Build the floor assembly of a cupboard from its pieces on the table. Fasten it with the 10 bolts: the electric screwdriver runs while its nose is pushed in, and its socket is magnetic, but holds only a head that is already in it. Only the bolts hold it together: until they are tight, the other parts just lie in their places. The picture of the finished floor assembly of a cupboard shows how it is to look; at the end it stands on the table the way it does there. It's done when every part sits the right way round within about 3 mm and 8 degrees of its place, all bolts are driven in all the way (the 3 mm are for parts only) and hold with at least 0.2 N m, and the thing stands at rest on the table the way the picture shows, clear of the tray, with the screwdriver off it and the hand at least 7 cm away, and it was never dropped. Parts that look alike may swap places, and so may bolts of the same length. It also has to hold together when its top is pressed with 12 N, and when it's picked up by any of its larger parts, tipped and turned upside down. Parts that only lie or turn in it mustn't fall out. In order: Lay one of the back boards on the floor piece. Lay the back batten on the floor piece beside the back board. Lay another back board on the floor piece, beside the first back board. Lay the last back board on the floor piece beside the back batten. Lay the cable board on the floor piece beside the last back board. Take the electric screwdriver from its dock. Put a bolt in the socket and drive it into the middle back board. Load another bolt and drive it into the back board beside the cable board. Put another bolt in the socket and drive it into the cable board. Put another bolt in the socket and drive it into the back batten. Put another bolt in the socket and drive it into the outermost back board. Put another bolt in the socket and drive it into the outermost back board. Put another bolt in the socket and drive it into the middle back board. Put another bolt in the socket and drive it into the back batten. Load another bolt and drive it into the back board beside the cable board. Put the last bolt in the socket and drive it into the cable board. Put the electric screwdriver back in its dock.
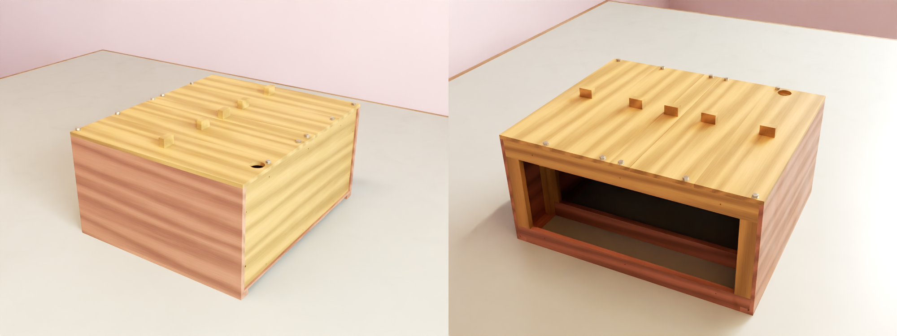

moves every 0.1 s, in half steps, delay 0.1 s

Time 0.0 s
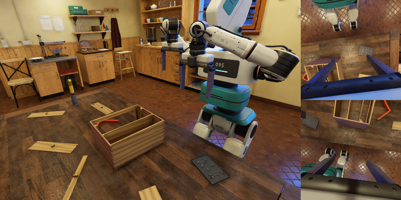C524 R528566500499600499436500577128e529503576 L546572425500600500566500425128e607534392

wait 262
R496498501498504500500
R492496501498510500500
R488494500496514501500
R484492501494520501500
R480488503492526499500
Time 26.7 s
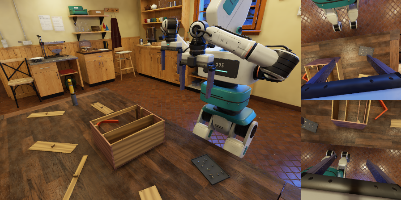C524 R526565500499600497443502582128e529503577 L546572425500600500566500425128e607534392

R476486504492532499500
R472486505492538499500
R468482506487542498500
R465480508486546498500e513512530
R460480513485550497500
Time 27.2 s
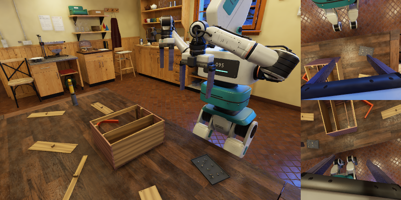C524 R518561502498599487475512596128e530507583 L546572425500600500566500425128e607534392

R458478514485556495500
R454478516482560491500
R453478520480562489500
R449480523480566487500
R448482525479568483500e514528532
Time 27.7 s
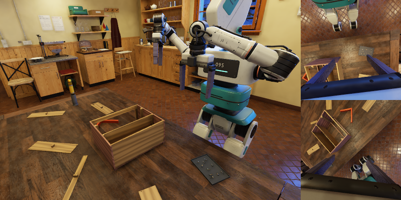C524 R506555508494596472532528590128e533513592 L546572425500600500566500425128e607534392

R446484528476570480500
R446486530476572478500
R445490532475572474500
R445494532474572468500e498544525
R444500530473574464500
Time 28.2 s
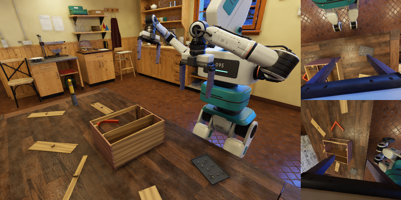C524 R491552516491589455587530540128e535523601 L546572425500600500566500425128e607534392

R446504528475574460500e493546517
R446508526474572458500e488550514
R445514524474570456500e488550510
R448520517475568452500e485548505
R451524511477566447500e480546500
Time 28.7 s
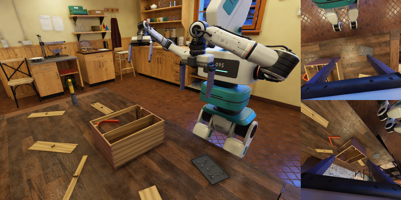C524 R477554523489579439595490469128e533537606 L546572425500600500566500425128e607534392

R450526507478564445500e477546496
R451528500478560445500e476542492
R454530492480558445500e473540486
R457530485484558442500
R458530479486556442500e468530477
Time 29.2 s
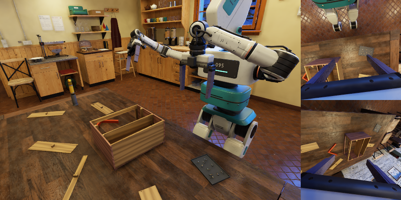C524 R464561522491570430544439434128e527549604 L546572425500600500566500425128e607534392

R459528475488552443500
R462526470490550445500e467520473
R466524465492550444500e473506474
R467520463495548446500e472502470
R467520463497548450500e472500468 Le500506502
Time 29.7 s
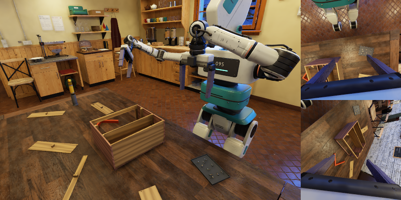C524 R454568514493568427471428437128e517556596 L546572425500600500566500425128e607533391

R467516463500548453500
R463500462499554447500e469486463
R467496461500552453500e473474464 Le500498502
R472502468503548461500
R469494473504548463500e480476467
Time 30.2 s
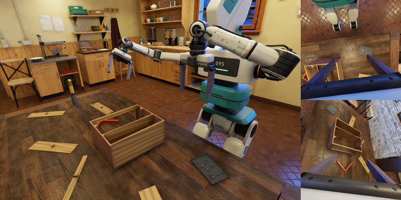C524 R445571504492570430422452461128e510554587 L546573425500600500566500425128e607533391

R471492475502546467500
R475490482503544471500e489472473
R475488486503542473500
R472478489502542477500e492468475
R474480492503542481500
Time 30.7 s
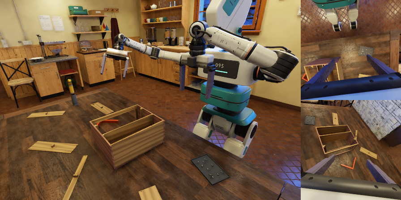C524 R436567498485576436402480499128e505548578 L545572425500600500566500425128e607535392

R475480498501540484500e497470484
R478480500502536486500
R478476502500534488500e501470484
R480476503500532490500
R481474505499530492500
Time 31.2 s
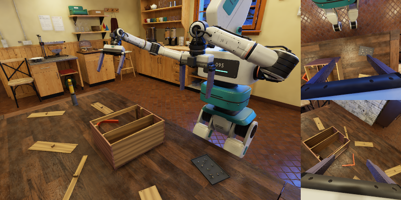C524 R429561497475579444406495534128e504539573 L546572425500600500566500425128e607534392

R483478507499528494500e503478493
R487482506499524496500
R489482506499520496500
R489484506499516496500
R493488505500512498500e504486497
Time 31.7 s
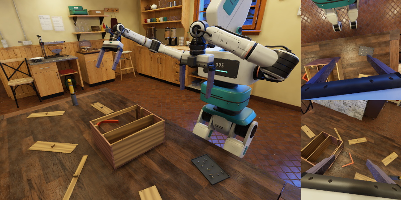C524 R425555499467580450417500555128e505534570 L546572425500600500566500425128e607534392

R494492503500508500500
R498494500498504500500
R498498500
hold
R500500500
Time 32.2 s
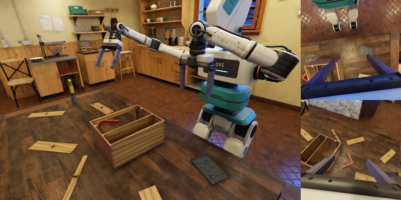C524 R424554500465580451420501560128e505532570 L545572425500600500566500425128e607534392

hold
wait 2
R501500504 L498500502 B500500496
R500500514500502500500 L495500505500502500500 B500500489
R499500531500506500500 L488500512500504500500 B500500481
R499500541500506500500 L485500517500506500500 B500500474
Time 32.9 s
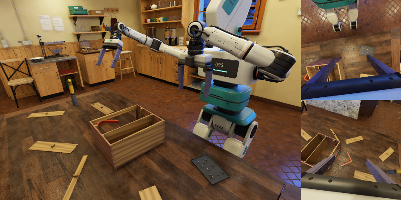C524 R424554506463580453422501562128e506532572 L543572427500600500564500423128e605534392

R502500544500506500500 L483500519500506500500 B500500467
R504500544500506500500 L483500519500506500500 B500500460
R506500544500506498500 L485500519500506500500 B500500453
R507500541500506498500 L487500519498506500500 B500500447
R509500539500506500500 L487500519498506502500 B500500441
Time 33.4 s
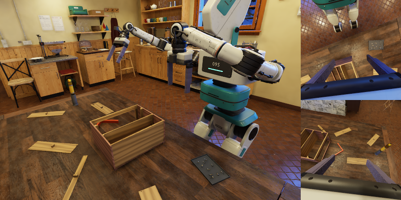C524 R429554548455580462437501578128e520535594 L528572446501600500546500411128e585534401

R511500537500506500500 L489500518500506502500 B500500436
R512500532500504500500 L493498517500506500500 B500500432
R511500527500504500500 L495500515500504500500 B500500428
R510500523 L497500515500504500500 B500500425
R512500520500504500500 L496500513 B500500422
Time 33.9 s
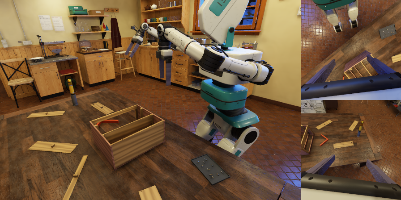C524 R451554605445580477463501593128e550538621 L515572477500600500517500401128e558533418

R511500516 L498500511500502502500 B500500420
R510500512 L499500508500502502500 B500500419
R507500507502502498500 L499500506500502500500 B500500419
B500500419
R500500500 B500500420
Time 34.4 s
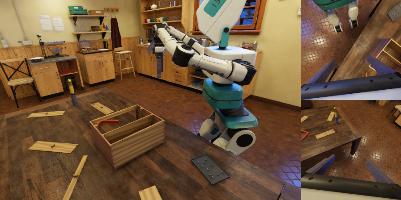C524 R494554656441580497496501600128e592539638 L512572514500600499483500401128e535533445

R498500498500500500500 L502498498 B500500422
R493500495 L501498494 B500500425
R488500492500498500500 L499500492502498500500 B500500428
R486500490500496500500 L496502490502496500500 B500500431
R482500491 L496500489 B500500436
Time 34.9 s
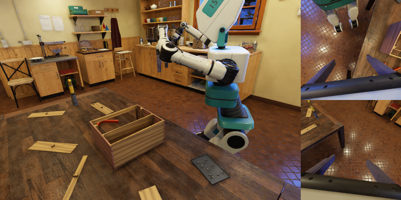C524 R541554686442580514524501597128e632539641 L519572545500600500456500410128e521533472

R478498492500496500500 L496500489500498500500 B500500441
R472498489 L493500485500496500500 B500500447
R468500489500496500500 L491500483500494500500 B500500453
R466500490500494500500 L489500482500494500500 B500500460
R464500490500494500500 L489500482500494500500e492496479 B500500466
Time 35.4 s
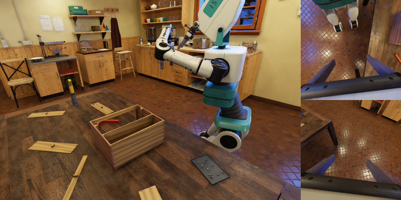C524 R573554697445580523541502591128e657537636 L527572562500600500442500419128e514534492

R460500491500494500500 L488500480500494500500 B500500473
R458500491502494500500e476482500 L488500480500494500500 B500500481
R456500490502494500500 L486500478500494500500 B500500489
R455498488500494500500 L486500478500494500500
R459500489500494500500 L486500480500494500500
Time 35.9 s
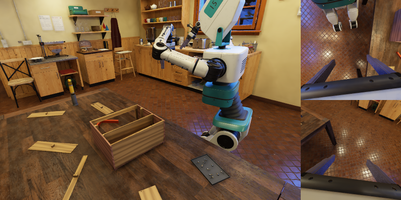C524 R577554698446580524542501591128e663533633 L528572563500600500440500420128e510534496

R468500493500496500500 L489500486500496500500
R483500497500498500500 L494500491
hold
R500500500
R498500500 L500500500500498498500
hold
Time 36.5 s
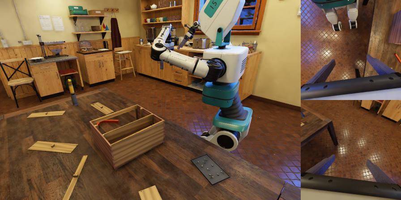C524 R571554696445580523540501592128e658532633 L526572560500600500442500418128e509534493

L500500500500500500500
hold
L500500500500500500500
B504500499
R502500500 L500500500 B513500498
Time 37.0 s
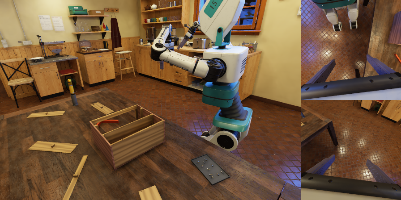C524 R571554696445580523540501592128e658532633 L526572560500600500443500418128e508534493

R503502504 L499502504 B523500497
R501504504 L499502506 B532500496
R503502504 B540500495
R505500503500502500500 L501500504500502500500 B548500494
R505502503 B554500494
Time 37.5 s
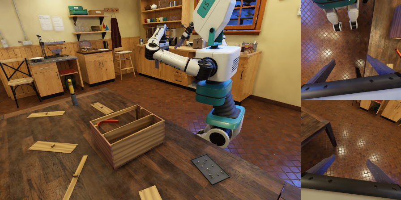C524 R563554705445580524541501591128e649532641 L516572570500600500442500419128e497534503

R504502501 L501502504 B559499493
R504500501 B563499492
R504500501 L503500504 B566499491
R502502502 B567500491
B566500492
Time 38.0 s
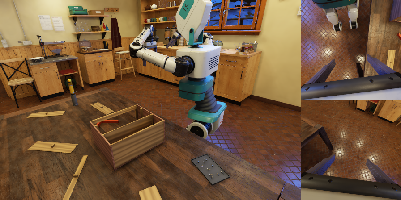C524 R544554728446580526544501590128e627532660 L492572594500600500439500421128e471534528

B565500492
B562499492
B557499492
R500500498 B552500493
R497498496 L499500496 B545500494
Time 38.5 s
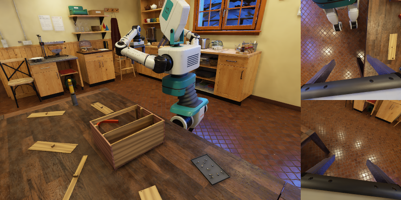C524 R522554751447580527547501588128e604532681 L466572620500600500436500423128e443534554

R493498497 L497500496 B537500496
R496498499 L499498496 B529500497
R496498499 L501498496 B520500497
R496498499 B510500498
R495498497500498500500 L499500496500498500500 B503500501
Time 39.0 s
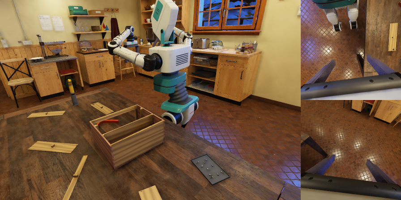C524 R509554764448580528549501587128e590532693 L452572633500600500435500424128e428534568

R491498495 L499498492 B500500505
R483500497500498500500 L494500491500498500500 B500500509
R477500496500496500500 L490500490500496500500 B500500514
R473500495500496500500 L490500488500496500500 B500500519
R473500495500496500500 L491500485500496500500 B500500523
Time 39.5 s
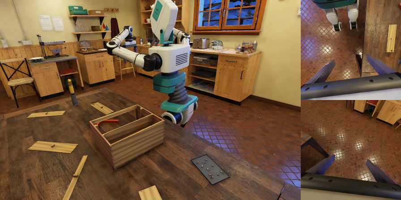C524 R500554763446580525544501590128e584531695 L449572629500600500439500421128e427535563

R472500493500496500500 L491500485500496500500 B501500528
R472500493500496500500 L492500487500496500500 B501500533
R472500493500496500500 L494500487500496500500 B500500537
R474498490502496500500 L493500485500496500500 B500500541
R476498490 L493500485500496500500 B500500545
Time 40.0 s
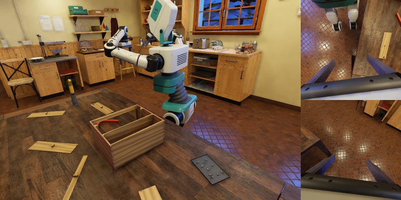C524 R471554754443581516530502596128e563530699 L441572614500600500451500413128e427535546

R476500490500496500500 L496500487500496500500 B500500549
R478502490 L496500487500496500500 B500500553
R480500487500496502500 L496500487500496500500 B500500557
R480498487500496502500 L496500487 B500500560
R481498487 L498500488500498498500 B500500563
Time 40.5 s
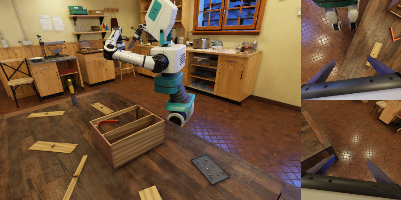C524 R430554733441580503507501600128e532530699 L433572590500600501473501404128e433536520

R483500487500498500500 L498500488500496498500 B500500566
R485500486500496500500 L500500488500496500500 B500500569
R485500486 L500498490 B500500572
R487500486502498500500 L500500490498498500500 B500500575
R490498488 L502500489 B500500577
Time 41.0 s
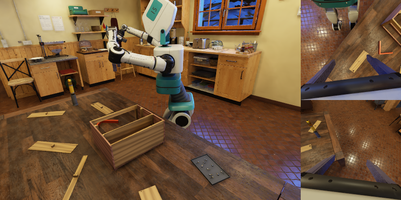C524 R387554693442580485478502597128e495529689 L431572558500600501502501400128e450536491

R492498489500498502500 L503500491500498500500 B500500578
R494500489 L501498494 B500500580
R496500490500498500500 L501500496500498500500 B500500582
R496500490500498500500 L503500495 B500500583
R497500492 L503500495500498500500 B500500583
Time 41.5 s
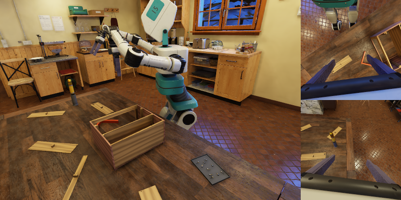C524 R355554637450581468447501585128e459529667 L441572523500600500534500406128e479537465

R497498494 B500500584
R499498496 L502500498 B500500584
R501500496 B500500584
B500500584
B500500584
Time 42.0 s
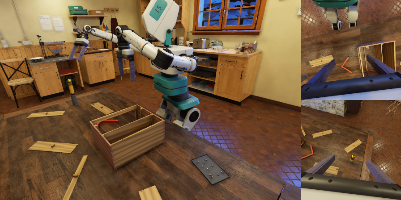C524 R343554572463581453423501563128e431528634 L462572492500600501563501422128e516537450

B500500584
R498500502 B500500582
R499500504 L498500502 B500500581
R497500509 L496500503 B500500579
R498498511 L496500503500502500500 B500500577
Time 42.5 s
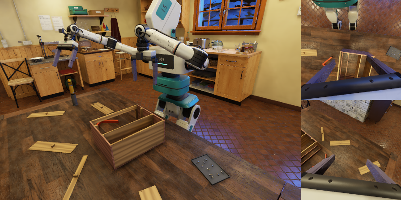C524 R353554509480581444407501535128e416529596 L490572471500600500585501447128e555537448

R496498511500502500500 L494500503 B500500575
R496498511 L494498503 B500500573
R494500511500502500500 L494500501500502500500 B500500571
R492500514498502500500 L492500503 B500500568
R492500514498502500500 L490500504500502498500 B500500565
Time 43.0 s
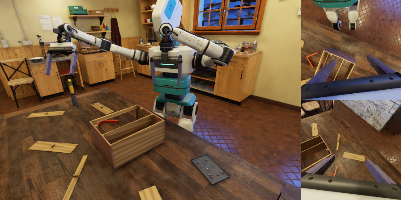C524 R376554460496581441400501508128e413529560 L519572460499600500596501472128e588537457

R490500514500504500500 L488498502500504498500 B500500562
R486500515 L490500500 B500500558
R487500517500502500500 L490500500500502500500 B500500554
R485500517500504500500 L488500500500504500500 B500500551
R482500515 L486500500 B500500547
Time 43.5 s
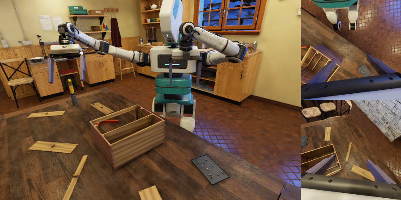C524 R403554428509580441401501487128e416529534 L542572458500600500600500492128e610536471

R484500515500502500500 L488500500500502500500 B500500543
R483500517498504500500 L486500500500504500500 B500500539
R481500518 L486500498 B500500534
R478498516500504500500 L486500498500504500500 B500500530
R478500516 L486500498500504500500 B500500526
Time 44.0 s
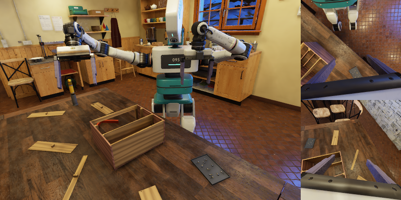C524 R422554411516580442403501475128e420530519 L556572459500600500600500505128e621536482

R478500516500504500500 L486500498500504500500 B500500521
R477500518500504500500 L483500497500504500500 B500500516
R475500519500504500500 L483500497500504500500 B500500511
R476500516500504500500 L484500499500504500500 B500500506
R476500516500504500500 L484500499498504500500 B502500502
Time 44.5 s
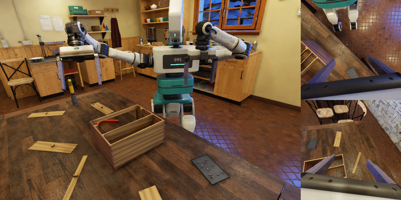C524 R427554407518580443404501471128e421531514 L560572460500600501600500509128e624536487

R478500516500504500500 L485500497498504500500 B511500500
R486502511 L489500496 B521500500
R494504499 L495502495502502500500e496492501 B525500500
R496502499502502500500 L499502496 B517500500
L498498502
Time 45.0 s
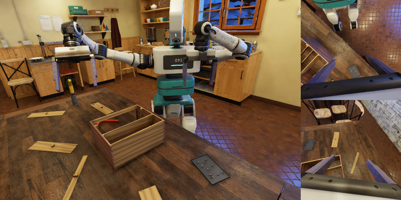C524 R424554402516580443404501474128e419532509 L558572452500600500600500506128e621535480

hold
hold
hold
hold
hold
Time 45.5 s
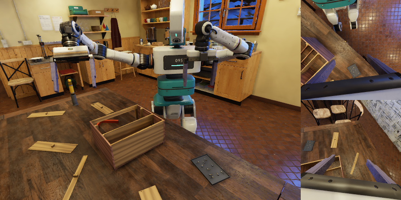C524 R423554401516580443403501474128e419532508 L557572450500600500600500506128e621534478

hold
hold
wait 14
R496504501500500500460
R489514504500500500460
R477526510500502500460
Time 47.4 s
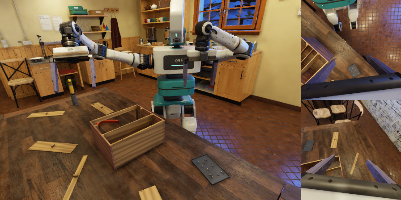C524 R423554401516580443403501474128e419532508 L558572450500600500600500506128e621534478

R466538516500504500500
R455550520500506500460
R445560524500508500460
R438564527500510500460
R434566530500512500469
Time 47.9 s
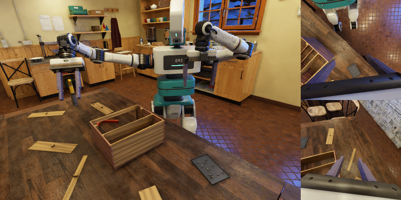C524 R411567407513580442402501480046e413539515 L557572450500600500600500506128e621534478

R434568528500512500500
R432566526500514500500
R432566528500514500500
R430562531500514500500
R428560529500514500500
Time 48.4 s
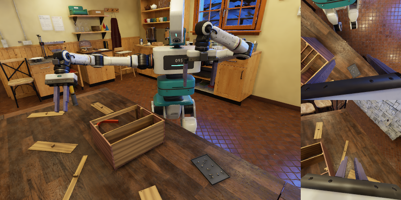C524 R392586414505580441400501493025e408549525 L557572450500600500600500506128e621534478

R430562529500514500500
R432564528500514500500
R432566526500514500500
R433568524500512500500
R437568525500512502500
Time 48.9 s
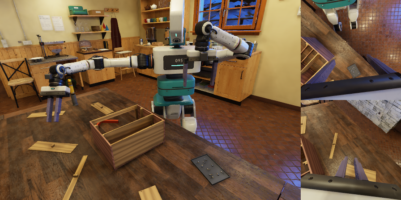C524 R372604422498580440400502506025e406554530 L557572451500600500600500506128e621534478

R442570526500512502500
R445574524500512500500
R454576518500510500500
R470572511500506500500
R483562507500504500500
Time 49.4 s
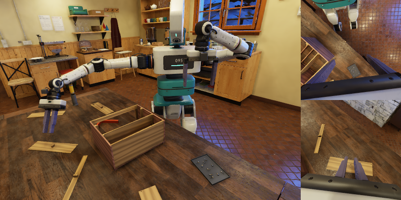C524 R358624428492580441401502515025e406557529 L557572450500600500600500506128e621534478

R492548503
R498532500
R498514500
hold
hold
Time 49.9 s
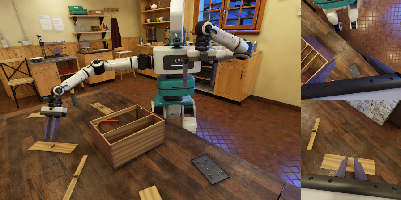C524 R356634429491580441401502517025e407559525 L557572450500600500600500506128e621534478

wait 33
R500502500
R502514502
R504528501
R504540499
R502542498
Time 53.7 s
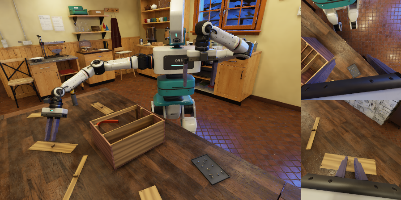C524 R356637429491580441401502517025e407560525 L557572451500600500600500506128e621534478

R500536500
R500526500
hold
R500504500
hold
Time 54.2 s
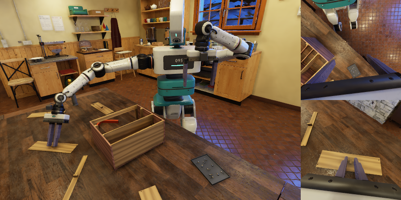C524 R357645428491580441401502517025e408563522 L557572450500600500600500506128e621534478

hold
hold
R500500500500500502474
hold
hold
hold
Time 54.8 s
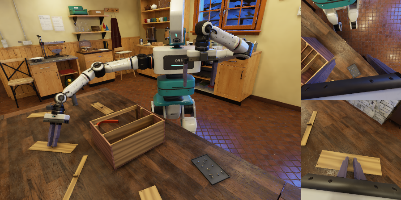C524 R357645428491580441401501517009e408563522 L557572450500600500600500506128e621534478

hold
hold
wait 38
R500488500
R500472500
R506452501500496500500
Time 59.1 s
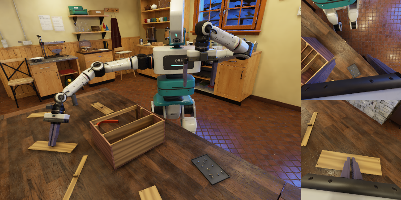C524 R357643428491580441401501517007e408563522 L557572450500600500600500506128e621534478

R514434502500490498500
R527420501500482498500
R539414503500476500500
R550414505500470500500
R558414508500468500500
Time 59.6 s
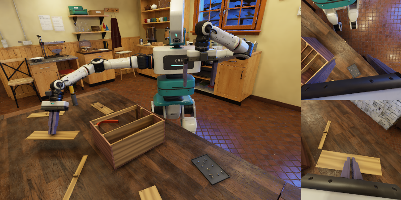C524 R364623429500580441400501502007e406558530 L557572450500600500600500506128e621534478

R565416509500466498500
R566418509500462498500
R568422508500460498500
R570424508500460500500
R575426509500458500500
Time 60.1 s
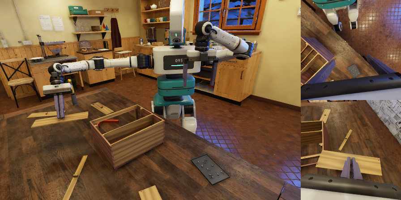C524 R382600432520580444405500468007e405556535 L557572450500600500600500506128e621534478

R579430510500456498500
R583434512500454498500
R586438515502452500500
R590444517502452500500
R592448516500452498500e507476472
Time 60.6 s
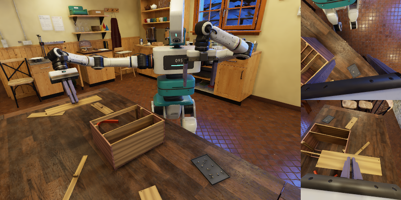C524 R404582436540581457427500431007e406553531 L557572450500600500600500506128e621534478

R593454518500450498500
R595458520500450498500
R597470520500450500500
R598478517500450500500
R600488517502450498500
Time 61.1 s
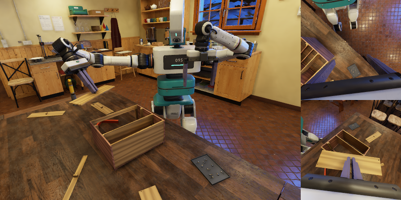C524 R431571442555581480467500406007e408548523 L557572450500600500600500506128e621534478

R603496519502450498500
R601508519500452500500e515488469
R597518520500454500500
R593526518500454498500
R588538517500456498500
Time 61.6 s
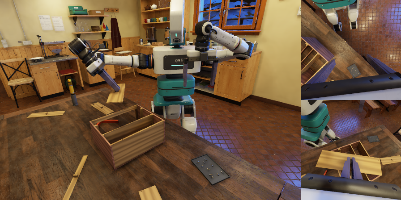C524 R459573447558581508513500401007e412545513 L557572451500600500600500506128e621534478

R582548516500458498500
R574558517500460498500
R563570513500464500500
R556578508500468500500
R542578507500474500500e519514470
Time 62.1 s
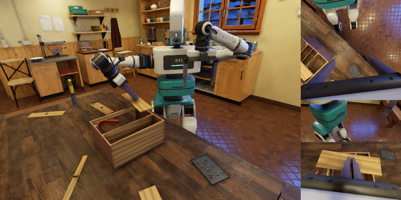C524 R479589452551581530550500414007e418547502 L557572451500600500600500506128e621534478

R525574506500484500500
R511556504500492500500
R502538502
R500518498
hold
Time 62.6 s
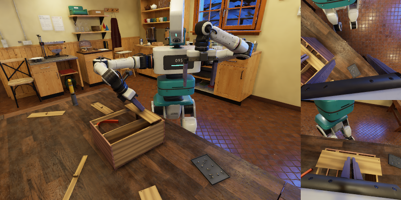C524 R484605453547580536560501420007e421552497 L557572450500600500600500506128e621534478

R500500500
hold
hold
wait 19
R505500503
R512502512
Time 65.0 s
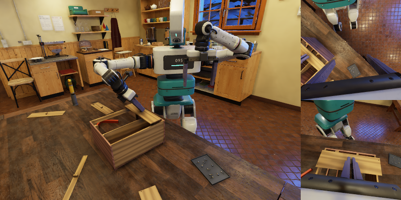C524 R484605453547580536560501420007e421552497 L557572450500600500600500506128e621534478

R517506517
R520510519
R515512514
R507514507
R502510502
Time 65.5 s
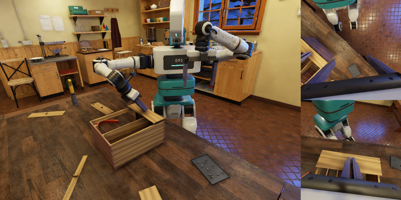C524 R489607457547581536560501420007e420553499 L557572450500600500600500506128e621534478

R500504500498500500500
R500502498
R502502498498500502500
hold
hold
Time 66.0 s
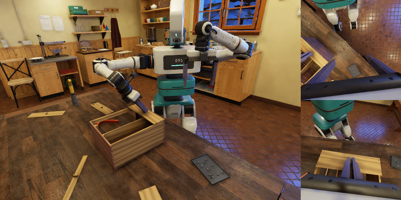C524 R489609457547581535560501420007e420553499 L557572451500600500600500506128e621534478

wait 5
R500502498
R500502500
hold
R498502502
hold
R498502502
R496502503
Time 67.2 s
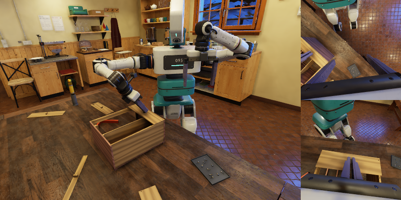C524 R489609457547581535559501420007e420553499 L557572450500600500600500506128e621534478

hold
R498504500
R500504498
R502502498
R501502496
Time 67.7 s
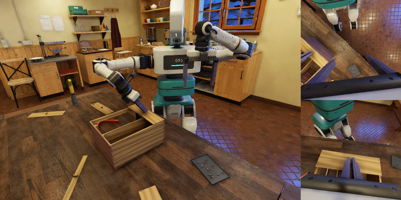C524 R489609457547581535559500419007e420553499 L557572451500600500600500506128e621534478

R502502498
hold
R502502500498500500500
R500502502498498500500
R501502504
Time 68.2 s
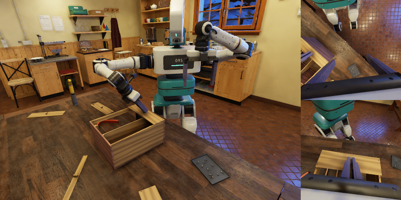C524 R489609457546581535560500420007e420553498 L557572451500600500600500506128e621534478

R503502504500502500500
hold
R502502502
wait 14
R503500504500498500500
hold
R503500504500496500500
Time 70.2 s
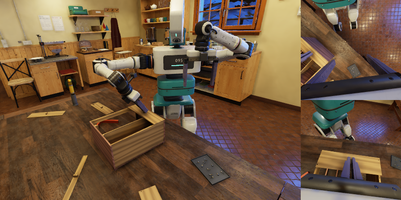C524 R489609457546582535560500420007e420553499 L557572450500600500600500506128e621534478

R503500504502494500500
R503500506
R503500506500496500500
R501500504
hold
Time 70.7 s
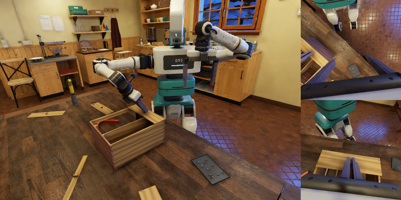C524 R489609458545582536563500422007e421553498 L557572450500600500600500506128e621534478

R498500500
R500500500
hold
R498500502
hold
R500502500
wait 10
R498502498500502500500
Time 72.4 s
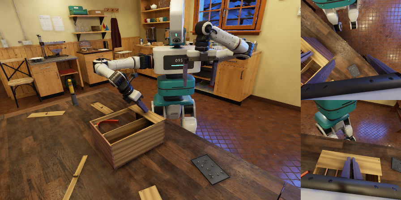C524 R489609458545581536563500422007e421553498 L557572451500600500600500506128e621534478

R495502497500508500500
R495502495500510500500
R497502496500508500500
R500500500500502500500
R499500504
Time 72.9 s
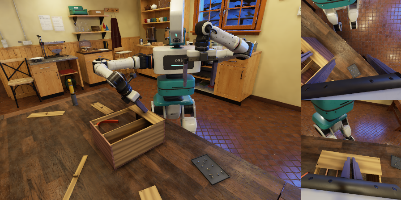C524 R489609457547581535559500419007e420553499 L557572451500600500600500506128e621534478

R499502504500498500500
R500502502
R502502500
hold
R504502497
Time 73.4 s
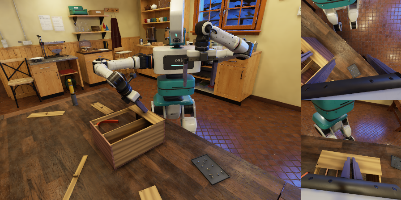C524 R489609457547581535560500420007e420554499 L557572451500600500600500506128e621534478

R504502497
R503502495
R501502496
R500502498
R498502498498502500500
R498502500
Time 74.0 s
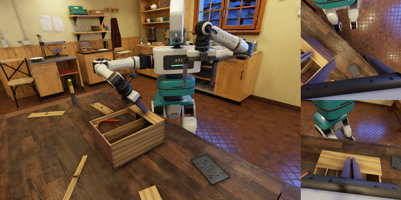C524 R489609457547581536560501420007e420554498 L557572451500600500600500506128e621534478

R496502503
hold
R498502502
R502502500500498502500
R504502499
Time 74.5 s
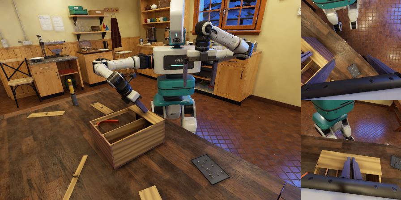C524 R489609457547581535560500420007e420554499 L558572450500600500600500506128e621534478

hold
R502502502500502500500
hold
R500502502
hold
hold
hold
R500502500500500500500
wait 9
R502502502
R502500502498498500500
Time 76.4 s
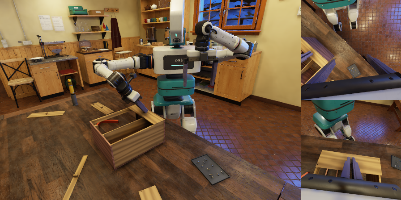C524 R489609457547581535560500420007e420554498 L557572451500600500600500506128e621534478

R502500502500496500500
R503500504500496500500
R503500504500496500500
R503500504500494500500
R503500504
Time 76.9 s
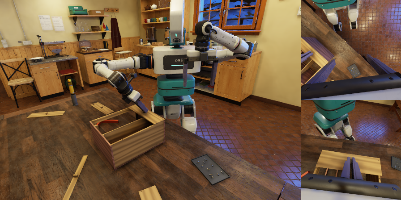C524 R489609457546581536561500421007e420553498 L557572450500600500600500506128e621534478

R500500502
hold
R500500500
hold
hold
R498502500
R500502500
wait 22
R500492500
R500478498
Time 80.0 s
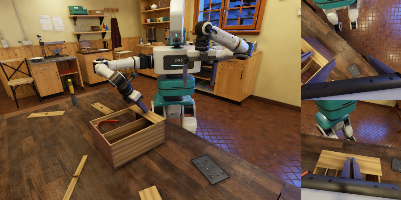C524 R489609457545581537563500422007e421554498 L557572451500600500600500506128e621534478

R490466490
R478462479
R460466466500502498500
R443474455502504498500
R439484454502504500500
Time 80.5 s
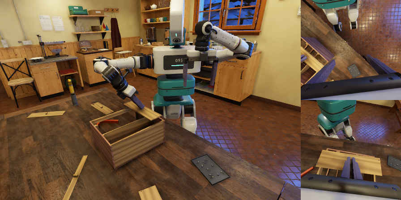C524 R482600452546581536562500422007e422551497 L557572451500600500600500506128e621534478

R441494455500504500500
R455510465
R472526479
R486532490
R495528497
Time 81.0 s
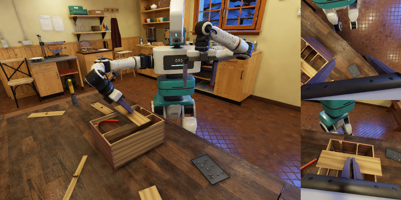C524 R470602442548580536560500420007e426552492 L557572450500600500600500506128e621534478

R498520500
hold
R500500500500502500500
hold
hold
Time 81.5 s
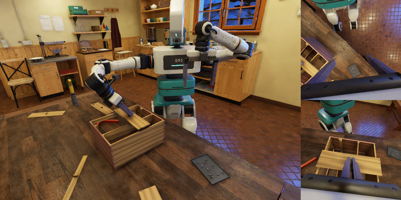C524 R470605442548580536560500420007e425553492 L557572450500600500600500506128e621534478

hold
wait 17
R505500503
R512502510
R519504517500500502500
R521506517
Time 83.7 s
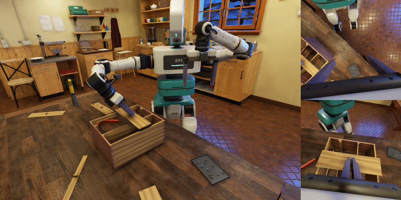C524 R472606444547581536560500420007e425553493 L557572450500600500600500506128e621534478

R519508513
R509512506
R502512502
hold
R500502500498500502500
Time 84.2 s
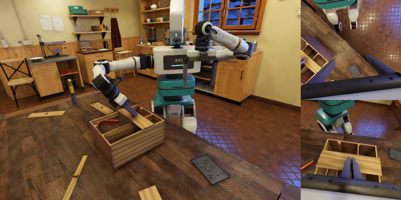C524 R475608446547581536560501420007e423554495 L557572450500600500600500506128e621534478

R502502500
R502502500
hold
R500500498498500500500
hold
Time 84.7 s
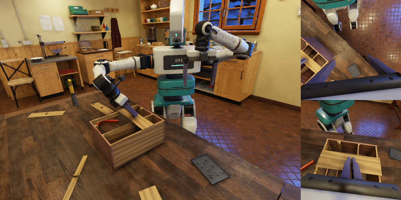C524 R475609446546581535560501420007e423554494 L557572450500600500600500506128e621534478

R500500500
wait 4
R500502500
hold
hold
R498502500
hold
R498500502
R498502502
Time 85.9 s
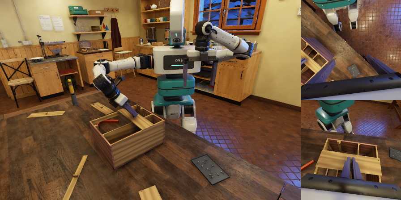C524 R475609446546582535560501420007e423554495 L557572450500600500600500506128e621534478

hold
R498500502
R498502502
hold
hold
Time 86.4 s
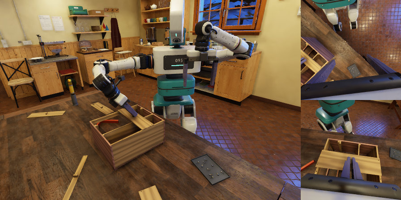C524 R475609447546582535560501420007e423554495 L557572450500600500600500506128e621534478

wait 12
R500500500
R500500498500498500500
R502502500
hold
R502500498
hold
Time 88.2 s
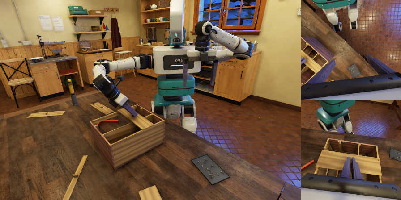C524 R475609447546582535560501420007e423554495 L557572450500600500600500506128e621534478

R502502498
R502502500
R502502498
hold
hold
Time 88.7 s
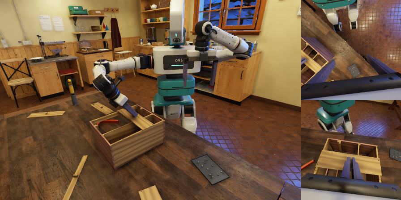C524 R475609446546582536561501421007e423554494 L557572451500600500600500506128e621534478

R502500500
R504500497
R504502497
R502502498
hold
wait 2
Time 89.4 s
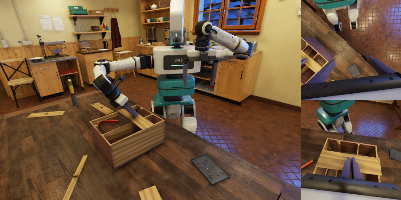C524 R475609446546581536561501420007e424554494 L557572451500600500600500506128e621534478

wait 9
R498500500
hold
R500502502
R498502502
hold
R498500502
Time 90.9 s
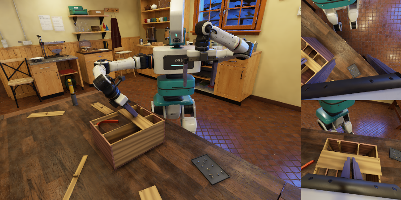C524 R475609446546582535560501420007e424554494 L557572450500600500600500506128e621534478

hold
R500502502
R498502500
R498502502
hold
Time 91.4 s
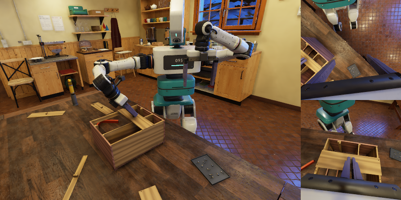C524 R475609446546582535560501420007e423554495 L558572451500600500600500506128e621534478

hold
hold
R498500500
hold
hold
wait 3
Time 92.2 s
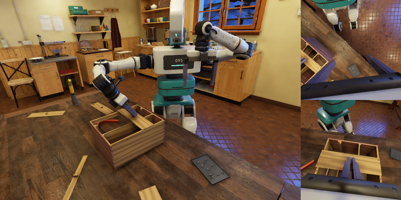C524 R475609447546582535560501420007e423554495 L557572450500600500600500506128e621534478

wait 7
R502502500
hold
R502502500
hold
R502502498
hold
R502502498
R502502498498500500500
R502502498
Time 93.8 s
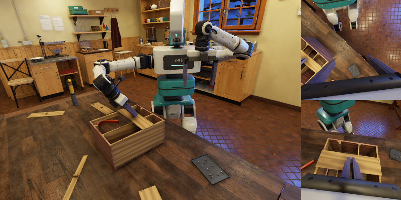C524 R475609446546581536561501420007e423554495 L557572451500600500600500506128e621534478

R501502496
R501502496
R502502498
R502500498
hold
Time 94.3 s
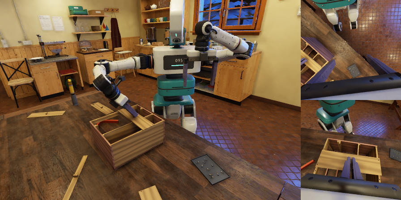C524 R475609446546582536561501421007e424554494 L557572451500600500600500506128e621534478

hold
R500502500
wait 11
R498500500
hold
R500502502
R500502502
R498502500
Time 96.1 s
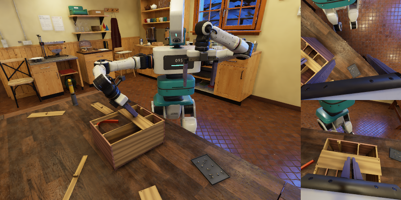C524 R475609446546582535561501420007e423554494 L557572451500600500600500506128e621534478

R498502502
hold
R498500502
hold
R498502500
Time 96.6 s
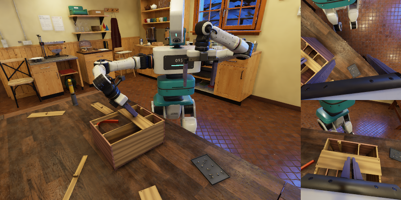C524 R475609447546582535560501420007e423554495 L557572450500600500600500506128e621534478

hold
R498500502
hold
R500502500
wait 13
R500502498
R502500498500500498500
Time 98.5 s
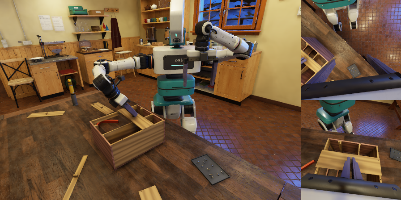C524 R475609447546582535561501420007e423555495 L557572451500600500600500506128e621534478

hold
hold
R502502498
hold
R502500498
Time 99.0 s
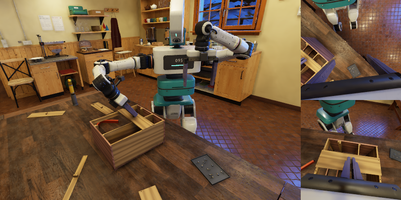C524 R475609446546581536561500420007e423555495 L557572451500600500600500506128e621534478

R502500498
R502502498
R502502498
hold
R504500497
R504502497
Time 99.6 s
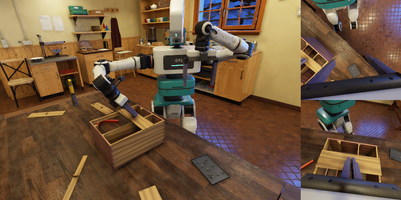C524 R475609446546581536561500421007e424555494 L557572451500600500600500506128e621534478

hold
R500502498
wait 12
R498500498
R498500500498500502500
R498502502
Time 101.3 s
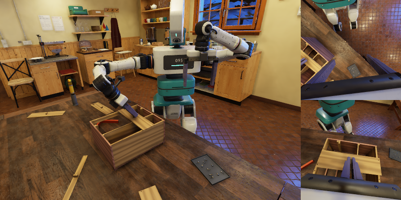C524 R475609446546581536561500420007e424555494 L557572450500600500600500506128e621534478

hold
R498502500
R496502501
R498502502
hold
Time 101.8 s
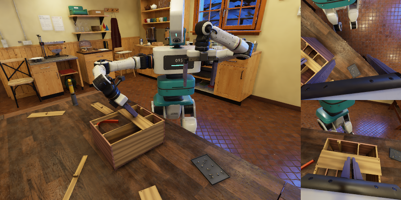C524 R475609446546582535561500420007e424555494 L558572450500600500600500506128e621534478

R498502502
hold
R498500502
hold
R499500504
R499502504
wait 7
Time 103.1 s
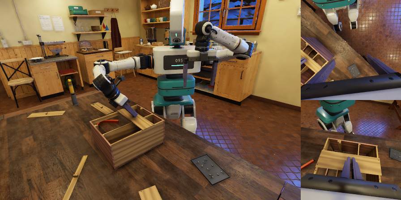C524 R475609446546582535561500420007e423555495 L558572450500600500600500506128e621534478

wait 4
R499498504
R498490502502502498500
R496482499
R490482488
R485488482
R483494485
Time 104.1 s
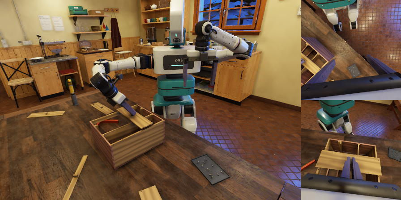C524 R473606445547581535560500420007e423554495 L557572451500600500600500506128e621534478

R486498488
R493500493
hold
hold
hold
hold
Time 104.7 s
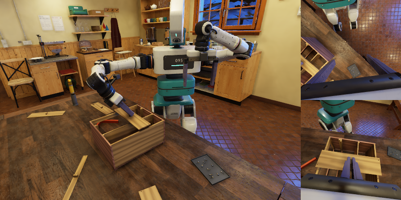C524 R471606443547581535560500420007e425554493 L557572450500600500600500506128e621534478

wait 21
R509500506
R519502513
R519506515
R517508513498500498500
R510510510
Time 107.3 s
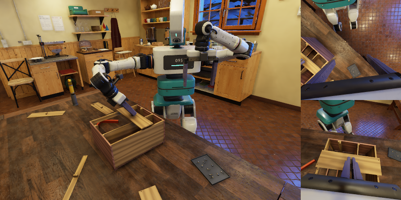C524 R474607445547581535560500420007e424554494 L557572450500600500600500506128e621534478

R503512504
R500508500
R502504498500500502500
R502502498498500502500
hold
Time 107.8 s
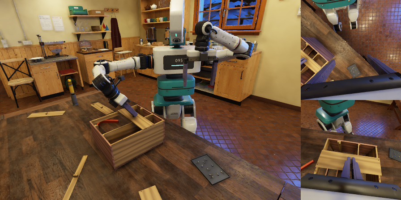C524 R475609446546582535560500420007e423555495 L557572450500600500600500506128e621534478

R500502498
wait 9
R500502500
R498502500
hold
R498500502
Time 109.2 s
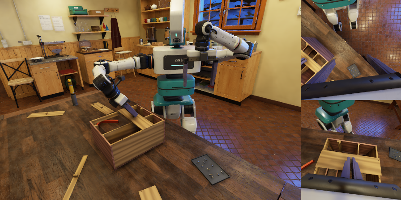C524 R475609446546582534560500420007e423555495 L558572450500600500600500506128e621534478

R498502502
hold
R498502502498500500500
hold
hold
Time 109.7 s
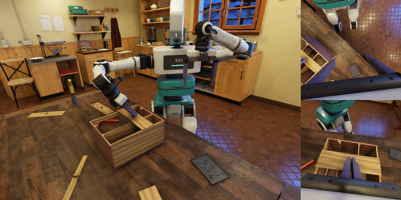C524 R475609447546582534560500420007e422555496 L558572450500600500600500506128e621534478

R498502500
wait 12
R500500500
R500500498
R502500498
R504502499
R502502498
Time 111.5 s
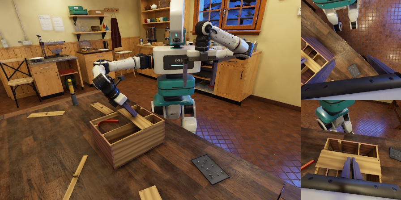C524 R474609447546582534560500420007e422555496 L557572451500600500600500506128e621534478

hold
R502500498
R504500497
R504502497
R502502498
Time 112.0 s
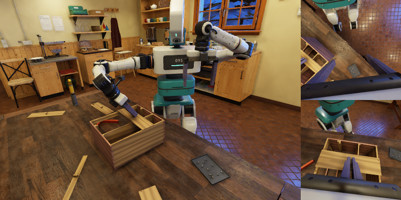C524 R475609446546582534560500420007e423555495 L557572450500600500600500506128e621534478

R502502498500500498500
hold
R502500498
hold
R502502498
hold
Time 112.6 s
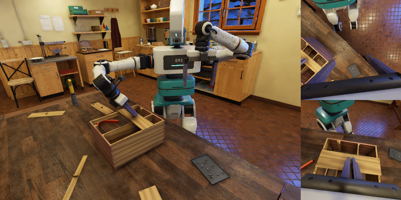C524 R475609446546582534560500420007e423555495 L557572451500600500600500506128e621534478

hold
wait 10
R498500500
hold
R498502502
hold
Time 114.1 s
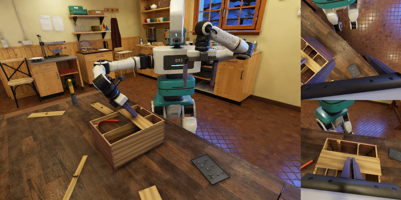C524 R475609446546582534560500420007e423555495 L557572450500600500600500506128e621534478

R498502500
hold
R498502502
hold
R498500500
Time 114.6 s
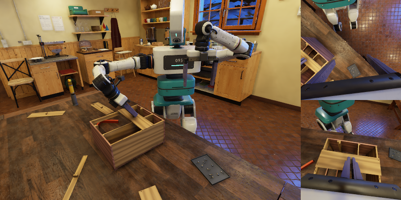C524 R475609446547582534560500420007e423555495 L557572450500600500600500506128e621534478

R498502500
R498502502
hold
R498500502
hold
R498502500
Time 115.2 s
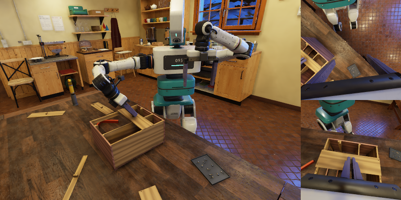C524 R474609447546582534560500420007e422555496 L557572450500600500600500506128e621534478

hold
R500502500
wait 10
R500502498500498500500
hold
R502500500
R502500500
R502502498
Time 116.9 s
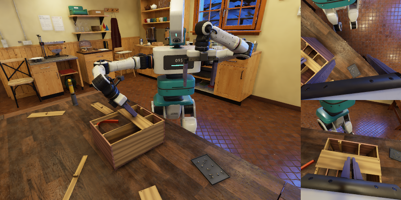C524 R474609447546581535560500420007e423555495 L557572451500600500600500506128e621534478

R501502496
R502502498
R502500500
R502500498
hold
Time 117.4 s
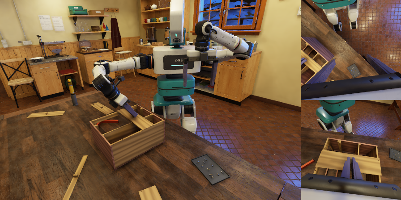C524 R475609446546582535561500421007e423555495 L557572450500600500600500506128e621534478

R502502500
R502502500
hold
R502502498
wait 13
R502502500
R500500500
hold
R498500502
hold
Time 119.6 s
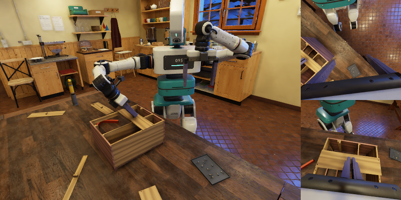C524 R475609446546582535561500421007e423555494 L557572450500600500600500506128e621534478

R498500502
R498502502
hold
hold
R499502504
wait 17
R497502505500500500500
hold
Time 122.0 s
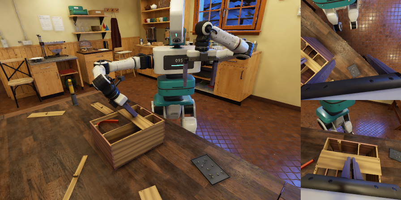C524 R475609446546582535561499420007e423555495 L558572450500600500600500506128e621534478

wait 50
R498502502
R498504502
R500504500
R500502500500500500515
R502502500500500500510
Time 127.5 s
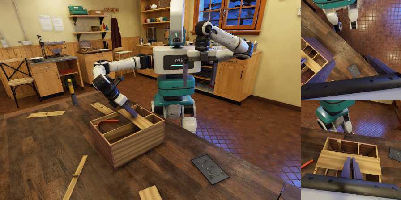C524 R475609446546581535561499420007e423555495 L557572450500600500600500506128e621534478

hold
hold
hold
hold
R500500498500500500509
R498488498
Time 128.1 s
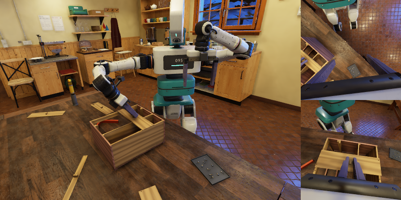C524 R475610446546581535561499420017e423555495 L557572450500600500600500506128e621534478

R498472500
R493464497492502510500
R488462492480502524500
R480466489474500535500
R471476485469502542500
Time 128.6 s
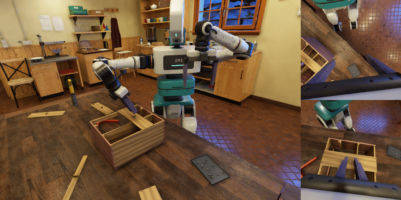C524 R473602445536590526560499420026e422551497 L557572450500600500600500506128e621534478

R466484482468502546500
R465486484468502546500
R464486482466500547500
R464484480465500545500
R466482482469502542500
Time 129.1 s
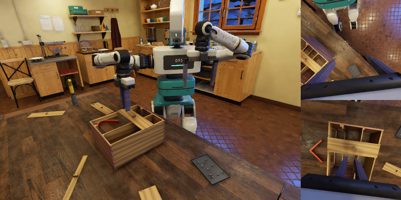C524 R464598440494600493559499420026e420545501 L557572451500600500600500506128e621534478

R469480485474502537500
R476480488481500528500
R482484491487500519500
R487490496494500509500
hold
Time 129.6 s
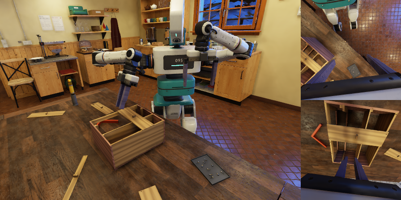C524 R457593437468591474559498419026e420542501 L557572451500600500600500506128e621534478

hold
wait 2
B499500500
B495500500
B492500500
hold
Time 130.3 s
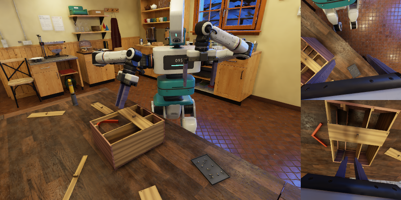C524 R456593437467591474559498419026e420542502 L557572451500600501600500506128e621534479

R504500497 L502500502 B499500505
R514502487500498502500e510490490 L512502498500498500500 B501500516
R529500481500494502500 L525502502500494500500 B500500529
R541496477500490500500 L536498508500490500500 B500500540
R545498476500490500500 L536498510500490500500 B500500549
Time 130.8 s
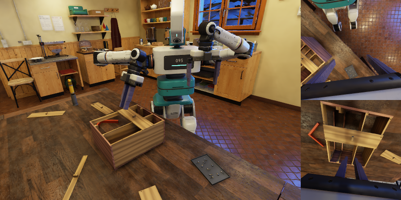C524 R465593433469591472565499424026e425540495 L565572454500600500599500513128e627535485

R543502478500492500500 L534500508500492500500 B500500558
R540502483500492500500 L530502511500492500500 B500500565
R536498488500492500500 L526500512500492500500 B500500571
R529498493500494500500 L520500511502494500500 B500500574
R522500496498496500500 L514500508502496500500 B500500575
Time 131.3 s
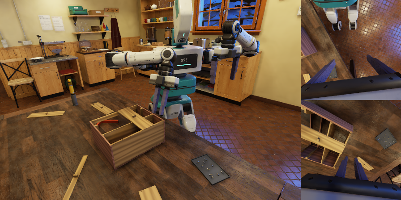C524 R509593416479591464585499447026e453539465 L598572467500600500590500543128e650536511

R512500498 L507500505500498500500 B500500574
R504500499500498498500 B500500572
R494500501 L496498499 B500500567
R484500501500502500500 L491498494500502500500 B500500561
R475500498500506500500 L487500486500506500500 B500500553
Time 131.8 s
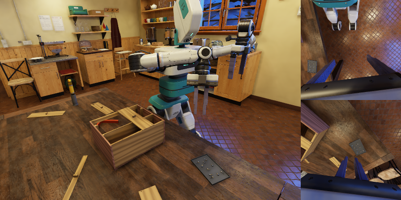C524 R554593413491591459597499475026e485539444 L624572487499600500573500568128e661536545

R467500496500506500500 L484500480500506500500 B500500543
R460500493500508500500 L480500477500508500500 B500500532
R452500492500510500500 L477500474500510500500 B500500520
R448500493500510500500 L476500470500510500500 B500500508
R450500493500508500500 L476500470500508498500 B506500501
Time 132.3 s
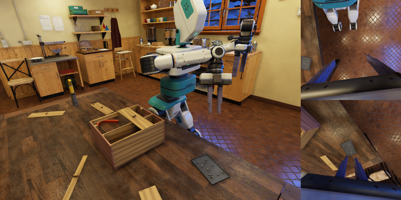C524 R567593414494591459599499483026e496540437 L630572495499600500567501574128e659536557

R460500493500508500500e467500506 L480500477500506498500 B519500500
R479502496 L491502485500504500500 B533500500
R493504497 L503504491500502502500 B545500500
R495502497 L501502496 B554500500
R498500498500502500500 B558500500
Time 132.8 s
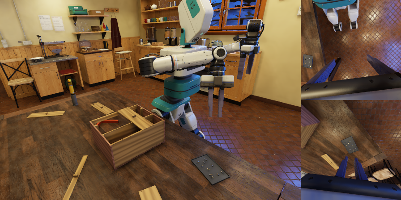C524 R567593404492591459598498478026e498541428 L634572481500600500571500570128e665535543

B558500500
R502500500 B555500501
R500500500 L500500500 B548500501
B538500500
B525500500
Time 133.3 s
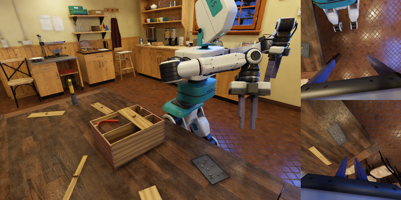C524 R589593381492591459597499478026e519541406 L656572458499600500571501570128e686535521

B511500499
R494498503 L494498501500502498500 B501500493
R480498501500502500500 L489498494500504498500 B499500481
R459500497500508500500 L480498479500508500500 B499500466
R444502496500510500500 L472500468500510500500 B500500452
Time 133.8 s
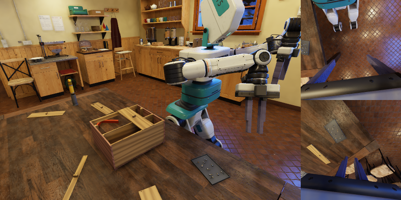C524 R587593376490591459597499474026e519541403 L658572450500600500574500567128e689535512

R439500499500512498500 L466500469500512500500e471488473 B501500441
R444498504500510498500 L467500475500510500500 B501500435
R459500507500508500500 L475500482500508500500 B500500432
R477500506 L484500491 B500500433
B500500438
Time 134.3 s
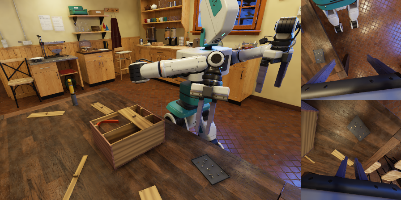C524 R539593380479591464584498445026e482545425 L629572428499600501592500540128e675533481

R510500498 L509500503498498500500 B500500446
R527500491502496502500 L519500507498496500500 B500500457
R540500485500492502500 L530500511500492500500 B500500472
R553500478500490500500 L539502515500490500500 B500500487
R559500475500488500500 L544502517500488502500
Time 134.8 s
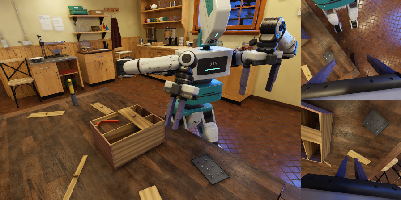C524 R517593388473591468574498432026e468544442 L613572421500600500597500525128e667533465

R551500481500490500500 L539500513500490502500
R532500488500494500500 L524500510500494500500
R515500493500496500500 L509500506
Re502492500
hold
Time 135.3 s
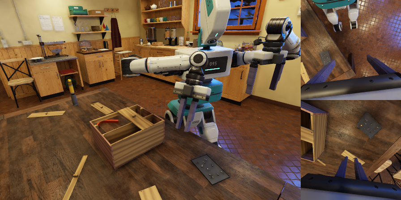C524 R527593384475591467578499438026e475542436 L621572424499600500595501532128e675535468

L500500500500498500500
R500500500 L502500500
hold
R500500500 L500500500
hold
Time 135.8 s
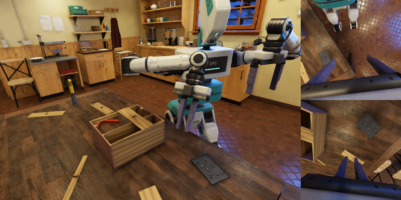C524 R527593384475591467578499438026e475541436 L621572424499600500595501532128e675535468

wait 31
R498500500
R487504498
R473510497
R452516492500506500500
R432520485500512500500
R419520478500518500500
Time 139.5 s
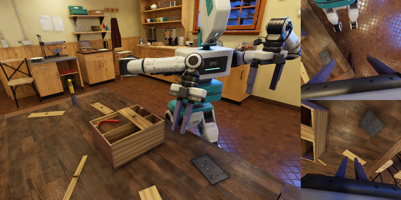C524 R521595383474591467577499436026e471543439 L621572424499600500595501532128e675535468

R412520473500524500500
R407518470500528500500
R407516468500530502500
R407516468500532502500e493502507
R405518470500534500500
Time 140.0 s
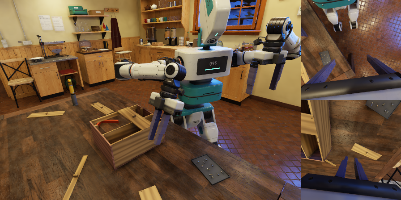C524 R497600375468591474560499420026e465548444 L621572424499600500595501532128e675535468

R404518472498534500500
R402520475498532502500
R403518478498532502500
R404516482498532500500
R405516488500530500500
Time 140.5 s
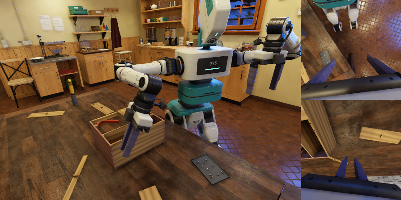C524 R470606367461591487532500405026e464549444 L621572424499600500595501532128e675535468

R405516492500528502500
R406518498498524502500
R405518504498520500500
R407520512498514500500
R410524520
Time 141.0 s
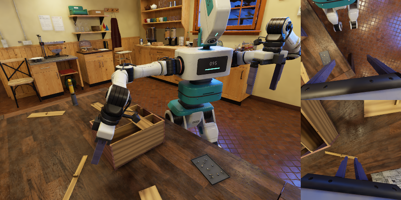C524 R443611366460591497507500400026e466551443 L621572424499600500595501532128e675535468

R413530527500502502500
R416536533
R425546537
R436554542
R456562538
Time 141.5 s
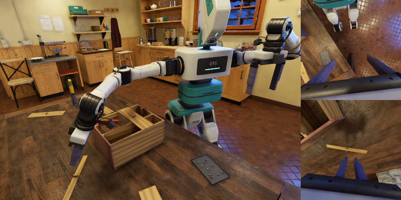C524 R419620374459591499503500400026e461555448 L621572424499600500595501532128e675535468

R477564528
R490552514
R497536505
R498520500
hold
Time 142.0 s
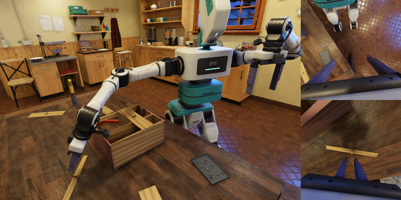C524 R412635380459591499504500400026e458559453 L621572424499600500595501532128e675535468

hold
hold
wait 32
R500502500
R500512498498500500500e502496498
R498524498498502500500
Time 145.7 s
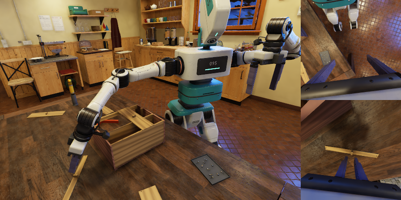C524 R412636380459591498503500400026e458559452 L621572424499600500595501532128e675535468

R496536499
R497542494498500500500
R497534496
R500524498
R500512500
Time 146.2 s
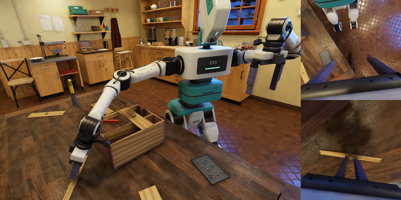C524 R411646379458591498503499400026e460561450 L621572424499600500595500532128e676534468

hold
hold
hold
hold
R500500500500502500474
hold
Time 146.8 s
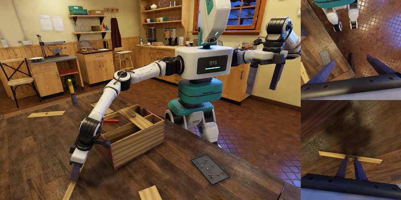C524 R411647379458591498502498400026e460562449 L621572424499600500595501532128e676534468

hold
hold
hold
hold
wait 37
R500496500
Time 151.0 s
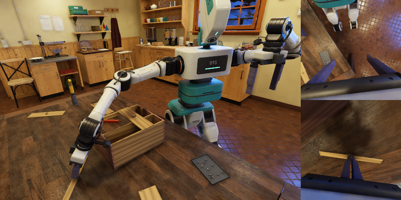C524 R411647379458591498502499400007e461562449 L621572424499600500595500532128e676534468

R502482500
R508464497500498500500
R518448489500490500500
R535442478500482500500
R557446466502472500500
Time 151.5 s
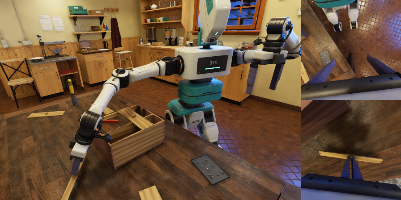C524 R414638377459591495507498400007e459559452 L621572424499600500595500532128e676534468

R576454456502464500500
R583462455500460500500
R588466458500456500500
R593468461500454500500
R593472465500454498500
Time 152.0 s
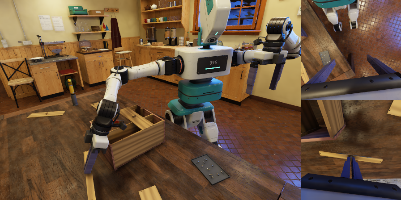C524 R436626367462591481543499410007e457556454 L621572424499600500595500532128e676534468

R596476469500454498500
R599478473500452498500
R599478474500452500500
R600480480502454500500
R605480484502456498500
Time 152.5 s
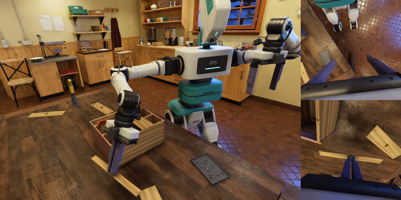C524 R463619359474591466579499438007e457555454 L621572424500600500595500532128e676534468

R606480490500456498500e508488488
R603482496500458500500
R604484500500460500500
R602486504500462498500
R599482509500466498500
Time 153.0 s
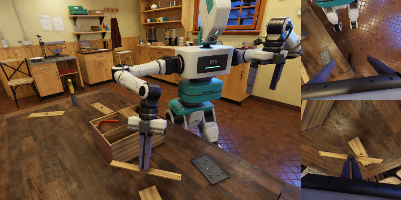C524 R492614358490591459597499474007e460553450 L621572424499600500595501532128e676534468

R598480515502472500500
R597480522502480500500e520488476
R596482526500490500500
R595480530500496498500
R592480537e533486468
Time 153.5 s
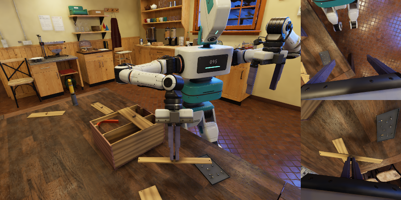C524 R519608364498591458600499493007e465551444 L621572424500600500595500532128e676533468

R590480539
R590478539
R590476539
R590478537
R587478531e559476463
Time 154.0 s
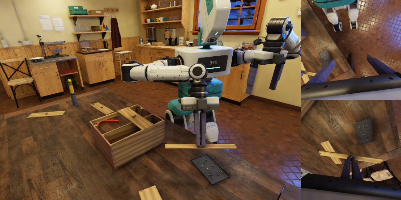C524 R544602375499591458600498494007e475548434 L621572424500600500595500532128e675534468

R577480523
R564480515
R548484508
R533490502
R516496499
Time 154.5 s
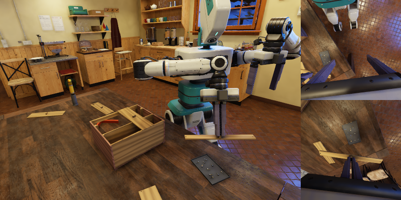C524 R562597380499591458600499494007e490543426 L621572424499600500595500532128e675534468

hold
hold
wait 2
R498500500 L498500500 B500500497
R490500502500502500500 L493500497500502500500 B500500490
R478500502500504500500 L485500495500504500500 B500500482
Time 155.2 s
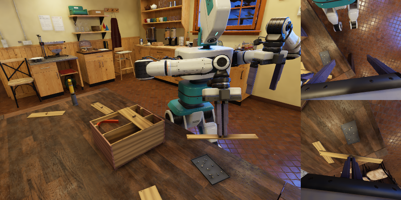C524 R563597380499591458600498494007e491542426 L620572424499600500595501532128e675534467

R468500504500506500500 L478500492500506500500 B500500474
R466500504500506500500 L474500490500506500500 B500500466
R467498506500506500500 L476500492500506500500 B500500459
R467498508500508500500 L477500494500508500500 B500500453
R469500509500508502500 L477500496500506500500 B500500448
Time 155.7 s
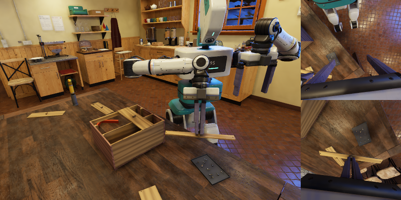C524 R539597384492591459597498478007e475543439 L603572418499600501599501516128e663534455

R473500509500506502500 L477500496498506500500 B500500442
R475500510500504500500 L479500498498506500500 B500500436
R478500512500504500500 L480500500 B500500431
R478500512502504500500 L482498499500504500500 B500500428
R481500509502504500500 L486500500500504500500 B500500425
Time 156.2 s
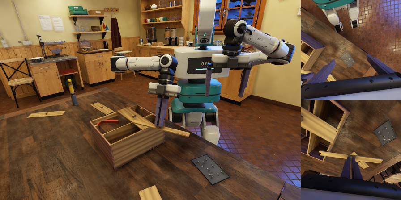C524 R500597400480591463587499451007e454544470 L571572415499600500599501488128e639533436

R488500510500504500500 L490500502500504500500 B500500422
R492500510 L490500502 B500500420
R491500508500502500500 L492500503498502500500 B500500419
R495500505 L494500503 B500500419
R498500502 B500500420
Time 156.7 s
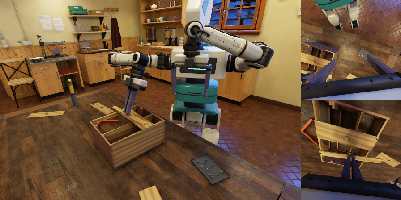C524 R463597432470591471566498425007e442545513 L535572423500600501590500455128e606533423

B500500421
R502500498 L504500497 B500500423
R505500495 L506500497 B500500426
R506500491 L507500495500498500500 B500500429
R506498487500498502500 L507500495500496500500 B500500433
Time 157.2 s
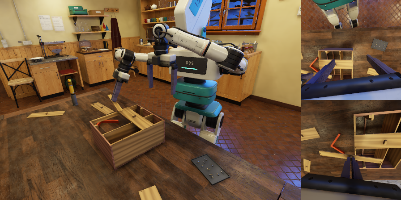C524 R441597470462591482540498408007e444545554 L507572440500600500572500431128e574533419

R503500485500496500500 L509500492 B500500438
R505500481500496500500e500490486 L510500490500496500500 B500500443
R506500477500496500500 L512500488 B500500449
R506498475500494500500 L514500485500496500500 B500500456
R507500472500494500500 L513500483502494500500 B500500463
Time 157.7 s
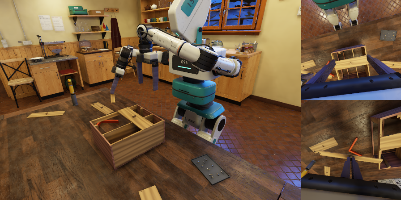C524 R433597499459591490521499402007e454543580 L491572455500600500557500418128e551533420

R507500470500494500500 L513500481502494500500 B500500469
R505500469500494500500 L515500481500494500500 B500500477
R504500467500494500500 L515500481500492500500 B500500485
R504500465500494500500 L517500479500492500500 B500500492
R504500467500494500500 L517500479500494500500e519496480
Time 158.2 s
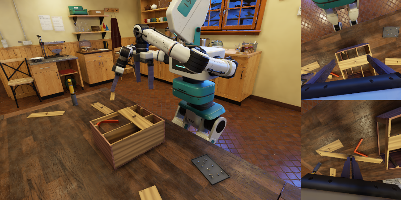C524 R432597506459591492516499401007e458543586 L487572460500600500553500415128e544534418

R505500473500494500500 L513500483500496500500
R503498481500496502500 L508500488500496500500
R500500490 L505500493
L502500498
hold
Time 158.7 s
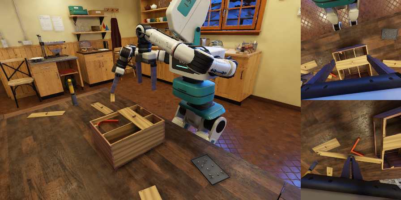C524 R432597500459591491520499402007e458542581 L490572456500600500556500417128e547534415

hold
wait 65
R500500498
R504502487 L506502491e513492492
R511502472500498500500 L514504477e529484481
R522502450500494500500 L526504461497500505500e547476467
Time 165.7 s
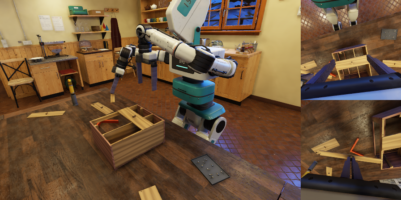C524 R433597498459591491520499402007e457542580 L491573455500600500556500417128e548533414

R529502432500490500500 L533506447495500507500e566472460
R532496417500486500500 L541508434495500509500e580480456
R532490407500482500500 L545510423494500511500
R531486401498480500500 L547512421492500514500
R533488401498480500500 L549514420490500514500
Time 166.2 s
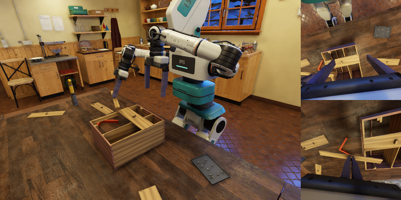C524 R441596477461591486532500405007e457541562 L502575437491599495556501417128e566529403

R536488402498480502500 L550512424490500512500e589518464
R538488404498480502500 L548508427492500512500
R538490404498480500500 L543508434494500509500
R538494404500480500500 L537510443495500507500
R535506409498482500500 L525506459496500503500
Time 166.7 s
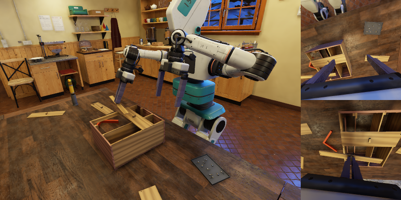C524 R451593450464591479549500413007e463539540 L515578418479597488556502417128e591536393

R532522417498484500500 L518502473
R522542441498488500500 L508502486
R512556465498492502500 L503500495
R505552485 L500500500
R504538497498498500500
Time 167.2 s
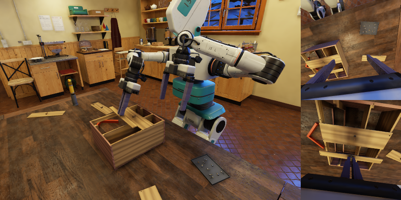C524 R458603433466591475559500419007e471544525 L518578412479597487555501417128e598539392

R500520502
hold
hold
hold
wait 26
R504500501
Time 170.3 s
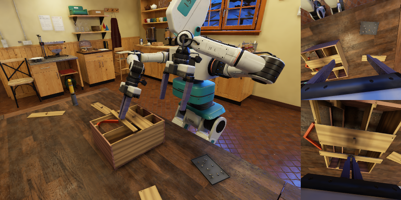C524 R458607433466591474560499420007e470547525 L518578412479597487556501417128e597539392

R512502508
R517504513502500498500
R519506515502498498500
R517510515
R510512508
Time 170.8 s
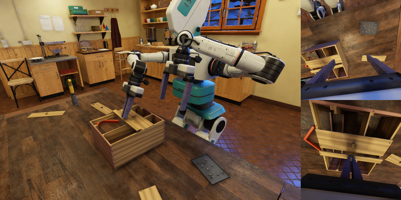C524 R462608436467591474560499420007e469547526 L518578412479597487556501417128e597539392

R504510501
R502508500
hold
R502502502
R502504502
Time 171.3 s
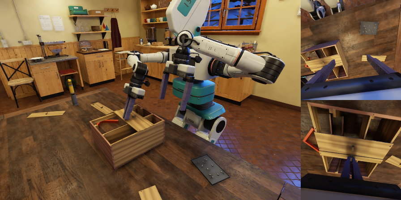C524 R463610437467591474560499420007e468548527 L518578412479597487556501417128e597539392

R500506500
R500506500
hold
hold
L500500500
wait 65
R500502500502500500514
R500502500502500500510
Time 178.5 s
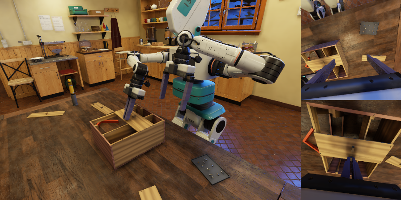C524 R463611437467591474560499420007e468548527 L518578412479597487556501417128e597539392

R500502500500500500500
hold
hold
R500500500
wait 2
R500492500
R500478500
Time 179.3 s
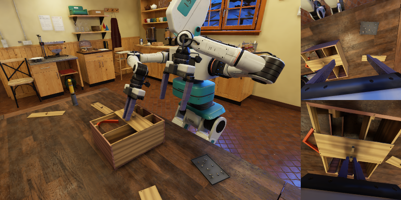C524 R463611437467591475560499420017e468548527 L518578412479597487556501417128e597539392

R497458505
R496438513
R493430530
R491430550
R487436567
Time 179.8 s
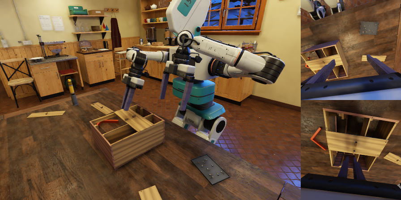C524 R462596442467591474560499420017e467542530 L518578412479597487556501417128e597539392

R483444576
R481450574
R483456568e487476563
R489462553
R494472536
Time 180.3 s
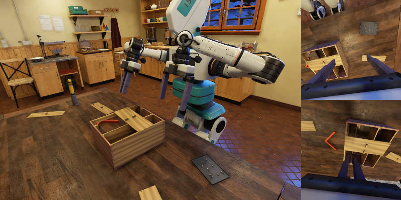C524 R458582461467591474560499420017e461534549 L518579412479597487556501417128e597539392

R497484519
hold
R500500500
hold
R500500500
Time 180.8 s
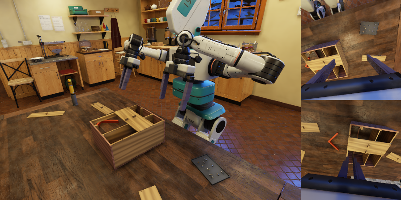C524 R457579465467591474560499420017e461533553 L518578412479597487556501417128e597539392

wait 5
L496500499498500502500
L491502497499500504500
L483504497501500506500e506496499
L475504496502502510500
L469502495500502512500
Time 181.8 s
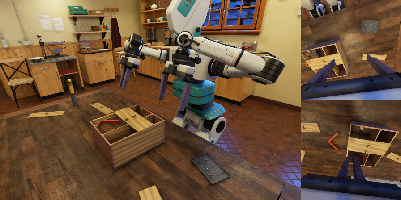C524 R457578465467591475560499420017e461532553 L516579412476596487555502417128e598539392

L462504494500502514500
L454504492499504518500e506504499
L449502489498506523500
L445500487498506525500
L440500484496508525500e506506499
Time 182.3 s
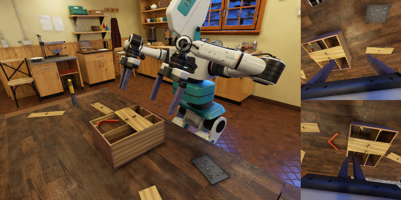C524 R457579465467591475560499420017e461532553 L505580410461591487551510415128e598540392

L436496483495508527500
L432490483495510531500e508508499
L432488482494512534500
L434484481490512534500e510510498
L436482483488514535500
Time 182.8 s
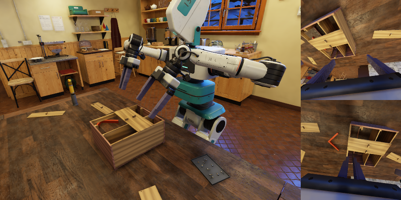C524 R457578465467591474560499420017e461532553 L487578405437577488540519410128e600543391

L436474485486518537500e512512500
L441474490484520537500
L448470495481520540500e512512498
L456468502481522540500
L465470510478526538500e512512500
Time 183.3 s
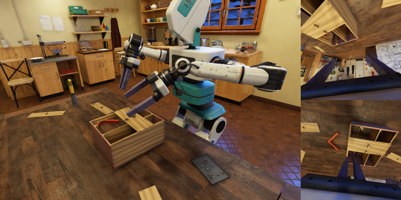C524 R457578465467591475560499420017e461532553 L470572402413549492518515403128e602546391

L474470517476528539500
L484462527472530539500e512512500
L494452536465532541500
L505434542451536547500
L515428548441538547500e510504500
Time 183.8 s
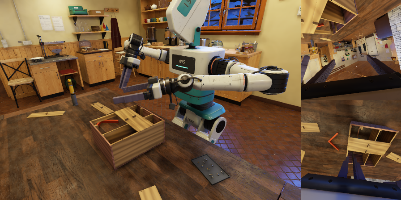C524 R457578465467591474560499420017e461532553 L464561408402515510488489401128e605549391

L523430553437534544500
L532444557434532538500
L538466554431532534500e506498501
L540488554430532529500e504502501
L543512547431532522500
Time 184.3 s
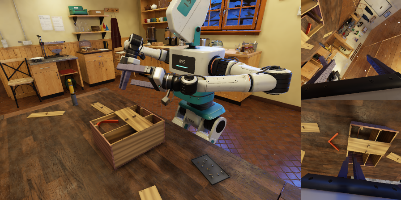C524 R457579465467591474560499420017e461532553 L472546423410493542475428435128e607549391

L545532539432532516500e504500499
L545550527431530510500
L544570508432526506500e506500501
L545578492433526502500
L544582474434524495500e504500501
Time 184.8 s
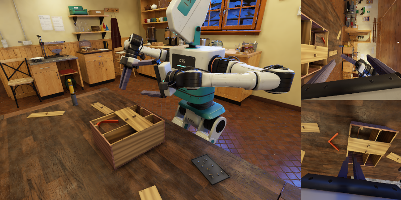C524 R457579465467591475560499420017e461532553 L484557432425519564478403502128e609549391

L543582458437520491500
L545582443441516488500
L545576431443514486500e504500499
L545570423446512483500
L546562417450508480500
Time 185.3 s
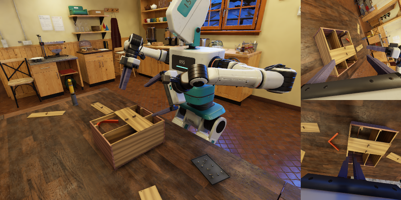C524 R457578465467591474560499420017e461532553 L497579419440560553476424560128e611548392

L546552413452506480500
L547542410456504479500e502502500
L548532412462500480500
L546524417466498482500
L543516423468498481500
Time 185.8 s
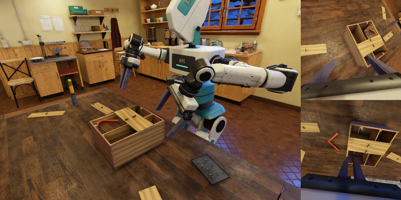C524 R457578465467591475560499420017e461532553 L510593394456587523469461587128e612548392

L541510432471498483500
L536506441475496484500e500504500
L533502447479496485500
L529502456484496489500
L522500466488496492500
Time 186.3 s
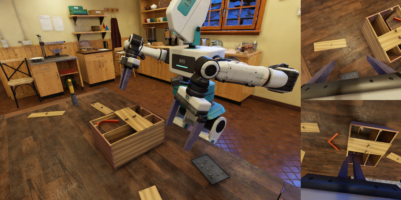C524 R457579465467591475560499420017e461532553 L521595376470596498463490592128e612548392

L518500475491498494500
L511498484493498495500
L507498493
hold
hold
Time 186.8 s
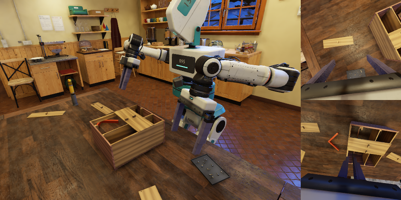C524 R457578465467591475560499420017e461532553 L526595370476597490461499592128e613548392

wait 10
R500502498 L500504498500500500460
R502506487 L499514496500500500460
R506512475 L500528490500500500460
R509520458 L501548484
R514528441 L500564480500500500460
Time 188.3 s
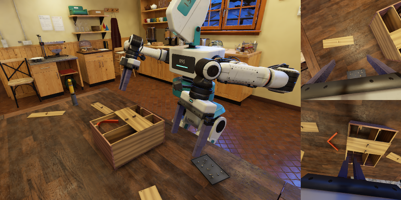C524 R458580462467591475560499420017e461533550 L526598369476597490461499592120e613548392

R516532428 L499578474500500500460
R515534424 L499584472500500500460
R515530432 L500576476500500500467
R513526445 L500560480
R510518462 L499542484498500500500
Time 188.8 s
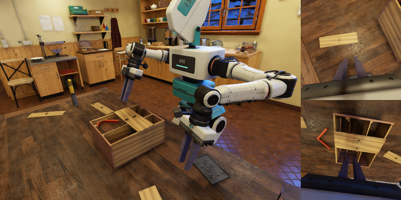C524 R462588444468591475560500420017e467536533 L526619362476597491461499592026e612554392

R508512474 L500528490
R504506487 L501512496
hold
L500500500
hold
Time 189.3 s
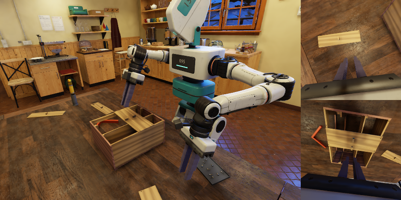C524 R463591437467591475560500420017e470538527 L526625360476597490461500592026e612555391

hold
B508500500
B523500500
R496504499 B537500500
B544500500
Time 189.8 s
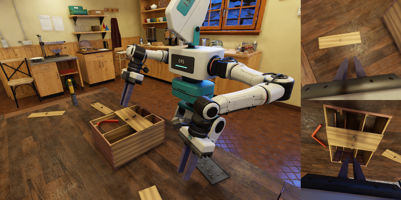C524 R460591435467591474560499420017e466538525 L523625358476597490461500592026e608555389

B541500500
B529500500
hold
hold
hold
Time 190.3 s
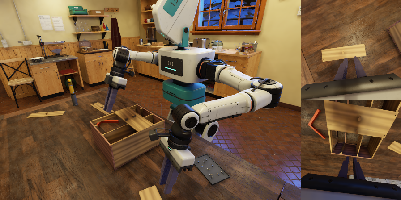C524 R444592425468591475560499420017e451538515 L507626347477597491461500592026e593555379

hold
hold
hold
hold
hold
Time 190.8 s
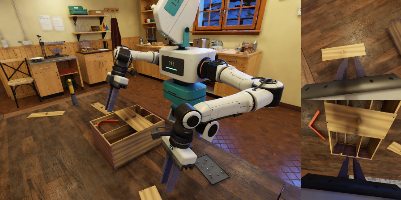C524 R446591426467591475560499420017e452538516 L508625348476597490461500592026e594555380

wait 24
L500502498
L494506487
L485512474
L478514455
L474516442
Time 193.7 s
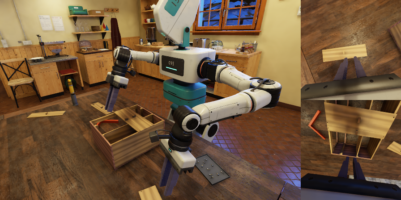C524 R445591426467591475560499420017e452538516 L506627345476597490461500592026e591556379

L479524449
L486532464
L493532481
L497526492
L500514498
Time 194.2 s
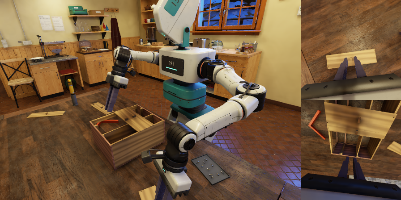C524 R445591426467591475560499420017e452538516 L501634334476597491461499592026e580559379

hold
hold
L500500500
hold
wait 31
L500504500
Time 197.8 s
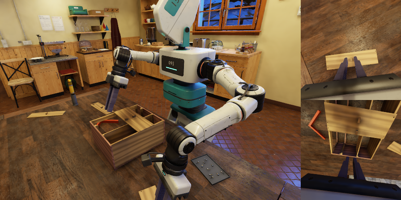C524 R445591426467591475560499420017e452538516 L501636334476597490461500592026e580560379

L500514500
L502528500
L502540502
L500542502
L500534500
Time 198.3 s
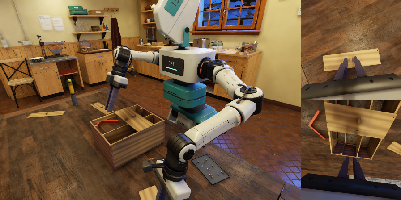C524 R445591426467591475560499420017e452538516 L502643334476597490461500592026e580562379

L502524498
L502512500
L500504500
hold
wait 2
L500498500500502500474
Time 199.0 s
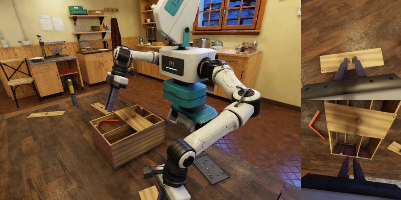C524 R445591426467591475560499420017e452538516 L502647334476597490461500592026e579564379

hold
hold
hold
hold
hold
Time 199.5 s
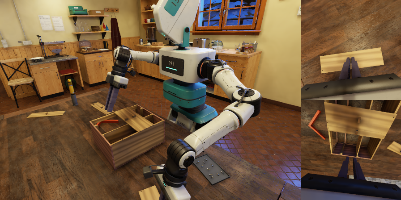C524 R445591426467591475560499420017e452538516 L502647334476597490462500592007e579564379

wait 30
R499498506 L500492500
R495496519 L500478502
R490494538 L496458503
R488490557 L491438506500498500500
R484488572 L482424513500496500500
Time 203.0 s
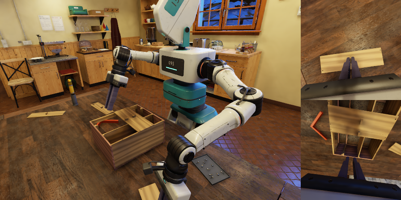C524 R444591430467591474560499420017e450537520 L502642334476597490461500592007e580562379

R481484587 L474416523500496500500
R480482593 L467414532500496500500e488464500
R482482595e477496589 L463420541500496500500
R482484595 L462428549500494500500e482470501
R480488595 L461434558502494500500
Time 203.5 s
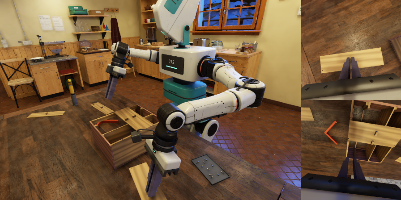C524 R439586454467591474560499420017e441535543 L494619341476596489458500591007e578554379

R480482595 L461432568500494500500
R482486595 L467442577500494498500
R482482593 L469444580500494500500
R481482591 L472452584502494500500
R482484582 L477458587502494500500
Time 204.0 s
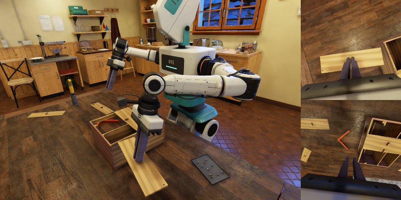C524 R434582480467591474560499420017e440537569 L484602360477596487452500588007e573547379

R483486574 L479464591502494500500e477476508
R486490559 L481470591500494500500
R489494541 L483474590500494500500
R494496523 L486478592502494500500
R498500511 L491484597502494500500
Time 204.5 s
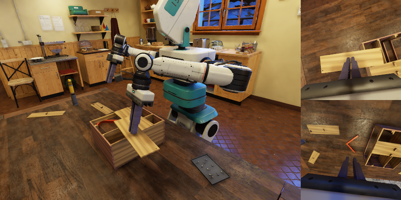C524 R430579498467591474561499420017e445540586 L478592386478596486447500585007e565541382

L495488600500496500500
L497492600500496500500e462478517
L497494598502494500500
L497496598502494500500
L499502598502496500500
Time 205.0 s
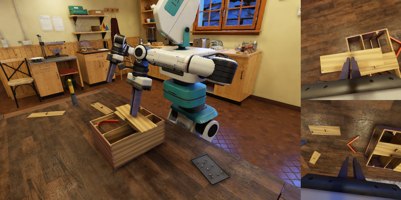C524 R430579499467591475560500420017e445541587 L477589413479596484442500582007e555536386

L501508597500496500500
L505516597500496500500
L507526596502496500500
L507538584502496500500
L506550560e462506525
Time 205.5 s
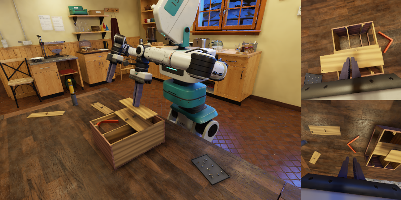C524 R429579499467591475560500420017e445540587 L477593440479596484438500579007e540533394

L504550536
L502540514
L500526502
hold
hold
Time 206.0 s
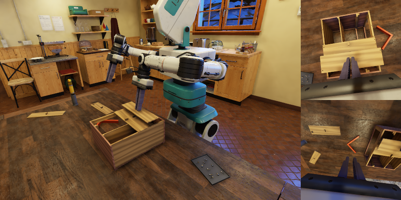C524 R430579499467591475560500420017e445540587 L478604449480597484438500578007e533536398

hold
L500500500500498500500
hold
hold
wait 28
L505500505
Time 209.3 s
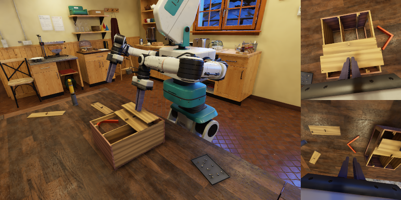C524 R429579499467591475560500420017e445540587 L478604449480597484437500578007e533537398

L514500512
L526504520
L535508528
L531516525
L519522517500498500500
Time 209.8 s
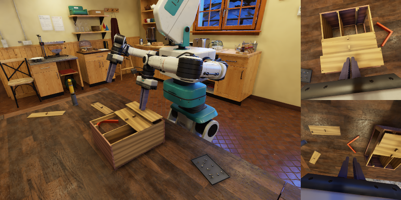C524 R430579499467591475560500420017e445540587 L484606454479596484437500578007e533536398

L510522508
L505516503
L502510500
L502506498
L500502498498500500500
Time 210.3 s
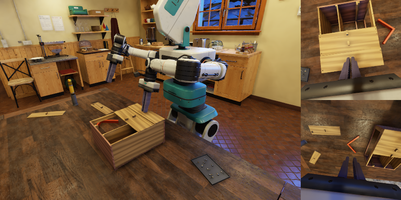C524 R429579499467591475560500420017e445540587 L486610455480596483436500577007e531538399

L500502498498500502500
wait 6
L500502498
hold
L500502500
hold
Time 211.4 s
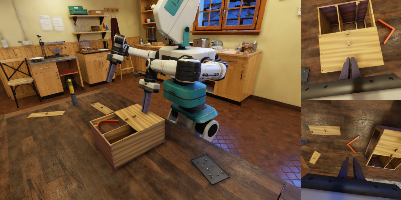C524 R430579499467591475560500420017e445540587 L486611455479596483437499577007e532539399

L498502502
hold
L496502503
hold
L496502501
hold
L496502499
L498500498
L499500496
L500502498
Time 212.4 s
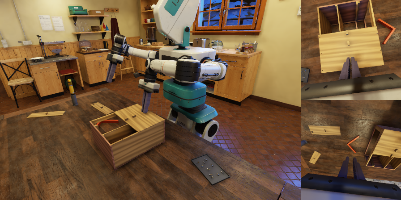C524 R430579499467591475560500420017e445540587 L486611455479596483437500577007e531539399

hold
L500502500
L498502502
L499502504
L500502502
hold
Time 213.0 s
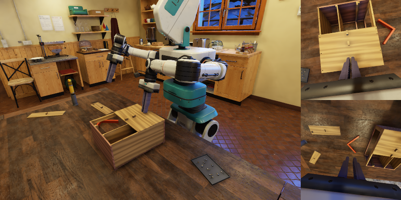C524 R430579499467591475560500420017e445540587 L486611455479596483437500577007e531539399

L500502500500500500500
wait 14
L500502502500498500500
L500500502500496500500
hold
L502500502500494500500
L503500504
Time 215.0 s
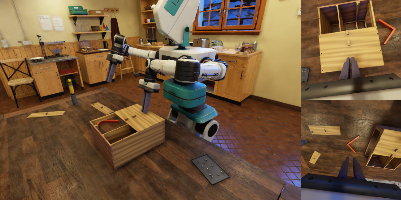C524 R429579499467591475560500420017e445540587 L486611455479596482436500577007e531539399

L503500504502494500500
L501500506502494500500
hold
L500500502
L502500500
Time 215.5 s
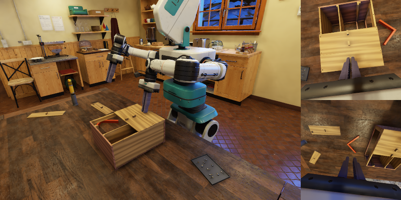C524 R429579499467591475560500420017e445540587 L486611456479596482434500575007e530539400

hold
L502500502
hold
L502502502
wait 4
Le495544495
hold
hold
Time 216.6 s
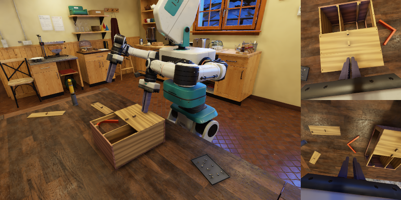C524 R429579499467591475560500420017e445540587 L486611456479596482434500575007e530542399

hold
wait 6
L502502500
L500502500502500500500
L500502498502502500500
L500502498500504500500
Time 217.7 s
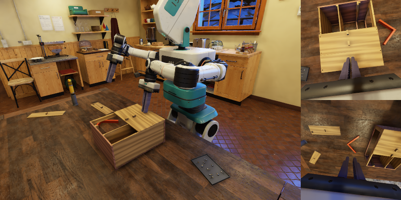C524 R430579499467591475560500420017e445541587 L486611456479596483435500576007e530544399

hold
L500502500500504500500
hold
L500502498498504500500
L502502500498504500500
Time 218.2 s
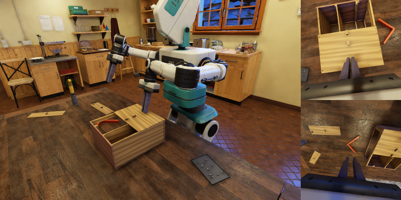C524 R430579499467591475560500420017e445541587 L486611456479596483436500577007e531544398

L502502500500506500500
hold
hold
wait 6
Le494538499
hold
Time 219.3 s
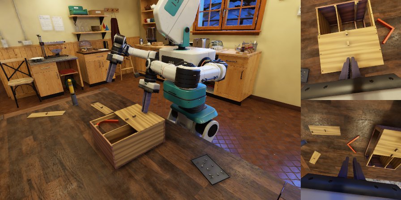C524 R429579499467591475560500420017e445541587 L486611456479596484437499578007e531544398

hold
hold
hold
L502502502498504500500
hold
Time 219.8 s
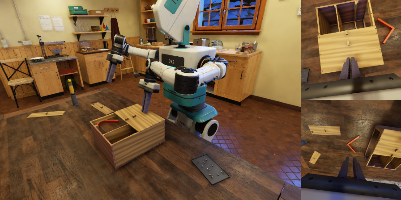C524 R429579499467591475560500420017e445539588 L486611456479596484438499578007e530549398

hold
hold
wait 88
L500504500
L500504498500500498500
L500504498500498500500
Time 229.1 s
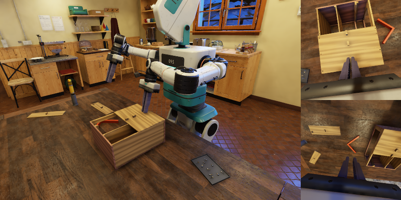C524 R430579499467591475560500420017e445539588 L486611456478596483438500578007e530549398

L498504498498496500514
L498504498498498500510
hold
hold
R500500500500500500509
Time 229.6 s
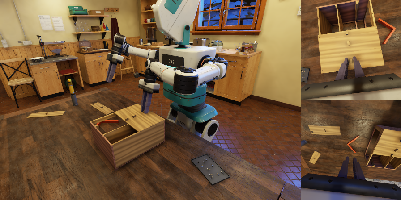C524 R430579499467591475560500420017e445539588 L486611456479596483436500577018e530549398

R492502503500504498500
R484504511501508496500
R487504519505520493500 L500490500
R496502523508534488500 L502478500
R504500522509544484500 L502460500
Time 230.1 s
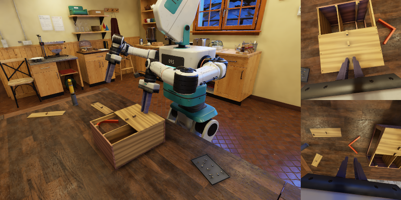C524 R427579502468592479554499416026e445539587 L486611455479596483436500577017e530549398

R508500523509548480500 L498444500500502500500
R502500524507550481500 L498438500500504500500e509448503
R494502521504550479500e497490482 L500438502500506500500e513438502
R485506519502550479500e500478490 L500450502
R480506516500552480500 L500466500
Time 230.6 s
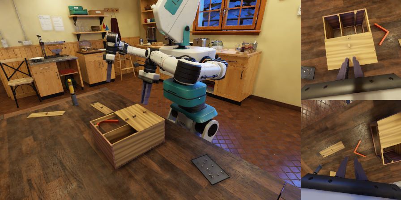C524 R428579507481598497511499401026e443536581 L486596456478596483438500579017e531538399

R478508512498552478500 L500484500
R475510510496550478500
R473508509495550481500 L500500500500502500500
R473508507493550481500e501504504
R472510505489550482500
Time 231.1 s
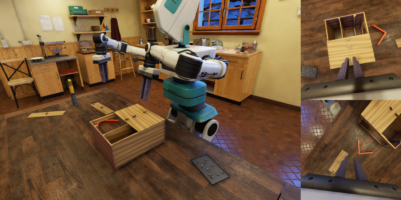C524 R421581510501600499461500408026e442536579 L486591456478596483439500579017e532535399

R468510502487550484500
R465512500487550484500
R464510500485550484500 L500500500
R464508500483552487500
R463506498482552489500
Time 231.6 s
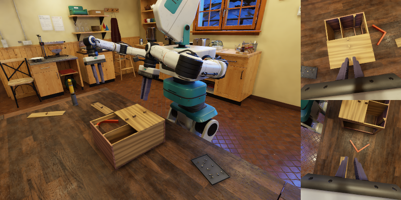C524 R411584510515597483423501437026e443539582 L486591455478596484439500580017e532535399

R461508497480550491500
R457510497479550494500
R453512498479550496500
R451512498479550498500
R449510499477552498500
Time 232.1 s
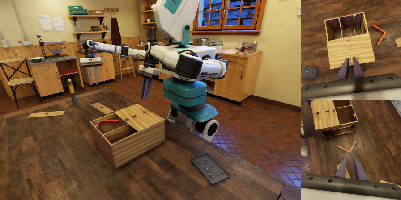C524 R399586510508591458402501481026e445544590 L486591456478596484439500580017e532535399

R443508500478552500500
R440510502478550504500
R436512503479550506500
R440512504481546505500
R444512508485538507500
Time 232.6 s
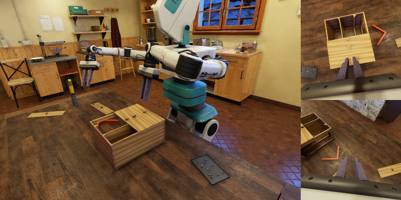C524 R382588510483580442405501530026e450549599 L486591456478596484439500580017e532535399

R453510508489526506500
R465506506494514503500
R478504504498506502500
hold
R500500500
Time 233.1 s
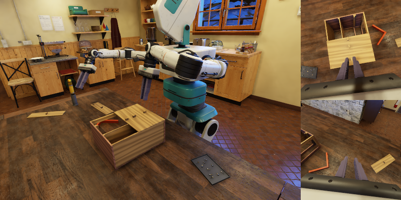C524 R371591512467574441413502550026e451550601 L486591456478596483439500580017e532535399

hold
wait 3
B498500500
B488500500
B472500500
L505498503500500500500 B459500501
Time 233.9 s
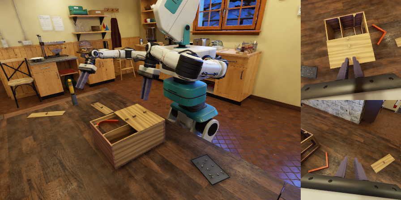C524 R372591513467574441413501550026e452550602 L487591456478596484439500580017e533535400

R504494501 B455500501
B461500501
R498502498 B474500500
R498504500 B490500500
R497504496 L497502496 B500500504
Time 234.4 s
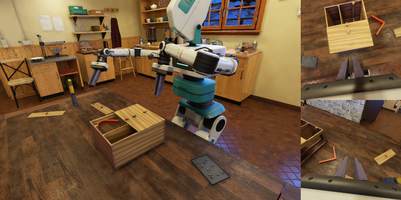C524 R390590524467573441413501550026e469550613 L506591468478596483439500579017e551535411

R498504486e495492493 L501502492500498500500 B502500510
R499500474500496500500 L506500489500496500500 B501500516
R503498469500494500500 L512498490500494500500 B500500522
R502502467 L512500488500494500500 B500500529
R504502465500496500500 L512500486500494500500 B500500535
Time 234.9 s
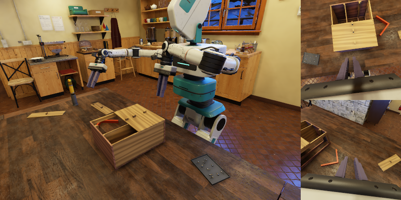C524 R391590511471573438410501543026e464549604 L510591463480596482434500575017e558534409

R506500464500494500500 L514500485500494500500 B499500541
R506500464500494500500 L512500488 B499500546
R507498468500494500500 L512500490500496500500 B500500551
R507498470 L513500492502494500500 B500500556
R509500472500496502500 L513500492502494500500 B500500561
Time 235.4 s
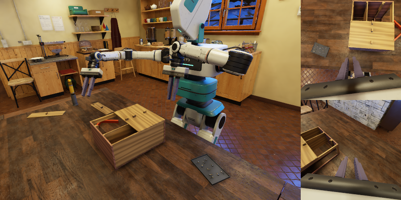C524 R398591471486574434403502523026e450549578 L525591450484596478419500559017e581535405

R512500474500496502500 L513500492500496500500 B500500565
R510500476500496500500 L511500494498496498500 B500500568
R510500478 L511500496500496498500 B500500572
R511498482500498500500 L511500496 B500500575
R511498484500496500500 L511500496500498500500 B500500578
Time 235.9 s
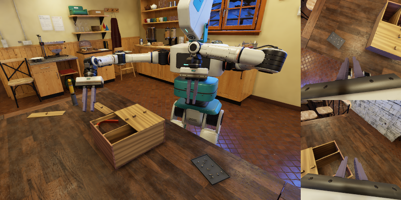C524 R423591420505574433400502494026e442549538 L550591438491596475405500532017e615535410

R510498486 L508500499500496500500 B500500580
R508502490 L506500499 B500500581
R509500494498498500500 B500500582
R508500497 L504500499 B500500582
R504498497 B500500582
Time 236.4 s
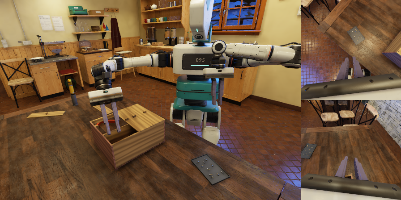C524 R466591375528574438408502461026e446550492 L580591433500596473400500499017e651535427

B500500582
L500500502 B500500581
R496500501 B500500580
R494500503 L498500500 B500500578
R490500504500502500500 L496500499 B500500575
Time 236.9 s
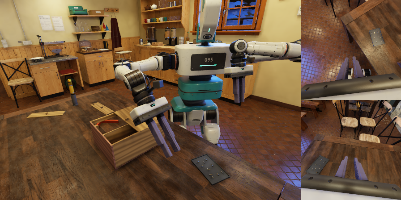C524 R519591348546573450425502434026e464550453 L610591439508596475405500468017e679535455

R487500504 L493500497500502500500 B500500572
R484500503498504500500 L491498495 B500500569
R482500503 L491498495500502500500 B500500565
R478500502500504500500 L491500495500504500500 B500500561
R476500502 L491500494 B500500556
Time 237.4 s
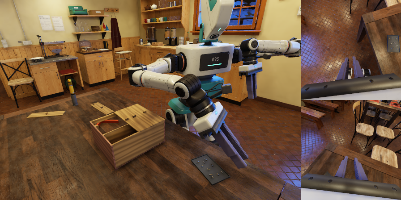C524 R567591339557573463444501417026e485550426 L631591450515596478417500445017e693535485

R476500500500504500500 L490500492500504500500 B500500551
R471500499500504500500 L488500492500504498500 B500500546
R471500499500504500500 L488500492500504498500 B500500541
R469500499500504500500 L490500490500504500500 B500500535
R469500497500506500500 L490500488500506500500 B500500529
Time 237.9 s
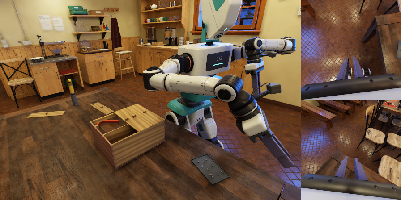C524 R596591339562574472458501409026e501550412 L642591459519596480426500433017e697535505

R465500496500506500500 L488500488500506500500 B500500523
R465500496500504500500 L486500488500506500500 B500500517
R463500496500506500500 L486500488500506500500 B500500510
R463500496500506500500 L485500486500506500500
R465500496500504500500 L486500488
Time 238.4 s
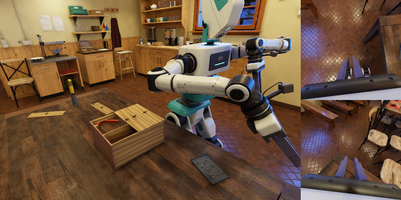C524 R601591340562574474460501408026e504550409 L644591461519596481428500431017e696535511

R473500497500504500500 L490500490500504500500
R488500500
R496500501 L500500498
hold
hold
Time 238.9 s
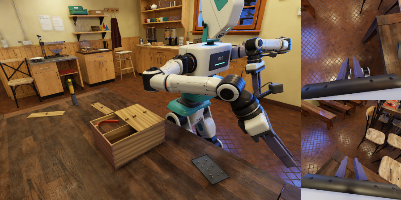C524 R595591340562573472457501410026e500550411 L642591459518596480426500433017e694535509

hold
R500500500 L498500500
hold
L500500500
L502500500 B498500500
B493500500
B488500500
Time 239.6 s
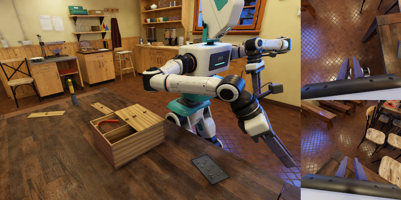C524 R595591340562574472457501410026e500550412 L642591459518596480426500433017e694535509

B482500500
B477500499
B471500499
R498498500 B466500500
B462500500
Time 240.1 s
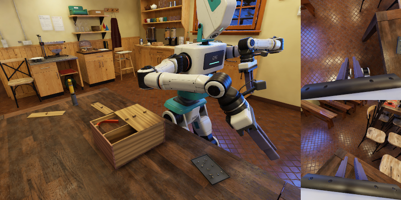C524 R588591348561574472457501410026e493550420 L635591467518596480426500433017e688535517

R500498502 B458500499
R498500500 B453500499
B449500499
B445500499
B442500499
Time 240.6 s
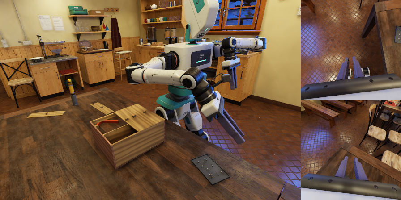C524 R572591368561574471457501410026e478550440 L620591487518596480426500433017e672535537

B439500499
B436500499
B433500499
B431500499
B430500499
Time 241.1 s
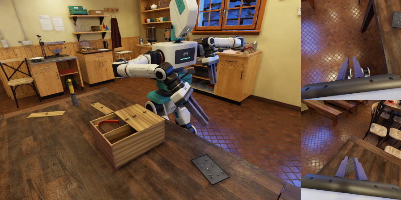C524 R550591395561574471457501410026e456550468 L598591514518596480425500433017e651535564

B429500499
B429500499
B428500499
B428500499
B428500499
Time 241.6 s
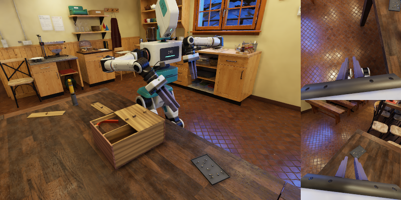C524 R525591427561573471456501410026e431550500 L574591546518596480425500434017e627535595

B429500499
B431500499
B433500499
B435500499
B437500499
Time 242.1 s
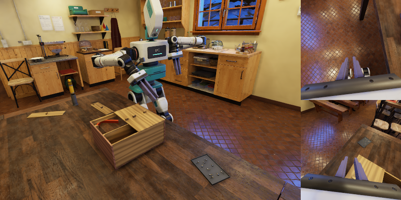C524 R501591458561573471456501410026e407550532 L550591577518596480425500434017e603535626

B440500499
B443500499
B447500499
R502500500 B451500499
B455500500
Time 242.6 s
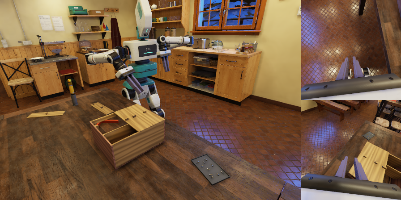C524 R480591485561573470456501410026e387550558 L530591603518596480425500434017e583535652

B460500500
R502502500 B464500499
B469500499
B474500500
B480500500
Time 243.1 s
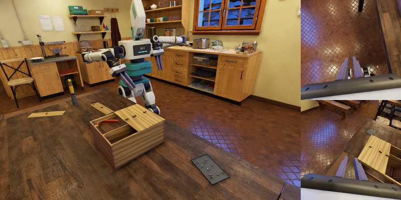C524 R467591502561573470455501410026e374550576 L517591620518596480424500434017e570535669

B485500500
B490500500
hold
R496500499 L500500498 B499500494
R481500497500504500500 L495500493500502500500 B500500483
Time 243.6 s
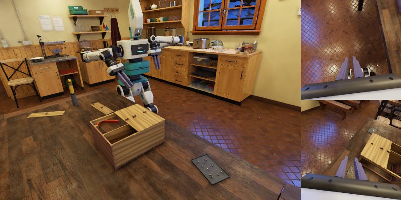C524 R463591508561573470455501410026e370550582 L512591626518596480424500434017e566535675

R457500497500508500500 L483500487500506500500 B500500470
R437500499500508500500 L475500482500510500500 B500500458
R434500504500510500500 L472500479500510500500 B500500447
R436500507500510500500 L473500482500510500500 B500500438
R443500508500508500500 L476500488500510500500 B500500432
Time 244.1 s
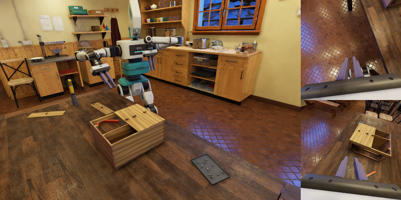C524 R427591509554574459439500421026e349550599 L498591615514596477413500450017e559535656

R457500510502506500500 L480500491500508500500 B499500429
R471500509502504500500 L485500495 B499500428
R485500507500502500500 L491500497498502500500 B500500429
R498500500 B500500433
R513500494500498500500 L506500501500498500500 B500500440
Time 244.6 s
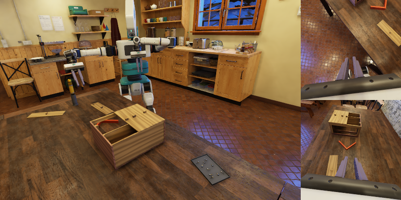C524 R367591527538573444417501445026e323551637 L469591604506596474402500481017e540534627

R524500488500496500500 L514500502500496500500 B500500449
R537500477500494500500 L523500502500494500500 B500500459
R545500470500492500500 L529500503500492500500 B500500472
R555500466500490500500 L533500502500490500500 B500500485
R561500463500490502500 L535500504500490500500
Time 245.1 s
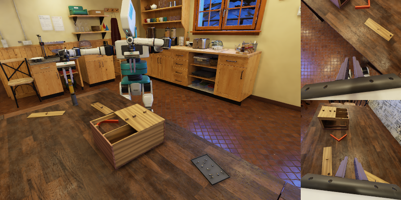C524 R345591539530573439410501457026e316551655 L457591602502596473400501495017e530534612

R555500466500490502500 L533500502500490500500 B501500501
R538498475500494500500 L523500502500492500500 B503500501
R518500487 L511500502 B505500500
B506500500
R502500500500498500500 B507500500
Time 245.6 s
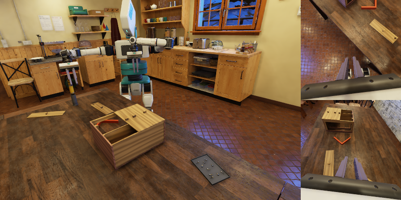C524 R356591531534574441413501451026e320551645 L463591602504596473401500488017e535535612

B508500500
B508500500
B509500499
B510500499
B510500500
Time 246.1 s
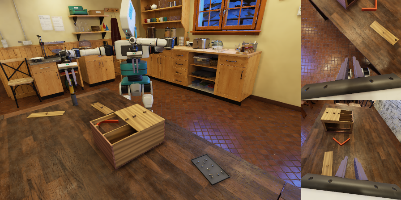C524 R357591527534574442413501450026e320551640 L463591598504596473401501488017e535535608

B510500501
B510500500
B510500500
B509500500
B508500500
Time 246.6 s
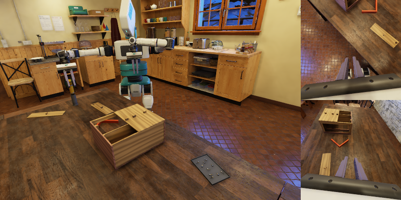C524 R357591521534574442413501450026e321551634 L464591592504596473401501488017e535535602

B507500500
B506500500
B505500500
B503500500
B502500500
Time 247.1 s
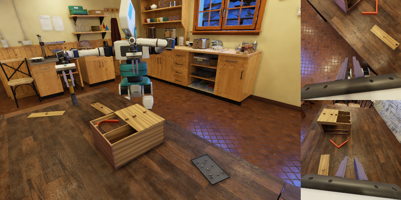C524 R357591517534574442413501450026e321551631 L464591588504596473401501488017e535535598

hold
hold
hold
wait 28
R496502501
R484510503
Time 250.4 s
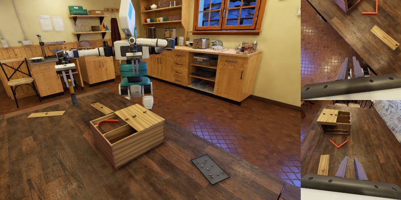C524 R357591517534574442413501450026e321551630 L464591588504596473401501488017e535535598

R468520504500502500500
R446530505500506500500
R428536507500512500500
R412540507500516500500
R402540509500518500500
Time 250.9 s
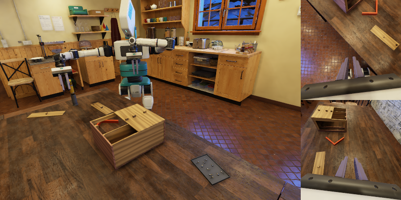C524 R346597518531574440411501455026e319553634 L464591588504596473401501488017e536535598

R400536511500518500500
R401534513500518500500
R401534513500520500500
R400534511500520500500
R402536511500520502500
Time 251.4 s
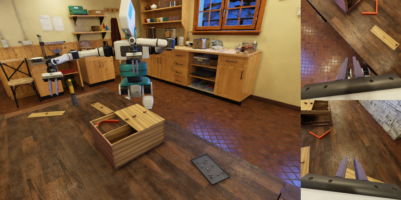C524 R318607521521574436404502471026e317555639 L464591588504596473401501488017e536535598

R408542508500518502500
R414552509500516500500
R426562507500516500500
R450568505500512502500
R472566503500508502500
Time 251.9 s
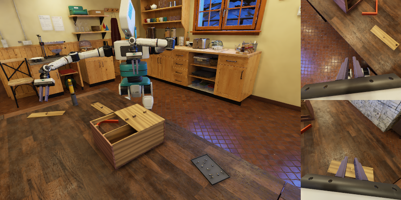C524 R293621524510574433401502487026e319559636 L464591588504596473401501488017e536535598

R488552500
R496536499
R500516500
R502504500
hold
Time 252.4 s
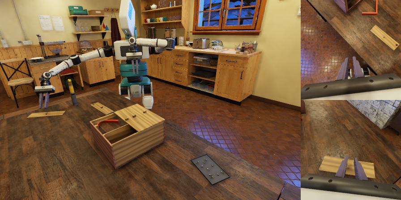C524 R290633524508574433400501490026e321564633 L464591588504596473401501488017e536535598

hold
hold
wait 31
R500504502
R503518506
R505532507500502500500
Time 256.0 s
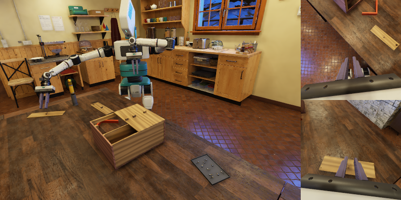C524 R290634524507574433400501490026e321564633 L464591588504596473401501488017e535535598

R507544507
R505546507500502500500
R501536506
R499524504
hold
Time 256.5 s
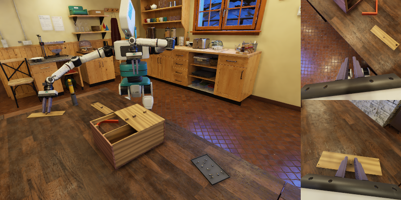C524 R291644526506574433400501492026e322568633 L464591588504596473401501488017e536535598

hold
hold
R500500500
hold
R500500500500500500474
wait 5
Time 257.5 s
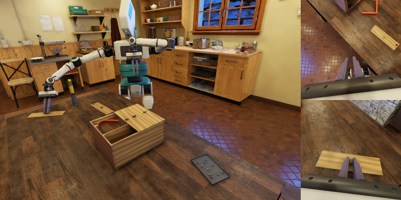C524 R291645526506574433400501492007e322569633 L464591588504596473401501488017e535535598

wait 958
R500498500
R500486500
R500468500
R502446502
R503430504
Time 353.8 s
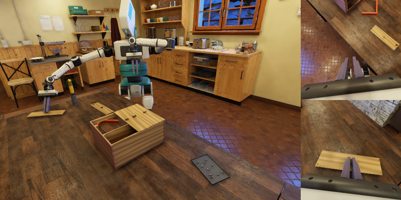C524 R291642526506574433400501492007e321567634 L464591588504596473401501488017e535535598

R505416507
R510408508
R510404510
R512404512500498498500
R515406514500494498500
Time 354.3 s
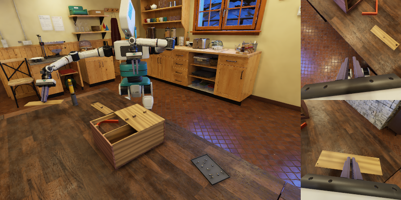C524 R293618528506574433400501492007e316557643 L464591588504596473401501488017e535535598

R515406516500490500500
R518406521500484500500
R521408525500480500500
R523412528500478500500
R528418532500474498500
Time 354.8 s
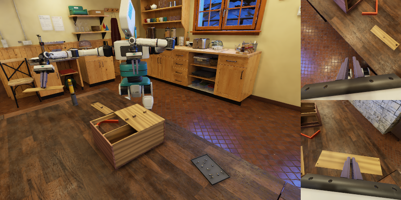C524 R297592534513574434402501481007e315552649 L464591588504596473401501488017e535535598

R533428537500470498500
R538444542500468500500
R540472544500468500500
R538500544500472500500
R534512541500478498500
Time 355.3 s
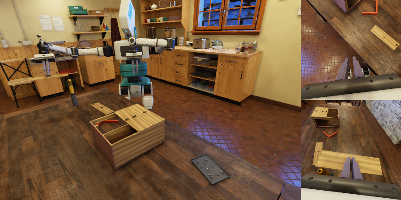C524 R307575545531574440411500455007e314550651 L464591588504596473401501488017e535535598

R529508536500482498500
R521494525
R513486514502496500500
R505488505
hold
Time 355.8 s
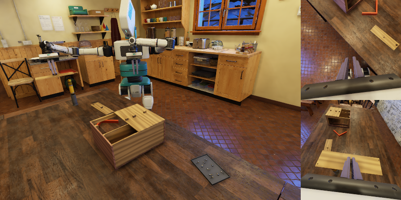C524 R313575553539574445418501443007e313549657 L464591588504596473401501488017e535535598

hold
hold
hold
B495500500
B482500500
R499498504 B469500500
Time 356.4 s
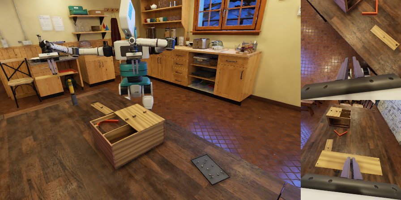C524 R314575553539574445418501443007e313549657 L464591588504596473401501488017e535535599

R499494508498500500500 B465500500
B473500500
B488500501
R506506487502498500500 L505504495 B499500509
R520504474502496500500 L514502498502496500500 B503500522
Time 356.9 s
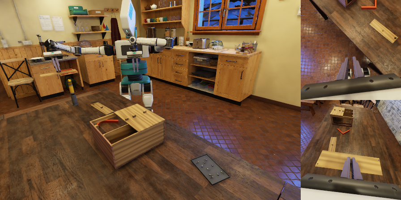C524 R313574568539574445418501443007e313549672 L463591603504596473401501488017e535535613

R538500461500492500500 L527500503500492500500 B502500536
R551498455500490502500 L534500508500488500500 B500500548
R555498456500490502500 L534500510500488500500 B500500558
R550498463498490500500 L532500511500490500500 B500500566
R543498470498492500500 L526500510500492500500 B500500570
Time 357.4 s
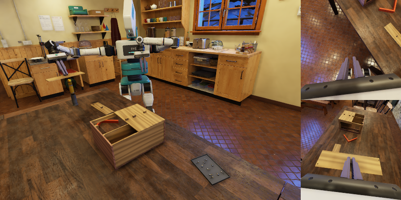C524 R345575539550574456433501426007e321550640 L483591607510596475406501466017e551535628

R531498482500496500500 L518500509 B499500571
R517498493 L507500507500498500500 B499500569
R500500500 L498500500 B500500564
R483500505498502500500 L491500494500502500500 B500500556
R465500510498504498500 L486500488502506500500 B500500545
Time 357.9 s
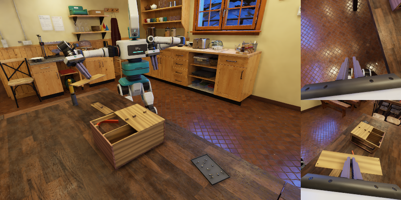C524 R397575515561574473458501409007e344550603 L508591622517596478421500439017e567535661

R450498515500508498500 L481498485502508500500 B500500532
R438500517500510500500 L476498480500510500500 B500500519
R430502518500510500500 L472500477500510500500 B502500506
R432500518502510500500 L472500479500510498500 B508500500
R449500513502508500500 L481500483500508498500 B517500499
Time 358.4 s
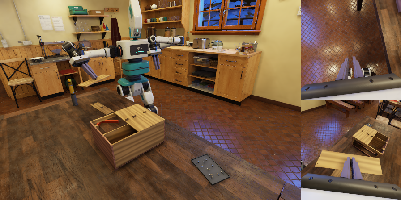C524 R403575513562574474461500408007e346550601 L511591623517596480423501436017e567535668

R477502506 L492502489 B526500500
R492502501 L499502492500502502500 B536500500
R498502498500500500500 B544500500
B551500500
B557500500
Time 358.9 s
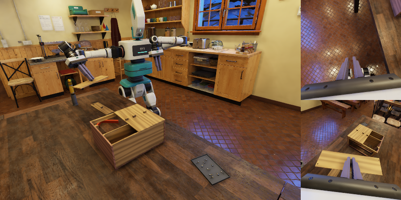C524 R403574502562574472458501409007e351549592 L516591607517596479420501440017e573535652

B561500500
B564500500
B566500500
B566500499
R500500500 B565500499
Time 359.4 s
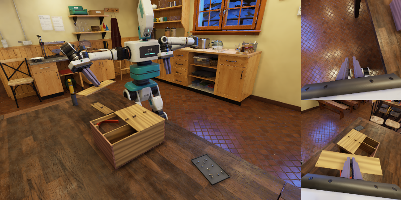C524 R422575473562574472458501409007e370549563 L535591578517596479420501440017e592535623

B563500500
B559500500
B553500500
B546500500
B538500500
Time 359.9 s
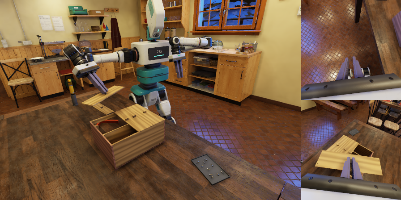C524 R440575444561574472458501409007e388549534 L553591549517596479420501440017e610535594

B530500500
B521500500
B512500500
hold
hold
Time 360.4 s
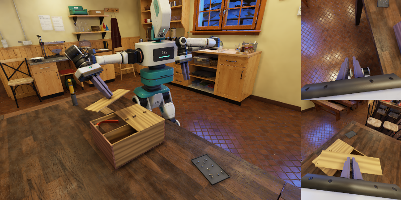C524 R448575431561574472458501409007e396549521 L561591536517596479420501440017e618535581

hold
hold
hold
hold
hold
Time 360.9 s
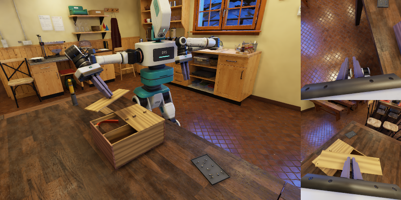C524 R448575432562574472458501409007e396549522 L561591537517596479420501440017e618535581

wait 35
R500498500
R500486500
R500472502500498502500
R501464504499486508500
R503462504498472514500
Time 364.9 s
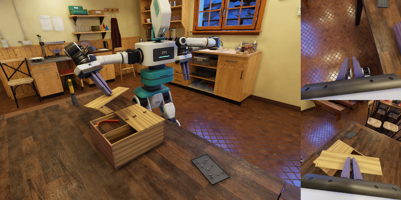C524 R448571432561575473460500409007e397549520 L561591537517596479420501440017e618535581

R502472502498462521500
R503484504494456525500
R503494506492454526500
R503504504492454526500
R500512500490454524500
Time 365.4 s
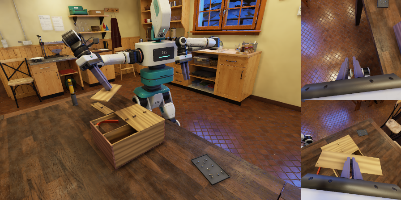C524 R449566433551585492498491400007e411546506 L561591537517596479420501440017e618535581

R500514498490454522500
R500514498490454522500
R502516500488454522500
R500516500487452520500e517486493
R500516498489452518500
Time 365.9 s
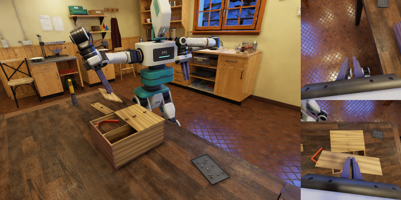C524 R449570434533594501544486411007e421542499 L561591537517596479420501440017e618535581

R498514498491452518500
R500514498491452518500
R500514498491452516500
R502514498492450514500
R502514498492448514500
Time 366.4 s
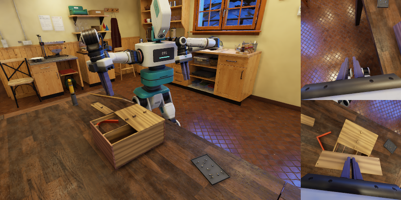C524 R449575434515599504582490443007e426540498 L561591537517596479420501440017e618535581

R502516498495448515500
R500516498497448515500
R500512498496448513500e500496498
R499512496496448513500
R499512496498446511500
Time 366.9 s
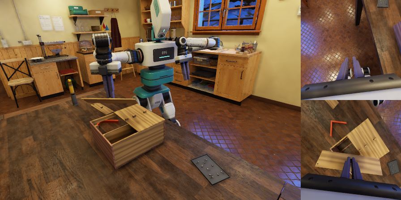C524 R448579433500600503600501491007e427540497 L561591537517596479420501440017e618535581

R501514496500446512500
R499512496502448512500
R502512498502448512500
R502514498502448514500
R502514498504448513500
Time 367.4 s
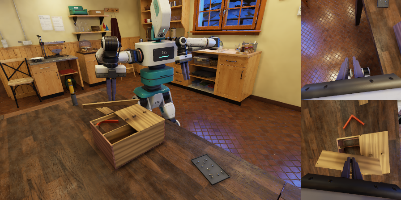C524 R448583433487599500590512541007e428541496 L561591537517596479420501440017e618535581

R502512498506450513500
R500512498507450515500
R499512496509450515500
R499512496509452515500
R499512496509454517500
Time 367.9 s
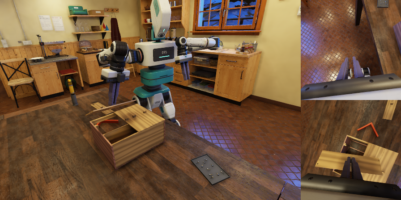C524 R447586431473596497558519580007e430542495 L561591537517596479420501440017e618535581

R501512496509452517500
R501514496509452517500
R499514496509454519500
R499516496510454521500
R501516496510454521500
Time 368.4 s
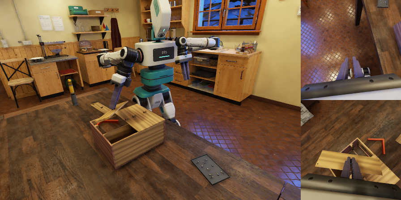C524 R447590430460591490513517598007e430543495 L561591537517596479420501440017e618535581

R501518494508454523500
R501520494506454523500
R501520494506454523500
R499524494504454522500
R501528494502454522500
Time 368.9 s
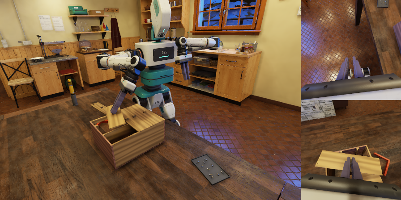C524 R448595427448581474466508594007e429545495 L561591537517596479420501440017e618535581

R501534492501458518500
R501536494500466514500
R500534498499480508500
R500530500
R500518500
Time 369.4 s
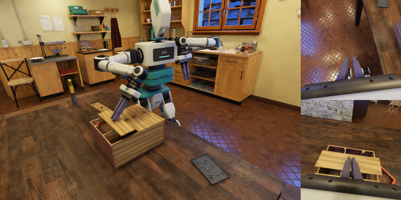C524 R448604426448574458438501579007e423549498 L561591537517596479420501440017e618535581

R502506500500500500500
hold
hold
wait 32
R503500504
R512500508
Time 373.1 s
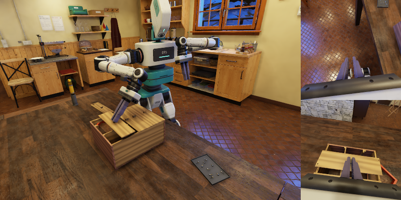C524 R448606426448574458438501579007e423549498 L561591537517596479420501440017e618535581

R516502511
R516508511
R512510508e508496497
R507510503
R504508499
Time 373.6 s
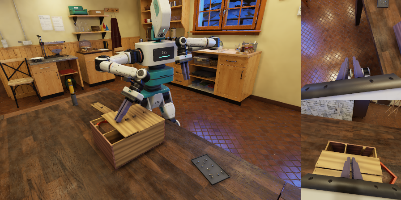C524 R451607428448574458438501579007e425549497 L561591537517596479420501440017e618535581

R502506500500498502500
R502502500498498502500
R504500501498500502500
hold
hold
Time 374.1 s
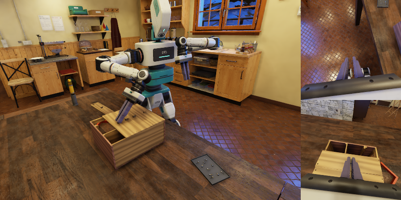C524 R452608428447573457438501578007e426549497 L561591537517596479420501440017e618535581

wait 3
R500500500
R500502500
hold
R500502500
R500502500
R498502500
hold
R498502502
hold
R498502502
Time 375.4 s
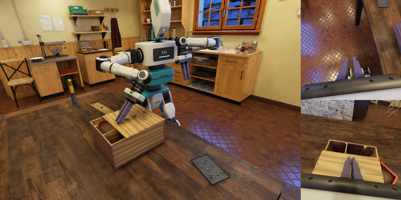C524 R452609428447573457438501578007e426549497 L561591537517596479420501440017e618535581

hold
R498502502
hold
R498500502
hold
R498502502
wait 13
R498502500
hold
R500500498
hold
R502500498
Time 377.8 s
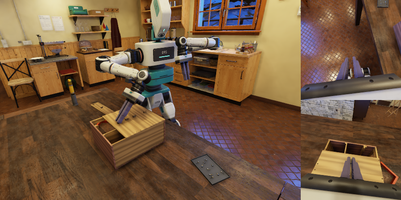C524 R452609429447573457438501578007e425550497 L561591537517596479420501440017e618535581

R502502498
R502500498
hold
R503502495
hold
R503500495
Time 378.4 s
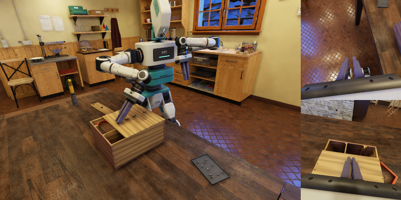C524 R452609429447573457438501579007e426550497 L561591537517596479420501440017e618535581

hold
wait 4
Re500524500
Le500500500
Re500508500
hold
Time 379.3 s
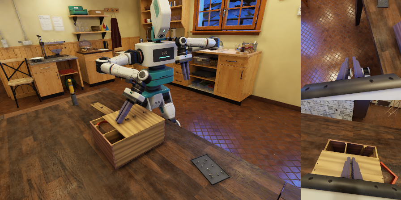C524 R452609428447573457438501578007e426552497 L561591537517596479420501440017e618535581

hold
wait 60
R502500500
R500500502
R500500502500502498500
R498500502500502498514
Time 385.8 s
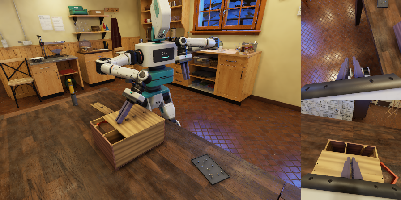C524 R452609428447573457438501578007e425553497 L561591537517596479420501440017e618536581

R498500502500502500510
hold
hold
hold
hold
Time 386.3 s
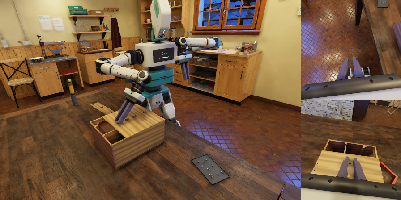C524 R452609429446573458439501579017e425553497 L561591537517596479420501440017e618536581

hold
hold
R500496500500500500509
R502484500
R502470502500502498500
R502458514502512498500
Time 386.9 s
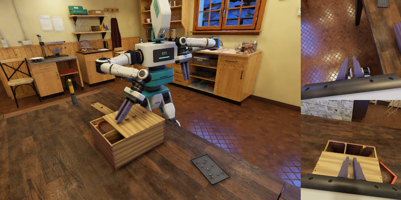C524 R452606429446573458439501579019e425552497 L561591537517596479420501440017e618536581

R503454528503524495500
R509458541505538493500
R513468552506548491500e534472488
R514478556504552489500e533450492
R514484556502554489500e526442497
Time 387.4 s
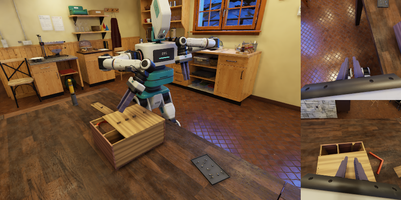C524 R454596439442578479467501594026e431547495 L561591537517596479420501440017e618536581

R512488557502554489500e520448500
R514494556502554487500e513460504
R515498552500554488500e505472505
R517496550500552488500e499480504
R519498549498552488500e491484508
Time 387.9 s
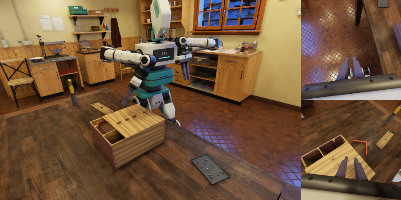C524 R458594455448585509518501598026e435535495 L561591537517596479420501440017e618536581

R518504548496554489500
R518504548496554489500
R520502547494552489500
R520502545492552491500
R520504543492552491500e462502517
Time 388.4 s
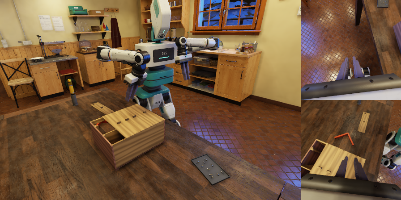C524 R464594469467590526564501577026e430534497 L561591537517596479420501440017e618536581

R522508545492552491500
R522510547490554492500
R522512547491554494500
R525514548491552495500
R527522552489550496500
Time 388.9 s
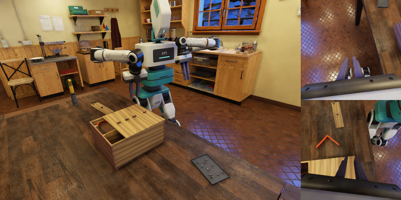C524 R470597482488595529593501536026e418537503 L561591537517596479420501440017e618536581

R528534556491544497500
R528548554496526499500
R528558544
R523558528
R518550519
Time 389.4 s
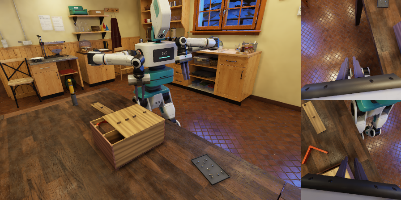C524 R479609496496597526599501511026e411542506 L561591537517596479420501440017e618536581

R512530520
R510512521
R506504511
hold
R500500500
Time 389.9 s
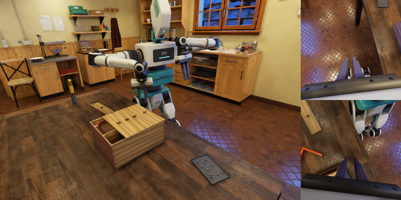C524 R481615500497596526599501511026e413543505 L561591537517596479420501440017e618536581

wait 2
R498500500 B500500496
R490500502500502500500 L495500495500502500500 B500500488
R480500503500506500500 L486500490500506500500 B500500477
R471500507500508500500 L479500485500508500500 B500500466
R467500510500508500500 L475500484500508500500 B500500457
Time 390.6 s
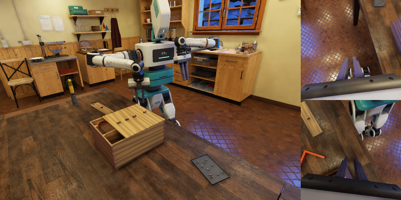C524 R475615501498596526600501505026e407544510 L557591534515596478417501445017e616536576

R469500509500508500500 L475500486500508500500 B500500449
R471500511500508500500 L478500488500508500500 B500500442
R474500513500508500500 L480500489500508500500 B500500436
R478500512500506500500 L481500493498506500500 B500500430
R482500511500504500500 L483500495498504500500 B500500426
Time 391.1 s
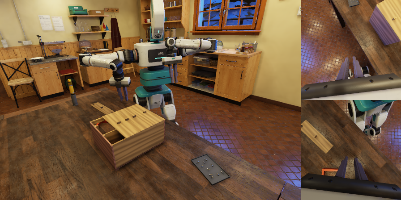C524 R446615513506597525597500477026e382549542 L534591521509596475405501470017e601536551

R486500511500504500500 L485500497500504500500 B500500423
R491500508 L489500498500504500500 B500500422
R495500505502502502500 L494500499 B500500423
B500500425
R502500500 L504500501 B500500427
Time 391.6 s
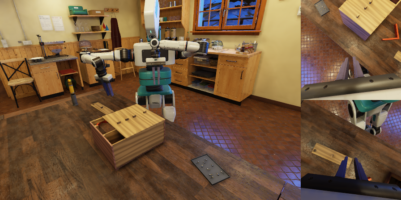C524 R418615538514596522584500446026e367551585 L503591516500596473400501503017e577535524

R505500495500498500500 L506498501500498500500 B500500431
R506500491500496500500 L510498498 B500500438
R507500484500494500500 L514500498500496500500 B500500445
R511500480500494500500 L520500497500494500500 B500500452
R512500478500494500500 L521500494500494500500 B500500461
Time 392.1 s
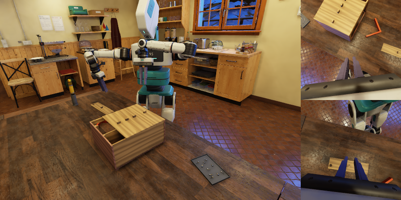C524 R403615560519596519570500428026e365550617 L481591519494596474404501526017e554535508

R514498475500494500500 L521500494500494500500 B500500471
R513498471500492500500 L525500494500492500500 B500500480
R513500469500492500500 L527500493500490500500 B500500490
R515500469500492500500 L527500491500490500500
R514500473500492502500 L523500492500494500500
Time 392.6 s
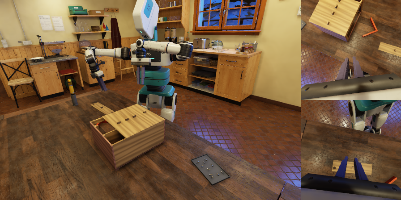C524 R402615563520596518567500426026e365546622 L479591520493596474404501529017e549536503

R509500482 L515500495500496500500
R505500491498498500500e503488491 L508500499
hold
hold
hold
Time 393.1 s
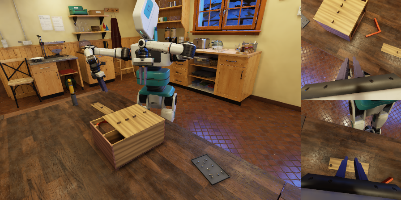C524 R404615558518597518570501429026e365543616 L483591519494596474403501525017e553536503

hold
hold
R500500500 L500500500
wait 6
R495508495
R487518486
R477532472
R464542458500502500500
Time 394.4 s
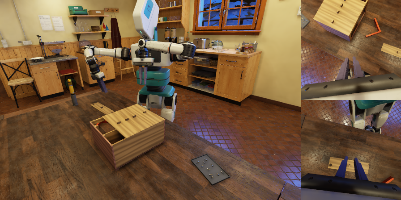C524 R403617557518597519570500429026e365543615 L483591519494596474403501525017e553536503

R462552456
R467560465
R480556479
R492544491
R500526498
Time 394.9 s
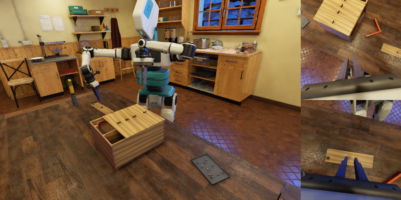C524 R394631548519596519570501428026e366545605 L482591519494596474403501525017e553536503

hold
hold
R500500500
hold
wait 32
R500506502500502500500
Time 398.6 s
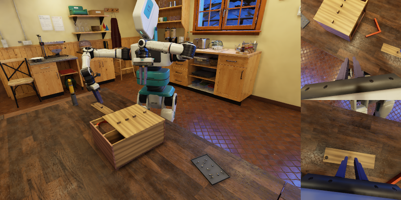C524 R394635547518597518570500428026e366546604 L482591519494596474403501525017e553536503

R499520504
R499534506500502500500
R501542506e501506494
R503542506
R502532502
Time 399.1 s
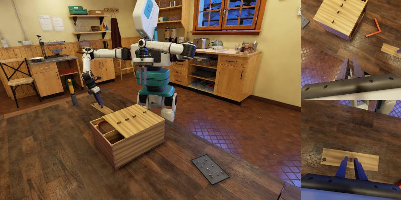C524 R395643549519596518569501427026e366548603 L483591519494596474403501525017e553536503

R500520502
R500508500
hold
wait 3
R500500500500502500474
hold
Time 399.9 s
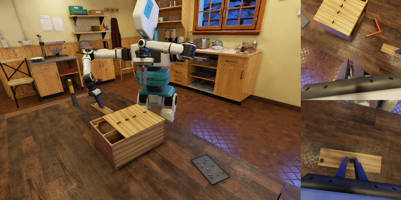C524 R395646549519597518568500427026e366549602 L482591519494596474403501525017e553536503

hold
hold
hold
hold
hold
hold
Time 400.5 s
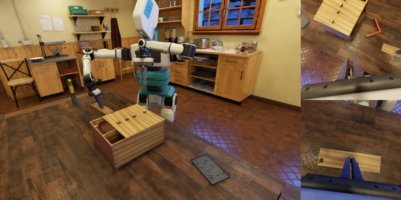C524 R395646549519597518568500427007e366549603 L482591519494596474403501525017e553536503

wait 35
R500492500
R498478500
R498460500500490500500
R500448500500478500500
R497444496500466500500
R495450493500454500500
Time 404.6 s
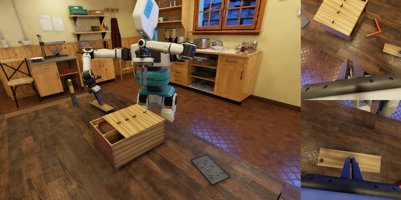C524 R394639549517597519574500433007e366547604 L482591519494596474403501525017e553536503

R492456491502448500500
R492460489502446500500e508478476
R492466489500448500500
R492468487500448500500
R491470485500448500500
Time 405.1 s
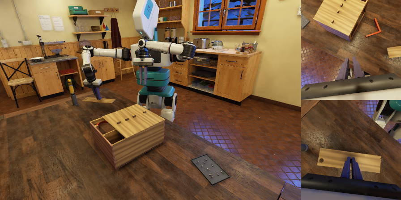C524 R392626547506597525597500475007e368542599 L483591519494596474403501525017e553536503

R489472486500448500500
R489474486500446500500
R491474485500446500500e506482487
R491474485500448500500
R489476484500448500500
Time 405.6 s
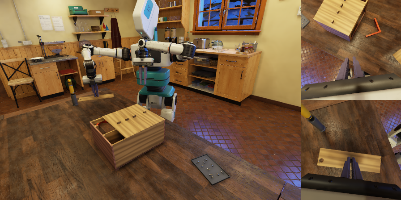C524 R389619543493597525597500526007e369539595 L482591519494596474403501525017e553536503

R489478484500448500500
R491476481500448500500
R493474481500446500500
R493474481500446500500
R493474483500448500500
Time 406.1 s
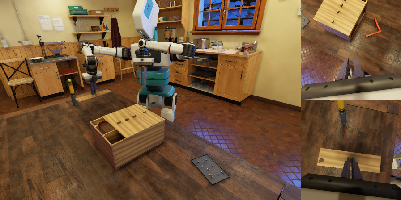C524 R386612538482597518571500570007e370536594 L482591519494596474403501525017e553536502

R493474483500448500500e501486508
R493474481500448500500
R492474479500448500500
R494472479500448500500
R495468481500448500500
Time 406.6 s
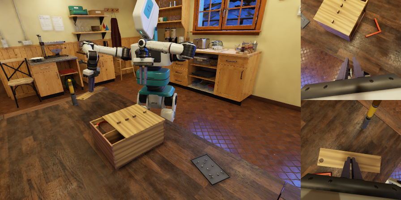C524 R383605532475597507528501596007e370534596 L483591519494596474403501525017e553536503

R495468481500450500500
R497468480500458500500
R497470484500470500500
R496474489500482500500
R497482492
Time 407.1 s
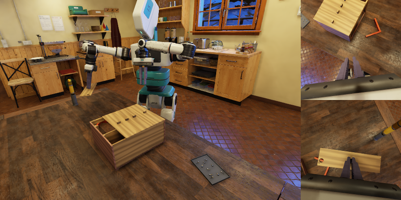C524 R382596527475597496486501599007e370532598 L482591519494596474403501525017e553536503

R499492496500498500500
hold
hold
hold
B500500502
R503500495 L504500499500498500500 B500500509
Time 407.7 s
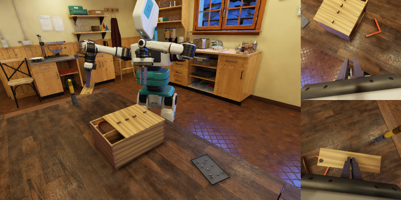C524 R381593526475597495482501598007e370532598 L482591519494596474403501525017e553536503

R511500484500496500500e507488484 L514500498500496500500 B500500519
R521500472500492500500 L523500494500494500500 B500500530
R529498467500492500500 L528500495500492500500 B500500539
R531500466500492500500 L528500497500492500500 B500500548
R529500469500492500500 L526500497500492500500 B500500556
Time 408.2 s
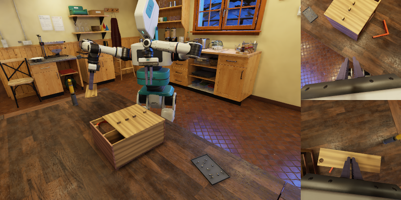C524 R394594510476597492469501595007e374530581 L495591517498596473401501512017e566536507

R530500472500492500500 L526500497500492500500 B500500563
R528498477498492500500 L522500500500492500500 B500500569
R524498484498494500500 L519500503500494500500 B500500573
R520500488498496500500 L515500503500496500500 B500500576
R515500491500496500500 L511500504 B500500577
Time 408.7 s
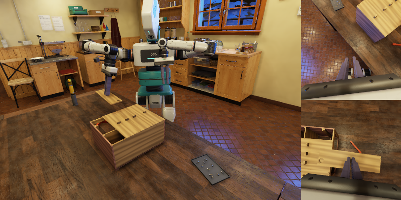C524 R431593481480597484441500581007e392528544 L524591519506596474402501480017e594536528

R509498494 L509500503500498500500 B500500577
R504498499 B500500576
R498500502 L498500500 B500500573
R490500504 L494500499 B500500568
R482500503498502500500 L491500495502504500500 B500500562
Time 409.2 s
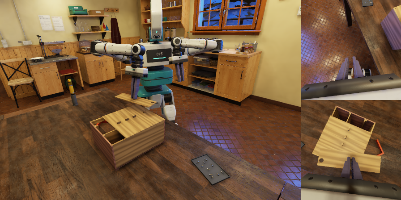C524 R474594464485597479419500558007e418528513 L551591530513596476413500451017e615537559

R478500502500506500500 L488500492 B500500556
R474500503500506500500 L484500491500506500500 B500500548
R468500504500506498500 L483500487500506498500 B500500539
R462500503500508498500 L481500485500508498500 B500500529
R456500502500508500500 L479500483500508500500 B500500519
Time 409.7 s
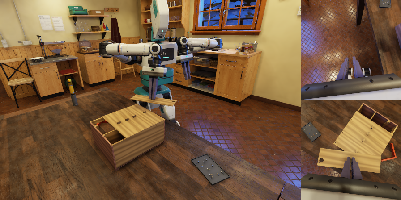C524 R498594462489597476410501544007e433529499 L564591538517596480422501438017e621536580

R454500502500508502500 L476500482500508500500 B500500508
R456498504502508500500 L476498482500508500500
R464498502502508500500 L481498485498508500500
R478500502 L488500490
R492500501e495494505 L495502497500502500500
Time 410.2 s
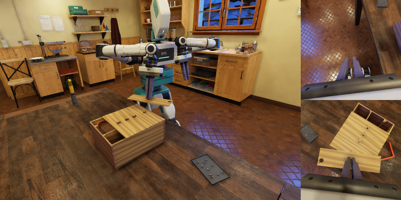C524 R491593462489597478412501548007e428531500 L560591536517596479419501441017e618536579

R498500500
hold
R500500500500502500500 L500498500
R498500500
hold
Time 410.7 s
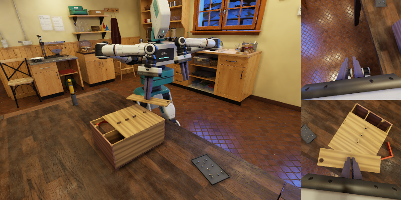C524 R490593462488597478413500549007e427531500 L560591535517596479419501442017e617536578

R500500500
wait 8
R498500498
R488502490
R476502478500504500500
R459502463500508500500
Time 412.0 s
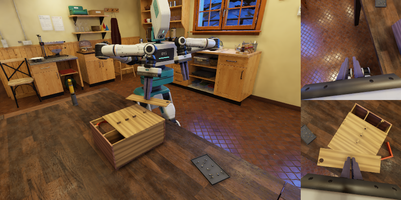C524 R489594461488597478413500549007e426531500 L560591535517596479419501442017e617536578

R445500451500512500500
R433494443500518500500
R424488436498520500500
R422486435498522502500
R424486436498522502500e494496503
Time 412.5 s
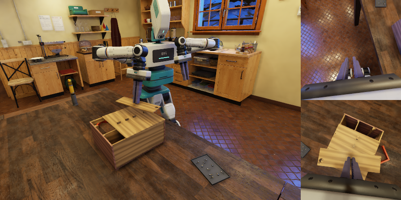C524 R472593447485597480421500561007e421534502 L560591535517596479419501442017e617536578

R423488434498522500500
R425492434498522500500
R433508441498518502500
R444526449498516502500
R464544466498512500500
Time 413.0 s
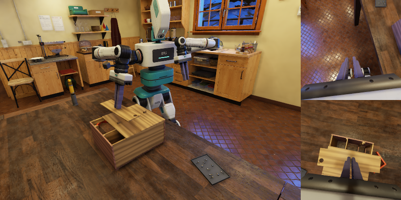C524 R451591430481597484435500576007e422535501 L560591535517596479419501442017e617536578

R482556481498508500500
R495548493
R500532498
R500514500
hold
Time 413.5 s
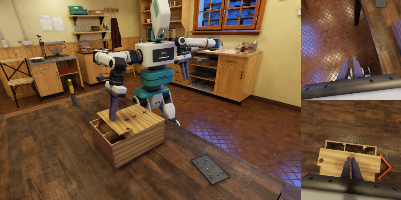C524 R446603425480597485440500580007e423539500 L560591535517596479419501442017e617536578

hold
hold
R502500500
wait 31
R493500495
R483500487
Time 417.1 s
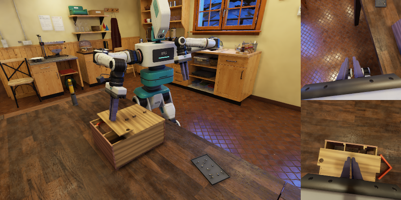C524 R446604425480597485440500580007e422539500 L560591535517596479419501442017e617536578

R473504476500498500500
R466506469
R467514471498498500500
R478522479498498500500
R488522488
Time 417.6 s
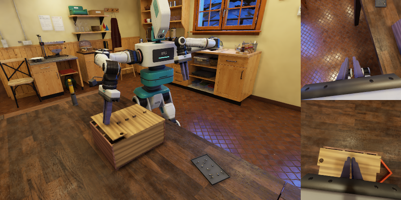C524 R439606418480597484439500579007e425541499 L560591535517596479419501442017e617536578

R495516495
R500510500
R501506504
R501502504502500498500
R500502502
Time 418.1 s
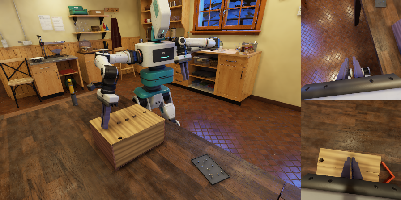C524 R438610417480597484439501579007e425542498 L560591535517596479419501442017e617536578

R500502502
hold
hold
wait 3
R500502502
hold
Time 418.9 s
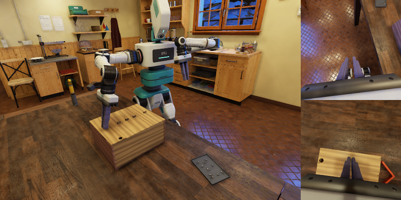C524 R438610417481597484438501579007e425543498 L560591535517596479419501442017e617536578

hold
R502502500
hold
R504502497
R504502497
hold
R504502501
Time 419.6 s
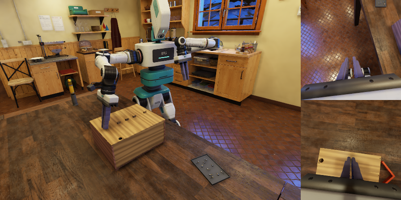C524 R438610417481597485439500579007e425543498 L560591535517596479419501442017e617536578

hold
R505502503
R503502504
hold
R501502504
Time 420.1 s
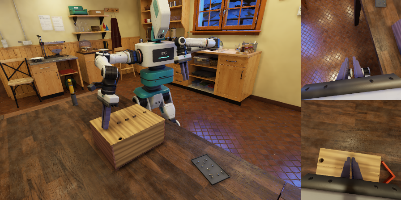C524 R438610417480597484439501579007e425543498 L560591535517596479419501442017e617536578

R501502504502498498500
R502502502
R502502500
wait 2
R500502500502500500500
R500502502
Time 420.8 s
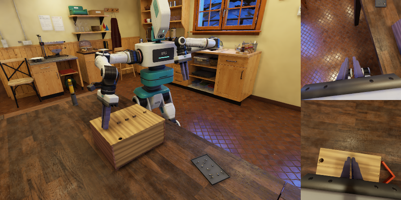C524 R438610417481597484439501579007e425543498 L560591535517596479419501442017e617536578

hold
R502502502
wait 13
R502502500500498498500
R500502500
R500500500500496498500
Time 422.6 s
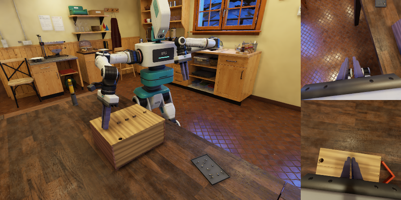C524 R438610417480597484439500579007e425543498 L560591535517596479419501442017e617536578

R500500498500494498500
R500500498
R500500498500494500500
R499500496
R499500496500494500500
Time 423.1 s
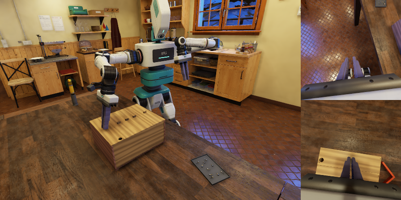C524 R438610417481597484437501578007e425543498 L560591535517596479419501442017e617536578

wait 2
R498500498
hold
R499502496
hold
R498502498
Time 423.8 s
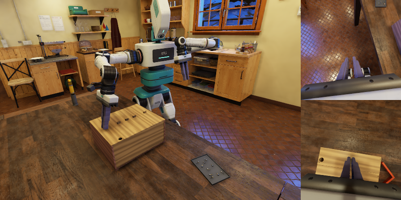C524 R438610417481597484437500577007e425543498 L560591535517596479419501442017e617536578

hold
hold
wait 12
R500502498500500500500
R500502500
R502504500500502500500
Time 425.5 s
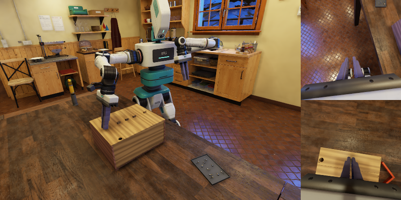C524 R438610417481597484437500578007e425543498 L560591535517596479419501442017e617536578

R502504500500502500500
R500502500500502500500
hold
R500504500500504498500
hold
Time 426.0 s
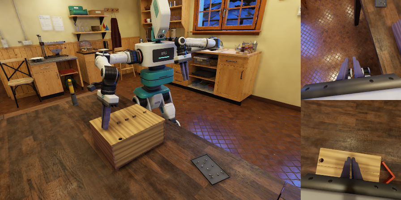C524 R438611417480597484438500579007e425543498 L560591535517596479419501442017e617536578

R500502500502504500500
R498502500502504500500
R500504498500504500500
hold
R500502498500504498500
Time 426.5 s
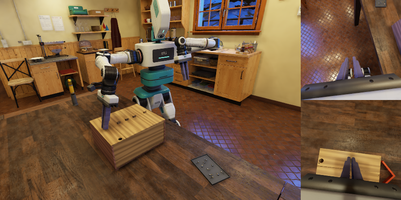C524 R438611417480597485440500580007e426543498 L560591536517596479419501442017e617536578

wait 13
R498504498
hold
R497502496
hold
R497504496
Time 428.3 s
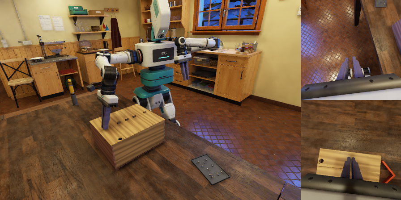C524 R438610417481597485440500580007e426543498 L560591535517596479419501442017e617536578

hold
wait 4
Re498514500
hold
hold
hold
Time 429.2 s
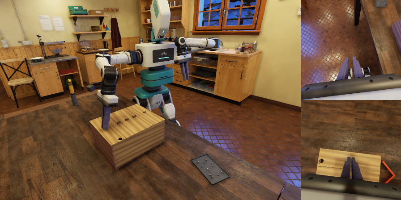C524 R438611417480597485440500580007e426545498 L560591536517596479419501442017e617536579

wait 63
R498504498500500500500
hold
R500504500500498500500
hold
hold
R500504500
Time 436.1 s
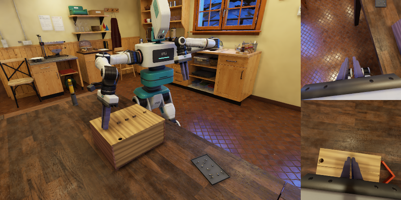C524 R438611417480597485439500579007e425544498 L560591535517596479419501442017e617536578

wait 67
R500506500500500500514
R500506500500500500510
hold
hold
hold
hold
hold
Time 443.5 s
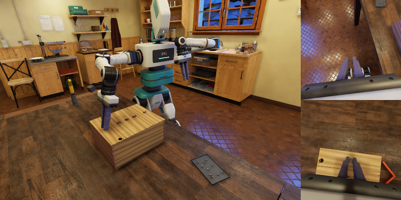C524 R438611417480597485439500579017e425545498 L560591535517596479419501442017e617536578

R500500500
R500498500500500500540
R500488500500500500540
R502474500500500500540
R505456503498496500540
R507442507498492502528
R521436517495486505500
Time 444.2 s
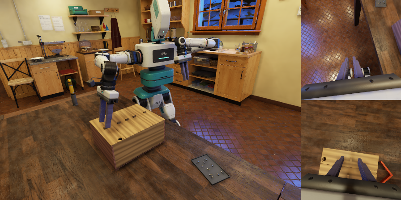C524 R438604418481597483437501578057e425543498 L560591535517596479419501442017e617536578

R540440530493480507500
R552450542492476510500
R559464547490472510500
R562474550490470510500
R564480550489470508500
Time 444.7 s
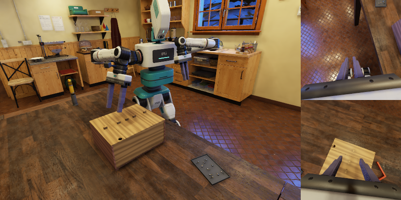C524 R451590427478593470422501562070e418539503 L560591535517596479419501442017e617536578

R564482550489472508500
R564482550489472508500
R559480545491476506500
R549476536492482503500e502484500
R537480526496488501500
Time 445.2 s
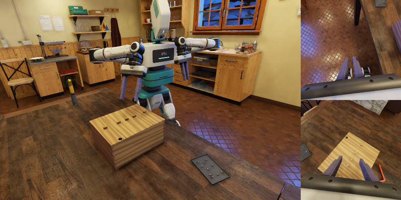C524 R468584440481587454408501540070e415538505 L560591535517596479419501442017e617536578

R525486518500494500500
R512494510
hold
R500500500500500500500
hold
hold
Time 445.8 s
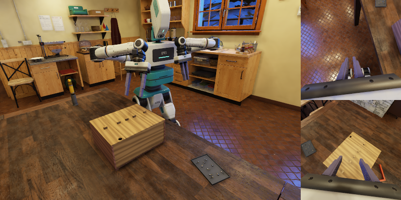C524 R473581444482586452407501536070e417535504 L560591535517596479419501442017e617536578

B500500498
R492500501 L498500498500502500500 B500500493
R480500503500504500500 L491500494500504500500 B500500485
R468500506500506500500 L484500489500504500500 B500500475
R461500509500506500500 L480500487500506500500 B500500467
R457500512500508498500 L480500487500508500500 B500500459
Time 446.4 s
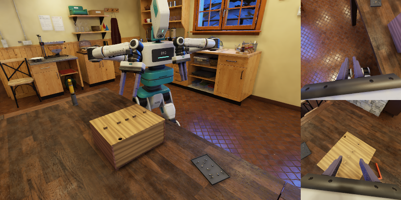C524 R462581446479586454410501543070e410536510 L555591532515596478415501448017e614536572

R460500513500508500500 L480500489500508500500 B500500452
R462500515500506500500 L480500489500506500500 B500500445
R466500514500506500500 L480500491500506500500 B500500439
R470500515500506500500 L481500495500506500500 B500500434
R474500515500506500500 L483500495498506500500 B500500430
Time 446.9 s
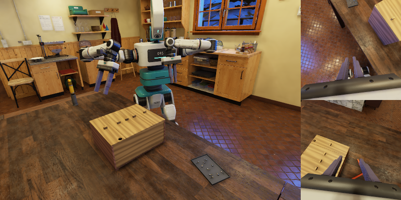C524 R421581463468586460424502564070e386540536 L532591521509596475404501472017e600535548

R478500514 L485500497 B500500426
R482500513502504502500 L487500498500504500500 B500500423
R486500513 L490500500500504500500 B500500421
R492500510500504500500 L494500499 B500500420
R495500507 B500500420
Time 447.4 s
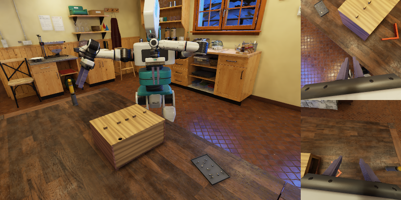C524 R377581498457586473449501586070e369542577 L502591516500596473400501505017e575535523

B500500422
R502500498 B500500424
R505498493500498500500 L504500499 B500500426
R506500491 L506500499500498500500 B500500430
R508500486500498500500 L510500498 B500500435
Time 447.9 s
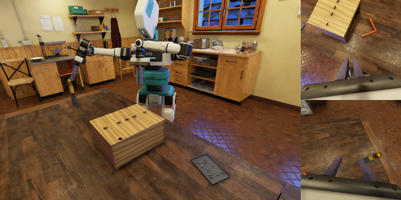C524 R350581541451586487477502597070e365543619 L474591521492596474406501534017e546535505

R509500480500496500500 L513500496500496500500 B500500441
R508500474502496500500 L515500493500496500500 B500500447
R509500470502494500500 L515500493500496500500 B500500454
R511500468500494502500 L517500491500494500500 B500500462
R510498464498494502500 L518500489500492500500 B500500469
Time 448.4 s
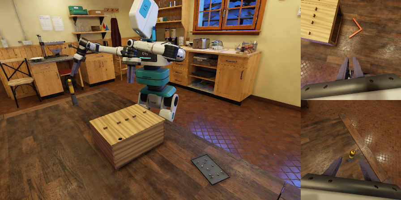C524 R340581570450587497495501600070e370541645 L459591528487596476414502551017e525535497

R510498462500494500500 L518500489500494500500 B500500477
R509500460500492500500 L520500488500494500500 B500500486
R508500456500492500500 L522500488500492500500
R509500458500494500500e499482470 L520500488500492500500
R509500468500494500500 L515500491500494500500
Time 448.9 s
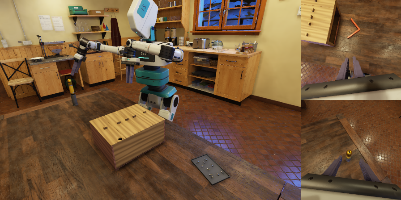C524 R339581572449586497496501600070e371538647 L458591529487596476414501552017e521536494

R505498483 L509498494
hold
R500500498
hold
hold
hold
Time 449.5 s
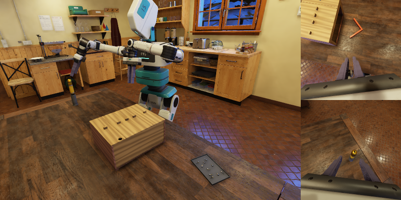C524 R341581567449586496493501600070e371535643 L460591527488596476413501549017e524536494

hold
R500500500
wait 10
R500508500
R500520502
R501538504
R498554502
R496568503
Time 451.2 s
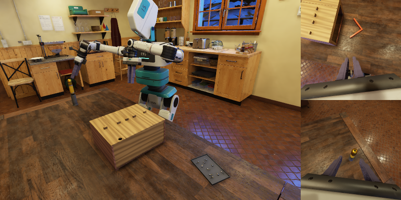C524 R341587567449586496493501600070e371537644 L460591527488596476413501549017e523536494

R499578504
R501578506
R501570506
R501554504500502500500
R500536502
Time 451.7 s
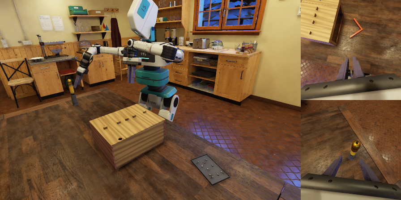C524 R340607568449586496494501600070e370544645 L460591527488596476413501549017e523536494

R500520500
R500508500
hold
hold
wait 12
R496502501500500500486
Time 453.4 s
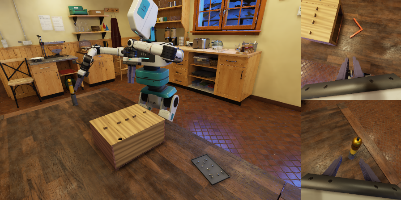C524 R340611568449586496494501600070e370545645 L460591527488596476413501549017e523536494

R486508502
R472516505
R459526507
R449532509498498500500e501504508
R452528506
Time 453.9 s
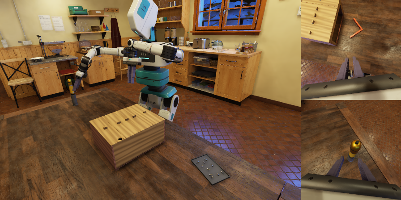C524 R334614569449586497495501600056e370546646 L460591527488596476413501549017e523536494

R460518501
R469514497
R479510498
R491506497
hold
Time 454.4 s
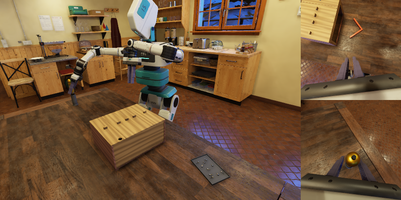C524 R324620570450586496494501600056e370547645 L460591527488596476413501549017e524536494

R500498500
R500498500500500500460
R500500500500500500460
R500500500500500500460
hold
R500500500500500500460
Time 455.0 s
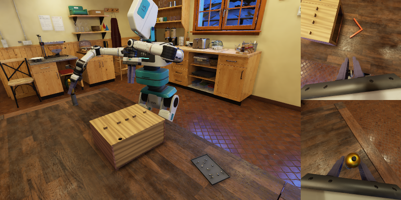C524 R324620570449586496494501600044e370547645 L460591527488596476413501549017e523536494

R500500502500502500490
R500500502500500500490
R500500500500500500490
hold
hold
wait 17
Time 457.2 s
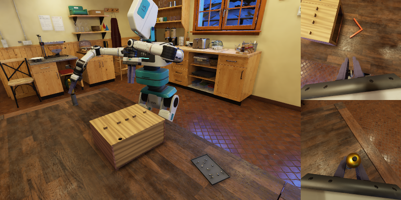C524 R324620569449586495494502600031e370547645 L460591527488596476413501549017e523536494

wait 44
R500498500 L502502498500500500492
R500486500 L508510490500504500500e520492497
R500470500 L517522481502510500500e539492491
R502454498 L529534469506524497500
R504446499 L535544457507538495500
R502444500 L540552452509548492500
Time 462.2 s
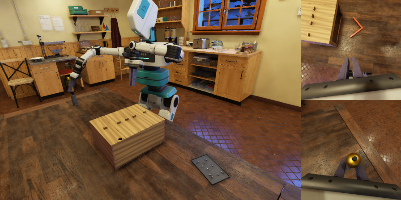C524 R324614570450586495494502600031e370546646 L464595523487597479418501558007e532537491

R500446500 L541552454508554490500
R498444500 L539550457506556491500
R498444500 L539548457506556491500
R498446500 L539546455504556489500
R500444498 L540546452502556487500
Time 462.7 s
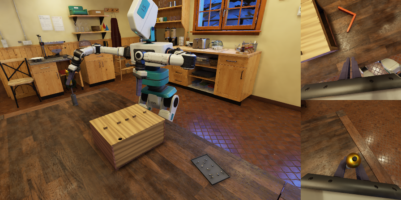C524 R324599570450586495494502600031e371543647 L475609510488599493456501590007e553549488

R504440497 L542548452502556487500
R512434490e502472487 L544550452502556487500
R532434474500498500500 L544548452500550490500
R552440460500496500500 L539544455499540492500
R567456452502496500500 L528532465499524494500
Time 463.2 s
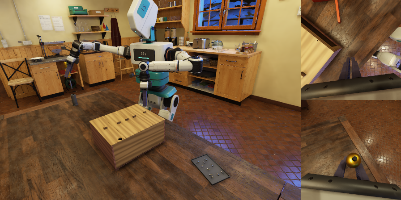C524 R327582567450586495493502600031e371537644 L486623496497600500507501600007e563555490

R574468446500496502500 L521520478500510498500
R577474442500496500500 L510510490498504500500
R579480441500496500500e510468443
R577484442500496500500 L500500500
R579486439500496500500
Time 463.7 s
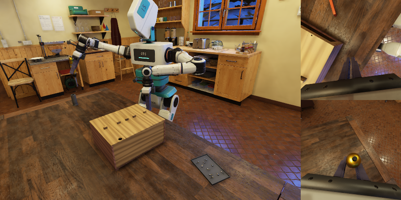C524 R348574552449586494489501599031e372529629 L491628491499600499519501598007e566557491

R581486441500494498500
R579484441
R577486444500496500500
R577484444500494500500
R577480444e543462442
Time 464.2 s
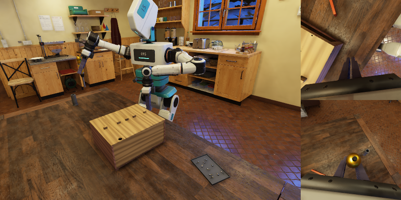C524 R370570536450586492486501599031e378523610 L491628491499600499519501598007e566557491

R574476444498496500500e550454447
R565474452498496500500
R552478460
R538484471
R526490483
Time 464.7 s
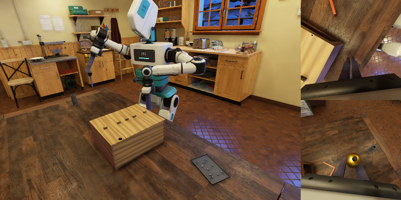C524 R388565522450586490482501598031e390515595 L491628491499600499519501598007e566557491

R513494494
hold
hold
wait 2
R500498500 B500500501
R502498498500498500500 L504500499 B500500505
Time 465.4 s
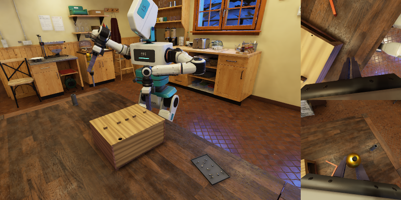C524 R392563519450586490482501598031e392514593 L491628491499600499519501598007e566557491

R508498490 L510500498500498500500 B500500512
R517498483500496500500 L518500499500494500500 B500500521
R522498476500494500500 L526500499500492500500 B500500529
R524498475500492502500 L528500499500494500500 B500500536
R524496477500492502500 L528500499500494500500 B500500542
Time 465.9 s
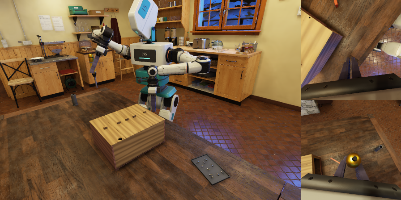C524 R401564509452586485473501596031e396514583 L502628490500600499509501600007e577557496

R525498479500494500500 L527500501500494500500 B500500549
R523498482498494500500 L525500504500494500500 B500500555
R524498484498494500500 L523500504500494500500 B500500561
R524498486500494500500 L523500504502494500500 B500500566
R522498488500494500500 L521500504502496500500 B500500570
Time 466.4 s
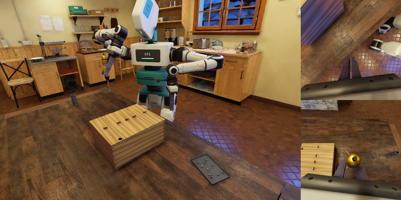C524 R429563486457586473449501586031e408514559 L533628494500600498484502599007e604557517

R519498493 L517500507500496500500 B500500573
R517498495500496500500 L514500508 B500500576
R515498495 L511500506500498498500 B500500579
R514498498 L509500505500496498500 B500500581
R508496501498498498500 L507500505 B500500581
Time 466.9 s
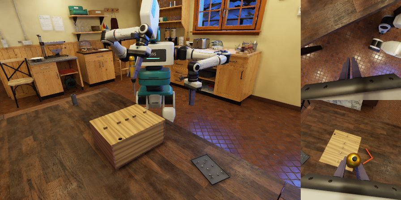C524 R473564469468586461424501565031e431514533 L568628509500600499453501588007e629556554

R504496501 B500500580
B500500579
R498498500 B500500578
R494498501 L497498496 B500500576
R492498499500502500500 L495498495500502500500 B500500573
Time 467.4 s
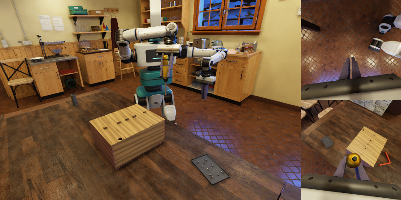C524 R519563467482586453407502538031e459514514 L597628535501600499427502569007e640556596

R487498498 L495500493 B500500569
R485498497500502500500 L494500489500504500500 B500500564
R481498495500504500500 L491500485 B500500558
R477498494500506500500 L491500483500504500500 B500500553
R476498492 L491500483500506500500 B500500547
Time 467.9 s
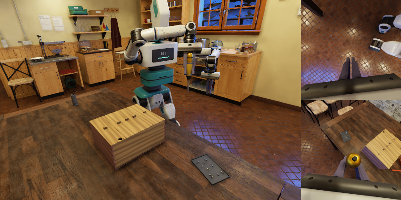C524 R552563474494586450401501515031e482514505 L612628559501600499413502550007e639557628

R476498492500504500500 L491500481500506500500 B500500540
R474498490500506500500 L490498479500506500500 B500500533
R472498489500506500500 L490498477500506500500 B500500526
R471498487500506500500e479494494 L490500475500506500500 B500500518
R469498487500508500500 L489500473500506500500 B500500510
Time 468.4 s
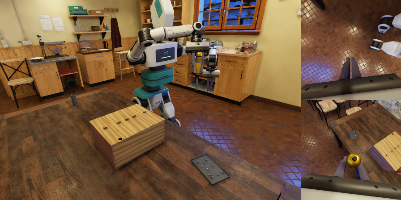C524 R565563480499586449400501505031e493514500 L616628570501600499409501542007e636557642

R467498487500508500500 L489500473500506500500
R472498489500506500500 L492500475500506500500
R480498491502504500500 L493500483
R489498496 L497500492500502500500
R496498499500502502500 L499500496
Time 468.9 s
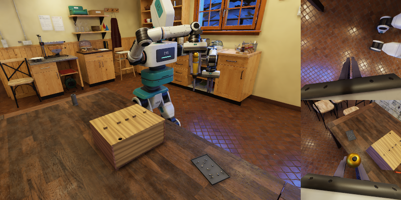C524 R559563477497586450400502509031e489514498 L614628565501600500411501545007e635558637

hold
hold
hold
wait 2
B501500500
B505500500
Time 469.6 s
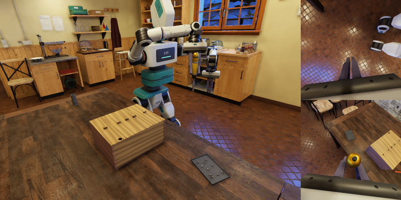C524 R559563477496586450401501510031e489514498 L614628564501600499411501545007e635558636

B513500500
B521500501
B528500501
R502500500 B534500501
B540500501
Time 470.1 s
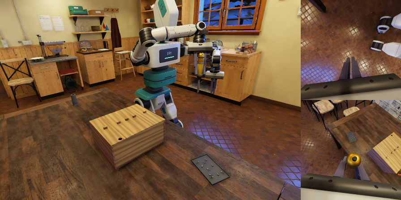C524 R566563469496586450400501510031e494514491 L621628557501600499411501545007e641558630

B546500501
R502500500 L502500502 B552500502
B556500502
R502498502 B560500502
B564500502
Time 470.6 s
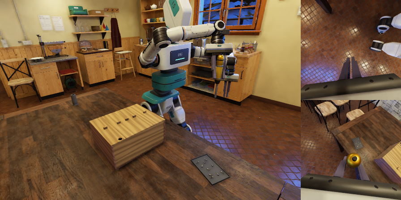C524 R585563448496586450400501509031e513514471 L640628536501600499410501544007e658558611

B567500502
L500502500 B568500502
B569500502
B570500502
B570501502
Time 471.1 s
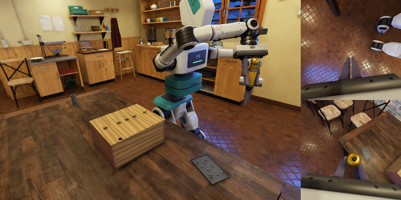C524 R611563420497586450400501508031e538514443 L665628508501600499410501544007e682558583

B568501502
B566500502
B563500502
R498498498 B560500502
L500500500 B556500501
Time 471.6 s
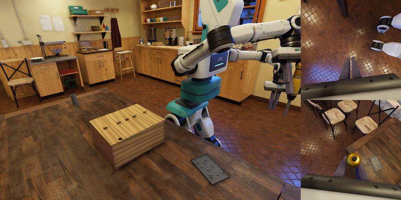C524 R637563392497587450400501508031e564514414 L690628481501600500410501543007e706558556

B551500501
B545500501
L498498500 B540500501
B534500501
B527500501
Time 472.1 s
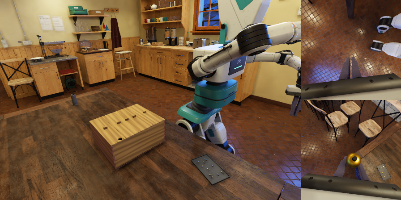C524 R654563373497587450400501507031e582514394 L707628462501600500410501543007e725558536

B519500501
B512500501
R496496503
R496496501 L498500498 B501500496
R489496498500502500500 L497500492500502500500 B500500490
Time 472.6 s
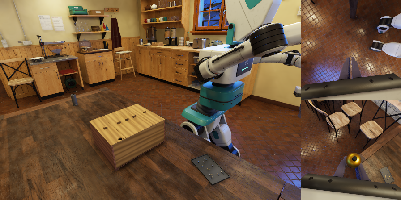C524 R659564368497587450400501507031e589514386 L712628457501600500409501542007e731558529

R480498491500504500500 L493500485500504500500 B500500483
R476500488500506500500 L490500479500506500500 B500500476
R472498491500506500500 L490498477500506500500 B500500469
R470498491500506500500 L490498477500506500500 B500500462
R470498491500506500500 L488500478500506500500 B501500455
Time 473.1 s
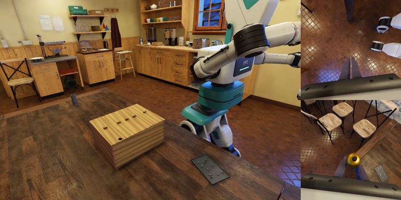C524 R641563361491586451402501520031e576514387 L705628442500600500416501554007e732558515

R470498493500506500500 L486500478500506498500 B501500449
R473498495500506500500 L486500480500506498500 B500500444
R475498498500506502500 L487500484500504500500 B500500439
R476498500 L487498486498504500500 B500500434
R478498500500504500500 L487500486498504500500 B500500430
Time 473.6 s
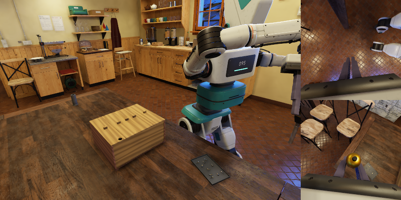C524 R603563355477586455411501546031e548514393 L687628416501600500433501574007e730558481

R480498500500506500500 L488500488500504500500 B500500427
R482496503 L488500492500504500500 B500500424
R484498503500502500500 L491500494500504500500 B500500421
R489498504500502500500 L491498495 B500500419
R490498504500502500500 L491498495498502500500 B500500419
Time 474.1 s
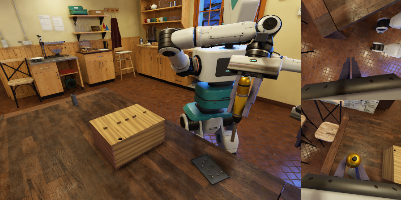C524 R556563361464586464431501572031e516515414 L655628392500600500461500592007e717559441

R494498503500502500500 B500500419
L498500500 B500500419
L500500500500500500500 B500500419
B500500421
R506498499 L504500501 B500500424
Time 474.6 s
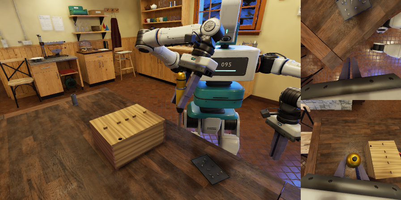C524 R515564383455586478457501590031e493515445 L618628380500600499493501600007e692559407

R510496496500498500500 L509500503500498500500 B500500427
R511496492 L511500502 B500500430
R510498490500498500500 L512500500500496500500 B500500434
R512498488500496500500 L514500500 B500500439
R514498485500496500500 L516500499500496500500 B500500445
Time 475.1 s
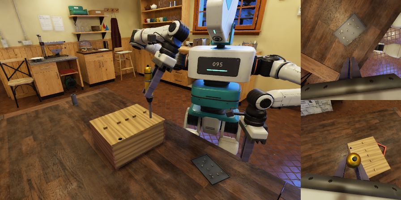C524 R489564408451587490482501598031e484515475 L588628379500600499518501598007e665559386

R515498483500496502500 L518500499498496500500 B500500450
R515498481500494502500 L520500497500496500500 B500500456
R517496481500494500500 L522500496500494500500 B500500462
R517496479500496500500 L524498496500494502500 B500500469
R516498475500494500500 L523500494500494502500 B500500476
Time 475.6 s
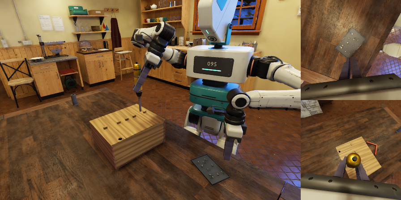C524 R478563423450586497494501600031e483515493 L573628382500600499530501595007e648559376

R518500473500494500500 L525500494500494500500 B500500484
R518498473498494500500 L527500493500494498500 B500500491
R520498474498492500500 L527500493500494500500
R517498479500494500500 L524500496500494500500
R511498484 L516500497500496500500
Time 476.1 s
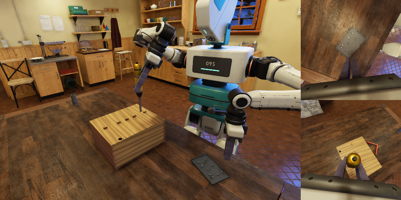C524 R479564421450586495492501600031e486515494 L575628382499600499529501596007e649558374

R506498491500498500500 L508500499
hold
R502498500 L502500500
hold
L502500500
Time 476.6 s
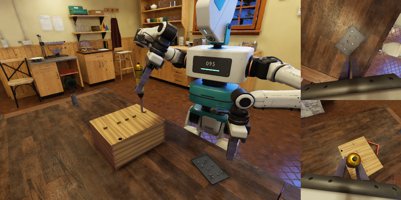C524 R480563419450586495491501600031e487515491 L577628381500600499528501596007e651558374

hold
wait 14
L494504501
L485512505500502500500
L475524510502504500500
L468536514502506500500
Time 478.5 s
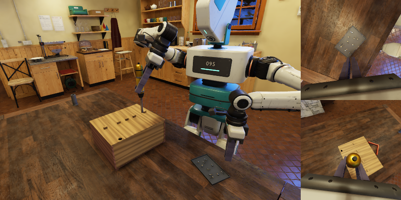C524 R481563419450586495491501600031e487515491 L574630382500600499529501596007e650559374

L473538511502506500500
L487532504
L496522501
L500510500
L500502500
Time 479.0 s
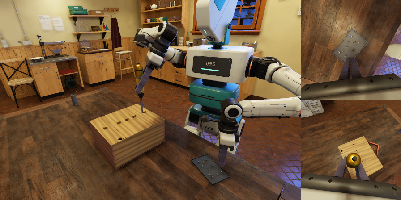C524 R481563419450586495491501600031e487515491 L570638384500600501532499595007e643563374

hold
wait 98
L498504500500498500500
L492510501500492500500
L484514501500486500500
L480516500498482500500
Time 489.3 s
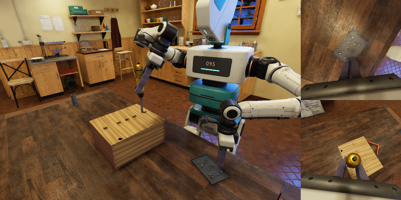C524 R481563419450586495491501600031e487515491 L569640384500600501528499596007e643564374

L482518499498482500500
L484516503500488500500
L490512502500492500500
hold
hold
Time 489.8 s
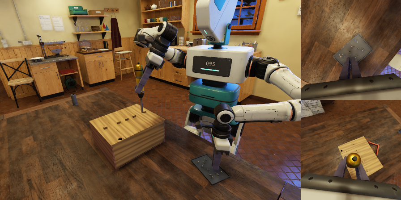C524 R480564419450586495491501600031e487515491 L565644384501600500516500599007e638566374

hold
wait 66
L496500501500498500500
L489502504500494500500
L485506505500490500500
L485510505500486500500
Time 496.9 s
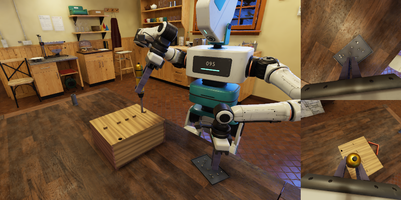C524 R481563419450586495491501600031e487515491 L563644384500600500514500599007e637567375

L489512504500488500500
L496512501500492502500
L500514500
L500514500
L498510500
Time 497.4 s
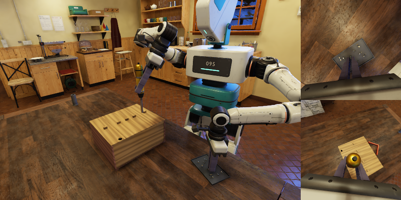C524 R481563419450586495491501600031e487515491 L561647385500600500505500600007e635569375

hold
hold
L500502500500500500500
hold
L500502500500500500493
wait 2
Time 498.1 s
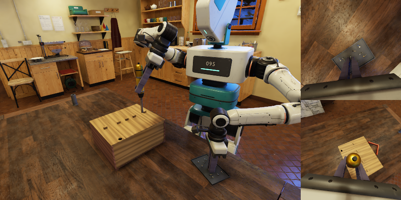C524 R481563419450586495491501600031e487515491 L561648385500600500505500600004e634569375

hold
hold
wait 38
R502498500 L500500500
R514502498e508490499 L500488502
R530508495500496500500e515482495 L498474502
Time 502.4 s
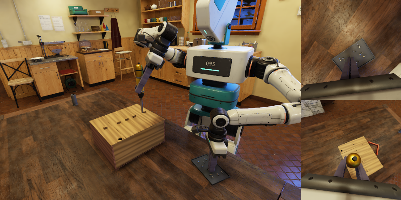C524 R481564419450587495491501600031e487515491 L561648385500600500505500600002e634569375

R549512489500492500500 L492462503500508510500
R564514483500488500500 L485456507502516522500
R581512476500480500500 L476462512506522532500
R593510474500476500500 L467472518509528537500
R597506475500476500500e535488467 L462484525511532541500
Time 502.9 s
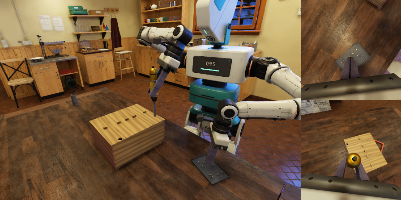C524 R498567414451586488479501598031e492512487 L557638387482598504518500598002e641566374

R599506474500476498500 L460490527514532542500
R595516475500476498500 L462492527517530542500
R585530477500478500500 L464496527519530539500
R562544481500482500500 L464496527521532539500
R537554489500488498500 L464496529523532539500
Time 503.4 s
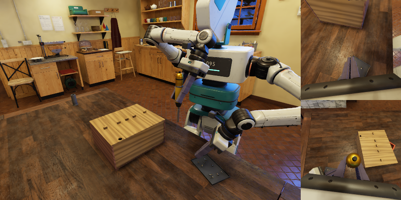C524 R523573407454586478458501591031e502511477 L546636394451582528547498588002e653572377

R515550495500494498500 L466496528525530536500
R504536497 L466494528526530534500
R500520500 L468490528528532534500
L471488530530532531500
L475480531531532529500
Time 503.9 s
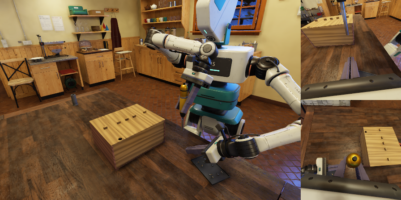C524 R526583406456587476454501589031e503516473 L537634402442552562572497569002e648585381

L477472530531530527500
L482462524530526523500
L489456516527522518500
L495460507516514509500
L499468504505506503500
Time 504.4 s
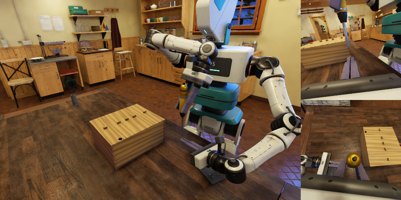C524 R526583406456587476454501589031e503516473 L531625408452519586587498549002e629594386

L500482502
hold
hold
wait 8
R500500500
R502510500
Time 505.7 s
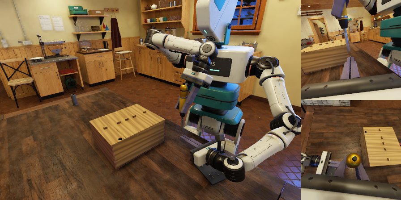C524 R526583406456587476454501589031e502516473 L531622408453518587588498548002e627593386

R502520500
R504524499
R504520501
R502512502 L500498500
hold
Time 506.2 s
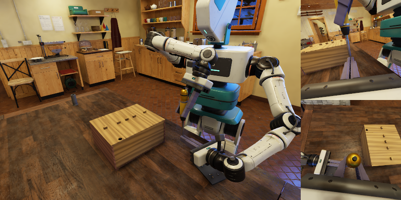C524 R527589406456587476454501589031e503518472 L531622408453518587588498548002e627593386

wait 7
R500500500
hold
R502500502
R500500502
hold
hold
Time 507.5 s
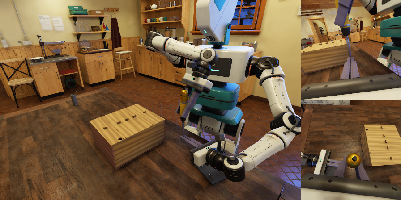C524 R527589406456586476454501589031e502518471 L531622408453518587588498548002e627593386

R502500498502496500500
R504500497502482500500
R504500497500468500500
R502498498500462500500
R501500496500462500500
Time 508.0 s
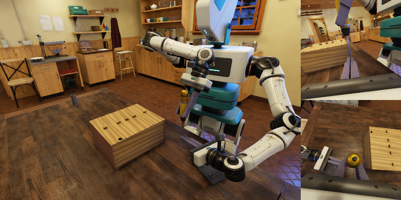C524 R527589405460587470440500580031e500519474 L531622408453518587588498548002e627593386

R505500495500462500500
R506498497500462500500
R506498497500462500500
R504500497500466500500
R502500500500482500500
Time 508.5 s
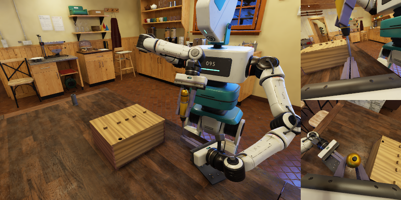C524 R529589404474587457415500553031e491521481 L531622408453518587588498548002e627593386

hold
R502500500500500500500
hold
Re493520497
hold
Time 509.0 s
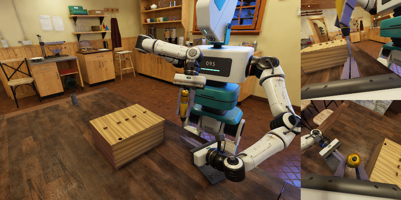C524 R529589404476587456413500549031e489522482 L532622408453518587588498548002e627593386

hold
R500498500
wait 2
R500500498
hold
R502500500
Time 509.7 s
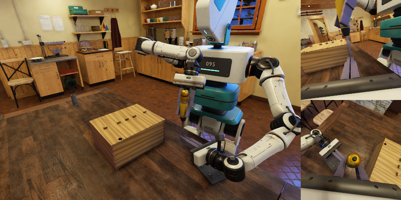C524 R529589404476587456413500549031e489524482 L531622408453518587588498548002e628593386

hold
R500498502
R498498500498494498500
R503500495500478500500
R507500495500466500500
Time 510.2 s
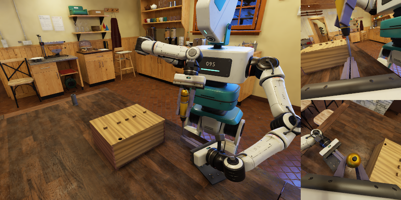C524 R529589404477587456412501547031e488524483 L531622408453518587588498548002e628593386

R508500499498462500500
R506498501498462498500
R504498499500462498500
R504500497500462500500
R506500499498462500500
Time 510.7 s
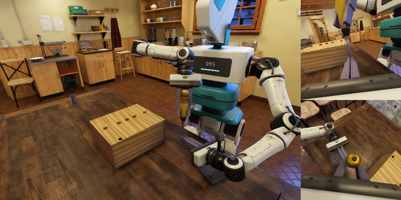C524 R531589403494587451401501514031e482529489 L531622408453518587588498548002e628593386

R506498499498468500500
hold
R502498500498496500500
hold
hold
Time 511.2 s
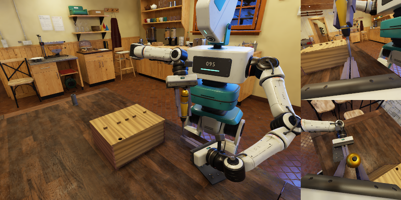C524 R532589403504587450400500492031e479532493 L531621408453518587588498548002e628593386

Re495530493
hold
hold
hold
R504498501
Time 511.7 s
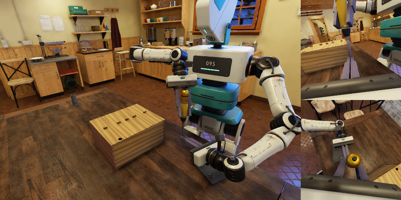C524 R532589403504587450400500491031e478536492 L531622408453518587588498548002e627593386

R502500502
R499500504
R498502502
R500502498
hold
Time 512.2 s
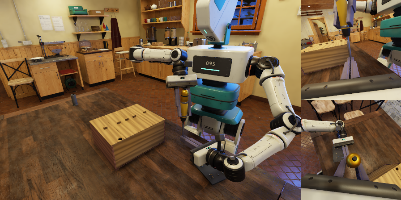C524 R532589404505586449400500491031e477536492 L531622408453518587588498548002e627593386

R502500502500500500500
R500500502500510500500
R494502501500526500500
R494500499500536500500 L500498500
R496500499500538500500
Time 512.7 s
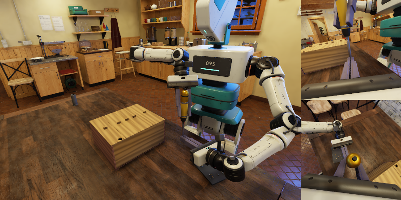C524 R532590403500586450400500501031e479535491 L532622408454519587588498548002e627593386

R496500501500538500500
R496500503500538500500
R494500503500538500500
R494500501500538498500
R496500501500528498500
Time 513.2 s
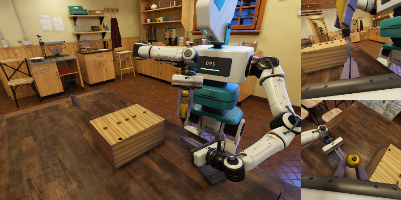C524 R530589404481586453407500537031e485531483 L532622408454518587588498547002e627593386

R500500500500512500500
hold
hold
Re493534495
hold
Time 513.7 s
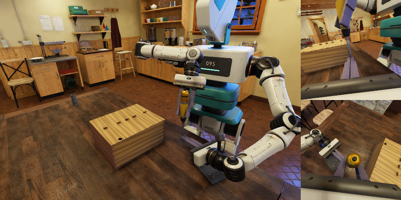C524 R529590404476587456413500549031e487530480 L532622408453518587588498548001e627593386

R498500500
L500498500502500502514
L500500500500500500509
L500500500500500500500
hold
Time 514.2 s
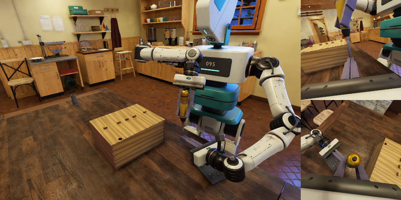C524 R529590404476587456413501549031e486534480 L531622408453518587588498548002e627593386

hold
hold
R500492500
R500484500
R500480500
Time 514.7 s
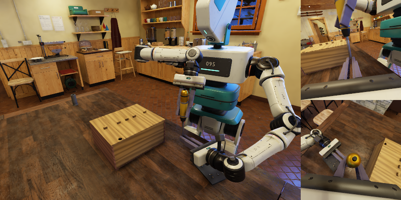C524 R529589404476587456413500549031e486534480 L531622408453518587588498548009e627593386

R500478502
R500484502
R500492500
hold
hold
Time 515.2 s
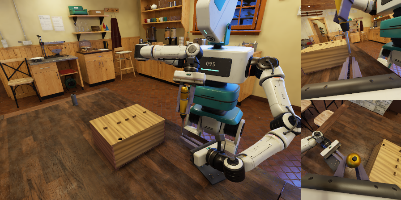C524 R529585404476587456413501549031e487532480 L531622408453518587588498548009e627593386

hold
hold
hold
hold
hold
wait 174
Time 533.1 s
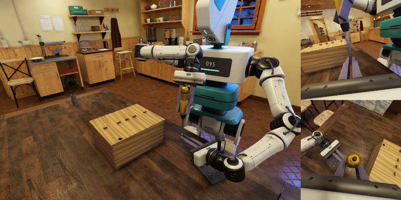C524 R529585404476587456413501549031e487532480 L531622408453518587588498548009e627593386

hold
hold
hold
hold
hold
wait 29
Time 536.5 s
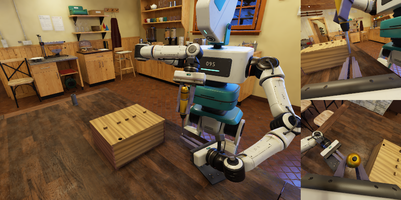C524 R529585404476587456413501549031e487532480 L531622408453518587588498548009e627593386

hold
hold
hold
hold
hold
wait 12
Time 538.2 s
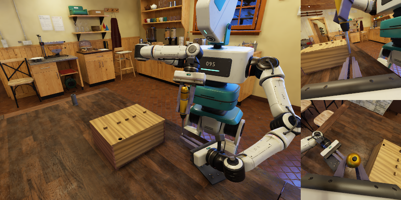C524 R529585404476587456413501549031e487532480 L531622408453518587588498548009e627593386

hold
hold
hold
hold
hold
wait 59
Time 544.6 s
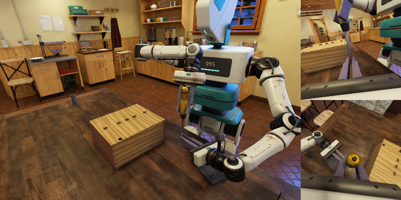C524 R529585404476587456413501549031e487532480 L531622408453518587588498548009e627593386

hold
hold
hold
hold
hold
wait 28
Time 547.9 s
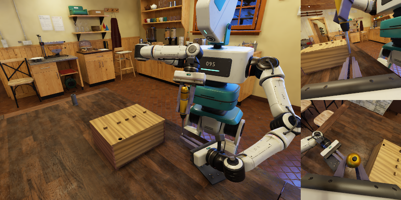C524 R529585404476587456413501549031e487532480 L531622408453518587588498548009e627593386

hold
hold
hold
hold
hold
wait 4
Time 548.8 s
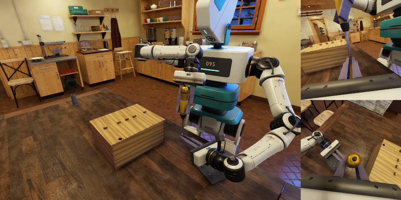C524 R529585404476587456413501549031e487532480 L531622408453518587588498548009e627593386

hold
hold
hold
hold
hold
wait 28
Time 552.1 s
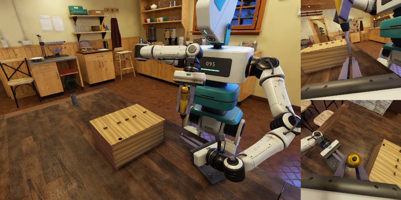C524 R529585404476587456413501549031e487532480 L531622408453518587588498548009e627593386

hold
hold
hold
hold
hold
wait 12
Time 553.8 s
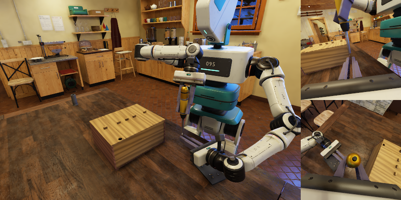C524 R529585404476587456413501549031e487532480 L531622408453518587588498548009e627593386

hold
hold
hold
hold
hold
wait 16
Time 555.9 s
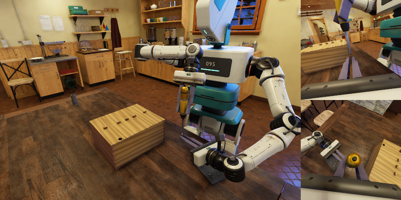C524 R529585404476587456413501549031e487532480 L531622408453518587588498548009e627593386

hold
hold
hold
hold
hold
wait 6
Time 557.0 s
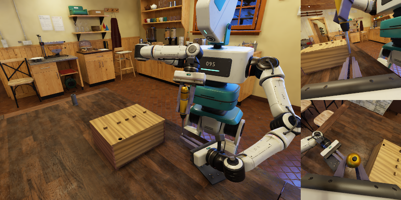C524 R529585404476587456413501549031e487532480 L531622408453518587588498548009e627593386

hold
hold
hold
hold
hold
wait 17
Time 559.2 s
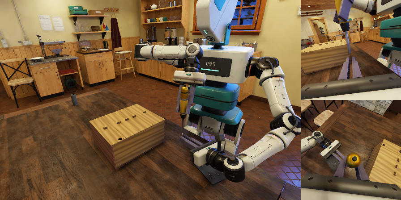C524 R529585404476587456413501549031e487532480 L531622408453518587588498548009e627593386

hold
hold
hold
hold
hold
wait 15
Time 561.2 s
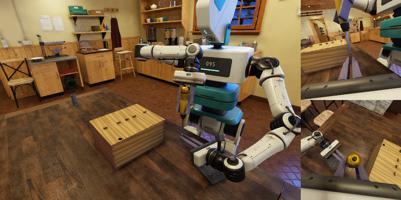C524 R529585404476587456413501549031e487532480 L531622408453518587588498548009e627593386

hold
hold
hold
hold
hold
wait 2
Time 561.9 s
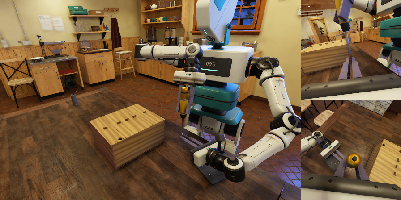C524 R529585404476587456413501549031e487532480 L531622408453518587588498548009e627593386

hold
hold
hold
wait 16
R491496506 L504504501495498497500
R478492512500502500500 L511506502487494494500
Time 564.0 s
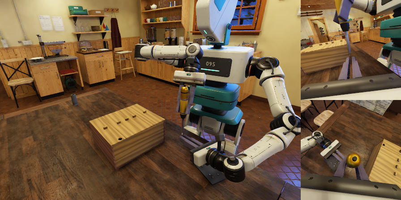C524 R529585404476587456413501549031e487532480 L531622408453518587588498548009e627593386

R461482519500506500500 L514506500478490490500e551476481
R445474524500510500500 L514504498469488487500
R432466528500514500500 L515500495463484484500
R426458531500516500500 L517498493458480481500
R425454534498518500500 L515498491458472479500
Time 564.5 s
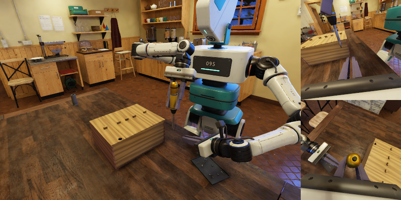C524 R516580409473587458416501555031e481531489 L535623408448542574583502556009e641586381

R423454534498518500500 L510500490462466480500
R428466531500516502500 L510500490468460481500
R436482528500514502500 L512498490474456480500
R455506520500512500500 L512498490478452481500
R472526515500508500500 L512498490482450481500
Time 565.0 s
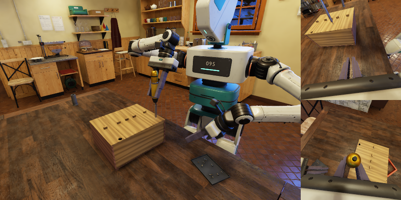C524 R496571418467586462426501567031e475529503 L539622405441573535560510579009e653571377

R485532507 L514498489486448480500
R496526501 L514498489491446481500
R500516498 L517500491497446484500
L519500493502446487500
L517502495506446491500
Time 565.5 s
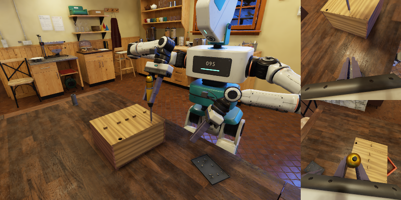C524 R492578420466586463428501569031e473533505 L543622403447585498518513598009e647567375

L516504497511446494500
L516506499514446498500
L514508498514446500500e478508502
L512510500514448500500
L512510500514448502500
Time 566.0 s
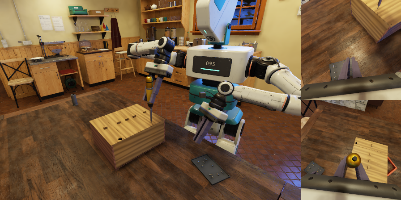C524 R492578420466586463428501569031e473533505 L547623402457588482467503594009e640570375

L514512500513448502500
L514512500513448502500
L510512500514448502500
L510512498514450500500
L512514500514450498500
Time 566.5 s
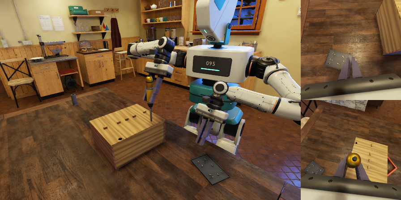C524 R492578420466586463428501569031e473533505 L551626402466591475426491566009e634575377

L510514500513450496500
L510516500513450496500e471512507
L509516503513450496500
L509514503515450495500e478500504
L509516503517452495500e484490501
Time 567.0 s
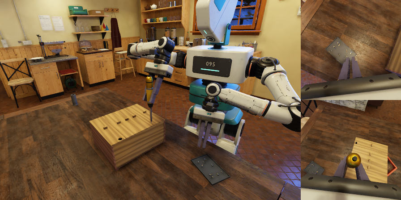C524 R492578420466586463428501569031e473533505 L553630403482595475403488522009e627580379

L509518505517452495500e489486498
L509520506519452495500e492492499
R500498502 L507520505519454495500
L505520505520454497500
L505524507518458499500
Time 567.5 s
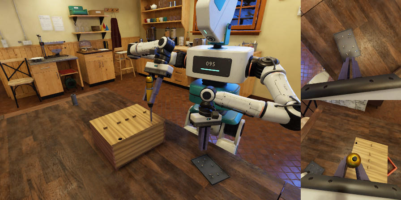C524 R492578420466586463428501569031e473533505 L555635404497599487404493474009e624578379

L505530505516464499500
L503530504512476498500
L502528500506490499500
L502518500
L500506500
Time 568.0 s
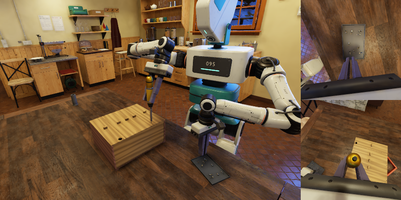C524 R492578420466586463428501569031e473533506 L556643405500600500415500448009e627584381

hold
hold
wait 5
R502500502
R503502508
R504504510
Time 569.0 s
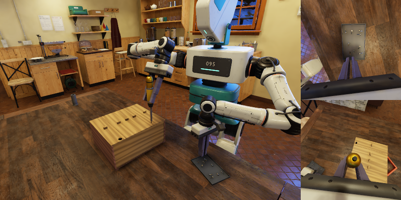C524 R492578420466586463428501569031e473533506 L556644405500600500414500448009e627584381

R503508508
R503508506
hold
hold
hold
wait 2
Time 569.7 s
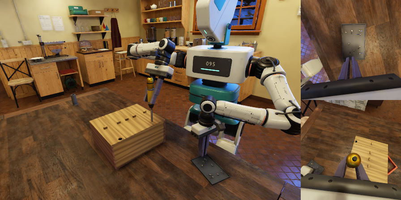C524 R493580422466586463428501569031e473534507 L556644405500600500414500448009e627584381

R500500500
hold
R502502500
hold
R500502502
hold
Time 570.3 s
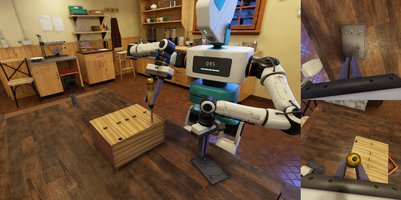C524 R493580422466586463428501569031e473534506 L556644405500600500414500448009e627584381

R500500500
R500500500
hold
hold
hold
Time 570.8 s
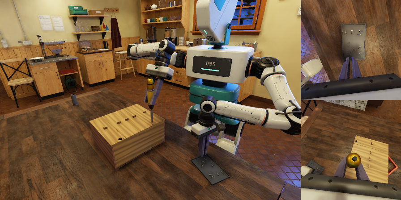C524 R493581422466586463428501569031e472535507 L556644405500600500414500448009e627584381

hold
hold
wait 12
Re496530489
hold
R502500498
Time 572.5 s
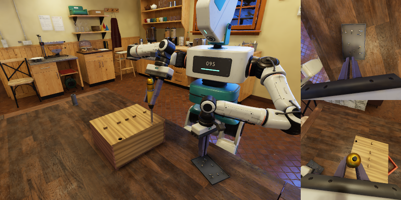C524 R493581422466586463428501569031e472537506 L556644405500600500414500448009e627584381

R503500495
R505500495
R505500495
hold
R500498502
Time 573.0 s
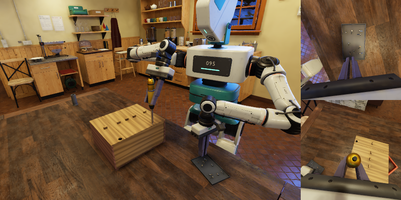C524 R494581421465586463428501569031e472538504 L556644405500600500414500448009e627584381

R498496502
R498498500
hold
R502500500
hold
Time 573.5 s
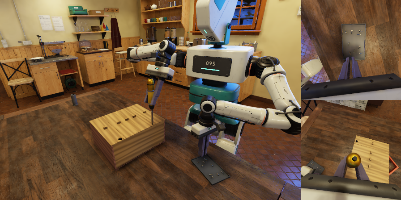C524 R493581421466586463428501569031e472538505 L556644405500600500414500448009e627584381

R500500502
R498500502
R500500498
R501500496
hold
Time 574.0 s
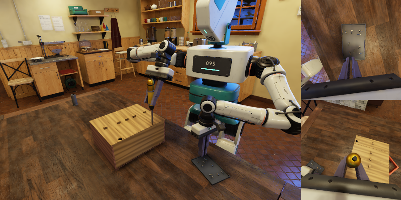C524 R493582421466586463428501569031e472539505 L556644405500600500414500448009e627584381

hold
hold
hold
Re499518496
hold
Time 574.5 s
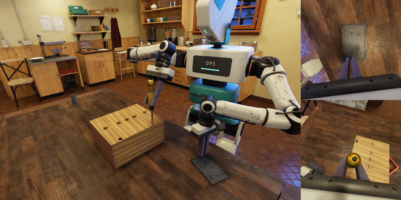C524 R493582421465586463428501569031e472539504 L556644405500600500414500448009e627584381

hold
R500498500
R500500502498500500500
R500502502
R500502500
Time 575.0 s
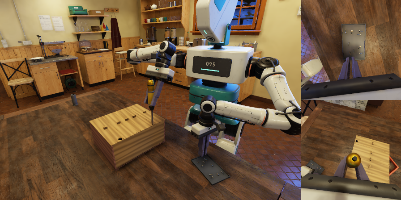C524 R493582421465586462428501569031e472541504 L556644405500600500414500448009e627584381

R502502500
R502502500
R502504500
R500504500
hold
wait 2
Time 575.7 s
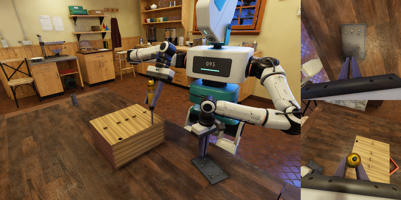C524 R493582421465586462428501569031e472541504 L556644405500600500414500448009e627584381

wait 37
R500508502
hold
R498508502
R498510500
hold
hold
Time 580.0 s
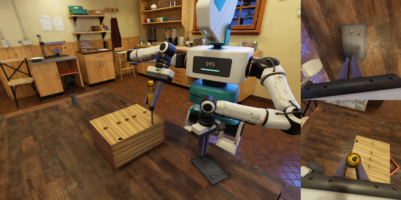C524 R493583421465586462428502569031e472542504 L556644405500600500414500448009e627584381

R500510502
hold
hold
R500510500
hold
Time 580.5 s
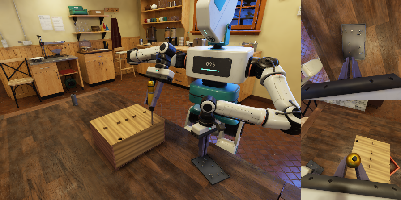C524 R493583421465586462428502569031e472542504 L556644405500600500414500448009e627584381

hold
hold
hold
Re499518496 L502500498
L505500493500504500500
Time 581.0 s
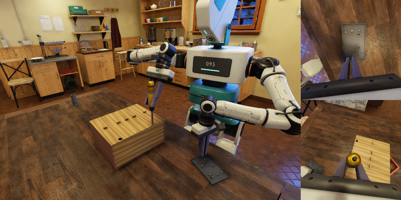C524 R493583421465586462428501569031e472542504 L556644405500600500414500448009e627584381

R498510500 L506500491500510500500
L508500490500518500500
L510502488500526500500
L512502486500530500500e515484493
R500510500 L512500486500532500500
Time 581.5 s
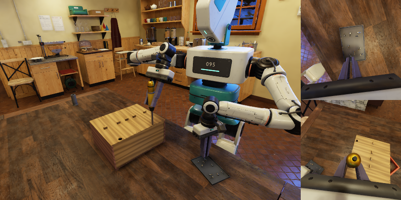C524 R493584421465586462428502569031e472544504 L558644403500600500408500460009e630583380

L514500487500534500500
L516500487502532500500
R498510500 L512500486502528500500
L510500486500524500500
R498510500 L508500490500516500500
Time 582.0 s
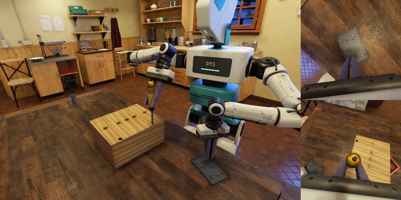C524 R493584421465586462428501569031e472544504 L562644399500600500401500490009e635580378

L507500493500508500500
R500510500 L504500497500504500500
hold
L500502500
R498510500
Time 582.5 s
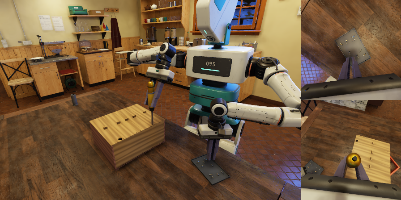C524 R493584421465586462428501569031e472544504 L564644398500600500400500498009e637579378

hold
hold
R500510500
hold
hold
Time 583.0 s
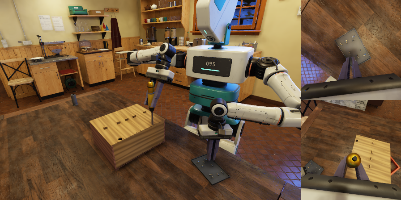C524 R493584421465586462428502569031e472544504 L564644398500600500400500498009e637579378

R498510500
hold
hold
R500510500
hold
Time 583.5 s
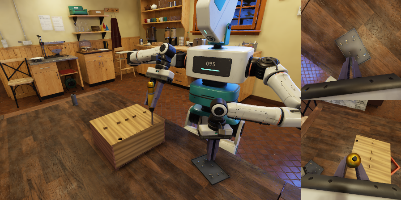C524 R493584421465586462428502569031e472544504 L564644398500600500400500498009e637579378

hold
R498510500
hold
hold
R500510500
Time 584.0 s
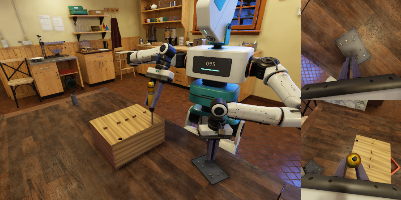C524 R493585421465586462428502569031e472544504 L564644398500600500400500498009e637579378

hold
hold
R498510500
hold
hold
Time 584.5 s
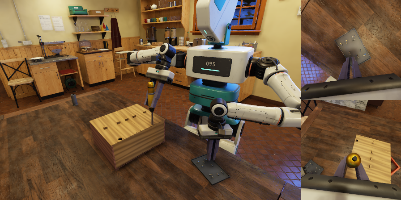C524 R493585421465586462428501569031e472544504 L564644398500600500400500498009e637579378

hold
hold
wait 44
L499500496
L500500488500498500500
L502500477500496500500
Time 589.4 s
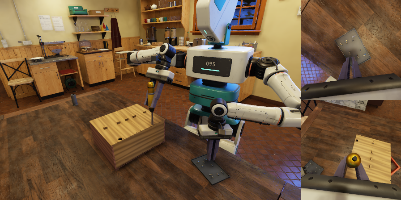C524 R493585421465586462428502569031e472544504 L564644397500600500400500498009e637579378

L503502469500496500500
L502504465500496500500
L502506465500494500500
L502506465500494500500
L502508465500492500500
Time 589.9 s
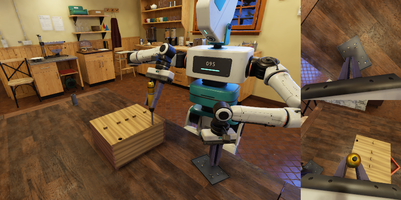C524 R493585421465586462428502569031e472544504 L565644389500600500400500494009e639578378

L502510467498492500500
L502512475498492500500
L502512486500492500500
L499512494
L500512498
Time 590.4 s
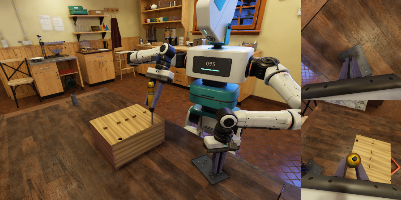C524 R493585421465586462428502569031e472544504 L565647382500600500401500487009e640579378

hold
hold
hold
hold
L500502498500500498491
hold
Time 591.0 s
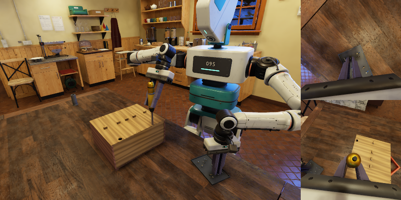C524 R493585421465586462428502569031e472544504 L565648382500600500401500486009e640579378

L500502498500500500500
hold
L500502500
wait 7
R500506500
R500502500
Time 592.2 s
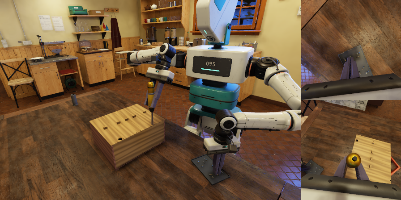C524 R493585421465586462428502569031e472544504 L565648382500600500401500486002e640579378

hold
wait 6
R498508500
hold
R500510500
hold
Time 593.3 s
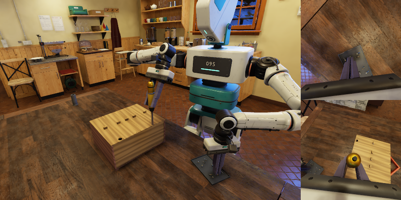C524 R493584421466586462427501569031e472544504 L565648382500600500401500486002e640579378

R498510500
hold
hold
R500510500
hold
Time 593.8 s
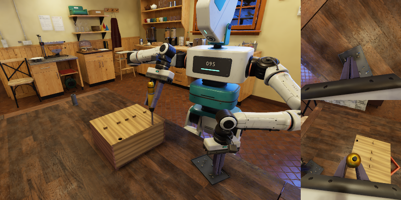C524 R493584421465586462428501569031e472544504 L565648382500600500401500486002e640579378

hold
R498510500
hold
hold
hold
hold
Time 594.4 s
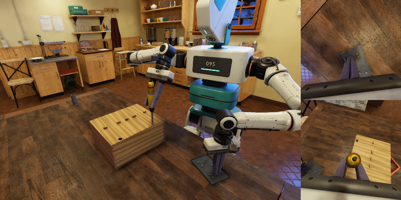C524 R493585421465586462428502569031e472544504 L565648382500600500401500486002e640579378

hold
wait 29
R500508500 L500494500
R498506502 L500480500
R498502502 L495466493494506503500
R498500502 L490456488489516504500
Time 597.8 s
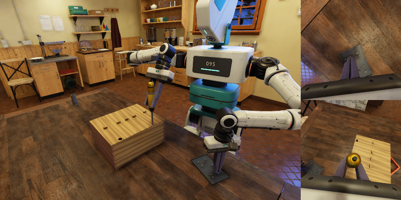C524 R493584421465586462428502569031e472544504 L565645382500600500401500487002e640579378

R500496502 L483452483481528507500
R500488502 L473454476477538508500
R500476502 L469462475475544510500
R500464500 L469466475475546510500
R511458494498504500500 L468472477479548510500
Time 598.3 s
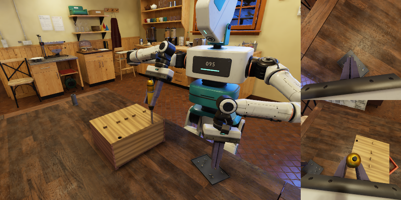C524 R493581422465586463428501569031e472543504 L559634376489598482402492521002e640573376

R523460492500508500500e516460475 L464480478481548507500
R541470481500512500500e528438461 L462486480483548505500
R562484469500518500500e543434442 L463488484485550505500
R577496462500520500500e558438427 L461492488484552503500
R584502457500522500500e569450421 L460498493484552499500
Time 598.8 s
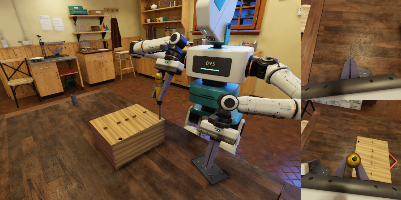C524 R504574416461586467437501577031e478530494 L549629370473593475424495564002e641570375

R582506457498522500500e576454424 L460502501485552497500
R579514462498520500500 L463508507485552497500
R564524471498516500500 L464512514486552498500
R542540483500512498500 L467516522486552500500
R521542492500506498500 L471514530489554504500
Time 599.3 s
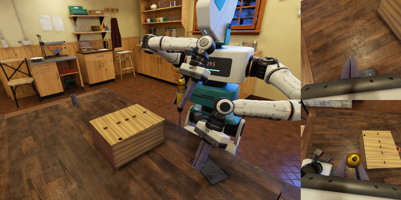C524 R525579406455586475452501588031e498521474 L538631372463590478464508593002e637569375

R508532499 L474514535491554508500e516502499
R502518502 L479512540495554515500
R500508502500500500500 L481510542501554520500
L486510545508552523500
L488506545513550526500
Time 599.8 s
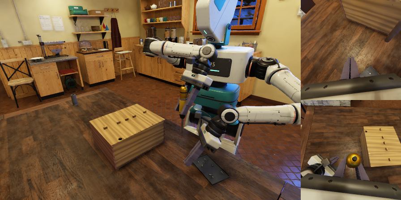C524 R526585406456586476454501589031e499525471 L532635382445583498514512598002e642571375

L492502544515548528500
L493498544519546527500
L493496544521544529500
L496492545525544528500
L500490545527544526500
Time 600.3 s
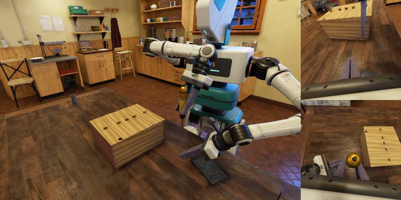C524 R526585406456586476454501589031e499525471 L530635394433564538553505585002e648579378

L502486544529542525500
L504482544531540525500
L505476542530538523500
L508470535530536519500
L509466527527532516500
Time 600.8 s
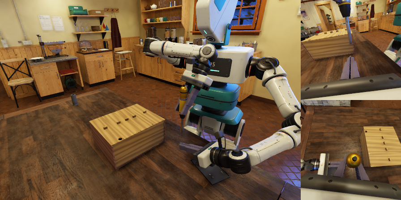C524 R526585406455586476454501589031e499525470 L530630405444532576581499559002e637592384

L505464517520522511500
L502466510511510504500
L501474504
hold
hold
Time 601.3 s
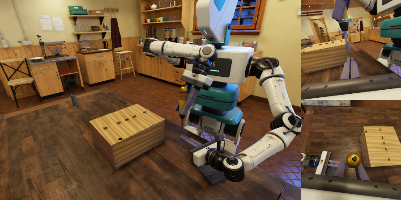C524 R526585406455586476454501589031e499525470 L531622409453518587588498548002e627593385

hold
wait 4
R500500500
R503510504
R503518506
R501512504
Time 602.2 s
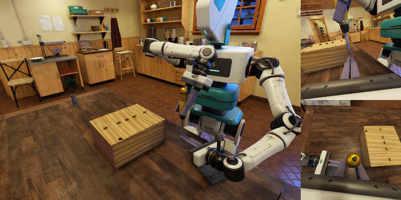C524 R526587406455586476454501589031e499525470 L531622409453518587588498548002e628593385

hold
hold
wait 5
R500500498
hold
R504500499
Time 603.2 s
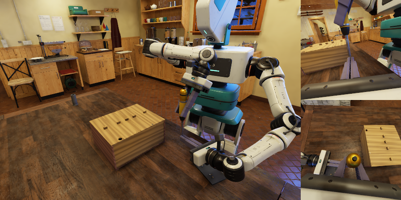C524 R526588406455586476454501589031e499526470 L531622409453518587588498548002e628593385

R504500501
R501502504
R498502502
R500502498 L500498500
R502500498500496500500
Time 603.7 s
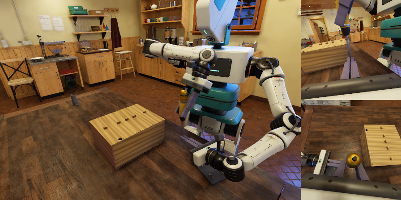C524 R526589407456586476454501589031e499527470 L531622409453518586588498548002e628593385

R504500499500482500500 L500496500500502502500
R504500499500468500500
R502500498500462500500
R501502496502462500500
R503500495502462500500
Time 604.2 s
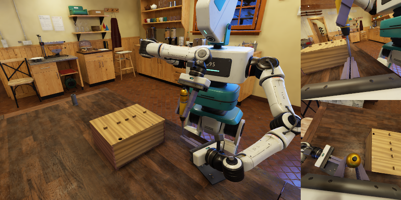C524 R527589406463586465434502575031e494527474 L531622409454518587588498547002e627593385

R506500497500462500500
R506500497500462500500
R504500497500466500500
R502500500500482500500
hold
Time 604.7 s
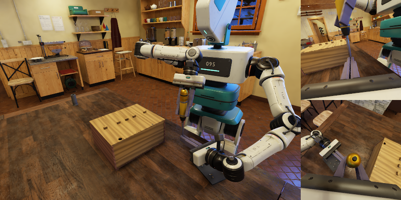C524 R528589404476586455413501549031e487529481 L531622409454518587588499547002e627593385

hold
hold
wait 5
R500498498
hold
hold
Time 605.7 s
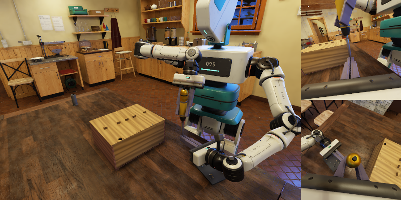C524 R529589404476586455413501549031e486530482 L531622409454518587588499547002e627593385

R502500502
R500500502
R498498500500496500500
R502498498500482500500
R505500495500470500500
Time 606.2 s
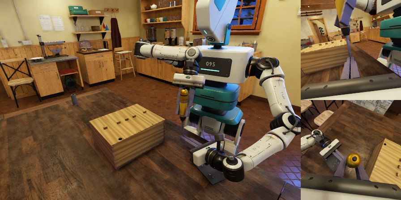C524 R529589404477586455412501547031e486530482 L531622409454518587588499547002e627593385

R508500497500464500500
R506498501498462500500
R504498501498462500500 L500500502
R504500499500462500500
R506498497500462500500
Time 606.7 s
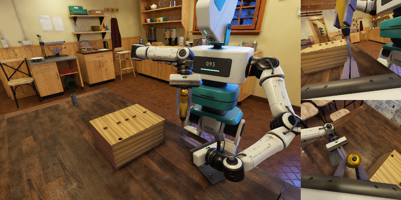C524 R530589404493586450401501516031e480534489 L531621409454518587588499547002e627593385

R506498499498464500500
R502498500498478500500
hold
hold
hold
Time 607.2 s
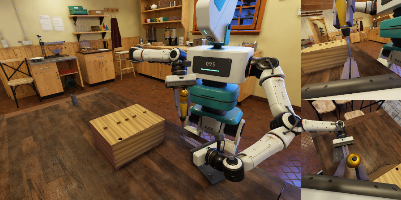C524 R531589404505586450400501491031e477537493 L531622409454518587588498547002e627593385

Re497518496 L500500502500500500500
hold
hold
R500498500
R502496502
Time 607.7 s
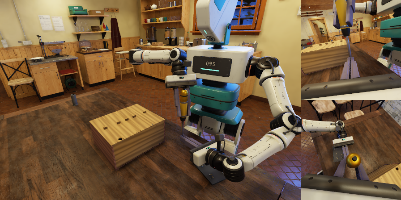C524 R531589404505586450400501491031e477540492 L531622409453517587588498548002e627593386

R502494502
hold
R500496502
L500502500
hold
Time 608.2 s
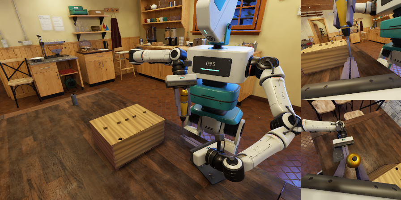C524 R532589404505586449400501491031e477539492 L531621409454517587588499547002e627593386

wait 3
R500498500
L500502500500500498515
R500498502 L500502500500500498508
R500498502 L500502500
hold
hold
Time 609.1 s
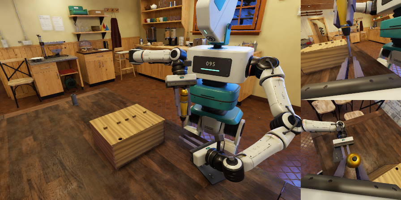C524 R532589404505586449400501491031e477540493 L531622409454518587588498547009e627593386

hold
R500496502
R500488502
R500480502
R500478500
R502482500
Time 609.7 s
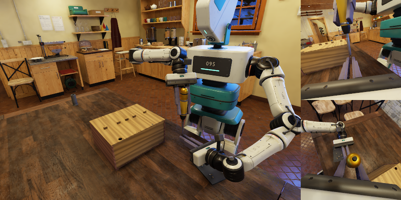C524 R532587404505586449400501491031e477539493 L531622409454518587588498547009e627593386

hold
R500496500
hold
hold
hold
hold
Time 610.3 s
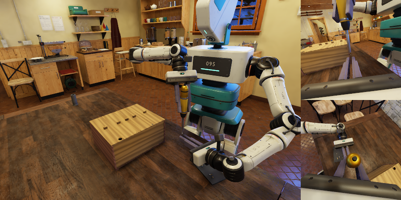C524 R532585404505586449400501491031e477538493 L531622409454518587588498547009e627593386

hold
hold
hold
hold
hold
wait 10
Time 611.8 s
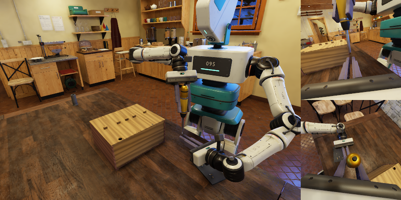C524 R532585404505586449400501491031e477538493 L531622409454518587588498547009e627593386

hold
hold
hold
hold
hold
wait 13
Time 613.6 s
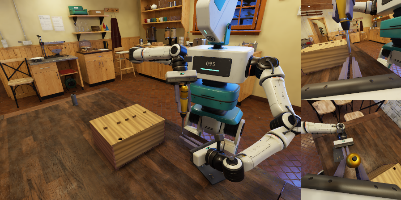C524 R532585404505586449400501491031e477538493 L531622409454518587588498547009e627593386

hold
hold
hold
hold
hold
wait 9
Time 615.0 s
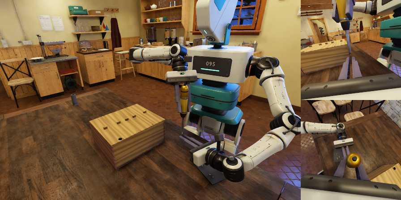C524 R532585404505586449400501491031e477538493 L531622409454518587588498547009e627593386

hold
hold
hold
hold
hold
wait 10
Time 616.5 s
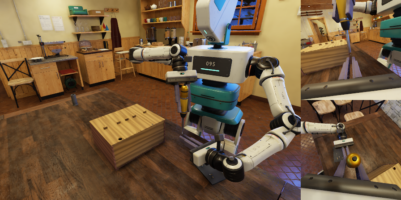C524 R532585404505586449400501491031e477538493 L531622409454518587588498547009e627593386

hold
hold
hold
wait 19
R498498500 L502500500498500500500
R484494501 L506504499491496497500
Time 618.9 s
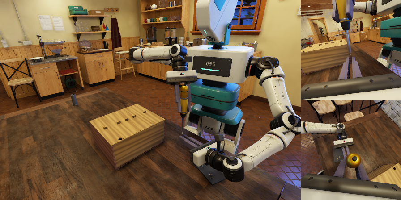C524 R532585404505586449400501491031e477538493 L531622409454518587588498547009e627593386

R467492500500504500500 L510506498484492493500
R447486499500510500500 L514504498474488488500
R431480498500516500500 L515502493465486486500
R416468498500522500500 L517500491458482483500
R407458500500526500500 L514500489456478479500
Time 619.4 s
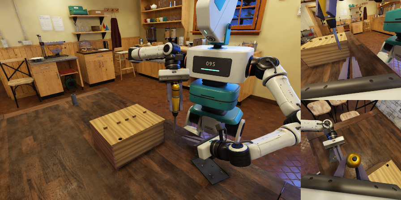C524 R520582404502586449400501498031e475538497 L534623408449538577584501555009e639588382

R405454500498528500500 L512498488460468479500
R405456500498530500500 L510498486466460480500
R403462501500530502500 L510498488470456481500
R405468500500528502500 L512500486474454480500
R413484501500524500500 L514498485480450479500
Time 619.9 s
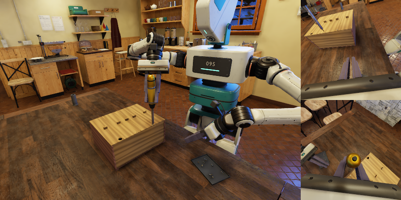C524 R494571404488586451403501525031e473534504 L538622404441571539563510577009e652572377

R425502503500520500500e496498513 L514498487484448478500
R447526501498516502500 L514498487489446482500
R469540499498512502500 L514498487495444483500
R490540500 L516502489502442486500
R496528501 L515504491504442489500
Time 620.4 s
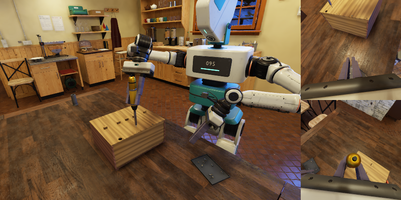C524 R476574404479586453409501542031e472536506 L542622401447585500521513597009e647566375

R500514502 L515506493509444492500
L513508496514446498500
L514510498514446500500e480510501
L514510498514446502500
L512510498514446502500
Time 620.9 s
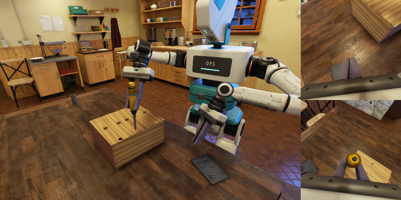C524 R475579404479586453409501542031e472537507 L546624400457589482469504595009e639569375

L512514498514446502500
L510514496514446502500
L510512496514446500500
L512514498514448498500
R500498500 L512516500514448498500e473512507
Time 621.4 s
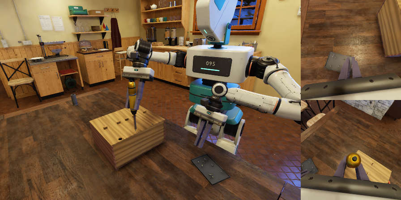C524 R475579404479586453409501542031e472537507 L549627399467591475426492566009e634574377

L511518502513448496500
L511516502515450495500
L511516502517450495500
L509518503517450493500
L507518503517450493500
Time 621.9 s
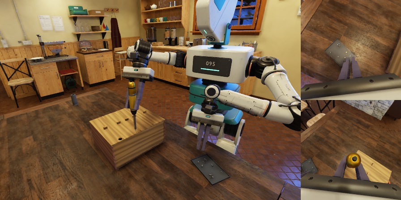C524 R475579404479586453409501542031e472537507 L552631400483596477403488521009e627579379

L507518503519450493500e488500502
L507520505521452494500e493492497
L505522507520454497500
L503526508520460497500
L503528506518466497500
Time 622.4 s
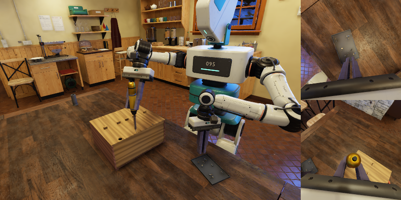C524 R475579404479586453409501542031e472538507 L553637401498600491404495473009e624581380

L502530502510480498500
L502526498504492499500
L502516498
hold
hold
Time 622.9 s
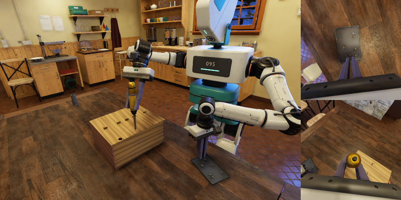C524 R475579404479586453409501542031e472538507 L553644401500600500410500456009e625585381

hold
hold
hold
hold
hold
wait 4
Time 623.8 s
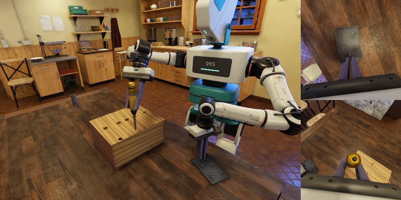C524 R475579404479586453409501542031e472538507 L553644401500600500410500457009e626585381

R503502504
R505510507
R506512509
hold
hold
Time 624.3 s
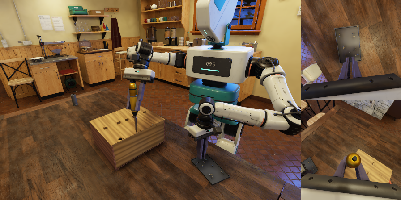C524 R476581405479586453409501542031e471539508 L553644401500600500410500457009e626585381

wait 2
R500498500
hold
R500500500
R502500500
R502500500
R500500502
R498500502
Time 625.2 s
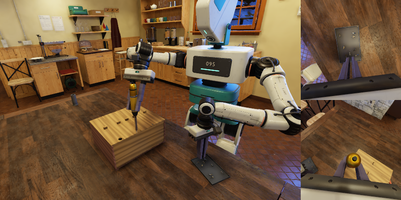C524 R476581405479586453409501542031e471539508 L553644401500600500410500457009e626585381

R498500500
R500500498
R502500500
R502500502500500500500
R498500502
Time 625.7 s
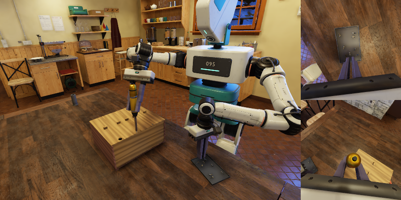C524 R476582405479586453409501542031e471539508 L553644401500600500410500457009e626585381

hold
R500500500
R502500498
hold
hold
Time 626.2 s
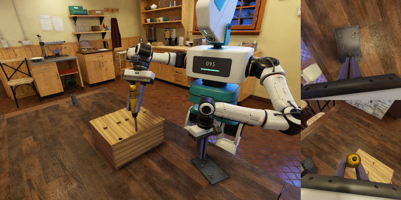C524 R476582405480586453409501542031e471539508 L553644401500600500410500457009e626585381

R502496500
hold
Re497524494
hold
hold
R500500502
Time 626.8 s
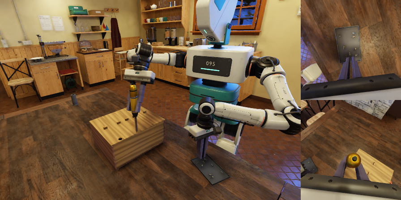C524 R476582405479586453409501542031e471542507 L553644401500600500410500457009e626585382

R500502502
hold
R500502502
R500504502
hold
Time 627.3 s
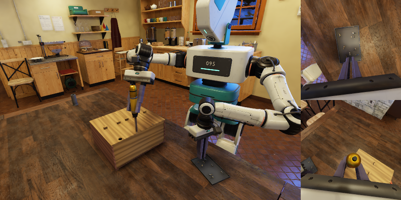C524 R476582405479586453409501542031e471543507 L553644401500600500410500457009e626585382

hold
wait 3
Re499510496
hold
R500504500
hold
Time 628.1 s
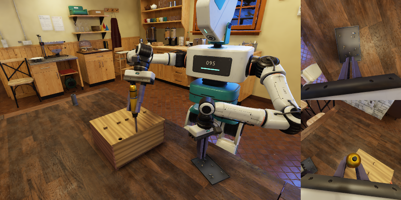C524 R476582405479586453409501542031e470544507 L553644401500600500410500457009e626584382

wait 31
R500506500
R498508500
R498510500
hold
hold
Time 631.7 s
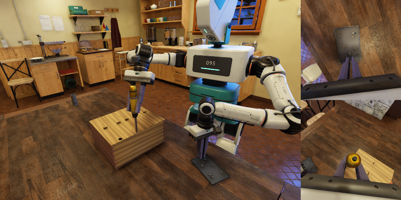C524 R476583405480586453409501542031e470544507 L554644401500600500410500457009e626584382

R500510502
hold
R498512500
hold
hold
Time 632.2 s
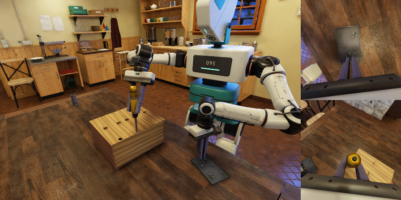C524 R476583405479586453409501542031e470544507 L554644401500600500410500457009e626584382

hold
hold
hold
hold
Re499516496
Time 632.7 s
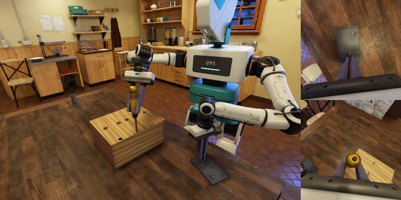C524 R476583405480586453409501542031e470544507 L554644401500600500410500457009e626584382

R500510500 L504494499500502500500
R500512500 L510486498500508500500
L515476493500516500500
R498510500 L517472493500522500500
L519480491502526500500
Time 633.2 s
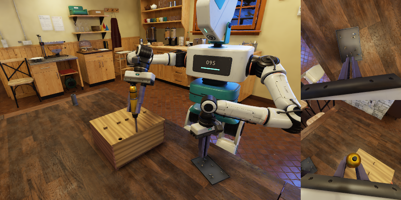C524 R476584405479586453409501542031e470546507 L556641401500600499407500463009e628582381

R498510500 L523494490502530500500
R498512500 L525512490500530500500
L521524492500526500500
L517524495500518500500
L513520496500512500500
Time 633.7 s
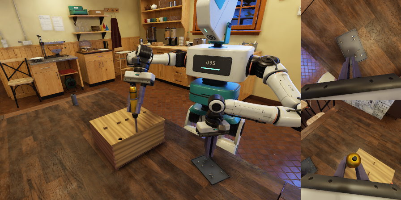C524 R476584405479586453409501542031e470546507 L562641399499600500401499488009e634580379

L508512497
R498512500 L502506498500502498500
hold
hold
hold
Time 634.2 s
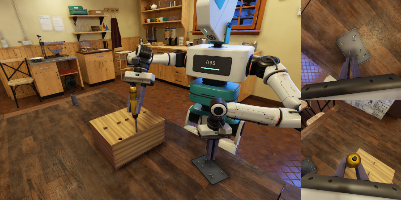C524 R476584405479586453409501542031e470547507 L564644398500600500400500494009e636581379

hold
R498512500 L500500500
hold
hold
hold
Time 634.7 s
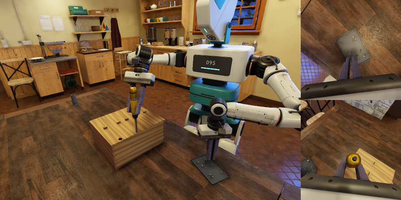C524 R476584405479586453409501542031e470547507 L564644398500600500400500494009e636581379

hold
hold
R498512500
hold
hold
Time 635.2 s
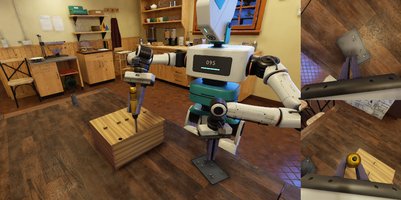C524 R476585405479586453409501542031e470547507 L564644398500600500400500494009e636581379

hold
hold
hold
R498512500
hold
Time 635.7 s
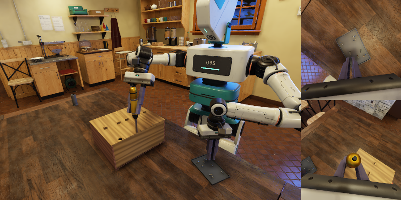C524 R476585405480586453409501541031e470547507 L564644398500600500400500494009e636581379

hold
hold
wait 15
L500500498500502500500
L502500498500506500500
L504502497500512500500
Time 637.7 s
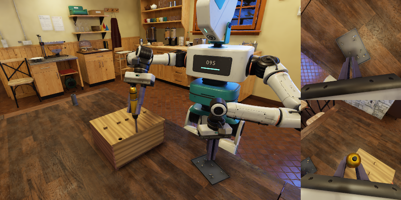C524 R476585405479586453409501542031e470547507 L564644398500600500400500495009e636581379

L506502499500520500500
L506502499500528500500
L506500499500534500500
L506500497502536500500
L506500497502536500500
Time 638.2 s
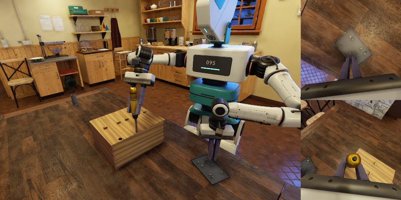C524 R476585405479586453409501542031e470547507 L566644397500600500401500516009e638580379

L506502497500536500500
L506500497500532500500
L504500497500526500500
L504502499500518500500
L504502499500512500500
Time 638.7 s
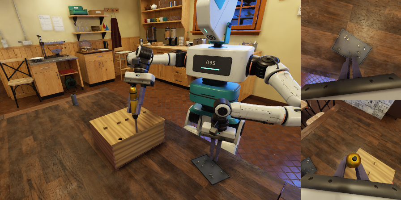C524 R476585405479586453409501542031e470547507 L567644397500600500411500546009e640578378

hold
hold
hold
hold
hold
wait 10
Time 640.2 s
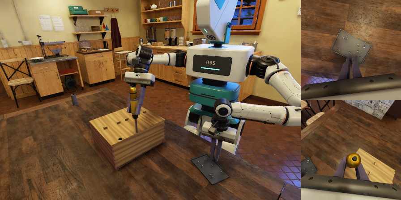C524 R476585405479586453409501542031e470547507 L568644397500600500414500551009e640578378

hold
hold
hold
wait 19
L498500500500498500500
L498500500500492500500
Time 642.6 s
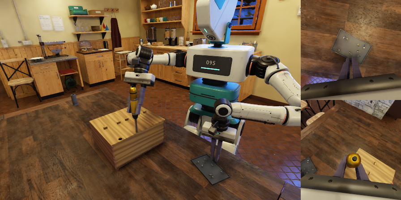C524 R476585405479586453409501542031e470547507 L568644397500600500414500551009e640578378

L496500501500484500500
L492500501500476500500
L492502501500470500500
L492502499500466500500
L492500499500464500500
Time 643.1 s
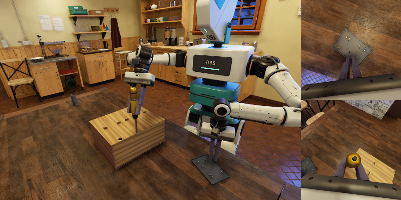C524 R476585405479586453409501542031e470547507 L566644397500600500405500532009e639579378

L494500501500464500500
L494500503500466500500
L494500503500468500500
L494500501500474500500
L494502501500484500500
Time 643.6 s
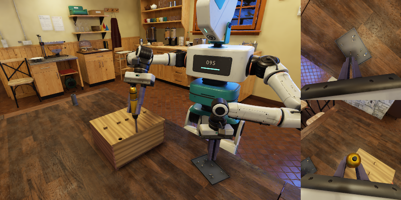C524 R476585405479586453409501542031e470547507 L565644398500600500400500499009e638581379

L496502501500492500500
L498500498500496500500
hold
hold
hold
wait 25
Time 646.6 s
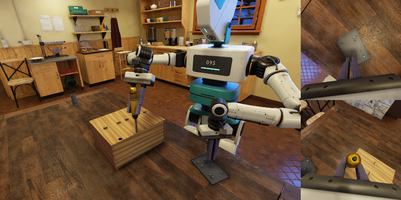C524 R476585405479586453409501542031e470547507 L564644398499600500400499493009e637582379

hold
hold
hold
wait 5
L499504496
L500508486500502500500
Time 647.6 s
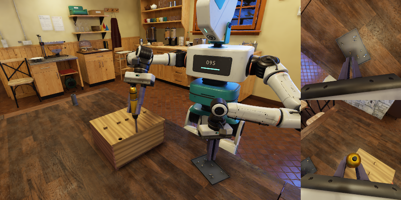C524 R476585405479586453409501542031e470547507 L564644398499600500400499493009e637582379

L500512480
L499516484500502500500
L499518492
L498518498500502498500
L498512500
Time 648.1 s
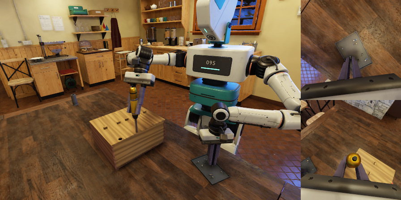C524 R476585405479586453409501542031e470547507 L564648394500600500400500495009e638582380

hold
L500502498
hold
hold
L500502498500500500491
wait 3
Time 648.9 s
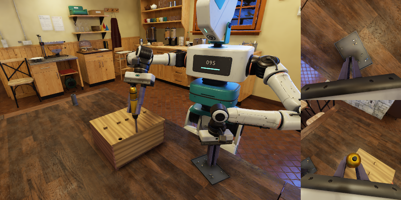C524 R476585405479586453409501542031e470547507 L564648394500600500400500496009e637583380

hold
hold
hold
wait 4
R498510500
R498506500
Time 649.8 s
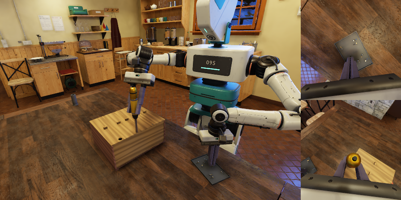C524 R476585405479586453409501542031e470547507 L564648394500600500400500496002e637583380

R498500500
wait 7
R498508500
hold
R498510500
hold
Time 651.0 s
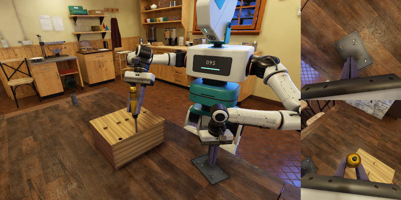C524 R476584405480586453409501542031e470546507 L564648394500600500400500496002e637583380

R498510502
R498510502
R498512500
hold
hold
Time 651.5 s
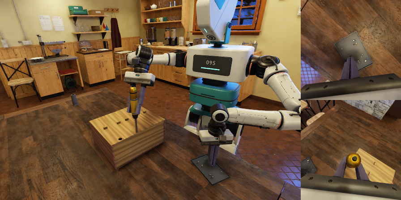C524 R476585405479586453409501542031e470547507 L564648394500600500400500496002e637583380

hold
hold
hold
hold
hold
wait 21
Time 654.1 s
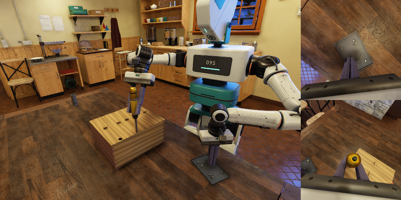C524 R476585405479586453409501542031e470547507 L564648394500600500400500496002e637583380

hold
hold
hold
hold
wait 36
L500498500
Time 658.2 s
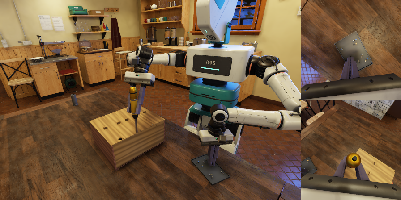C524 R476585405479586453409501542031e470547507 L564648394500600500400500496002e637583380

R498506500 L500486500
R498502502 L498470498496504503500
R498500500 L496460499491516506500
R498498500 L493456497483528509500
R500490500 L487462496478536512500
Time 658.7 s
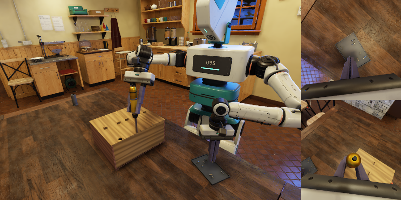C524 R476584405480586453409502542031e470546507 L563641394496600495400497504002e638580379

R500480502 L483470497476542512500
R500466502 L480476500478546512500
R506458501500502500500 L476482502480548512500e511482494
R520452499500508500500 L474490503482550511500
R536452500500518500500 L474496504483550509500
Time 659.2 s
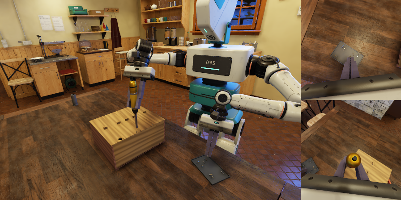C524 R477577405479586454410501543031e471543506 L558634393479595479412491547002e640576377

R565464501500526500500 L473500507485552507500
R587480501500530502500 L473504507484552503500
R596494503500534502500 L473508507484552501500
R598502503500536500500 L471508507486554498500
R600506501500536498500e555456431 L471510507486554498500
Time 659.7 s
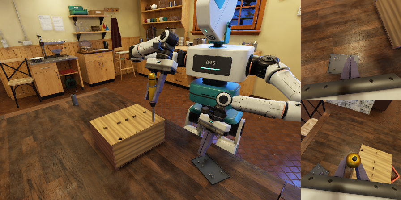C524 R498571406466586461425501567031e477535493 L551635395465591479446499584002e641574377

R601510498500536498500e566434438 L471512509484554501500e495490497
R597516499500534498500e574428444 L471512511485554505500
R584526502500530498500e573440453 L470510511489554508500
R557542502500524500500 L470510513494554513500
R535550500500516498500 L468508516498554521500
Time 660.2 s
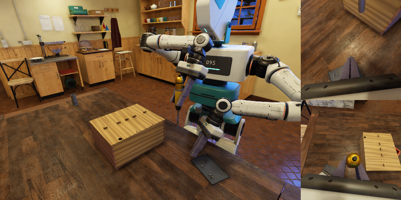C524 R523576406456586474450501586031e496520476 L542638398453588489496510599002e641572376

R516544499 L471506519504554524500
R506532501 L475500519510550525500
R502514502500500500500 L480494516515542526500
R502502500 L484492513514538524500
L486492513516536524500
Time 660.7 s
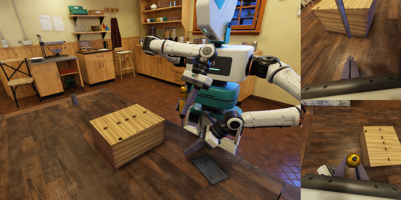C524 R526585406455586476454501589031e499523471 L535639402436574520538508592002e649571377

R500498500 L486488513518534523500e504542513
L488484514520534523500
L491480518524538522500
L493472517529540525500
L495468517533540525500
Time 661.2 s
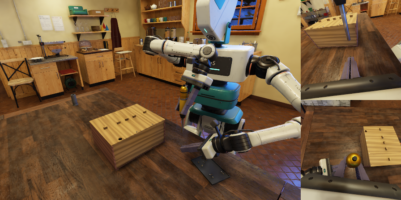C524 R526585406455586476454501589031e500523471 L532635405436552556566502575002e648582380

L497464517532540523500
L500462514530536519500
L504464510525528516500
L503466506518518511500
L500470502511510504500
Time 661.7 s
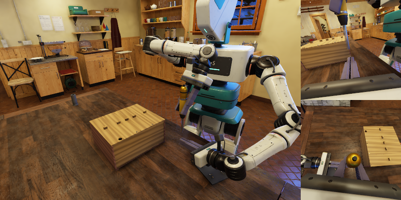C524 R526585406455586476454501589031e500523471 L531625409451521585586499550002e630591385

L500482500504504501500
hold
hold
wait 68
R500500500
R500506502
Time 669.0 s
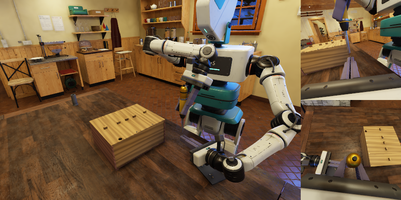C524 R526585406455586476454501589031e500523470 L531622409453517587588498548002e627590385

R502514502
R502516500
R502514500
hold
hold
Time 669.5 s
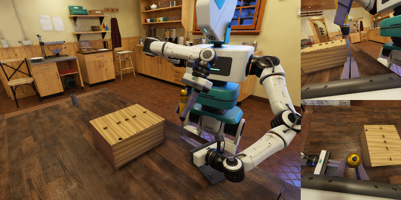C524 R526589406455586476454501589031e499525470 L531622409453517587588498548002e627590385

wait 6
R500500500
hold
R502500502
hold
R500500502
R498500502
R498500500
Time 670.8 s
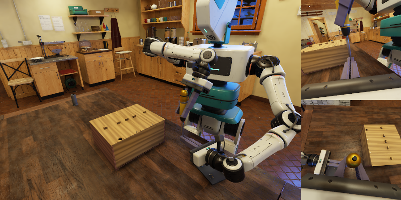C524 R527589407455586476454501589031e499525470 L531622409453518587588498548002e627590385

R501500496500496500500
R504500497500480500500
R506498497498466500500 L500498502
R502498498500462500500
R501500496500462498500
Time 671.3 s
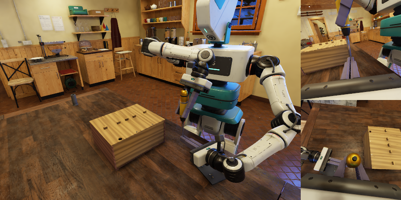C524 R527589406459586470442501582031e496525472 L531622409453518587588498548002e627590385

R503502495500462498500
R505500495500462500500
R506498497500462500500
R506498497500468500500
R502500500498482500500
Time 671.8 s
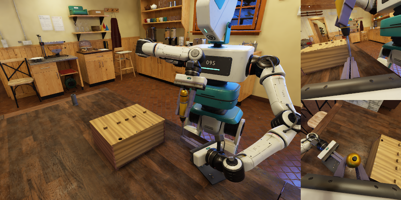C524 R528589405473586457416501555031e488527480 L531622409453518587588498548002e627590385

hold
hold
hold
hold
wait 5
R499500496
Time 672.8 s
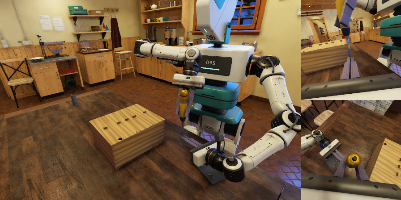C524 R529589405477586455412501548031e486528482 L531622409453518587588498548002e627590385

R499498496500500500500
R502498498
R504500501
R500500500
R498500498498496500500
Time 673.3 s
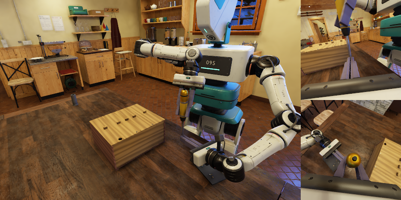C524 R529589404476586455412501548031e487528481 L531622409453518587588498548002e627590385

R501498496500480500500
R507498495498466500500
R508500499498462500500
R506500501498462498500
R504498499498462498500
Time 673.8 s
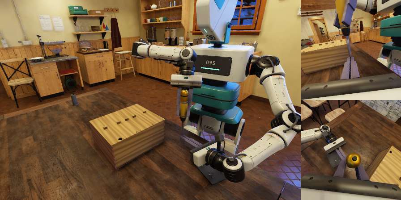C524 R530589404488586451403501525031e483530486 L531622409453518587588498548002e627590385

R504498497498462500500
R506500497500462500500
R506500499498468500500
R502500500498482500500
hold
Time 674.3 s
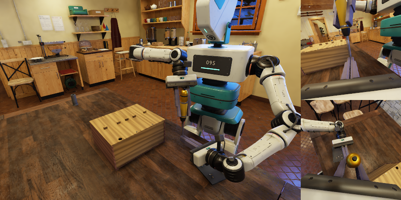C524 R532589404505586450400501492031e477535493 L531622409453518587588498548001e627590385

hold
hold
R500496500e495526497
R500496502
R502498502 L500502500498500500515
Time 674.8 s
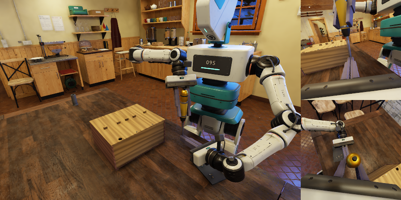C524 R532589404505586450400501491031e477537492 L531622409453517587588498548001e627590385

R502498502 L502502500500500500509
hold
hold
hold
hold
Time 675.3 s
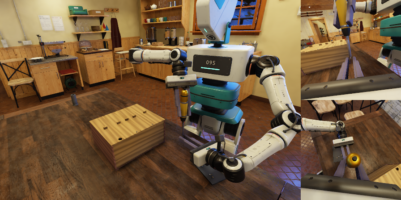C524 R532589404505586449400501491031e477538492 L531622409453517587588498548009e627590385

R500496502
R500488500
R500480500
R502478500
R502482500
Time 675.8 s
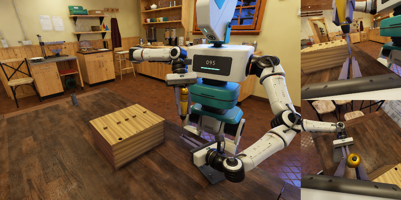C524 R532587404505586449400501491031e477537492 L531622409453517587588498548009e627590385

R500490500
hold
hold
hold
hold
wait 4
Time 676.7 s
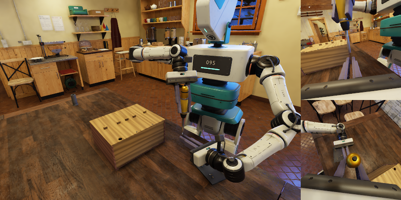C524 R532585404505586450400501491031e477536492 L531622409453517587588498548009e627590385

hold
hold
hold
hold
hold
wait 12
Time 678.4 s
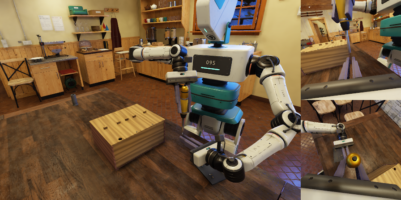C524 R532585404505586450400501491031e477536492 L531622409453517587588498548009e627590385

hold
hold
hold
hold
hold
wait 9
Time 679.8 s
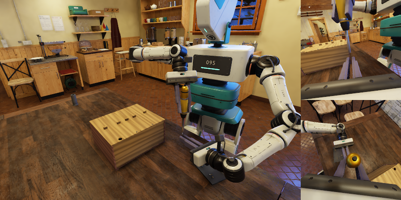C524 R532585404505586450400501491031e477536492 L531622409453517587588498548009e627590385

hold
hold
hold
hold
hold
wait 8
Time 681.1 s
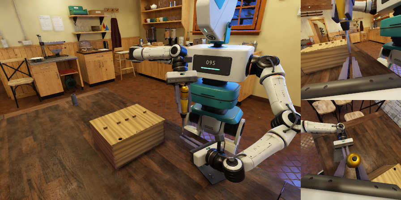C524 R532585404505586450400501491031e477536492 L531622409453517587588498548009e627590385

hold
hold
hold
hold
hold
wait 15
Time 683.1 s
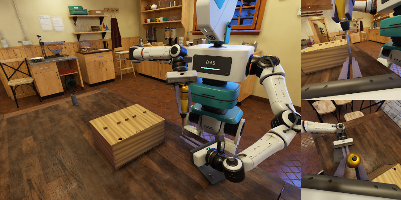C524 R532585404505586450400501491031e477536492 L531622409453517587588498548009e627590385

hold
hold
hold
hold
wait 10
R490496500 L502502502496498499500
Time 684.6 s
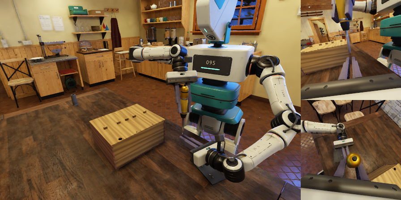C524 R532585404505586450400501491031e477536492 L531622409453517587588498548009e627590385

R475494496500502500500 L508506501489496494500
R454490494500508498500 L514508500478492490500
R435488489500516500500 L516504497469488487500
R418480486500524500500 L515500495463484484500
R408472484498530500500 L517498493458480481500
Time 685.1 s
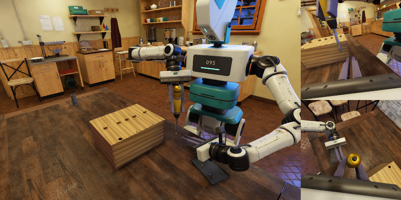C524 R522584402502586449400501498031e476537496 L534623409450534580585500553009e637586382

R402466485498534500500 L515498491458474479500
R400464487500536502500 L512498490462466480500
R404462486500536502500 L512498488468458481500
R406460486498536500500 L512498488472454481500
R402462487498534500500 L512496490476452480500
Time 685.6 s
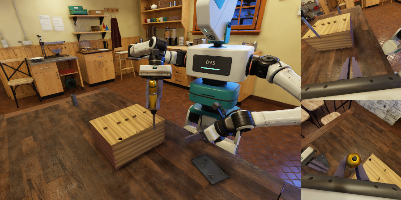C524 R495575398486586451404501529031e475533498 L538623406442568544567509574009e652570377

R398468485500534502500 L512498490482450481500
R400478485500532502500 L514500489486448480500
R408492488498530502500 L514500489491446481500
R426514493498524502500 L514498489497444484500
R452540494498516500500 L515500493502444487500
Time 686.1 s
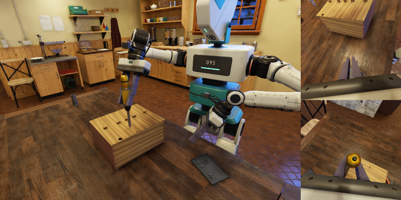C524 R467568394472586458418501557031e477531495 L542622403445583504527514595009e649562375

R477548496498510500500 L517502495506444491500
R492538499e496510503 L518504497511446494500
R500522502 L516506497514446498500
R502506502 L516508497514446500500
L514508500514448500500
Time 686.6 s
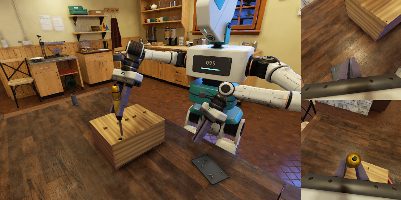C524 R460578393468586460423502564031e477534495 L546623402455588484476506597009e641565374

L512510500514448502500e480510503
L512510500514448502500
L512512500513446502500
L510512500513446502500
L510510498514448500500
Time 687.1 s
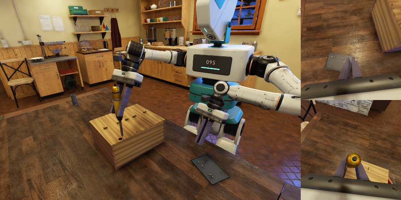C524 R461579394468586460423502564031e476534495 L550626402464590476432493573009e635569376

L510512498514450498500
L510514500514450498500
L511514502514448498500
L511516502513450496500e477514506
L511516502515450495500
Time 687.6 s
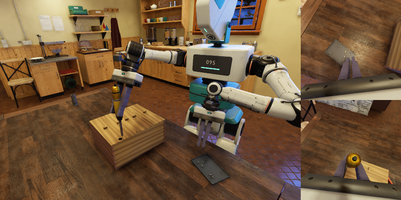C524 R460579394468586460423502564031e476534495 L553629402479594474405487530009e628575378

L509516503517450495500
L509518505517452495500
L509520505517452495500e494500501
L507522505520452497500e498492498
L505522505520452497500
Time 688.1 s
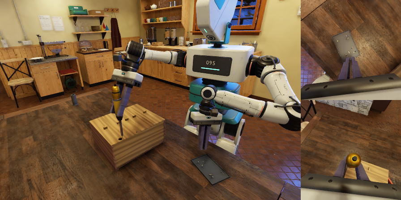C524 R461579394468586460423502564031e477534495 L555634403494598483402491481009e625578379

L505524507520456499500
L501526508518462499500
L501530504512474500500
L500530502506486499500
L500522500
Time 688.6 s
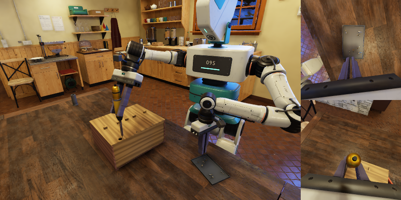C524 R461579394468586460423502564031e477534495 L555641405500600499417499445009e626582381

hold
hold
hold
hold
hold
hold
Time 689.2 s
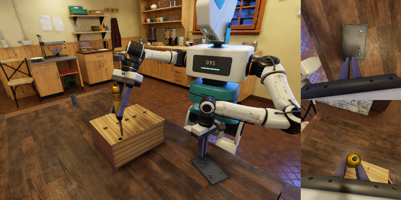C524 R461579394468586460423502564031e477534495 L555644405500600500418500443009e627584381

hold
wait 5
R502500502
R503508506
R504512510
hold
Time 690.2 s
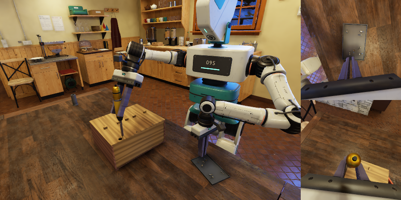C524 R461580394468586460423502564031e476535495 L555644405500600500418500443009e627584381

hold
hold
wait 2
R502498500
hold
R502500498
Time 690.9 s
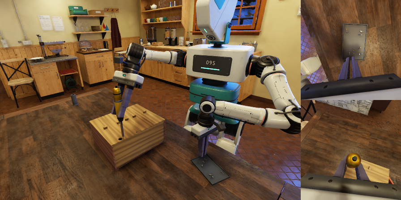C524 R461581395468586460423502564031e476535496 L555644405500600500418500443009e627584381

hold
R500500502
R501502504
R498502502
R498502498502500500500
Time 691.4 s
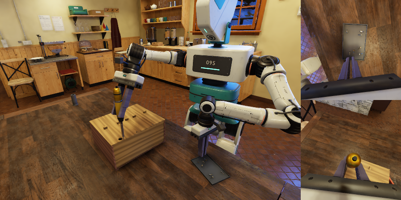C524 R461581395468586459423502564031e476535496 L555644405500600500418500443009e627584381

R500502500
R502500502
R501500504
R498500502
R500500498
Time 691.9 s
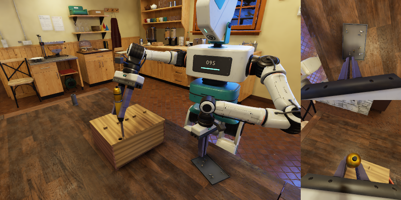C524 R461581395468586459423502564031e476535496 L555644405500600500418500443009e627584381

R501500496
hold
hold
hold
hold
Re498516498
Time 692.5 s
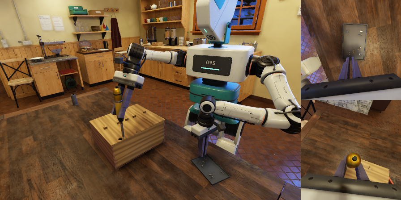C524 R461581394468586460423501564031e476535495 L555644405500600500418500443009e627584381

hold
hold
R500498502
R501498506
R499498504
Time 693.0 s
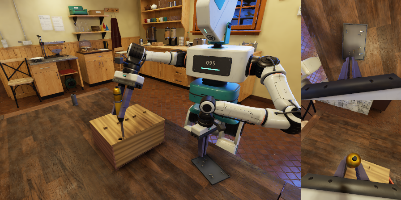C524 R461581394468586460423502564031e476537495 L555644405500600500418500443009e627584381

R496498499
R499498496
R506500499
R502498502
R499498504
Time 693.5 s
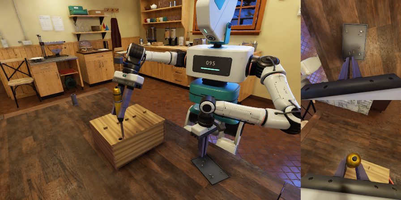C524 R461581394468586460423501564031e476537495 L555644405500600500418500443009e627584381

R498498502
R500500498
R502500498
R504500501
R505498503
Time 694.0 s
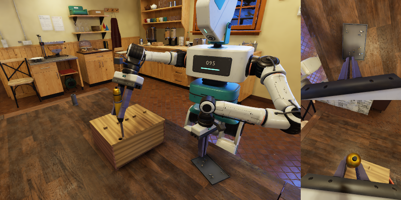C524 R461581394468586460423502564031e476537495 L555644405500600500418500443009e627584381

R503498504
hold
hold
Re499508496
hold
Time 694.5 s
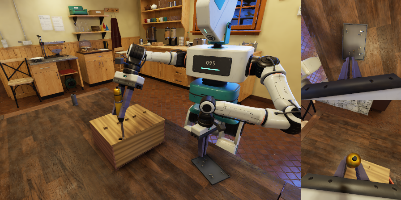C524 R461581395468586460423502564031e475537496 L555644405500600500418500443009e627584381

hold
hold
R502500500
R500502502
hold
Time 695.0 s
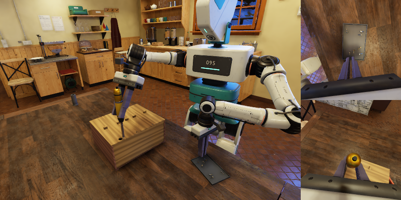C524 R462582395468586460423502564031e475539495 L555644405500600500418500443009e627584381

R500500502
R502500500
hold
hold
hold
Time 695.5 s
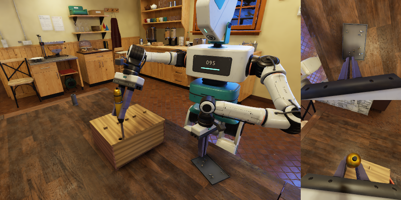C524 R461582395468586460423502564031e475539495 L555644405500600500418500443009e627584381

hold
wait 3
R500500500
hold
R500502500
hold
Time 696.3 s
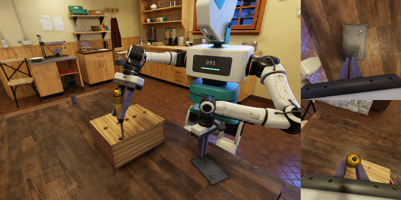C524 R461583395468586460423502564031e475539495 L555644405500600500418500443009e627584381

R502504502
hold
hold
R500504500
hold
hold
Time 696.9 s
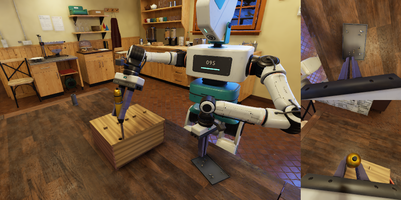C524 R461583395468586459423501564031e475539496 L555644405500600500418500443009e627584381

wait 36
R500506500
R500508500
R500510500
hold
R500510500
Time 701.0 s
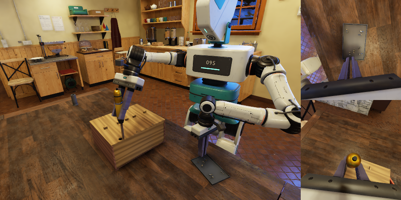C524 R461583395468586460423501564031e475539495 L555644405500600500418500443009e627584381

hold
R500510500
R500512500
hold
hold
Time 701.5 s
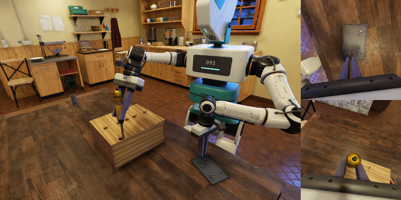C524 R461583395468586460423501564031e475539495 L556644405500600500418500443009e627584381

hold
hold
hold
hold
Re498514498 L502502498
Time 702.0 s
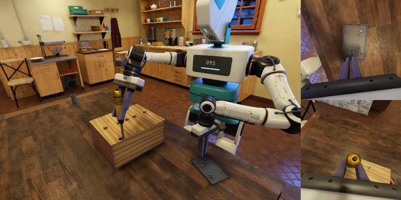C524 R461583395468586460423501564031e475539495 L556644405500600500418500443009e627584381

R500512500 L506504491
L510510486
L508516486500498502500
L505518491
L503516495
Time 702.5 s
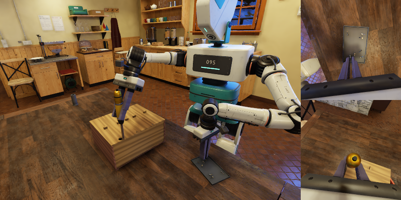C524 R461584395468586460423501564031e475541495 L557646402499600500418499442009e629584381

R500512500 L500512498
hold
L500502500
L500502500
R500512500
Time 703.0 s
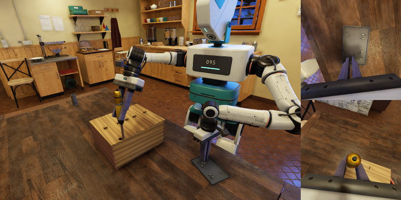C524 R461584395468586460423501564031e475541495 L557648402499600500418499442009e630584382

L500502500500500498491
hold
hold
R500512500
hold
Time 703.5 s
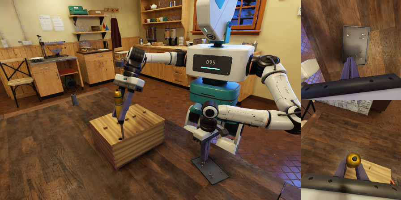C524 R461584395468586459423501564031e475541495 L557648402500600500418500442002e630584382

hold
R500512500
hold
hold
R500512500
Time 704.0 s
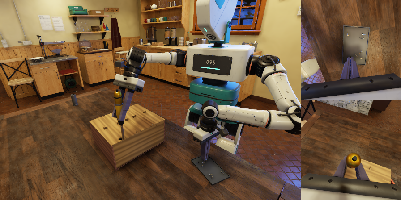C524 R461584395468586459423501564031e475541495 L557648402500600500418500442002e630584382

hold
R500512500
hold
R498514500
hold
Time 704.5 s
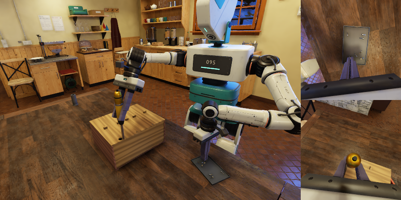C524 R461585395468586459423501564031e475541495 L558648402500600500418500442002e630584382

hold
hold
hold
hold
hold
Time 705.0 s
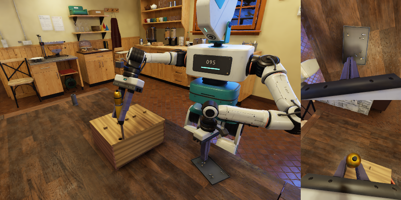C524 R461585395468586459423502564031e475541495 L558648402500600500418500442002e630584382

hold
hold
hold
hold
hold
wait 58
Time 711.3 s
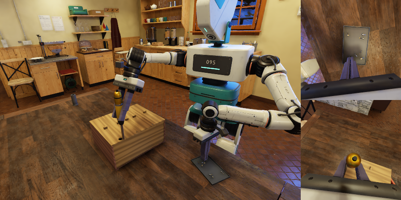C524 R461585395468586459423502564031e475541495 L558648402500600500418500442002e630584382

hold
hold
hold
hold
hold
hold
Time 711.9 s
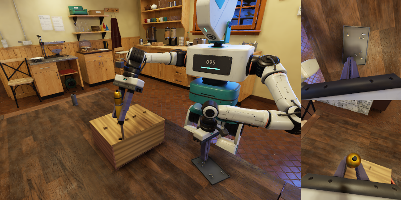C524 R461585395468586459423502564031e475541495 L558648402500600500418500442002e630584382

hold
hold
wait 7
L500492498
R500508502 L500478498
R498504502 L499456494498506500500
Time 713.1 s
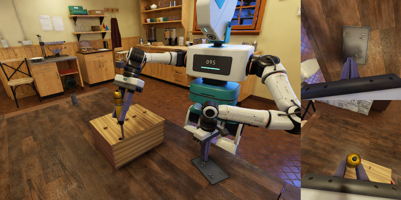C524 R461585395468586459423502564031e475541495 L558648402500600500418500442002e630584381

R498502502 L500436490495514497500
R498496500 L499422480491528494500
R498492500 L495414472484540491500e470430479
R498490500 L494414468480548491500e472400477
R500488502 L492416469481550493500e480390481
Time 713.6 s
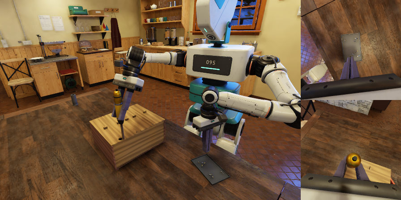C524 R461584395469586460423502564031e475541495 L557630398503600492408499460002e626573378

R500478502 L491420469479550496500e492408489
R502466500 L489426471479550498500e499428496
R513454502502502500500e508478490 L487432472480550501500e510430498
R525454504502506500500 L485438472478550504500
R544458507500510502500 L485438474478550504500
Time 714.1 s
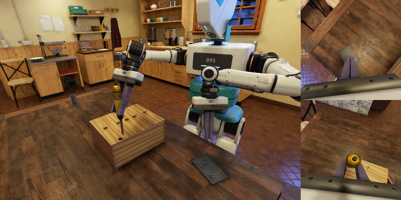C524 R462577395468586460424502564031e476537494 L555608389497596471400499508002e624548375

R569462510498512500500 L483436474479548506500
R586480515500514500500 L484446476481548509500
R592492516502514500500 L480450477482550511500
R594500514502514500500 L478454479482550513500
R592502514500516500500 L476458482482550515500
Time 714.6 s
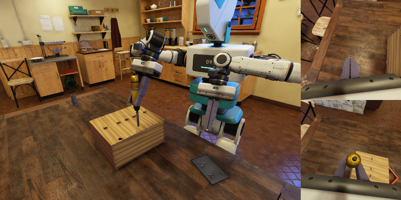C524 R481570398463586464432501573031e480532490 L550592382473588460416499554002e634541374

R594504516500516500500 L475464486484550515500
R595504518502516498500e536478463 L474474490487550517500
R592506516502516498500e543464466 L471488497489552518500
R590510515500516500500e547454469 L472500503489552520500
R586520513500514500500e549462467 L473512511492550522500
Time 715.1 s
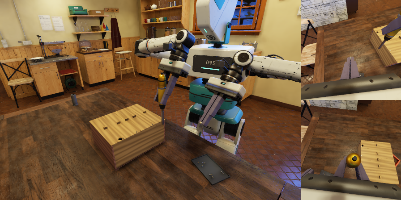C524 R507571403459586470444501583031e489526480 L543584379443576469451499587002e650545374

R582530514500514500500e551468469 L474524517494550521500
R563542511500512498500e542482472 L477534520498552521500
R540550505500508498500 L482540525500552522500
R517544503 L487542529502548522500
R506532501 L489542528501546520500
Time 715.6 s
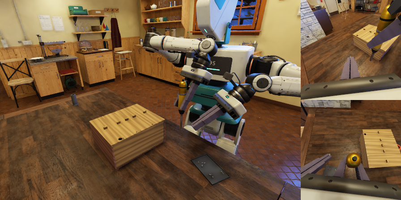C524 R526581406455586475454502589031e500520472 L536591383421561500499498600002e664555377

R502518502 L491542528501544520500e497558507
R502506502 L491544528503544520500e481584509
R502500500 L491548532507548519500
L492552538509550519500
L493554542510550521500
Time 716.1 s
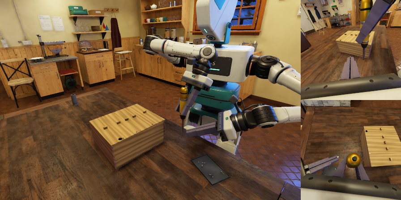C524 R527586406455586475454502589031e500522471 L533604391419545538541497591002e662573380

L496558545511550518500
L496560545513550516500
L495560543513546514500
L499552541512540512500
L500532535509532506500
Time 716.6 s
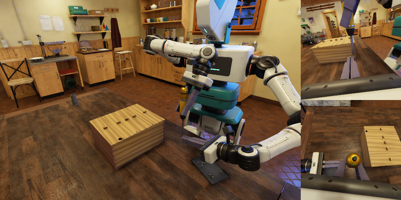C524 R527586406455586475454502589031e500522470 L532620403440524577579498562002e639591384

L500512524505520503500
L500494512502510502500
L501486504
L500488500
L500496498
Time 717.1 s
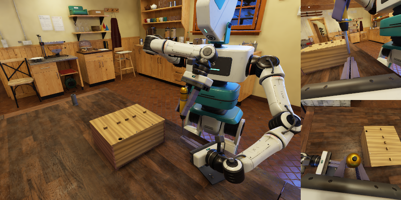C524 R527586406455586475454502589031e500522471 L531622409454517587588498547002e626593386

hold
hold
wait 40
R500506502
R503514506
R503512504
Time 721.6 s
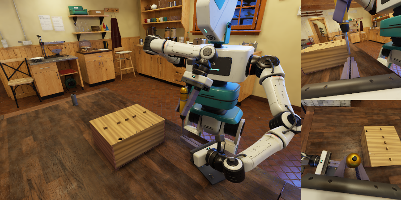C524 R527587406455586475454502589031e500523470 L531622408454517587588498547002e626592386

hold
hold
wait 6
R498500500
R500500500
R502502502
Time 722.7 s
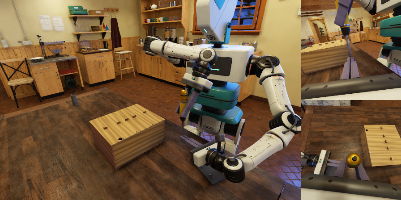C524 R527589406455586475454502589031e500523470 L531622408454517587588498547002e626592386

hold
R500500502
R498500500 L500498500
R500500498
R502500498500492500500
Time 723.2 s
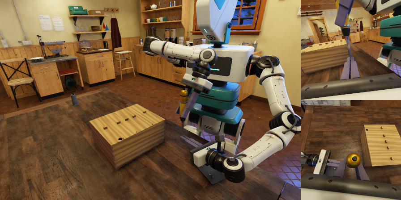C524 R527589406456586475454502589031e500524470 L531622408454518587588498547002e627592386

R506500497500476500500
R504500497500464500500
R502500498500462498500
R501500496500462498500
R505500495500462500500
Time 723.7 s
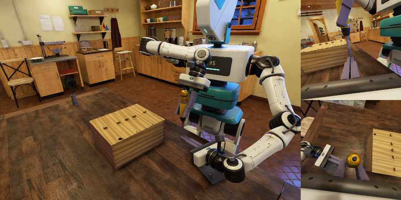C524 R527589405464586464432502573031e494524475 L531622408454518587588498547002e627592386

R508500497500462500500
R506500497500462500500
R504500497500470500500
hold
hold
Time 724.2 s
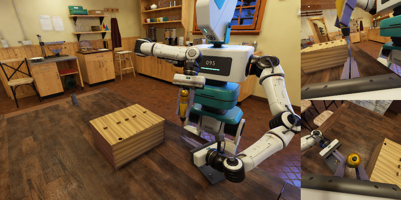C524 R529589404477586455412501548031e487526482 L531622408454518587588498547002e627592386

hold
L500498500500500500500
hold
hold
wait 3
R498498502
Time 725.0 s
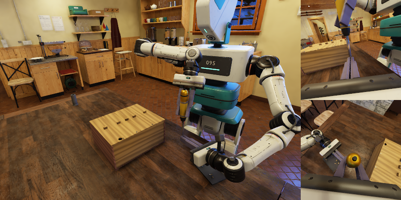C524 R529589404476586455412501548031e487526482 L532622408454518587588498547002e627592386

R498498498
R499500496
R502500498
R504500501
R500498502
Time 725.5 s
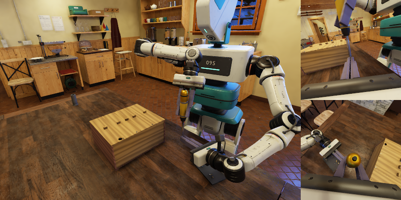C524 R529589404476586455413501548031e487527482 L532622408454518587588498547002e627592386

R498498500500496498500
R500500498500482498500
R505500495500470500500
R508500497500464500500
R506498499498462500500
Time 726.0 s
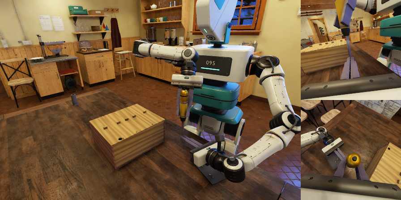C524 R529589403484586452406501534031e484528484 L532622408454518587588498547002e627592386

R504498501498462500500
R504500499500462500500
R506498497500462500500
R506498499500464500500
R504498499498478500500
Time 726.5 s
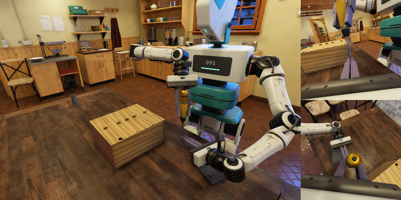C524 R531589403503586450400502497031e478533492 L531622408454518587588498547002e627592386

hold
L500500502
hold
Re495530497
hold
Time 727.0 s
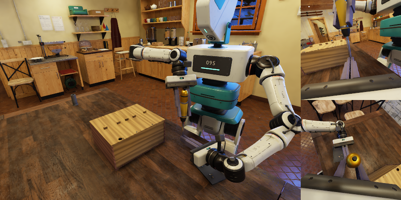C524 R532589403506586450400501491031e477534493 L531622408454518587588498547002e627592386

hold
hold
R502500502
R505500503
R501502504
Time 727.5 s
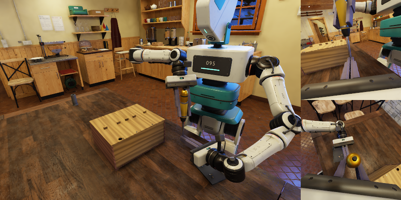C524 R532589403505586449400501491031e477538492 L532622408454518587588498547002e627593386

R499502504
R498502500
R500502498
R504500499
R502500502500502500500
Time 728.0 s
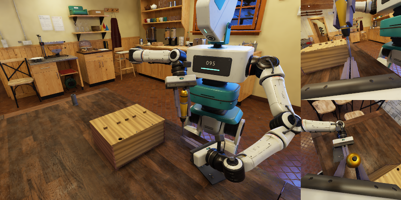C524 R532590403506586449400501491031e477538493 L532622408454518587588498547002e627593386

R498500502500516500500
R492502501500532500500
R494500499500538500500
R498500498500538500500
R498500500500538500500
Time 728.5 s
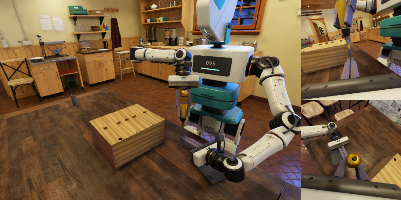C524 R530590404493586449401501515031e479536489 L531622408454518587588498547001e627593386

R496500503500538498500
R494498503500538498500
R496500503500534498500
R498500500500522500500
hold
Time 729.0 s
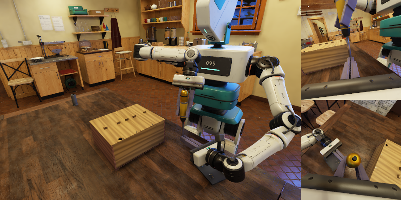C524 R529590404477586454412501547031e485532482 L532622408454518587588498547002e627593386

hold
hold
Re493532495
hold
hold
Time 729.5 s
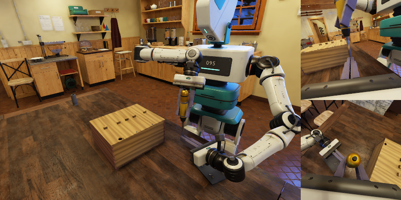C524 R529590404476586455413501549031e486534480 L532622408454518587588498547002e627592386

hold
hold
R500500502 L500500500500500500514
L500500500500500500508
hold
hold
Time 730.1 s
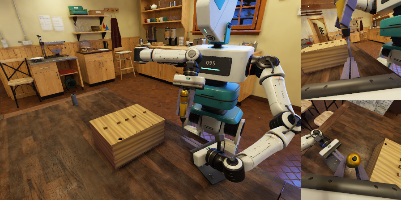C524 R529590404476586454412501548031e485536480 L531622408454518587588498547002e627592386

hold
hold
hold
R500496500
hold
R500488500
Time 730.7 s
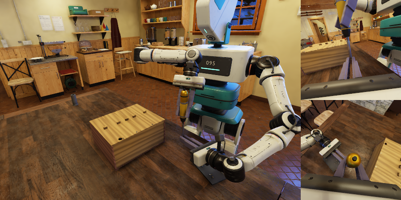C524 R529590404476586455412501548031e485536480 L531622408454518587588498547009e627592386

R500480500
R502478500
R502482500
hold
R500496500
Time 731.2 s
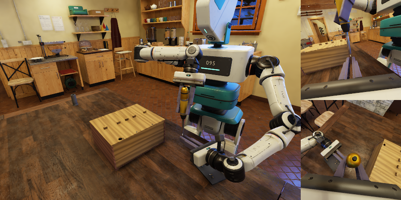C524 R529586404476586455412501548031e486534480 L531622408454518587588498547009e627592386

hold
hold
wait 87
R498496502
R486494502 L506504499493498497500
R468490504500504500500 L512506498484494493500
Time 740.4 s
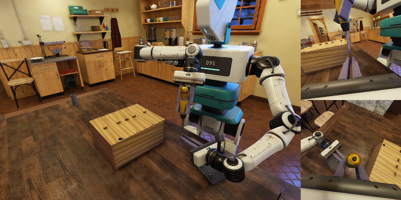C524 R528585404476586455412501548031e486534480 L532622408454519587588498547009e627592386

R448484505500510500500 L514506498474488488500
R434478507500516500500 L513502496465484486500
R422470510500522500500 L515496491458482483500
R414462509500528500500 L514496489456478479500
R412456509500530500500 L512498490460468479500
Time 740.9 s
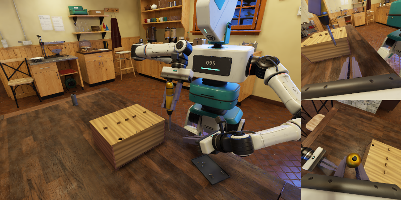C524 R511580406470586459420502561031e481533488 L535623407447550569581503559009e642585381

R414456509500530502500 L512498490464462480500
R412458509498528502500 L512498488470458481500
R412466509498528502500 L510498488474452480500
R418482508500524500500 L510498490478450479500
R430502508500520500500 L512498488484448480500
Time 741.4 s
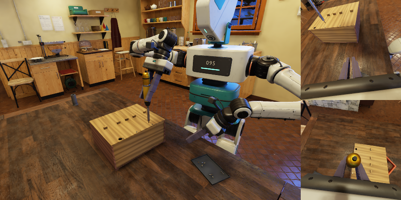C524 R486570409460586468440502580031e479529494 L539622404441577526553512584009e653570377

R452524506500514502500 L514500485491446481500
R474538504500510502500 L514500487495444483500
R490536502 L516500489500444486500
R498526500 L517502491504444489500
R500512500 L515506493509444492500
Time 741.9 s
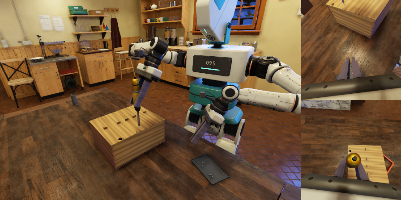C524 R477577410457586473448501586031e477532496 L543622401450586493506512599009e646567375

R502502500 L513508496513444496500
L514508498514446500500
L514512498514446502500
L512512498514446502500
L512512498514446502500
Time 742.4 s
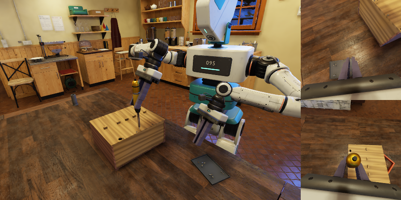C524 R477579410457586473448501586031e476533496 L547624400459589480455500589009e639571376

L511514496514448502500
L511516496514448500500e477514506
L510514498514448498500
L510514500514448498500
L511514502513448496500
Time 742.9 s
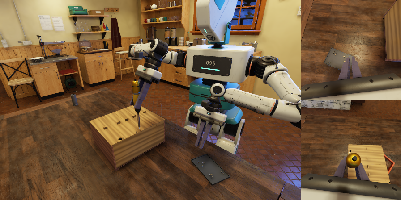C524 R477579410457586473448501586031e476533496 L550628399471592475418490556009e633576377

L511516502515448493500
L509516503515450493500
L509518503517450495500e481510509
L509518505519450495500e486494502
L509520505519452493500
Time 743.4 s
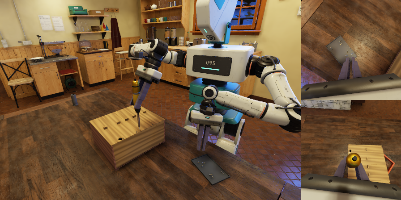C524 R477578410457586473448501585031e476533496 L552633400488597480401490508009e626581380

L505520505519454495500
L505522507522454496500
L505526507520458497500
L503530506518466497500
L501530504512480498500
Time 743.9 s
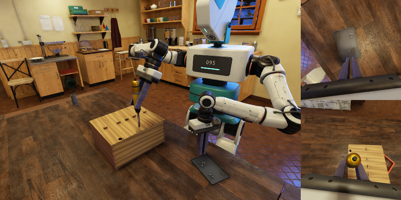C524 R477578410457586473448501585031e476533496 L553639402499600496407498464009e625584382

L500526500504492499500
L498514500
hold
hold
hold
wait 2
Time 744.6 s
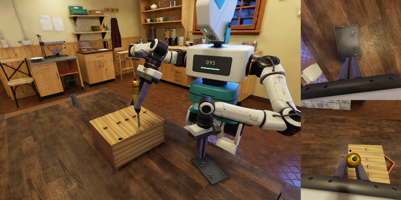C524 R477578410457586473448501585031e476533496 L553644402500600500409500458009e626587383

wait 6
R502500502
R505506505
R507512507
hold
hold
hold
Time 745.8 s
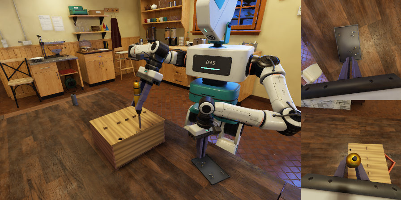C524 R478580411457586473448501586031e476534496 L553644402500600500409500458009e626587383

hold
R502498500
hold
R502500500
hold
R502500500
R500500502
hold
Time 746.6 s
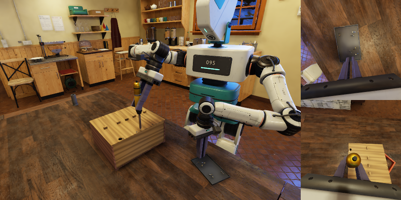C524 R478581411457586473448501585031e476534496 L553644402500600500409500458009e626587383

R498502500
hold
R502502498
R502502500
R500500502
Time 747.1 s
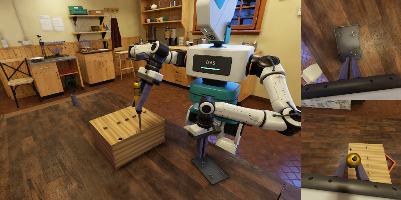C524 R478581411457586473448501586031e476534496 L553644402499600500409499458009e626587383

R498500502
R498500498
R499500496
hold
hold
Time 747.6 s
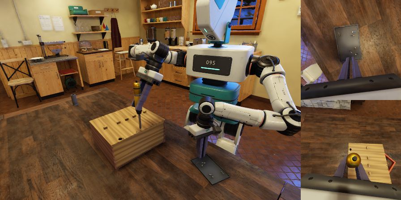C524 R478581411457586473448501586031e476534496 L553644402499600500409500458009e626587383

R500498500
hold
Re500508498
Le499494496
L500500500
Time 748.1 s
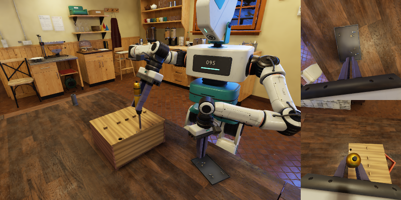C524 R478581410457586473448501586031e476535496 L553644402500600500409500458009e626587383

R502498502
R503500504
hold
R498502500
hold
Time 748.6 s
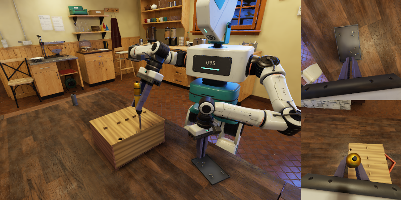C524 R478581411457586472448501585031e476535496 L553644402499600500409500458009e626586383

R504500499
R504500501
R501500504
R498500502
R498500498
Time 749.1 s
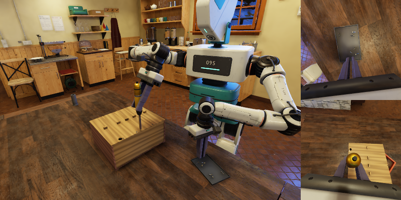C524 R478582411457586472448501585031e476536496 L553644402500600500409500458009e626586383

R502500498
R506500501
hold
hold
hold
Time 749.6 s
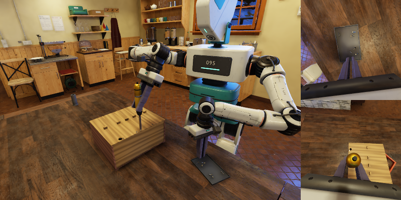C524 R479582411456586472448501586031e476536496 L553644402500600500409500458009e626586383

hold
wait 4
R500500502
R500502502
hold
R502502500
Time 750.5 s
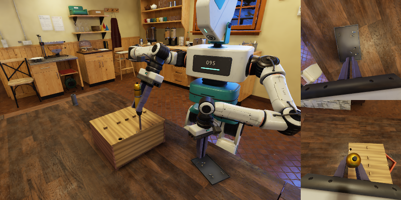C524 R478583411456586472448501586031e476536496 L553644402500600500409500458009e626586383

R502504500
hold
hold
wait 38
R500506500
R498508500
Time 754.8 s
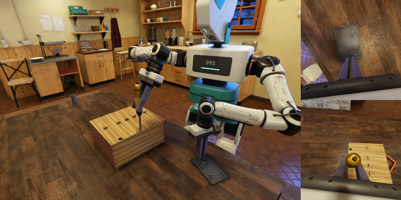C524 R478583411456585472448501586031e476536496 L553644402499600500409499458009e626586383

R498508500
R498508502
R500510502
hold
hold
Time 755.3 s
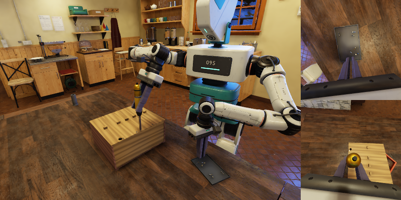C524 R478583411456586472448502585031e475536496 L553644402499600500409499458009e626586383

R500510500
hold
hold
hold
hold
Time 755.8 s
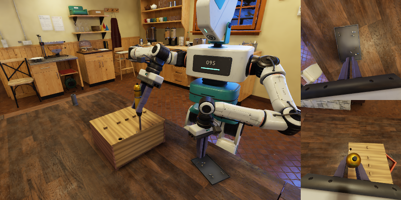C524 R478583411456586472448501586031e476536496 L553644402499600500409499458009e626586383

hold
hold
Re498516498 L501502496
R500510500 L506506489
L509510482500502500500
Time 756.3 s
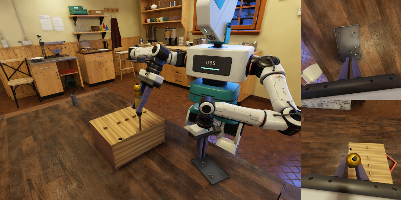C524 R478583411456586472448501585031e475538496 L553644402499600500409499458009e626586383

L507514484500504500500
L506518491500504500500
R498510500 L503518495
L502514498
R500510500
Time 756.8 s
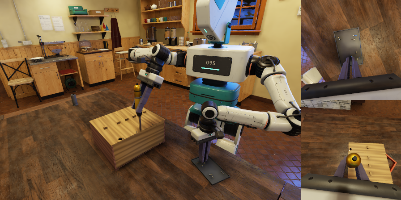C524 R478584411456586472448501585031e475538496 L555647399499600500408499461009e629587383

L500508500
R500512500
hold
L500506500
L497498507
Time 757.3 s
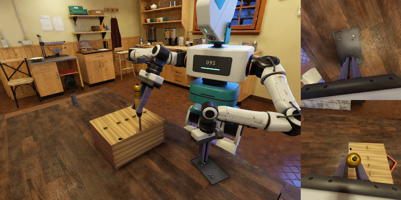C524 R478584411456585472448501585031e475538496 L555647399499600499408499461009e629587383

L494486513
L493478516
R500510500 L495476515
L495486509
hold
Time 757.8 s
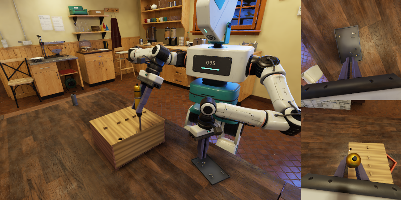C524 R478584411456586472448501586031e475538496 L554644402499600500408499460009e627586383

hold
hold
R500510500
hold
hold
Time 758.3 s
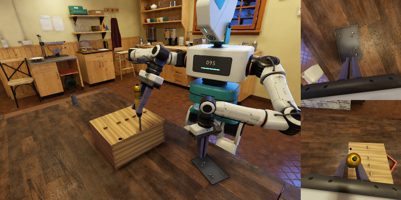C524 R478584411456586472448501586031e475539496 L554643402499600500408499460009e626586383

R500510500
hold
hold
R500510500
hold
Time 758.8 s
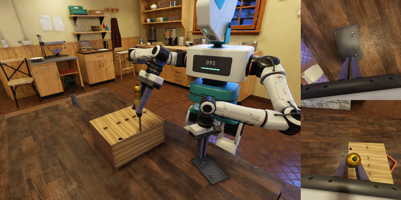C524 R478584411456586472448501586031e475539496 L554643402499600500408499460009e626586383

hold
R498510502
hold
hold
R500510500
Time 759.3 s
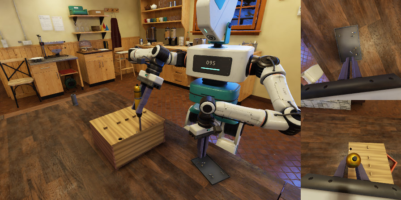C524 R478585411457586472448502585031e475539496 L554643402499600500408499460009e626586383

hold
hold
hold
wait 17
L503500493500506500500
L506500487500514500500
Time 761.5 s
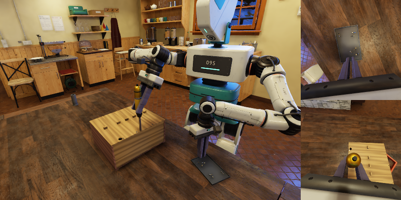C524 R478585411456586472448501586031e475539496 L554643402499600500408499461009e626586383

L509500480500526500500
L510500478500538500500
L510502476500546500500
L510502474500552500500
L512502474500554498500
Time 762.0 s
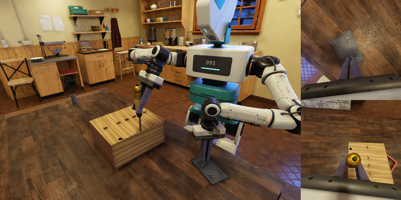C524 R478585411456586472448501585031e475539496 L557643396499600500400499494009e630583381

L510502476500556498500
L510502476500556500500
L510502476500556500500
L510502476500556500500
L512502474500556500500
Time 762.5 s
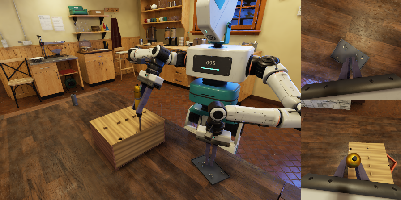C524 R478585411456586472448501586031e475539496 L560644389500600500411500546009e634579379

L510500474500550500500
L508500476500544500500
L509502480500534500500
L507504484500520500500
L504502489500510500500
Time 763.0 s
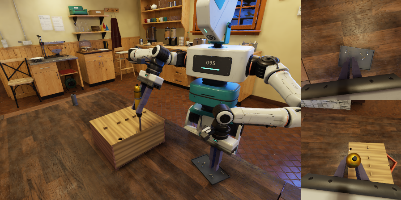C524 R478585411456586472448501585031e475539496 L563644383500600500437500578009e637577377

hold
hold
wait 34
L498502498
L491506494500498500500
L486510490
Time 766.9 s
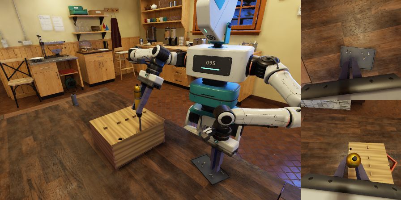C524 R478585411456586472448501586031e475539496 L563644382500600500439500579009e638576377

L488516492500498500500
L493518495
L495516497
L498512498
hold
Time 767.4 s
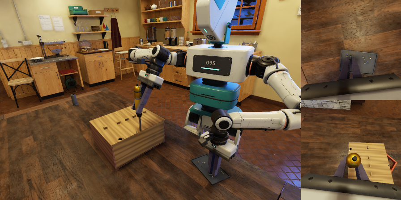C524 R478585411456586472448501586031e475539496 L561648380500600500438500578009e635578378

L500502500
hold
hold
L500502500500500500491
hold
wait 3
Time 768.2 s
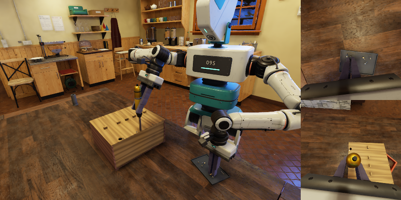C524 R478585411456586472448501586031e475539496 L561648380500600500438500578002e635578378

hold
hold
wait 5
R500506500
R500502502
hold
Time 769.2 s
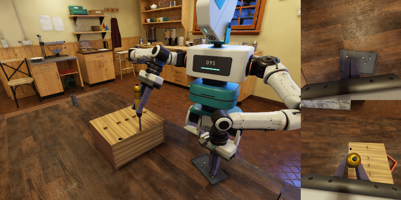C524 R478584411456586472448501586031e475539496 L561648380500600500438500578002e635578378

hold
R500506500
hold
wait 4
R500508502
R500510502
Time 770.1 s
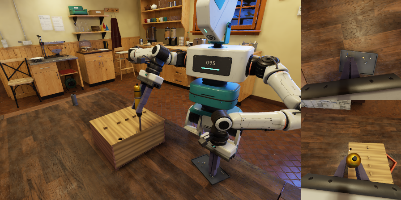C524 R478584411456586472448501586031e475538496 L561648380500600500438500578002e636578378

hold
R500510500
hold
R500510500
hold
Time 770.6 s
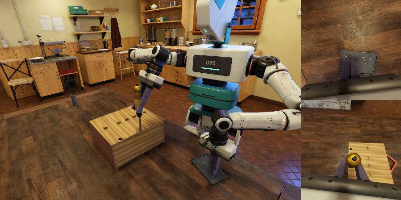C524 R478584411456586472448501585031e475539496 L561648380500600500438500578002e635578378

R500510502
hold
hold
R500510500
hold
hold
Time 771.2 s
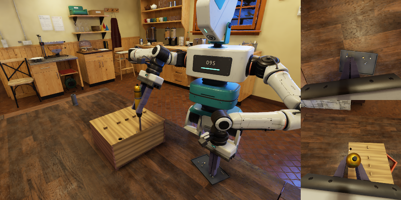C524 R478584411456585472448502586031e475539496 L561648380500600500438500578002e635578378

hold
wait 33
L500500498
R498508500 L500490498
R498504500 L500474498
R498502500 L490460492497508505500
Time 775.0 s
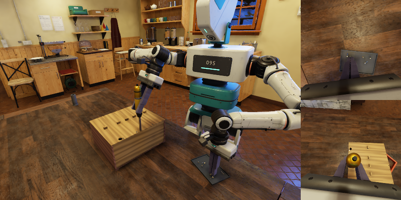C524 R478584411457586472448501585031e475539496 L561647380500600500438500578002e636578378

R498500500 L480452481492520512500
R498492500 L465456474487532520500
R498486502 L454470469487540529500
R500472502 L448482471487542533500
R502462502 L445488477488542535500
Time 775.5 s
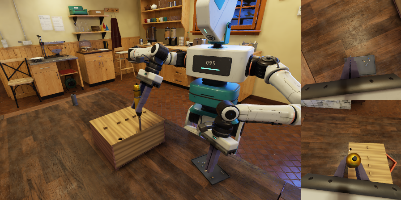C524 R478582411457586473448502586031e475538496 L552636373481598493461499592002e639574376

R514456498 L446496483490542534500
R526450496500502500500 L452500490494544536500
R550460495 L454502502498544537500
R576478495498502500500e527462469 L458504514500542536500
R592492492498504502500e536452463 L461504523502542536500
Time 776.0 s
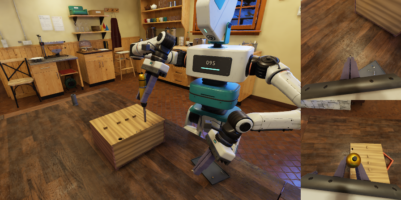C524 R487572410457586473449501586031e479532492 L538636371448586502502498600002e647577378

R598498489500504500500e547452457 L465502533506544535500
R599504487502504498500e551458455 L472502539510544535500
R596506489500504498500e555460456 L478500547512542534500
R594514492500504500500 L485496553514542532500
R588524493 L490494559516544532500
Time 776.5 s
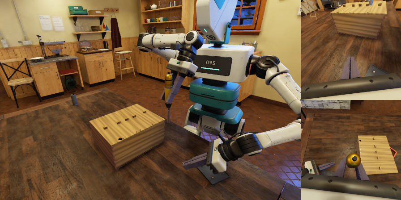C524 R513573407455586475453501588031e492519480 L530637381430563534542497591002e648586382

R566536493500502498500 L494490560517544529500
R540548497 L499488565521544527500
R518546501 L504480568523544526500
R505534503500500500500 L508472570525544524500
R500518502 L511462563524540518500
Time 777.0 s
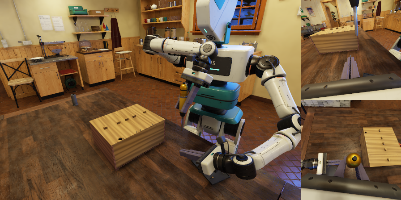C524 R526584406455586475454501589031e500522471 L529633399439534572576498565002e636596387

L513454551523534514500
L509458531514522510500
L502466514
L501480504
hold
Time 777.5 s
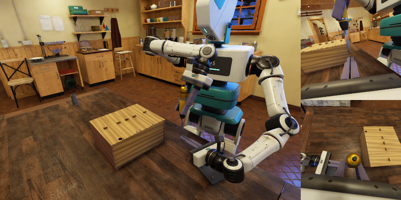C524 R526585406455586476454501589031e499523470 L531622408454518587588499547002e625596389

L500500500502500500500
hold
hold
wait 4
R502506502
R504516501
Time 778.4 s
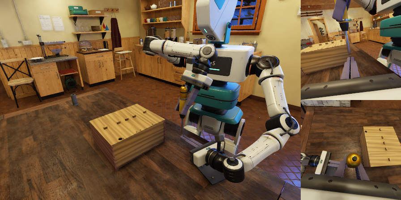C524 R526585406455586476454501589031e499523471 L531622408454517587588498547002e626596389

R504518501
hold
R502500500 L500498500
R502498500
hold
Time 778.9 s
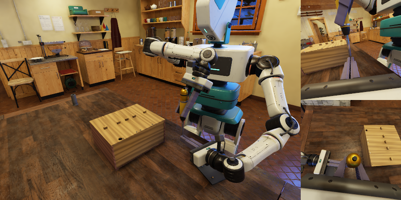C524 R527588406455586476454501589031e499525470 L531622408454517587588498547002e626596389

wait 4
R500500500
R502500500
R504500499
R502500502
R500500502
hold
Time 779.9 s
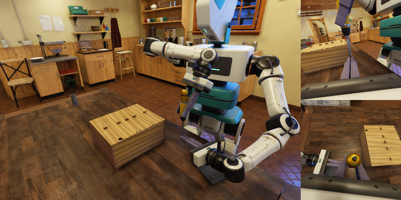C524 R527589406454586476454501589031e500525469 L531622408454517587588498547002e626596389

R502500498
R503500495500490498500
R506500497500474498500
R504498499498464498500
R504500497500462498500
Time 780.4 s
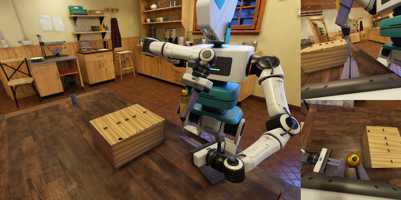C524 R527589406457586472446501584031e498525471 L532622408454517587588498547001e626596389

R503500495502462498500
R505500495500462498500 L500500500
R508500497500462500500
R506500497500462500500
R504500497500472498500
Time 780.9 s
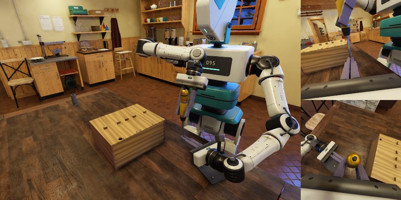C524 R528589405470586458419501559031e489527479 L531622408454518587588498547002e626596389

hold
hold
hold
hold
hold
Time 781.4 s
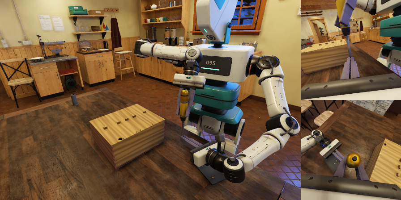C524 R529589404476586455412501548031e487528481 L531622408454518587588498547002e626596389

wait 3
L500500502500500500515
L500500502500500500508
R500498500
hold
L500500500
hold
hold
R500492500 L500500500
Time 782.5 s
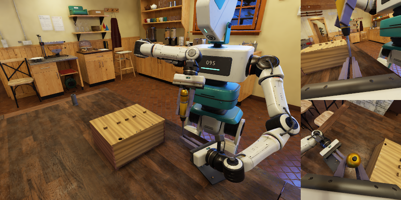C524 R529589404476586454412502548031e486528482 L531622408454517587588498547009e626596389

R500482500
R500478500
R500480502
R500486500
hold
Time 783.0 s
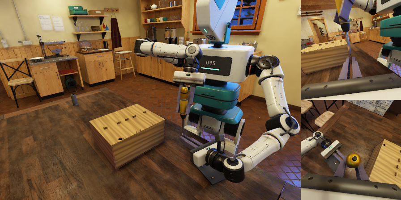C524 R529585404476586455412502548031e487526482 L531622408454518587588498547009e626596389

hold
hold
hold
hold
hold
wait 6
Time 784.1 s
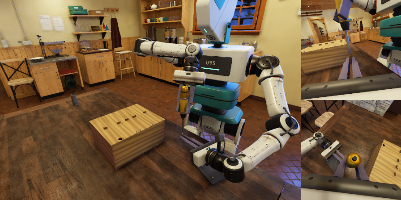C524 R529585404476586454412502548031e487526482 L531622408454518587588498547009e626596389

hold
hold
hold
hold
hold
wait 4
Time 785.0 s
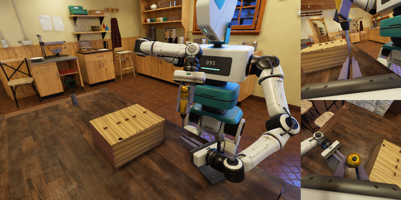C524 R529585404476586454413502548031e487526482 L531622408454518587588498547009e626596389

hold
hold
hold
hold
hold
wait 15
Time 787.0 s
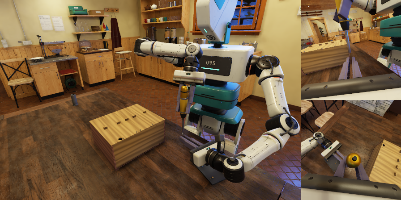C524 R529585404476586454413502548031e487526482 L531622408454518587588498547009e626596389

hold
hold
hold
hold
hold
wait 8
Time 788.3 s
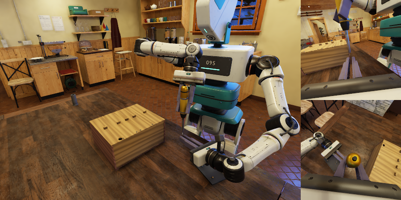C524 R529585404476586454413502548031e487526482 L531622408454518587588498547009e626596389

hold
hold
hold
hold
hold
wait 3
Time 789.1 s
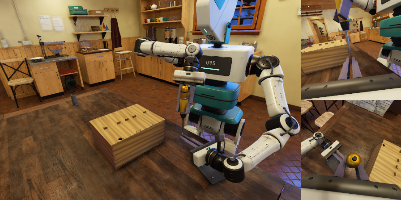C524 R529585404476586454413502548031e487526482 L531622408454518587588498547009e626596389

hold
hold
hold
hold
hold
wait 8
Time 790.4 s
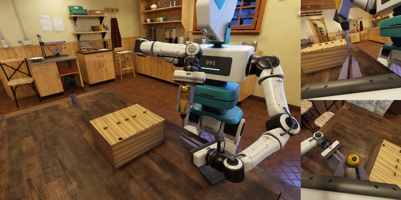C524 R529585404476586454413502548031e487526482 L531622408454518587588498547009e626596389

hold
hold
hold
hold
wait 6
R493496507 L506504499498502498500
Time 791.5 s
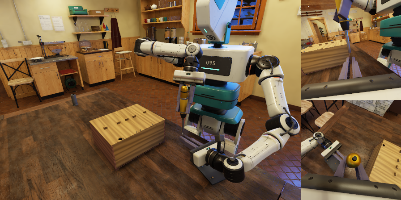C524 R529585404476586454413502548031e487526482 L531622408454518587588498547009e626596389

R480494516 L516508497493506497500
R461488521 L529512503487514494500
R444478526 L539512513478524492500
R429466525 L544512521470532489500
R420456520 L547514522466536490500
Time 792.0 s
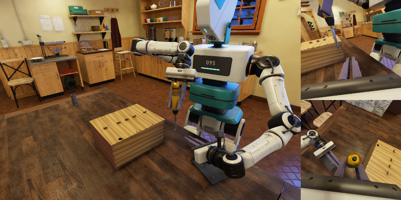C524 R519581409477586454412502548031e481526490 L538625410467531589594499535009e626593387

R416452519 L548514518464538490500
R414450519 L547510512462538492500
R413450525500506502500 L541508505461538497500
R416452531500514502500 L538508495461538499500
R417454537500524500500 L534506484462538503500
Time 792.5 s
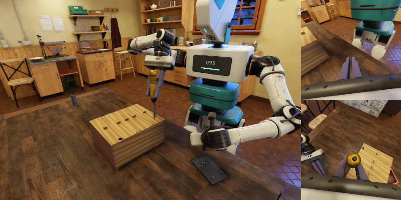C524 R495568415475586455414501551031e474526507 L551628413501564577600499500009e623584382

R418458543500530500500 L530504474462538505500
R422464554500534502500 L523502468463538509500e489452486
R426472564500538502500 L518504462463540511500
R432480573500542500500 L512504455464538512500e500460488
R437486580500544500500 L506504454464538516500
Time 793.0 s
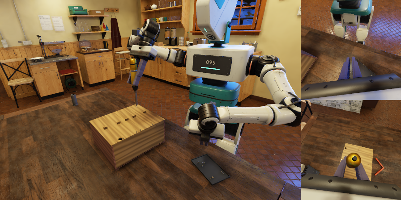C524 R473559430462586465434501575031e473524519 L557629405518587545593499464009e620573379

R447494589500544502500e499500553 L504504451465538518500
R453502593500542502500 L502506451467538522500
R460512596500542500500 L497506450470538524500
R469520599502542500500 L493508446472538525500
R478532595502540500500 L489510447474538527500
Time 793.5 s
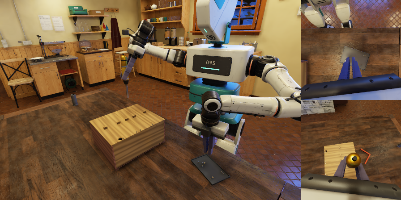C524 R459560456451586483470502595031e472527534 L557630391509599509574500432009e625567376

R483546590502536500500 L487510448475538529500
R488556573502530500500 L482514446477536532500
R493560550500520500500 L480520447482536534500
R498552525500512500500 L483532452485534531500
R502540510 L486540464488528526500
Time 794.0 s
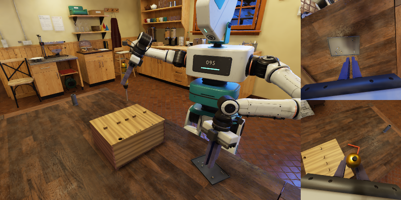C524 R455574476448585497497502600031e472535547 L553634376479597490545501411009e640568375

R502522502 L492540479493518517500
L499534492
L500522498498500502500
hold
hold
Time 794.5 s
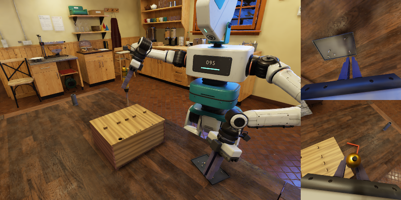C524 R455579477448586497498502600031e472538549 L551643372468594488535500406009e648572377

L500500502
hold
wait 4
R502500500
R508508501
R510512500
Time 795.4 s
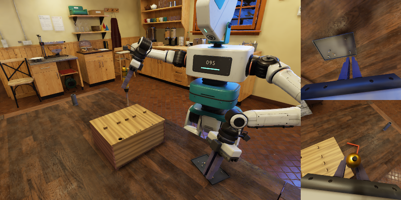C524 R455579476448586497498502600031e472538549 L551643373468594488535500406009e648572377

R506506501
hold
hold
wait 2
R500500500
hold
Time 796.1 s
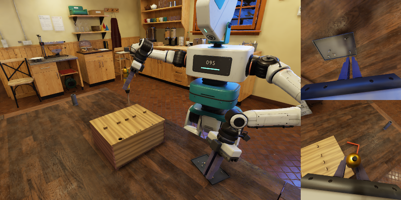C524 R456580477448586497498502600031e472538549 L551643373468594488535500406009e648572377

R502500498
R502500498
R502500500
R501500504
R498500502
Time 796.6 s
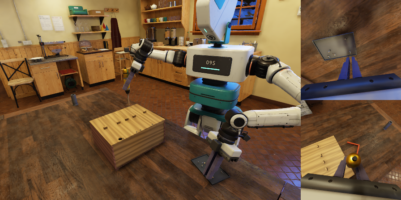C524 R456581476448586497498502600031e472538548 L551643373468594488535500406009e648572377

R498500498
R502498498
R504498499
R502500502500500500500
R500500502
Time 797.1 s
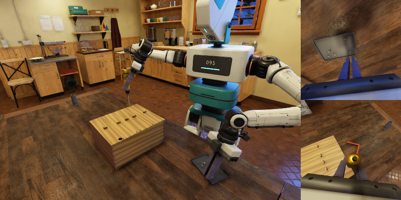C524 R456581476448586498498502600031e472538549 L551643373468594488535500406009e648572377

R498500498
R499500496
hold
hold
hold
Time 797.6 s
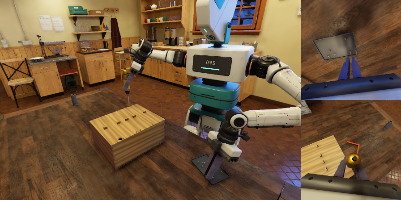C524 R456582476449586498498501600031e472538548 L551643373468594488535500406009e648572377

hold
hold
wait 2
R500500500
R500502502
hold
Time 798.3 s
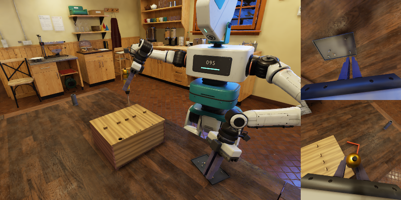C524 R456582476449586498498501600031e472539548 L551643373468594488535500406009e648572377

R502502500
R502502500
R500502500
R500502500
hold
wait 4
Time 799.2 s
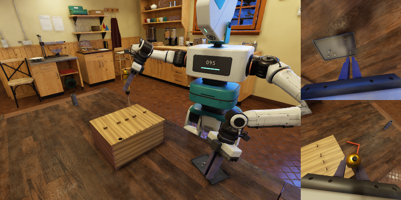C524 R456583476448586498498501600031e472539549 L551643373468594488535500406009e648572377

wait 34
R500504500
hold
R500506500
R500508500
hold
hold
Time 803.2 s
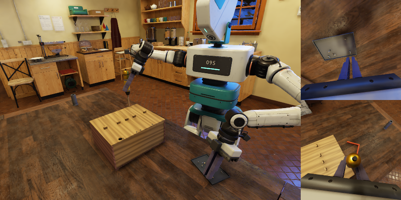C524 R456583476448586498498501600031e472539549 L551643373468594488535500406009e648572377

R500506500
R500508500
hold
hold
hold
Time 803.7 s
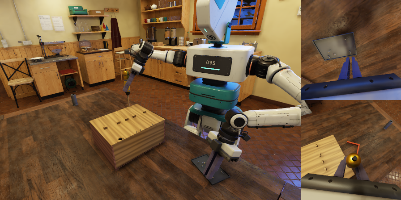C524 R456583476448585498498501600031e472539549 L551643373468594488535500406009e648572377

hold
hold
hold
R500506500
hold
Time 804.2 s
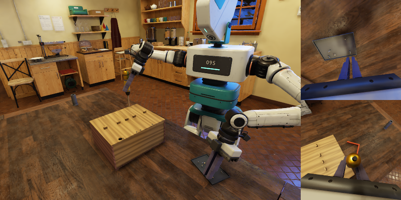C524 R456583476448585498498501600031e472539549 L551643373468594488535500406009e648572377

R500508500 L505498495500494500500
L513496492502484498500
L518494487502472498500
L519492480501462496500
R500508500 L523494480503454495500
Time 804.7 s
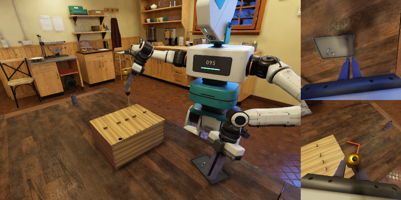C524 R456584476448585498498501600031e472539549 L554642370471594484550501413009e649572377

L525492479503448495500
L527494479503446495500
L523494480503446495500
L521494482504446497500
R500508500 L522494484504446497500
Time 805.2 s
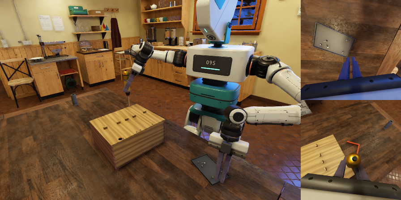C524 R456584476448585498498501600031e472539549 L561640365485596476585501448009e647572376

L522494484506444497500
L520494484506444499500
R500508500 L518496487506446499500
L519496491506446499500
L517494491504446499500
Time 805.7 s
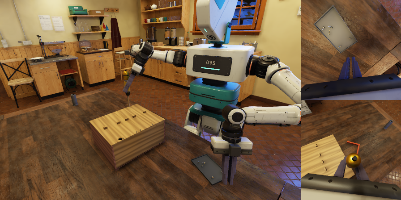C524 R456584476448585498498501600031e472540549 L567638360499597477600501499009e644573376

L517496493504444499500
R500508500 L515498495506444501500
L512498498504446501500
L509500503504446501500
L507500507505446503500
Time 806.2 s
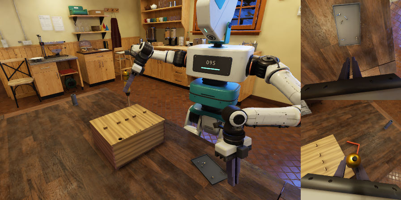C524 R456584476448585498498501600031e472540549 L572637359509598484587500550009e641574377

R500508500 L504502511505446503500
L500502512503444504500
L495504515503444504500
L493506517503446504500
L493506517503446504500
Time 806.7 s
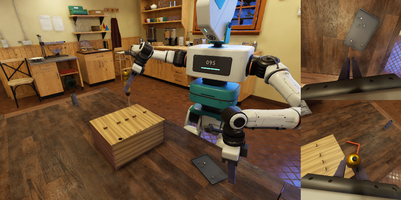C524 R456585476448585498498501600031e472540549 L572638363512599493549500587009e638576377

R500508500 L491504518501446506500
L489506520501446506500
L487508520501444506500
L487508520501444506500
L488508522501446504500
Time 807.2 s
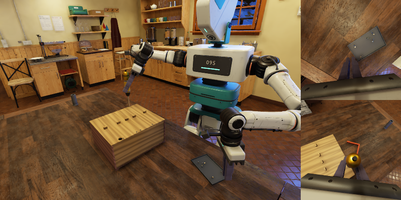C524 R456585476448585498498501600031e472540549 L570640368508600500497500600009e638580379

L486508523499446504500
L486508523497444505500
L486508523497446507500
L486510523499446504500
L485508521499450504500
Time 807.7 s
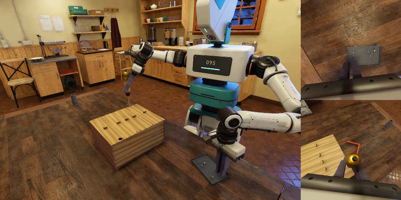C524 R456585476448585498498501600031e472540549 L566642375502600501447500585009e638585381

L487508520498458502500
L491506518498470502500e496518511
L495506515498482502500
L495504509498490500500
hold
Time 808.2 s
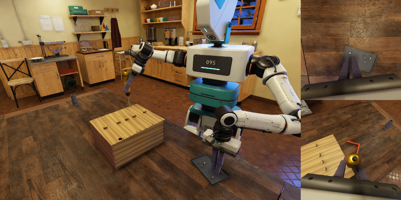C524 R456585476448585498498501600031e472539549 L563644380500600500424500565009e637589383

hold
R500508500
L500500500
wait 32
L498500498500506500500
L496502499502514500500
L496502499502526498500
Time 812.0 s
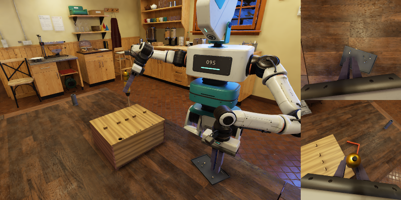C524 R456585476448585498498501600031e472540549 L563643380500600500425500566009e636589383

L495500497502538498500
L495498497503546495500
L497500496503550495500
L497500494503554495500
L499502494501554496500
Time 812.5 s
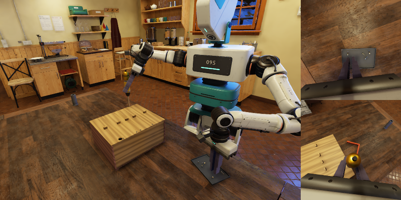C524 R456585476448585498498501600031e472540549 L562644379503600502454500589009e634586382

L497502494501554496500
L497500496501554494500
L497500496499554494500
L497500494499554496500
L497500494499554496500
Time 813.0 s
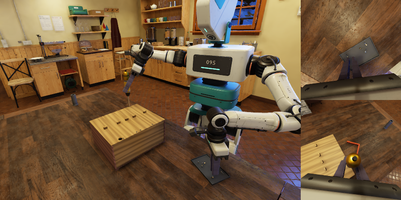C524 R456585476448585498498501600031e472540549 L562644378509600499505500600009e630583381

L497498494499554494500
L497498496499556494500
L497500494497556494500
L495500495497554496500
L495500495497554496500
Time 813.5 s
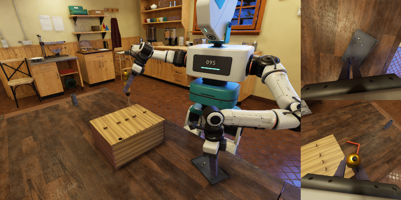C524 R456585476448585498498501600031e472540549 L561643376512599492555500583009e628579380

L495500495495554497500
L495500495495554497500
L495500493495554497500
L495500493495554497500
L495500495496554499500
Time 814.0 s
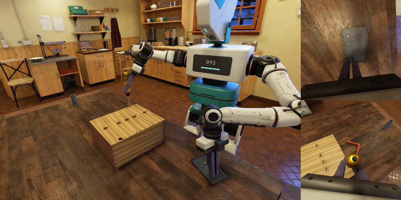C524 R456585476448585498498501600031e472540549 L559643375508598483590500544009e628576378

L491498497496554499500
L491498495494554499500e518498497
L493500495494554501500
L493502495496554501500
L491500495496554501500
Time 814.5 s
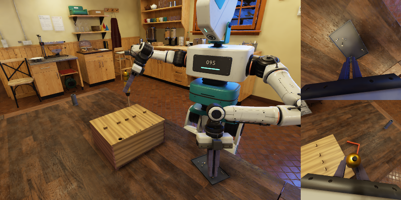C524 R456585476448585498498501600031e472540549 L557643373498597476600501493009e633575377

L491500497496554501500
L491500497494554503500
L491500497494554503500
L489500498496554503500
L489500498496554503500
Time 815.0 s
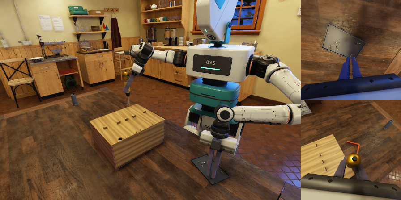C524 R456585476448585498498501600031e472540549 L555643373483596476582500443009e640572376

L491502497496554503500
L492502499499550504500
L494500499499542504500
L494500499498532502500
L494500499498520502500
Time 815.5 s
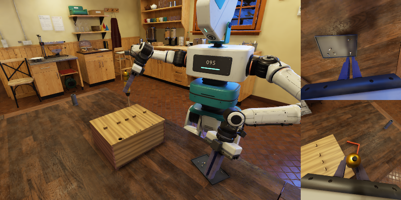C524 R456585476448585498498501600031e472540549 L553643372470594485547501412009e647570376

L496500499500510500500
L498500498500504500500
hold
L500500500
hold
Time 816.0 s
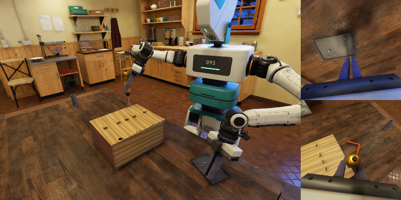C524 R456585476448585498498501600031e472540549 L552643372468594487537500407009e648569376

hold
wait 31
L504502501
L513506504
L515512503
L511516504
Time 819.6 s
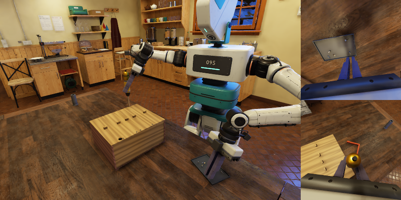C524 R456585476448585498498501600031e472540549 L553643373468594487538500407009e649569376

L507518503500498500500
L502516500
L500510500
hold
L500502500
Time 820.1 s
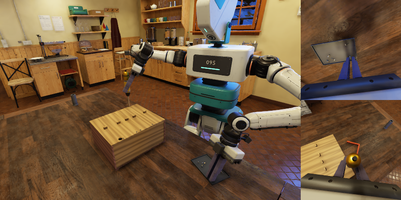C524 R456585476448585498498501600031e472540549 L555647373468594487538500408009e651571377

hold
hold
L500500500502500500491
hold
hold
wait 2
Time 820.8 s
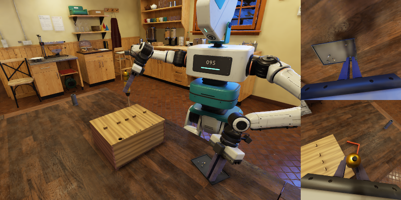C524 R456585476448585498498501600031e472540549 L555647373468594488538501408009e651571377

hold
hold
hold
hold
hold
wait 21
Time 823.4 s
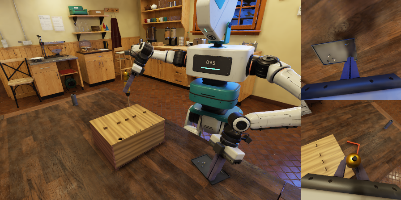C524 R456585476448585498498501600031e472540549 L555647373468594488538501408002e651571377

hold
hold
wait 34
R500506500 L500492498
R500504502 L500478498
R498500502 L498464502501492494500
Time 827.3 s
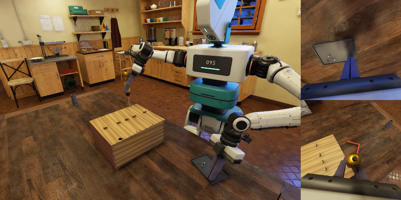C524 R456585476448585498498501600031e472540549 L555646373468594488538501408002e651570377

R498498500 L497454507505482485500
R498492500 L494456513512472478500
R500486500 L493466519518462473500
R500474500 L490478526519458470500
R502462498498500500500 L489488532521458472500
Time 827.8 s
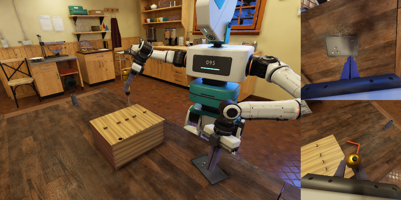C524 R456583476449586498498502600031e472539549 L554636376485598491557501418002e640566375

R514458487495496497500 L488496535524460473500
R528450475492490491500 L485500533524460477500
R547456455489484486500 L482502536527458479500
R564470436487480484500 L480504538529458483500
R570482427487480484500 L480504536530458485500
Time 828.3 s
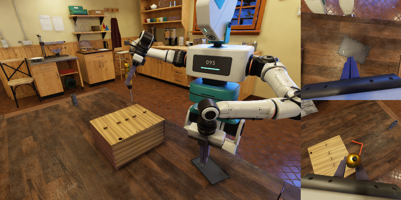C524 R462572471455589489491508599031e472535546 L550634385509599514585500447002e620567377

R574490424489480484500e496478456 L480506534530458487500
R574496426492480487500 L478506534531460491500
R577498428492482491500 L476504535533460494500
R577500428495484493500 L476502535534458496500
R573502430497484496500e507476426 L474498535534458498500
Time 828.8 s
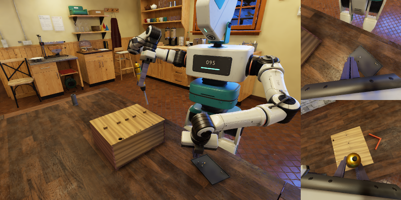C524 R483570450470592474475518595031e471530531 L544636395508588547599499484002e612572381

R571504431500486502500 L474494535535458500500
R571504431501488506500 L471490533535458504500
R569504431503490508500 L469484530534458508500
R569502429504492510500e544470401 L468474528534458510500
R567504431504492513500 L475462521530462509500
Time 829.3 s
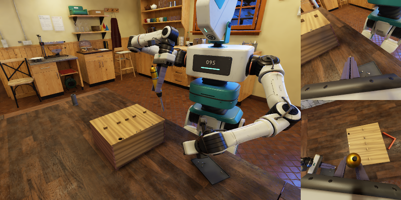C524 R503571431471592472463516591031e476523506 L536634404482567572597499524002e618581383

R565504432505492515500 L482454513526468510500
R564512434505494515500 L487456508518478509500
R564522436503494518500 L495466505
R550536449503496516500 L500478502
R535548466502496512500 L500490500500500500500
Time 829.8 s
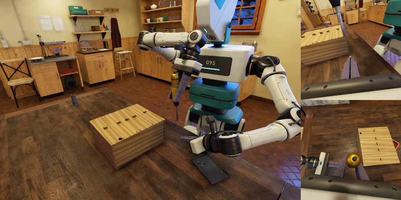C524 R521574411460588475456505590031e494517479 L532623408459551576588499548002e630586382

R517546481
R505536493498500502500
R500522500
hold
hold
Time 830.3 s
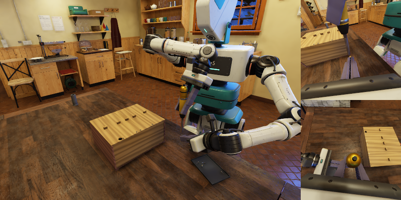C524 R526585406455586475454502589031e500521471 L532622408459550576588499548002e630586382

hold
hold
hold
hold
R500498500
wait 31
R502504502
R505516503
R503518504
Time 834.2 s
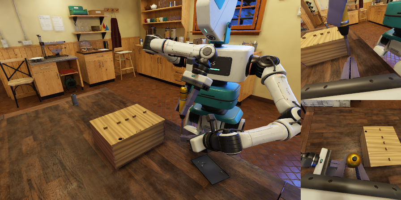C524 R526586406455586475455502589031e500522471 L532622408459551576588499548002e630586382

hold
hold
hold
R502498500
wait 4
R498500500
R500500500
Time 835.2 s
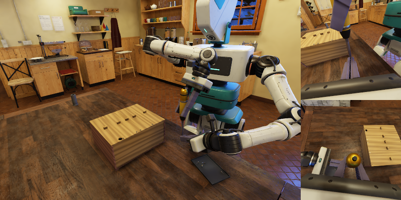C524 R527588407455586475454502589031e500523470 L532622408459551576588499548002e630586382

R502500500
R502500502
R500502502
hold
R500500498
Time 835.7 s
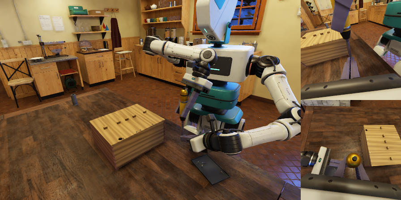C524 R527589407455586475454502589031e500523470 L532622408459551576588499548002e630586382

R502500498500492500500
R504500497500476500500
R504500497500464500500
R502500498500462500500
R501500496500462500500
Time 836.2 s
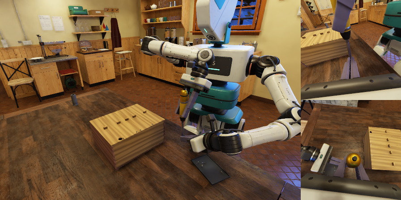C524 R527589406459586468441501580031e496523473 L532622408459551576588499548002e630586382

R503500495500462500500
R506500497500462500500
R506500497500462500500
R504500497500472500500
R502500500500488500500
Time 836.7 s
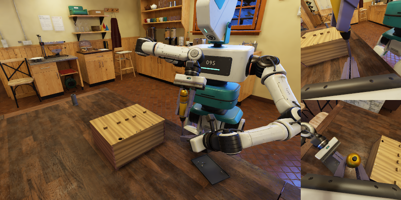C524 R528589405474586456415501553031e488526481 L532622408459551576588499548002e630586382

hold
R500500500
hold
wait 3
R500498500
R498496500
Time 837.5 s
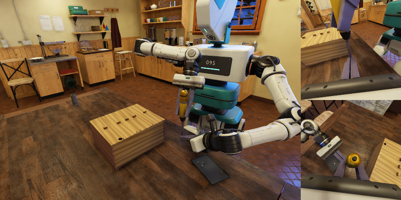C524 R528589405476586455413501549031e487526482 L532622408459551576588499548002e630586382

hold
hold
R500498500
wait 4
R504498499498488500500
R508500499498472500500
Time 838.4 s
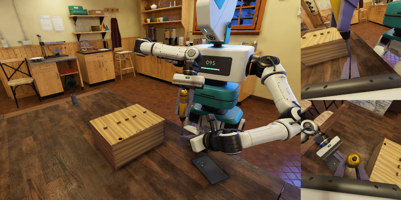C524 R528589405476586455413502549031e487526482 L532622408459551576588499548002e630586382

R506500499500462500500
R506500497500462500500
R506500499500462500500
R506500499500462500500
R506500499500462500500
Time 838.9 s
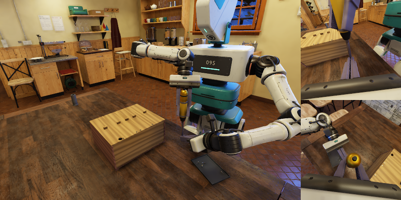C524 R530589404492586449402501518031e481530489 L532622408459551576588499548002e630586382

R506500499500462498500
R504500499498474498500
hold
R502498500500498500500
hold
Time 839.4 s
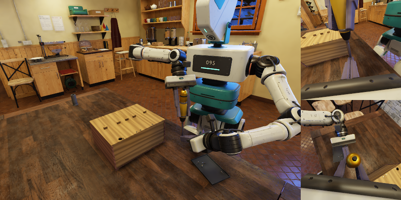C524 R531590404506586449400501491031e477534494 L532622407459551576588499548001e630586382

hold
Re496524499
hold
R500500500
hold
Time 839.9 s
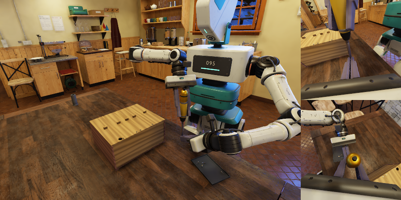C524 R531590404505586449400501491031e477537493 L532622408460551576588499548002e630586382

hold
L500500502502500500514
R498500500 L500500502502500500508
L500500500500500500500
hold
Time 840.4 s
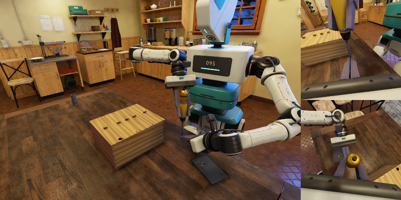C524 R531590404506586449400502491031e477537493 L532622408460550576588498548005e630586382

L500500500
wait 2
R502492500
R502484502
R500480502
R500480502
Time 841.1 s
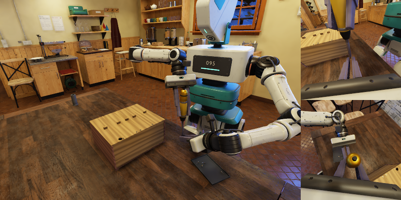C524 R531588404506586449400501491031e477536494 L532622408460550576588498548009e630586382

R500486500
hold
hold
R500498502
hold
hold
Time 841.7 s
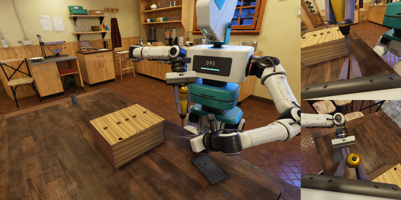C524 R531586404506586449400501491031e477535494 L532622408460550576588498548009e630586382

hold
hold
hold
hold
hold
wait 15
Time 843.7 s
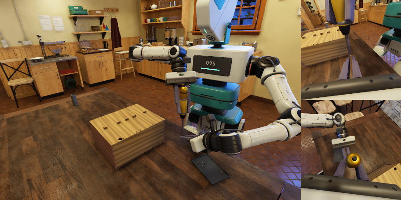C524 R531586404506586449400501491031e477535494 L532622408460550576588498548009e630586382

hold
hold
hold
hold
hold
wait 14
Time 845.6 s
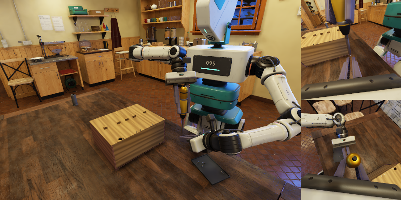C524 R531586404506586449400501491031e477535494 L532622408460550576588498548009e630586382

hold
hold
hold
hold
hold
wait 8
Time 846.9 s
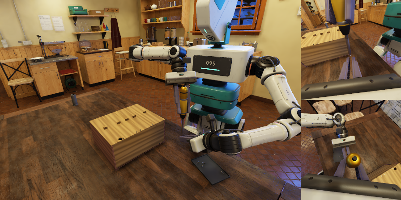C524 R531586404506586449400501491031e477535494 L532622408460550576588498548009e630586382

hold
hold
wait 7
R498496502
R492492512 L506504497496504499500
R482486524500502500500 L511510494491510495500
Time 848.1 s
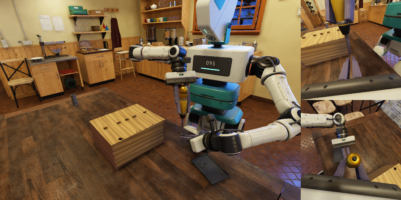C524 R531586404506586449400501491031e477535494 L532622408460551576588498547009e630586382

R468474540500506500500 L515516493484520493500
R456462552500508500500 L517518491476528490500
R452452561500508500500 L518516489470534489500
R449448566500510500500e485482578 L520514486466538492500
R450456564500510500500 L522512484462540494500
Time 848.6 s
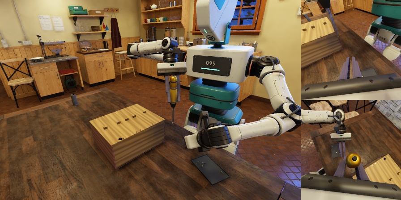C524 R520576418503585448400501497031e472533508 L536626405483568571597499525009e621580381

R455472557500508500500 L522510484462540494500
R465498543502508502500 L517508483463538498500
R477520528 L517506481462538501500
R490530514500502500500 L515506481462540505500
R497528505 L513506481465540506500
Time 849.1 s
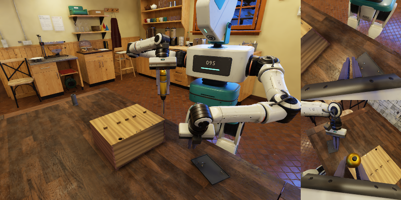C524 R511575429499586448400501504031e470534524 L541628400506590543599500487009e612571381

R500516502 L511508482465538510500
L511508482466538512500
L509510482466540514500
R500498500 L505510483469540518500
L503514483471538519500
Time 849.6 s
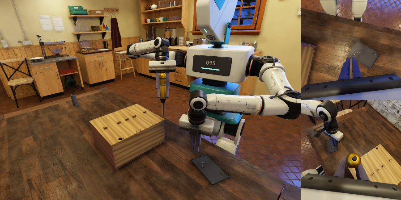C524 R510578430499585448400501504031e469536525 L544631395505600508587500451009e614566379

L502518486471538521500
L500522488474538525500
L496522490476538525500
L495526495480534524500
L493530497485528521500
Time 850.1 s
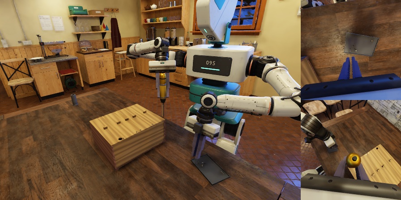C524 R511578430499585448400501504031e469536525 L543636392481597485563500423009e626567376

L498530498492518514500
L500526498e512506500
L502516500498500502500
L500504500498500500500
hold
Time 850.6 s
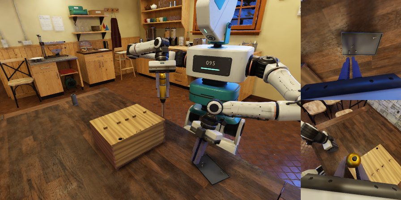C524 R510578430499585448400501504031e469536525 L543642391471594482555501416009e632570376

hold
hold
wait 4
R501504504
R501512508
R499512508
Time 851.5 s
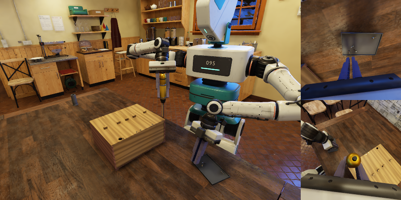C524 R511579430499585448400501504031e469536526 L543642391471594482554500416009e632570376

hold
hold
L500500500
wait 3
R502500500
hold
R500502502
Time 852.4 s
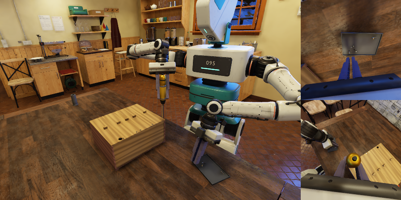C524 R511580431499585448400501504031e469537527 L543642392471594482554500416009e632570376

hold
R498500500
R500500498
R502500500
R503500504
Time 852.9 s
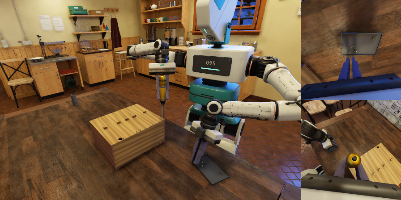C524 R510581431499585448400501504031e469538527 L543642392471594482554500416009e632570376

R500500502
R498500500
R500502498
hold
R504500499
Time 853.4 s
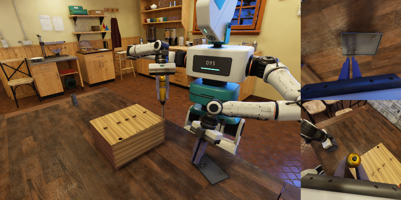C524 R510582431499585448400501504031e469538527 L543642392471594482554500416009e632570376

hold
R502498500500500500500
hold
hold
hold
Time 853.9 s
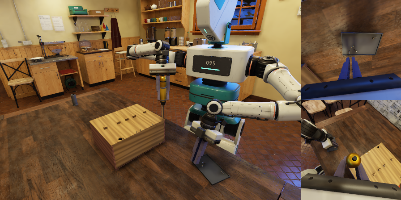C524 R511582431498586448400501504031e469538526 L543642392471594482554500416009e632570376

hold
hold
hold
hold
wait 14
R500498500500500498500
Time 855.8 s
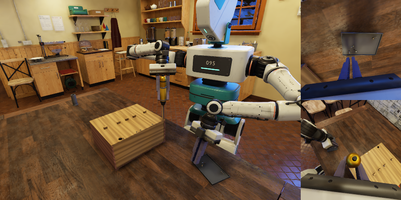C524 R511582431498586448400501504031e469538526 L543642392471594482554500416009e632570376

hold
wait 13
R502500502
R502504502
R502510500
R502510500
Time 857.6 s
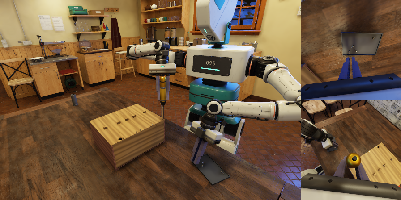C524 R511582431498586448400501504031e469538526 L543642392471594482554500416009e632570376

R502512500
hold
hold
R502510500
hold
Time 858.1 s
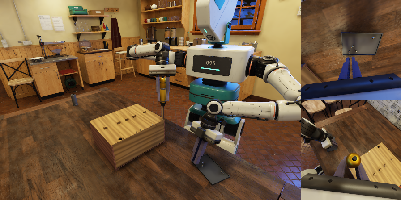C524 R511583431498586448400500504031e469538526 L543642392471594482554500416009e632570376

hold
R502508500
hold
hold
hold
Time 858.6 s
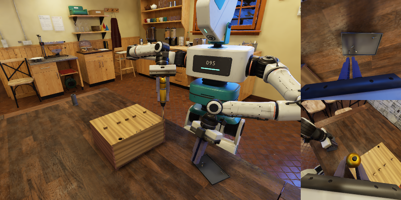C524 R511583431498586448400500504031e469539526 L543642392471594482554500416009e632570376

hold
L502502502
R502510500 L507508507
L512514510
L510518508
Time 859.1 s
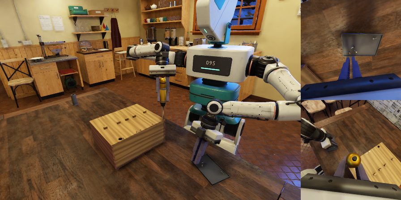C524 R511584431498586448400500504031e469539526 L544643392471594482554500416009e632570376

L507520505500498500500
R502510500 L502518502
L500512498
hold
hold
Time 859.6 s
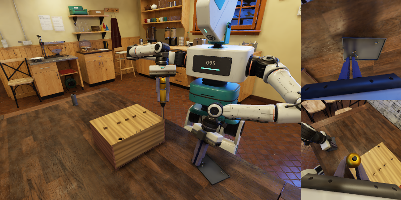C524 R511584431498586448400500504031e469539526 L545647394471594481555500417009e633573376

R502510500
hold
L500504498500500500491
hold
R502510500
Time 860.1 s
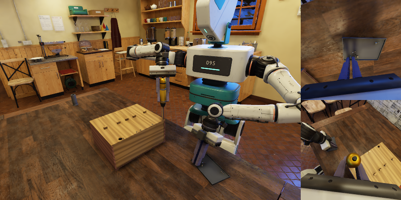C524 R511584431498585448400500504031e469539526 L545647394471594481555500416009e633573376

hold
hold
R502510500
hold
hold
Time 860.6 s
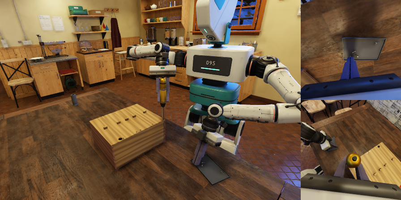C524 R511584431498585448400500504031e469539526 L545647394471594481555500416002e633573376

hold
R502510500
hold
hold
R502510500
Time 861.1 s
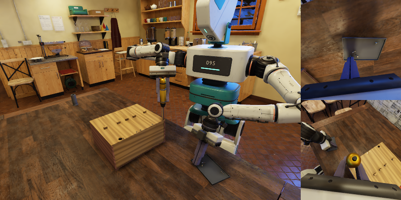C524 R511584431498585448400500504031e469539526 L545647394471594481555500416002e633573376

hold
hold
R502510500
hold
R502510500
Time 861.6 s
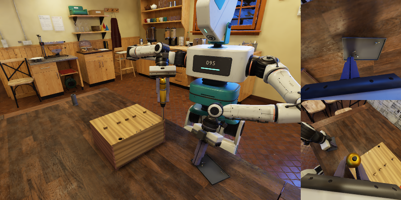C524 R511585431498585448400500504031e469539526 L545647394471594481555500416002e633573376

hold
hold
hold
hold
Re496538489
hold
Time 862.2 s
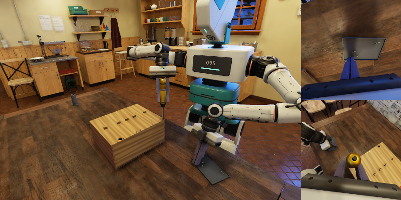C524 R511584431498585448400500504031e469539526 L545647394471594481555500416002e633573376

hold
hold
hold
hold
hold
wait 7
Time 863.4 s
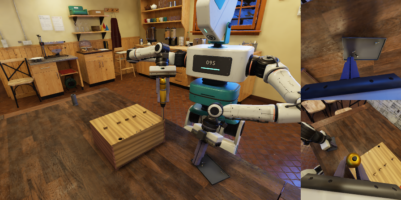C524 R511585431498585448400500504031e468543525 L545647394471594481555500416002e633572376

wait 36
L500502500
R500508500 L500490500
R498506500 L500476500502498498500
R500502500 L500464500506488491500
R500498500 L502460502513478483500
R500494502 L501464506518468476500
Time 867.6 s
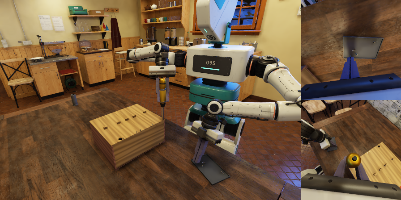C524 R510584431499585448400501504031e468543525 L545643394475595482558501419002e632570376

R500488502 L500472512524464473500
R500474502 L498480514528462473500
R502464498500502500500 L497486515528460477500
R506462487500514500500 L493494516529458479500
R514462475500528500500 L489500516531460482500
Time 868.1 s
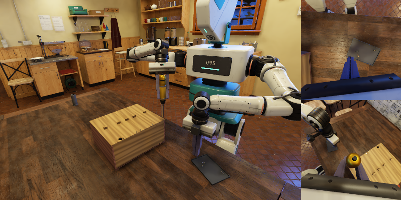C524 R510579431499586448400501505031e468541524 L545635396501600502583500444002e618567378

R524474463500540502500 L487502517534460486500
R529490456500548502500 L487502519534460488500
R531498454498552500500 L485502519535460490500
R531500454498552498500 L483502519535460494500
R531502456500552500500e558464404 L481502520538460495500
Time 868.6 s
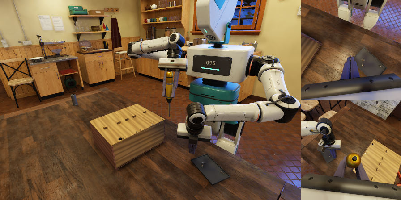C524 R516574421479586453410501543031e475531501 L541635401508593536598499480002e612571381

R531504456500552500500 L479498518538460497500
R531508458498550500500e569472419 L476492516537460502500
R530514460498548500500e573466432 L476486512536460506500
R523526468498542500500 L480478512536460508500
R516536477498532498500 L482470511536460510500
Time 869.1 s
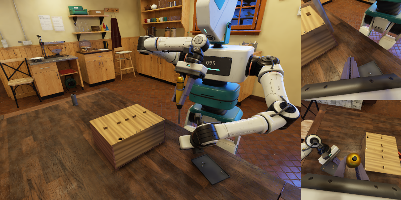C524 R524577409459586469441501581031e494522477 L535634406488574567598499518002e616580382

R508536490500518498500 L483464507532464511500
R502528498 L486460502528470511500
R500514500 L492464501518480509500
R500504502 L496470503509490505500
L498480502
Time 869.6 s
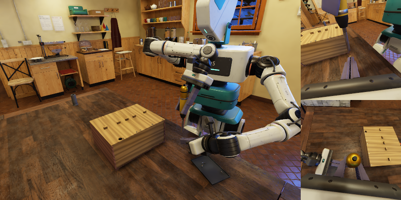C524 R527585406455586476454501589031e499525470 L532625407460552576588499547002e629587382

hold
hold
hold
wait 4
R500502500
R498510500
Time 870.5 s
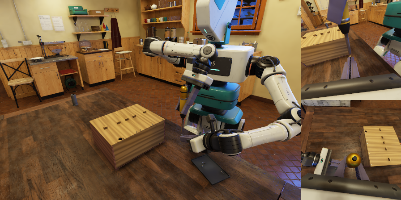C524 R527585406455586476454501589031e499525470 L531622407459550576588499548002e630586382

R498514502
R498514502
R498510500
hold
hold
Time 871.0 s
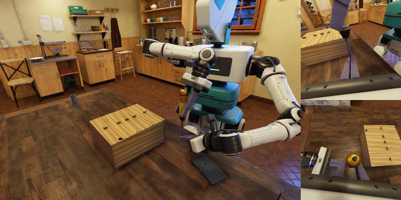C524 R526589407455586476454501589031e499526470 L531622407459550576588499548002e630586382

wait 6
R500500500
hold
R504500501
R504500501
R500502502
L500498500
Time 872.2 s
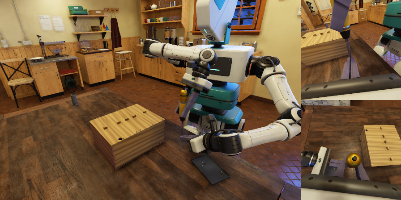C524 R526589407455586476454501589031e499526470 L532622407459550576588499548002e630586382

R500502498
R502500498500492500500
R504500497500476500500
R504500497500464500500
R502500498500462500500
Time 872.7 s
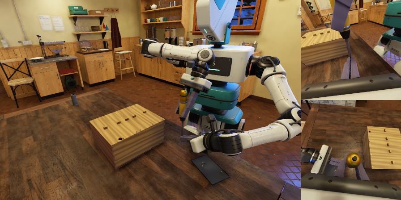C524 R527589406459586470444501583031e497527471 L532622407459551576588499548002e630586382

R503500495500462500500
R505500495500462500500
R506500497500462500500
R506500497500462500500
R504498497500472500500
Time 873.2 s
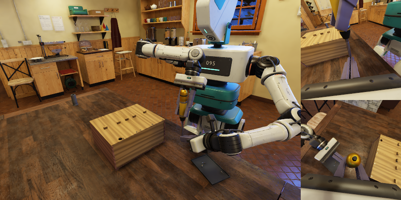C524 R528589405472586457417501556031e489528479 L532622407459551576588499548002e630586382

R500498500500488500500
R500498500
R500498500500500500500
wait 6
R500496502
hold
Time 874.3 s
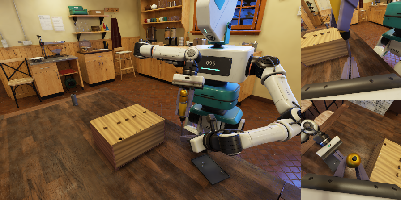C524 R528589404476586455412501548031e486530482 L531622407459550576588499548002e630586382

hold
R500496500
hold
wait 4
R502496500
R502498500 L500502502500500498515
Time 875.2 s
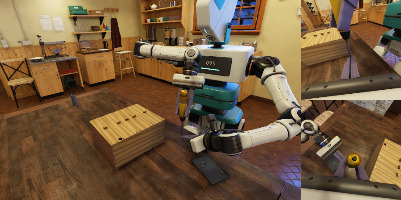C524 R528589404476586455412501548031e486529482 L531622407459550576588499548002e630586382

L500502502500500498508
hold
L500500500
hold
hold
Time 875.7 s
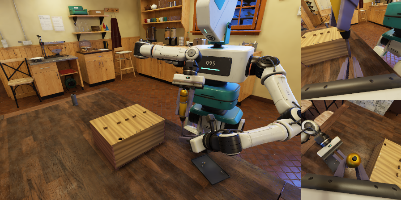C524 R528589404476586455412501548031e486529482 L532622408460550576588498548009e630586382

R500494502
R500486500
R500480500
R500478502
R500482502
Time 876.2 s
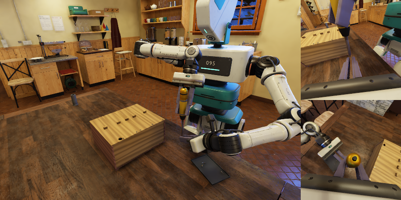C524 R528586404476586455412501548031e486528482 L532622408460550576588498548009e630586382

hold
hold
hold
hold
hold
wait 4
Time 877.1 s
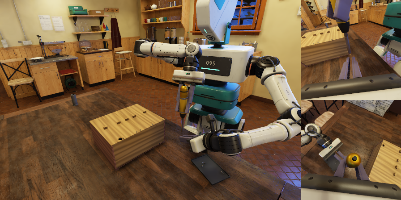C524 R528584404476586455412501548031e486527482 L532622407459550576588498548009e630586382

hold
hold
hold
hold
hold
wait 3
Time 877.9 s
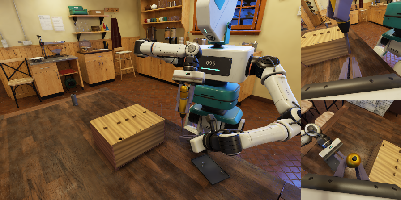C524 R528585404476586455412501548031e486527482 L532622408459550576588498548009e630586382

hold
hold
hold
hold
hold
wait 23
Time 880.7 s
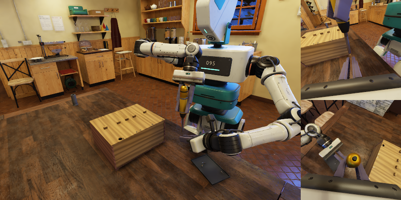C524 R528584404476586455412501548031e486527482 L532622408459550576588498548009e630586382

hold
hold
hold
hold
hold
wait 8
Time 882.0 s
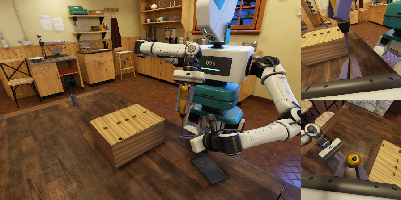C524 R528584404476586455412501548031e486527482 L532622408459550576588498548009e630586382

hold
hold
hold
hold
hold
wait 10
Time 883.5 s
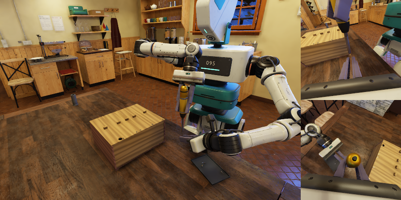C524 R528584404476586455412501548031e486527482 L532622408459550576588498548009e630586382

hold
hold
hold
hold
hold
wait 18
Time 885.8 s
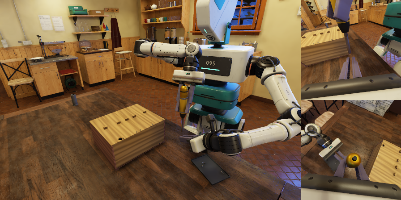C524 R528584404476586455412501548031e486527482 L532622408459550576588498548009e630586382

hold
R491496506 L504504497498496498500
R478492514 L507508495493490497500
R464486525500504500500 L508512490489480494500
R451478535500510500500 L510514486484468489500
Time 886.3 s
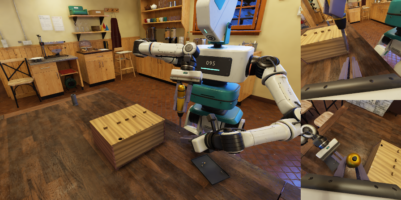C524 R525584406476586455413501548031e485527485 L533623407456554572585498553009e633586382

R440466541500514500500 L513512483479460485500
R433456546500518500500 L515510483478456481500
R431450547500522500500 L515508481480456477500
R429450545500524502500 L515506481482454477500
R427452547502524502500 L515504481485454474500
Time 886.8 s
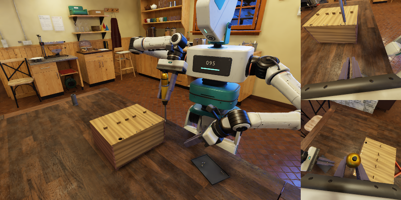C524 R507573418469586459422502562031e478525499 L536626402445574539558499582009e648579379

R428454551502524500500 L517504483487454472500
R426456552500526500500e492486556 L519504482489452471500
R424462554500528502500 L521504482491452471500
R424468554500528502500 L524504486494454468500
R422474554500526500500 L522504488496454468500
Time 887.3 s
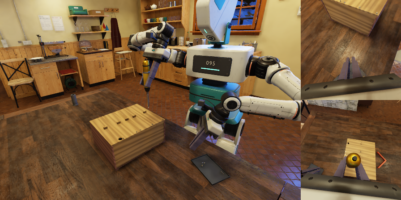C524 R486562433460586468439501579031e475522514 L542627397457590508516499599009e645573376

R418480555500526500500 L523504490499452470500
R419488557500526502500 L525504490503452469500
R419496557500526502500 L525506492505454469500
R419502557500526502500e496514549 L523506494507454470500
R421514557500526500500 L524506496511454472500
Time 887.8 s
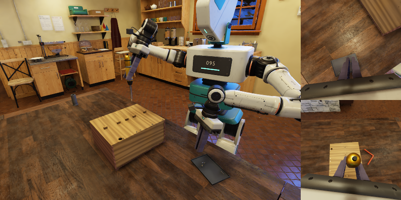C524 R463559449453586479461501592031e472526528 L549629395485599496471499596009e631570376

R424522552500524500500 L522510496513454471500
R431538547500522502500 L518514499514454473500
R441548543500520502500 L518518501516454475500
R457554532500516500500 L517522503520456476500
R473556519500510500500 L513524504521456478500
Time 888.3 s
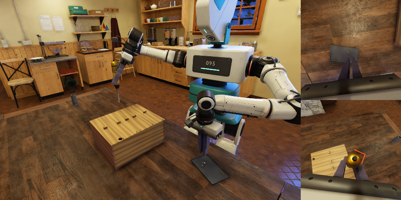C524 R444569462450586489481501598031e471533540 L554632395510599510432500573009e622571377

R487550508 L509530505519460482500
R499534504500502500500 L507536505518466487500
R502516502 L504536501513476492500
L500532500
L500520502500498500500
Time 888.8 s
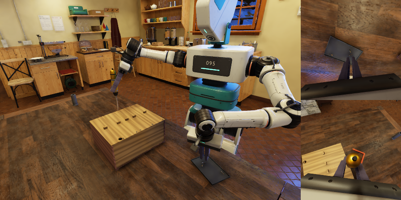C524 R441579464449586491485501599031e471538543 L556641395517594530413501549009e619576380

hold
L500500500
hold
hold
hold
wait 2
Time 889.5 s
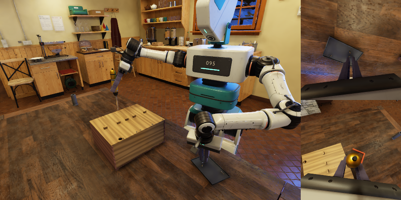C524 R441579464449586491485501599031e471538543 L556643396517594530413501549009e619577380

hold
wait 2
R504504501
R509510505
R507508505
hold
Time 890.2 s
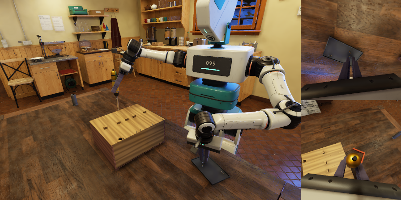C524 R442580465449586491485501599031e471539543 L556643396517594530413501549009e619577380

hold
hold
R502498500
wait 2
R500500498
hold
R502500500
R503500504
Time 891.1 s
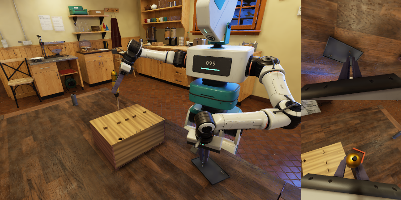C524 R442581464449586491485501599031e471539543 L556643396517594530413501549009e619577380

R501500504
R498502500
hold
R502500498
R502500500
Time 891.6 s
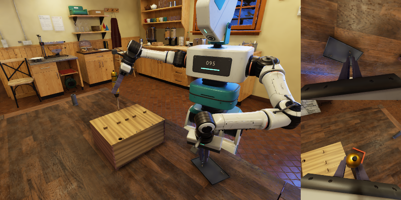C524 R442582465449586491485502599031e471539544 L556643396517594530413501549009e619577380

R501500504
R500500502
R500500498
hold
R500498498
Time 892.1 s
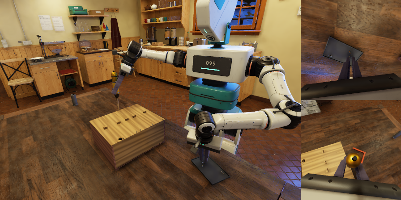C524 R442582465449586491485502599031e471539544 L556643396517594530413501549009e619577380

hold
hold
Re492536491
hold
hold
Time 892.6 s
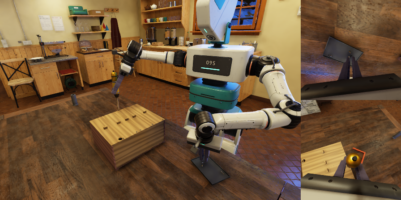C524 R442582464449586491485501599031e470542542 L556642396517594530413500549009e619577380

hold
hold
hold
hold
hold
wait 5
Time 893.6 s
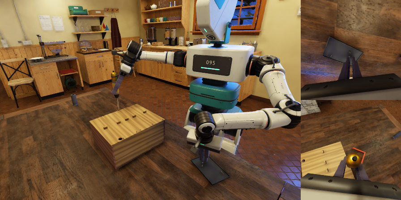C524 R442582464450586491485501599031e470544542 L556643396517594530413501549009e619577380

hold
R500498500498500502500
hold
hold
hold
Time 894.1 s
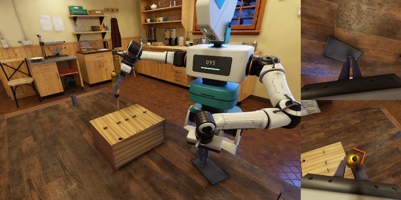C524 R442582464449586491485502599031e470544543 L556643396517594530413501549009e619577380

hold
hold
hold
hold
hold
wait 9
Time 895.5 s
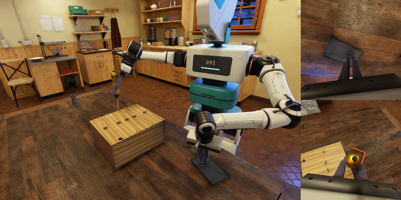C524 R442582464449586491485502599031e470544543 L556643396517594530413501549009e619577380

hold
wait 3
R500504500
R500508500
R500510500
R500512498
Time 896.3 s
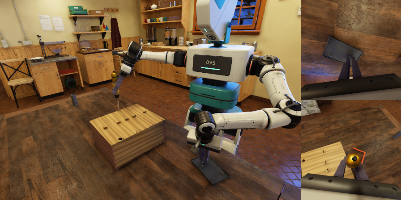C524 R442583465449585491485502599031e470544543 L556642396517594529413500549009e619577380

hold
hold
R498510500
hold
R498510498500500500500
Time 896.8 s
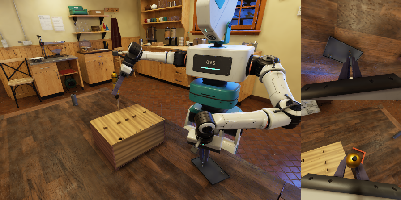C524 R442583465449585491485502599031e470544543 L556643396517594530413500549009e619577380

hold
hold
hold
hold
hold
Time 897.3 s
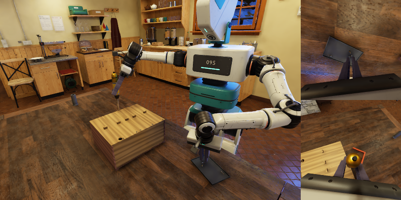C524 R442583464449586491485501599031e470544542 L556643396517594529413500549009e619577380

Re497528496 L500502498
L494506491
R498512500 L489510486
L490514488
L495518493
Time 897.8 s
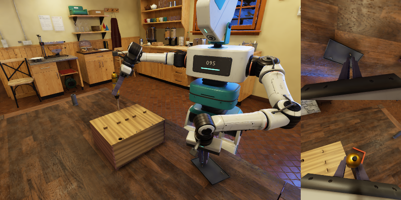C524 R442584464449585491485501599031e469548542 L555644394517594530413500549009e618577381

L495518497
L496514501
R498510500
hold
hold
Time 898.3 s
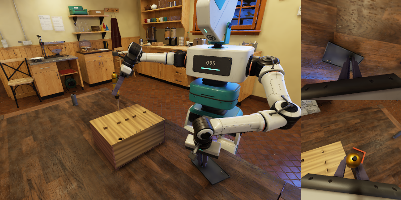C524 R442584464449585491485501599031e469548542 L554647393517594529413501549009e616578382

hold
R498510500 L500502500500500500491
hold
hold
R498510498
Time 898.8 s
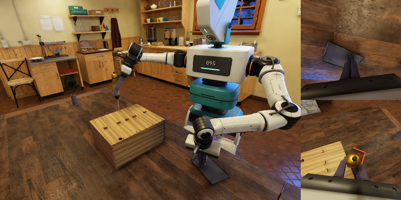C524 R442584465449585491485501599031e469548542 L554647393517594529413500549002e616578382

R498512498
hold
hold
hold
hold
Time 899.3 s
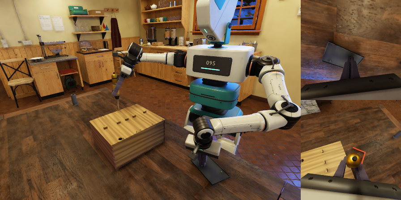C524 R442584464449585491485501599031e469548542 L554647393517594529413500549002e616578382

R498510500
hold
hold
R498512500
hold
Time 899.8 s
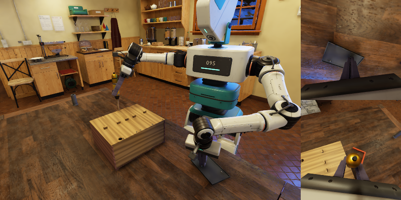C524 R442584464449585491485501599031e469548542 L554647393517594529413500549002e616578382

hold
hold
hold
R498510500
hold
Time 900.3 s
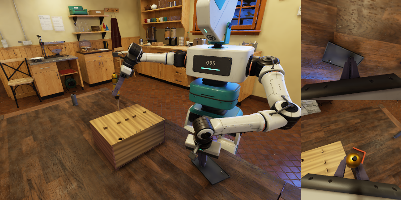C524 R442585465449585491485502599031e469548542 L554647393517594529413500549002e616578382

hold
Re500514498
Le498498500
Re500506502
hold
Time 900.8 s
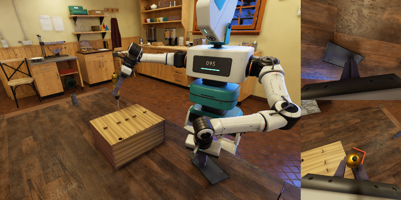C524 R442584464449585491485501599031e469549542 L554647393517594529413501549002e616578381

hold
hold
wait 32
L498498498
R500508500 L500486498
R500504500 L500472500502504502500
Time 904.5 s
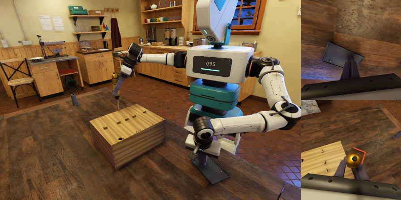C524 R442585464449585491485501599031e469549542 L554647393517594529413501549002e616579381

R500500502 L498462502508514509500
R500498502 L495456505515524514500
R500492502 L491458508520534519500
R500482500 L488466510523540524500
R502468502 L488476512521540529500
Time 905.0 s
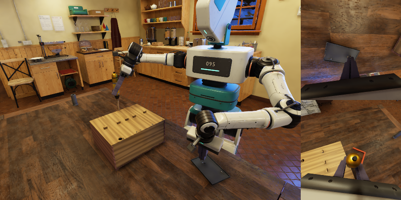C524 R443584465449585491485502599031e469549542 L553637394513592536423487563002e618576380

R508462499 L488484512519538529500
R520454488500498500500 L486490513519536529500
R538450473500494500500e499460470 L484494513517534529500
R561458457500492500500e503442461 L484498513513530530500
R576472446500492500500e506438452 L484502513513528530500
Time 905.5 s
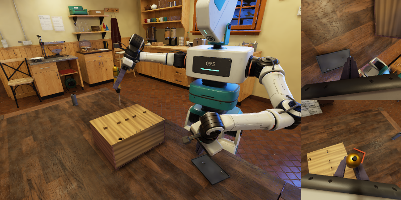C524 R447573462449585490483502598031e469543537 L549633397504587550458456579002e620577380

R581486443500492500500e511440447 L486504511511528529500
R581494443500492500500e515436449 L485504509509526529500
R583498443500490500500e521438446 L488504510509524529500
R585498440500490498500e524446441 L487504508509522527500
R587500440500490498500e529450436 L487506508507520527500
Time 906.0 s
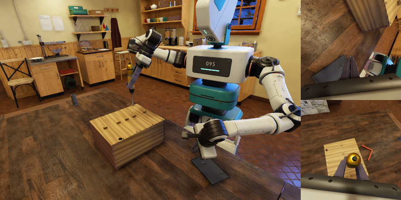C524 R469569446449585486475501597031e473526522 L545633400494581559494441580002e621581381

R585500440500490500500 L487504508507520527500
R585500442498490500500 L489506508505520528500
R587504442498490498500e534480427 L487506506505520528500
R589504440500490498500 L487504508505520530500
R589504438500488500500 L488502510503518530500
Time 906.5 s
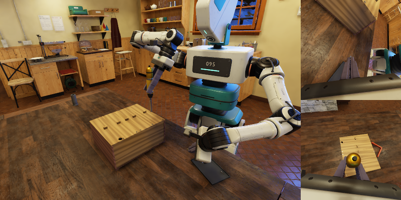C524 R493570430451585481466501594031e482516502 L541635402486574565526439575002e621585383

R587506438500490500500 L487502508504518532500
R585508440498490500500 L485502509504520534500
R583516443498490500500 L484498511502520536500
R577526450498492498500 L484494513501518538500
R558540461500492498500e537510455 L483490509499518541500
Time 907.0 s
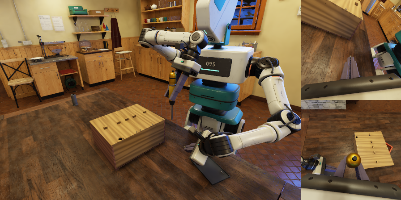C524 R517573413453585477458501591031e496515480 L537635405477566571557450565002e623590385

R536548473500494500500 L483486509497520543500
R518544487 L483476509498520545500
R506534497 L487470508496518545500
R500518502 L490462504495514541500
L492460503496512535500
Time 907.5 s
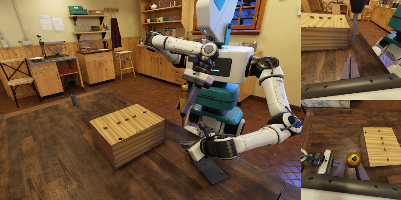C524 R527584406454585476454501589031e502519472 L533630407464556575583482553002e626594386

L496464501498508521500
L500470500499504508500
L502482500
hold
hold
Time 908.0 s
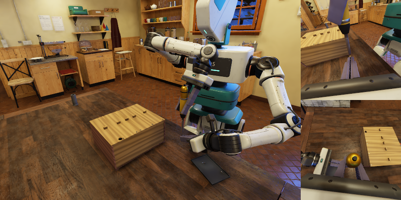C524 R527585406454586475454501589031e502519472 L532622407460550576588498548002e628594386

hold
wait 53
R500504500
R500510500
R500512500
R500512500 L500498500
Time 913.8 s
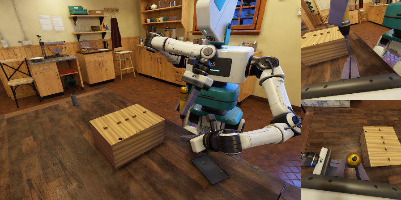C524 R526586406454585475454501589031e502520471 L532622407460550576588498548002e628594386

R500508500
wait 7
R500500502
R500500500
R502500500
R504500501
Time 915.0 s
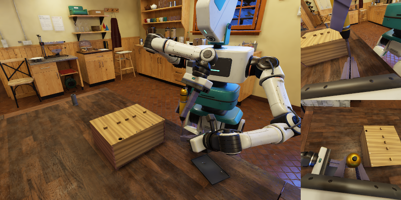C524 R526588406454586475454501589031e501520471 L532622407460551576588498548002e628594386

R503500504
R499500504
R498500500
R499500496
R501500496500488500500
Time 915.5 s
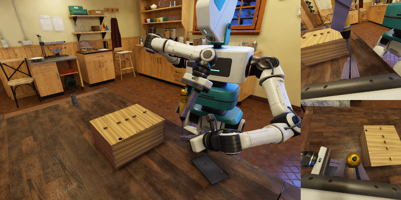C524 R526588407455586476454501589031e501520471 L532622407460551576588498548002e628594386

R504500499498472500500
R504498499498464500500
R501498496500462500500
R503500493502462500500
R505500495500462500500
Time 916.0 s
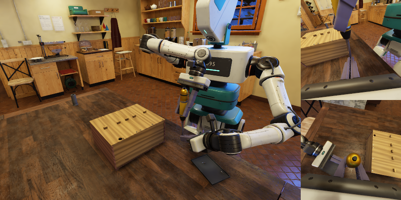C524 R527588405463586463431501572031e495521476 L532621407460550576588498548002e628594386

R506498497500462500500
R504500497500462500500
R502500500500474500500
hold
R502498500
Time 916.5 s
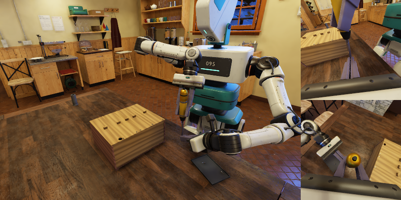C524 R528589404476585454412501548031e488524483 L532622407460550576588498548002e628594386

hold
Re495516497
hold
hold
hold
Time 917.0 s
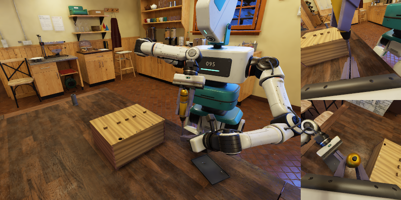C524 R528589404476586454413501549031e487526482 L532622407460550576588498548002e628594386

hold
R500496500
hold
R500496502
hold
L500502500
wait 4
R500498500 L500502500500500500514
L500502500500500500508
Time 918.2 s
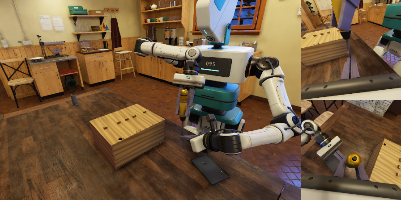C524 R528589404476585454413501549031e487526483 L532621407460550577588498548002e628594386

hold
hold
hold
hold
hold
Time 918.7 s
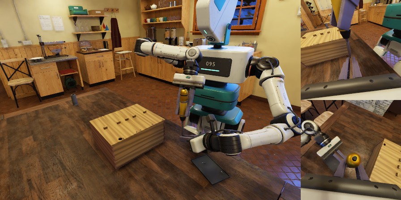C524 R528588404475585454413501549031e487526482 L532622407460550577588498548009e628594386

R500494500
R500484500
R500478500
R500478502
R500484502
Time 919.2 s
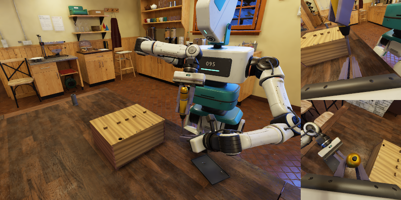C524 R528585404476586454413501548031e487525483 L532622407460550577588498548009e628594386

hold
hold
hold
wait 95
R496498503 L502500498498498500500
R487496508 L502496489498492498500
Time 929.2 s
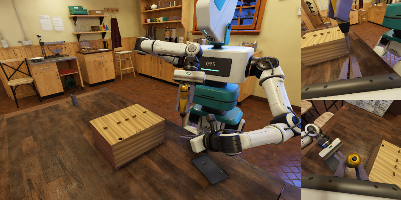C524 R528584404475585454413501549031e488524483 L532622407459550576588498548009e628594386

R473492517 L503490481495482497500
R456482526500506500500 L501482473493472495500
R443472532500512500500 L498476466491462494500
R434460538500516500500 L497474460490454492500
R429452545500520500500 L497470458490450490500
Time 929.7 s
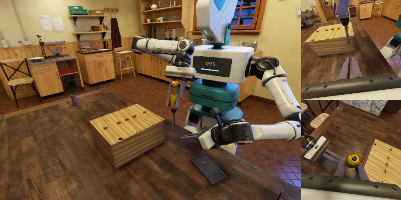C524 R517580411473585455416501554031e482524492 L532617400444557560573498569009e638592384

R425448548500522500500 L497468458492448489500
R425450548500524502500 L497470460492448489500
R425454548500526502500e489486555 L500474464494448487500
R423458548500526500500 L502476465496448487500
R419462547500526500500 L502476465498448486500
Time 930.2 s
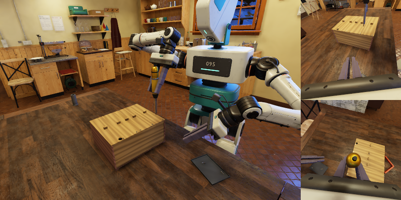C524 R496567424464585462430501571031e477521508 L532609389431568523531499595009e650585381

R419466547500526500500 L502478467499448484500
R419468547500526500500 L507480470499446484500
R419474549500526502500e495498541 L509480472501446484500
R420482551500528502500 L512484476503448485500e452490494
R420490551500528500500 L515488479503448485500
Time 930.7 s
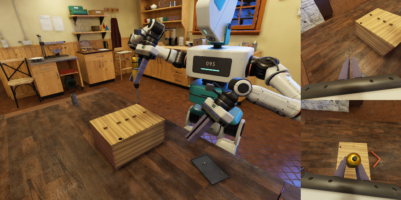C524 R473559438456585472449502586031e474521521 L533603381439578489480499598009e645579378

R418498553500526500500 L516494485505446485500
R416504555500524502500 L518496489507446484500
R416514551500524500500 L519506495508448486500
R419526547500524500500e496520533 L520512500508448488500e450488503
R426544543502522502500 L521518506510448488500e459470497
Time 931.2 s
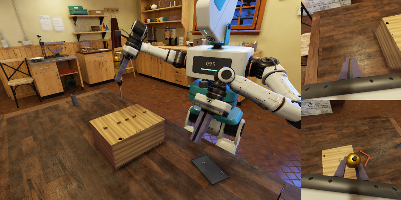C524 R449561452451586484472502596031e472527532 L538603378461586468435499576009e630577378

R440554539500518502500 L522520510512448490500e464454494
R460560527500512500500 L520522513513448492500e469452495
R480556516500508500500 L519524515515448491500e471452497
R493544507 L517526517515448493500e474454501
R498528502 L518528519515448495500e480458501
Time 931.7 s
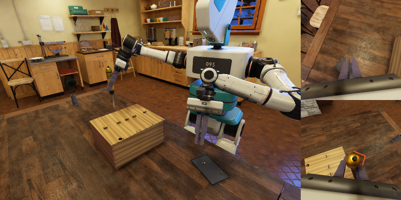C524 R437576460449585491485501599031e471534539 L543609382487593466406499535009e620566377

R500512502 L516530524516448497500e484460501
L516532524516446499500e486470500
L514532524516446501500e490478500
Re500500498 L512534524516448501500e494494501
L513534526515448503500
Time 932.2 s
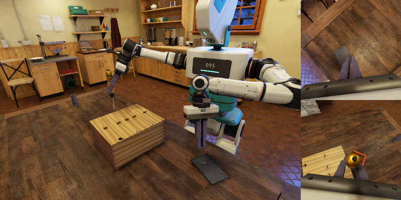C524 R437579461449586491485501599031e471537540 L548618388503597477401499484009e616557377

L511538529515448505500
L511544527515448505500
L508544525514448508500
L509548527512450510500
L506552525512452508500
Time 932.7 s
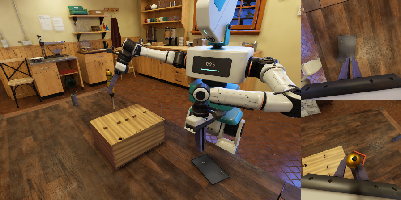C524 R437579461449586491485501599031e471535540 L550629395505600493421500438009e618564377

L503554520510460508500e521546504
L504552513505472507500
L503542506503486504500
L500530502
L500516502
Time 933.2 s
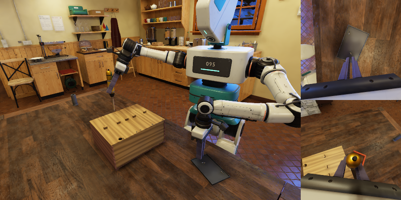C524 R437579461449586491485501599031e471535540 L551643399500600500441500419009e623574378

hold
R502498500
hold
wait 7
R502500500
R509504503
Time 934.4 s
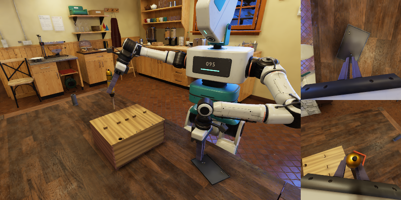C524 R437579461449586491485501599031e471535540 L551644399500600500441500419009e623575378

R511506502
R507504503
hold
hold
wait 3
R500500500
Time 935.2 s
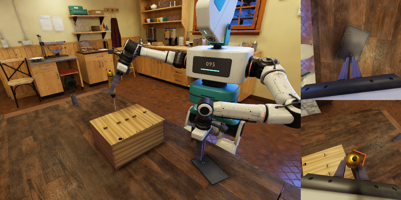C524 R438580461449586491485501599031e471536541 L551644399500600500441500419009e623575378

R502500498
hold
R502500502
R501500504
R498500500
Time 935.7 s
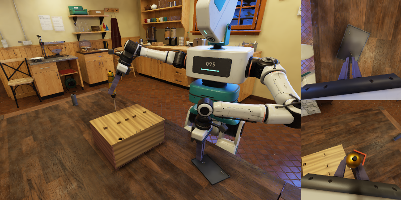C524 R438581461449585491485501599031e471536541 L551644399500600500441500419009e623575378

hold
R502500498
hold
R500500502
hold
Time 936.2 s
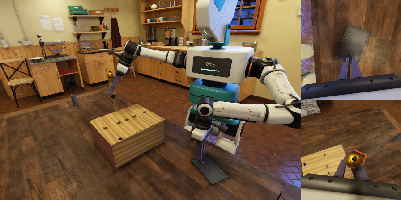C524 R438581461449585491485501599031e471536540 L551644399500600500441500419009e623575378

R500500500
R500500498
hold
R502498498
hold
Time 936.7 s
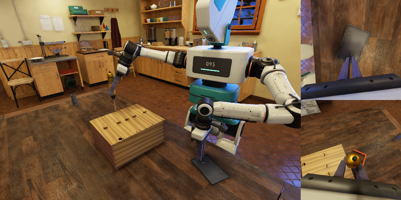C524 R438582461449586491485501599031e471536540 L551644399500600500441500419009e623575378

hold
hold
R500496500498500500500
hold
hold
hold
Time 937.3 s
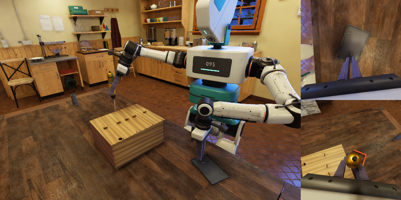C524 R438582461449586491485501599031e471536541 L551644399500600500441500419009e623575378

hold
hold
hold
hold
hold
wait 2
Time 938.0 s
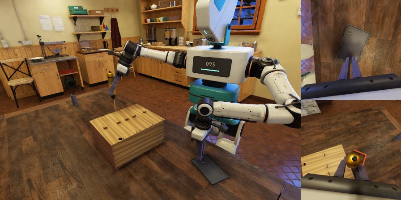C524 R438582461449586491485501599031e471536541 L551644399500600500441500419009e623575378

hold
hold
hold
hold
hold
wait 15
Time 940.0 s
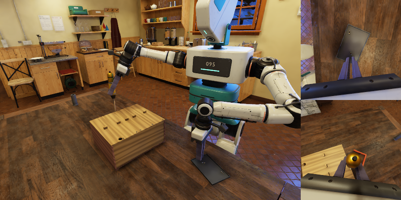C524 R438582461449586491485501599031e471536541 L551644399500600500441500419009e623575378

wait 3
R500500500
R502504500
R502508500
R502510498
R502512498
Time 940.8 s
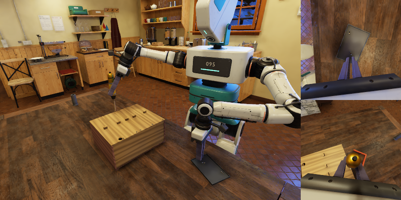C524 R438583461449585491485501599031e471537541 L551644399500600500441500419009e623575378

R500512498
hold
R500510500
hold
R500510498
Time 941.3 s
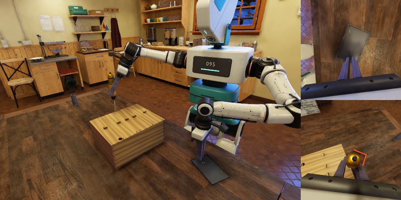C524 R438583461448585491485501599031e471537541 L551644399500600500441500419009e623575378

R500510498
hold
hold
hold
hold
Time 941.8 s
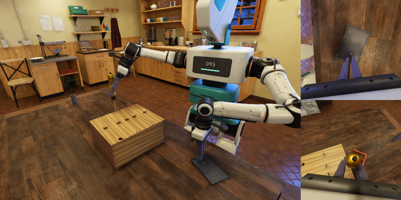C524 R438583461448585492485501599031e471537540 L551644399500600500441500419009e623575378

R500510498
L498498498500508500500
R500510498 L497498496500518500500
L499496496500530500500
R500512498 L500496498500540500500
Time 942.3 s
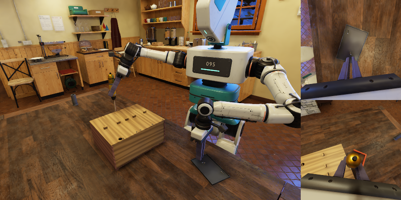C524 R438584461448585492485501599031e471537540 L551643399500600500436500423009e623574378

L500496498500548500500
L498496498500554500500
L498494498500554500500
L498494498500554500500
L498494498500556500500
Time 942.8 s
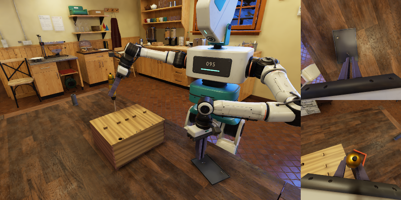C524 R438584461448585492485501599031e471537540 L551642399500600500408500460009e623572377

R500512498 L500496498500556500500
L500496500500556500500
L500496500500556500500
L500496498500556500500
L500496498500554500500
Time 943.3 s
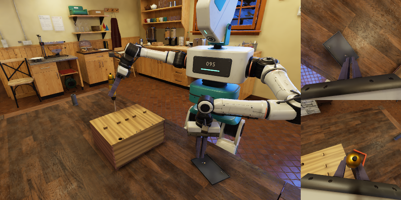C524 R438584461448585492485501599031e471537540 L551640398500600500401500514009e623570377

L498496498500554500500
R500512498 L498496498500556500500
L498496498500556500500
L498496498500556500500
L500498498500556498500
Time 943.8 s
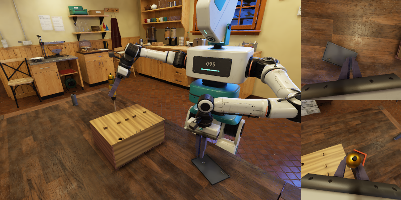C524 R438584461448585492485501599031e471537540 L551639398499600500422500562009e623568376

L500498498500556498500
L498498498500556500500
L498496498502554500500
L500496498502554500500e500486498
R500512498 L500498498500556500500
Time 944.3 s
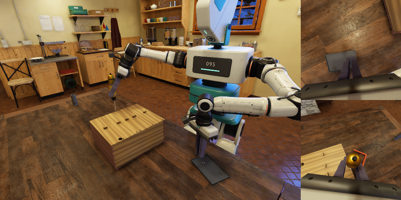C524 R438584461448585492485501599031e471537540 L551638397500600500465500594009e622566376

L500500498500556500500
L498500498500556500500
L497500496500556500500
L498500498500556500500
L500500498500556500500
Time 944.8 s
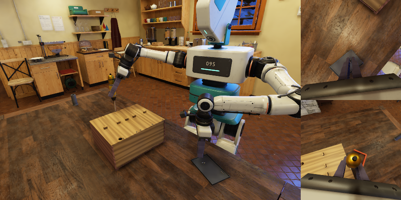C524 R438585461448585491484501599031e471537541 L551638397500600500519500598009e622564376

L498502498500556500500
L498504498500554500500
L500504498500554500500
L499502496500556500500
L499502496500556500500
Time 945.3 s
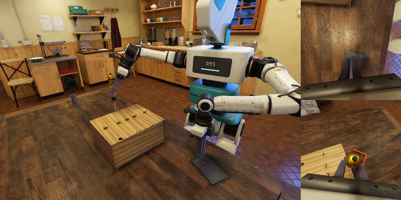C524 R438585461448585492485501599031e471537540 L550638396500600500566500575009e622563376

L498504498500556500500
L498504498500556498500
L500504498500556498500
L500504498502556500500
L498504498502554500500
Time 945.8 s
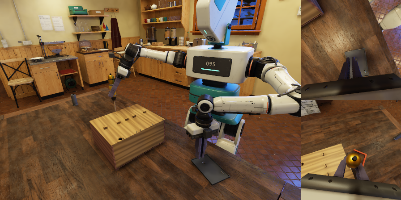C524 R438585461448585492485501599031e471537540 L550639395500600500596500530009e622563376

L498504498500554500500
L498504498500556500500
L500504498500556500500
L500506498500556500500
L500506498500556500500
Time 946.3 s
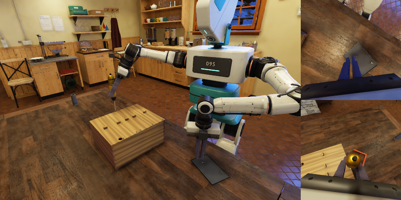C524 R438585461448585492485501599031e471537540 L550640395500600500597500477009e622562376

L500506498500556500500
L498506498500556500500
L498506498500554500500
L500506500500554500500
L500506500500556500500
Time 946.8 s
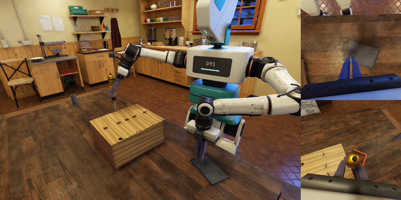C524 R438585461448585492485501599031e471537540 L549641395500600500571500430009e621562376

L498506498500556500500e496492501
L498506498500554500500
L500506498500554500500
L500506498500548500500
L497504496500540500500
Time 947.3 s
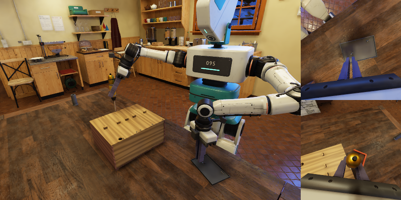C524 R438585461448585492485501599031e470537540 L549643395500600500526500403009e621561376

L497504496500530500500
L499504496500518500500
L500504498500508500500
L500502498
hold
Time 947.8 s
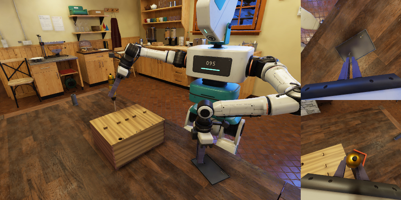C524 R438585461448585492485501599031e470537540 L549644394500600500501500400009e621561376

hold
hold
hold
hold
hold
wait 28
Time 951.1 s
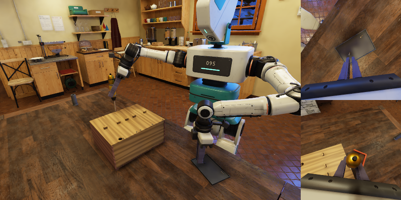C524 R438585461448585492485501599031e470537540 L549644394500600500502500400009e621561376

hold
L498502500500494500500
L498502502500484500500
L498502502500472500500
L500500502500464500500
L500500500500456500500
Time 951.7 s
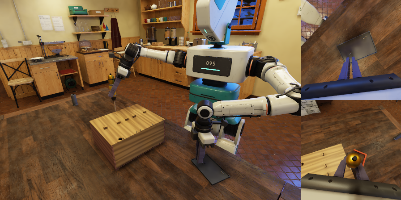C524 R438585461448585492485501599031e470537540 L549644395500600500517500402009e621562376

L500500500500450500500
L500500500500446500500
L498500500500446498500
L498500502500446498500
L500502502500446500500
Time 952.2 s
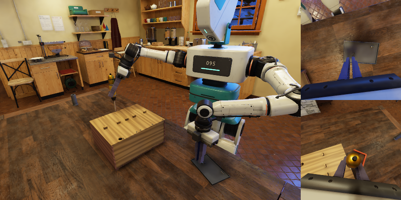C524 R438585461448585492485501599031e470537540 L549644395500600500562500422009e621563376

L502502502500444500500
L500500500500444500500
L498500500500446500500
L498502500500446500500e500498498
L498502500500446500500
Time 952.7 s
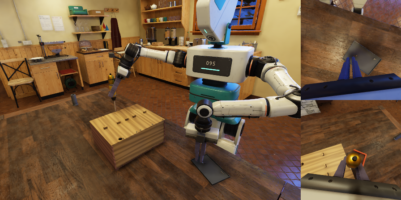C524 R438585461448585492485501599031e470537540 L549644395500600500593500464009e621564376

L500500500500446500500
L500498500500446502500
L500500500500444500500
R500512498 L498502502502444500500
L498502502502446500500
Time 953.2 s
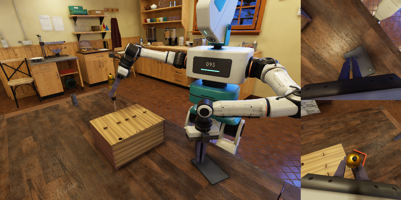C524 R438585461448585492485501599031e471538540 L550644395500600500599500517009e621565376

L500502500500446500500
L498502500500446500500
L498500500500446500500
L500500500500446500500
L500502500500446500500
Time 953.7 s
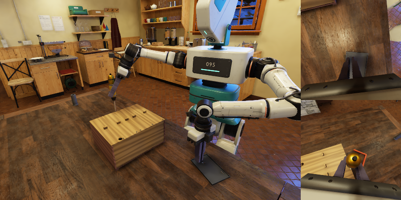C524 R438585461448585492485501599031e471538540 L550644395500600500577500564009e621566376

L500502500500444500500
L500500500500444500500
L498500500500446500500
L498500500500446500500
L500502502500446500500
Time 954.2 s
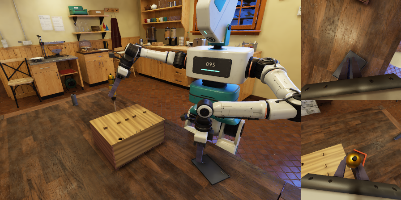C524 R438585461448585492485501599031e471538540 L550644396500600500534500594009e622568376

L500502502500446500500
L500500500500446500500
L500500498500444500500
L500502500500444500500
L498502500500446500500
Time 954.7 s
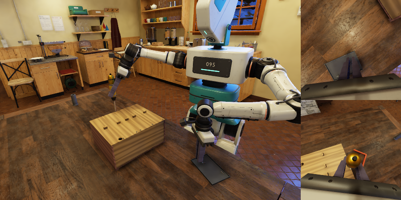C524 R438585461448585492485501599031e471538540 L550644396500600500481500598009e622570377

L498500500500446500500
L498500500500446498500e498498500
L498500500500446498500
L498500500500446500500
L500502502500444500500
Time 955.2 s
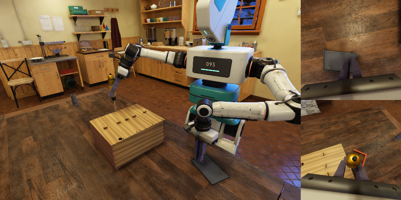C524 R438585461448585492485501599031e471538540 L550644397500600500434500575009e622570377

L500502502500444500500
L498500500500446500500
L500500500500446500500
L500502500500446500500
L500502500500446500500
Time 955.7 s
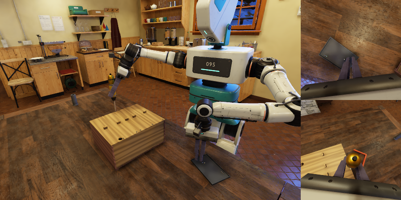C524 R438585461448585492485501599031e471538540 L550644397500600500405500531009e622573378

L500500500500446500500
L500500500500446500500
L500502502500444500500
L500502502500444500500
L498500502500446500500
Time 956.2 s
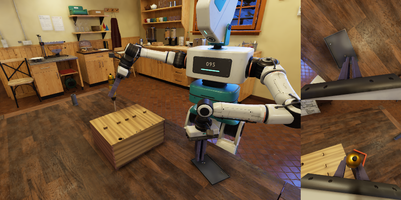C524 R438585461448585492485501599031e471538540 L550644398499600500402499479009e623575378

L498500502500446500500
L500502502500446498500
L500502500502446500500
L500500500500446500500
L500500500500452500500e500500500
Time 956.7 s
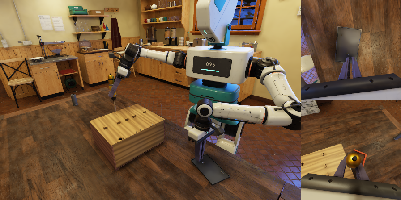C524 R438585461448585492485501599031e471538540 L550644398500600500426500432009e623578379

L498502502500460500500
L500502500500468500500
L500502500500478500500
L500500498500488500500
hold
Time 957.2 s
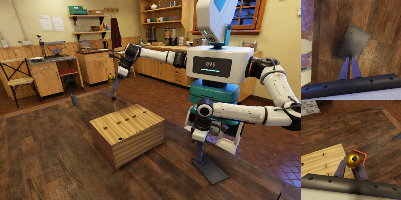C524 R438585461448585492485501599031e471538540 L550644398500600500451499413009e623578379

hold
L500502500
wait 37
L502502498
L509506494500502498500
L513512492500504498500
L511518492502504500500
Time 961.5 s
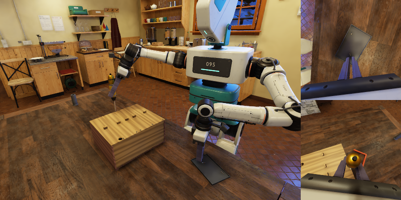C524 R438585461448585492485501599031e471538540 L551645398500600499451500413009e624579379

L507518495502504500500
L504516497500502500500
L500512500
hold
L500504500
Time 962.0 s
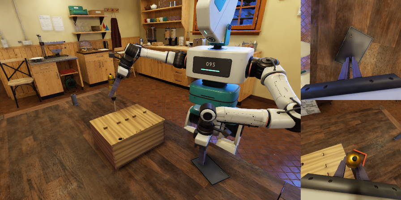C524 R438585461448585492485501599031e471538540 L553648397500600500449500414009e626580379

hold
hold
L500504500500500500491
hold
hold
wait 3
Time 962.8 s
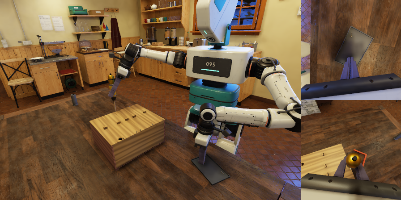C524 R438585461448585491485501599031e471538540 L553648397500600500449500414001e626580379

hold
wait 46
R500508500 L500492500
R500506502 L500478500500502500500
R500502502 L498460500496512499500
R500500502 L498448500492522499500
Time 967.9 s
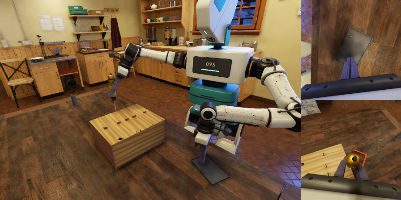C524 R438584461448585491485501599031e471538541 L553646397500600500448500415002e627579379

R500496500 L496448499488534500500
R502490500 L495452497484544499500
R502488500 L493456497482550501500
R502488500 L493460495482550501500
R502484502 L493466495484548503500
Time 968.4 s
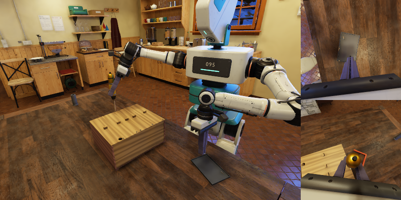C524 R438583461449585491485502599031e471537541 L552633396497599487422490438002e624571377

R504472499 L491468495484548503500
R515458493 L493468497484550503500
R530450485500498500500 L492470499486550502500
R554458470500494500500 L490472502486548502500e511474494
R571468455500492500500 L490472500486548502500
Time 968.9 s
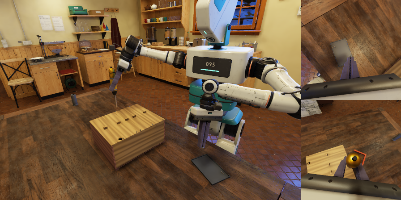C524 R442574459449586490484502599031e471534539 L550623395485596476403481484002e625565375

R578480450500492500500 L488472500488548500500
R582490447500492500500e506468444 L488474502488548500500
R582498449500492500500 L489474504488550500500
R582496449500492500500 L489476504487550498500
R582498449500490500500 L487478504485550497500
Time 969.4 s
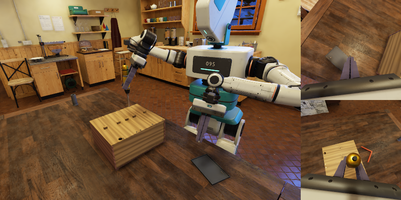C524 R463569446449585487477501597031e472526524 L547616396473593474407482532002e629559374

R580500449500490500500 L486482502485550497500
R582502447500490498500 L485488505485550497500
R580504445500490498500e529478434 L483492507485550497500
R580504447500490500500e541462442 L483500507484550499500
R580500449498490500500e545462441 L483506505484552501500
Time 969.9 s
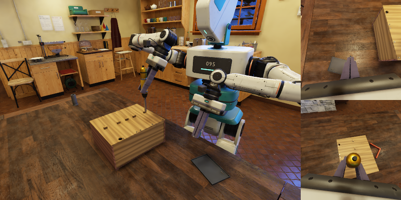C524 R486570431451586483468501595031e478520505 L543611397464590476433493574002e630556374

R582500449498492498500 L483510505484552503500
R580506449500492498500 L483516505485550505500
R578510450500490500500 L483522507486550511500e536510498
R578510448498490500500e548494439 L483524507489552516500
R577516452498492500500 L484522511493552519500e555522502
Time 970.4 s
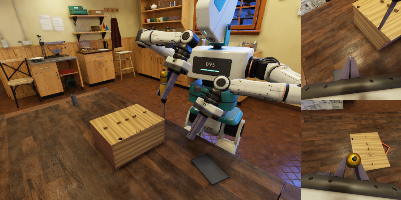C524 R508572417453586479460501592031e491516487 L538615398450585483476505597002e637557373

R574526457500492500500 L484522513498552523500
R555542466500492500500 L487526517502550524500
R534544476 L486518515506548525500
R517538491500498498500e505510481 L488516514508544523500
R506524497 L492516512510538521500
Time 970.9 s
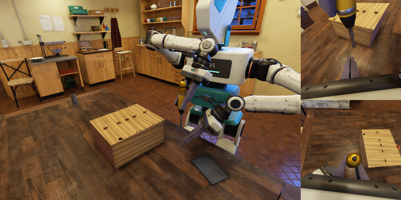C524 R525581406454585476455501589031e502518473 L534622402432572512523506597002e651563375

R502516500 L494516509512534520500
R502510502 L494516509514534520500e504564513
L494510509514534520500e498586521
L496510513516536520500e484588525
L498512514520540521500
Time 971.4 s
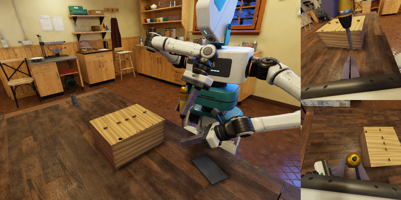C524 R526585406455586475454501589031e502519472 L531626404429556543553502585002e653576378

L499512516526544522500
L499506516528544521500
L500496512526538520500
L502486510521534515500
L503476508516524509500
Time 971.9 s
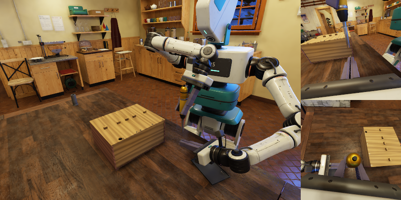C524 R526585406455586476454501589031e502519472 L531628408445527579582499558002e636592384

L503472504509512505500
L502476500504504501500
L500488500
hold
hold
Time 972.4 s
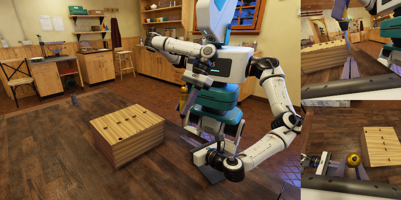C524 R526585406455586476454501589031e502519472 L531622409453518587588498548002e627592385

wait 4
R500500500
R501506504
R501512506
R501514506
R501514504
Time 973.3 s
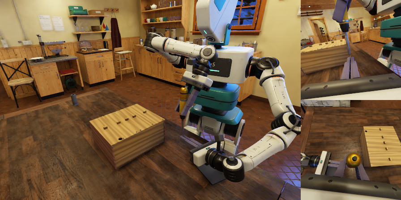C524 R526587406455586475454501589031e502520472 L531622409453518587588498548002e628592385

R500508502
R500502502
hold
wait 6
R500500498
R500500500
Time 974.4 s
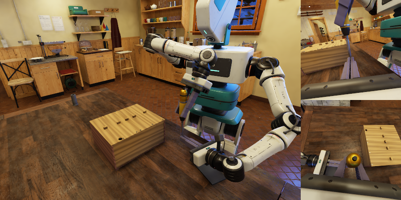C524 R526589407455586476454501589031e501520472 L531622409453518587588498548002e628592385

R504502501
R503500504
R498500502
L500498500
R500500498
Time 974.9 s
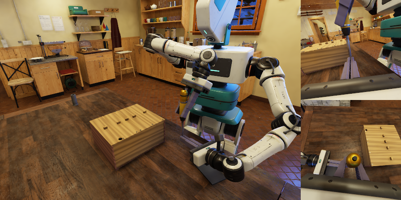C524 R526589407455586475454502589031e501521472 L531622409453518587588498548002e628592385

R504500497500488502500
R504500497500472500500
R502500498500464500500
R501498496500462500500
R503500495500462500500
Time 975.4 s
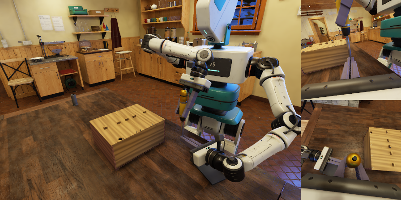C524 R527589406460586468439502580031e497521475 L531622409453518587588498548002e628592385

R505498495500462500500
R506498497500462500500
R504500497500464500500
R502500500500474500500
R502498500
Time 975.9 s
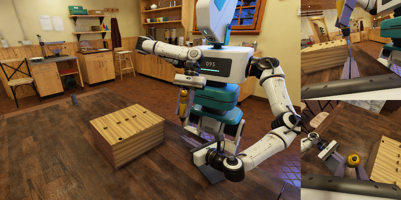C524 R528590405474586455415502552031e488524482 L531622409453518587588498548002e628592385

hold
hold
Re495518497
hold
hold
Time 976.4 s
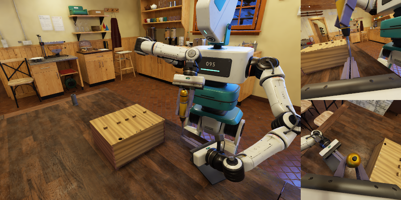C524 R529589405476586454413501549031e487526483 L531622409453518587588498548002e628592385

hold
hold
R498496500
hold
hold
hold
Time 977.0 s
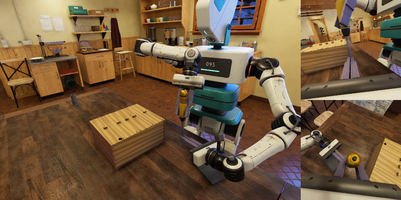C524 R528589405476586454413502549031e487527483 L531622409453518587588498548002e628593385

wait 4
R500496502
R500498502
R500498502 L500502500500502500514
R500498502 L500502500500502500508
hold
hold
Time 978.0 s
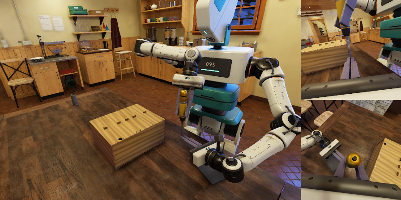C524 R528589405476586454413502549031e487527483 L531622409454517587588498547012e627593385

hold
L500498500
R500494500
R500486502
R500480502
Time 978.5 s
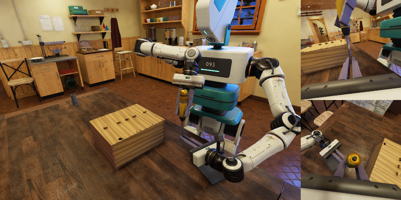C524 R528589405476586454413501549031e487526483 L531622409454517587588498547009e627593385

R500480500
R500484500
hold
hold
hold
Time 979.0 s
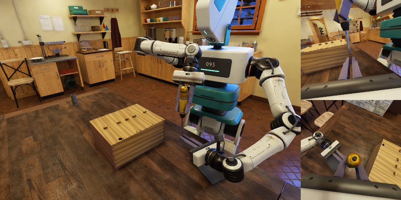C524 R528585405476586454413502549031e487525484 L531622409454517587588498547009e627593385

hold
hold
hold
hold
hold
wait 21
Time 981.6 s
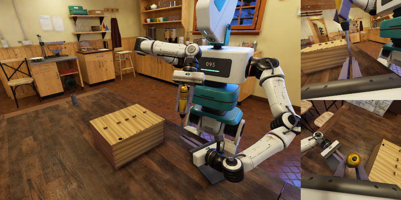C524 R528585405476586454413502549031e487525484 L531622409454517587588498547009e627593385

hold
hold
hold
hold
hold
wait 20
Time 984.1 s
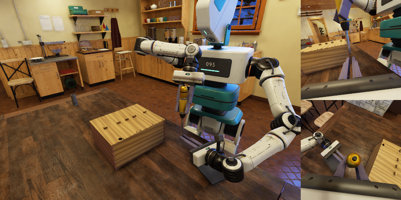C524 R528585405476586454413502549031e487525484 L531622409454517587588498547009e627593385

hold
hold
hold
hold
hold
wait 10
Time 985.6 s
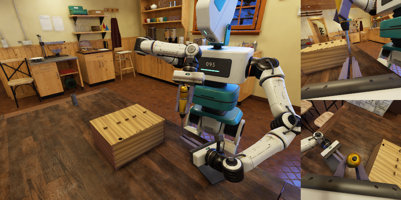C524 R528585405476586454413502549031e487525484 L531622409454517587588498547009e627593385

hold
hold
hold
hold
hold
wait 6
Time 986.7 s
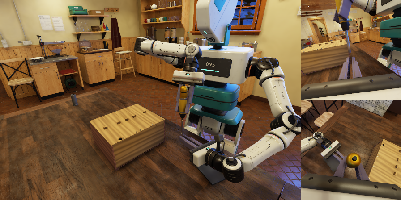C524 R528585405476586454413502549031e487525484 L531622409454517587588498547009e627593385

hold
hold
hold
hold
hold
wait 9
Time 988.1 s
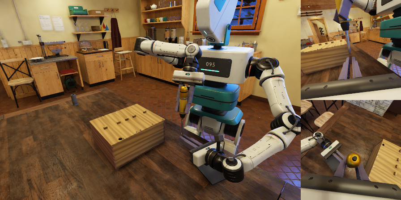C524 R528585405476586454413502549031e487525484 L531622409454517587588498547009e627593385

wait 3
R490496504 L507504495496498499500
R477494510 L518508489491498497500
R458486517500504500500 L529514483484498491500
R441476523500510500500 L533516478473498484500
R428464529500516500500 L538516471464498480500
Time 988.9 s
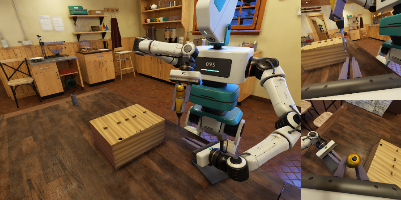C524 R523584407476586455413502550031e484525488 L535624406453525585587498548009e632591383

R418454533500522502500 L541516466457496477500
R415448535500524502500 L542514464455496473500
R415446535500526500500 L541512466455496473500e531436478
R415448537500528500500 L541510466455496473500
R416452539500528502500 L545508466454496471500
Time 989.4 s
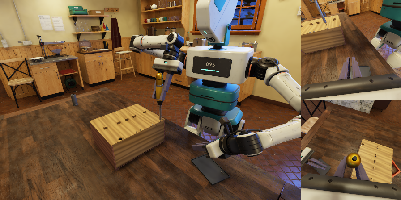C524 R501572416467586460425502566031e478522503 L546628398461565565585499552009e643576377

R414458540500528502500e493488542 L547508465454496471500
R409462536500530500500 L545506466456498471500
R407466537500530500500 L544506464456498471500
R407472537500530502500 L544506462456496471500
R407478537498530502500 L546506461456496471500
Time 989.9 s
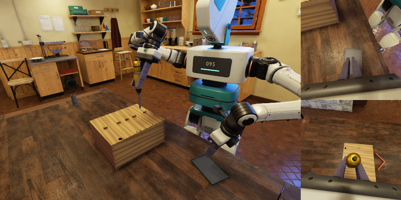C524 R475561427458586471446501584031e476521513 L558630388481594528583500556009e646563374

R409486538498530502500 L546508461456496469500
R408494541500530500500 L544516462456496469500
R404502543500528500500e496506521 L544522464458496469500
R404510541500528502500 L538532471463496472500
R406514541500528502500 L527542481470498479500
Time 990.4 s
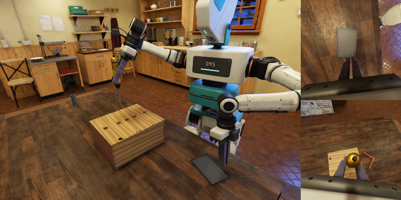C524 R449559438451586484472502596031e474523520 L571633377509599487581500559009e638558373

R411530538500526502500 L517542491481498487500
R419548535500522502500 L508534497
R438558527500518502500 L502520500
R462562517498514500500
R483552507
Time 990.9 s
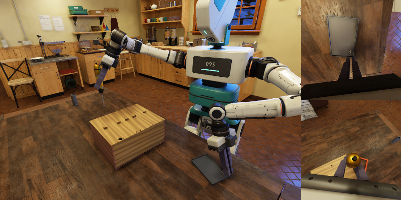C524 R426569448448586497495501600031e472529523 L575643375520594473579501561009e632561374

R494538503500502500500
R500520502
hold
R502498500
hold
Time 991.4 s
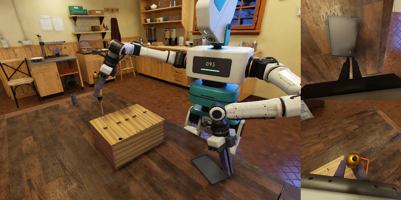C524 R423579450448586498498502600031e470533524 L575643375520594473580501561009e632562374

hold
hold
hold
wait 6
R502504502
R505510503
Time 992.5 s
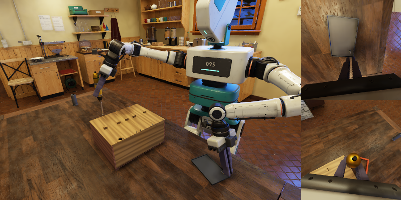C524 R423579450448586498498502600031e470533524 L575643375520594473580501561009e632562374

R505508503
R502502502
hold
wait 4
R500500500
R502500498
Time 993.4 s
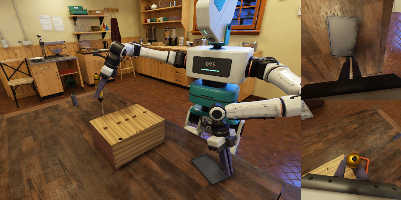C524 R424580450448586498498502600031e470533525 L575643375520594473580501561009e632562374

R502500500
R502500502
R500500502
R498500500
hold
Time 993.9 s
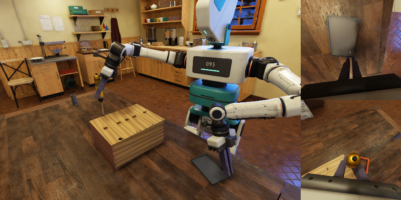C524 R424581450448586498498502600031e470534525 L575643375520594473580501561009e632562374

R502500498
R502500500
R500500502
hold
R500500498
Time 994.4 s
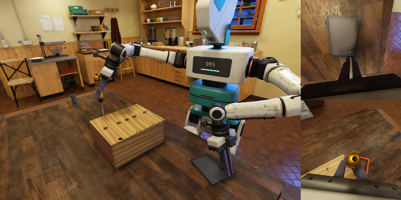C524 R424582450448586498498502600031e470534525 L575643375520594473580501561009e632562374

hold
hold
hold
hold
Re493528497
hold
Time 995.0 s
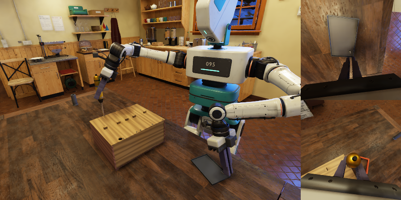C524 R424582450449586498498501600031e470534525 L575643375520594473580501561009e632562374

hold
hold
hold
hold
hold
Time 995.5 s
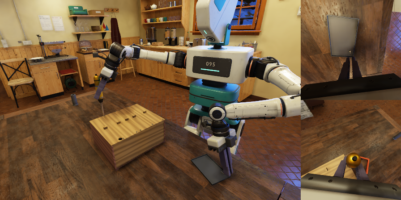C524 R424582450449586498498501600031e469538524 L575643375520594473580501561009e632561374

hold
hold
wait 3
R500498500498500502500
hold
R500498500
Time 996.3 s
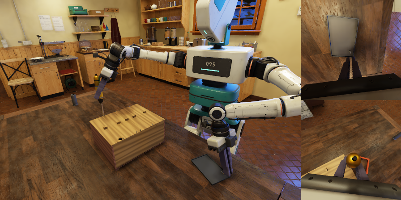C524 R424582450448586498498502600031e469538524 L575643375520594473580501561009e632561374

hold
hold
hold
hold
hold
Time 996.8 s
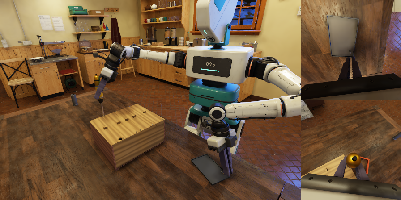C524 R424582450448585498498502600031e469538524 L575643375520594473580501561009e632561374

hold
hold
hold
hold
hold
hold
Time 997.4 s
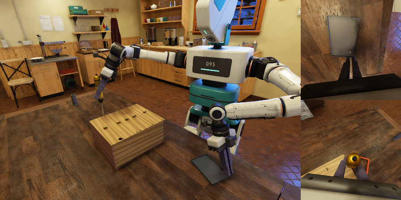C524 R424582450448586498498502600031e469538524 L575643375520594473580501561009e632561374

hold
hold
hold
hold
hold
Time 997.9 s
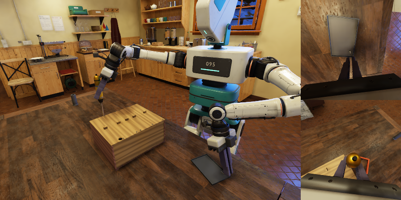C524 R424582450448585498498502600031e469538524 L575643375520594473580501561009e632561374

hold
hold
hold
hold
hold
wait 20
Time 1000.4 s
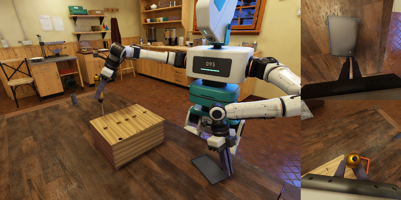C524 R424582450448586498498502600031e469538524 L575643375520594473580501561009e632561374

hold
hold
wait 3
R500502500
R500508500
R500510500
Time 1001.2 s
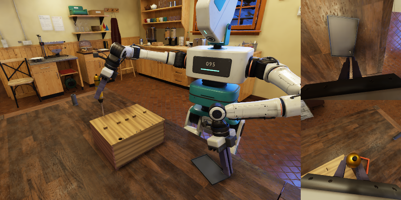C524 R424582450448586498498502600031e469538524 L575643375520594473580501561009e632561374

R500512498
hold
hold
R498510500
hold
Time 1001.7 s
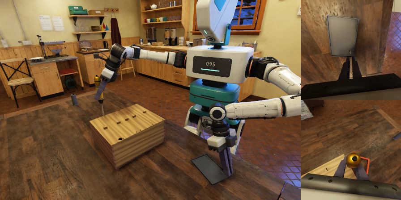C524 R424583450448585498498502600031e469538524 L575643375520594473580501561009e632561374

hold
R498510498
hold
R498510498
hold
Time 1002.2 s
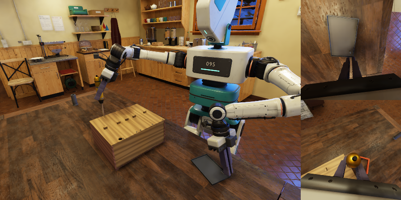C524 R424583450448585498498502600031e469538525 L575643375520594473580501561009e632561374

hold
R498510498e495524497 L500502500500500498510
L498502500500494500500
R498512498 L494502503503486504500
L493500507507476505500
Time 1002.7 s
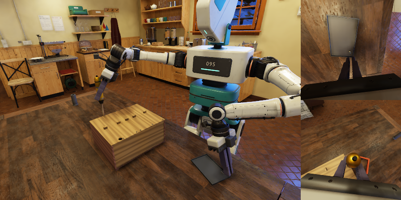C524 R424584450448585498498501600031e469541524 L575643375521594473578501562009e631562374

L494500509509466506500
L489498508510458510500
R498510498 L489494508511452514500
R498512498 L490494510509450515500
L489496508507448515500
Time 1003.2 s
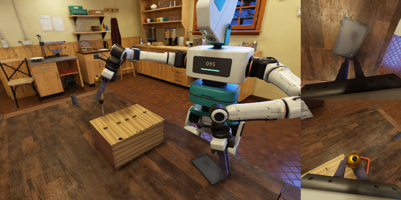C524 R424584450448585498498501600031e469541524 L573642377519597488553500585019e633563374

L489500508507448515500
L489506506505450517500
L489512504503454516500
R498512498 L492514501500456514500e527504501
L494518501500466512500
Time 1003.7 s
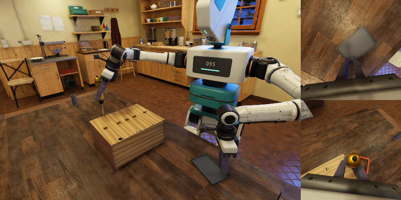C524 R424584450448585498498501600031e469541524 L570643379507600499507500600019e640566374

L496522499499480508500
L496522499501490504500
R498512498 L500518500
R498512498 L500510500
L500504498500500500481
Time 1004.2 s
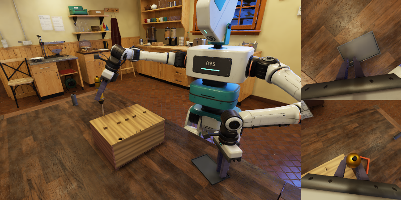C524 R424584450448585498498501600031e469541524 L570648379500600501488499599019e643568375

hold
R498512498
hold
hold
R498512498
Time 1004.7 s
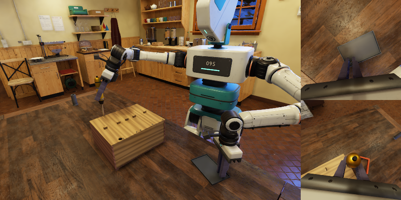C524 R424584450448585498498501600031e469541524 L570648379500600501488499599005e643568375

L498500500
L494498501
R498512498 L488496502
L486498500
L484500501
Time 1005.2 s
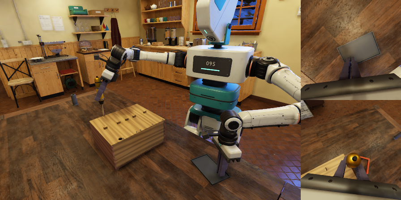C524 R424584450448585498498501600031e469541524 L569648379500600501488499599006e642568375

R498512498 L488502500
L494502499500500500516
hold
R498512498
L500500500
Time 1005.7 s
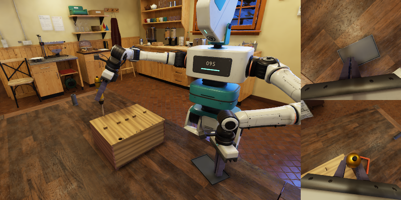C524 R424585450448585498498501600031e469541524 L566648379500600501488499599014e640568375

hold
L500490500500502500500
L500478500500506500500
L500474498500520500500
L501478496500534500500
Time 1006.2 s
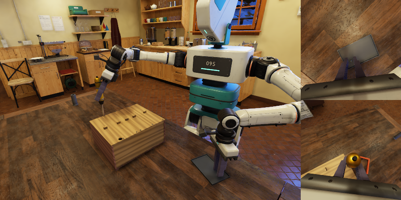C524 R424585450448585498498501600031e469541524 L566645380500600500490500600022e640567375

L505486495500546498500
L509494492500552498500
L509500492500554500500
L509506492500554500500
L511508492500554500500
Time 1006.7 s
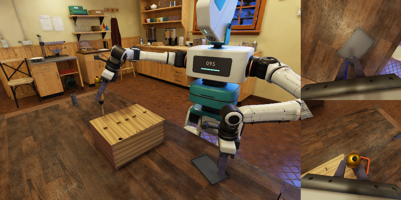C524 R424585450448585498498501600031e468541524 L568642378500600500533500594022e642565374

L511510492500554500500
L511508494500550500500
L509504492500544500500
L509502492500532500500
L507500493500520498500
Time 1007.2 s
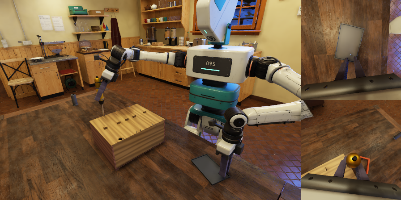C524 R424585450448585498498501600031e468541524 L571644376500600500574500568022e645565374

L504500497502510498500
hold
L500502498500500500500
hold
hold
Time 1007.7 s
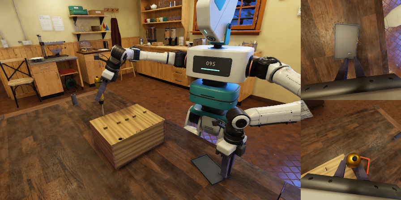C524 R424585450448585498498501600031e468541524 L572644375500600500580500560022e646564374

hold
hold
hold
hold
L498500500
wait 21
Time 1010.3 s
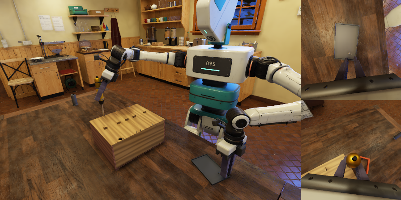C524 R424585450448585498498501600031e468541524 L572644375500600500580500560022e646564374

hold
hold
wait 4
L500500500500498500487
L500500500498490498500
L500502502495480495500
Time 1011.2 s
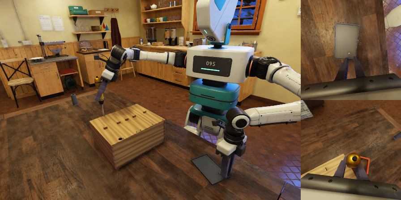C524 R424585450448585498498501600031e468541524 L572644375500600500579500561022e646564374

L501502504493470493500
L503500504490462490500e475494496
L505500503490456488500
L505498503489452486500
L505498505491450483500
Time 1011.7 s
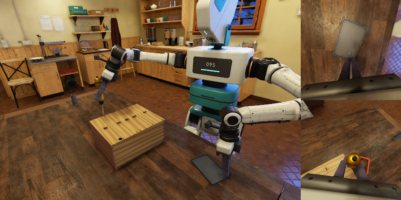C524 R424585450448585498498501600031e469542524 L573644376509599494557500582008e641564374

L505498507493448483500
L505498507495450483500
L504500510497454482500
L504500510497458484500
L501500508498466488500
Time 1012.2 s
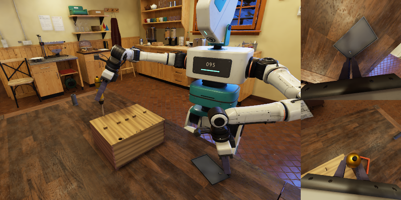C524 R424585450448585498498501600031e469542524 L575643378528596497513500599008e629565375

R498512498 L501500506499478492500
L501500504499488496500
hold
hold
hold
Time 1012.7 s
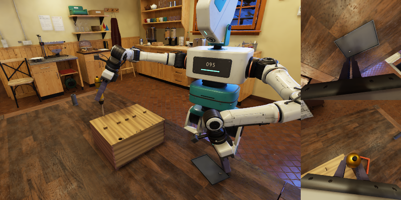C524 R424585450448585498498501600031e469542524 L575643380534594501493501600008e626566375

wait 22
L494502501500498500500
L486506500502496500500
L482512499502494500500
L486516498500494500500
L491518497
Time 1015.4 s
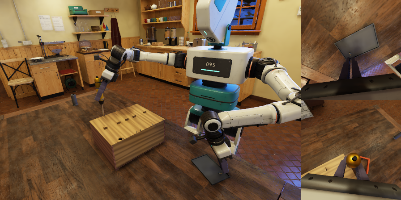C524 R424585450448585498498501600031e469542524 L573644380534594503491500600008e624567376

L498516498
L498512498
hold
hold
hold
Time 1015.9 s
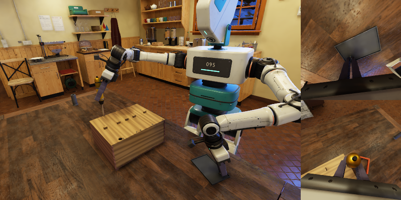C524 R424585450448585498498501600031e469542524 L572647380534594503490500599008e622569377

hold
L500504500500500500492
hold
hold
hold
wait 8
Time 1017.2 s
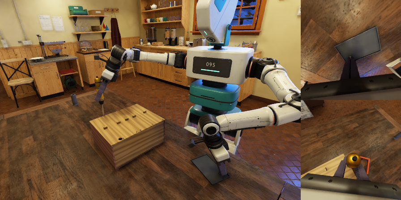C524 R424585450448585498498502600031e469542524 L572647380534594503490500599002e622569377

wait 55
R498510498 L500494498
R500508500 L500480498
R500504502 L492462501499506506500
R500502502 L483452507499514518500
R500496502 L472458513501524528500
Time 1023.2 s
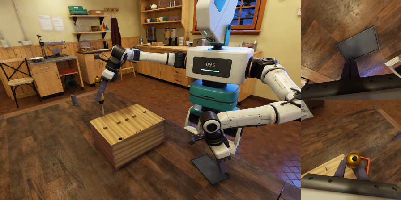C524 R424584450448585498498502600031e469542525 L571643380532595502491501600002e624566376

R500490502 L460470517502532536500
R500480500 L451484521505534540500
R502464500 L448492525510534543500
R513456494500498500500 L450498529512536543500
R530452487500496500500 L451500531514536542500
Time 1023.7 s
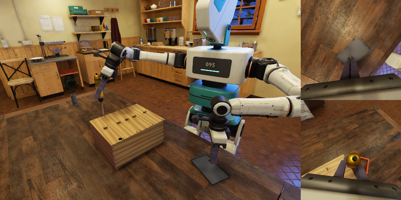C524 R424580450448585497498502600031e469540524 L560636385498600501521499598002e635565374

R553456478502494500500 L453502531517536540500
R576468468502490500500e506474479 L455502532519536539500
R587480462500488500500 L455502534521534539500
R590490460500488500500 L456500536525534536500
R592494459500490500500e512472465 L456496536526536534500
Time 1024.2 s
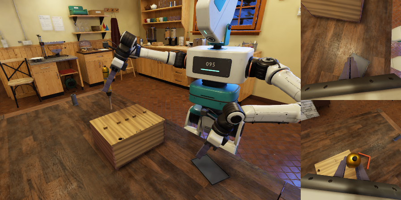C524 R440570443448585494491502600031e470534519 L547636394465591523553499585002e645571376

R596496459500488500500e518456466 L456494536528536534500
R596498459500488498500e520458464 L460486538530536531500
R590500460500488498500 L462478537531536529500
R590500460500486498500e525464457 L469466534531532525500
R592500459500486500500 L481452528530528521500
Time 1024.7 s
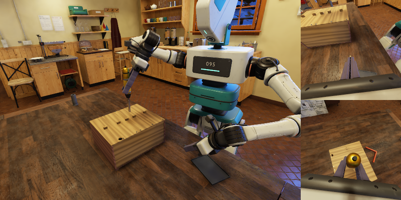C524 R466570432449585488480502598031e475526509 L535633404455566560579498561002e638582379

R595498461500488500500 L491448516521520515500
R597504461500488498500 L495460507509510505500
R595504463500488498500e537478447 L498474500
R595502461500488500500e548462451
R594502459500488500500
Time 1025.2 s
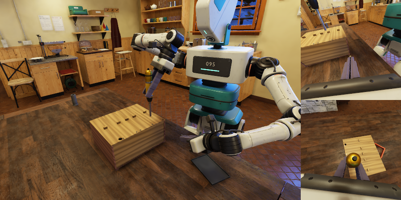C524 R492571421451585482468502595031e484519494 L532622408460550576588498548002e630584380

R594506459500488500500
R592516459500488498500e549494443
R592522459500488498500
R577532466500490500500
R555546476498492500500
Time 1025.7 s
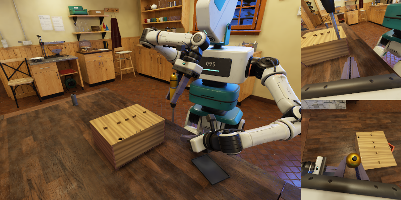C524 R519574409453586478458501591031e498515478 L532622407459550576588498548002e630584380

R530546487
R510536496
R502522500500498498500
R500508502
hold
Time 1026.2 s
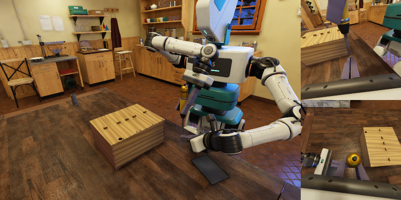C524 R527585406454585475454502589031e502519472 L532622407459550576588498548002e630584380

R500498500
hold
hold
hold
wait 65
R500502502
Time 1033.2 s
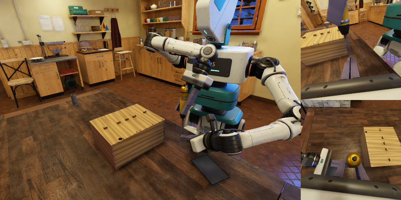C524 R526585406455586475454502589031e502519472 L532622407459550576588498548002e630584380

R501510504
R499514506
R499514504 L500498500
R500510502
hold
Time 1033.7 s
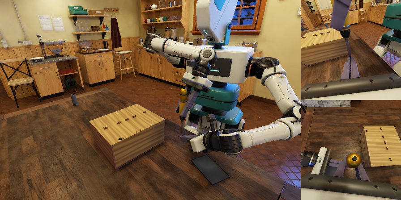C524 R526588407455585475454502589031e501520472 L532622407459551576588498548002e630584380

hold
L500498502500500502500
hold
L500498500
hold
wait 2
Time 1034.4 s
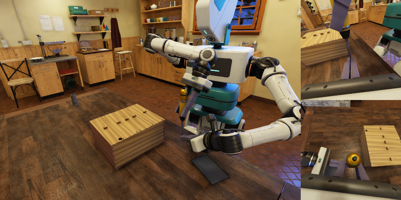C524 R526588407455585475454502589031e501521472 L532622407459551576588499548002e631584380

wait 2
R502500502
hold
R500498502
hold
R498500498
R502500498500494500500
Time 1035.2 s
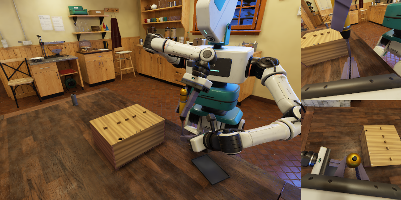C524 R526588407455586475454502589031e501521472 L532622408459550576588499548002e631584380

R504500497500480500500
R504498499500466500500
R502500498500462500500
R501500496500462500500
R503500495502462500500
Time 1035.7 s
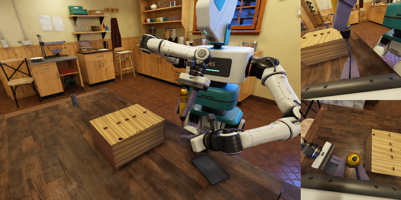C524 R527588406463585464433502574031e496521476 L532622408459551576588499548002e631584380

R505498495500462500500
R506500497500462500500
R504500497500468500500
R502500500500484500500
hold
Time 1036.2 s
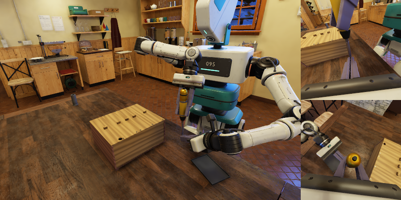C524 R528588405477585454412502548031e487524483 L532622407459551576588499548002e631584380

hold
hold
Re495516497
hold
R500500500500496500500
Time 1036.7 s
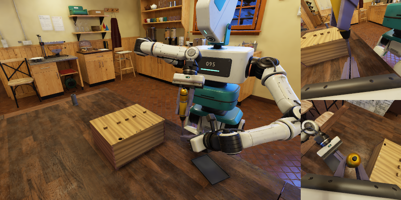C524 R528588405476585454412502548031e487526483 L532622408459551576588499548002e631584380

R502498498500482500500
R504500497500468500500
R504500499500462500500
R506500499500462500500
R506500499500462500500
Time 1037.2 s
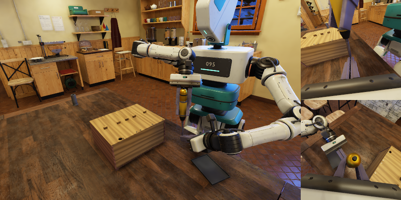C524 R529588404489585449403502525031e482529488 L532622408459550576588499548002e631584380

R506500499500462500500
R506498499500462500500
R504498501500466500500
R504498501498480500500
hold
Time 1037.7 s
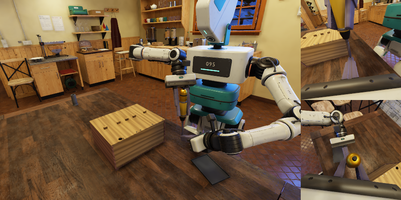C524 R531589404506585448400502492031e477534494 L532622407459550576588499548000e631584380

hold
hold
Re499516494 L500500500500500500514
L500500500500500500508
hold
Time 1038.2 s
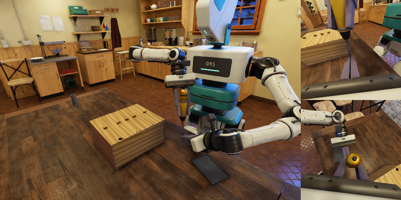C524 R531589404506585448400502491031e477536495 L532621407459550576588499548002e631584380

hold
hold
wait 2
R500492500
R500484500
R500478500
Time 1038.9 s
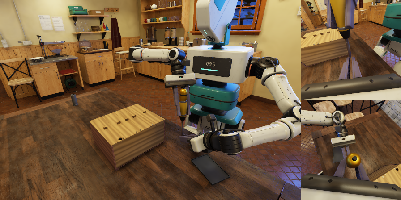C524 R531588404507585448400502491031e476537495 L532622407459550576588499548009e631584380

R500478502
R502486502
hold
hold
hold
hold
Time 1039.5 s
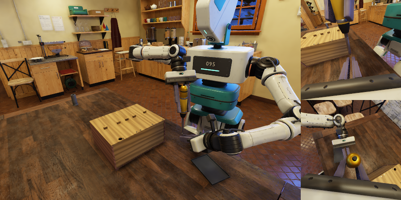C524 R531585404507585448400502491031e477535495 L532622407459550576588499548009e631584380

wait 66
R492496501 L504496497500500500540
R479494506 L512490490498502498540
R461490511500504500500 L522482474493506495540
R444482516500508500500 L526474453484510493540
R426472519500514502500 L529468434474516490528
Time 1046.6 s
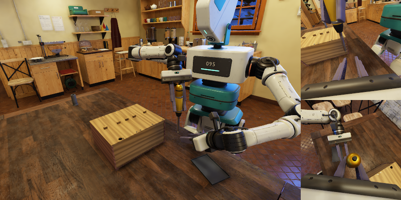C524 R525583405506585448400502493031e475536498 L535619403463554575589498545043e631581379

R414462521500520502500 L531466420465524486500
R410454522500524500500 L530466414458528483500
R408452522500526500500 L532466417455528486500
R408452522500526500500e497482539 L537466422453530488500
R410452522500528502500 L544466425452530490500
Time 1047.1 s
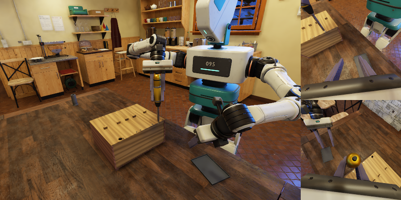C524 R501572411495585448401502514031e472534510 L544609381486582556597500524060e621564376

R406456523500530502500 L547464435452528492500
R407462524500530500500 L553462446453528496500
R407466524500530500500 L560460459451530498500
R407470524500530502500 L564460471451530500500
R405476525500532502500 L568460480454528504500
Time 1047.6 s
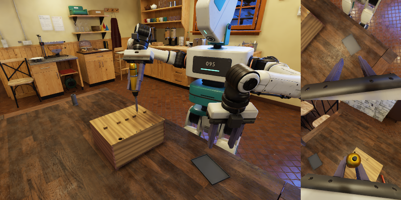C524 R474562418481586452409502541031e471531518 L558598366500599514600500496060e628550374

R405480523500532502500 L571458488454528506500
R401484526500530502500e502492512 L575456497457528508500
R399488528498530502500 L578456505459528509500
R400494530498530502500 L577456509463526511500
R402502529500530500500 L568458504471520509500
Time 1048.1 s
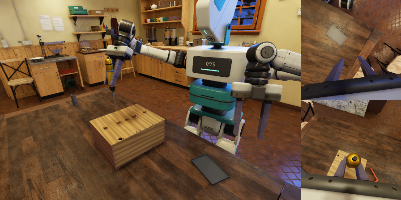C524 R446558425467585460425501566031e471529522 L579586364490596472595501469060e654545375

R401510527500528500500 L555464499481512507500
R403518525500528502500 L537474493492506503500
R409528524500526502500 L521484492498502500500
R414542521500524502500 L510494496
R428552519500522502500
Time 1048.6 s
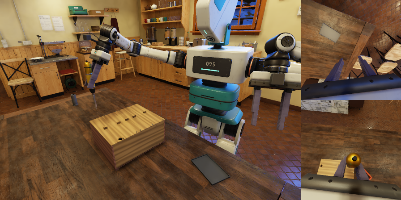C524 R420563433458586470444502583031e471532520 L590578364483590461592501461060e671545381

R449560513500516502500
R471554507500510502500 L500500500
R490542504
R500526502
R502510502
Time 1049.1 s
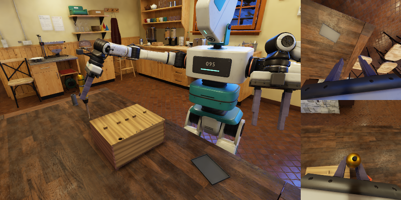C524 R409577436454585475454501589031e470537519 L590578364483591461592501461060e671545381

hold
hold
hold
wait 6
R505504503
R507510505
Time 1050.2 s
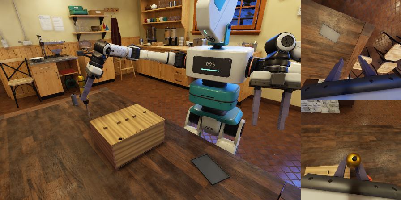C524 R410578436454585475454501589031e469538520 L590579364483591461592501461060e671545381

R505508505
hold
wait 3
R500498500
R500500500
hold
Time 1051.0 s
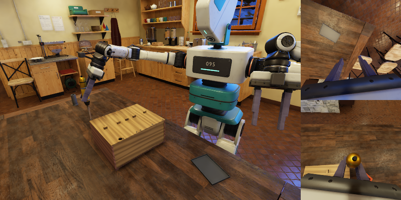C524 R410580437454585475454501589031e469539521 L590579364483591461592501461060e671545381

R502500500
R502500502
R501500504
R498500502
R498500498
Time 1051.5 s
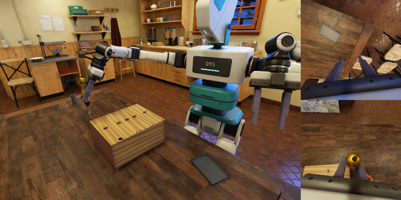C524 R410581437454585475454501589031e469539522 L590578364483591461592501461060e671545381

R502500498
R504500499
hold
R499500504500500498500
R498500502
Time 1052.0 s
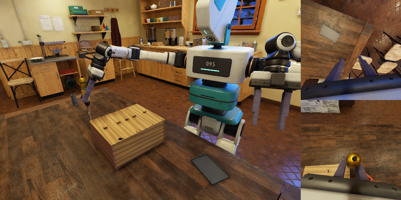C524 R410581437454585475454501589031e469539522 L590578364483591461592501461060e671545381

R500500498
hold
R502500498
hold
hold
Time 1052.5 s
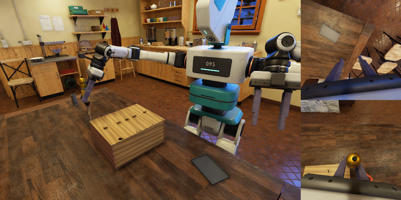C524 R410581436455586475454501589031e469539521 L590579364483591461592501461060e671545381

Re498518498
hold
hold
R502498498
hold
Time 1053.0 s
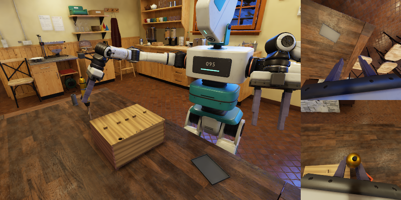C524 R410581436455586475454501589031e469542521 L590579364483591461592501461060e671545381

R502500500
R500500502
hold
R500500500
hold
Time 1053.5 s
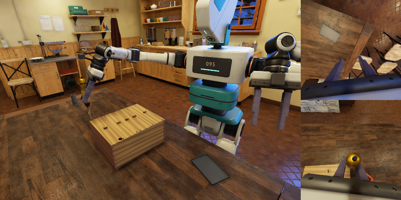C524 R410582436455586475454501589031e469542521 L590578364483591461592501461060e671545381

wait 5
R500498500
R502502500
R502508500
R502510500
R500512500
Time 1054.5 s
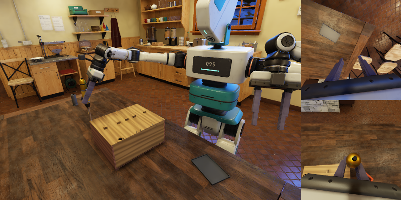C524 R410583436455586475454501589031e469542521 L590578364483591461592501461060e671545381

R500514500
hold
R500512500
hold
R500512498
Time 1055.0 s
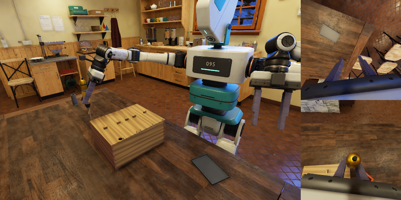C524 R411583436454585475454501589031e469543521 L590578364483591461592501461060e671545381

hold
R500512498
hold
R500512500
hold
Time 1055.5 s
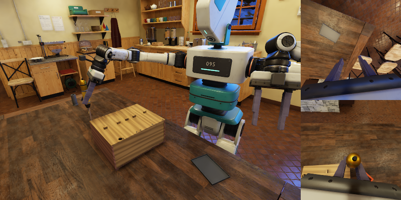C524 R411583436454585476454501589031e469543521 L590578364483591461592501461060e671545381

hold
hold
R500512498
R500514498
hold
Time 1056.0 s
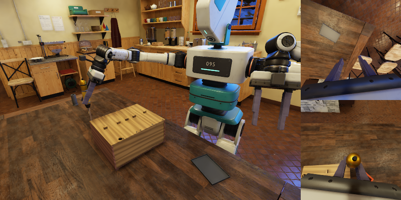C524 R411583436454585475454501589031e469543521 L590578364483591461592501461060e671545381

hold
hold
hold
R500514500
hold
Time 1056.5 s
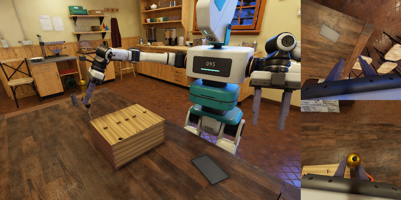C524 R411584436454585475454501589031e469543521 L590578364483591461592501461060e671545381

hold
hold
hold
hold
hold
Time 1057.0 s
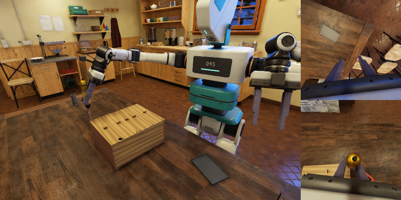C524 R411584436454585475454501589031e468543521 L590578364483591461592501461060e671545381

hold
R500514498
hold
hold
hold
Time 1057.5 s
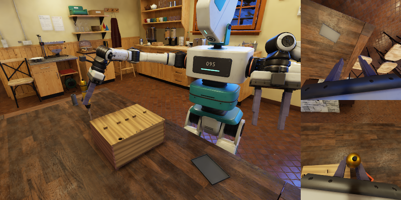C524 R411584436454585475454501589031e468543521 L590578364483591461592501461060e671545381

hold
hold
R500514500
hold
hold
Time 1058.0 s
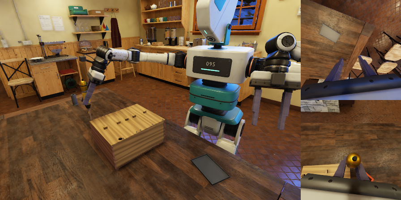C524 R411584436454585475454501589031e468543521 L590578364483591461592501461060e671545381

hold
hold
R500514498
hold
hold
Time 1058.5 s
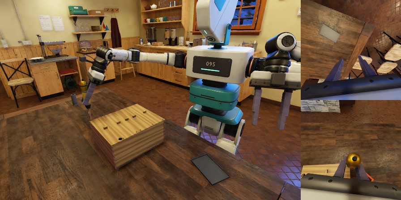C524 R411585436454585475453501588031e468543522 L590578364483591461592501461060e671545381

hold
hold
Re498524500
hold
hold
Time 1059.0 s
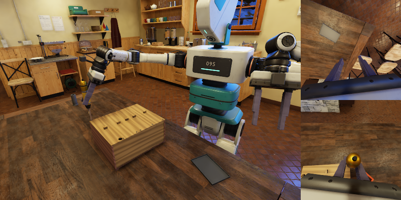C524 R411585436454585475454501589031e468545521 L590578364483591461592501461060e671545381

hold
hold
hold
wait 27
R500510500
R500506502
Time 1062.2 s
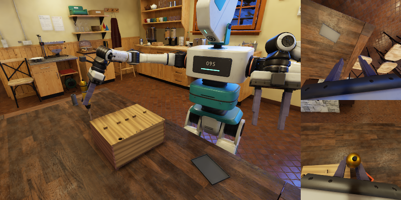C524 R411585436454585475454501589031e468546521 L590578364483591461592501461060e672545381

R500504502
R500500500
R498494500
R498488500500500500500
R500472502
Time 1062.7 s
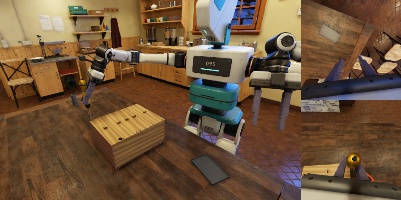C524 R410584436455586475454501589031e468545521 L590579364483591461592501461060e672545381

R499454506500502502500
R496442523500510500500
R487436541500520500500 L500500500
R479448565500530500500
R475468579500536500500
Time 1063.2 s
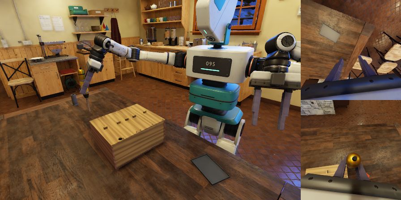C524 R408570443452585480463501593031e469540521 L590578364483591461592501461060e671545381

R474482586500538500500
R476488585500538500500
R480492585500536500500
R480490585500536500500
R480484581502532500500
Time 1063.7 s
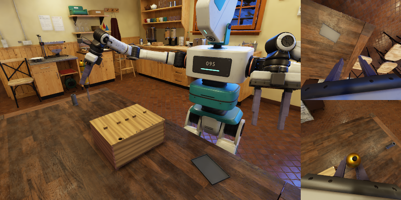C524 R402566467448585497499502600031e469539529 L590578364483591461592501461060e671545381

R482480572502526500500
R487482553500516500500
R491486532500508502500
R497492515
hold
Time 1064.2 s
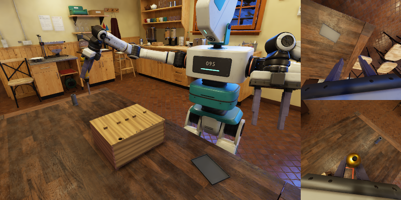C524 R397562483448585507516502599031e469538534 L590578364483591461592501461060e671545381

hold
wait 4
B500500501
R501498494 L506500499 B500500506
R502498479500498500500 L514500500500498500500 B500500514
R506498464500496500500 L524500498500496500500 B500500522
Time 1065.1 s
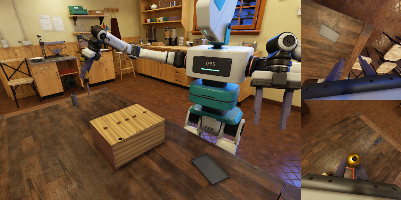C524 R398563479448585506514502599031e469538533 L592578364484591461593500463060e673545381

R508498456500494500500 L530500497500494500500 B500500529
R508496456500494500500 L530500499500494500500 B500500535
R509496458500494500500 L529500501500494500500 B500500542
R511498459500492500500 L529500503500494500500 B500500549
R513498459500494502500 L529500503500494500500 B500500555
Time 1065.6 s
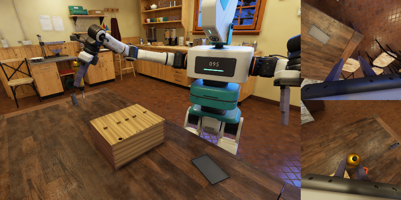C524 R405563441449586496495501600031e467536509 L618578364491591458598500481060e692546395

R514496463498494502500 L527500505500494500500 B500500560
R515496467 L525500506500494500500 B500500565
R515496471500496500500 L521500506500494500500 B500500569
R516496475500494500500 L519502507 B500500573
R515498479 L516500507502496500500 B500500576
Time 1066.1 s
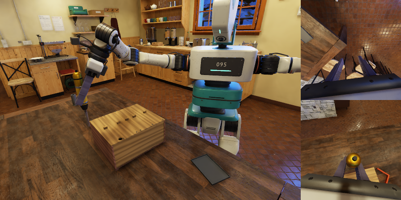C524 R431563386452586481466501594031e471535470 L657578376504590457599501511060e718547424

R515498483500496500500 L514500508 B500500578
R512498488 L511500506500498500500 B500500580
R509496492 L507500507500498500500 B500500581
R509496494498498502500 L505498505 B500500581
B500500581
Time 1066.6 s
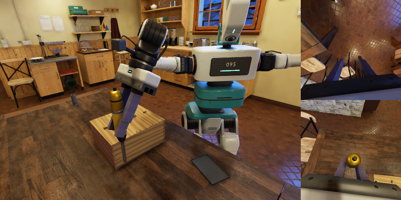C524 R478563336461586467437501578031e489535430 L694578402518591462590501543060e735547467

B500500580
R498496502 B500500578
R493496505 L497500496 B500500575
R487498506500502498500 L495500493 B500500572
R483498507 L494502491500502500500 B500500569
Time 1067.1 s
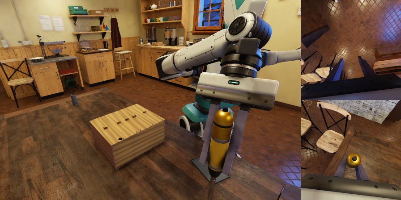C524 R531562307472585456416501555031e514535400 L719578434528591469573501568060e739547509

R481498507500504500500 L494500489500504500500 B500500564
R477496508 L494500487500504500500 B500500559
R471498507500504500500 L491500483500504500500 B500500554
R469498508500504500500 L492500479500504500500 B500500548
R465498506500506500500 L492500477500504500500 B500500541
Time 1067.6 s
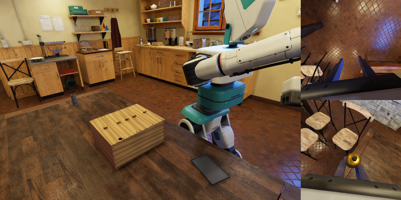C524 R571563297482586452407501537031e536535383 L729578459534591475559501581060e733547539

R463498507500506498500 L492500477500506500500 B500500534
R458498505500506498500 L492500475500506498500 B500500527
R456498506500506500500 L491500473500506498500 B500500520
R456498506500506500500 L493500471500506500500 B500500513
R456498506500506500500 L493500471500506500500
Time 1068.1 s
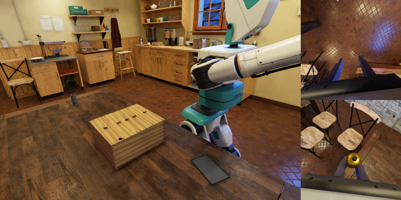C524 R582562296484585450405502533031e544537377 L731578466536590477554500584060e729546548

R456498506500506500500 L493500473500506500500
R464498504500504500500 L494500479500506500500
R480498503 L496500489
R494498503500502500500 L497500496
hold
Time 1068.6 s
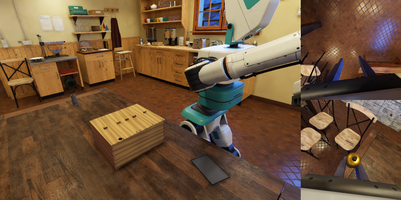C524 R573562297483585451407502536031e538538378 L730579461535591476557500582060e730545544

L500498500
hold
L500500500
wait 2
B496500500
B488500501
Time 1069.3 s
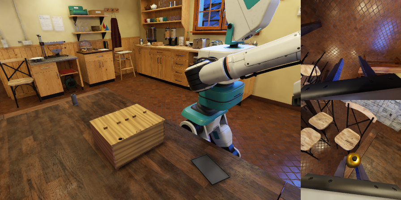C524 R573563297483585451407502536031e538538378 L730578461535591475557500582060e730545543

R502496502 L499498506 B479500502
R503494504 L499496508 B469500503
R505496503 L501498506 B460500504
R505496503500498500500 L501498506500498500500 B453500505
B447500505
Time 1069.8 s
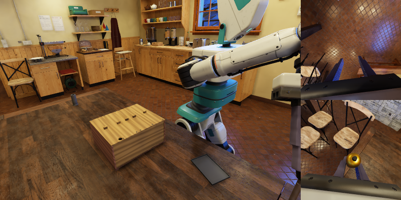C524 R568563307483585451407502536031e531538388 L722578473535591476556500583060e721545556

R502496502 L499500504 B441499506
R502496502 L499500504 B437499506
R502496502 B435500506
B433500506
R504498501 L502500502 B433500507
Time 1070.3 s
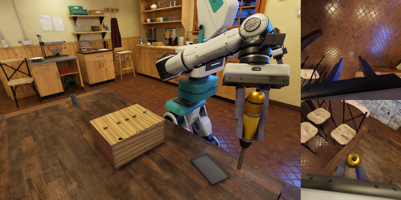C524 R552562332484586451406502533031e513538412 L701578502535591477554500584060e699546584

B435499507
R500498500 B439499506
B443500505
R498500500 L500500498 B448500505
R498498502 B455500505
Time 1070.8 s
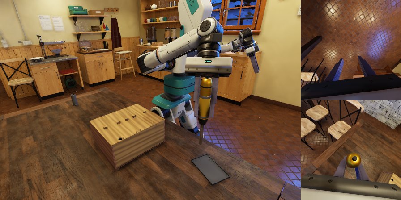C524 R533563358486586450405502530031e493538437 L679578532536591478552500585060e674546614

R498498500 L500500498 B462500504
R498500498 L501502494 B471500502
R494498499 L501502494 B480500502
R494500499500502500500 B490500501
R496500499 L501502496500502500500 B497500499
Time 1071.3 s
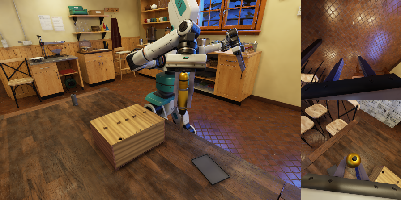C524 R522562372486585450404502529031e480538451 L666578547536591478551500586060e660545629

R492500499 L498502490 B501500493
R478498502500504500500 L495500485500504500500 B501500486
R464498504500506500500 L494500479500506500500 B500500479
R458498505500506500500 L492500475500506500500 B499500473
R458498505500506500500 L491500473500506500500 B499500466
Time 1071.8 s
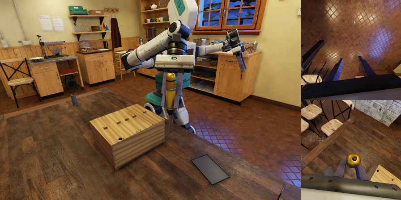C524 R509563374483585451407502536031e472539454 L663578539535591476557500582060e663545622

R459498507500506500500 L491498473500506500500 B499500459
R459496509500506500500 L489498473500506500500 B500500453
R459496511500506500500 L490500475 B500500447
R466498512500504500500 L490500479500504500500 B500500442
R468498514500504500500 L489500482498506500500 B500500438
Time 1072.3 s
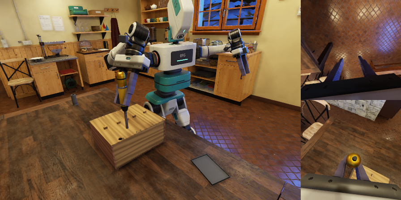C524 R464562384472585456417502556031e446540469 L652578511528591469573500568060e668545592

R472498515500504500500 L489498484498506500500 B500500433
R476498514500504500500 L489500486 B500500429
R476498514500504500500 L487500486500504498500 B500500426
R480498514500504500500 L488500490 B500500423
R486498513500504500500 L490498492500504500500 B500500421
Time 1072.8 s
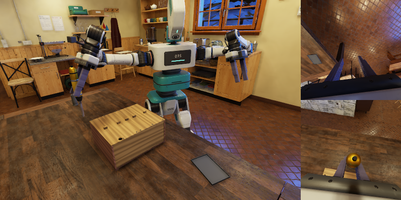C524 R409563414460585466437502578031e418542500 L627578478518591462590500543060e666544552

R488498512 L493498493 B500500419
R492496512500502500500 L495500495 B500500418
R495496509 L495500497 B500500418
B500500419
R502498500 B500500420
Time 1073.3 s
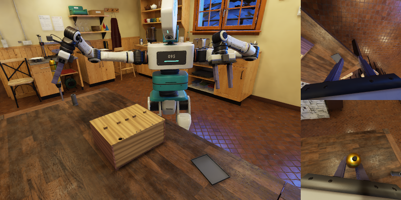C524 R363562464451585481467502594031e399542542 L589578452504591458599500511060e651544510

R504498497 L504500501 B500500421
R503498495 L507500503 B500500423
R505498491 L507500503 B500500426
R505498485500498500500 L509500503498498500500 B500500429
R507498481500496500500 L513500502 B500500433
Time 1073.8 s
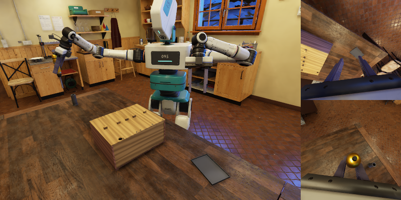C524 R338563519448585496497502600031e395542583 L550578441492591459598500480060e626544478

R508496478500496500500 L516500501500496500500 B500500438
R508496474500496500500 L520500500 B500500443
R505498471500496500500 L520500500500496500500 B500500448
R505498469500496500500 L522500500500496500500 B500500453
R504496467500496500500 L524500498500496500500 B500500460
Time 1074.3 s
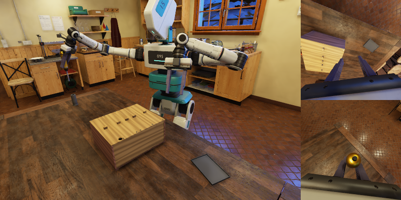C524 R331563560449585507516502599031e400541611 L523578441483591461592500461060e604545460

R504496463500494500500 L526500497500494500500 B500500466
R503496461500494502500 L528500497500494500500 B500500473
R503498459500494502500 L526500497500494502500 B500500480
R503498459500494500500 L528500495500494502500 B500500487
R503498457500494500500 L530500495500494500500 B500500493
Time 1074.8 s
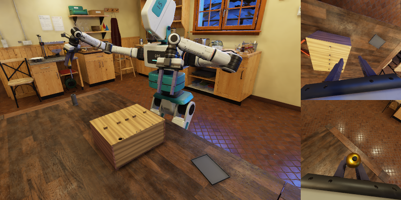C524 R330563574449585510523502597031e404540621 L513578442480590462589500455060e596545454

R503498457500494500500 L528500495500494500500
R502498465500496500500 L522500496500494500500
R502496477500496500500 L516500499
R500496488 L510500500
hold
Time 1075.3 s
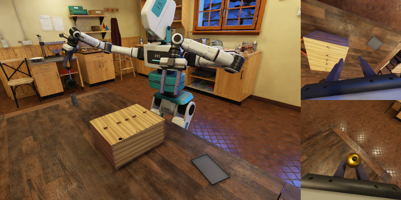C524 R330563567449586509520502598031e404539616 L518578441481590461591501458060e600546455

hold
hold
hold
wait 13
R502502500
R502514502
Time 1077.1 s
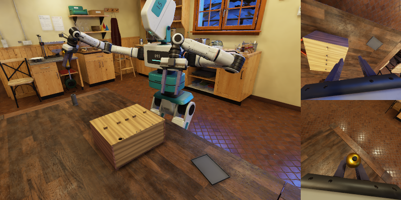C524 R330563566449586508519502598031e404538615 L519578441482590461591500458060e600546455

R501528506
R499544508
R499558508
R499568508500502500500
R500572510
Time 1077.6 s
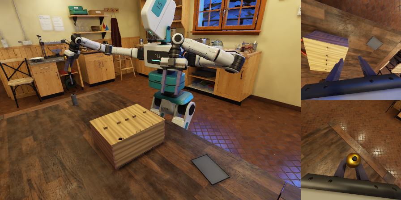C524 R330574568449585509520502598031e404543620 L519578441482590461591500458060e600546455

R502566510
R501554506
R500538502
R502522500
R502508500
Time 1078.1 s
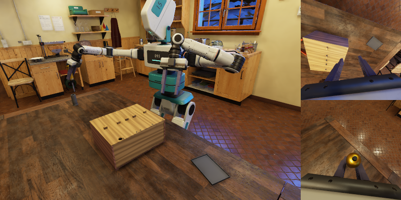C524 R330590569449585509520502598031e404549625 L519578441482590461591500458060e600546455

hold
hold
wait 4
R500498500
R489502504500502500500
R475508506
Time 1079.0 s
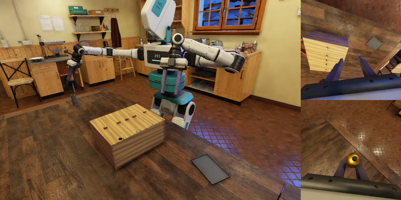C524 R330591570449585509520502598031e404549625 L519578441482590461591500458060e600546455

R473522507
R480536503
R490546502
R498554500
R502558500
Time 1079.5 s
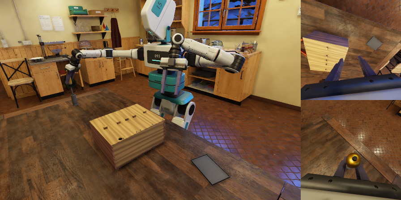C524 R324600571449585510521502598031e404551623 L519578441482590461591500458060e600546455

R502556500
R502544502
R502532502
R502516500
R500504500
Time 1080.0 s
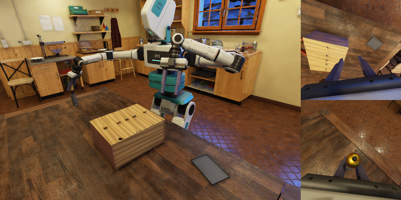C524 R324613571449585509521502598031e404555624 L519578441482590461591500458060e600546455

hold
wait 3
R502504500
R500512500
R498516500
R498516500
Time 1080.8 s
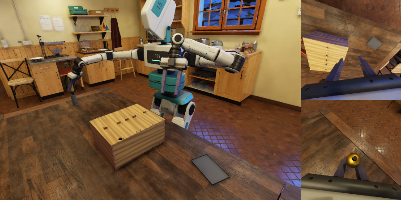C524 R324615571449585509521502598031e404556624 L519578441482590461591500458060e600546455

R500514500
R500512498
R500506498
R500502500
R500500500
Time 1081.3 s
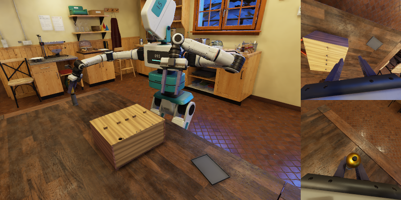C524 R324619571449586510521502598031e404557624 L519578441482590461591500458060e600546455

hold
hold
R500500500500500500529
hold
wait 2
R500500500
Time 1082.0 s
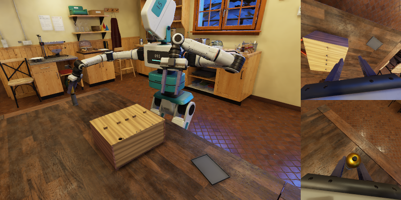C524 R324619571449586509521502598052e404557624 L519578441482590461591500458060e600546455

hold
R506498499
R516494497
R530484495
R541474491
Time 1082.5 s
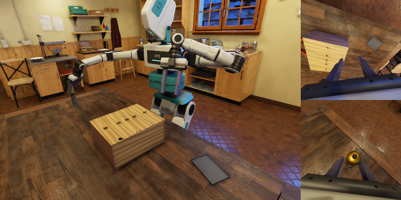C524 R326619570449586509521502598060e404557624 L519578441482590461591500458060e600546455

R551462489
R557450490
R556446492
R548452494
R533462494
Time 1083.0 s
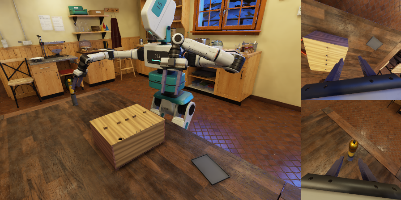C524 R339607568448585509521502598060e406554629 L519578441482590461591500458060e600546455

R522474496
R513484496
hold
hold
hold
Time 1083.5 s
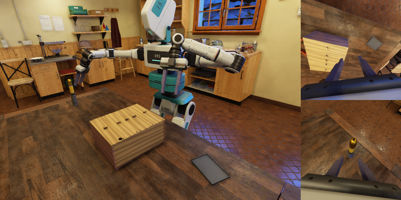C524 R345601567449585509521502598060e406553630 L519578441482590461591500458060e600546455

hold
hold
hold
hold
hold
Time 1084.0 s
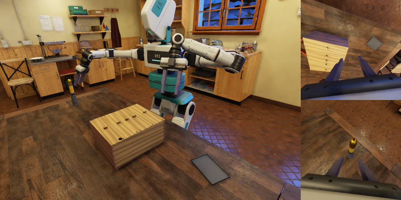C524 R345601567449586509521502598060e406553630 L519578441482590461591500458060e600546455

hold
hold
hold
hold
hold
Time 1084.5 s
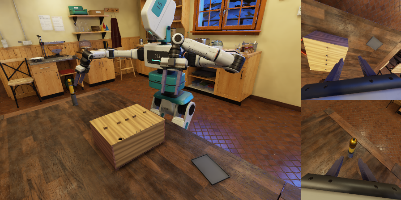C524 R345601567449586509521502598060e406553630 L519578441482590461591500458060e600546455

done
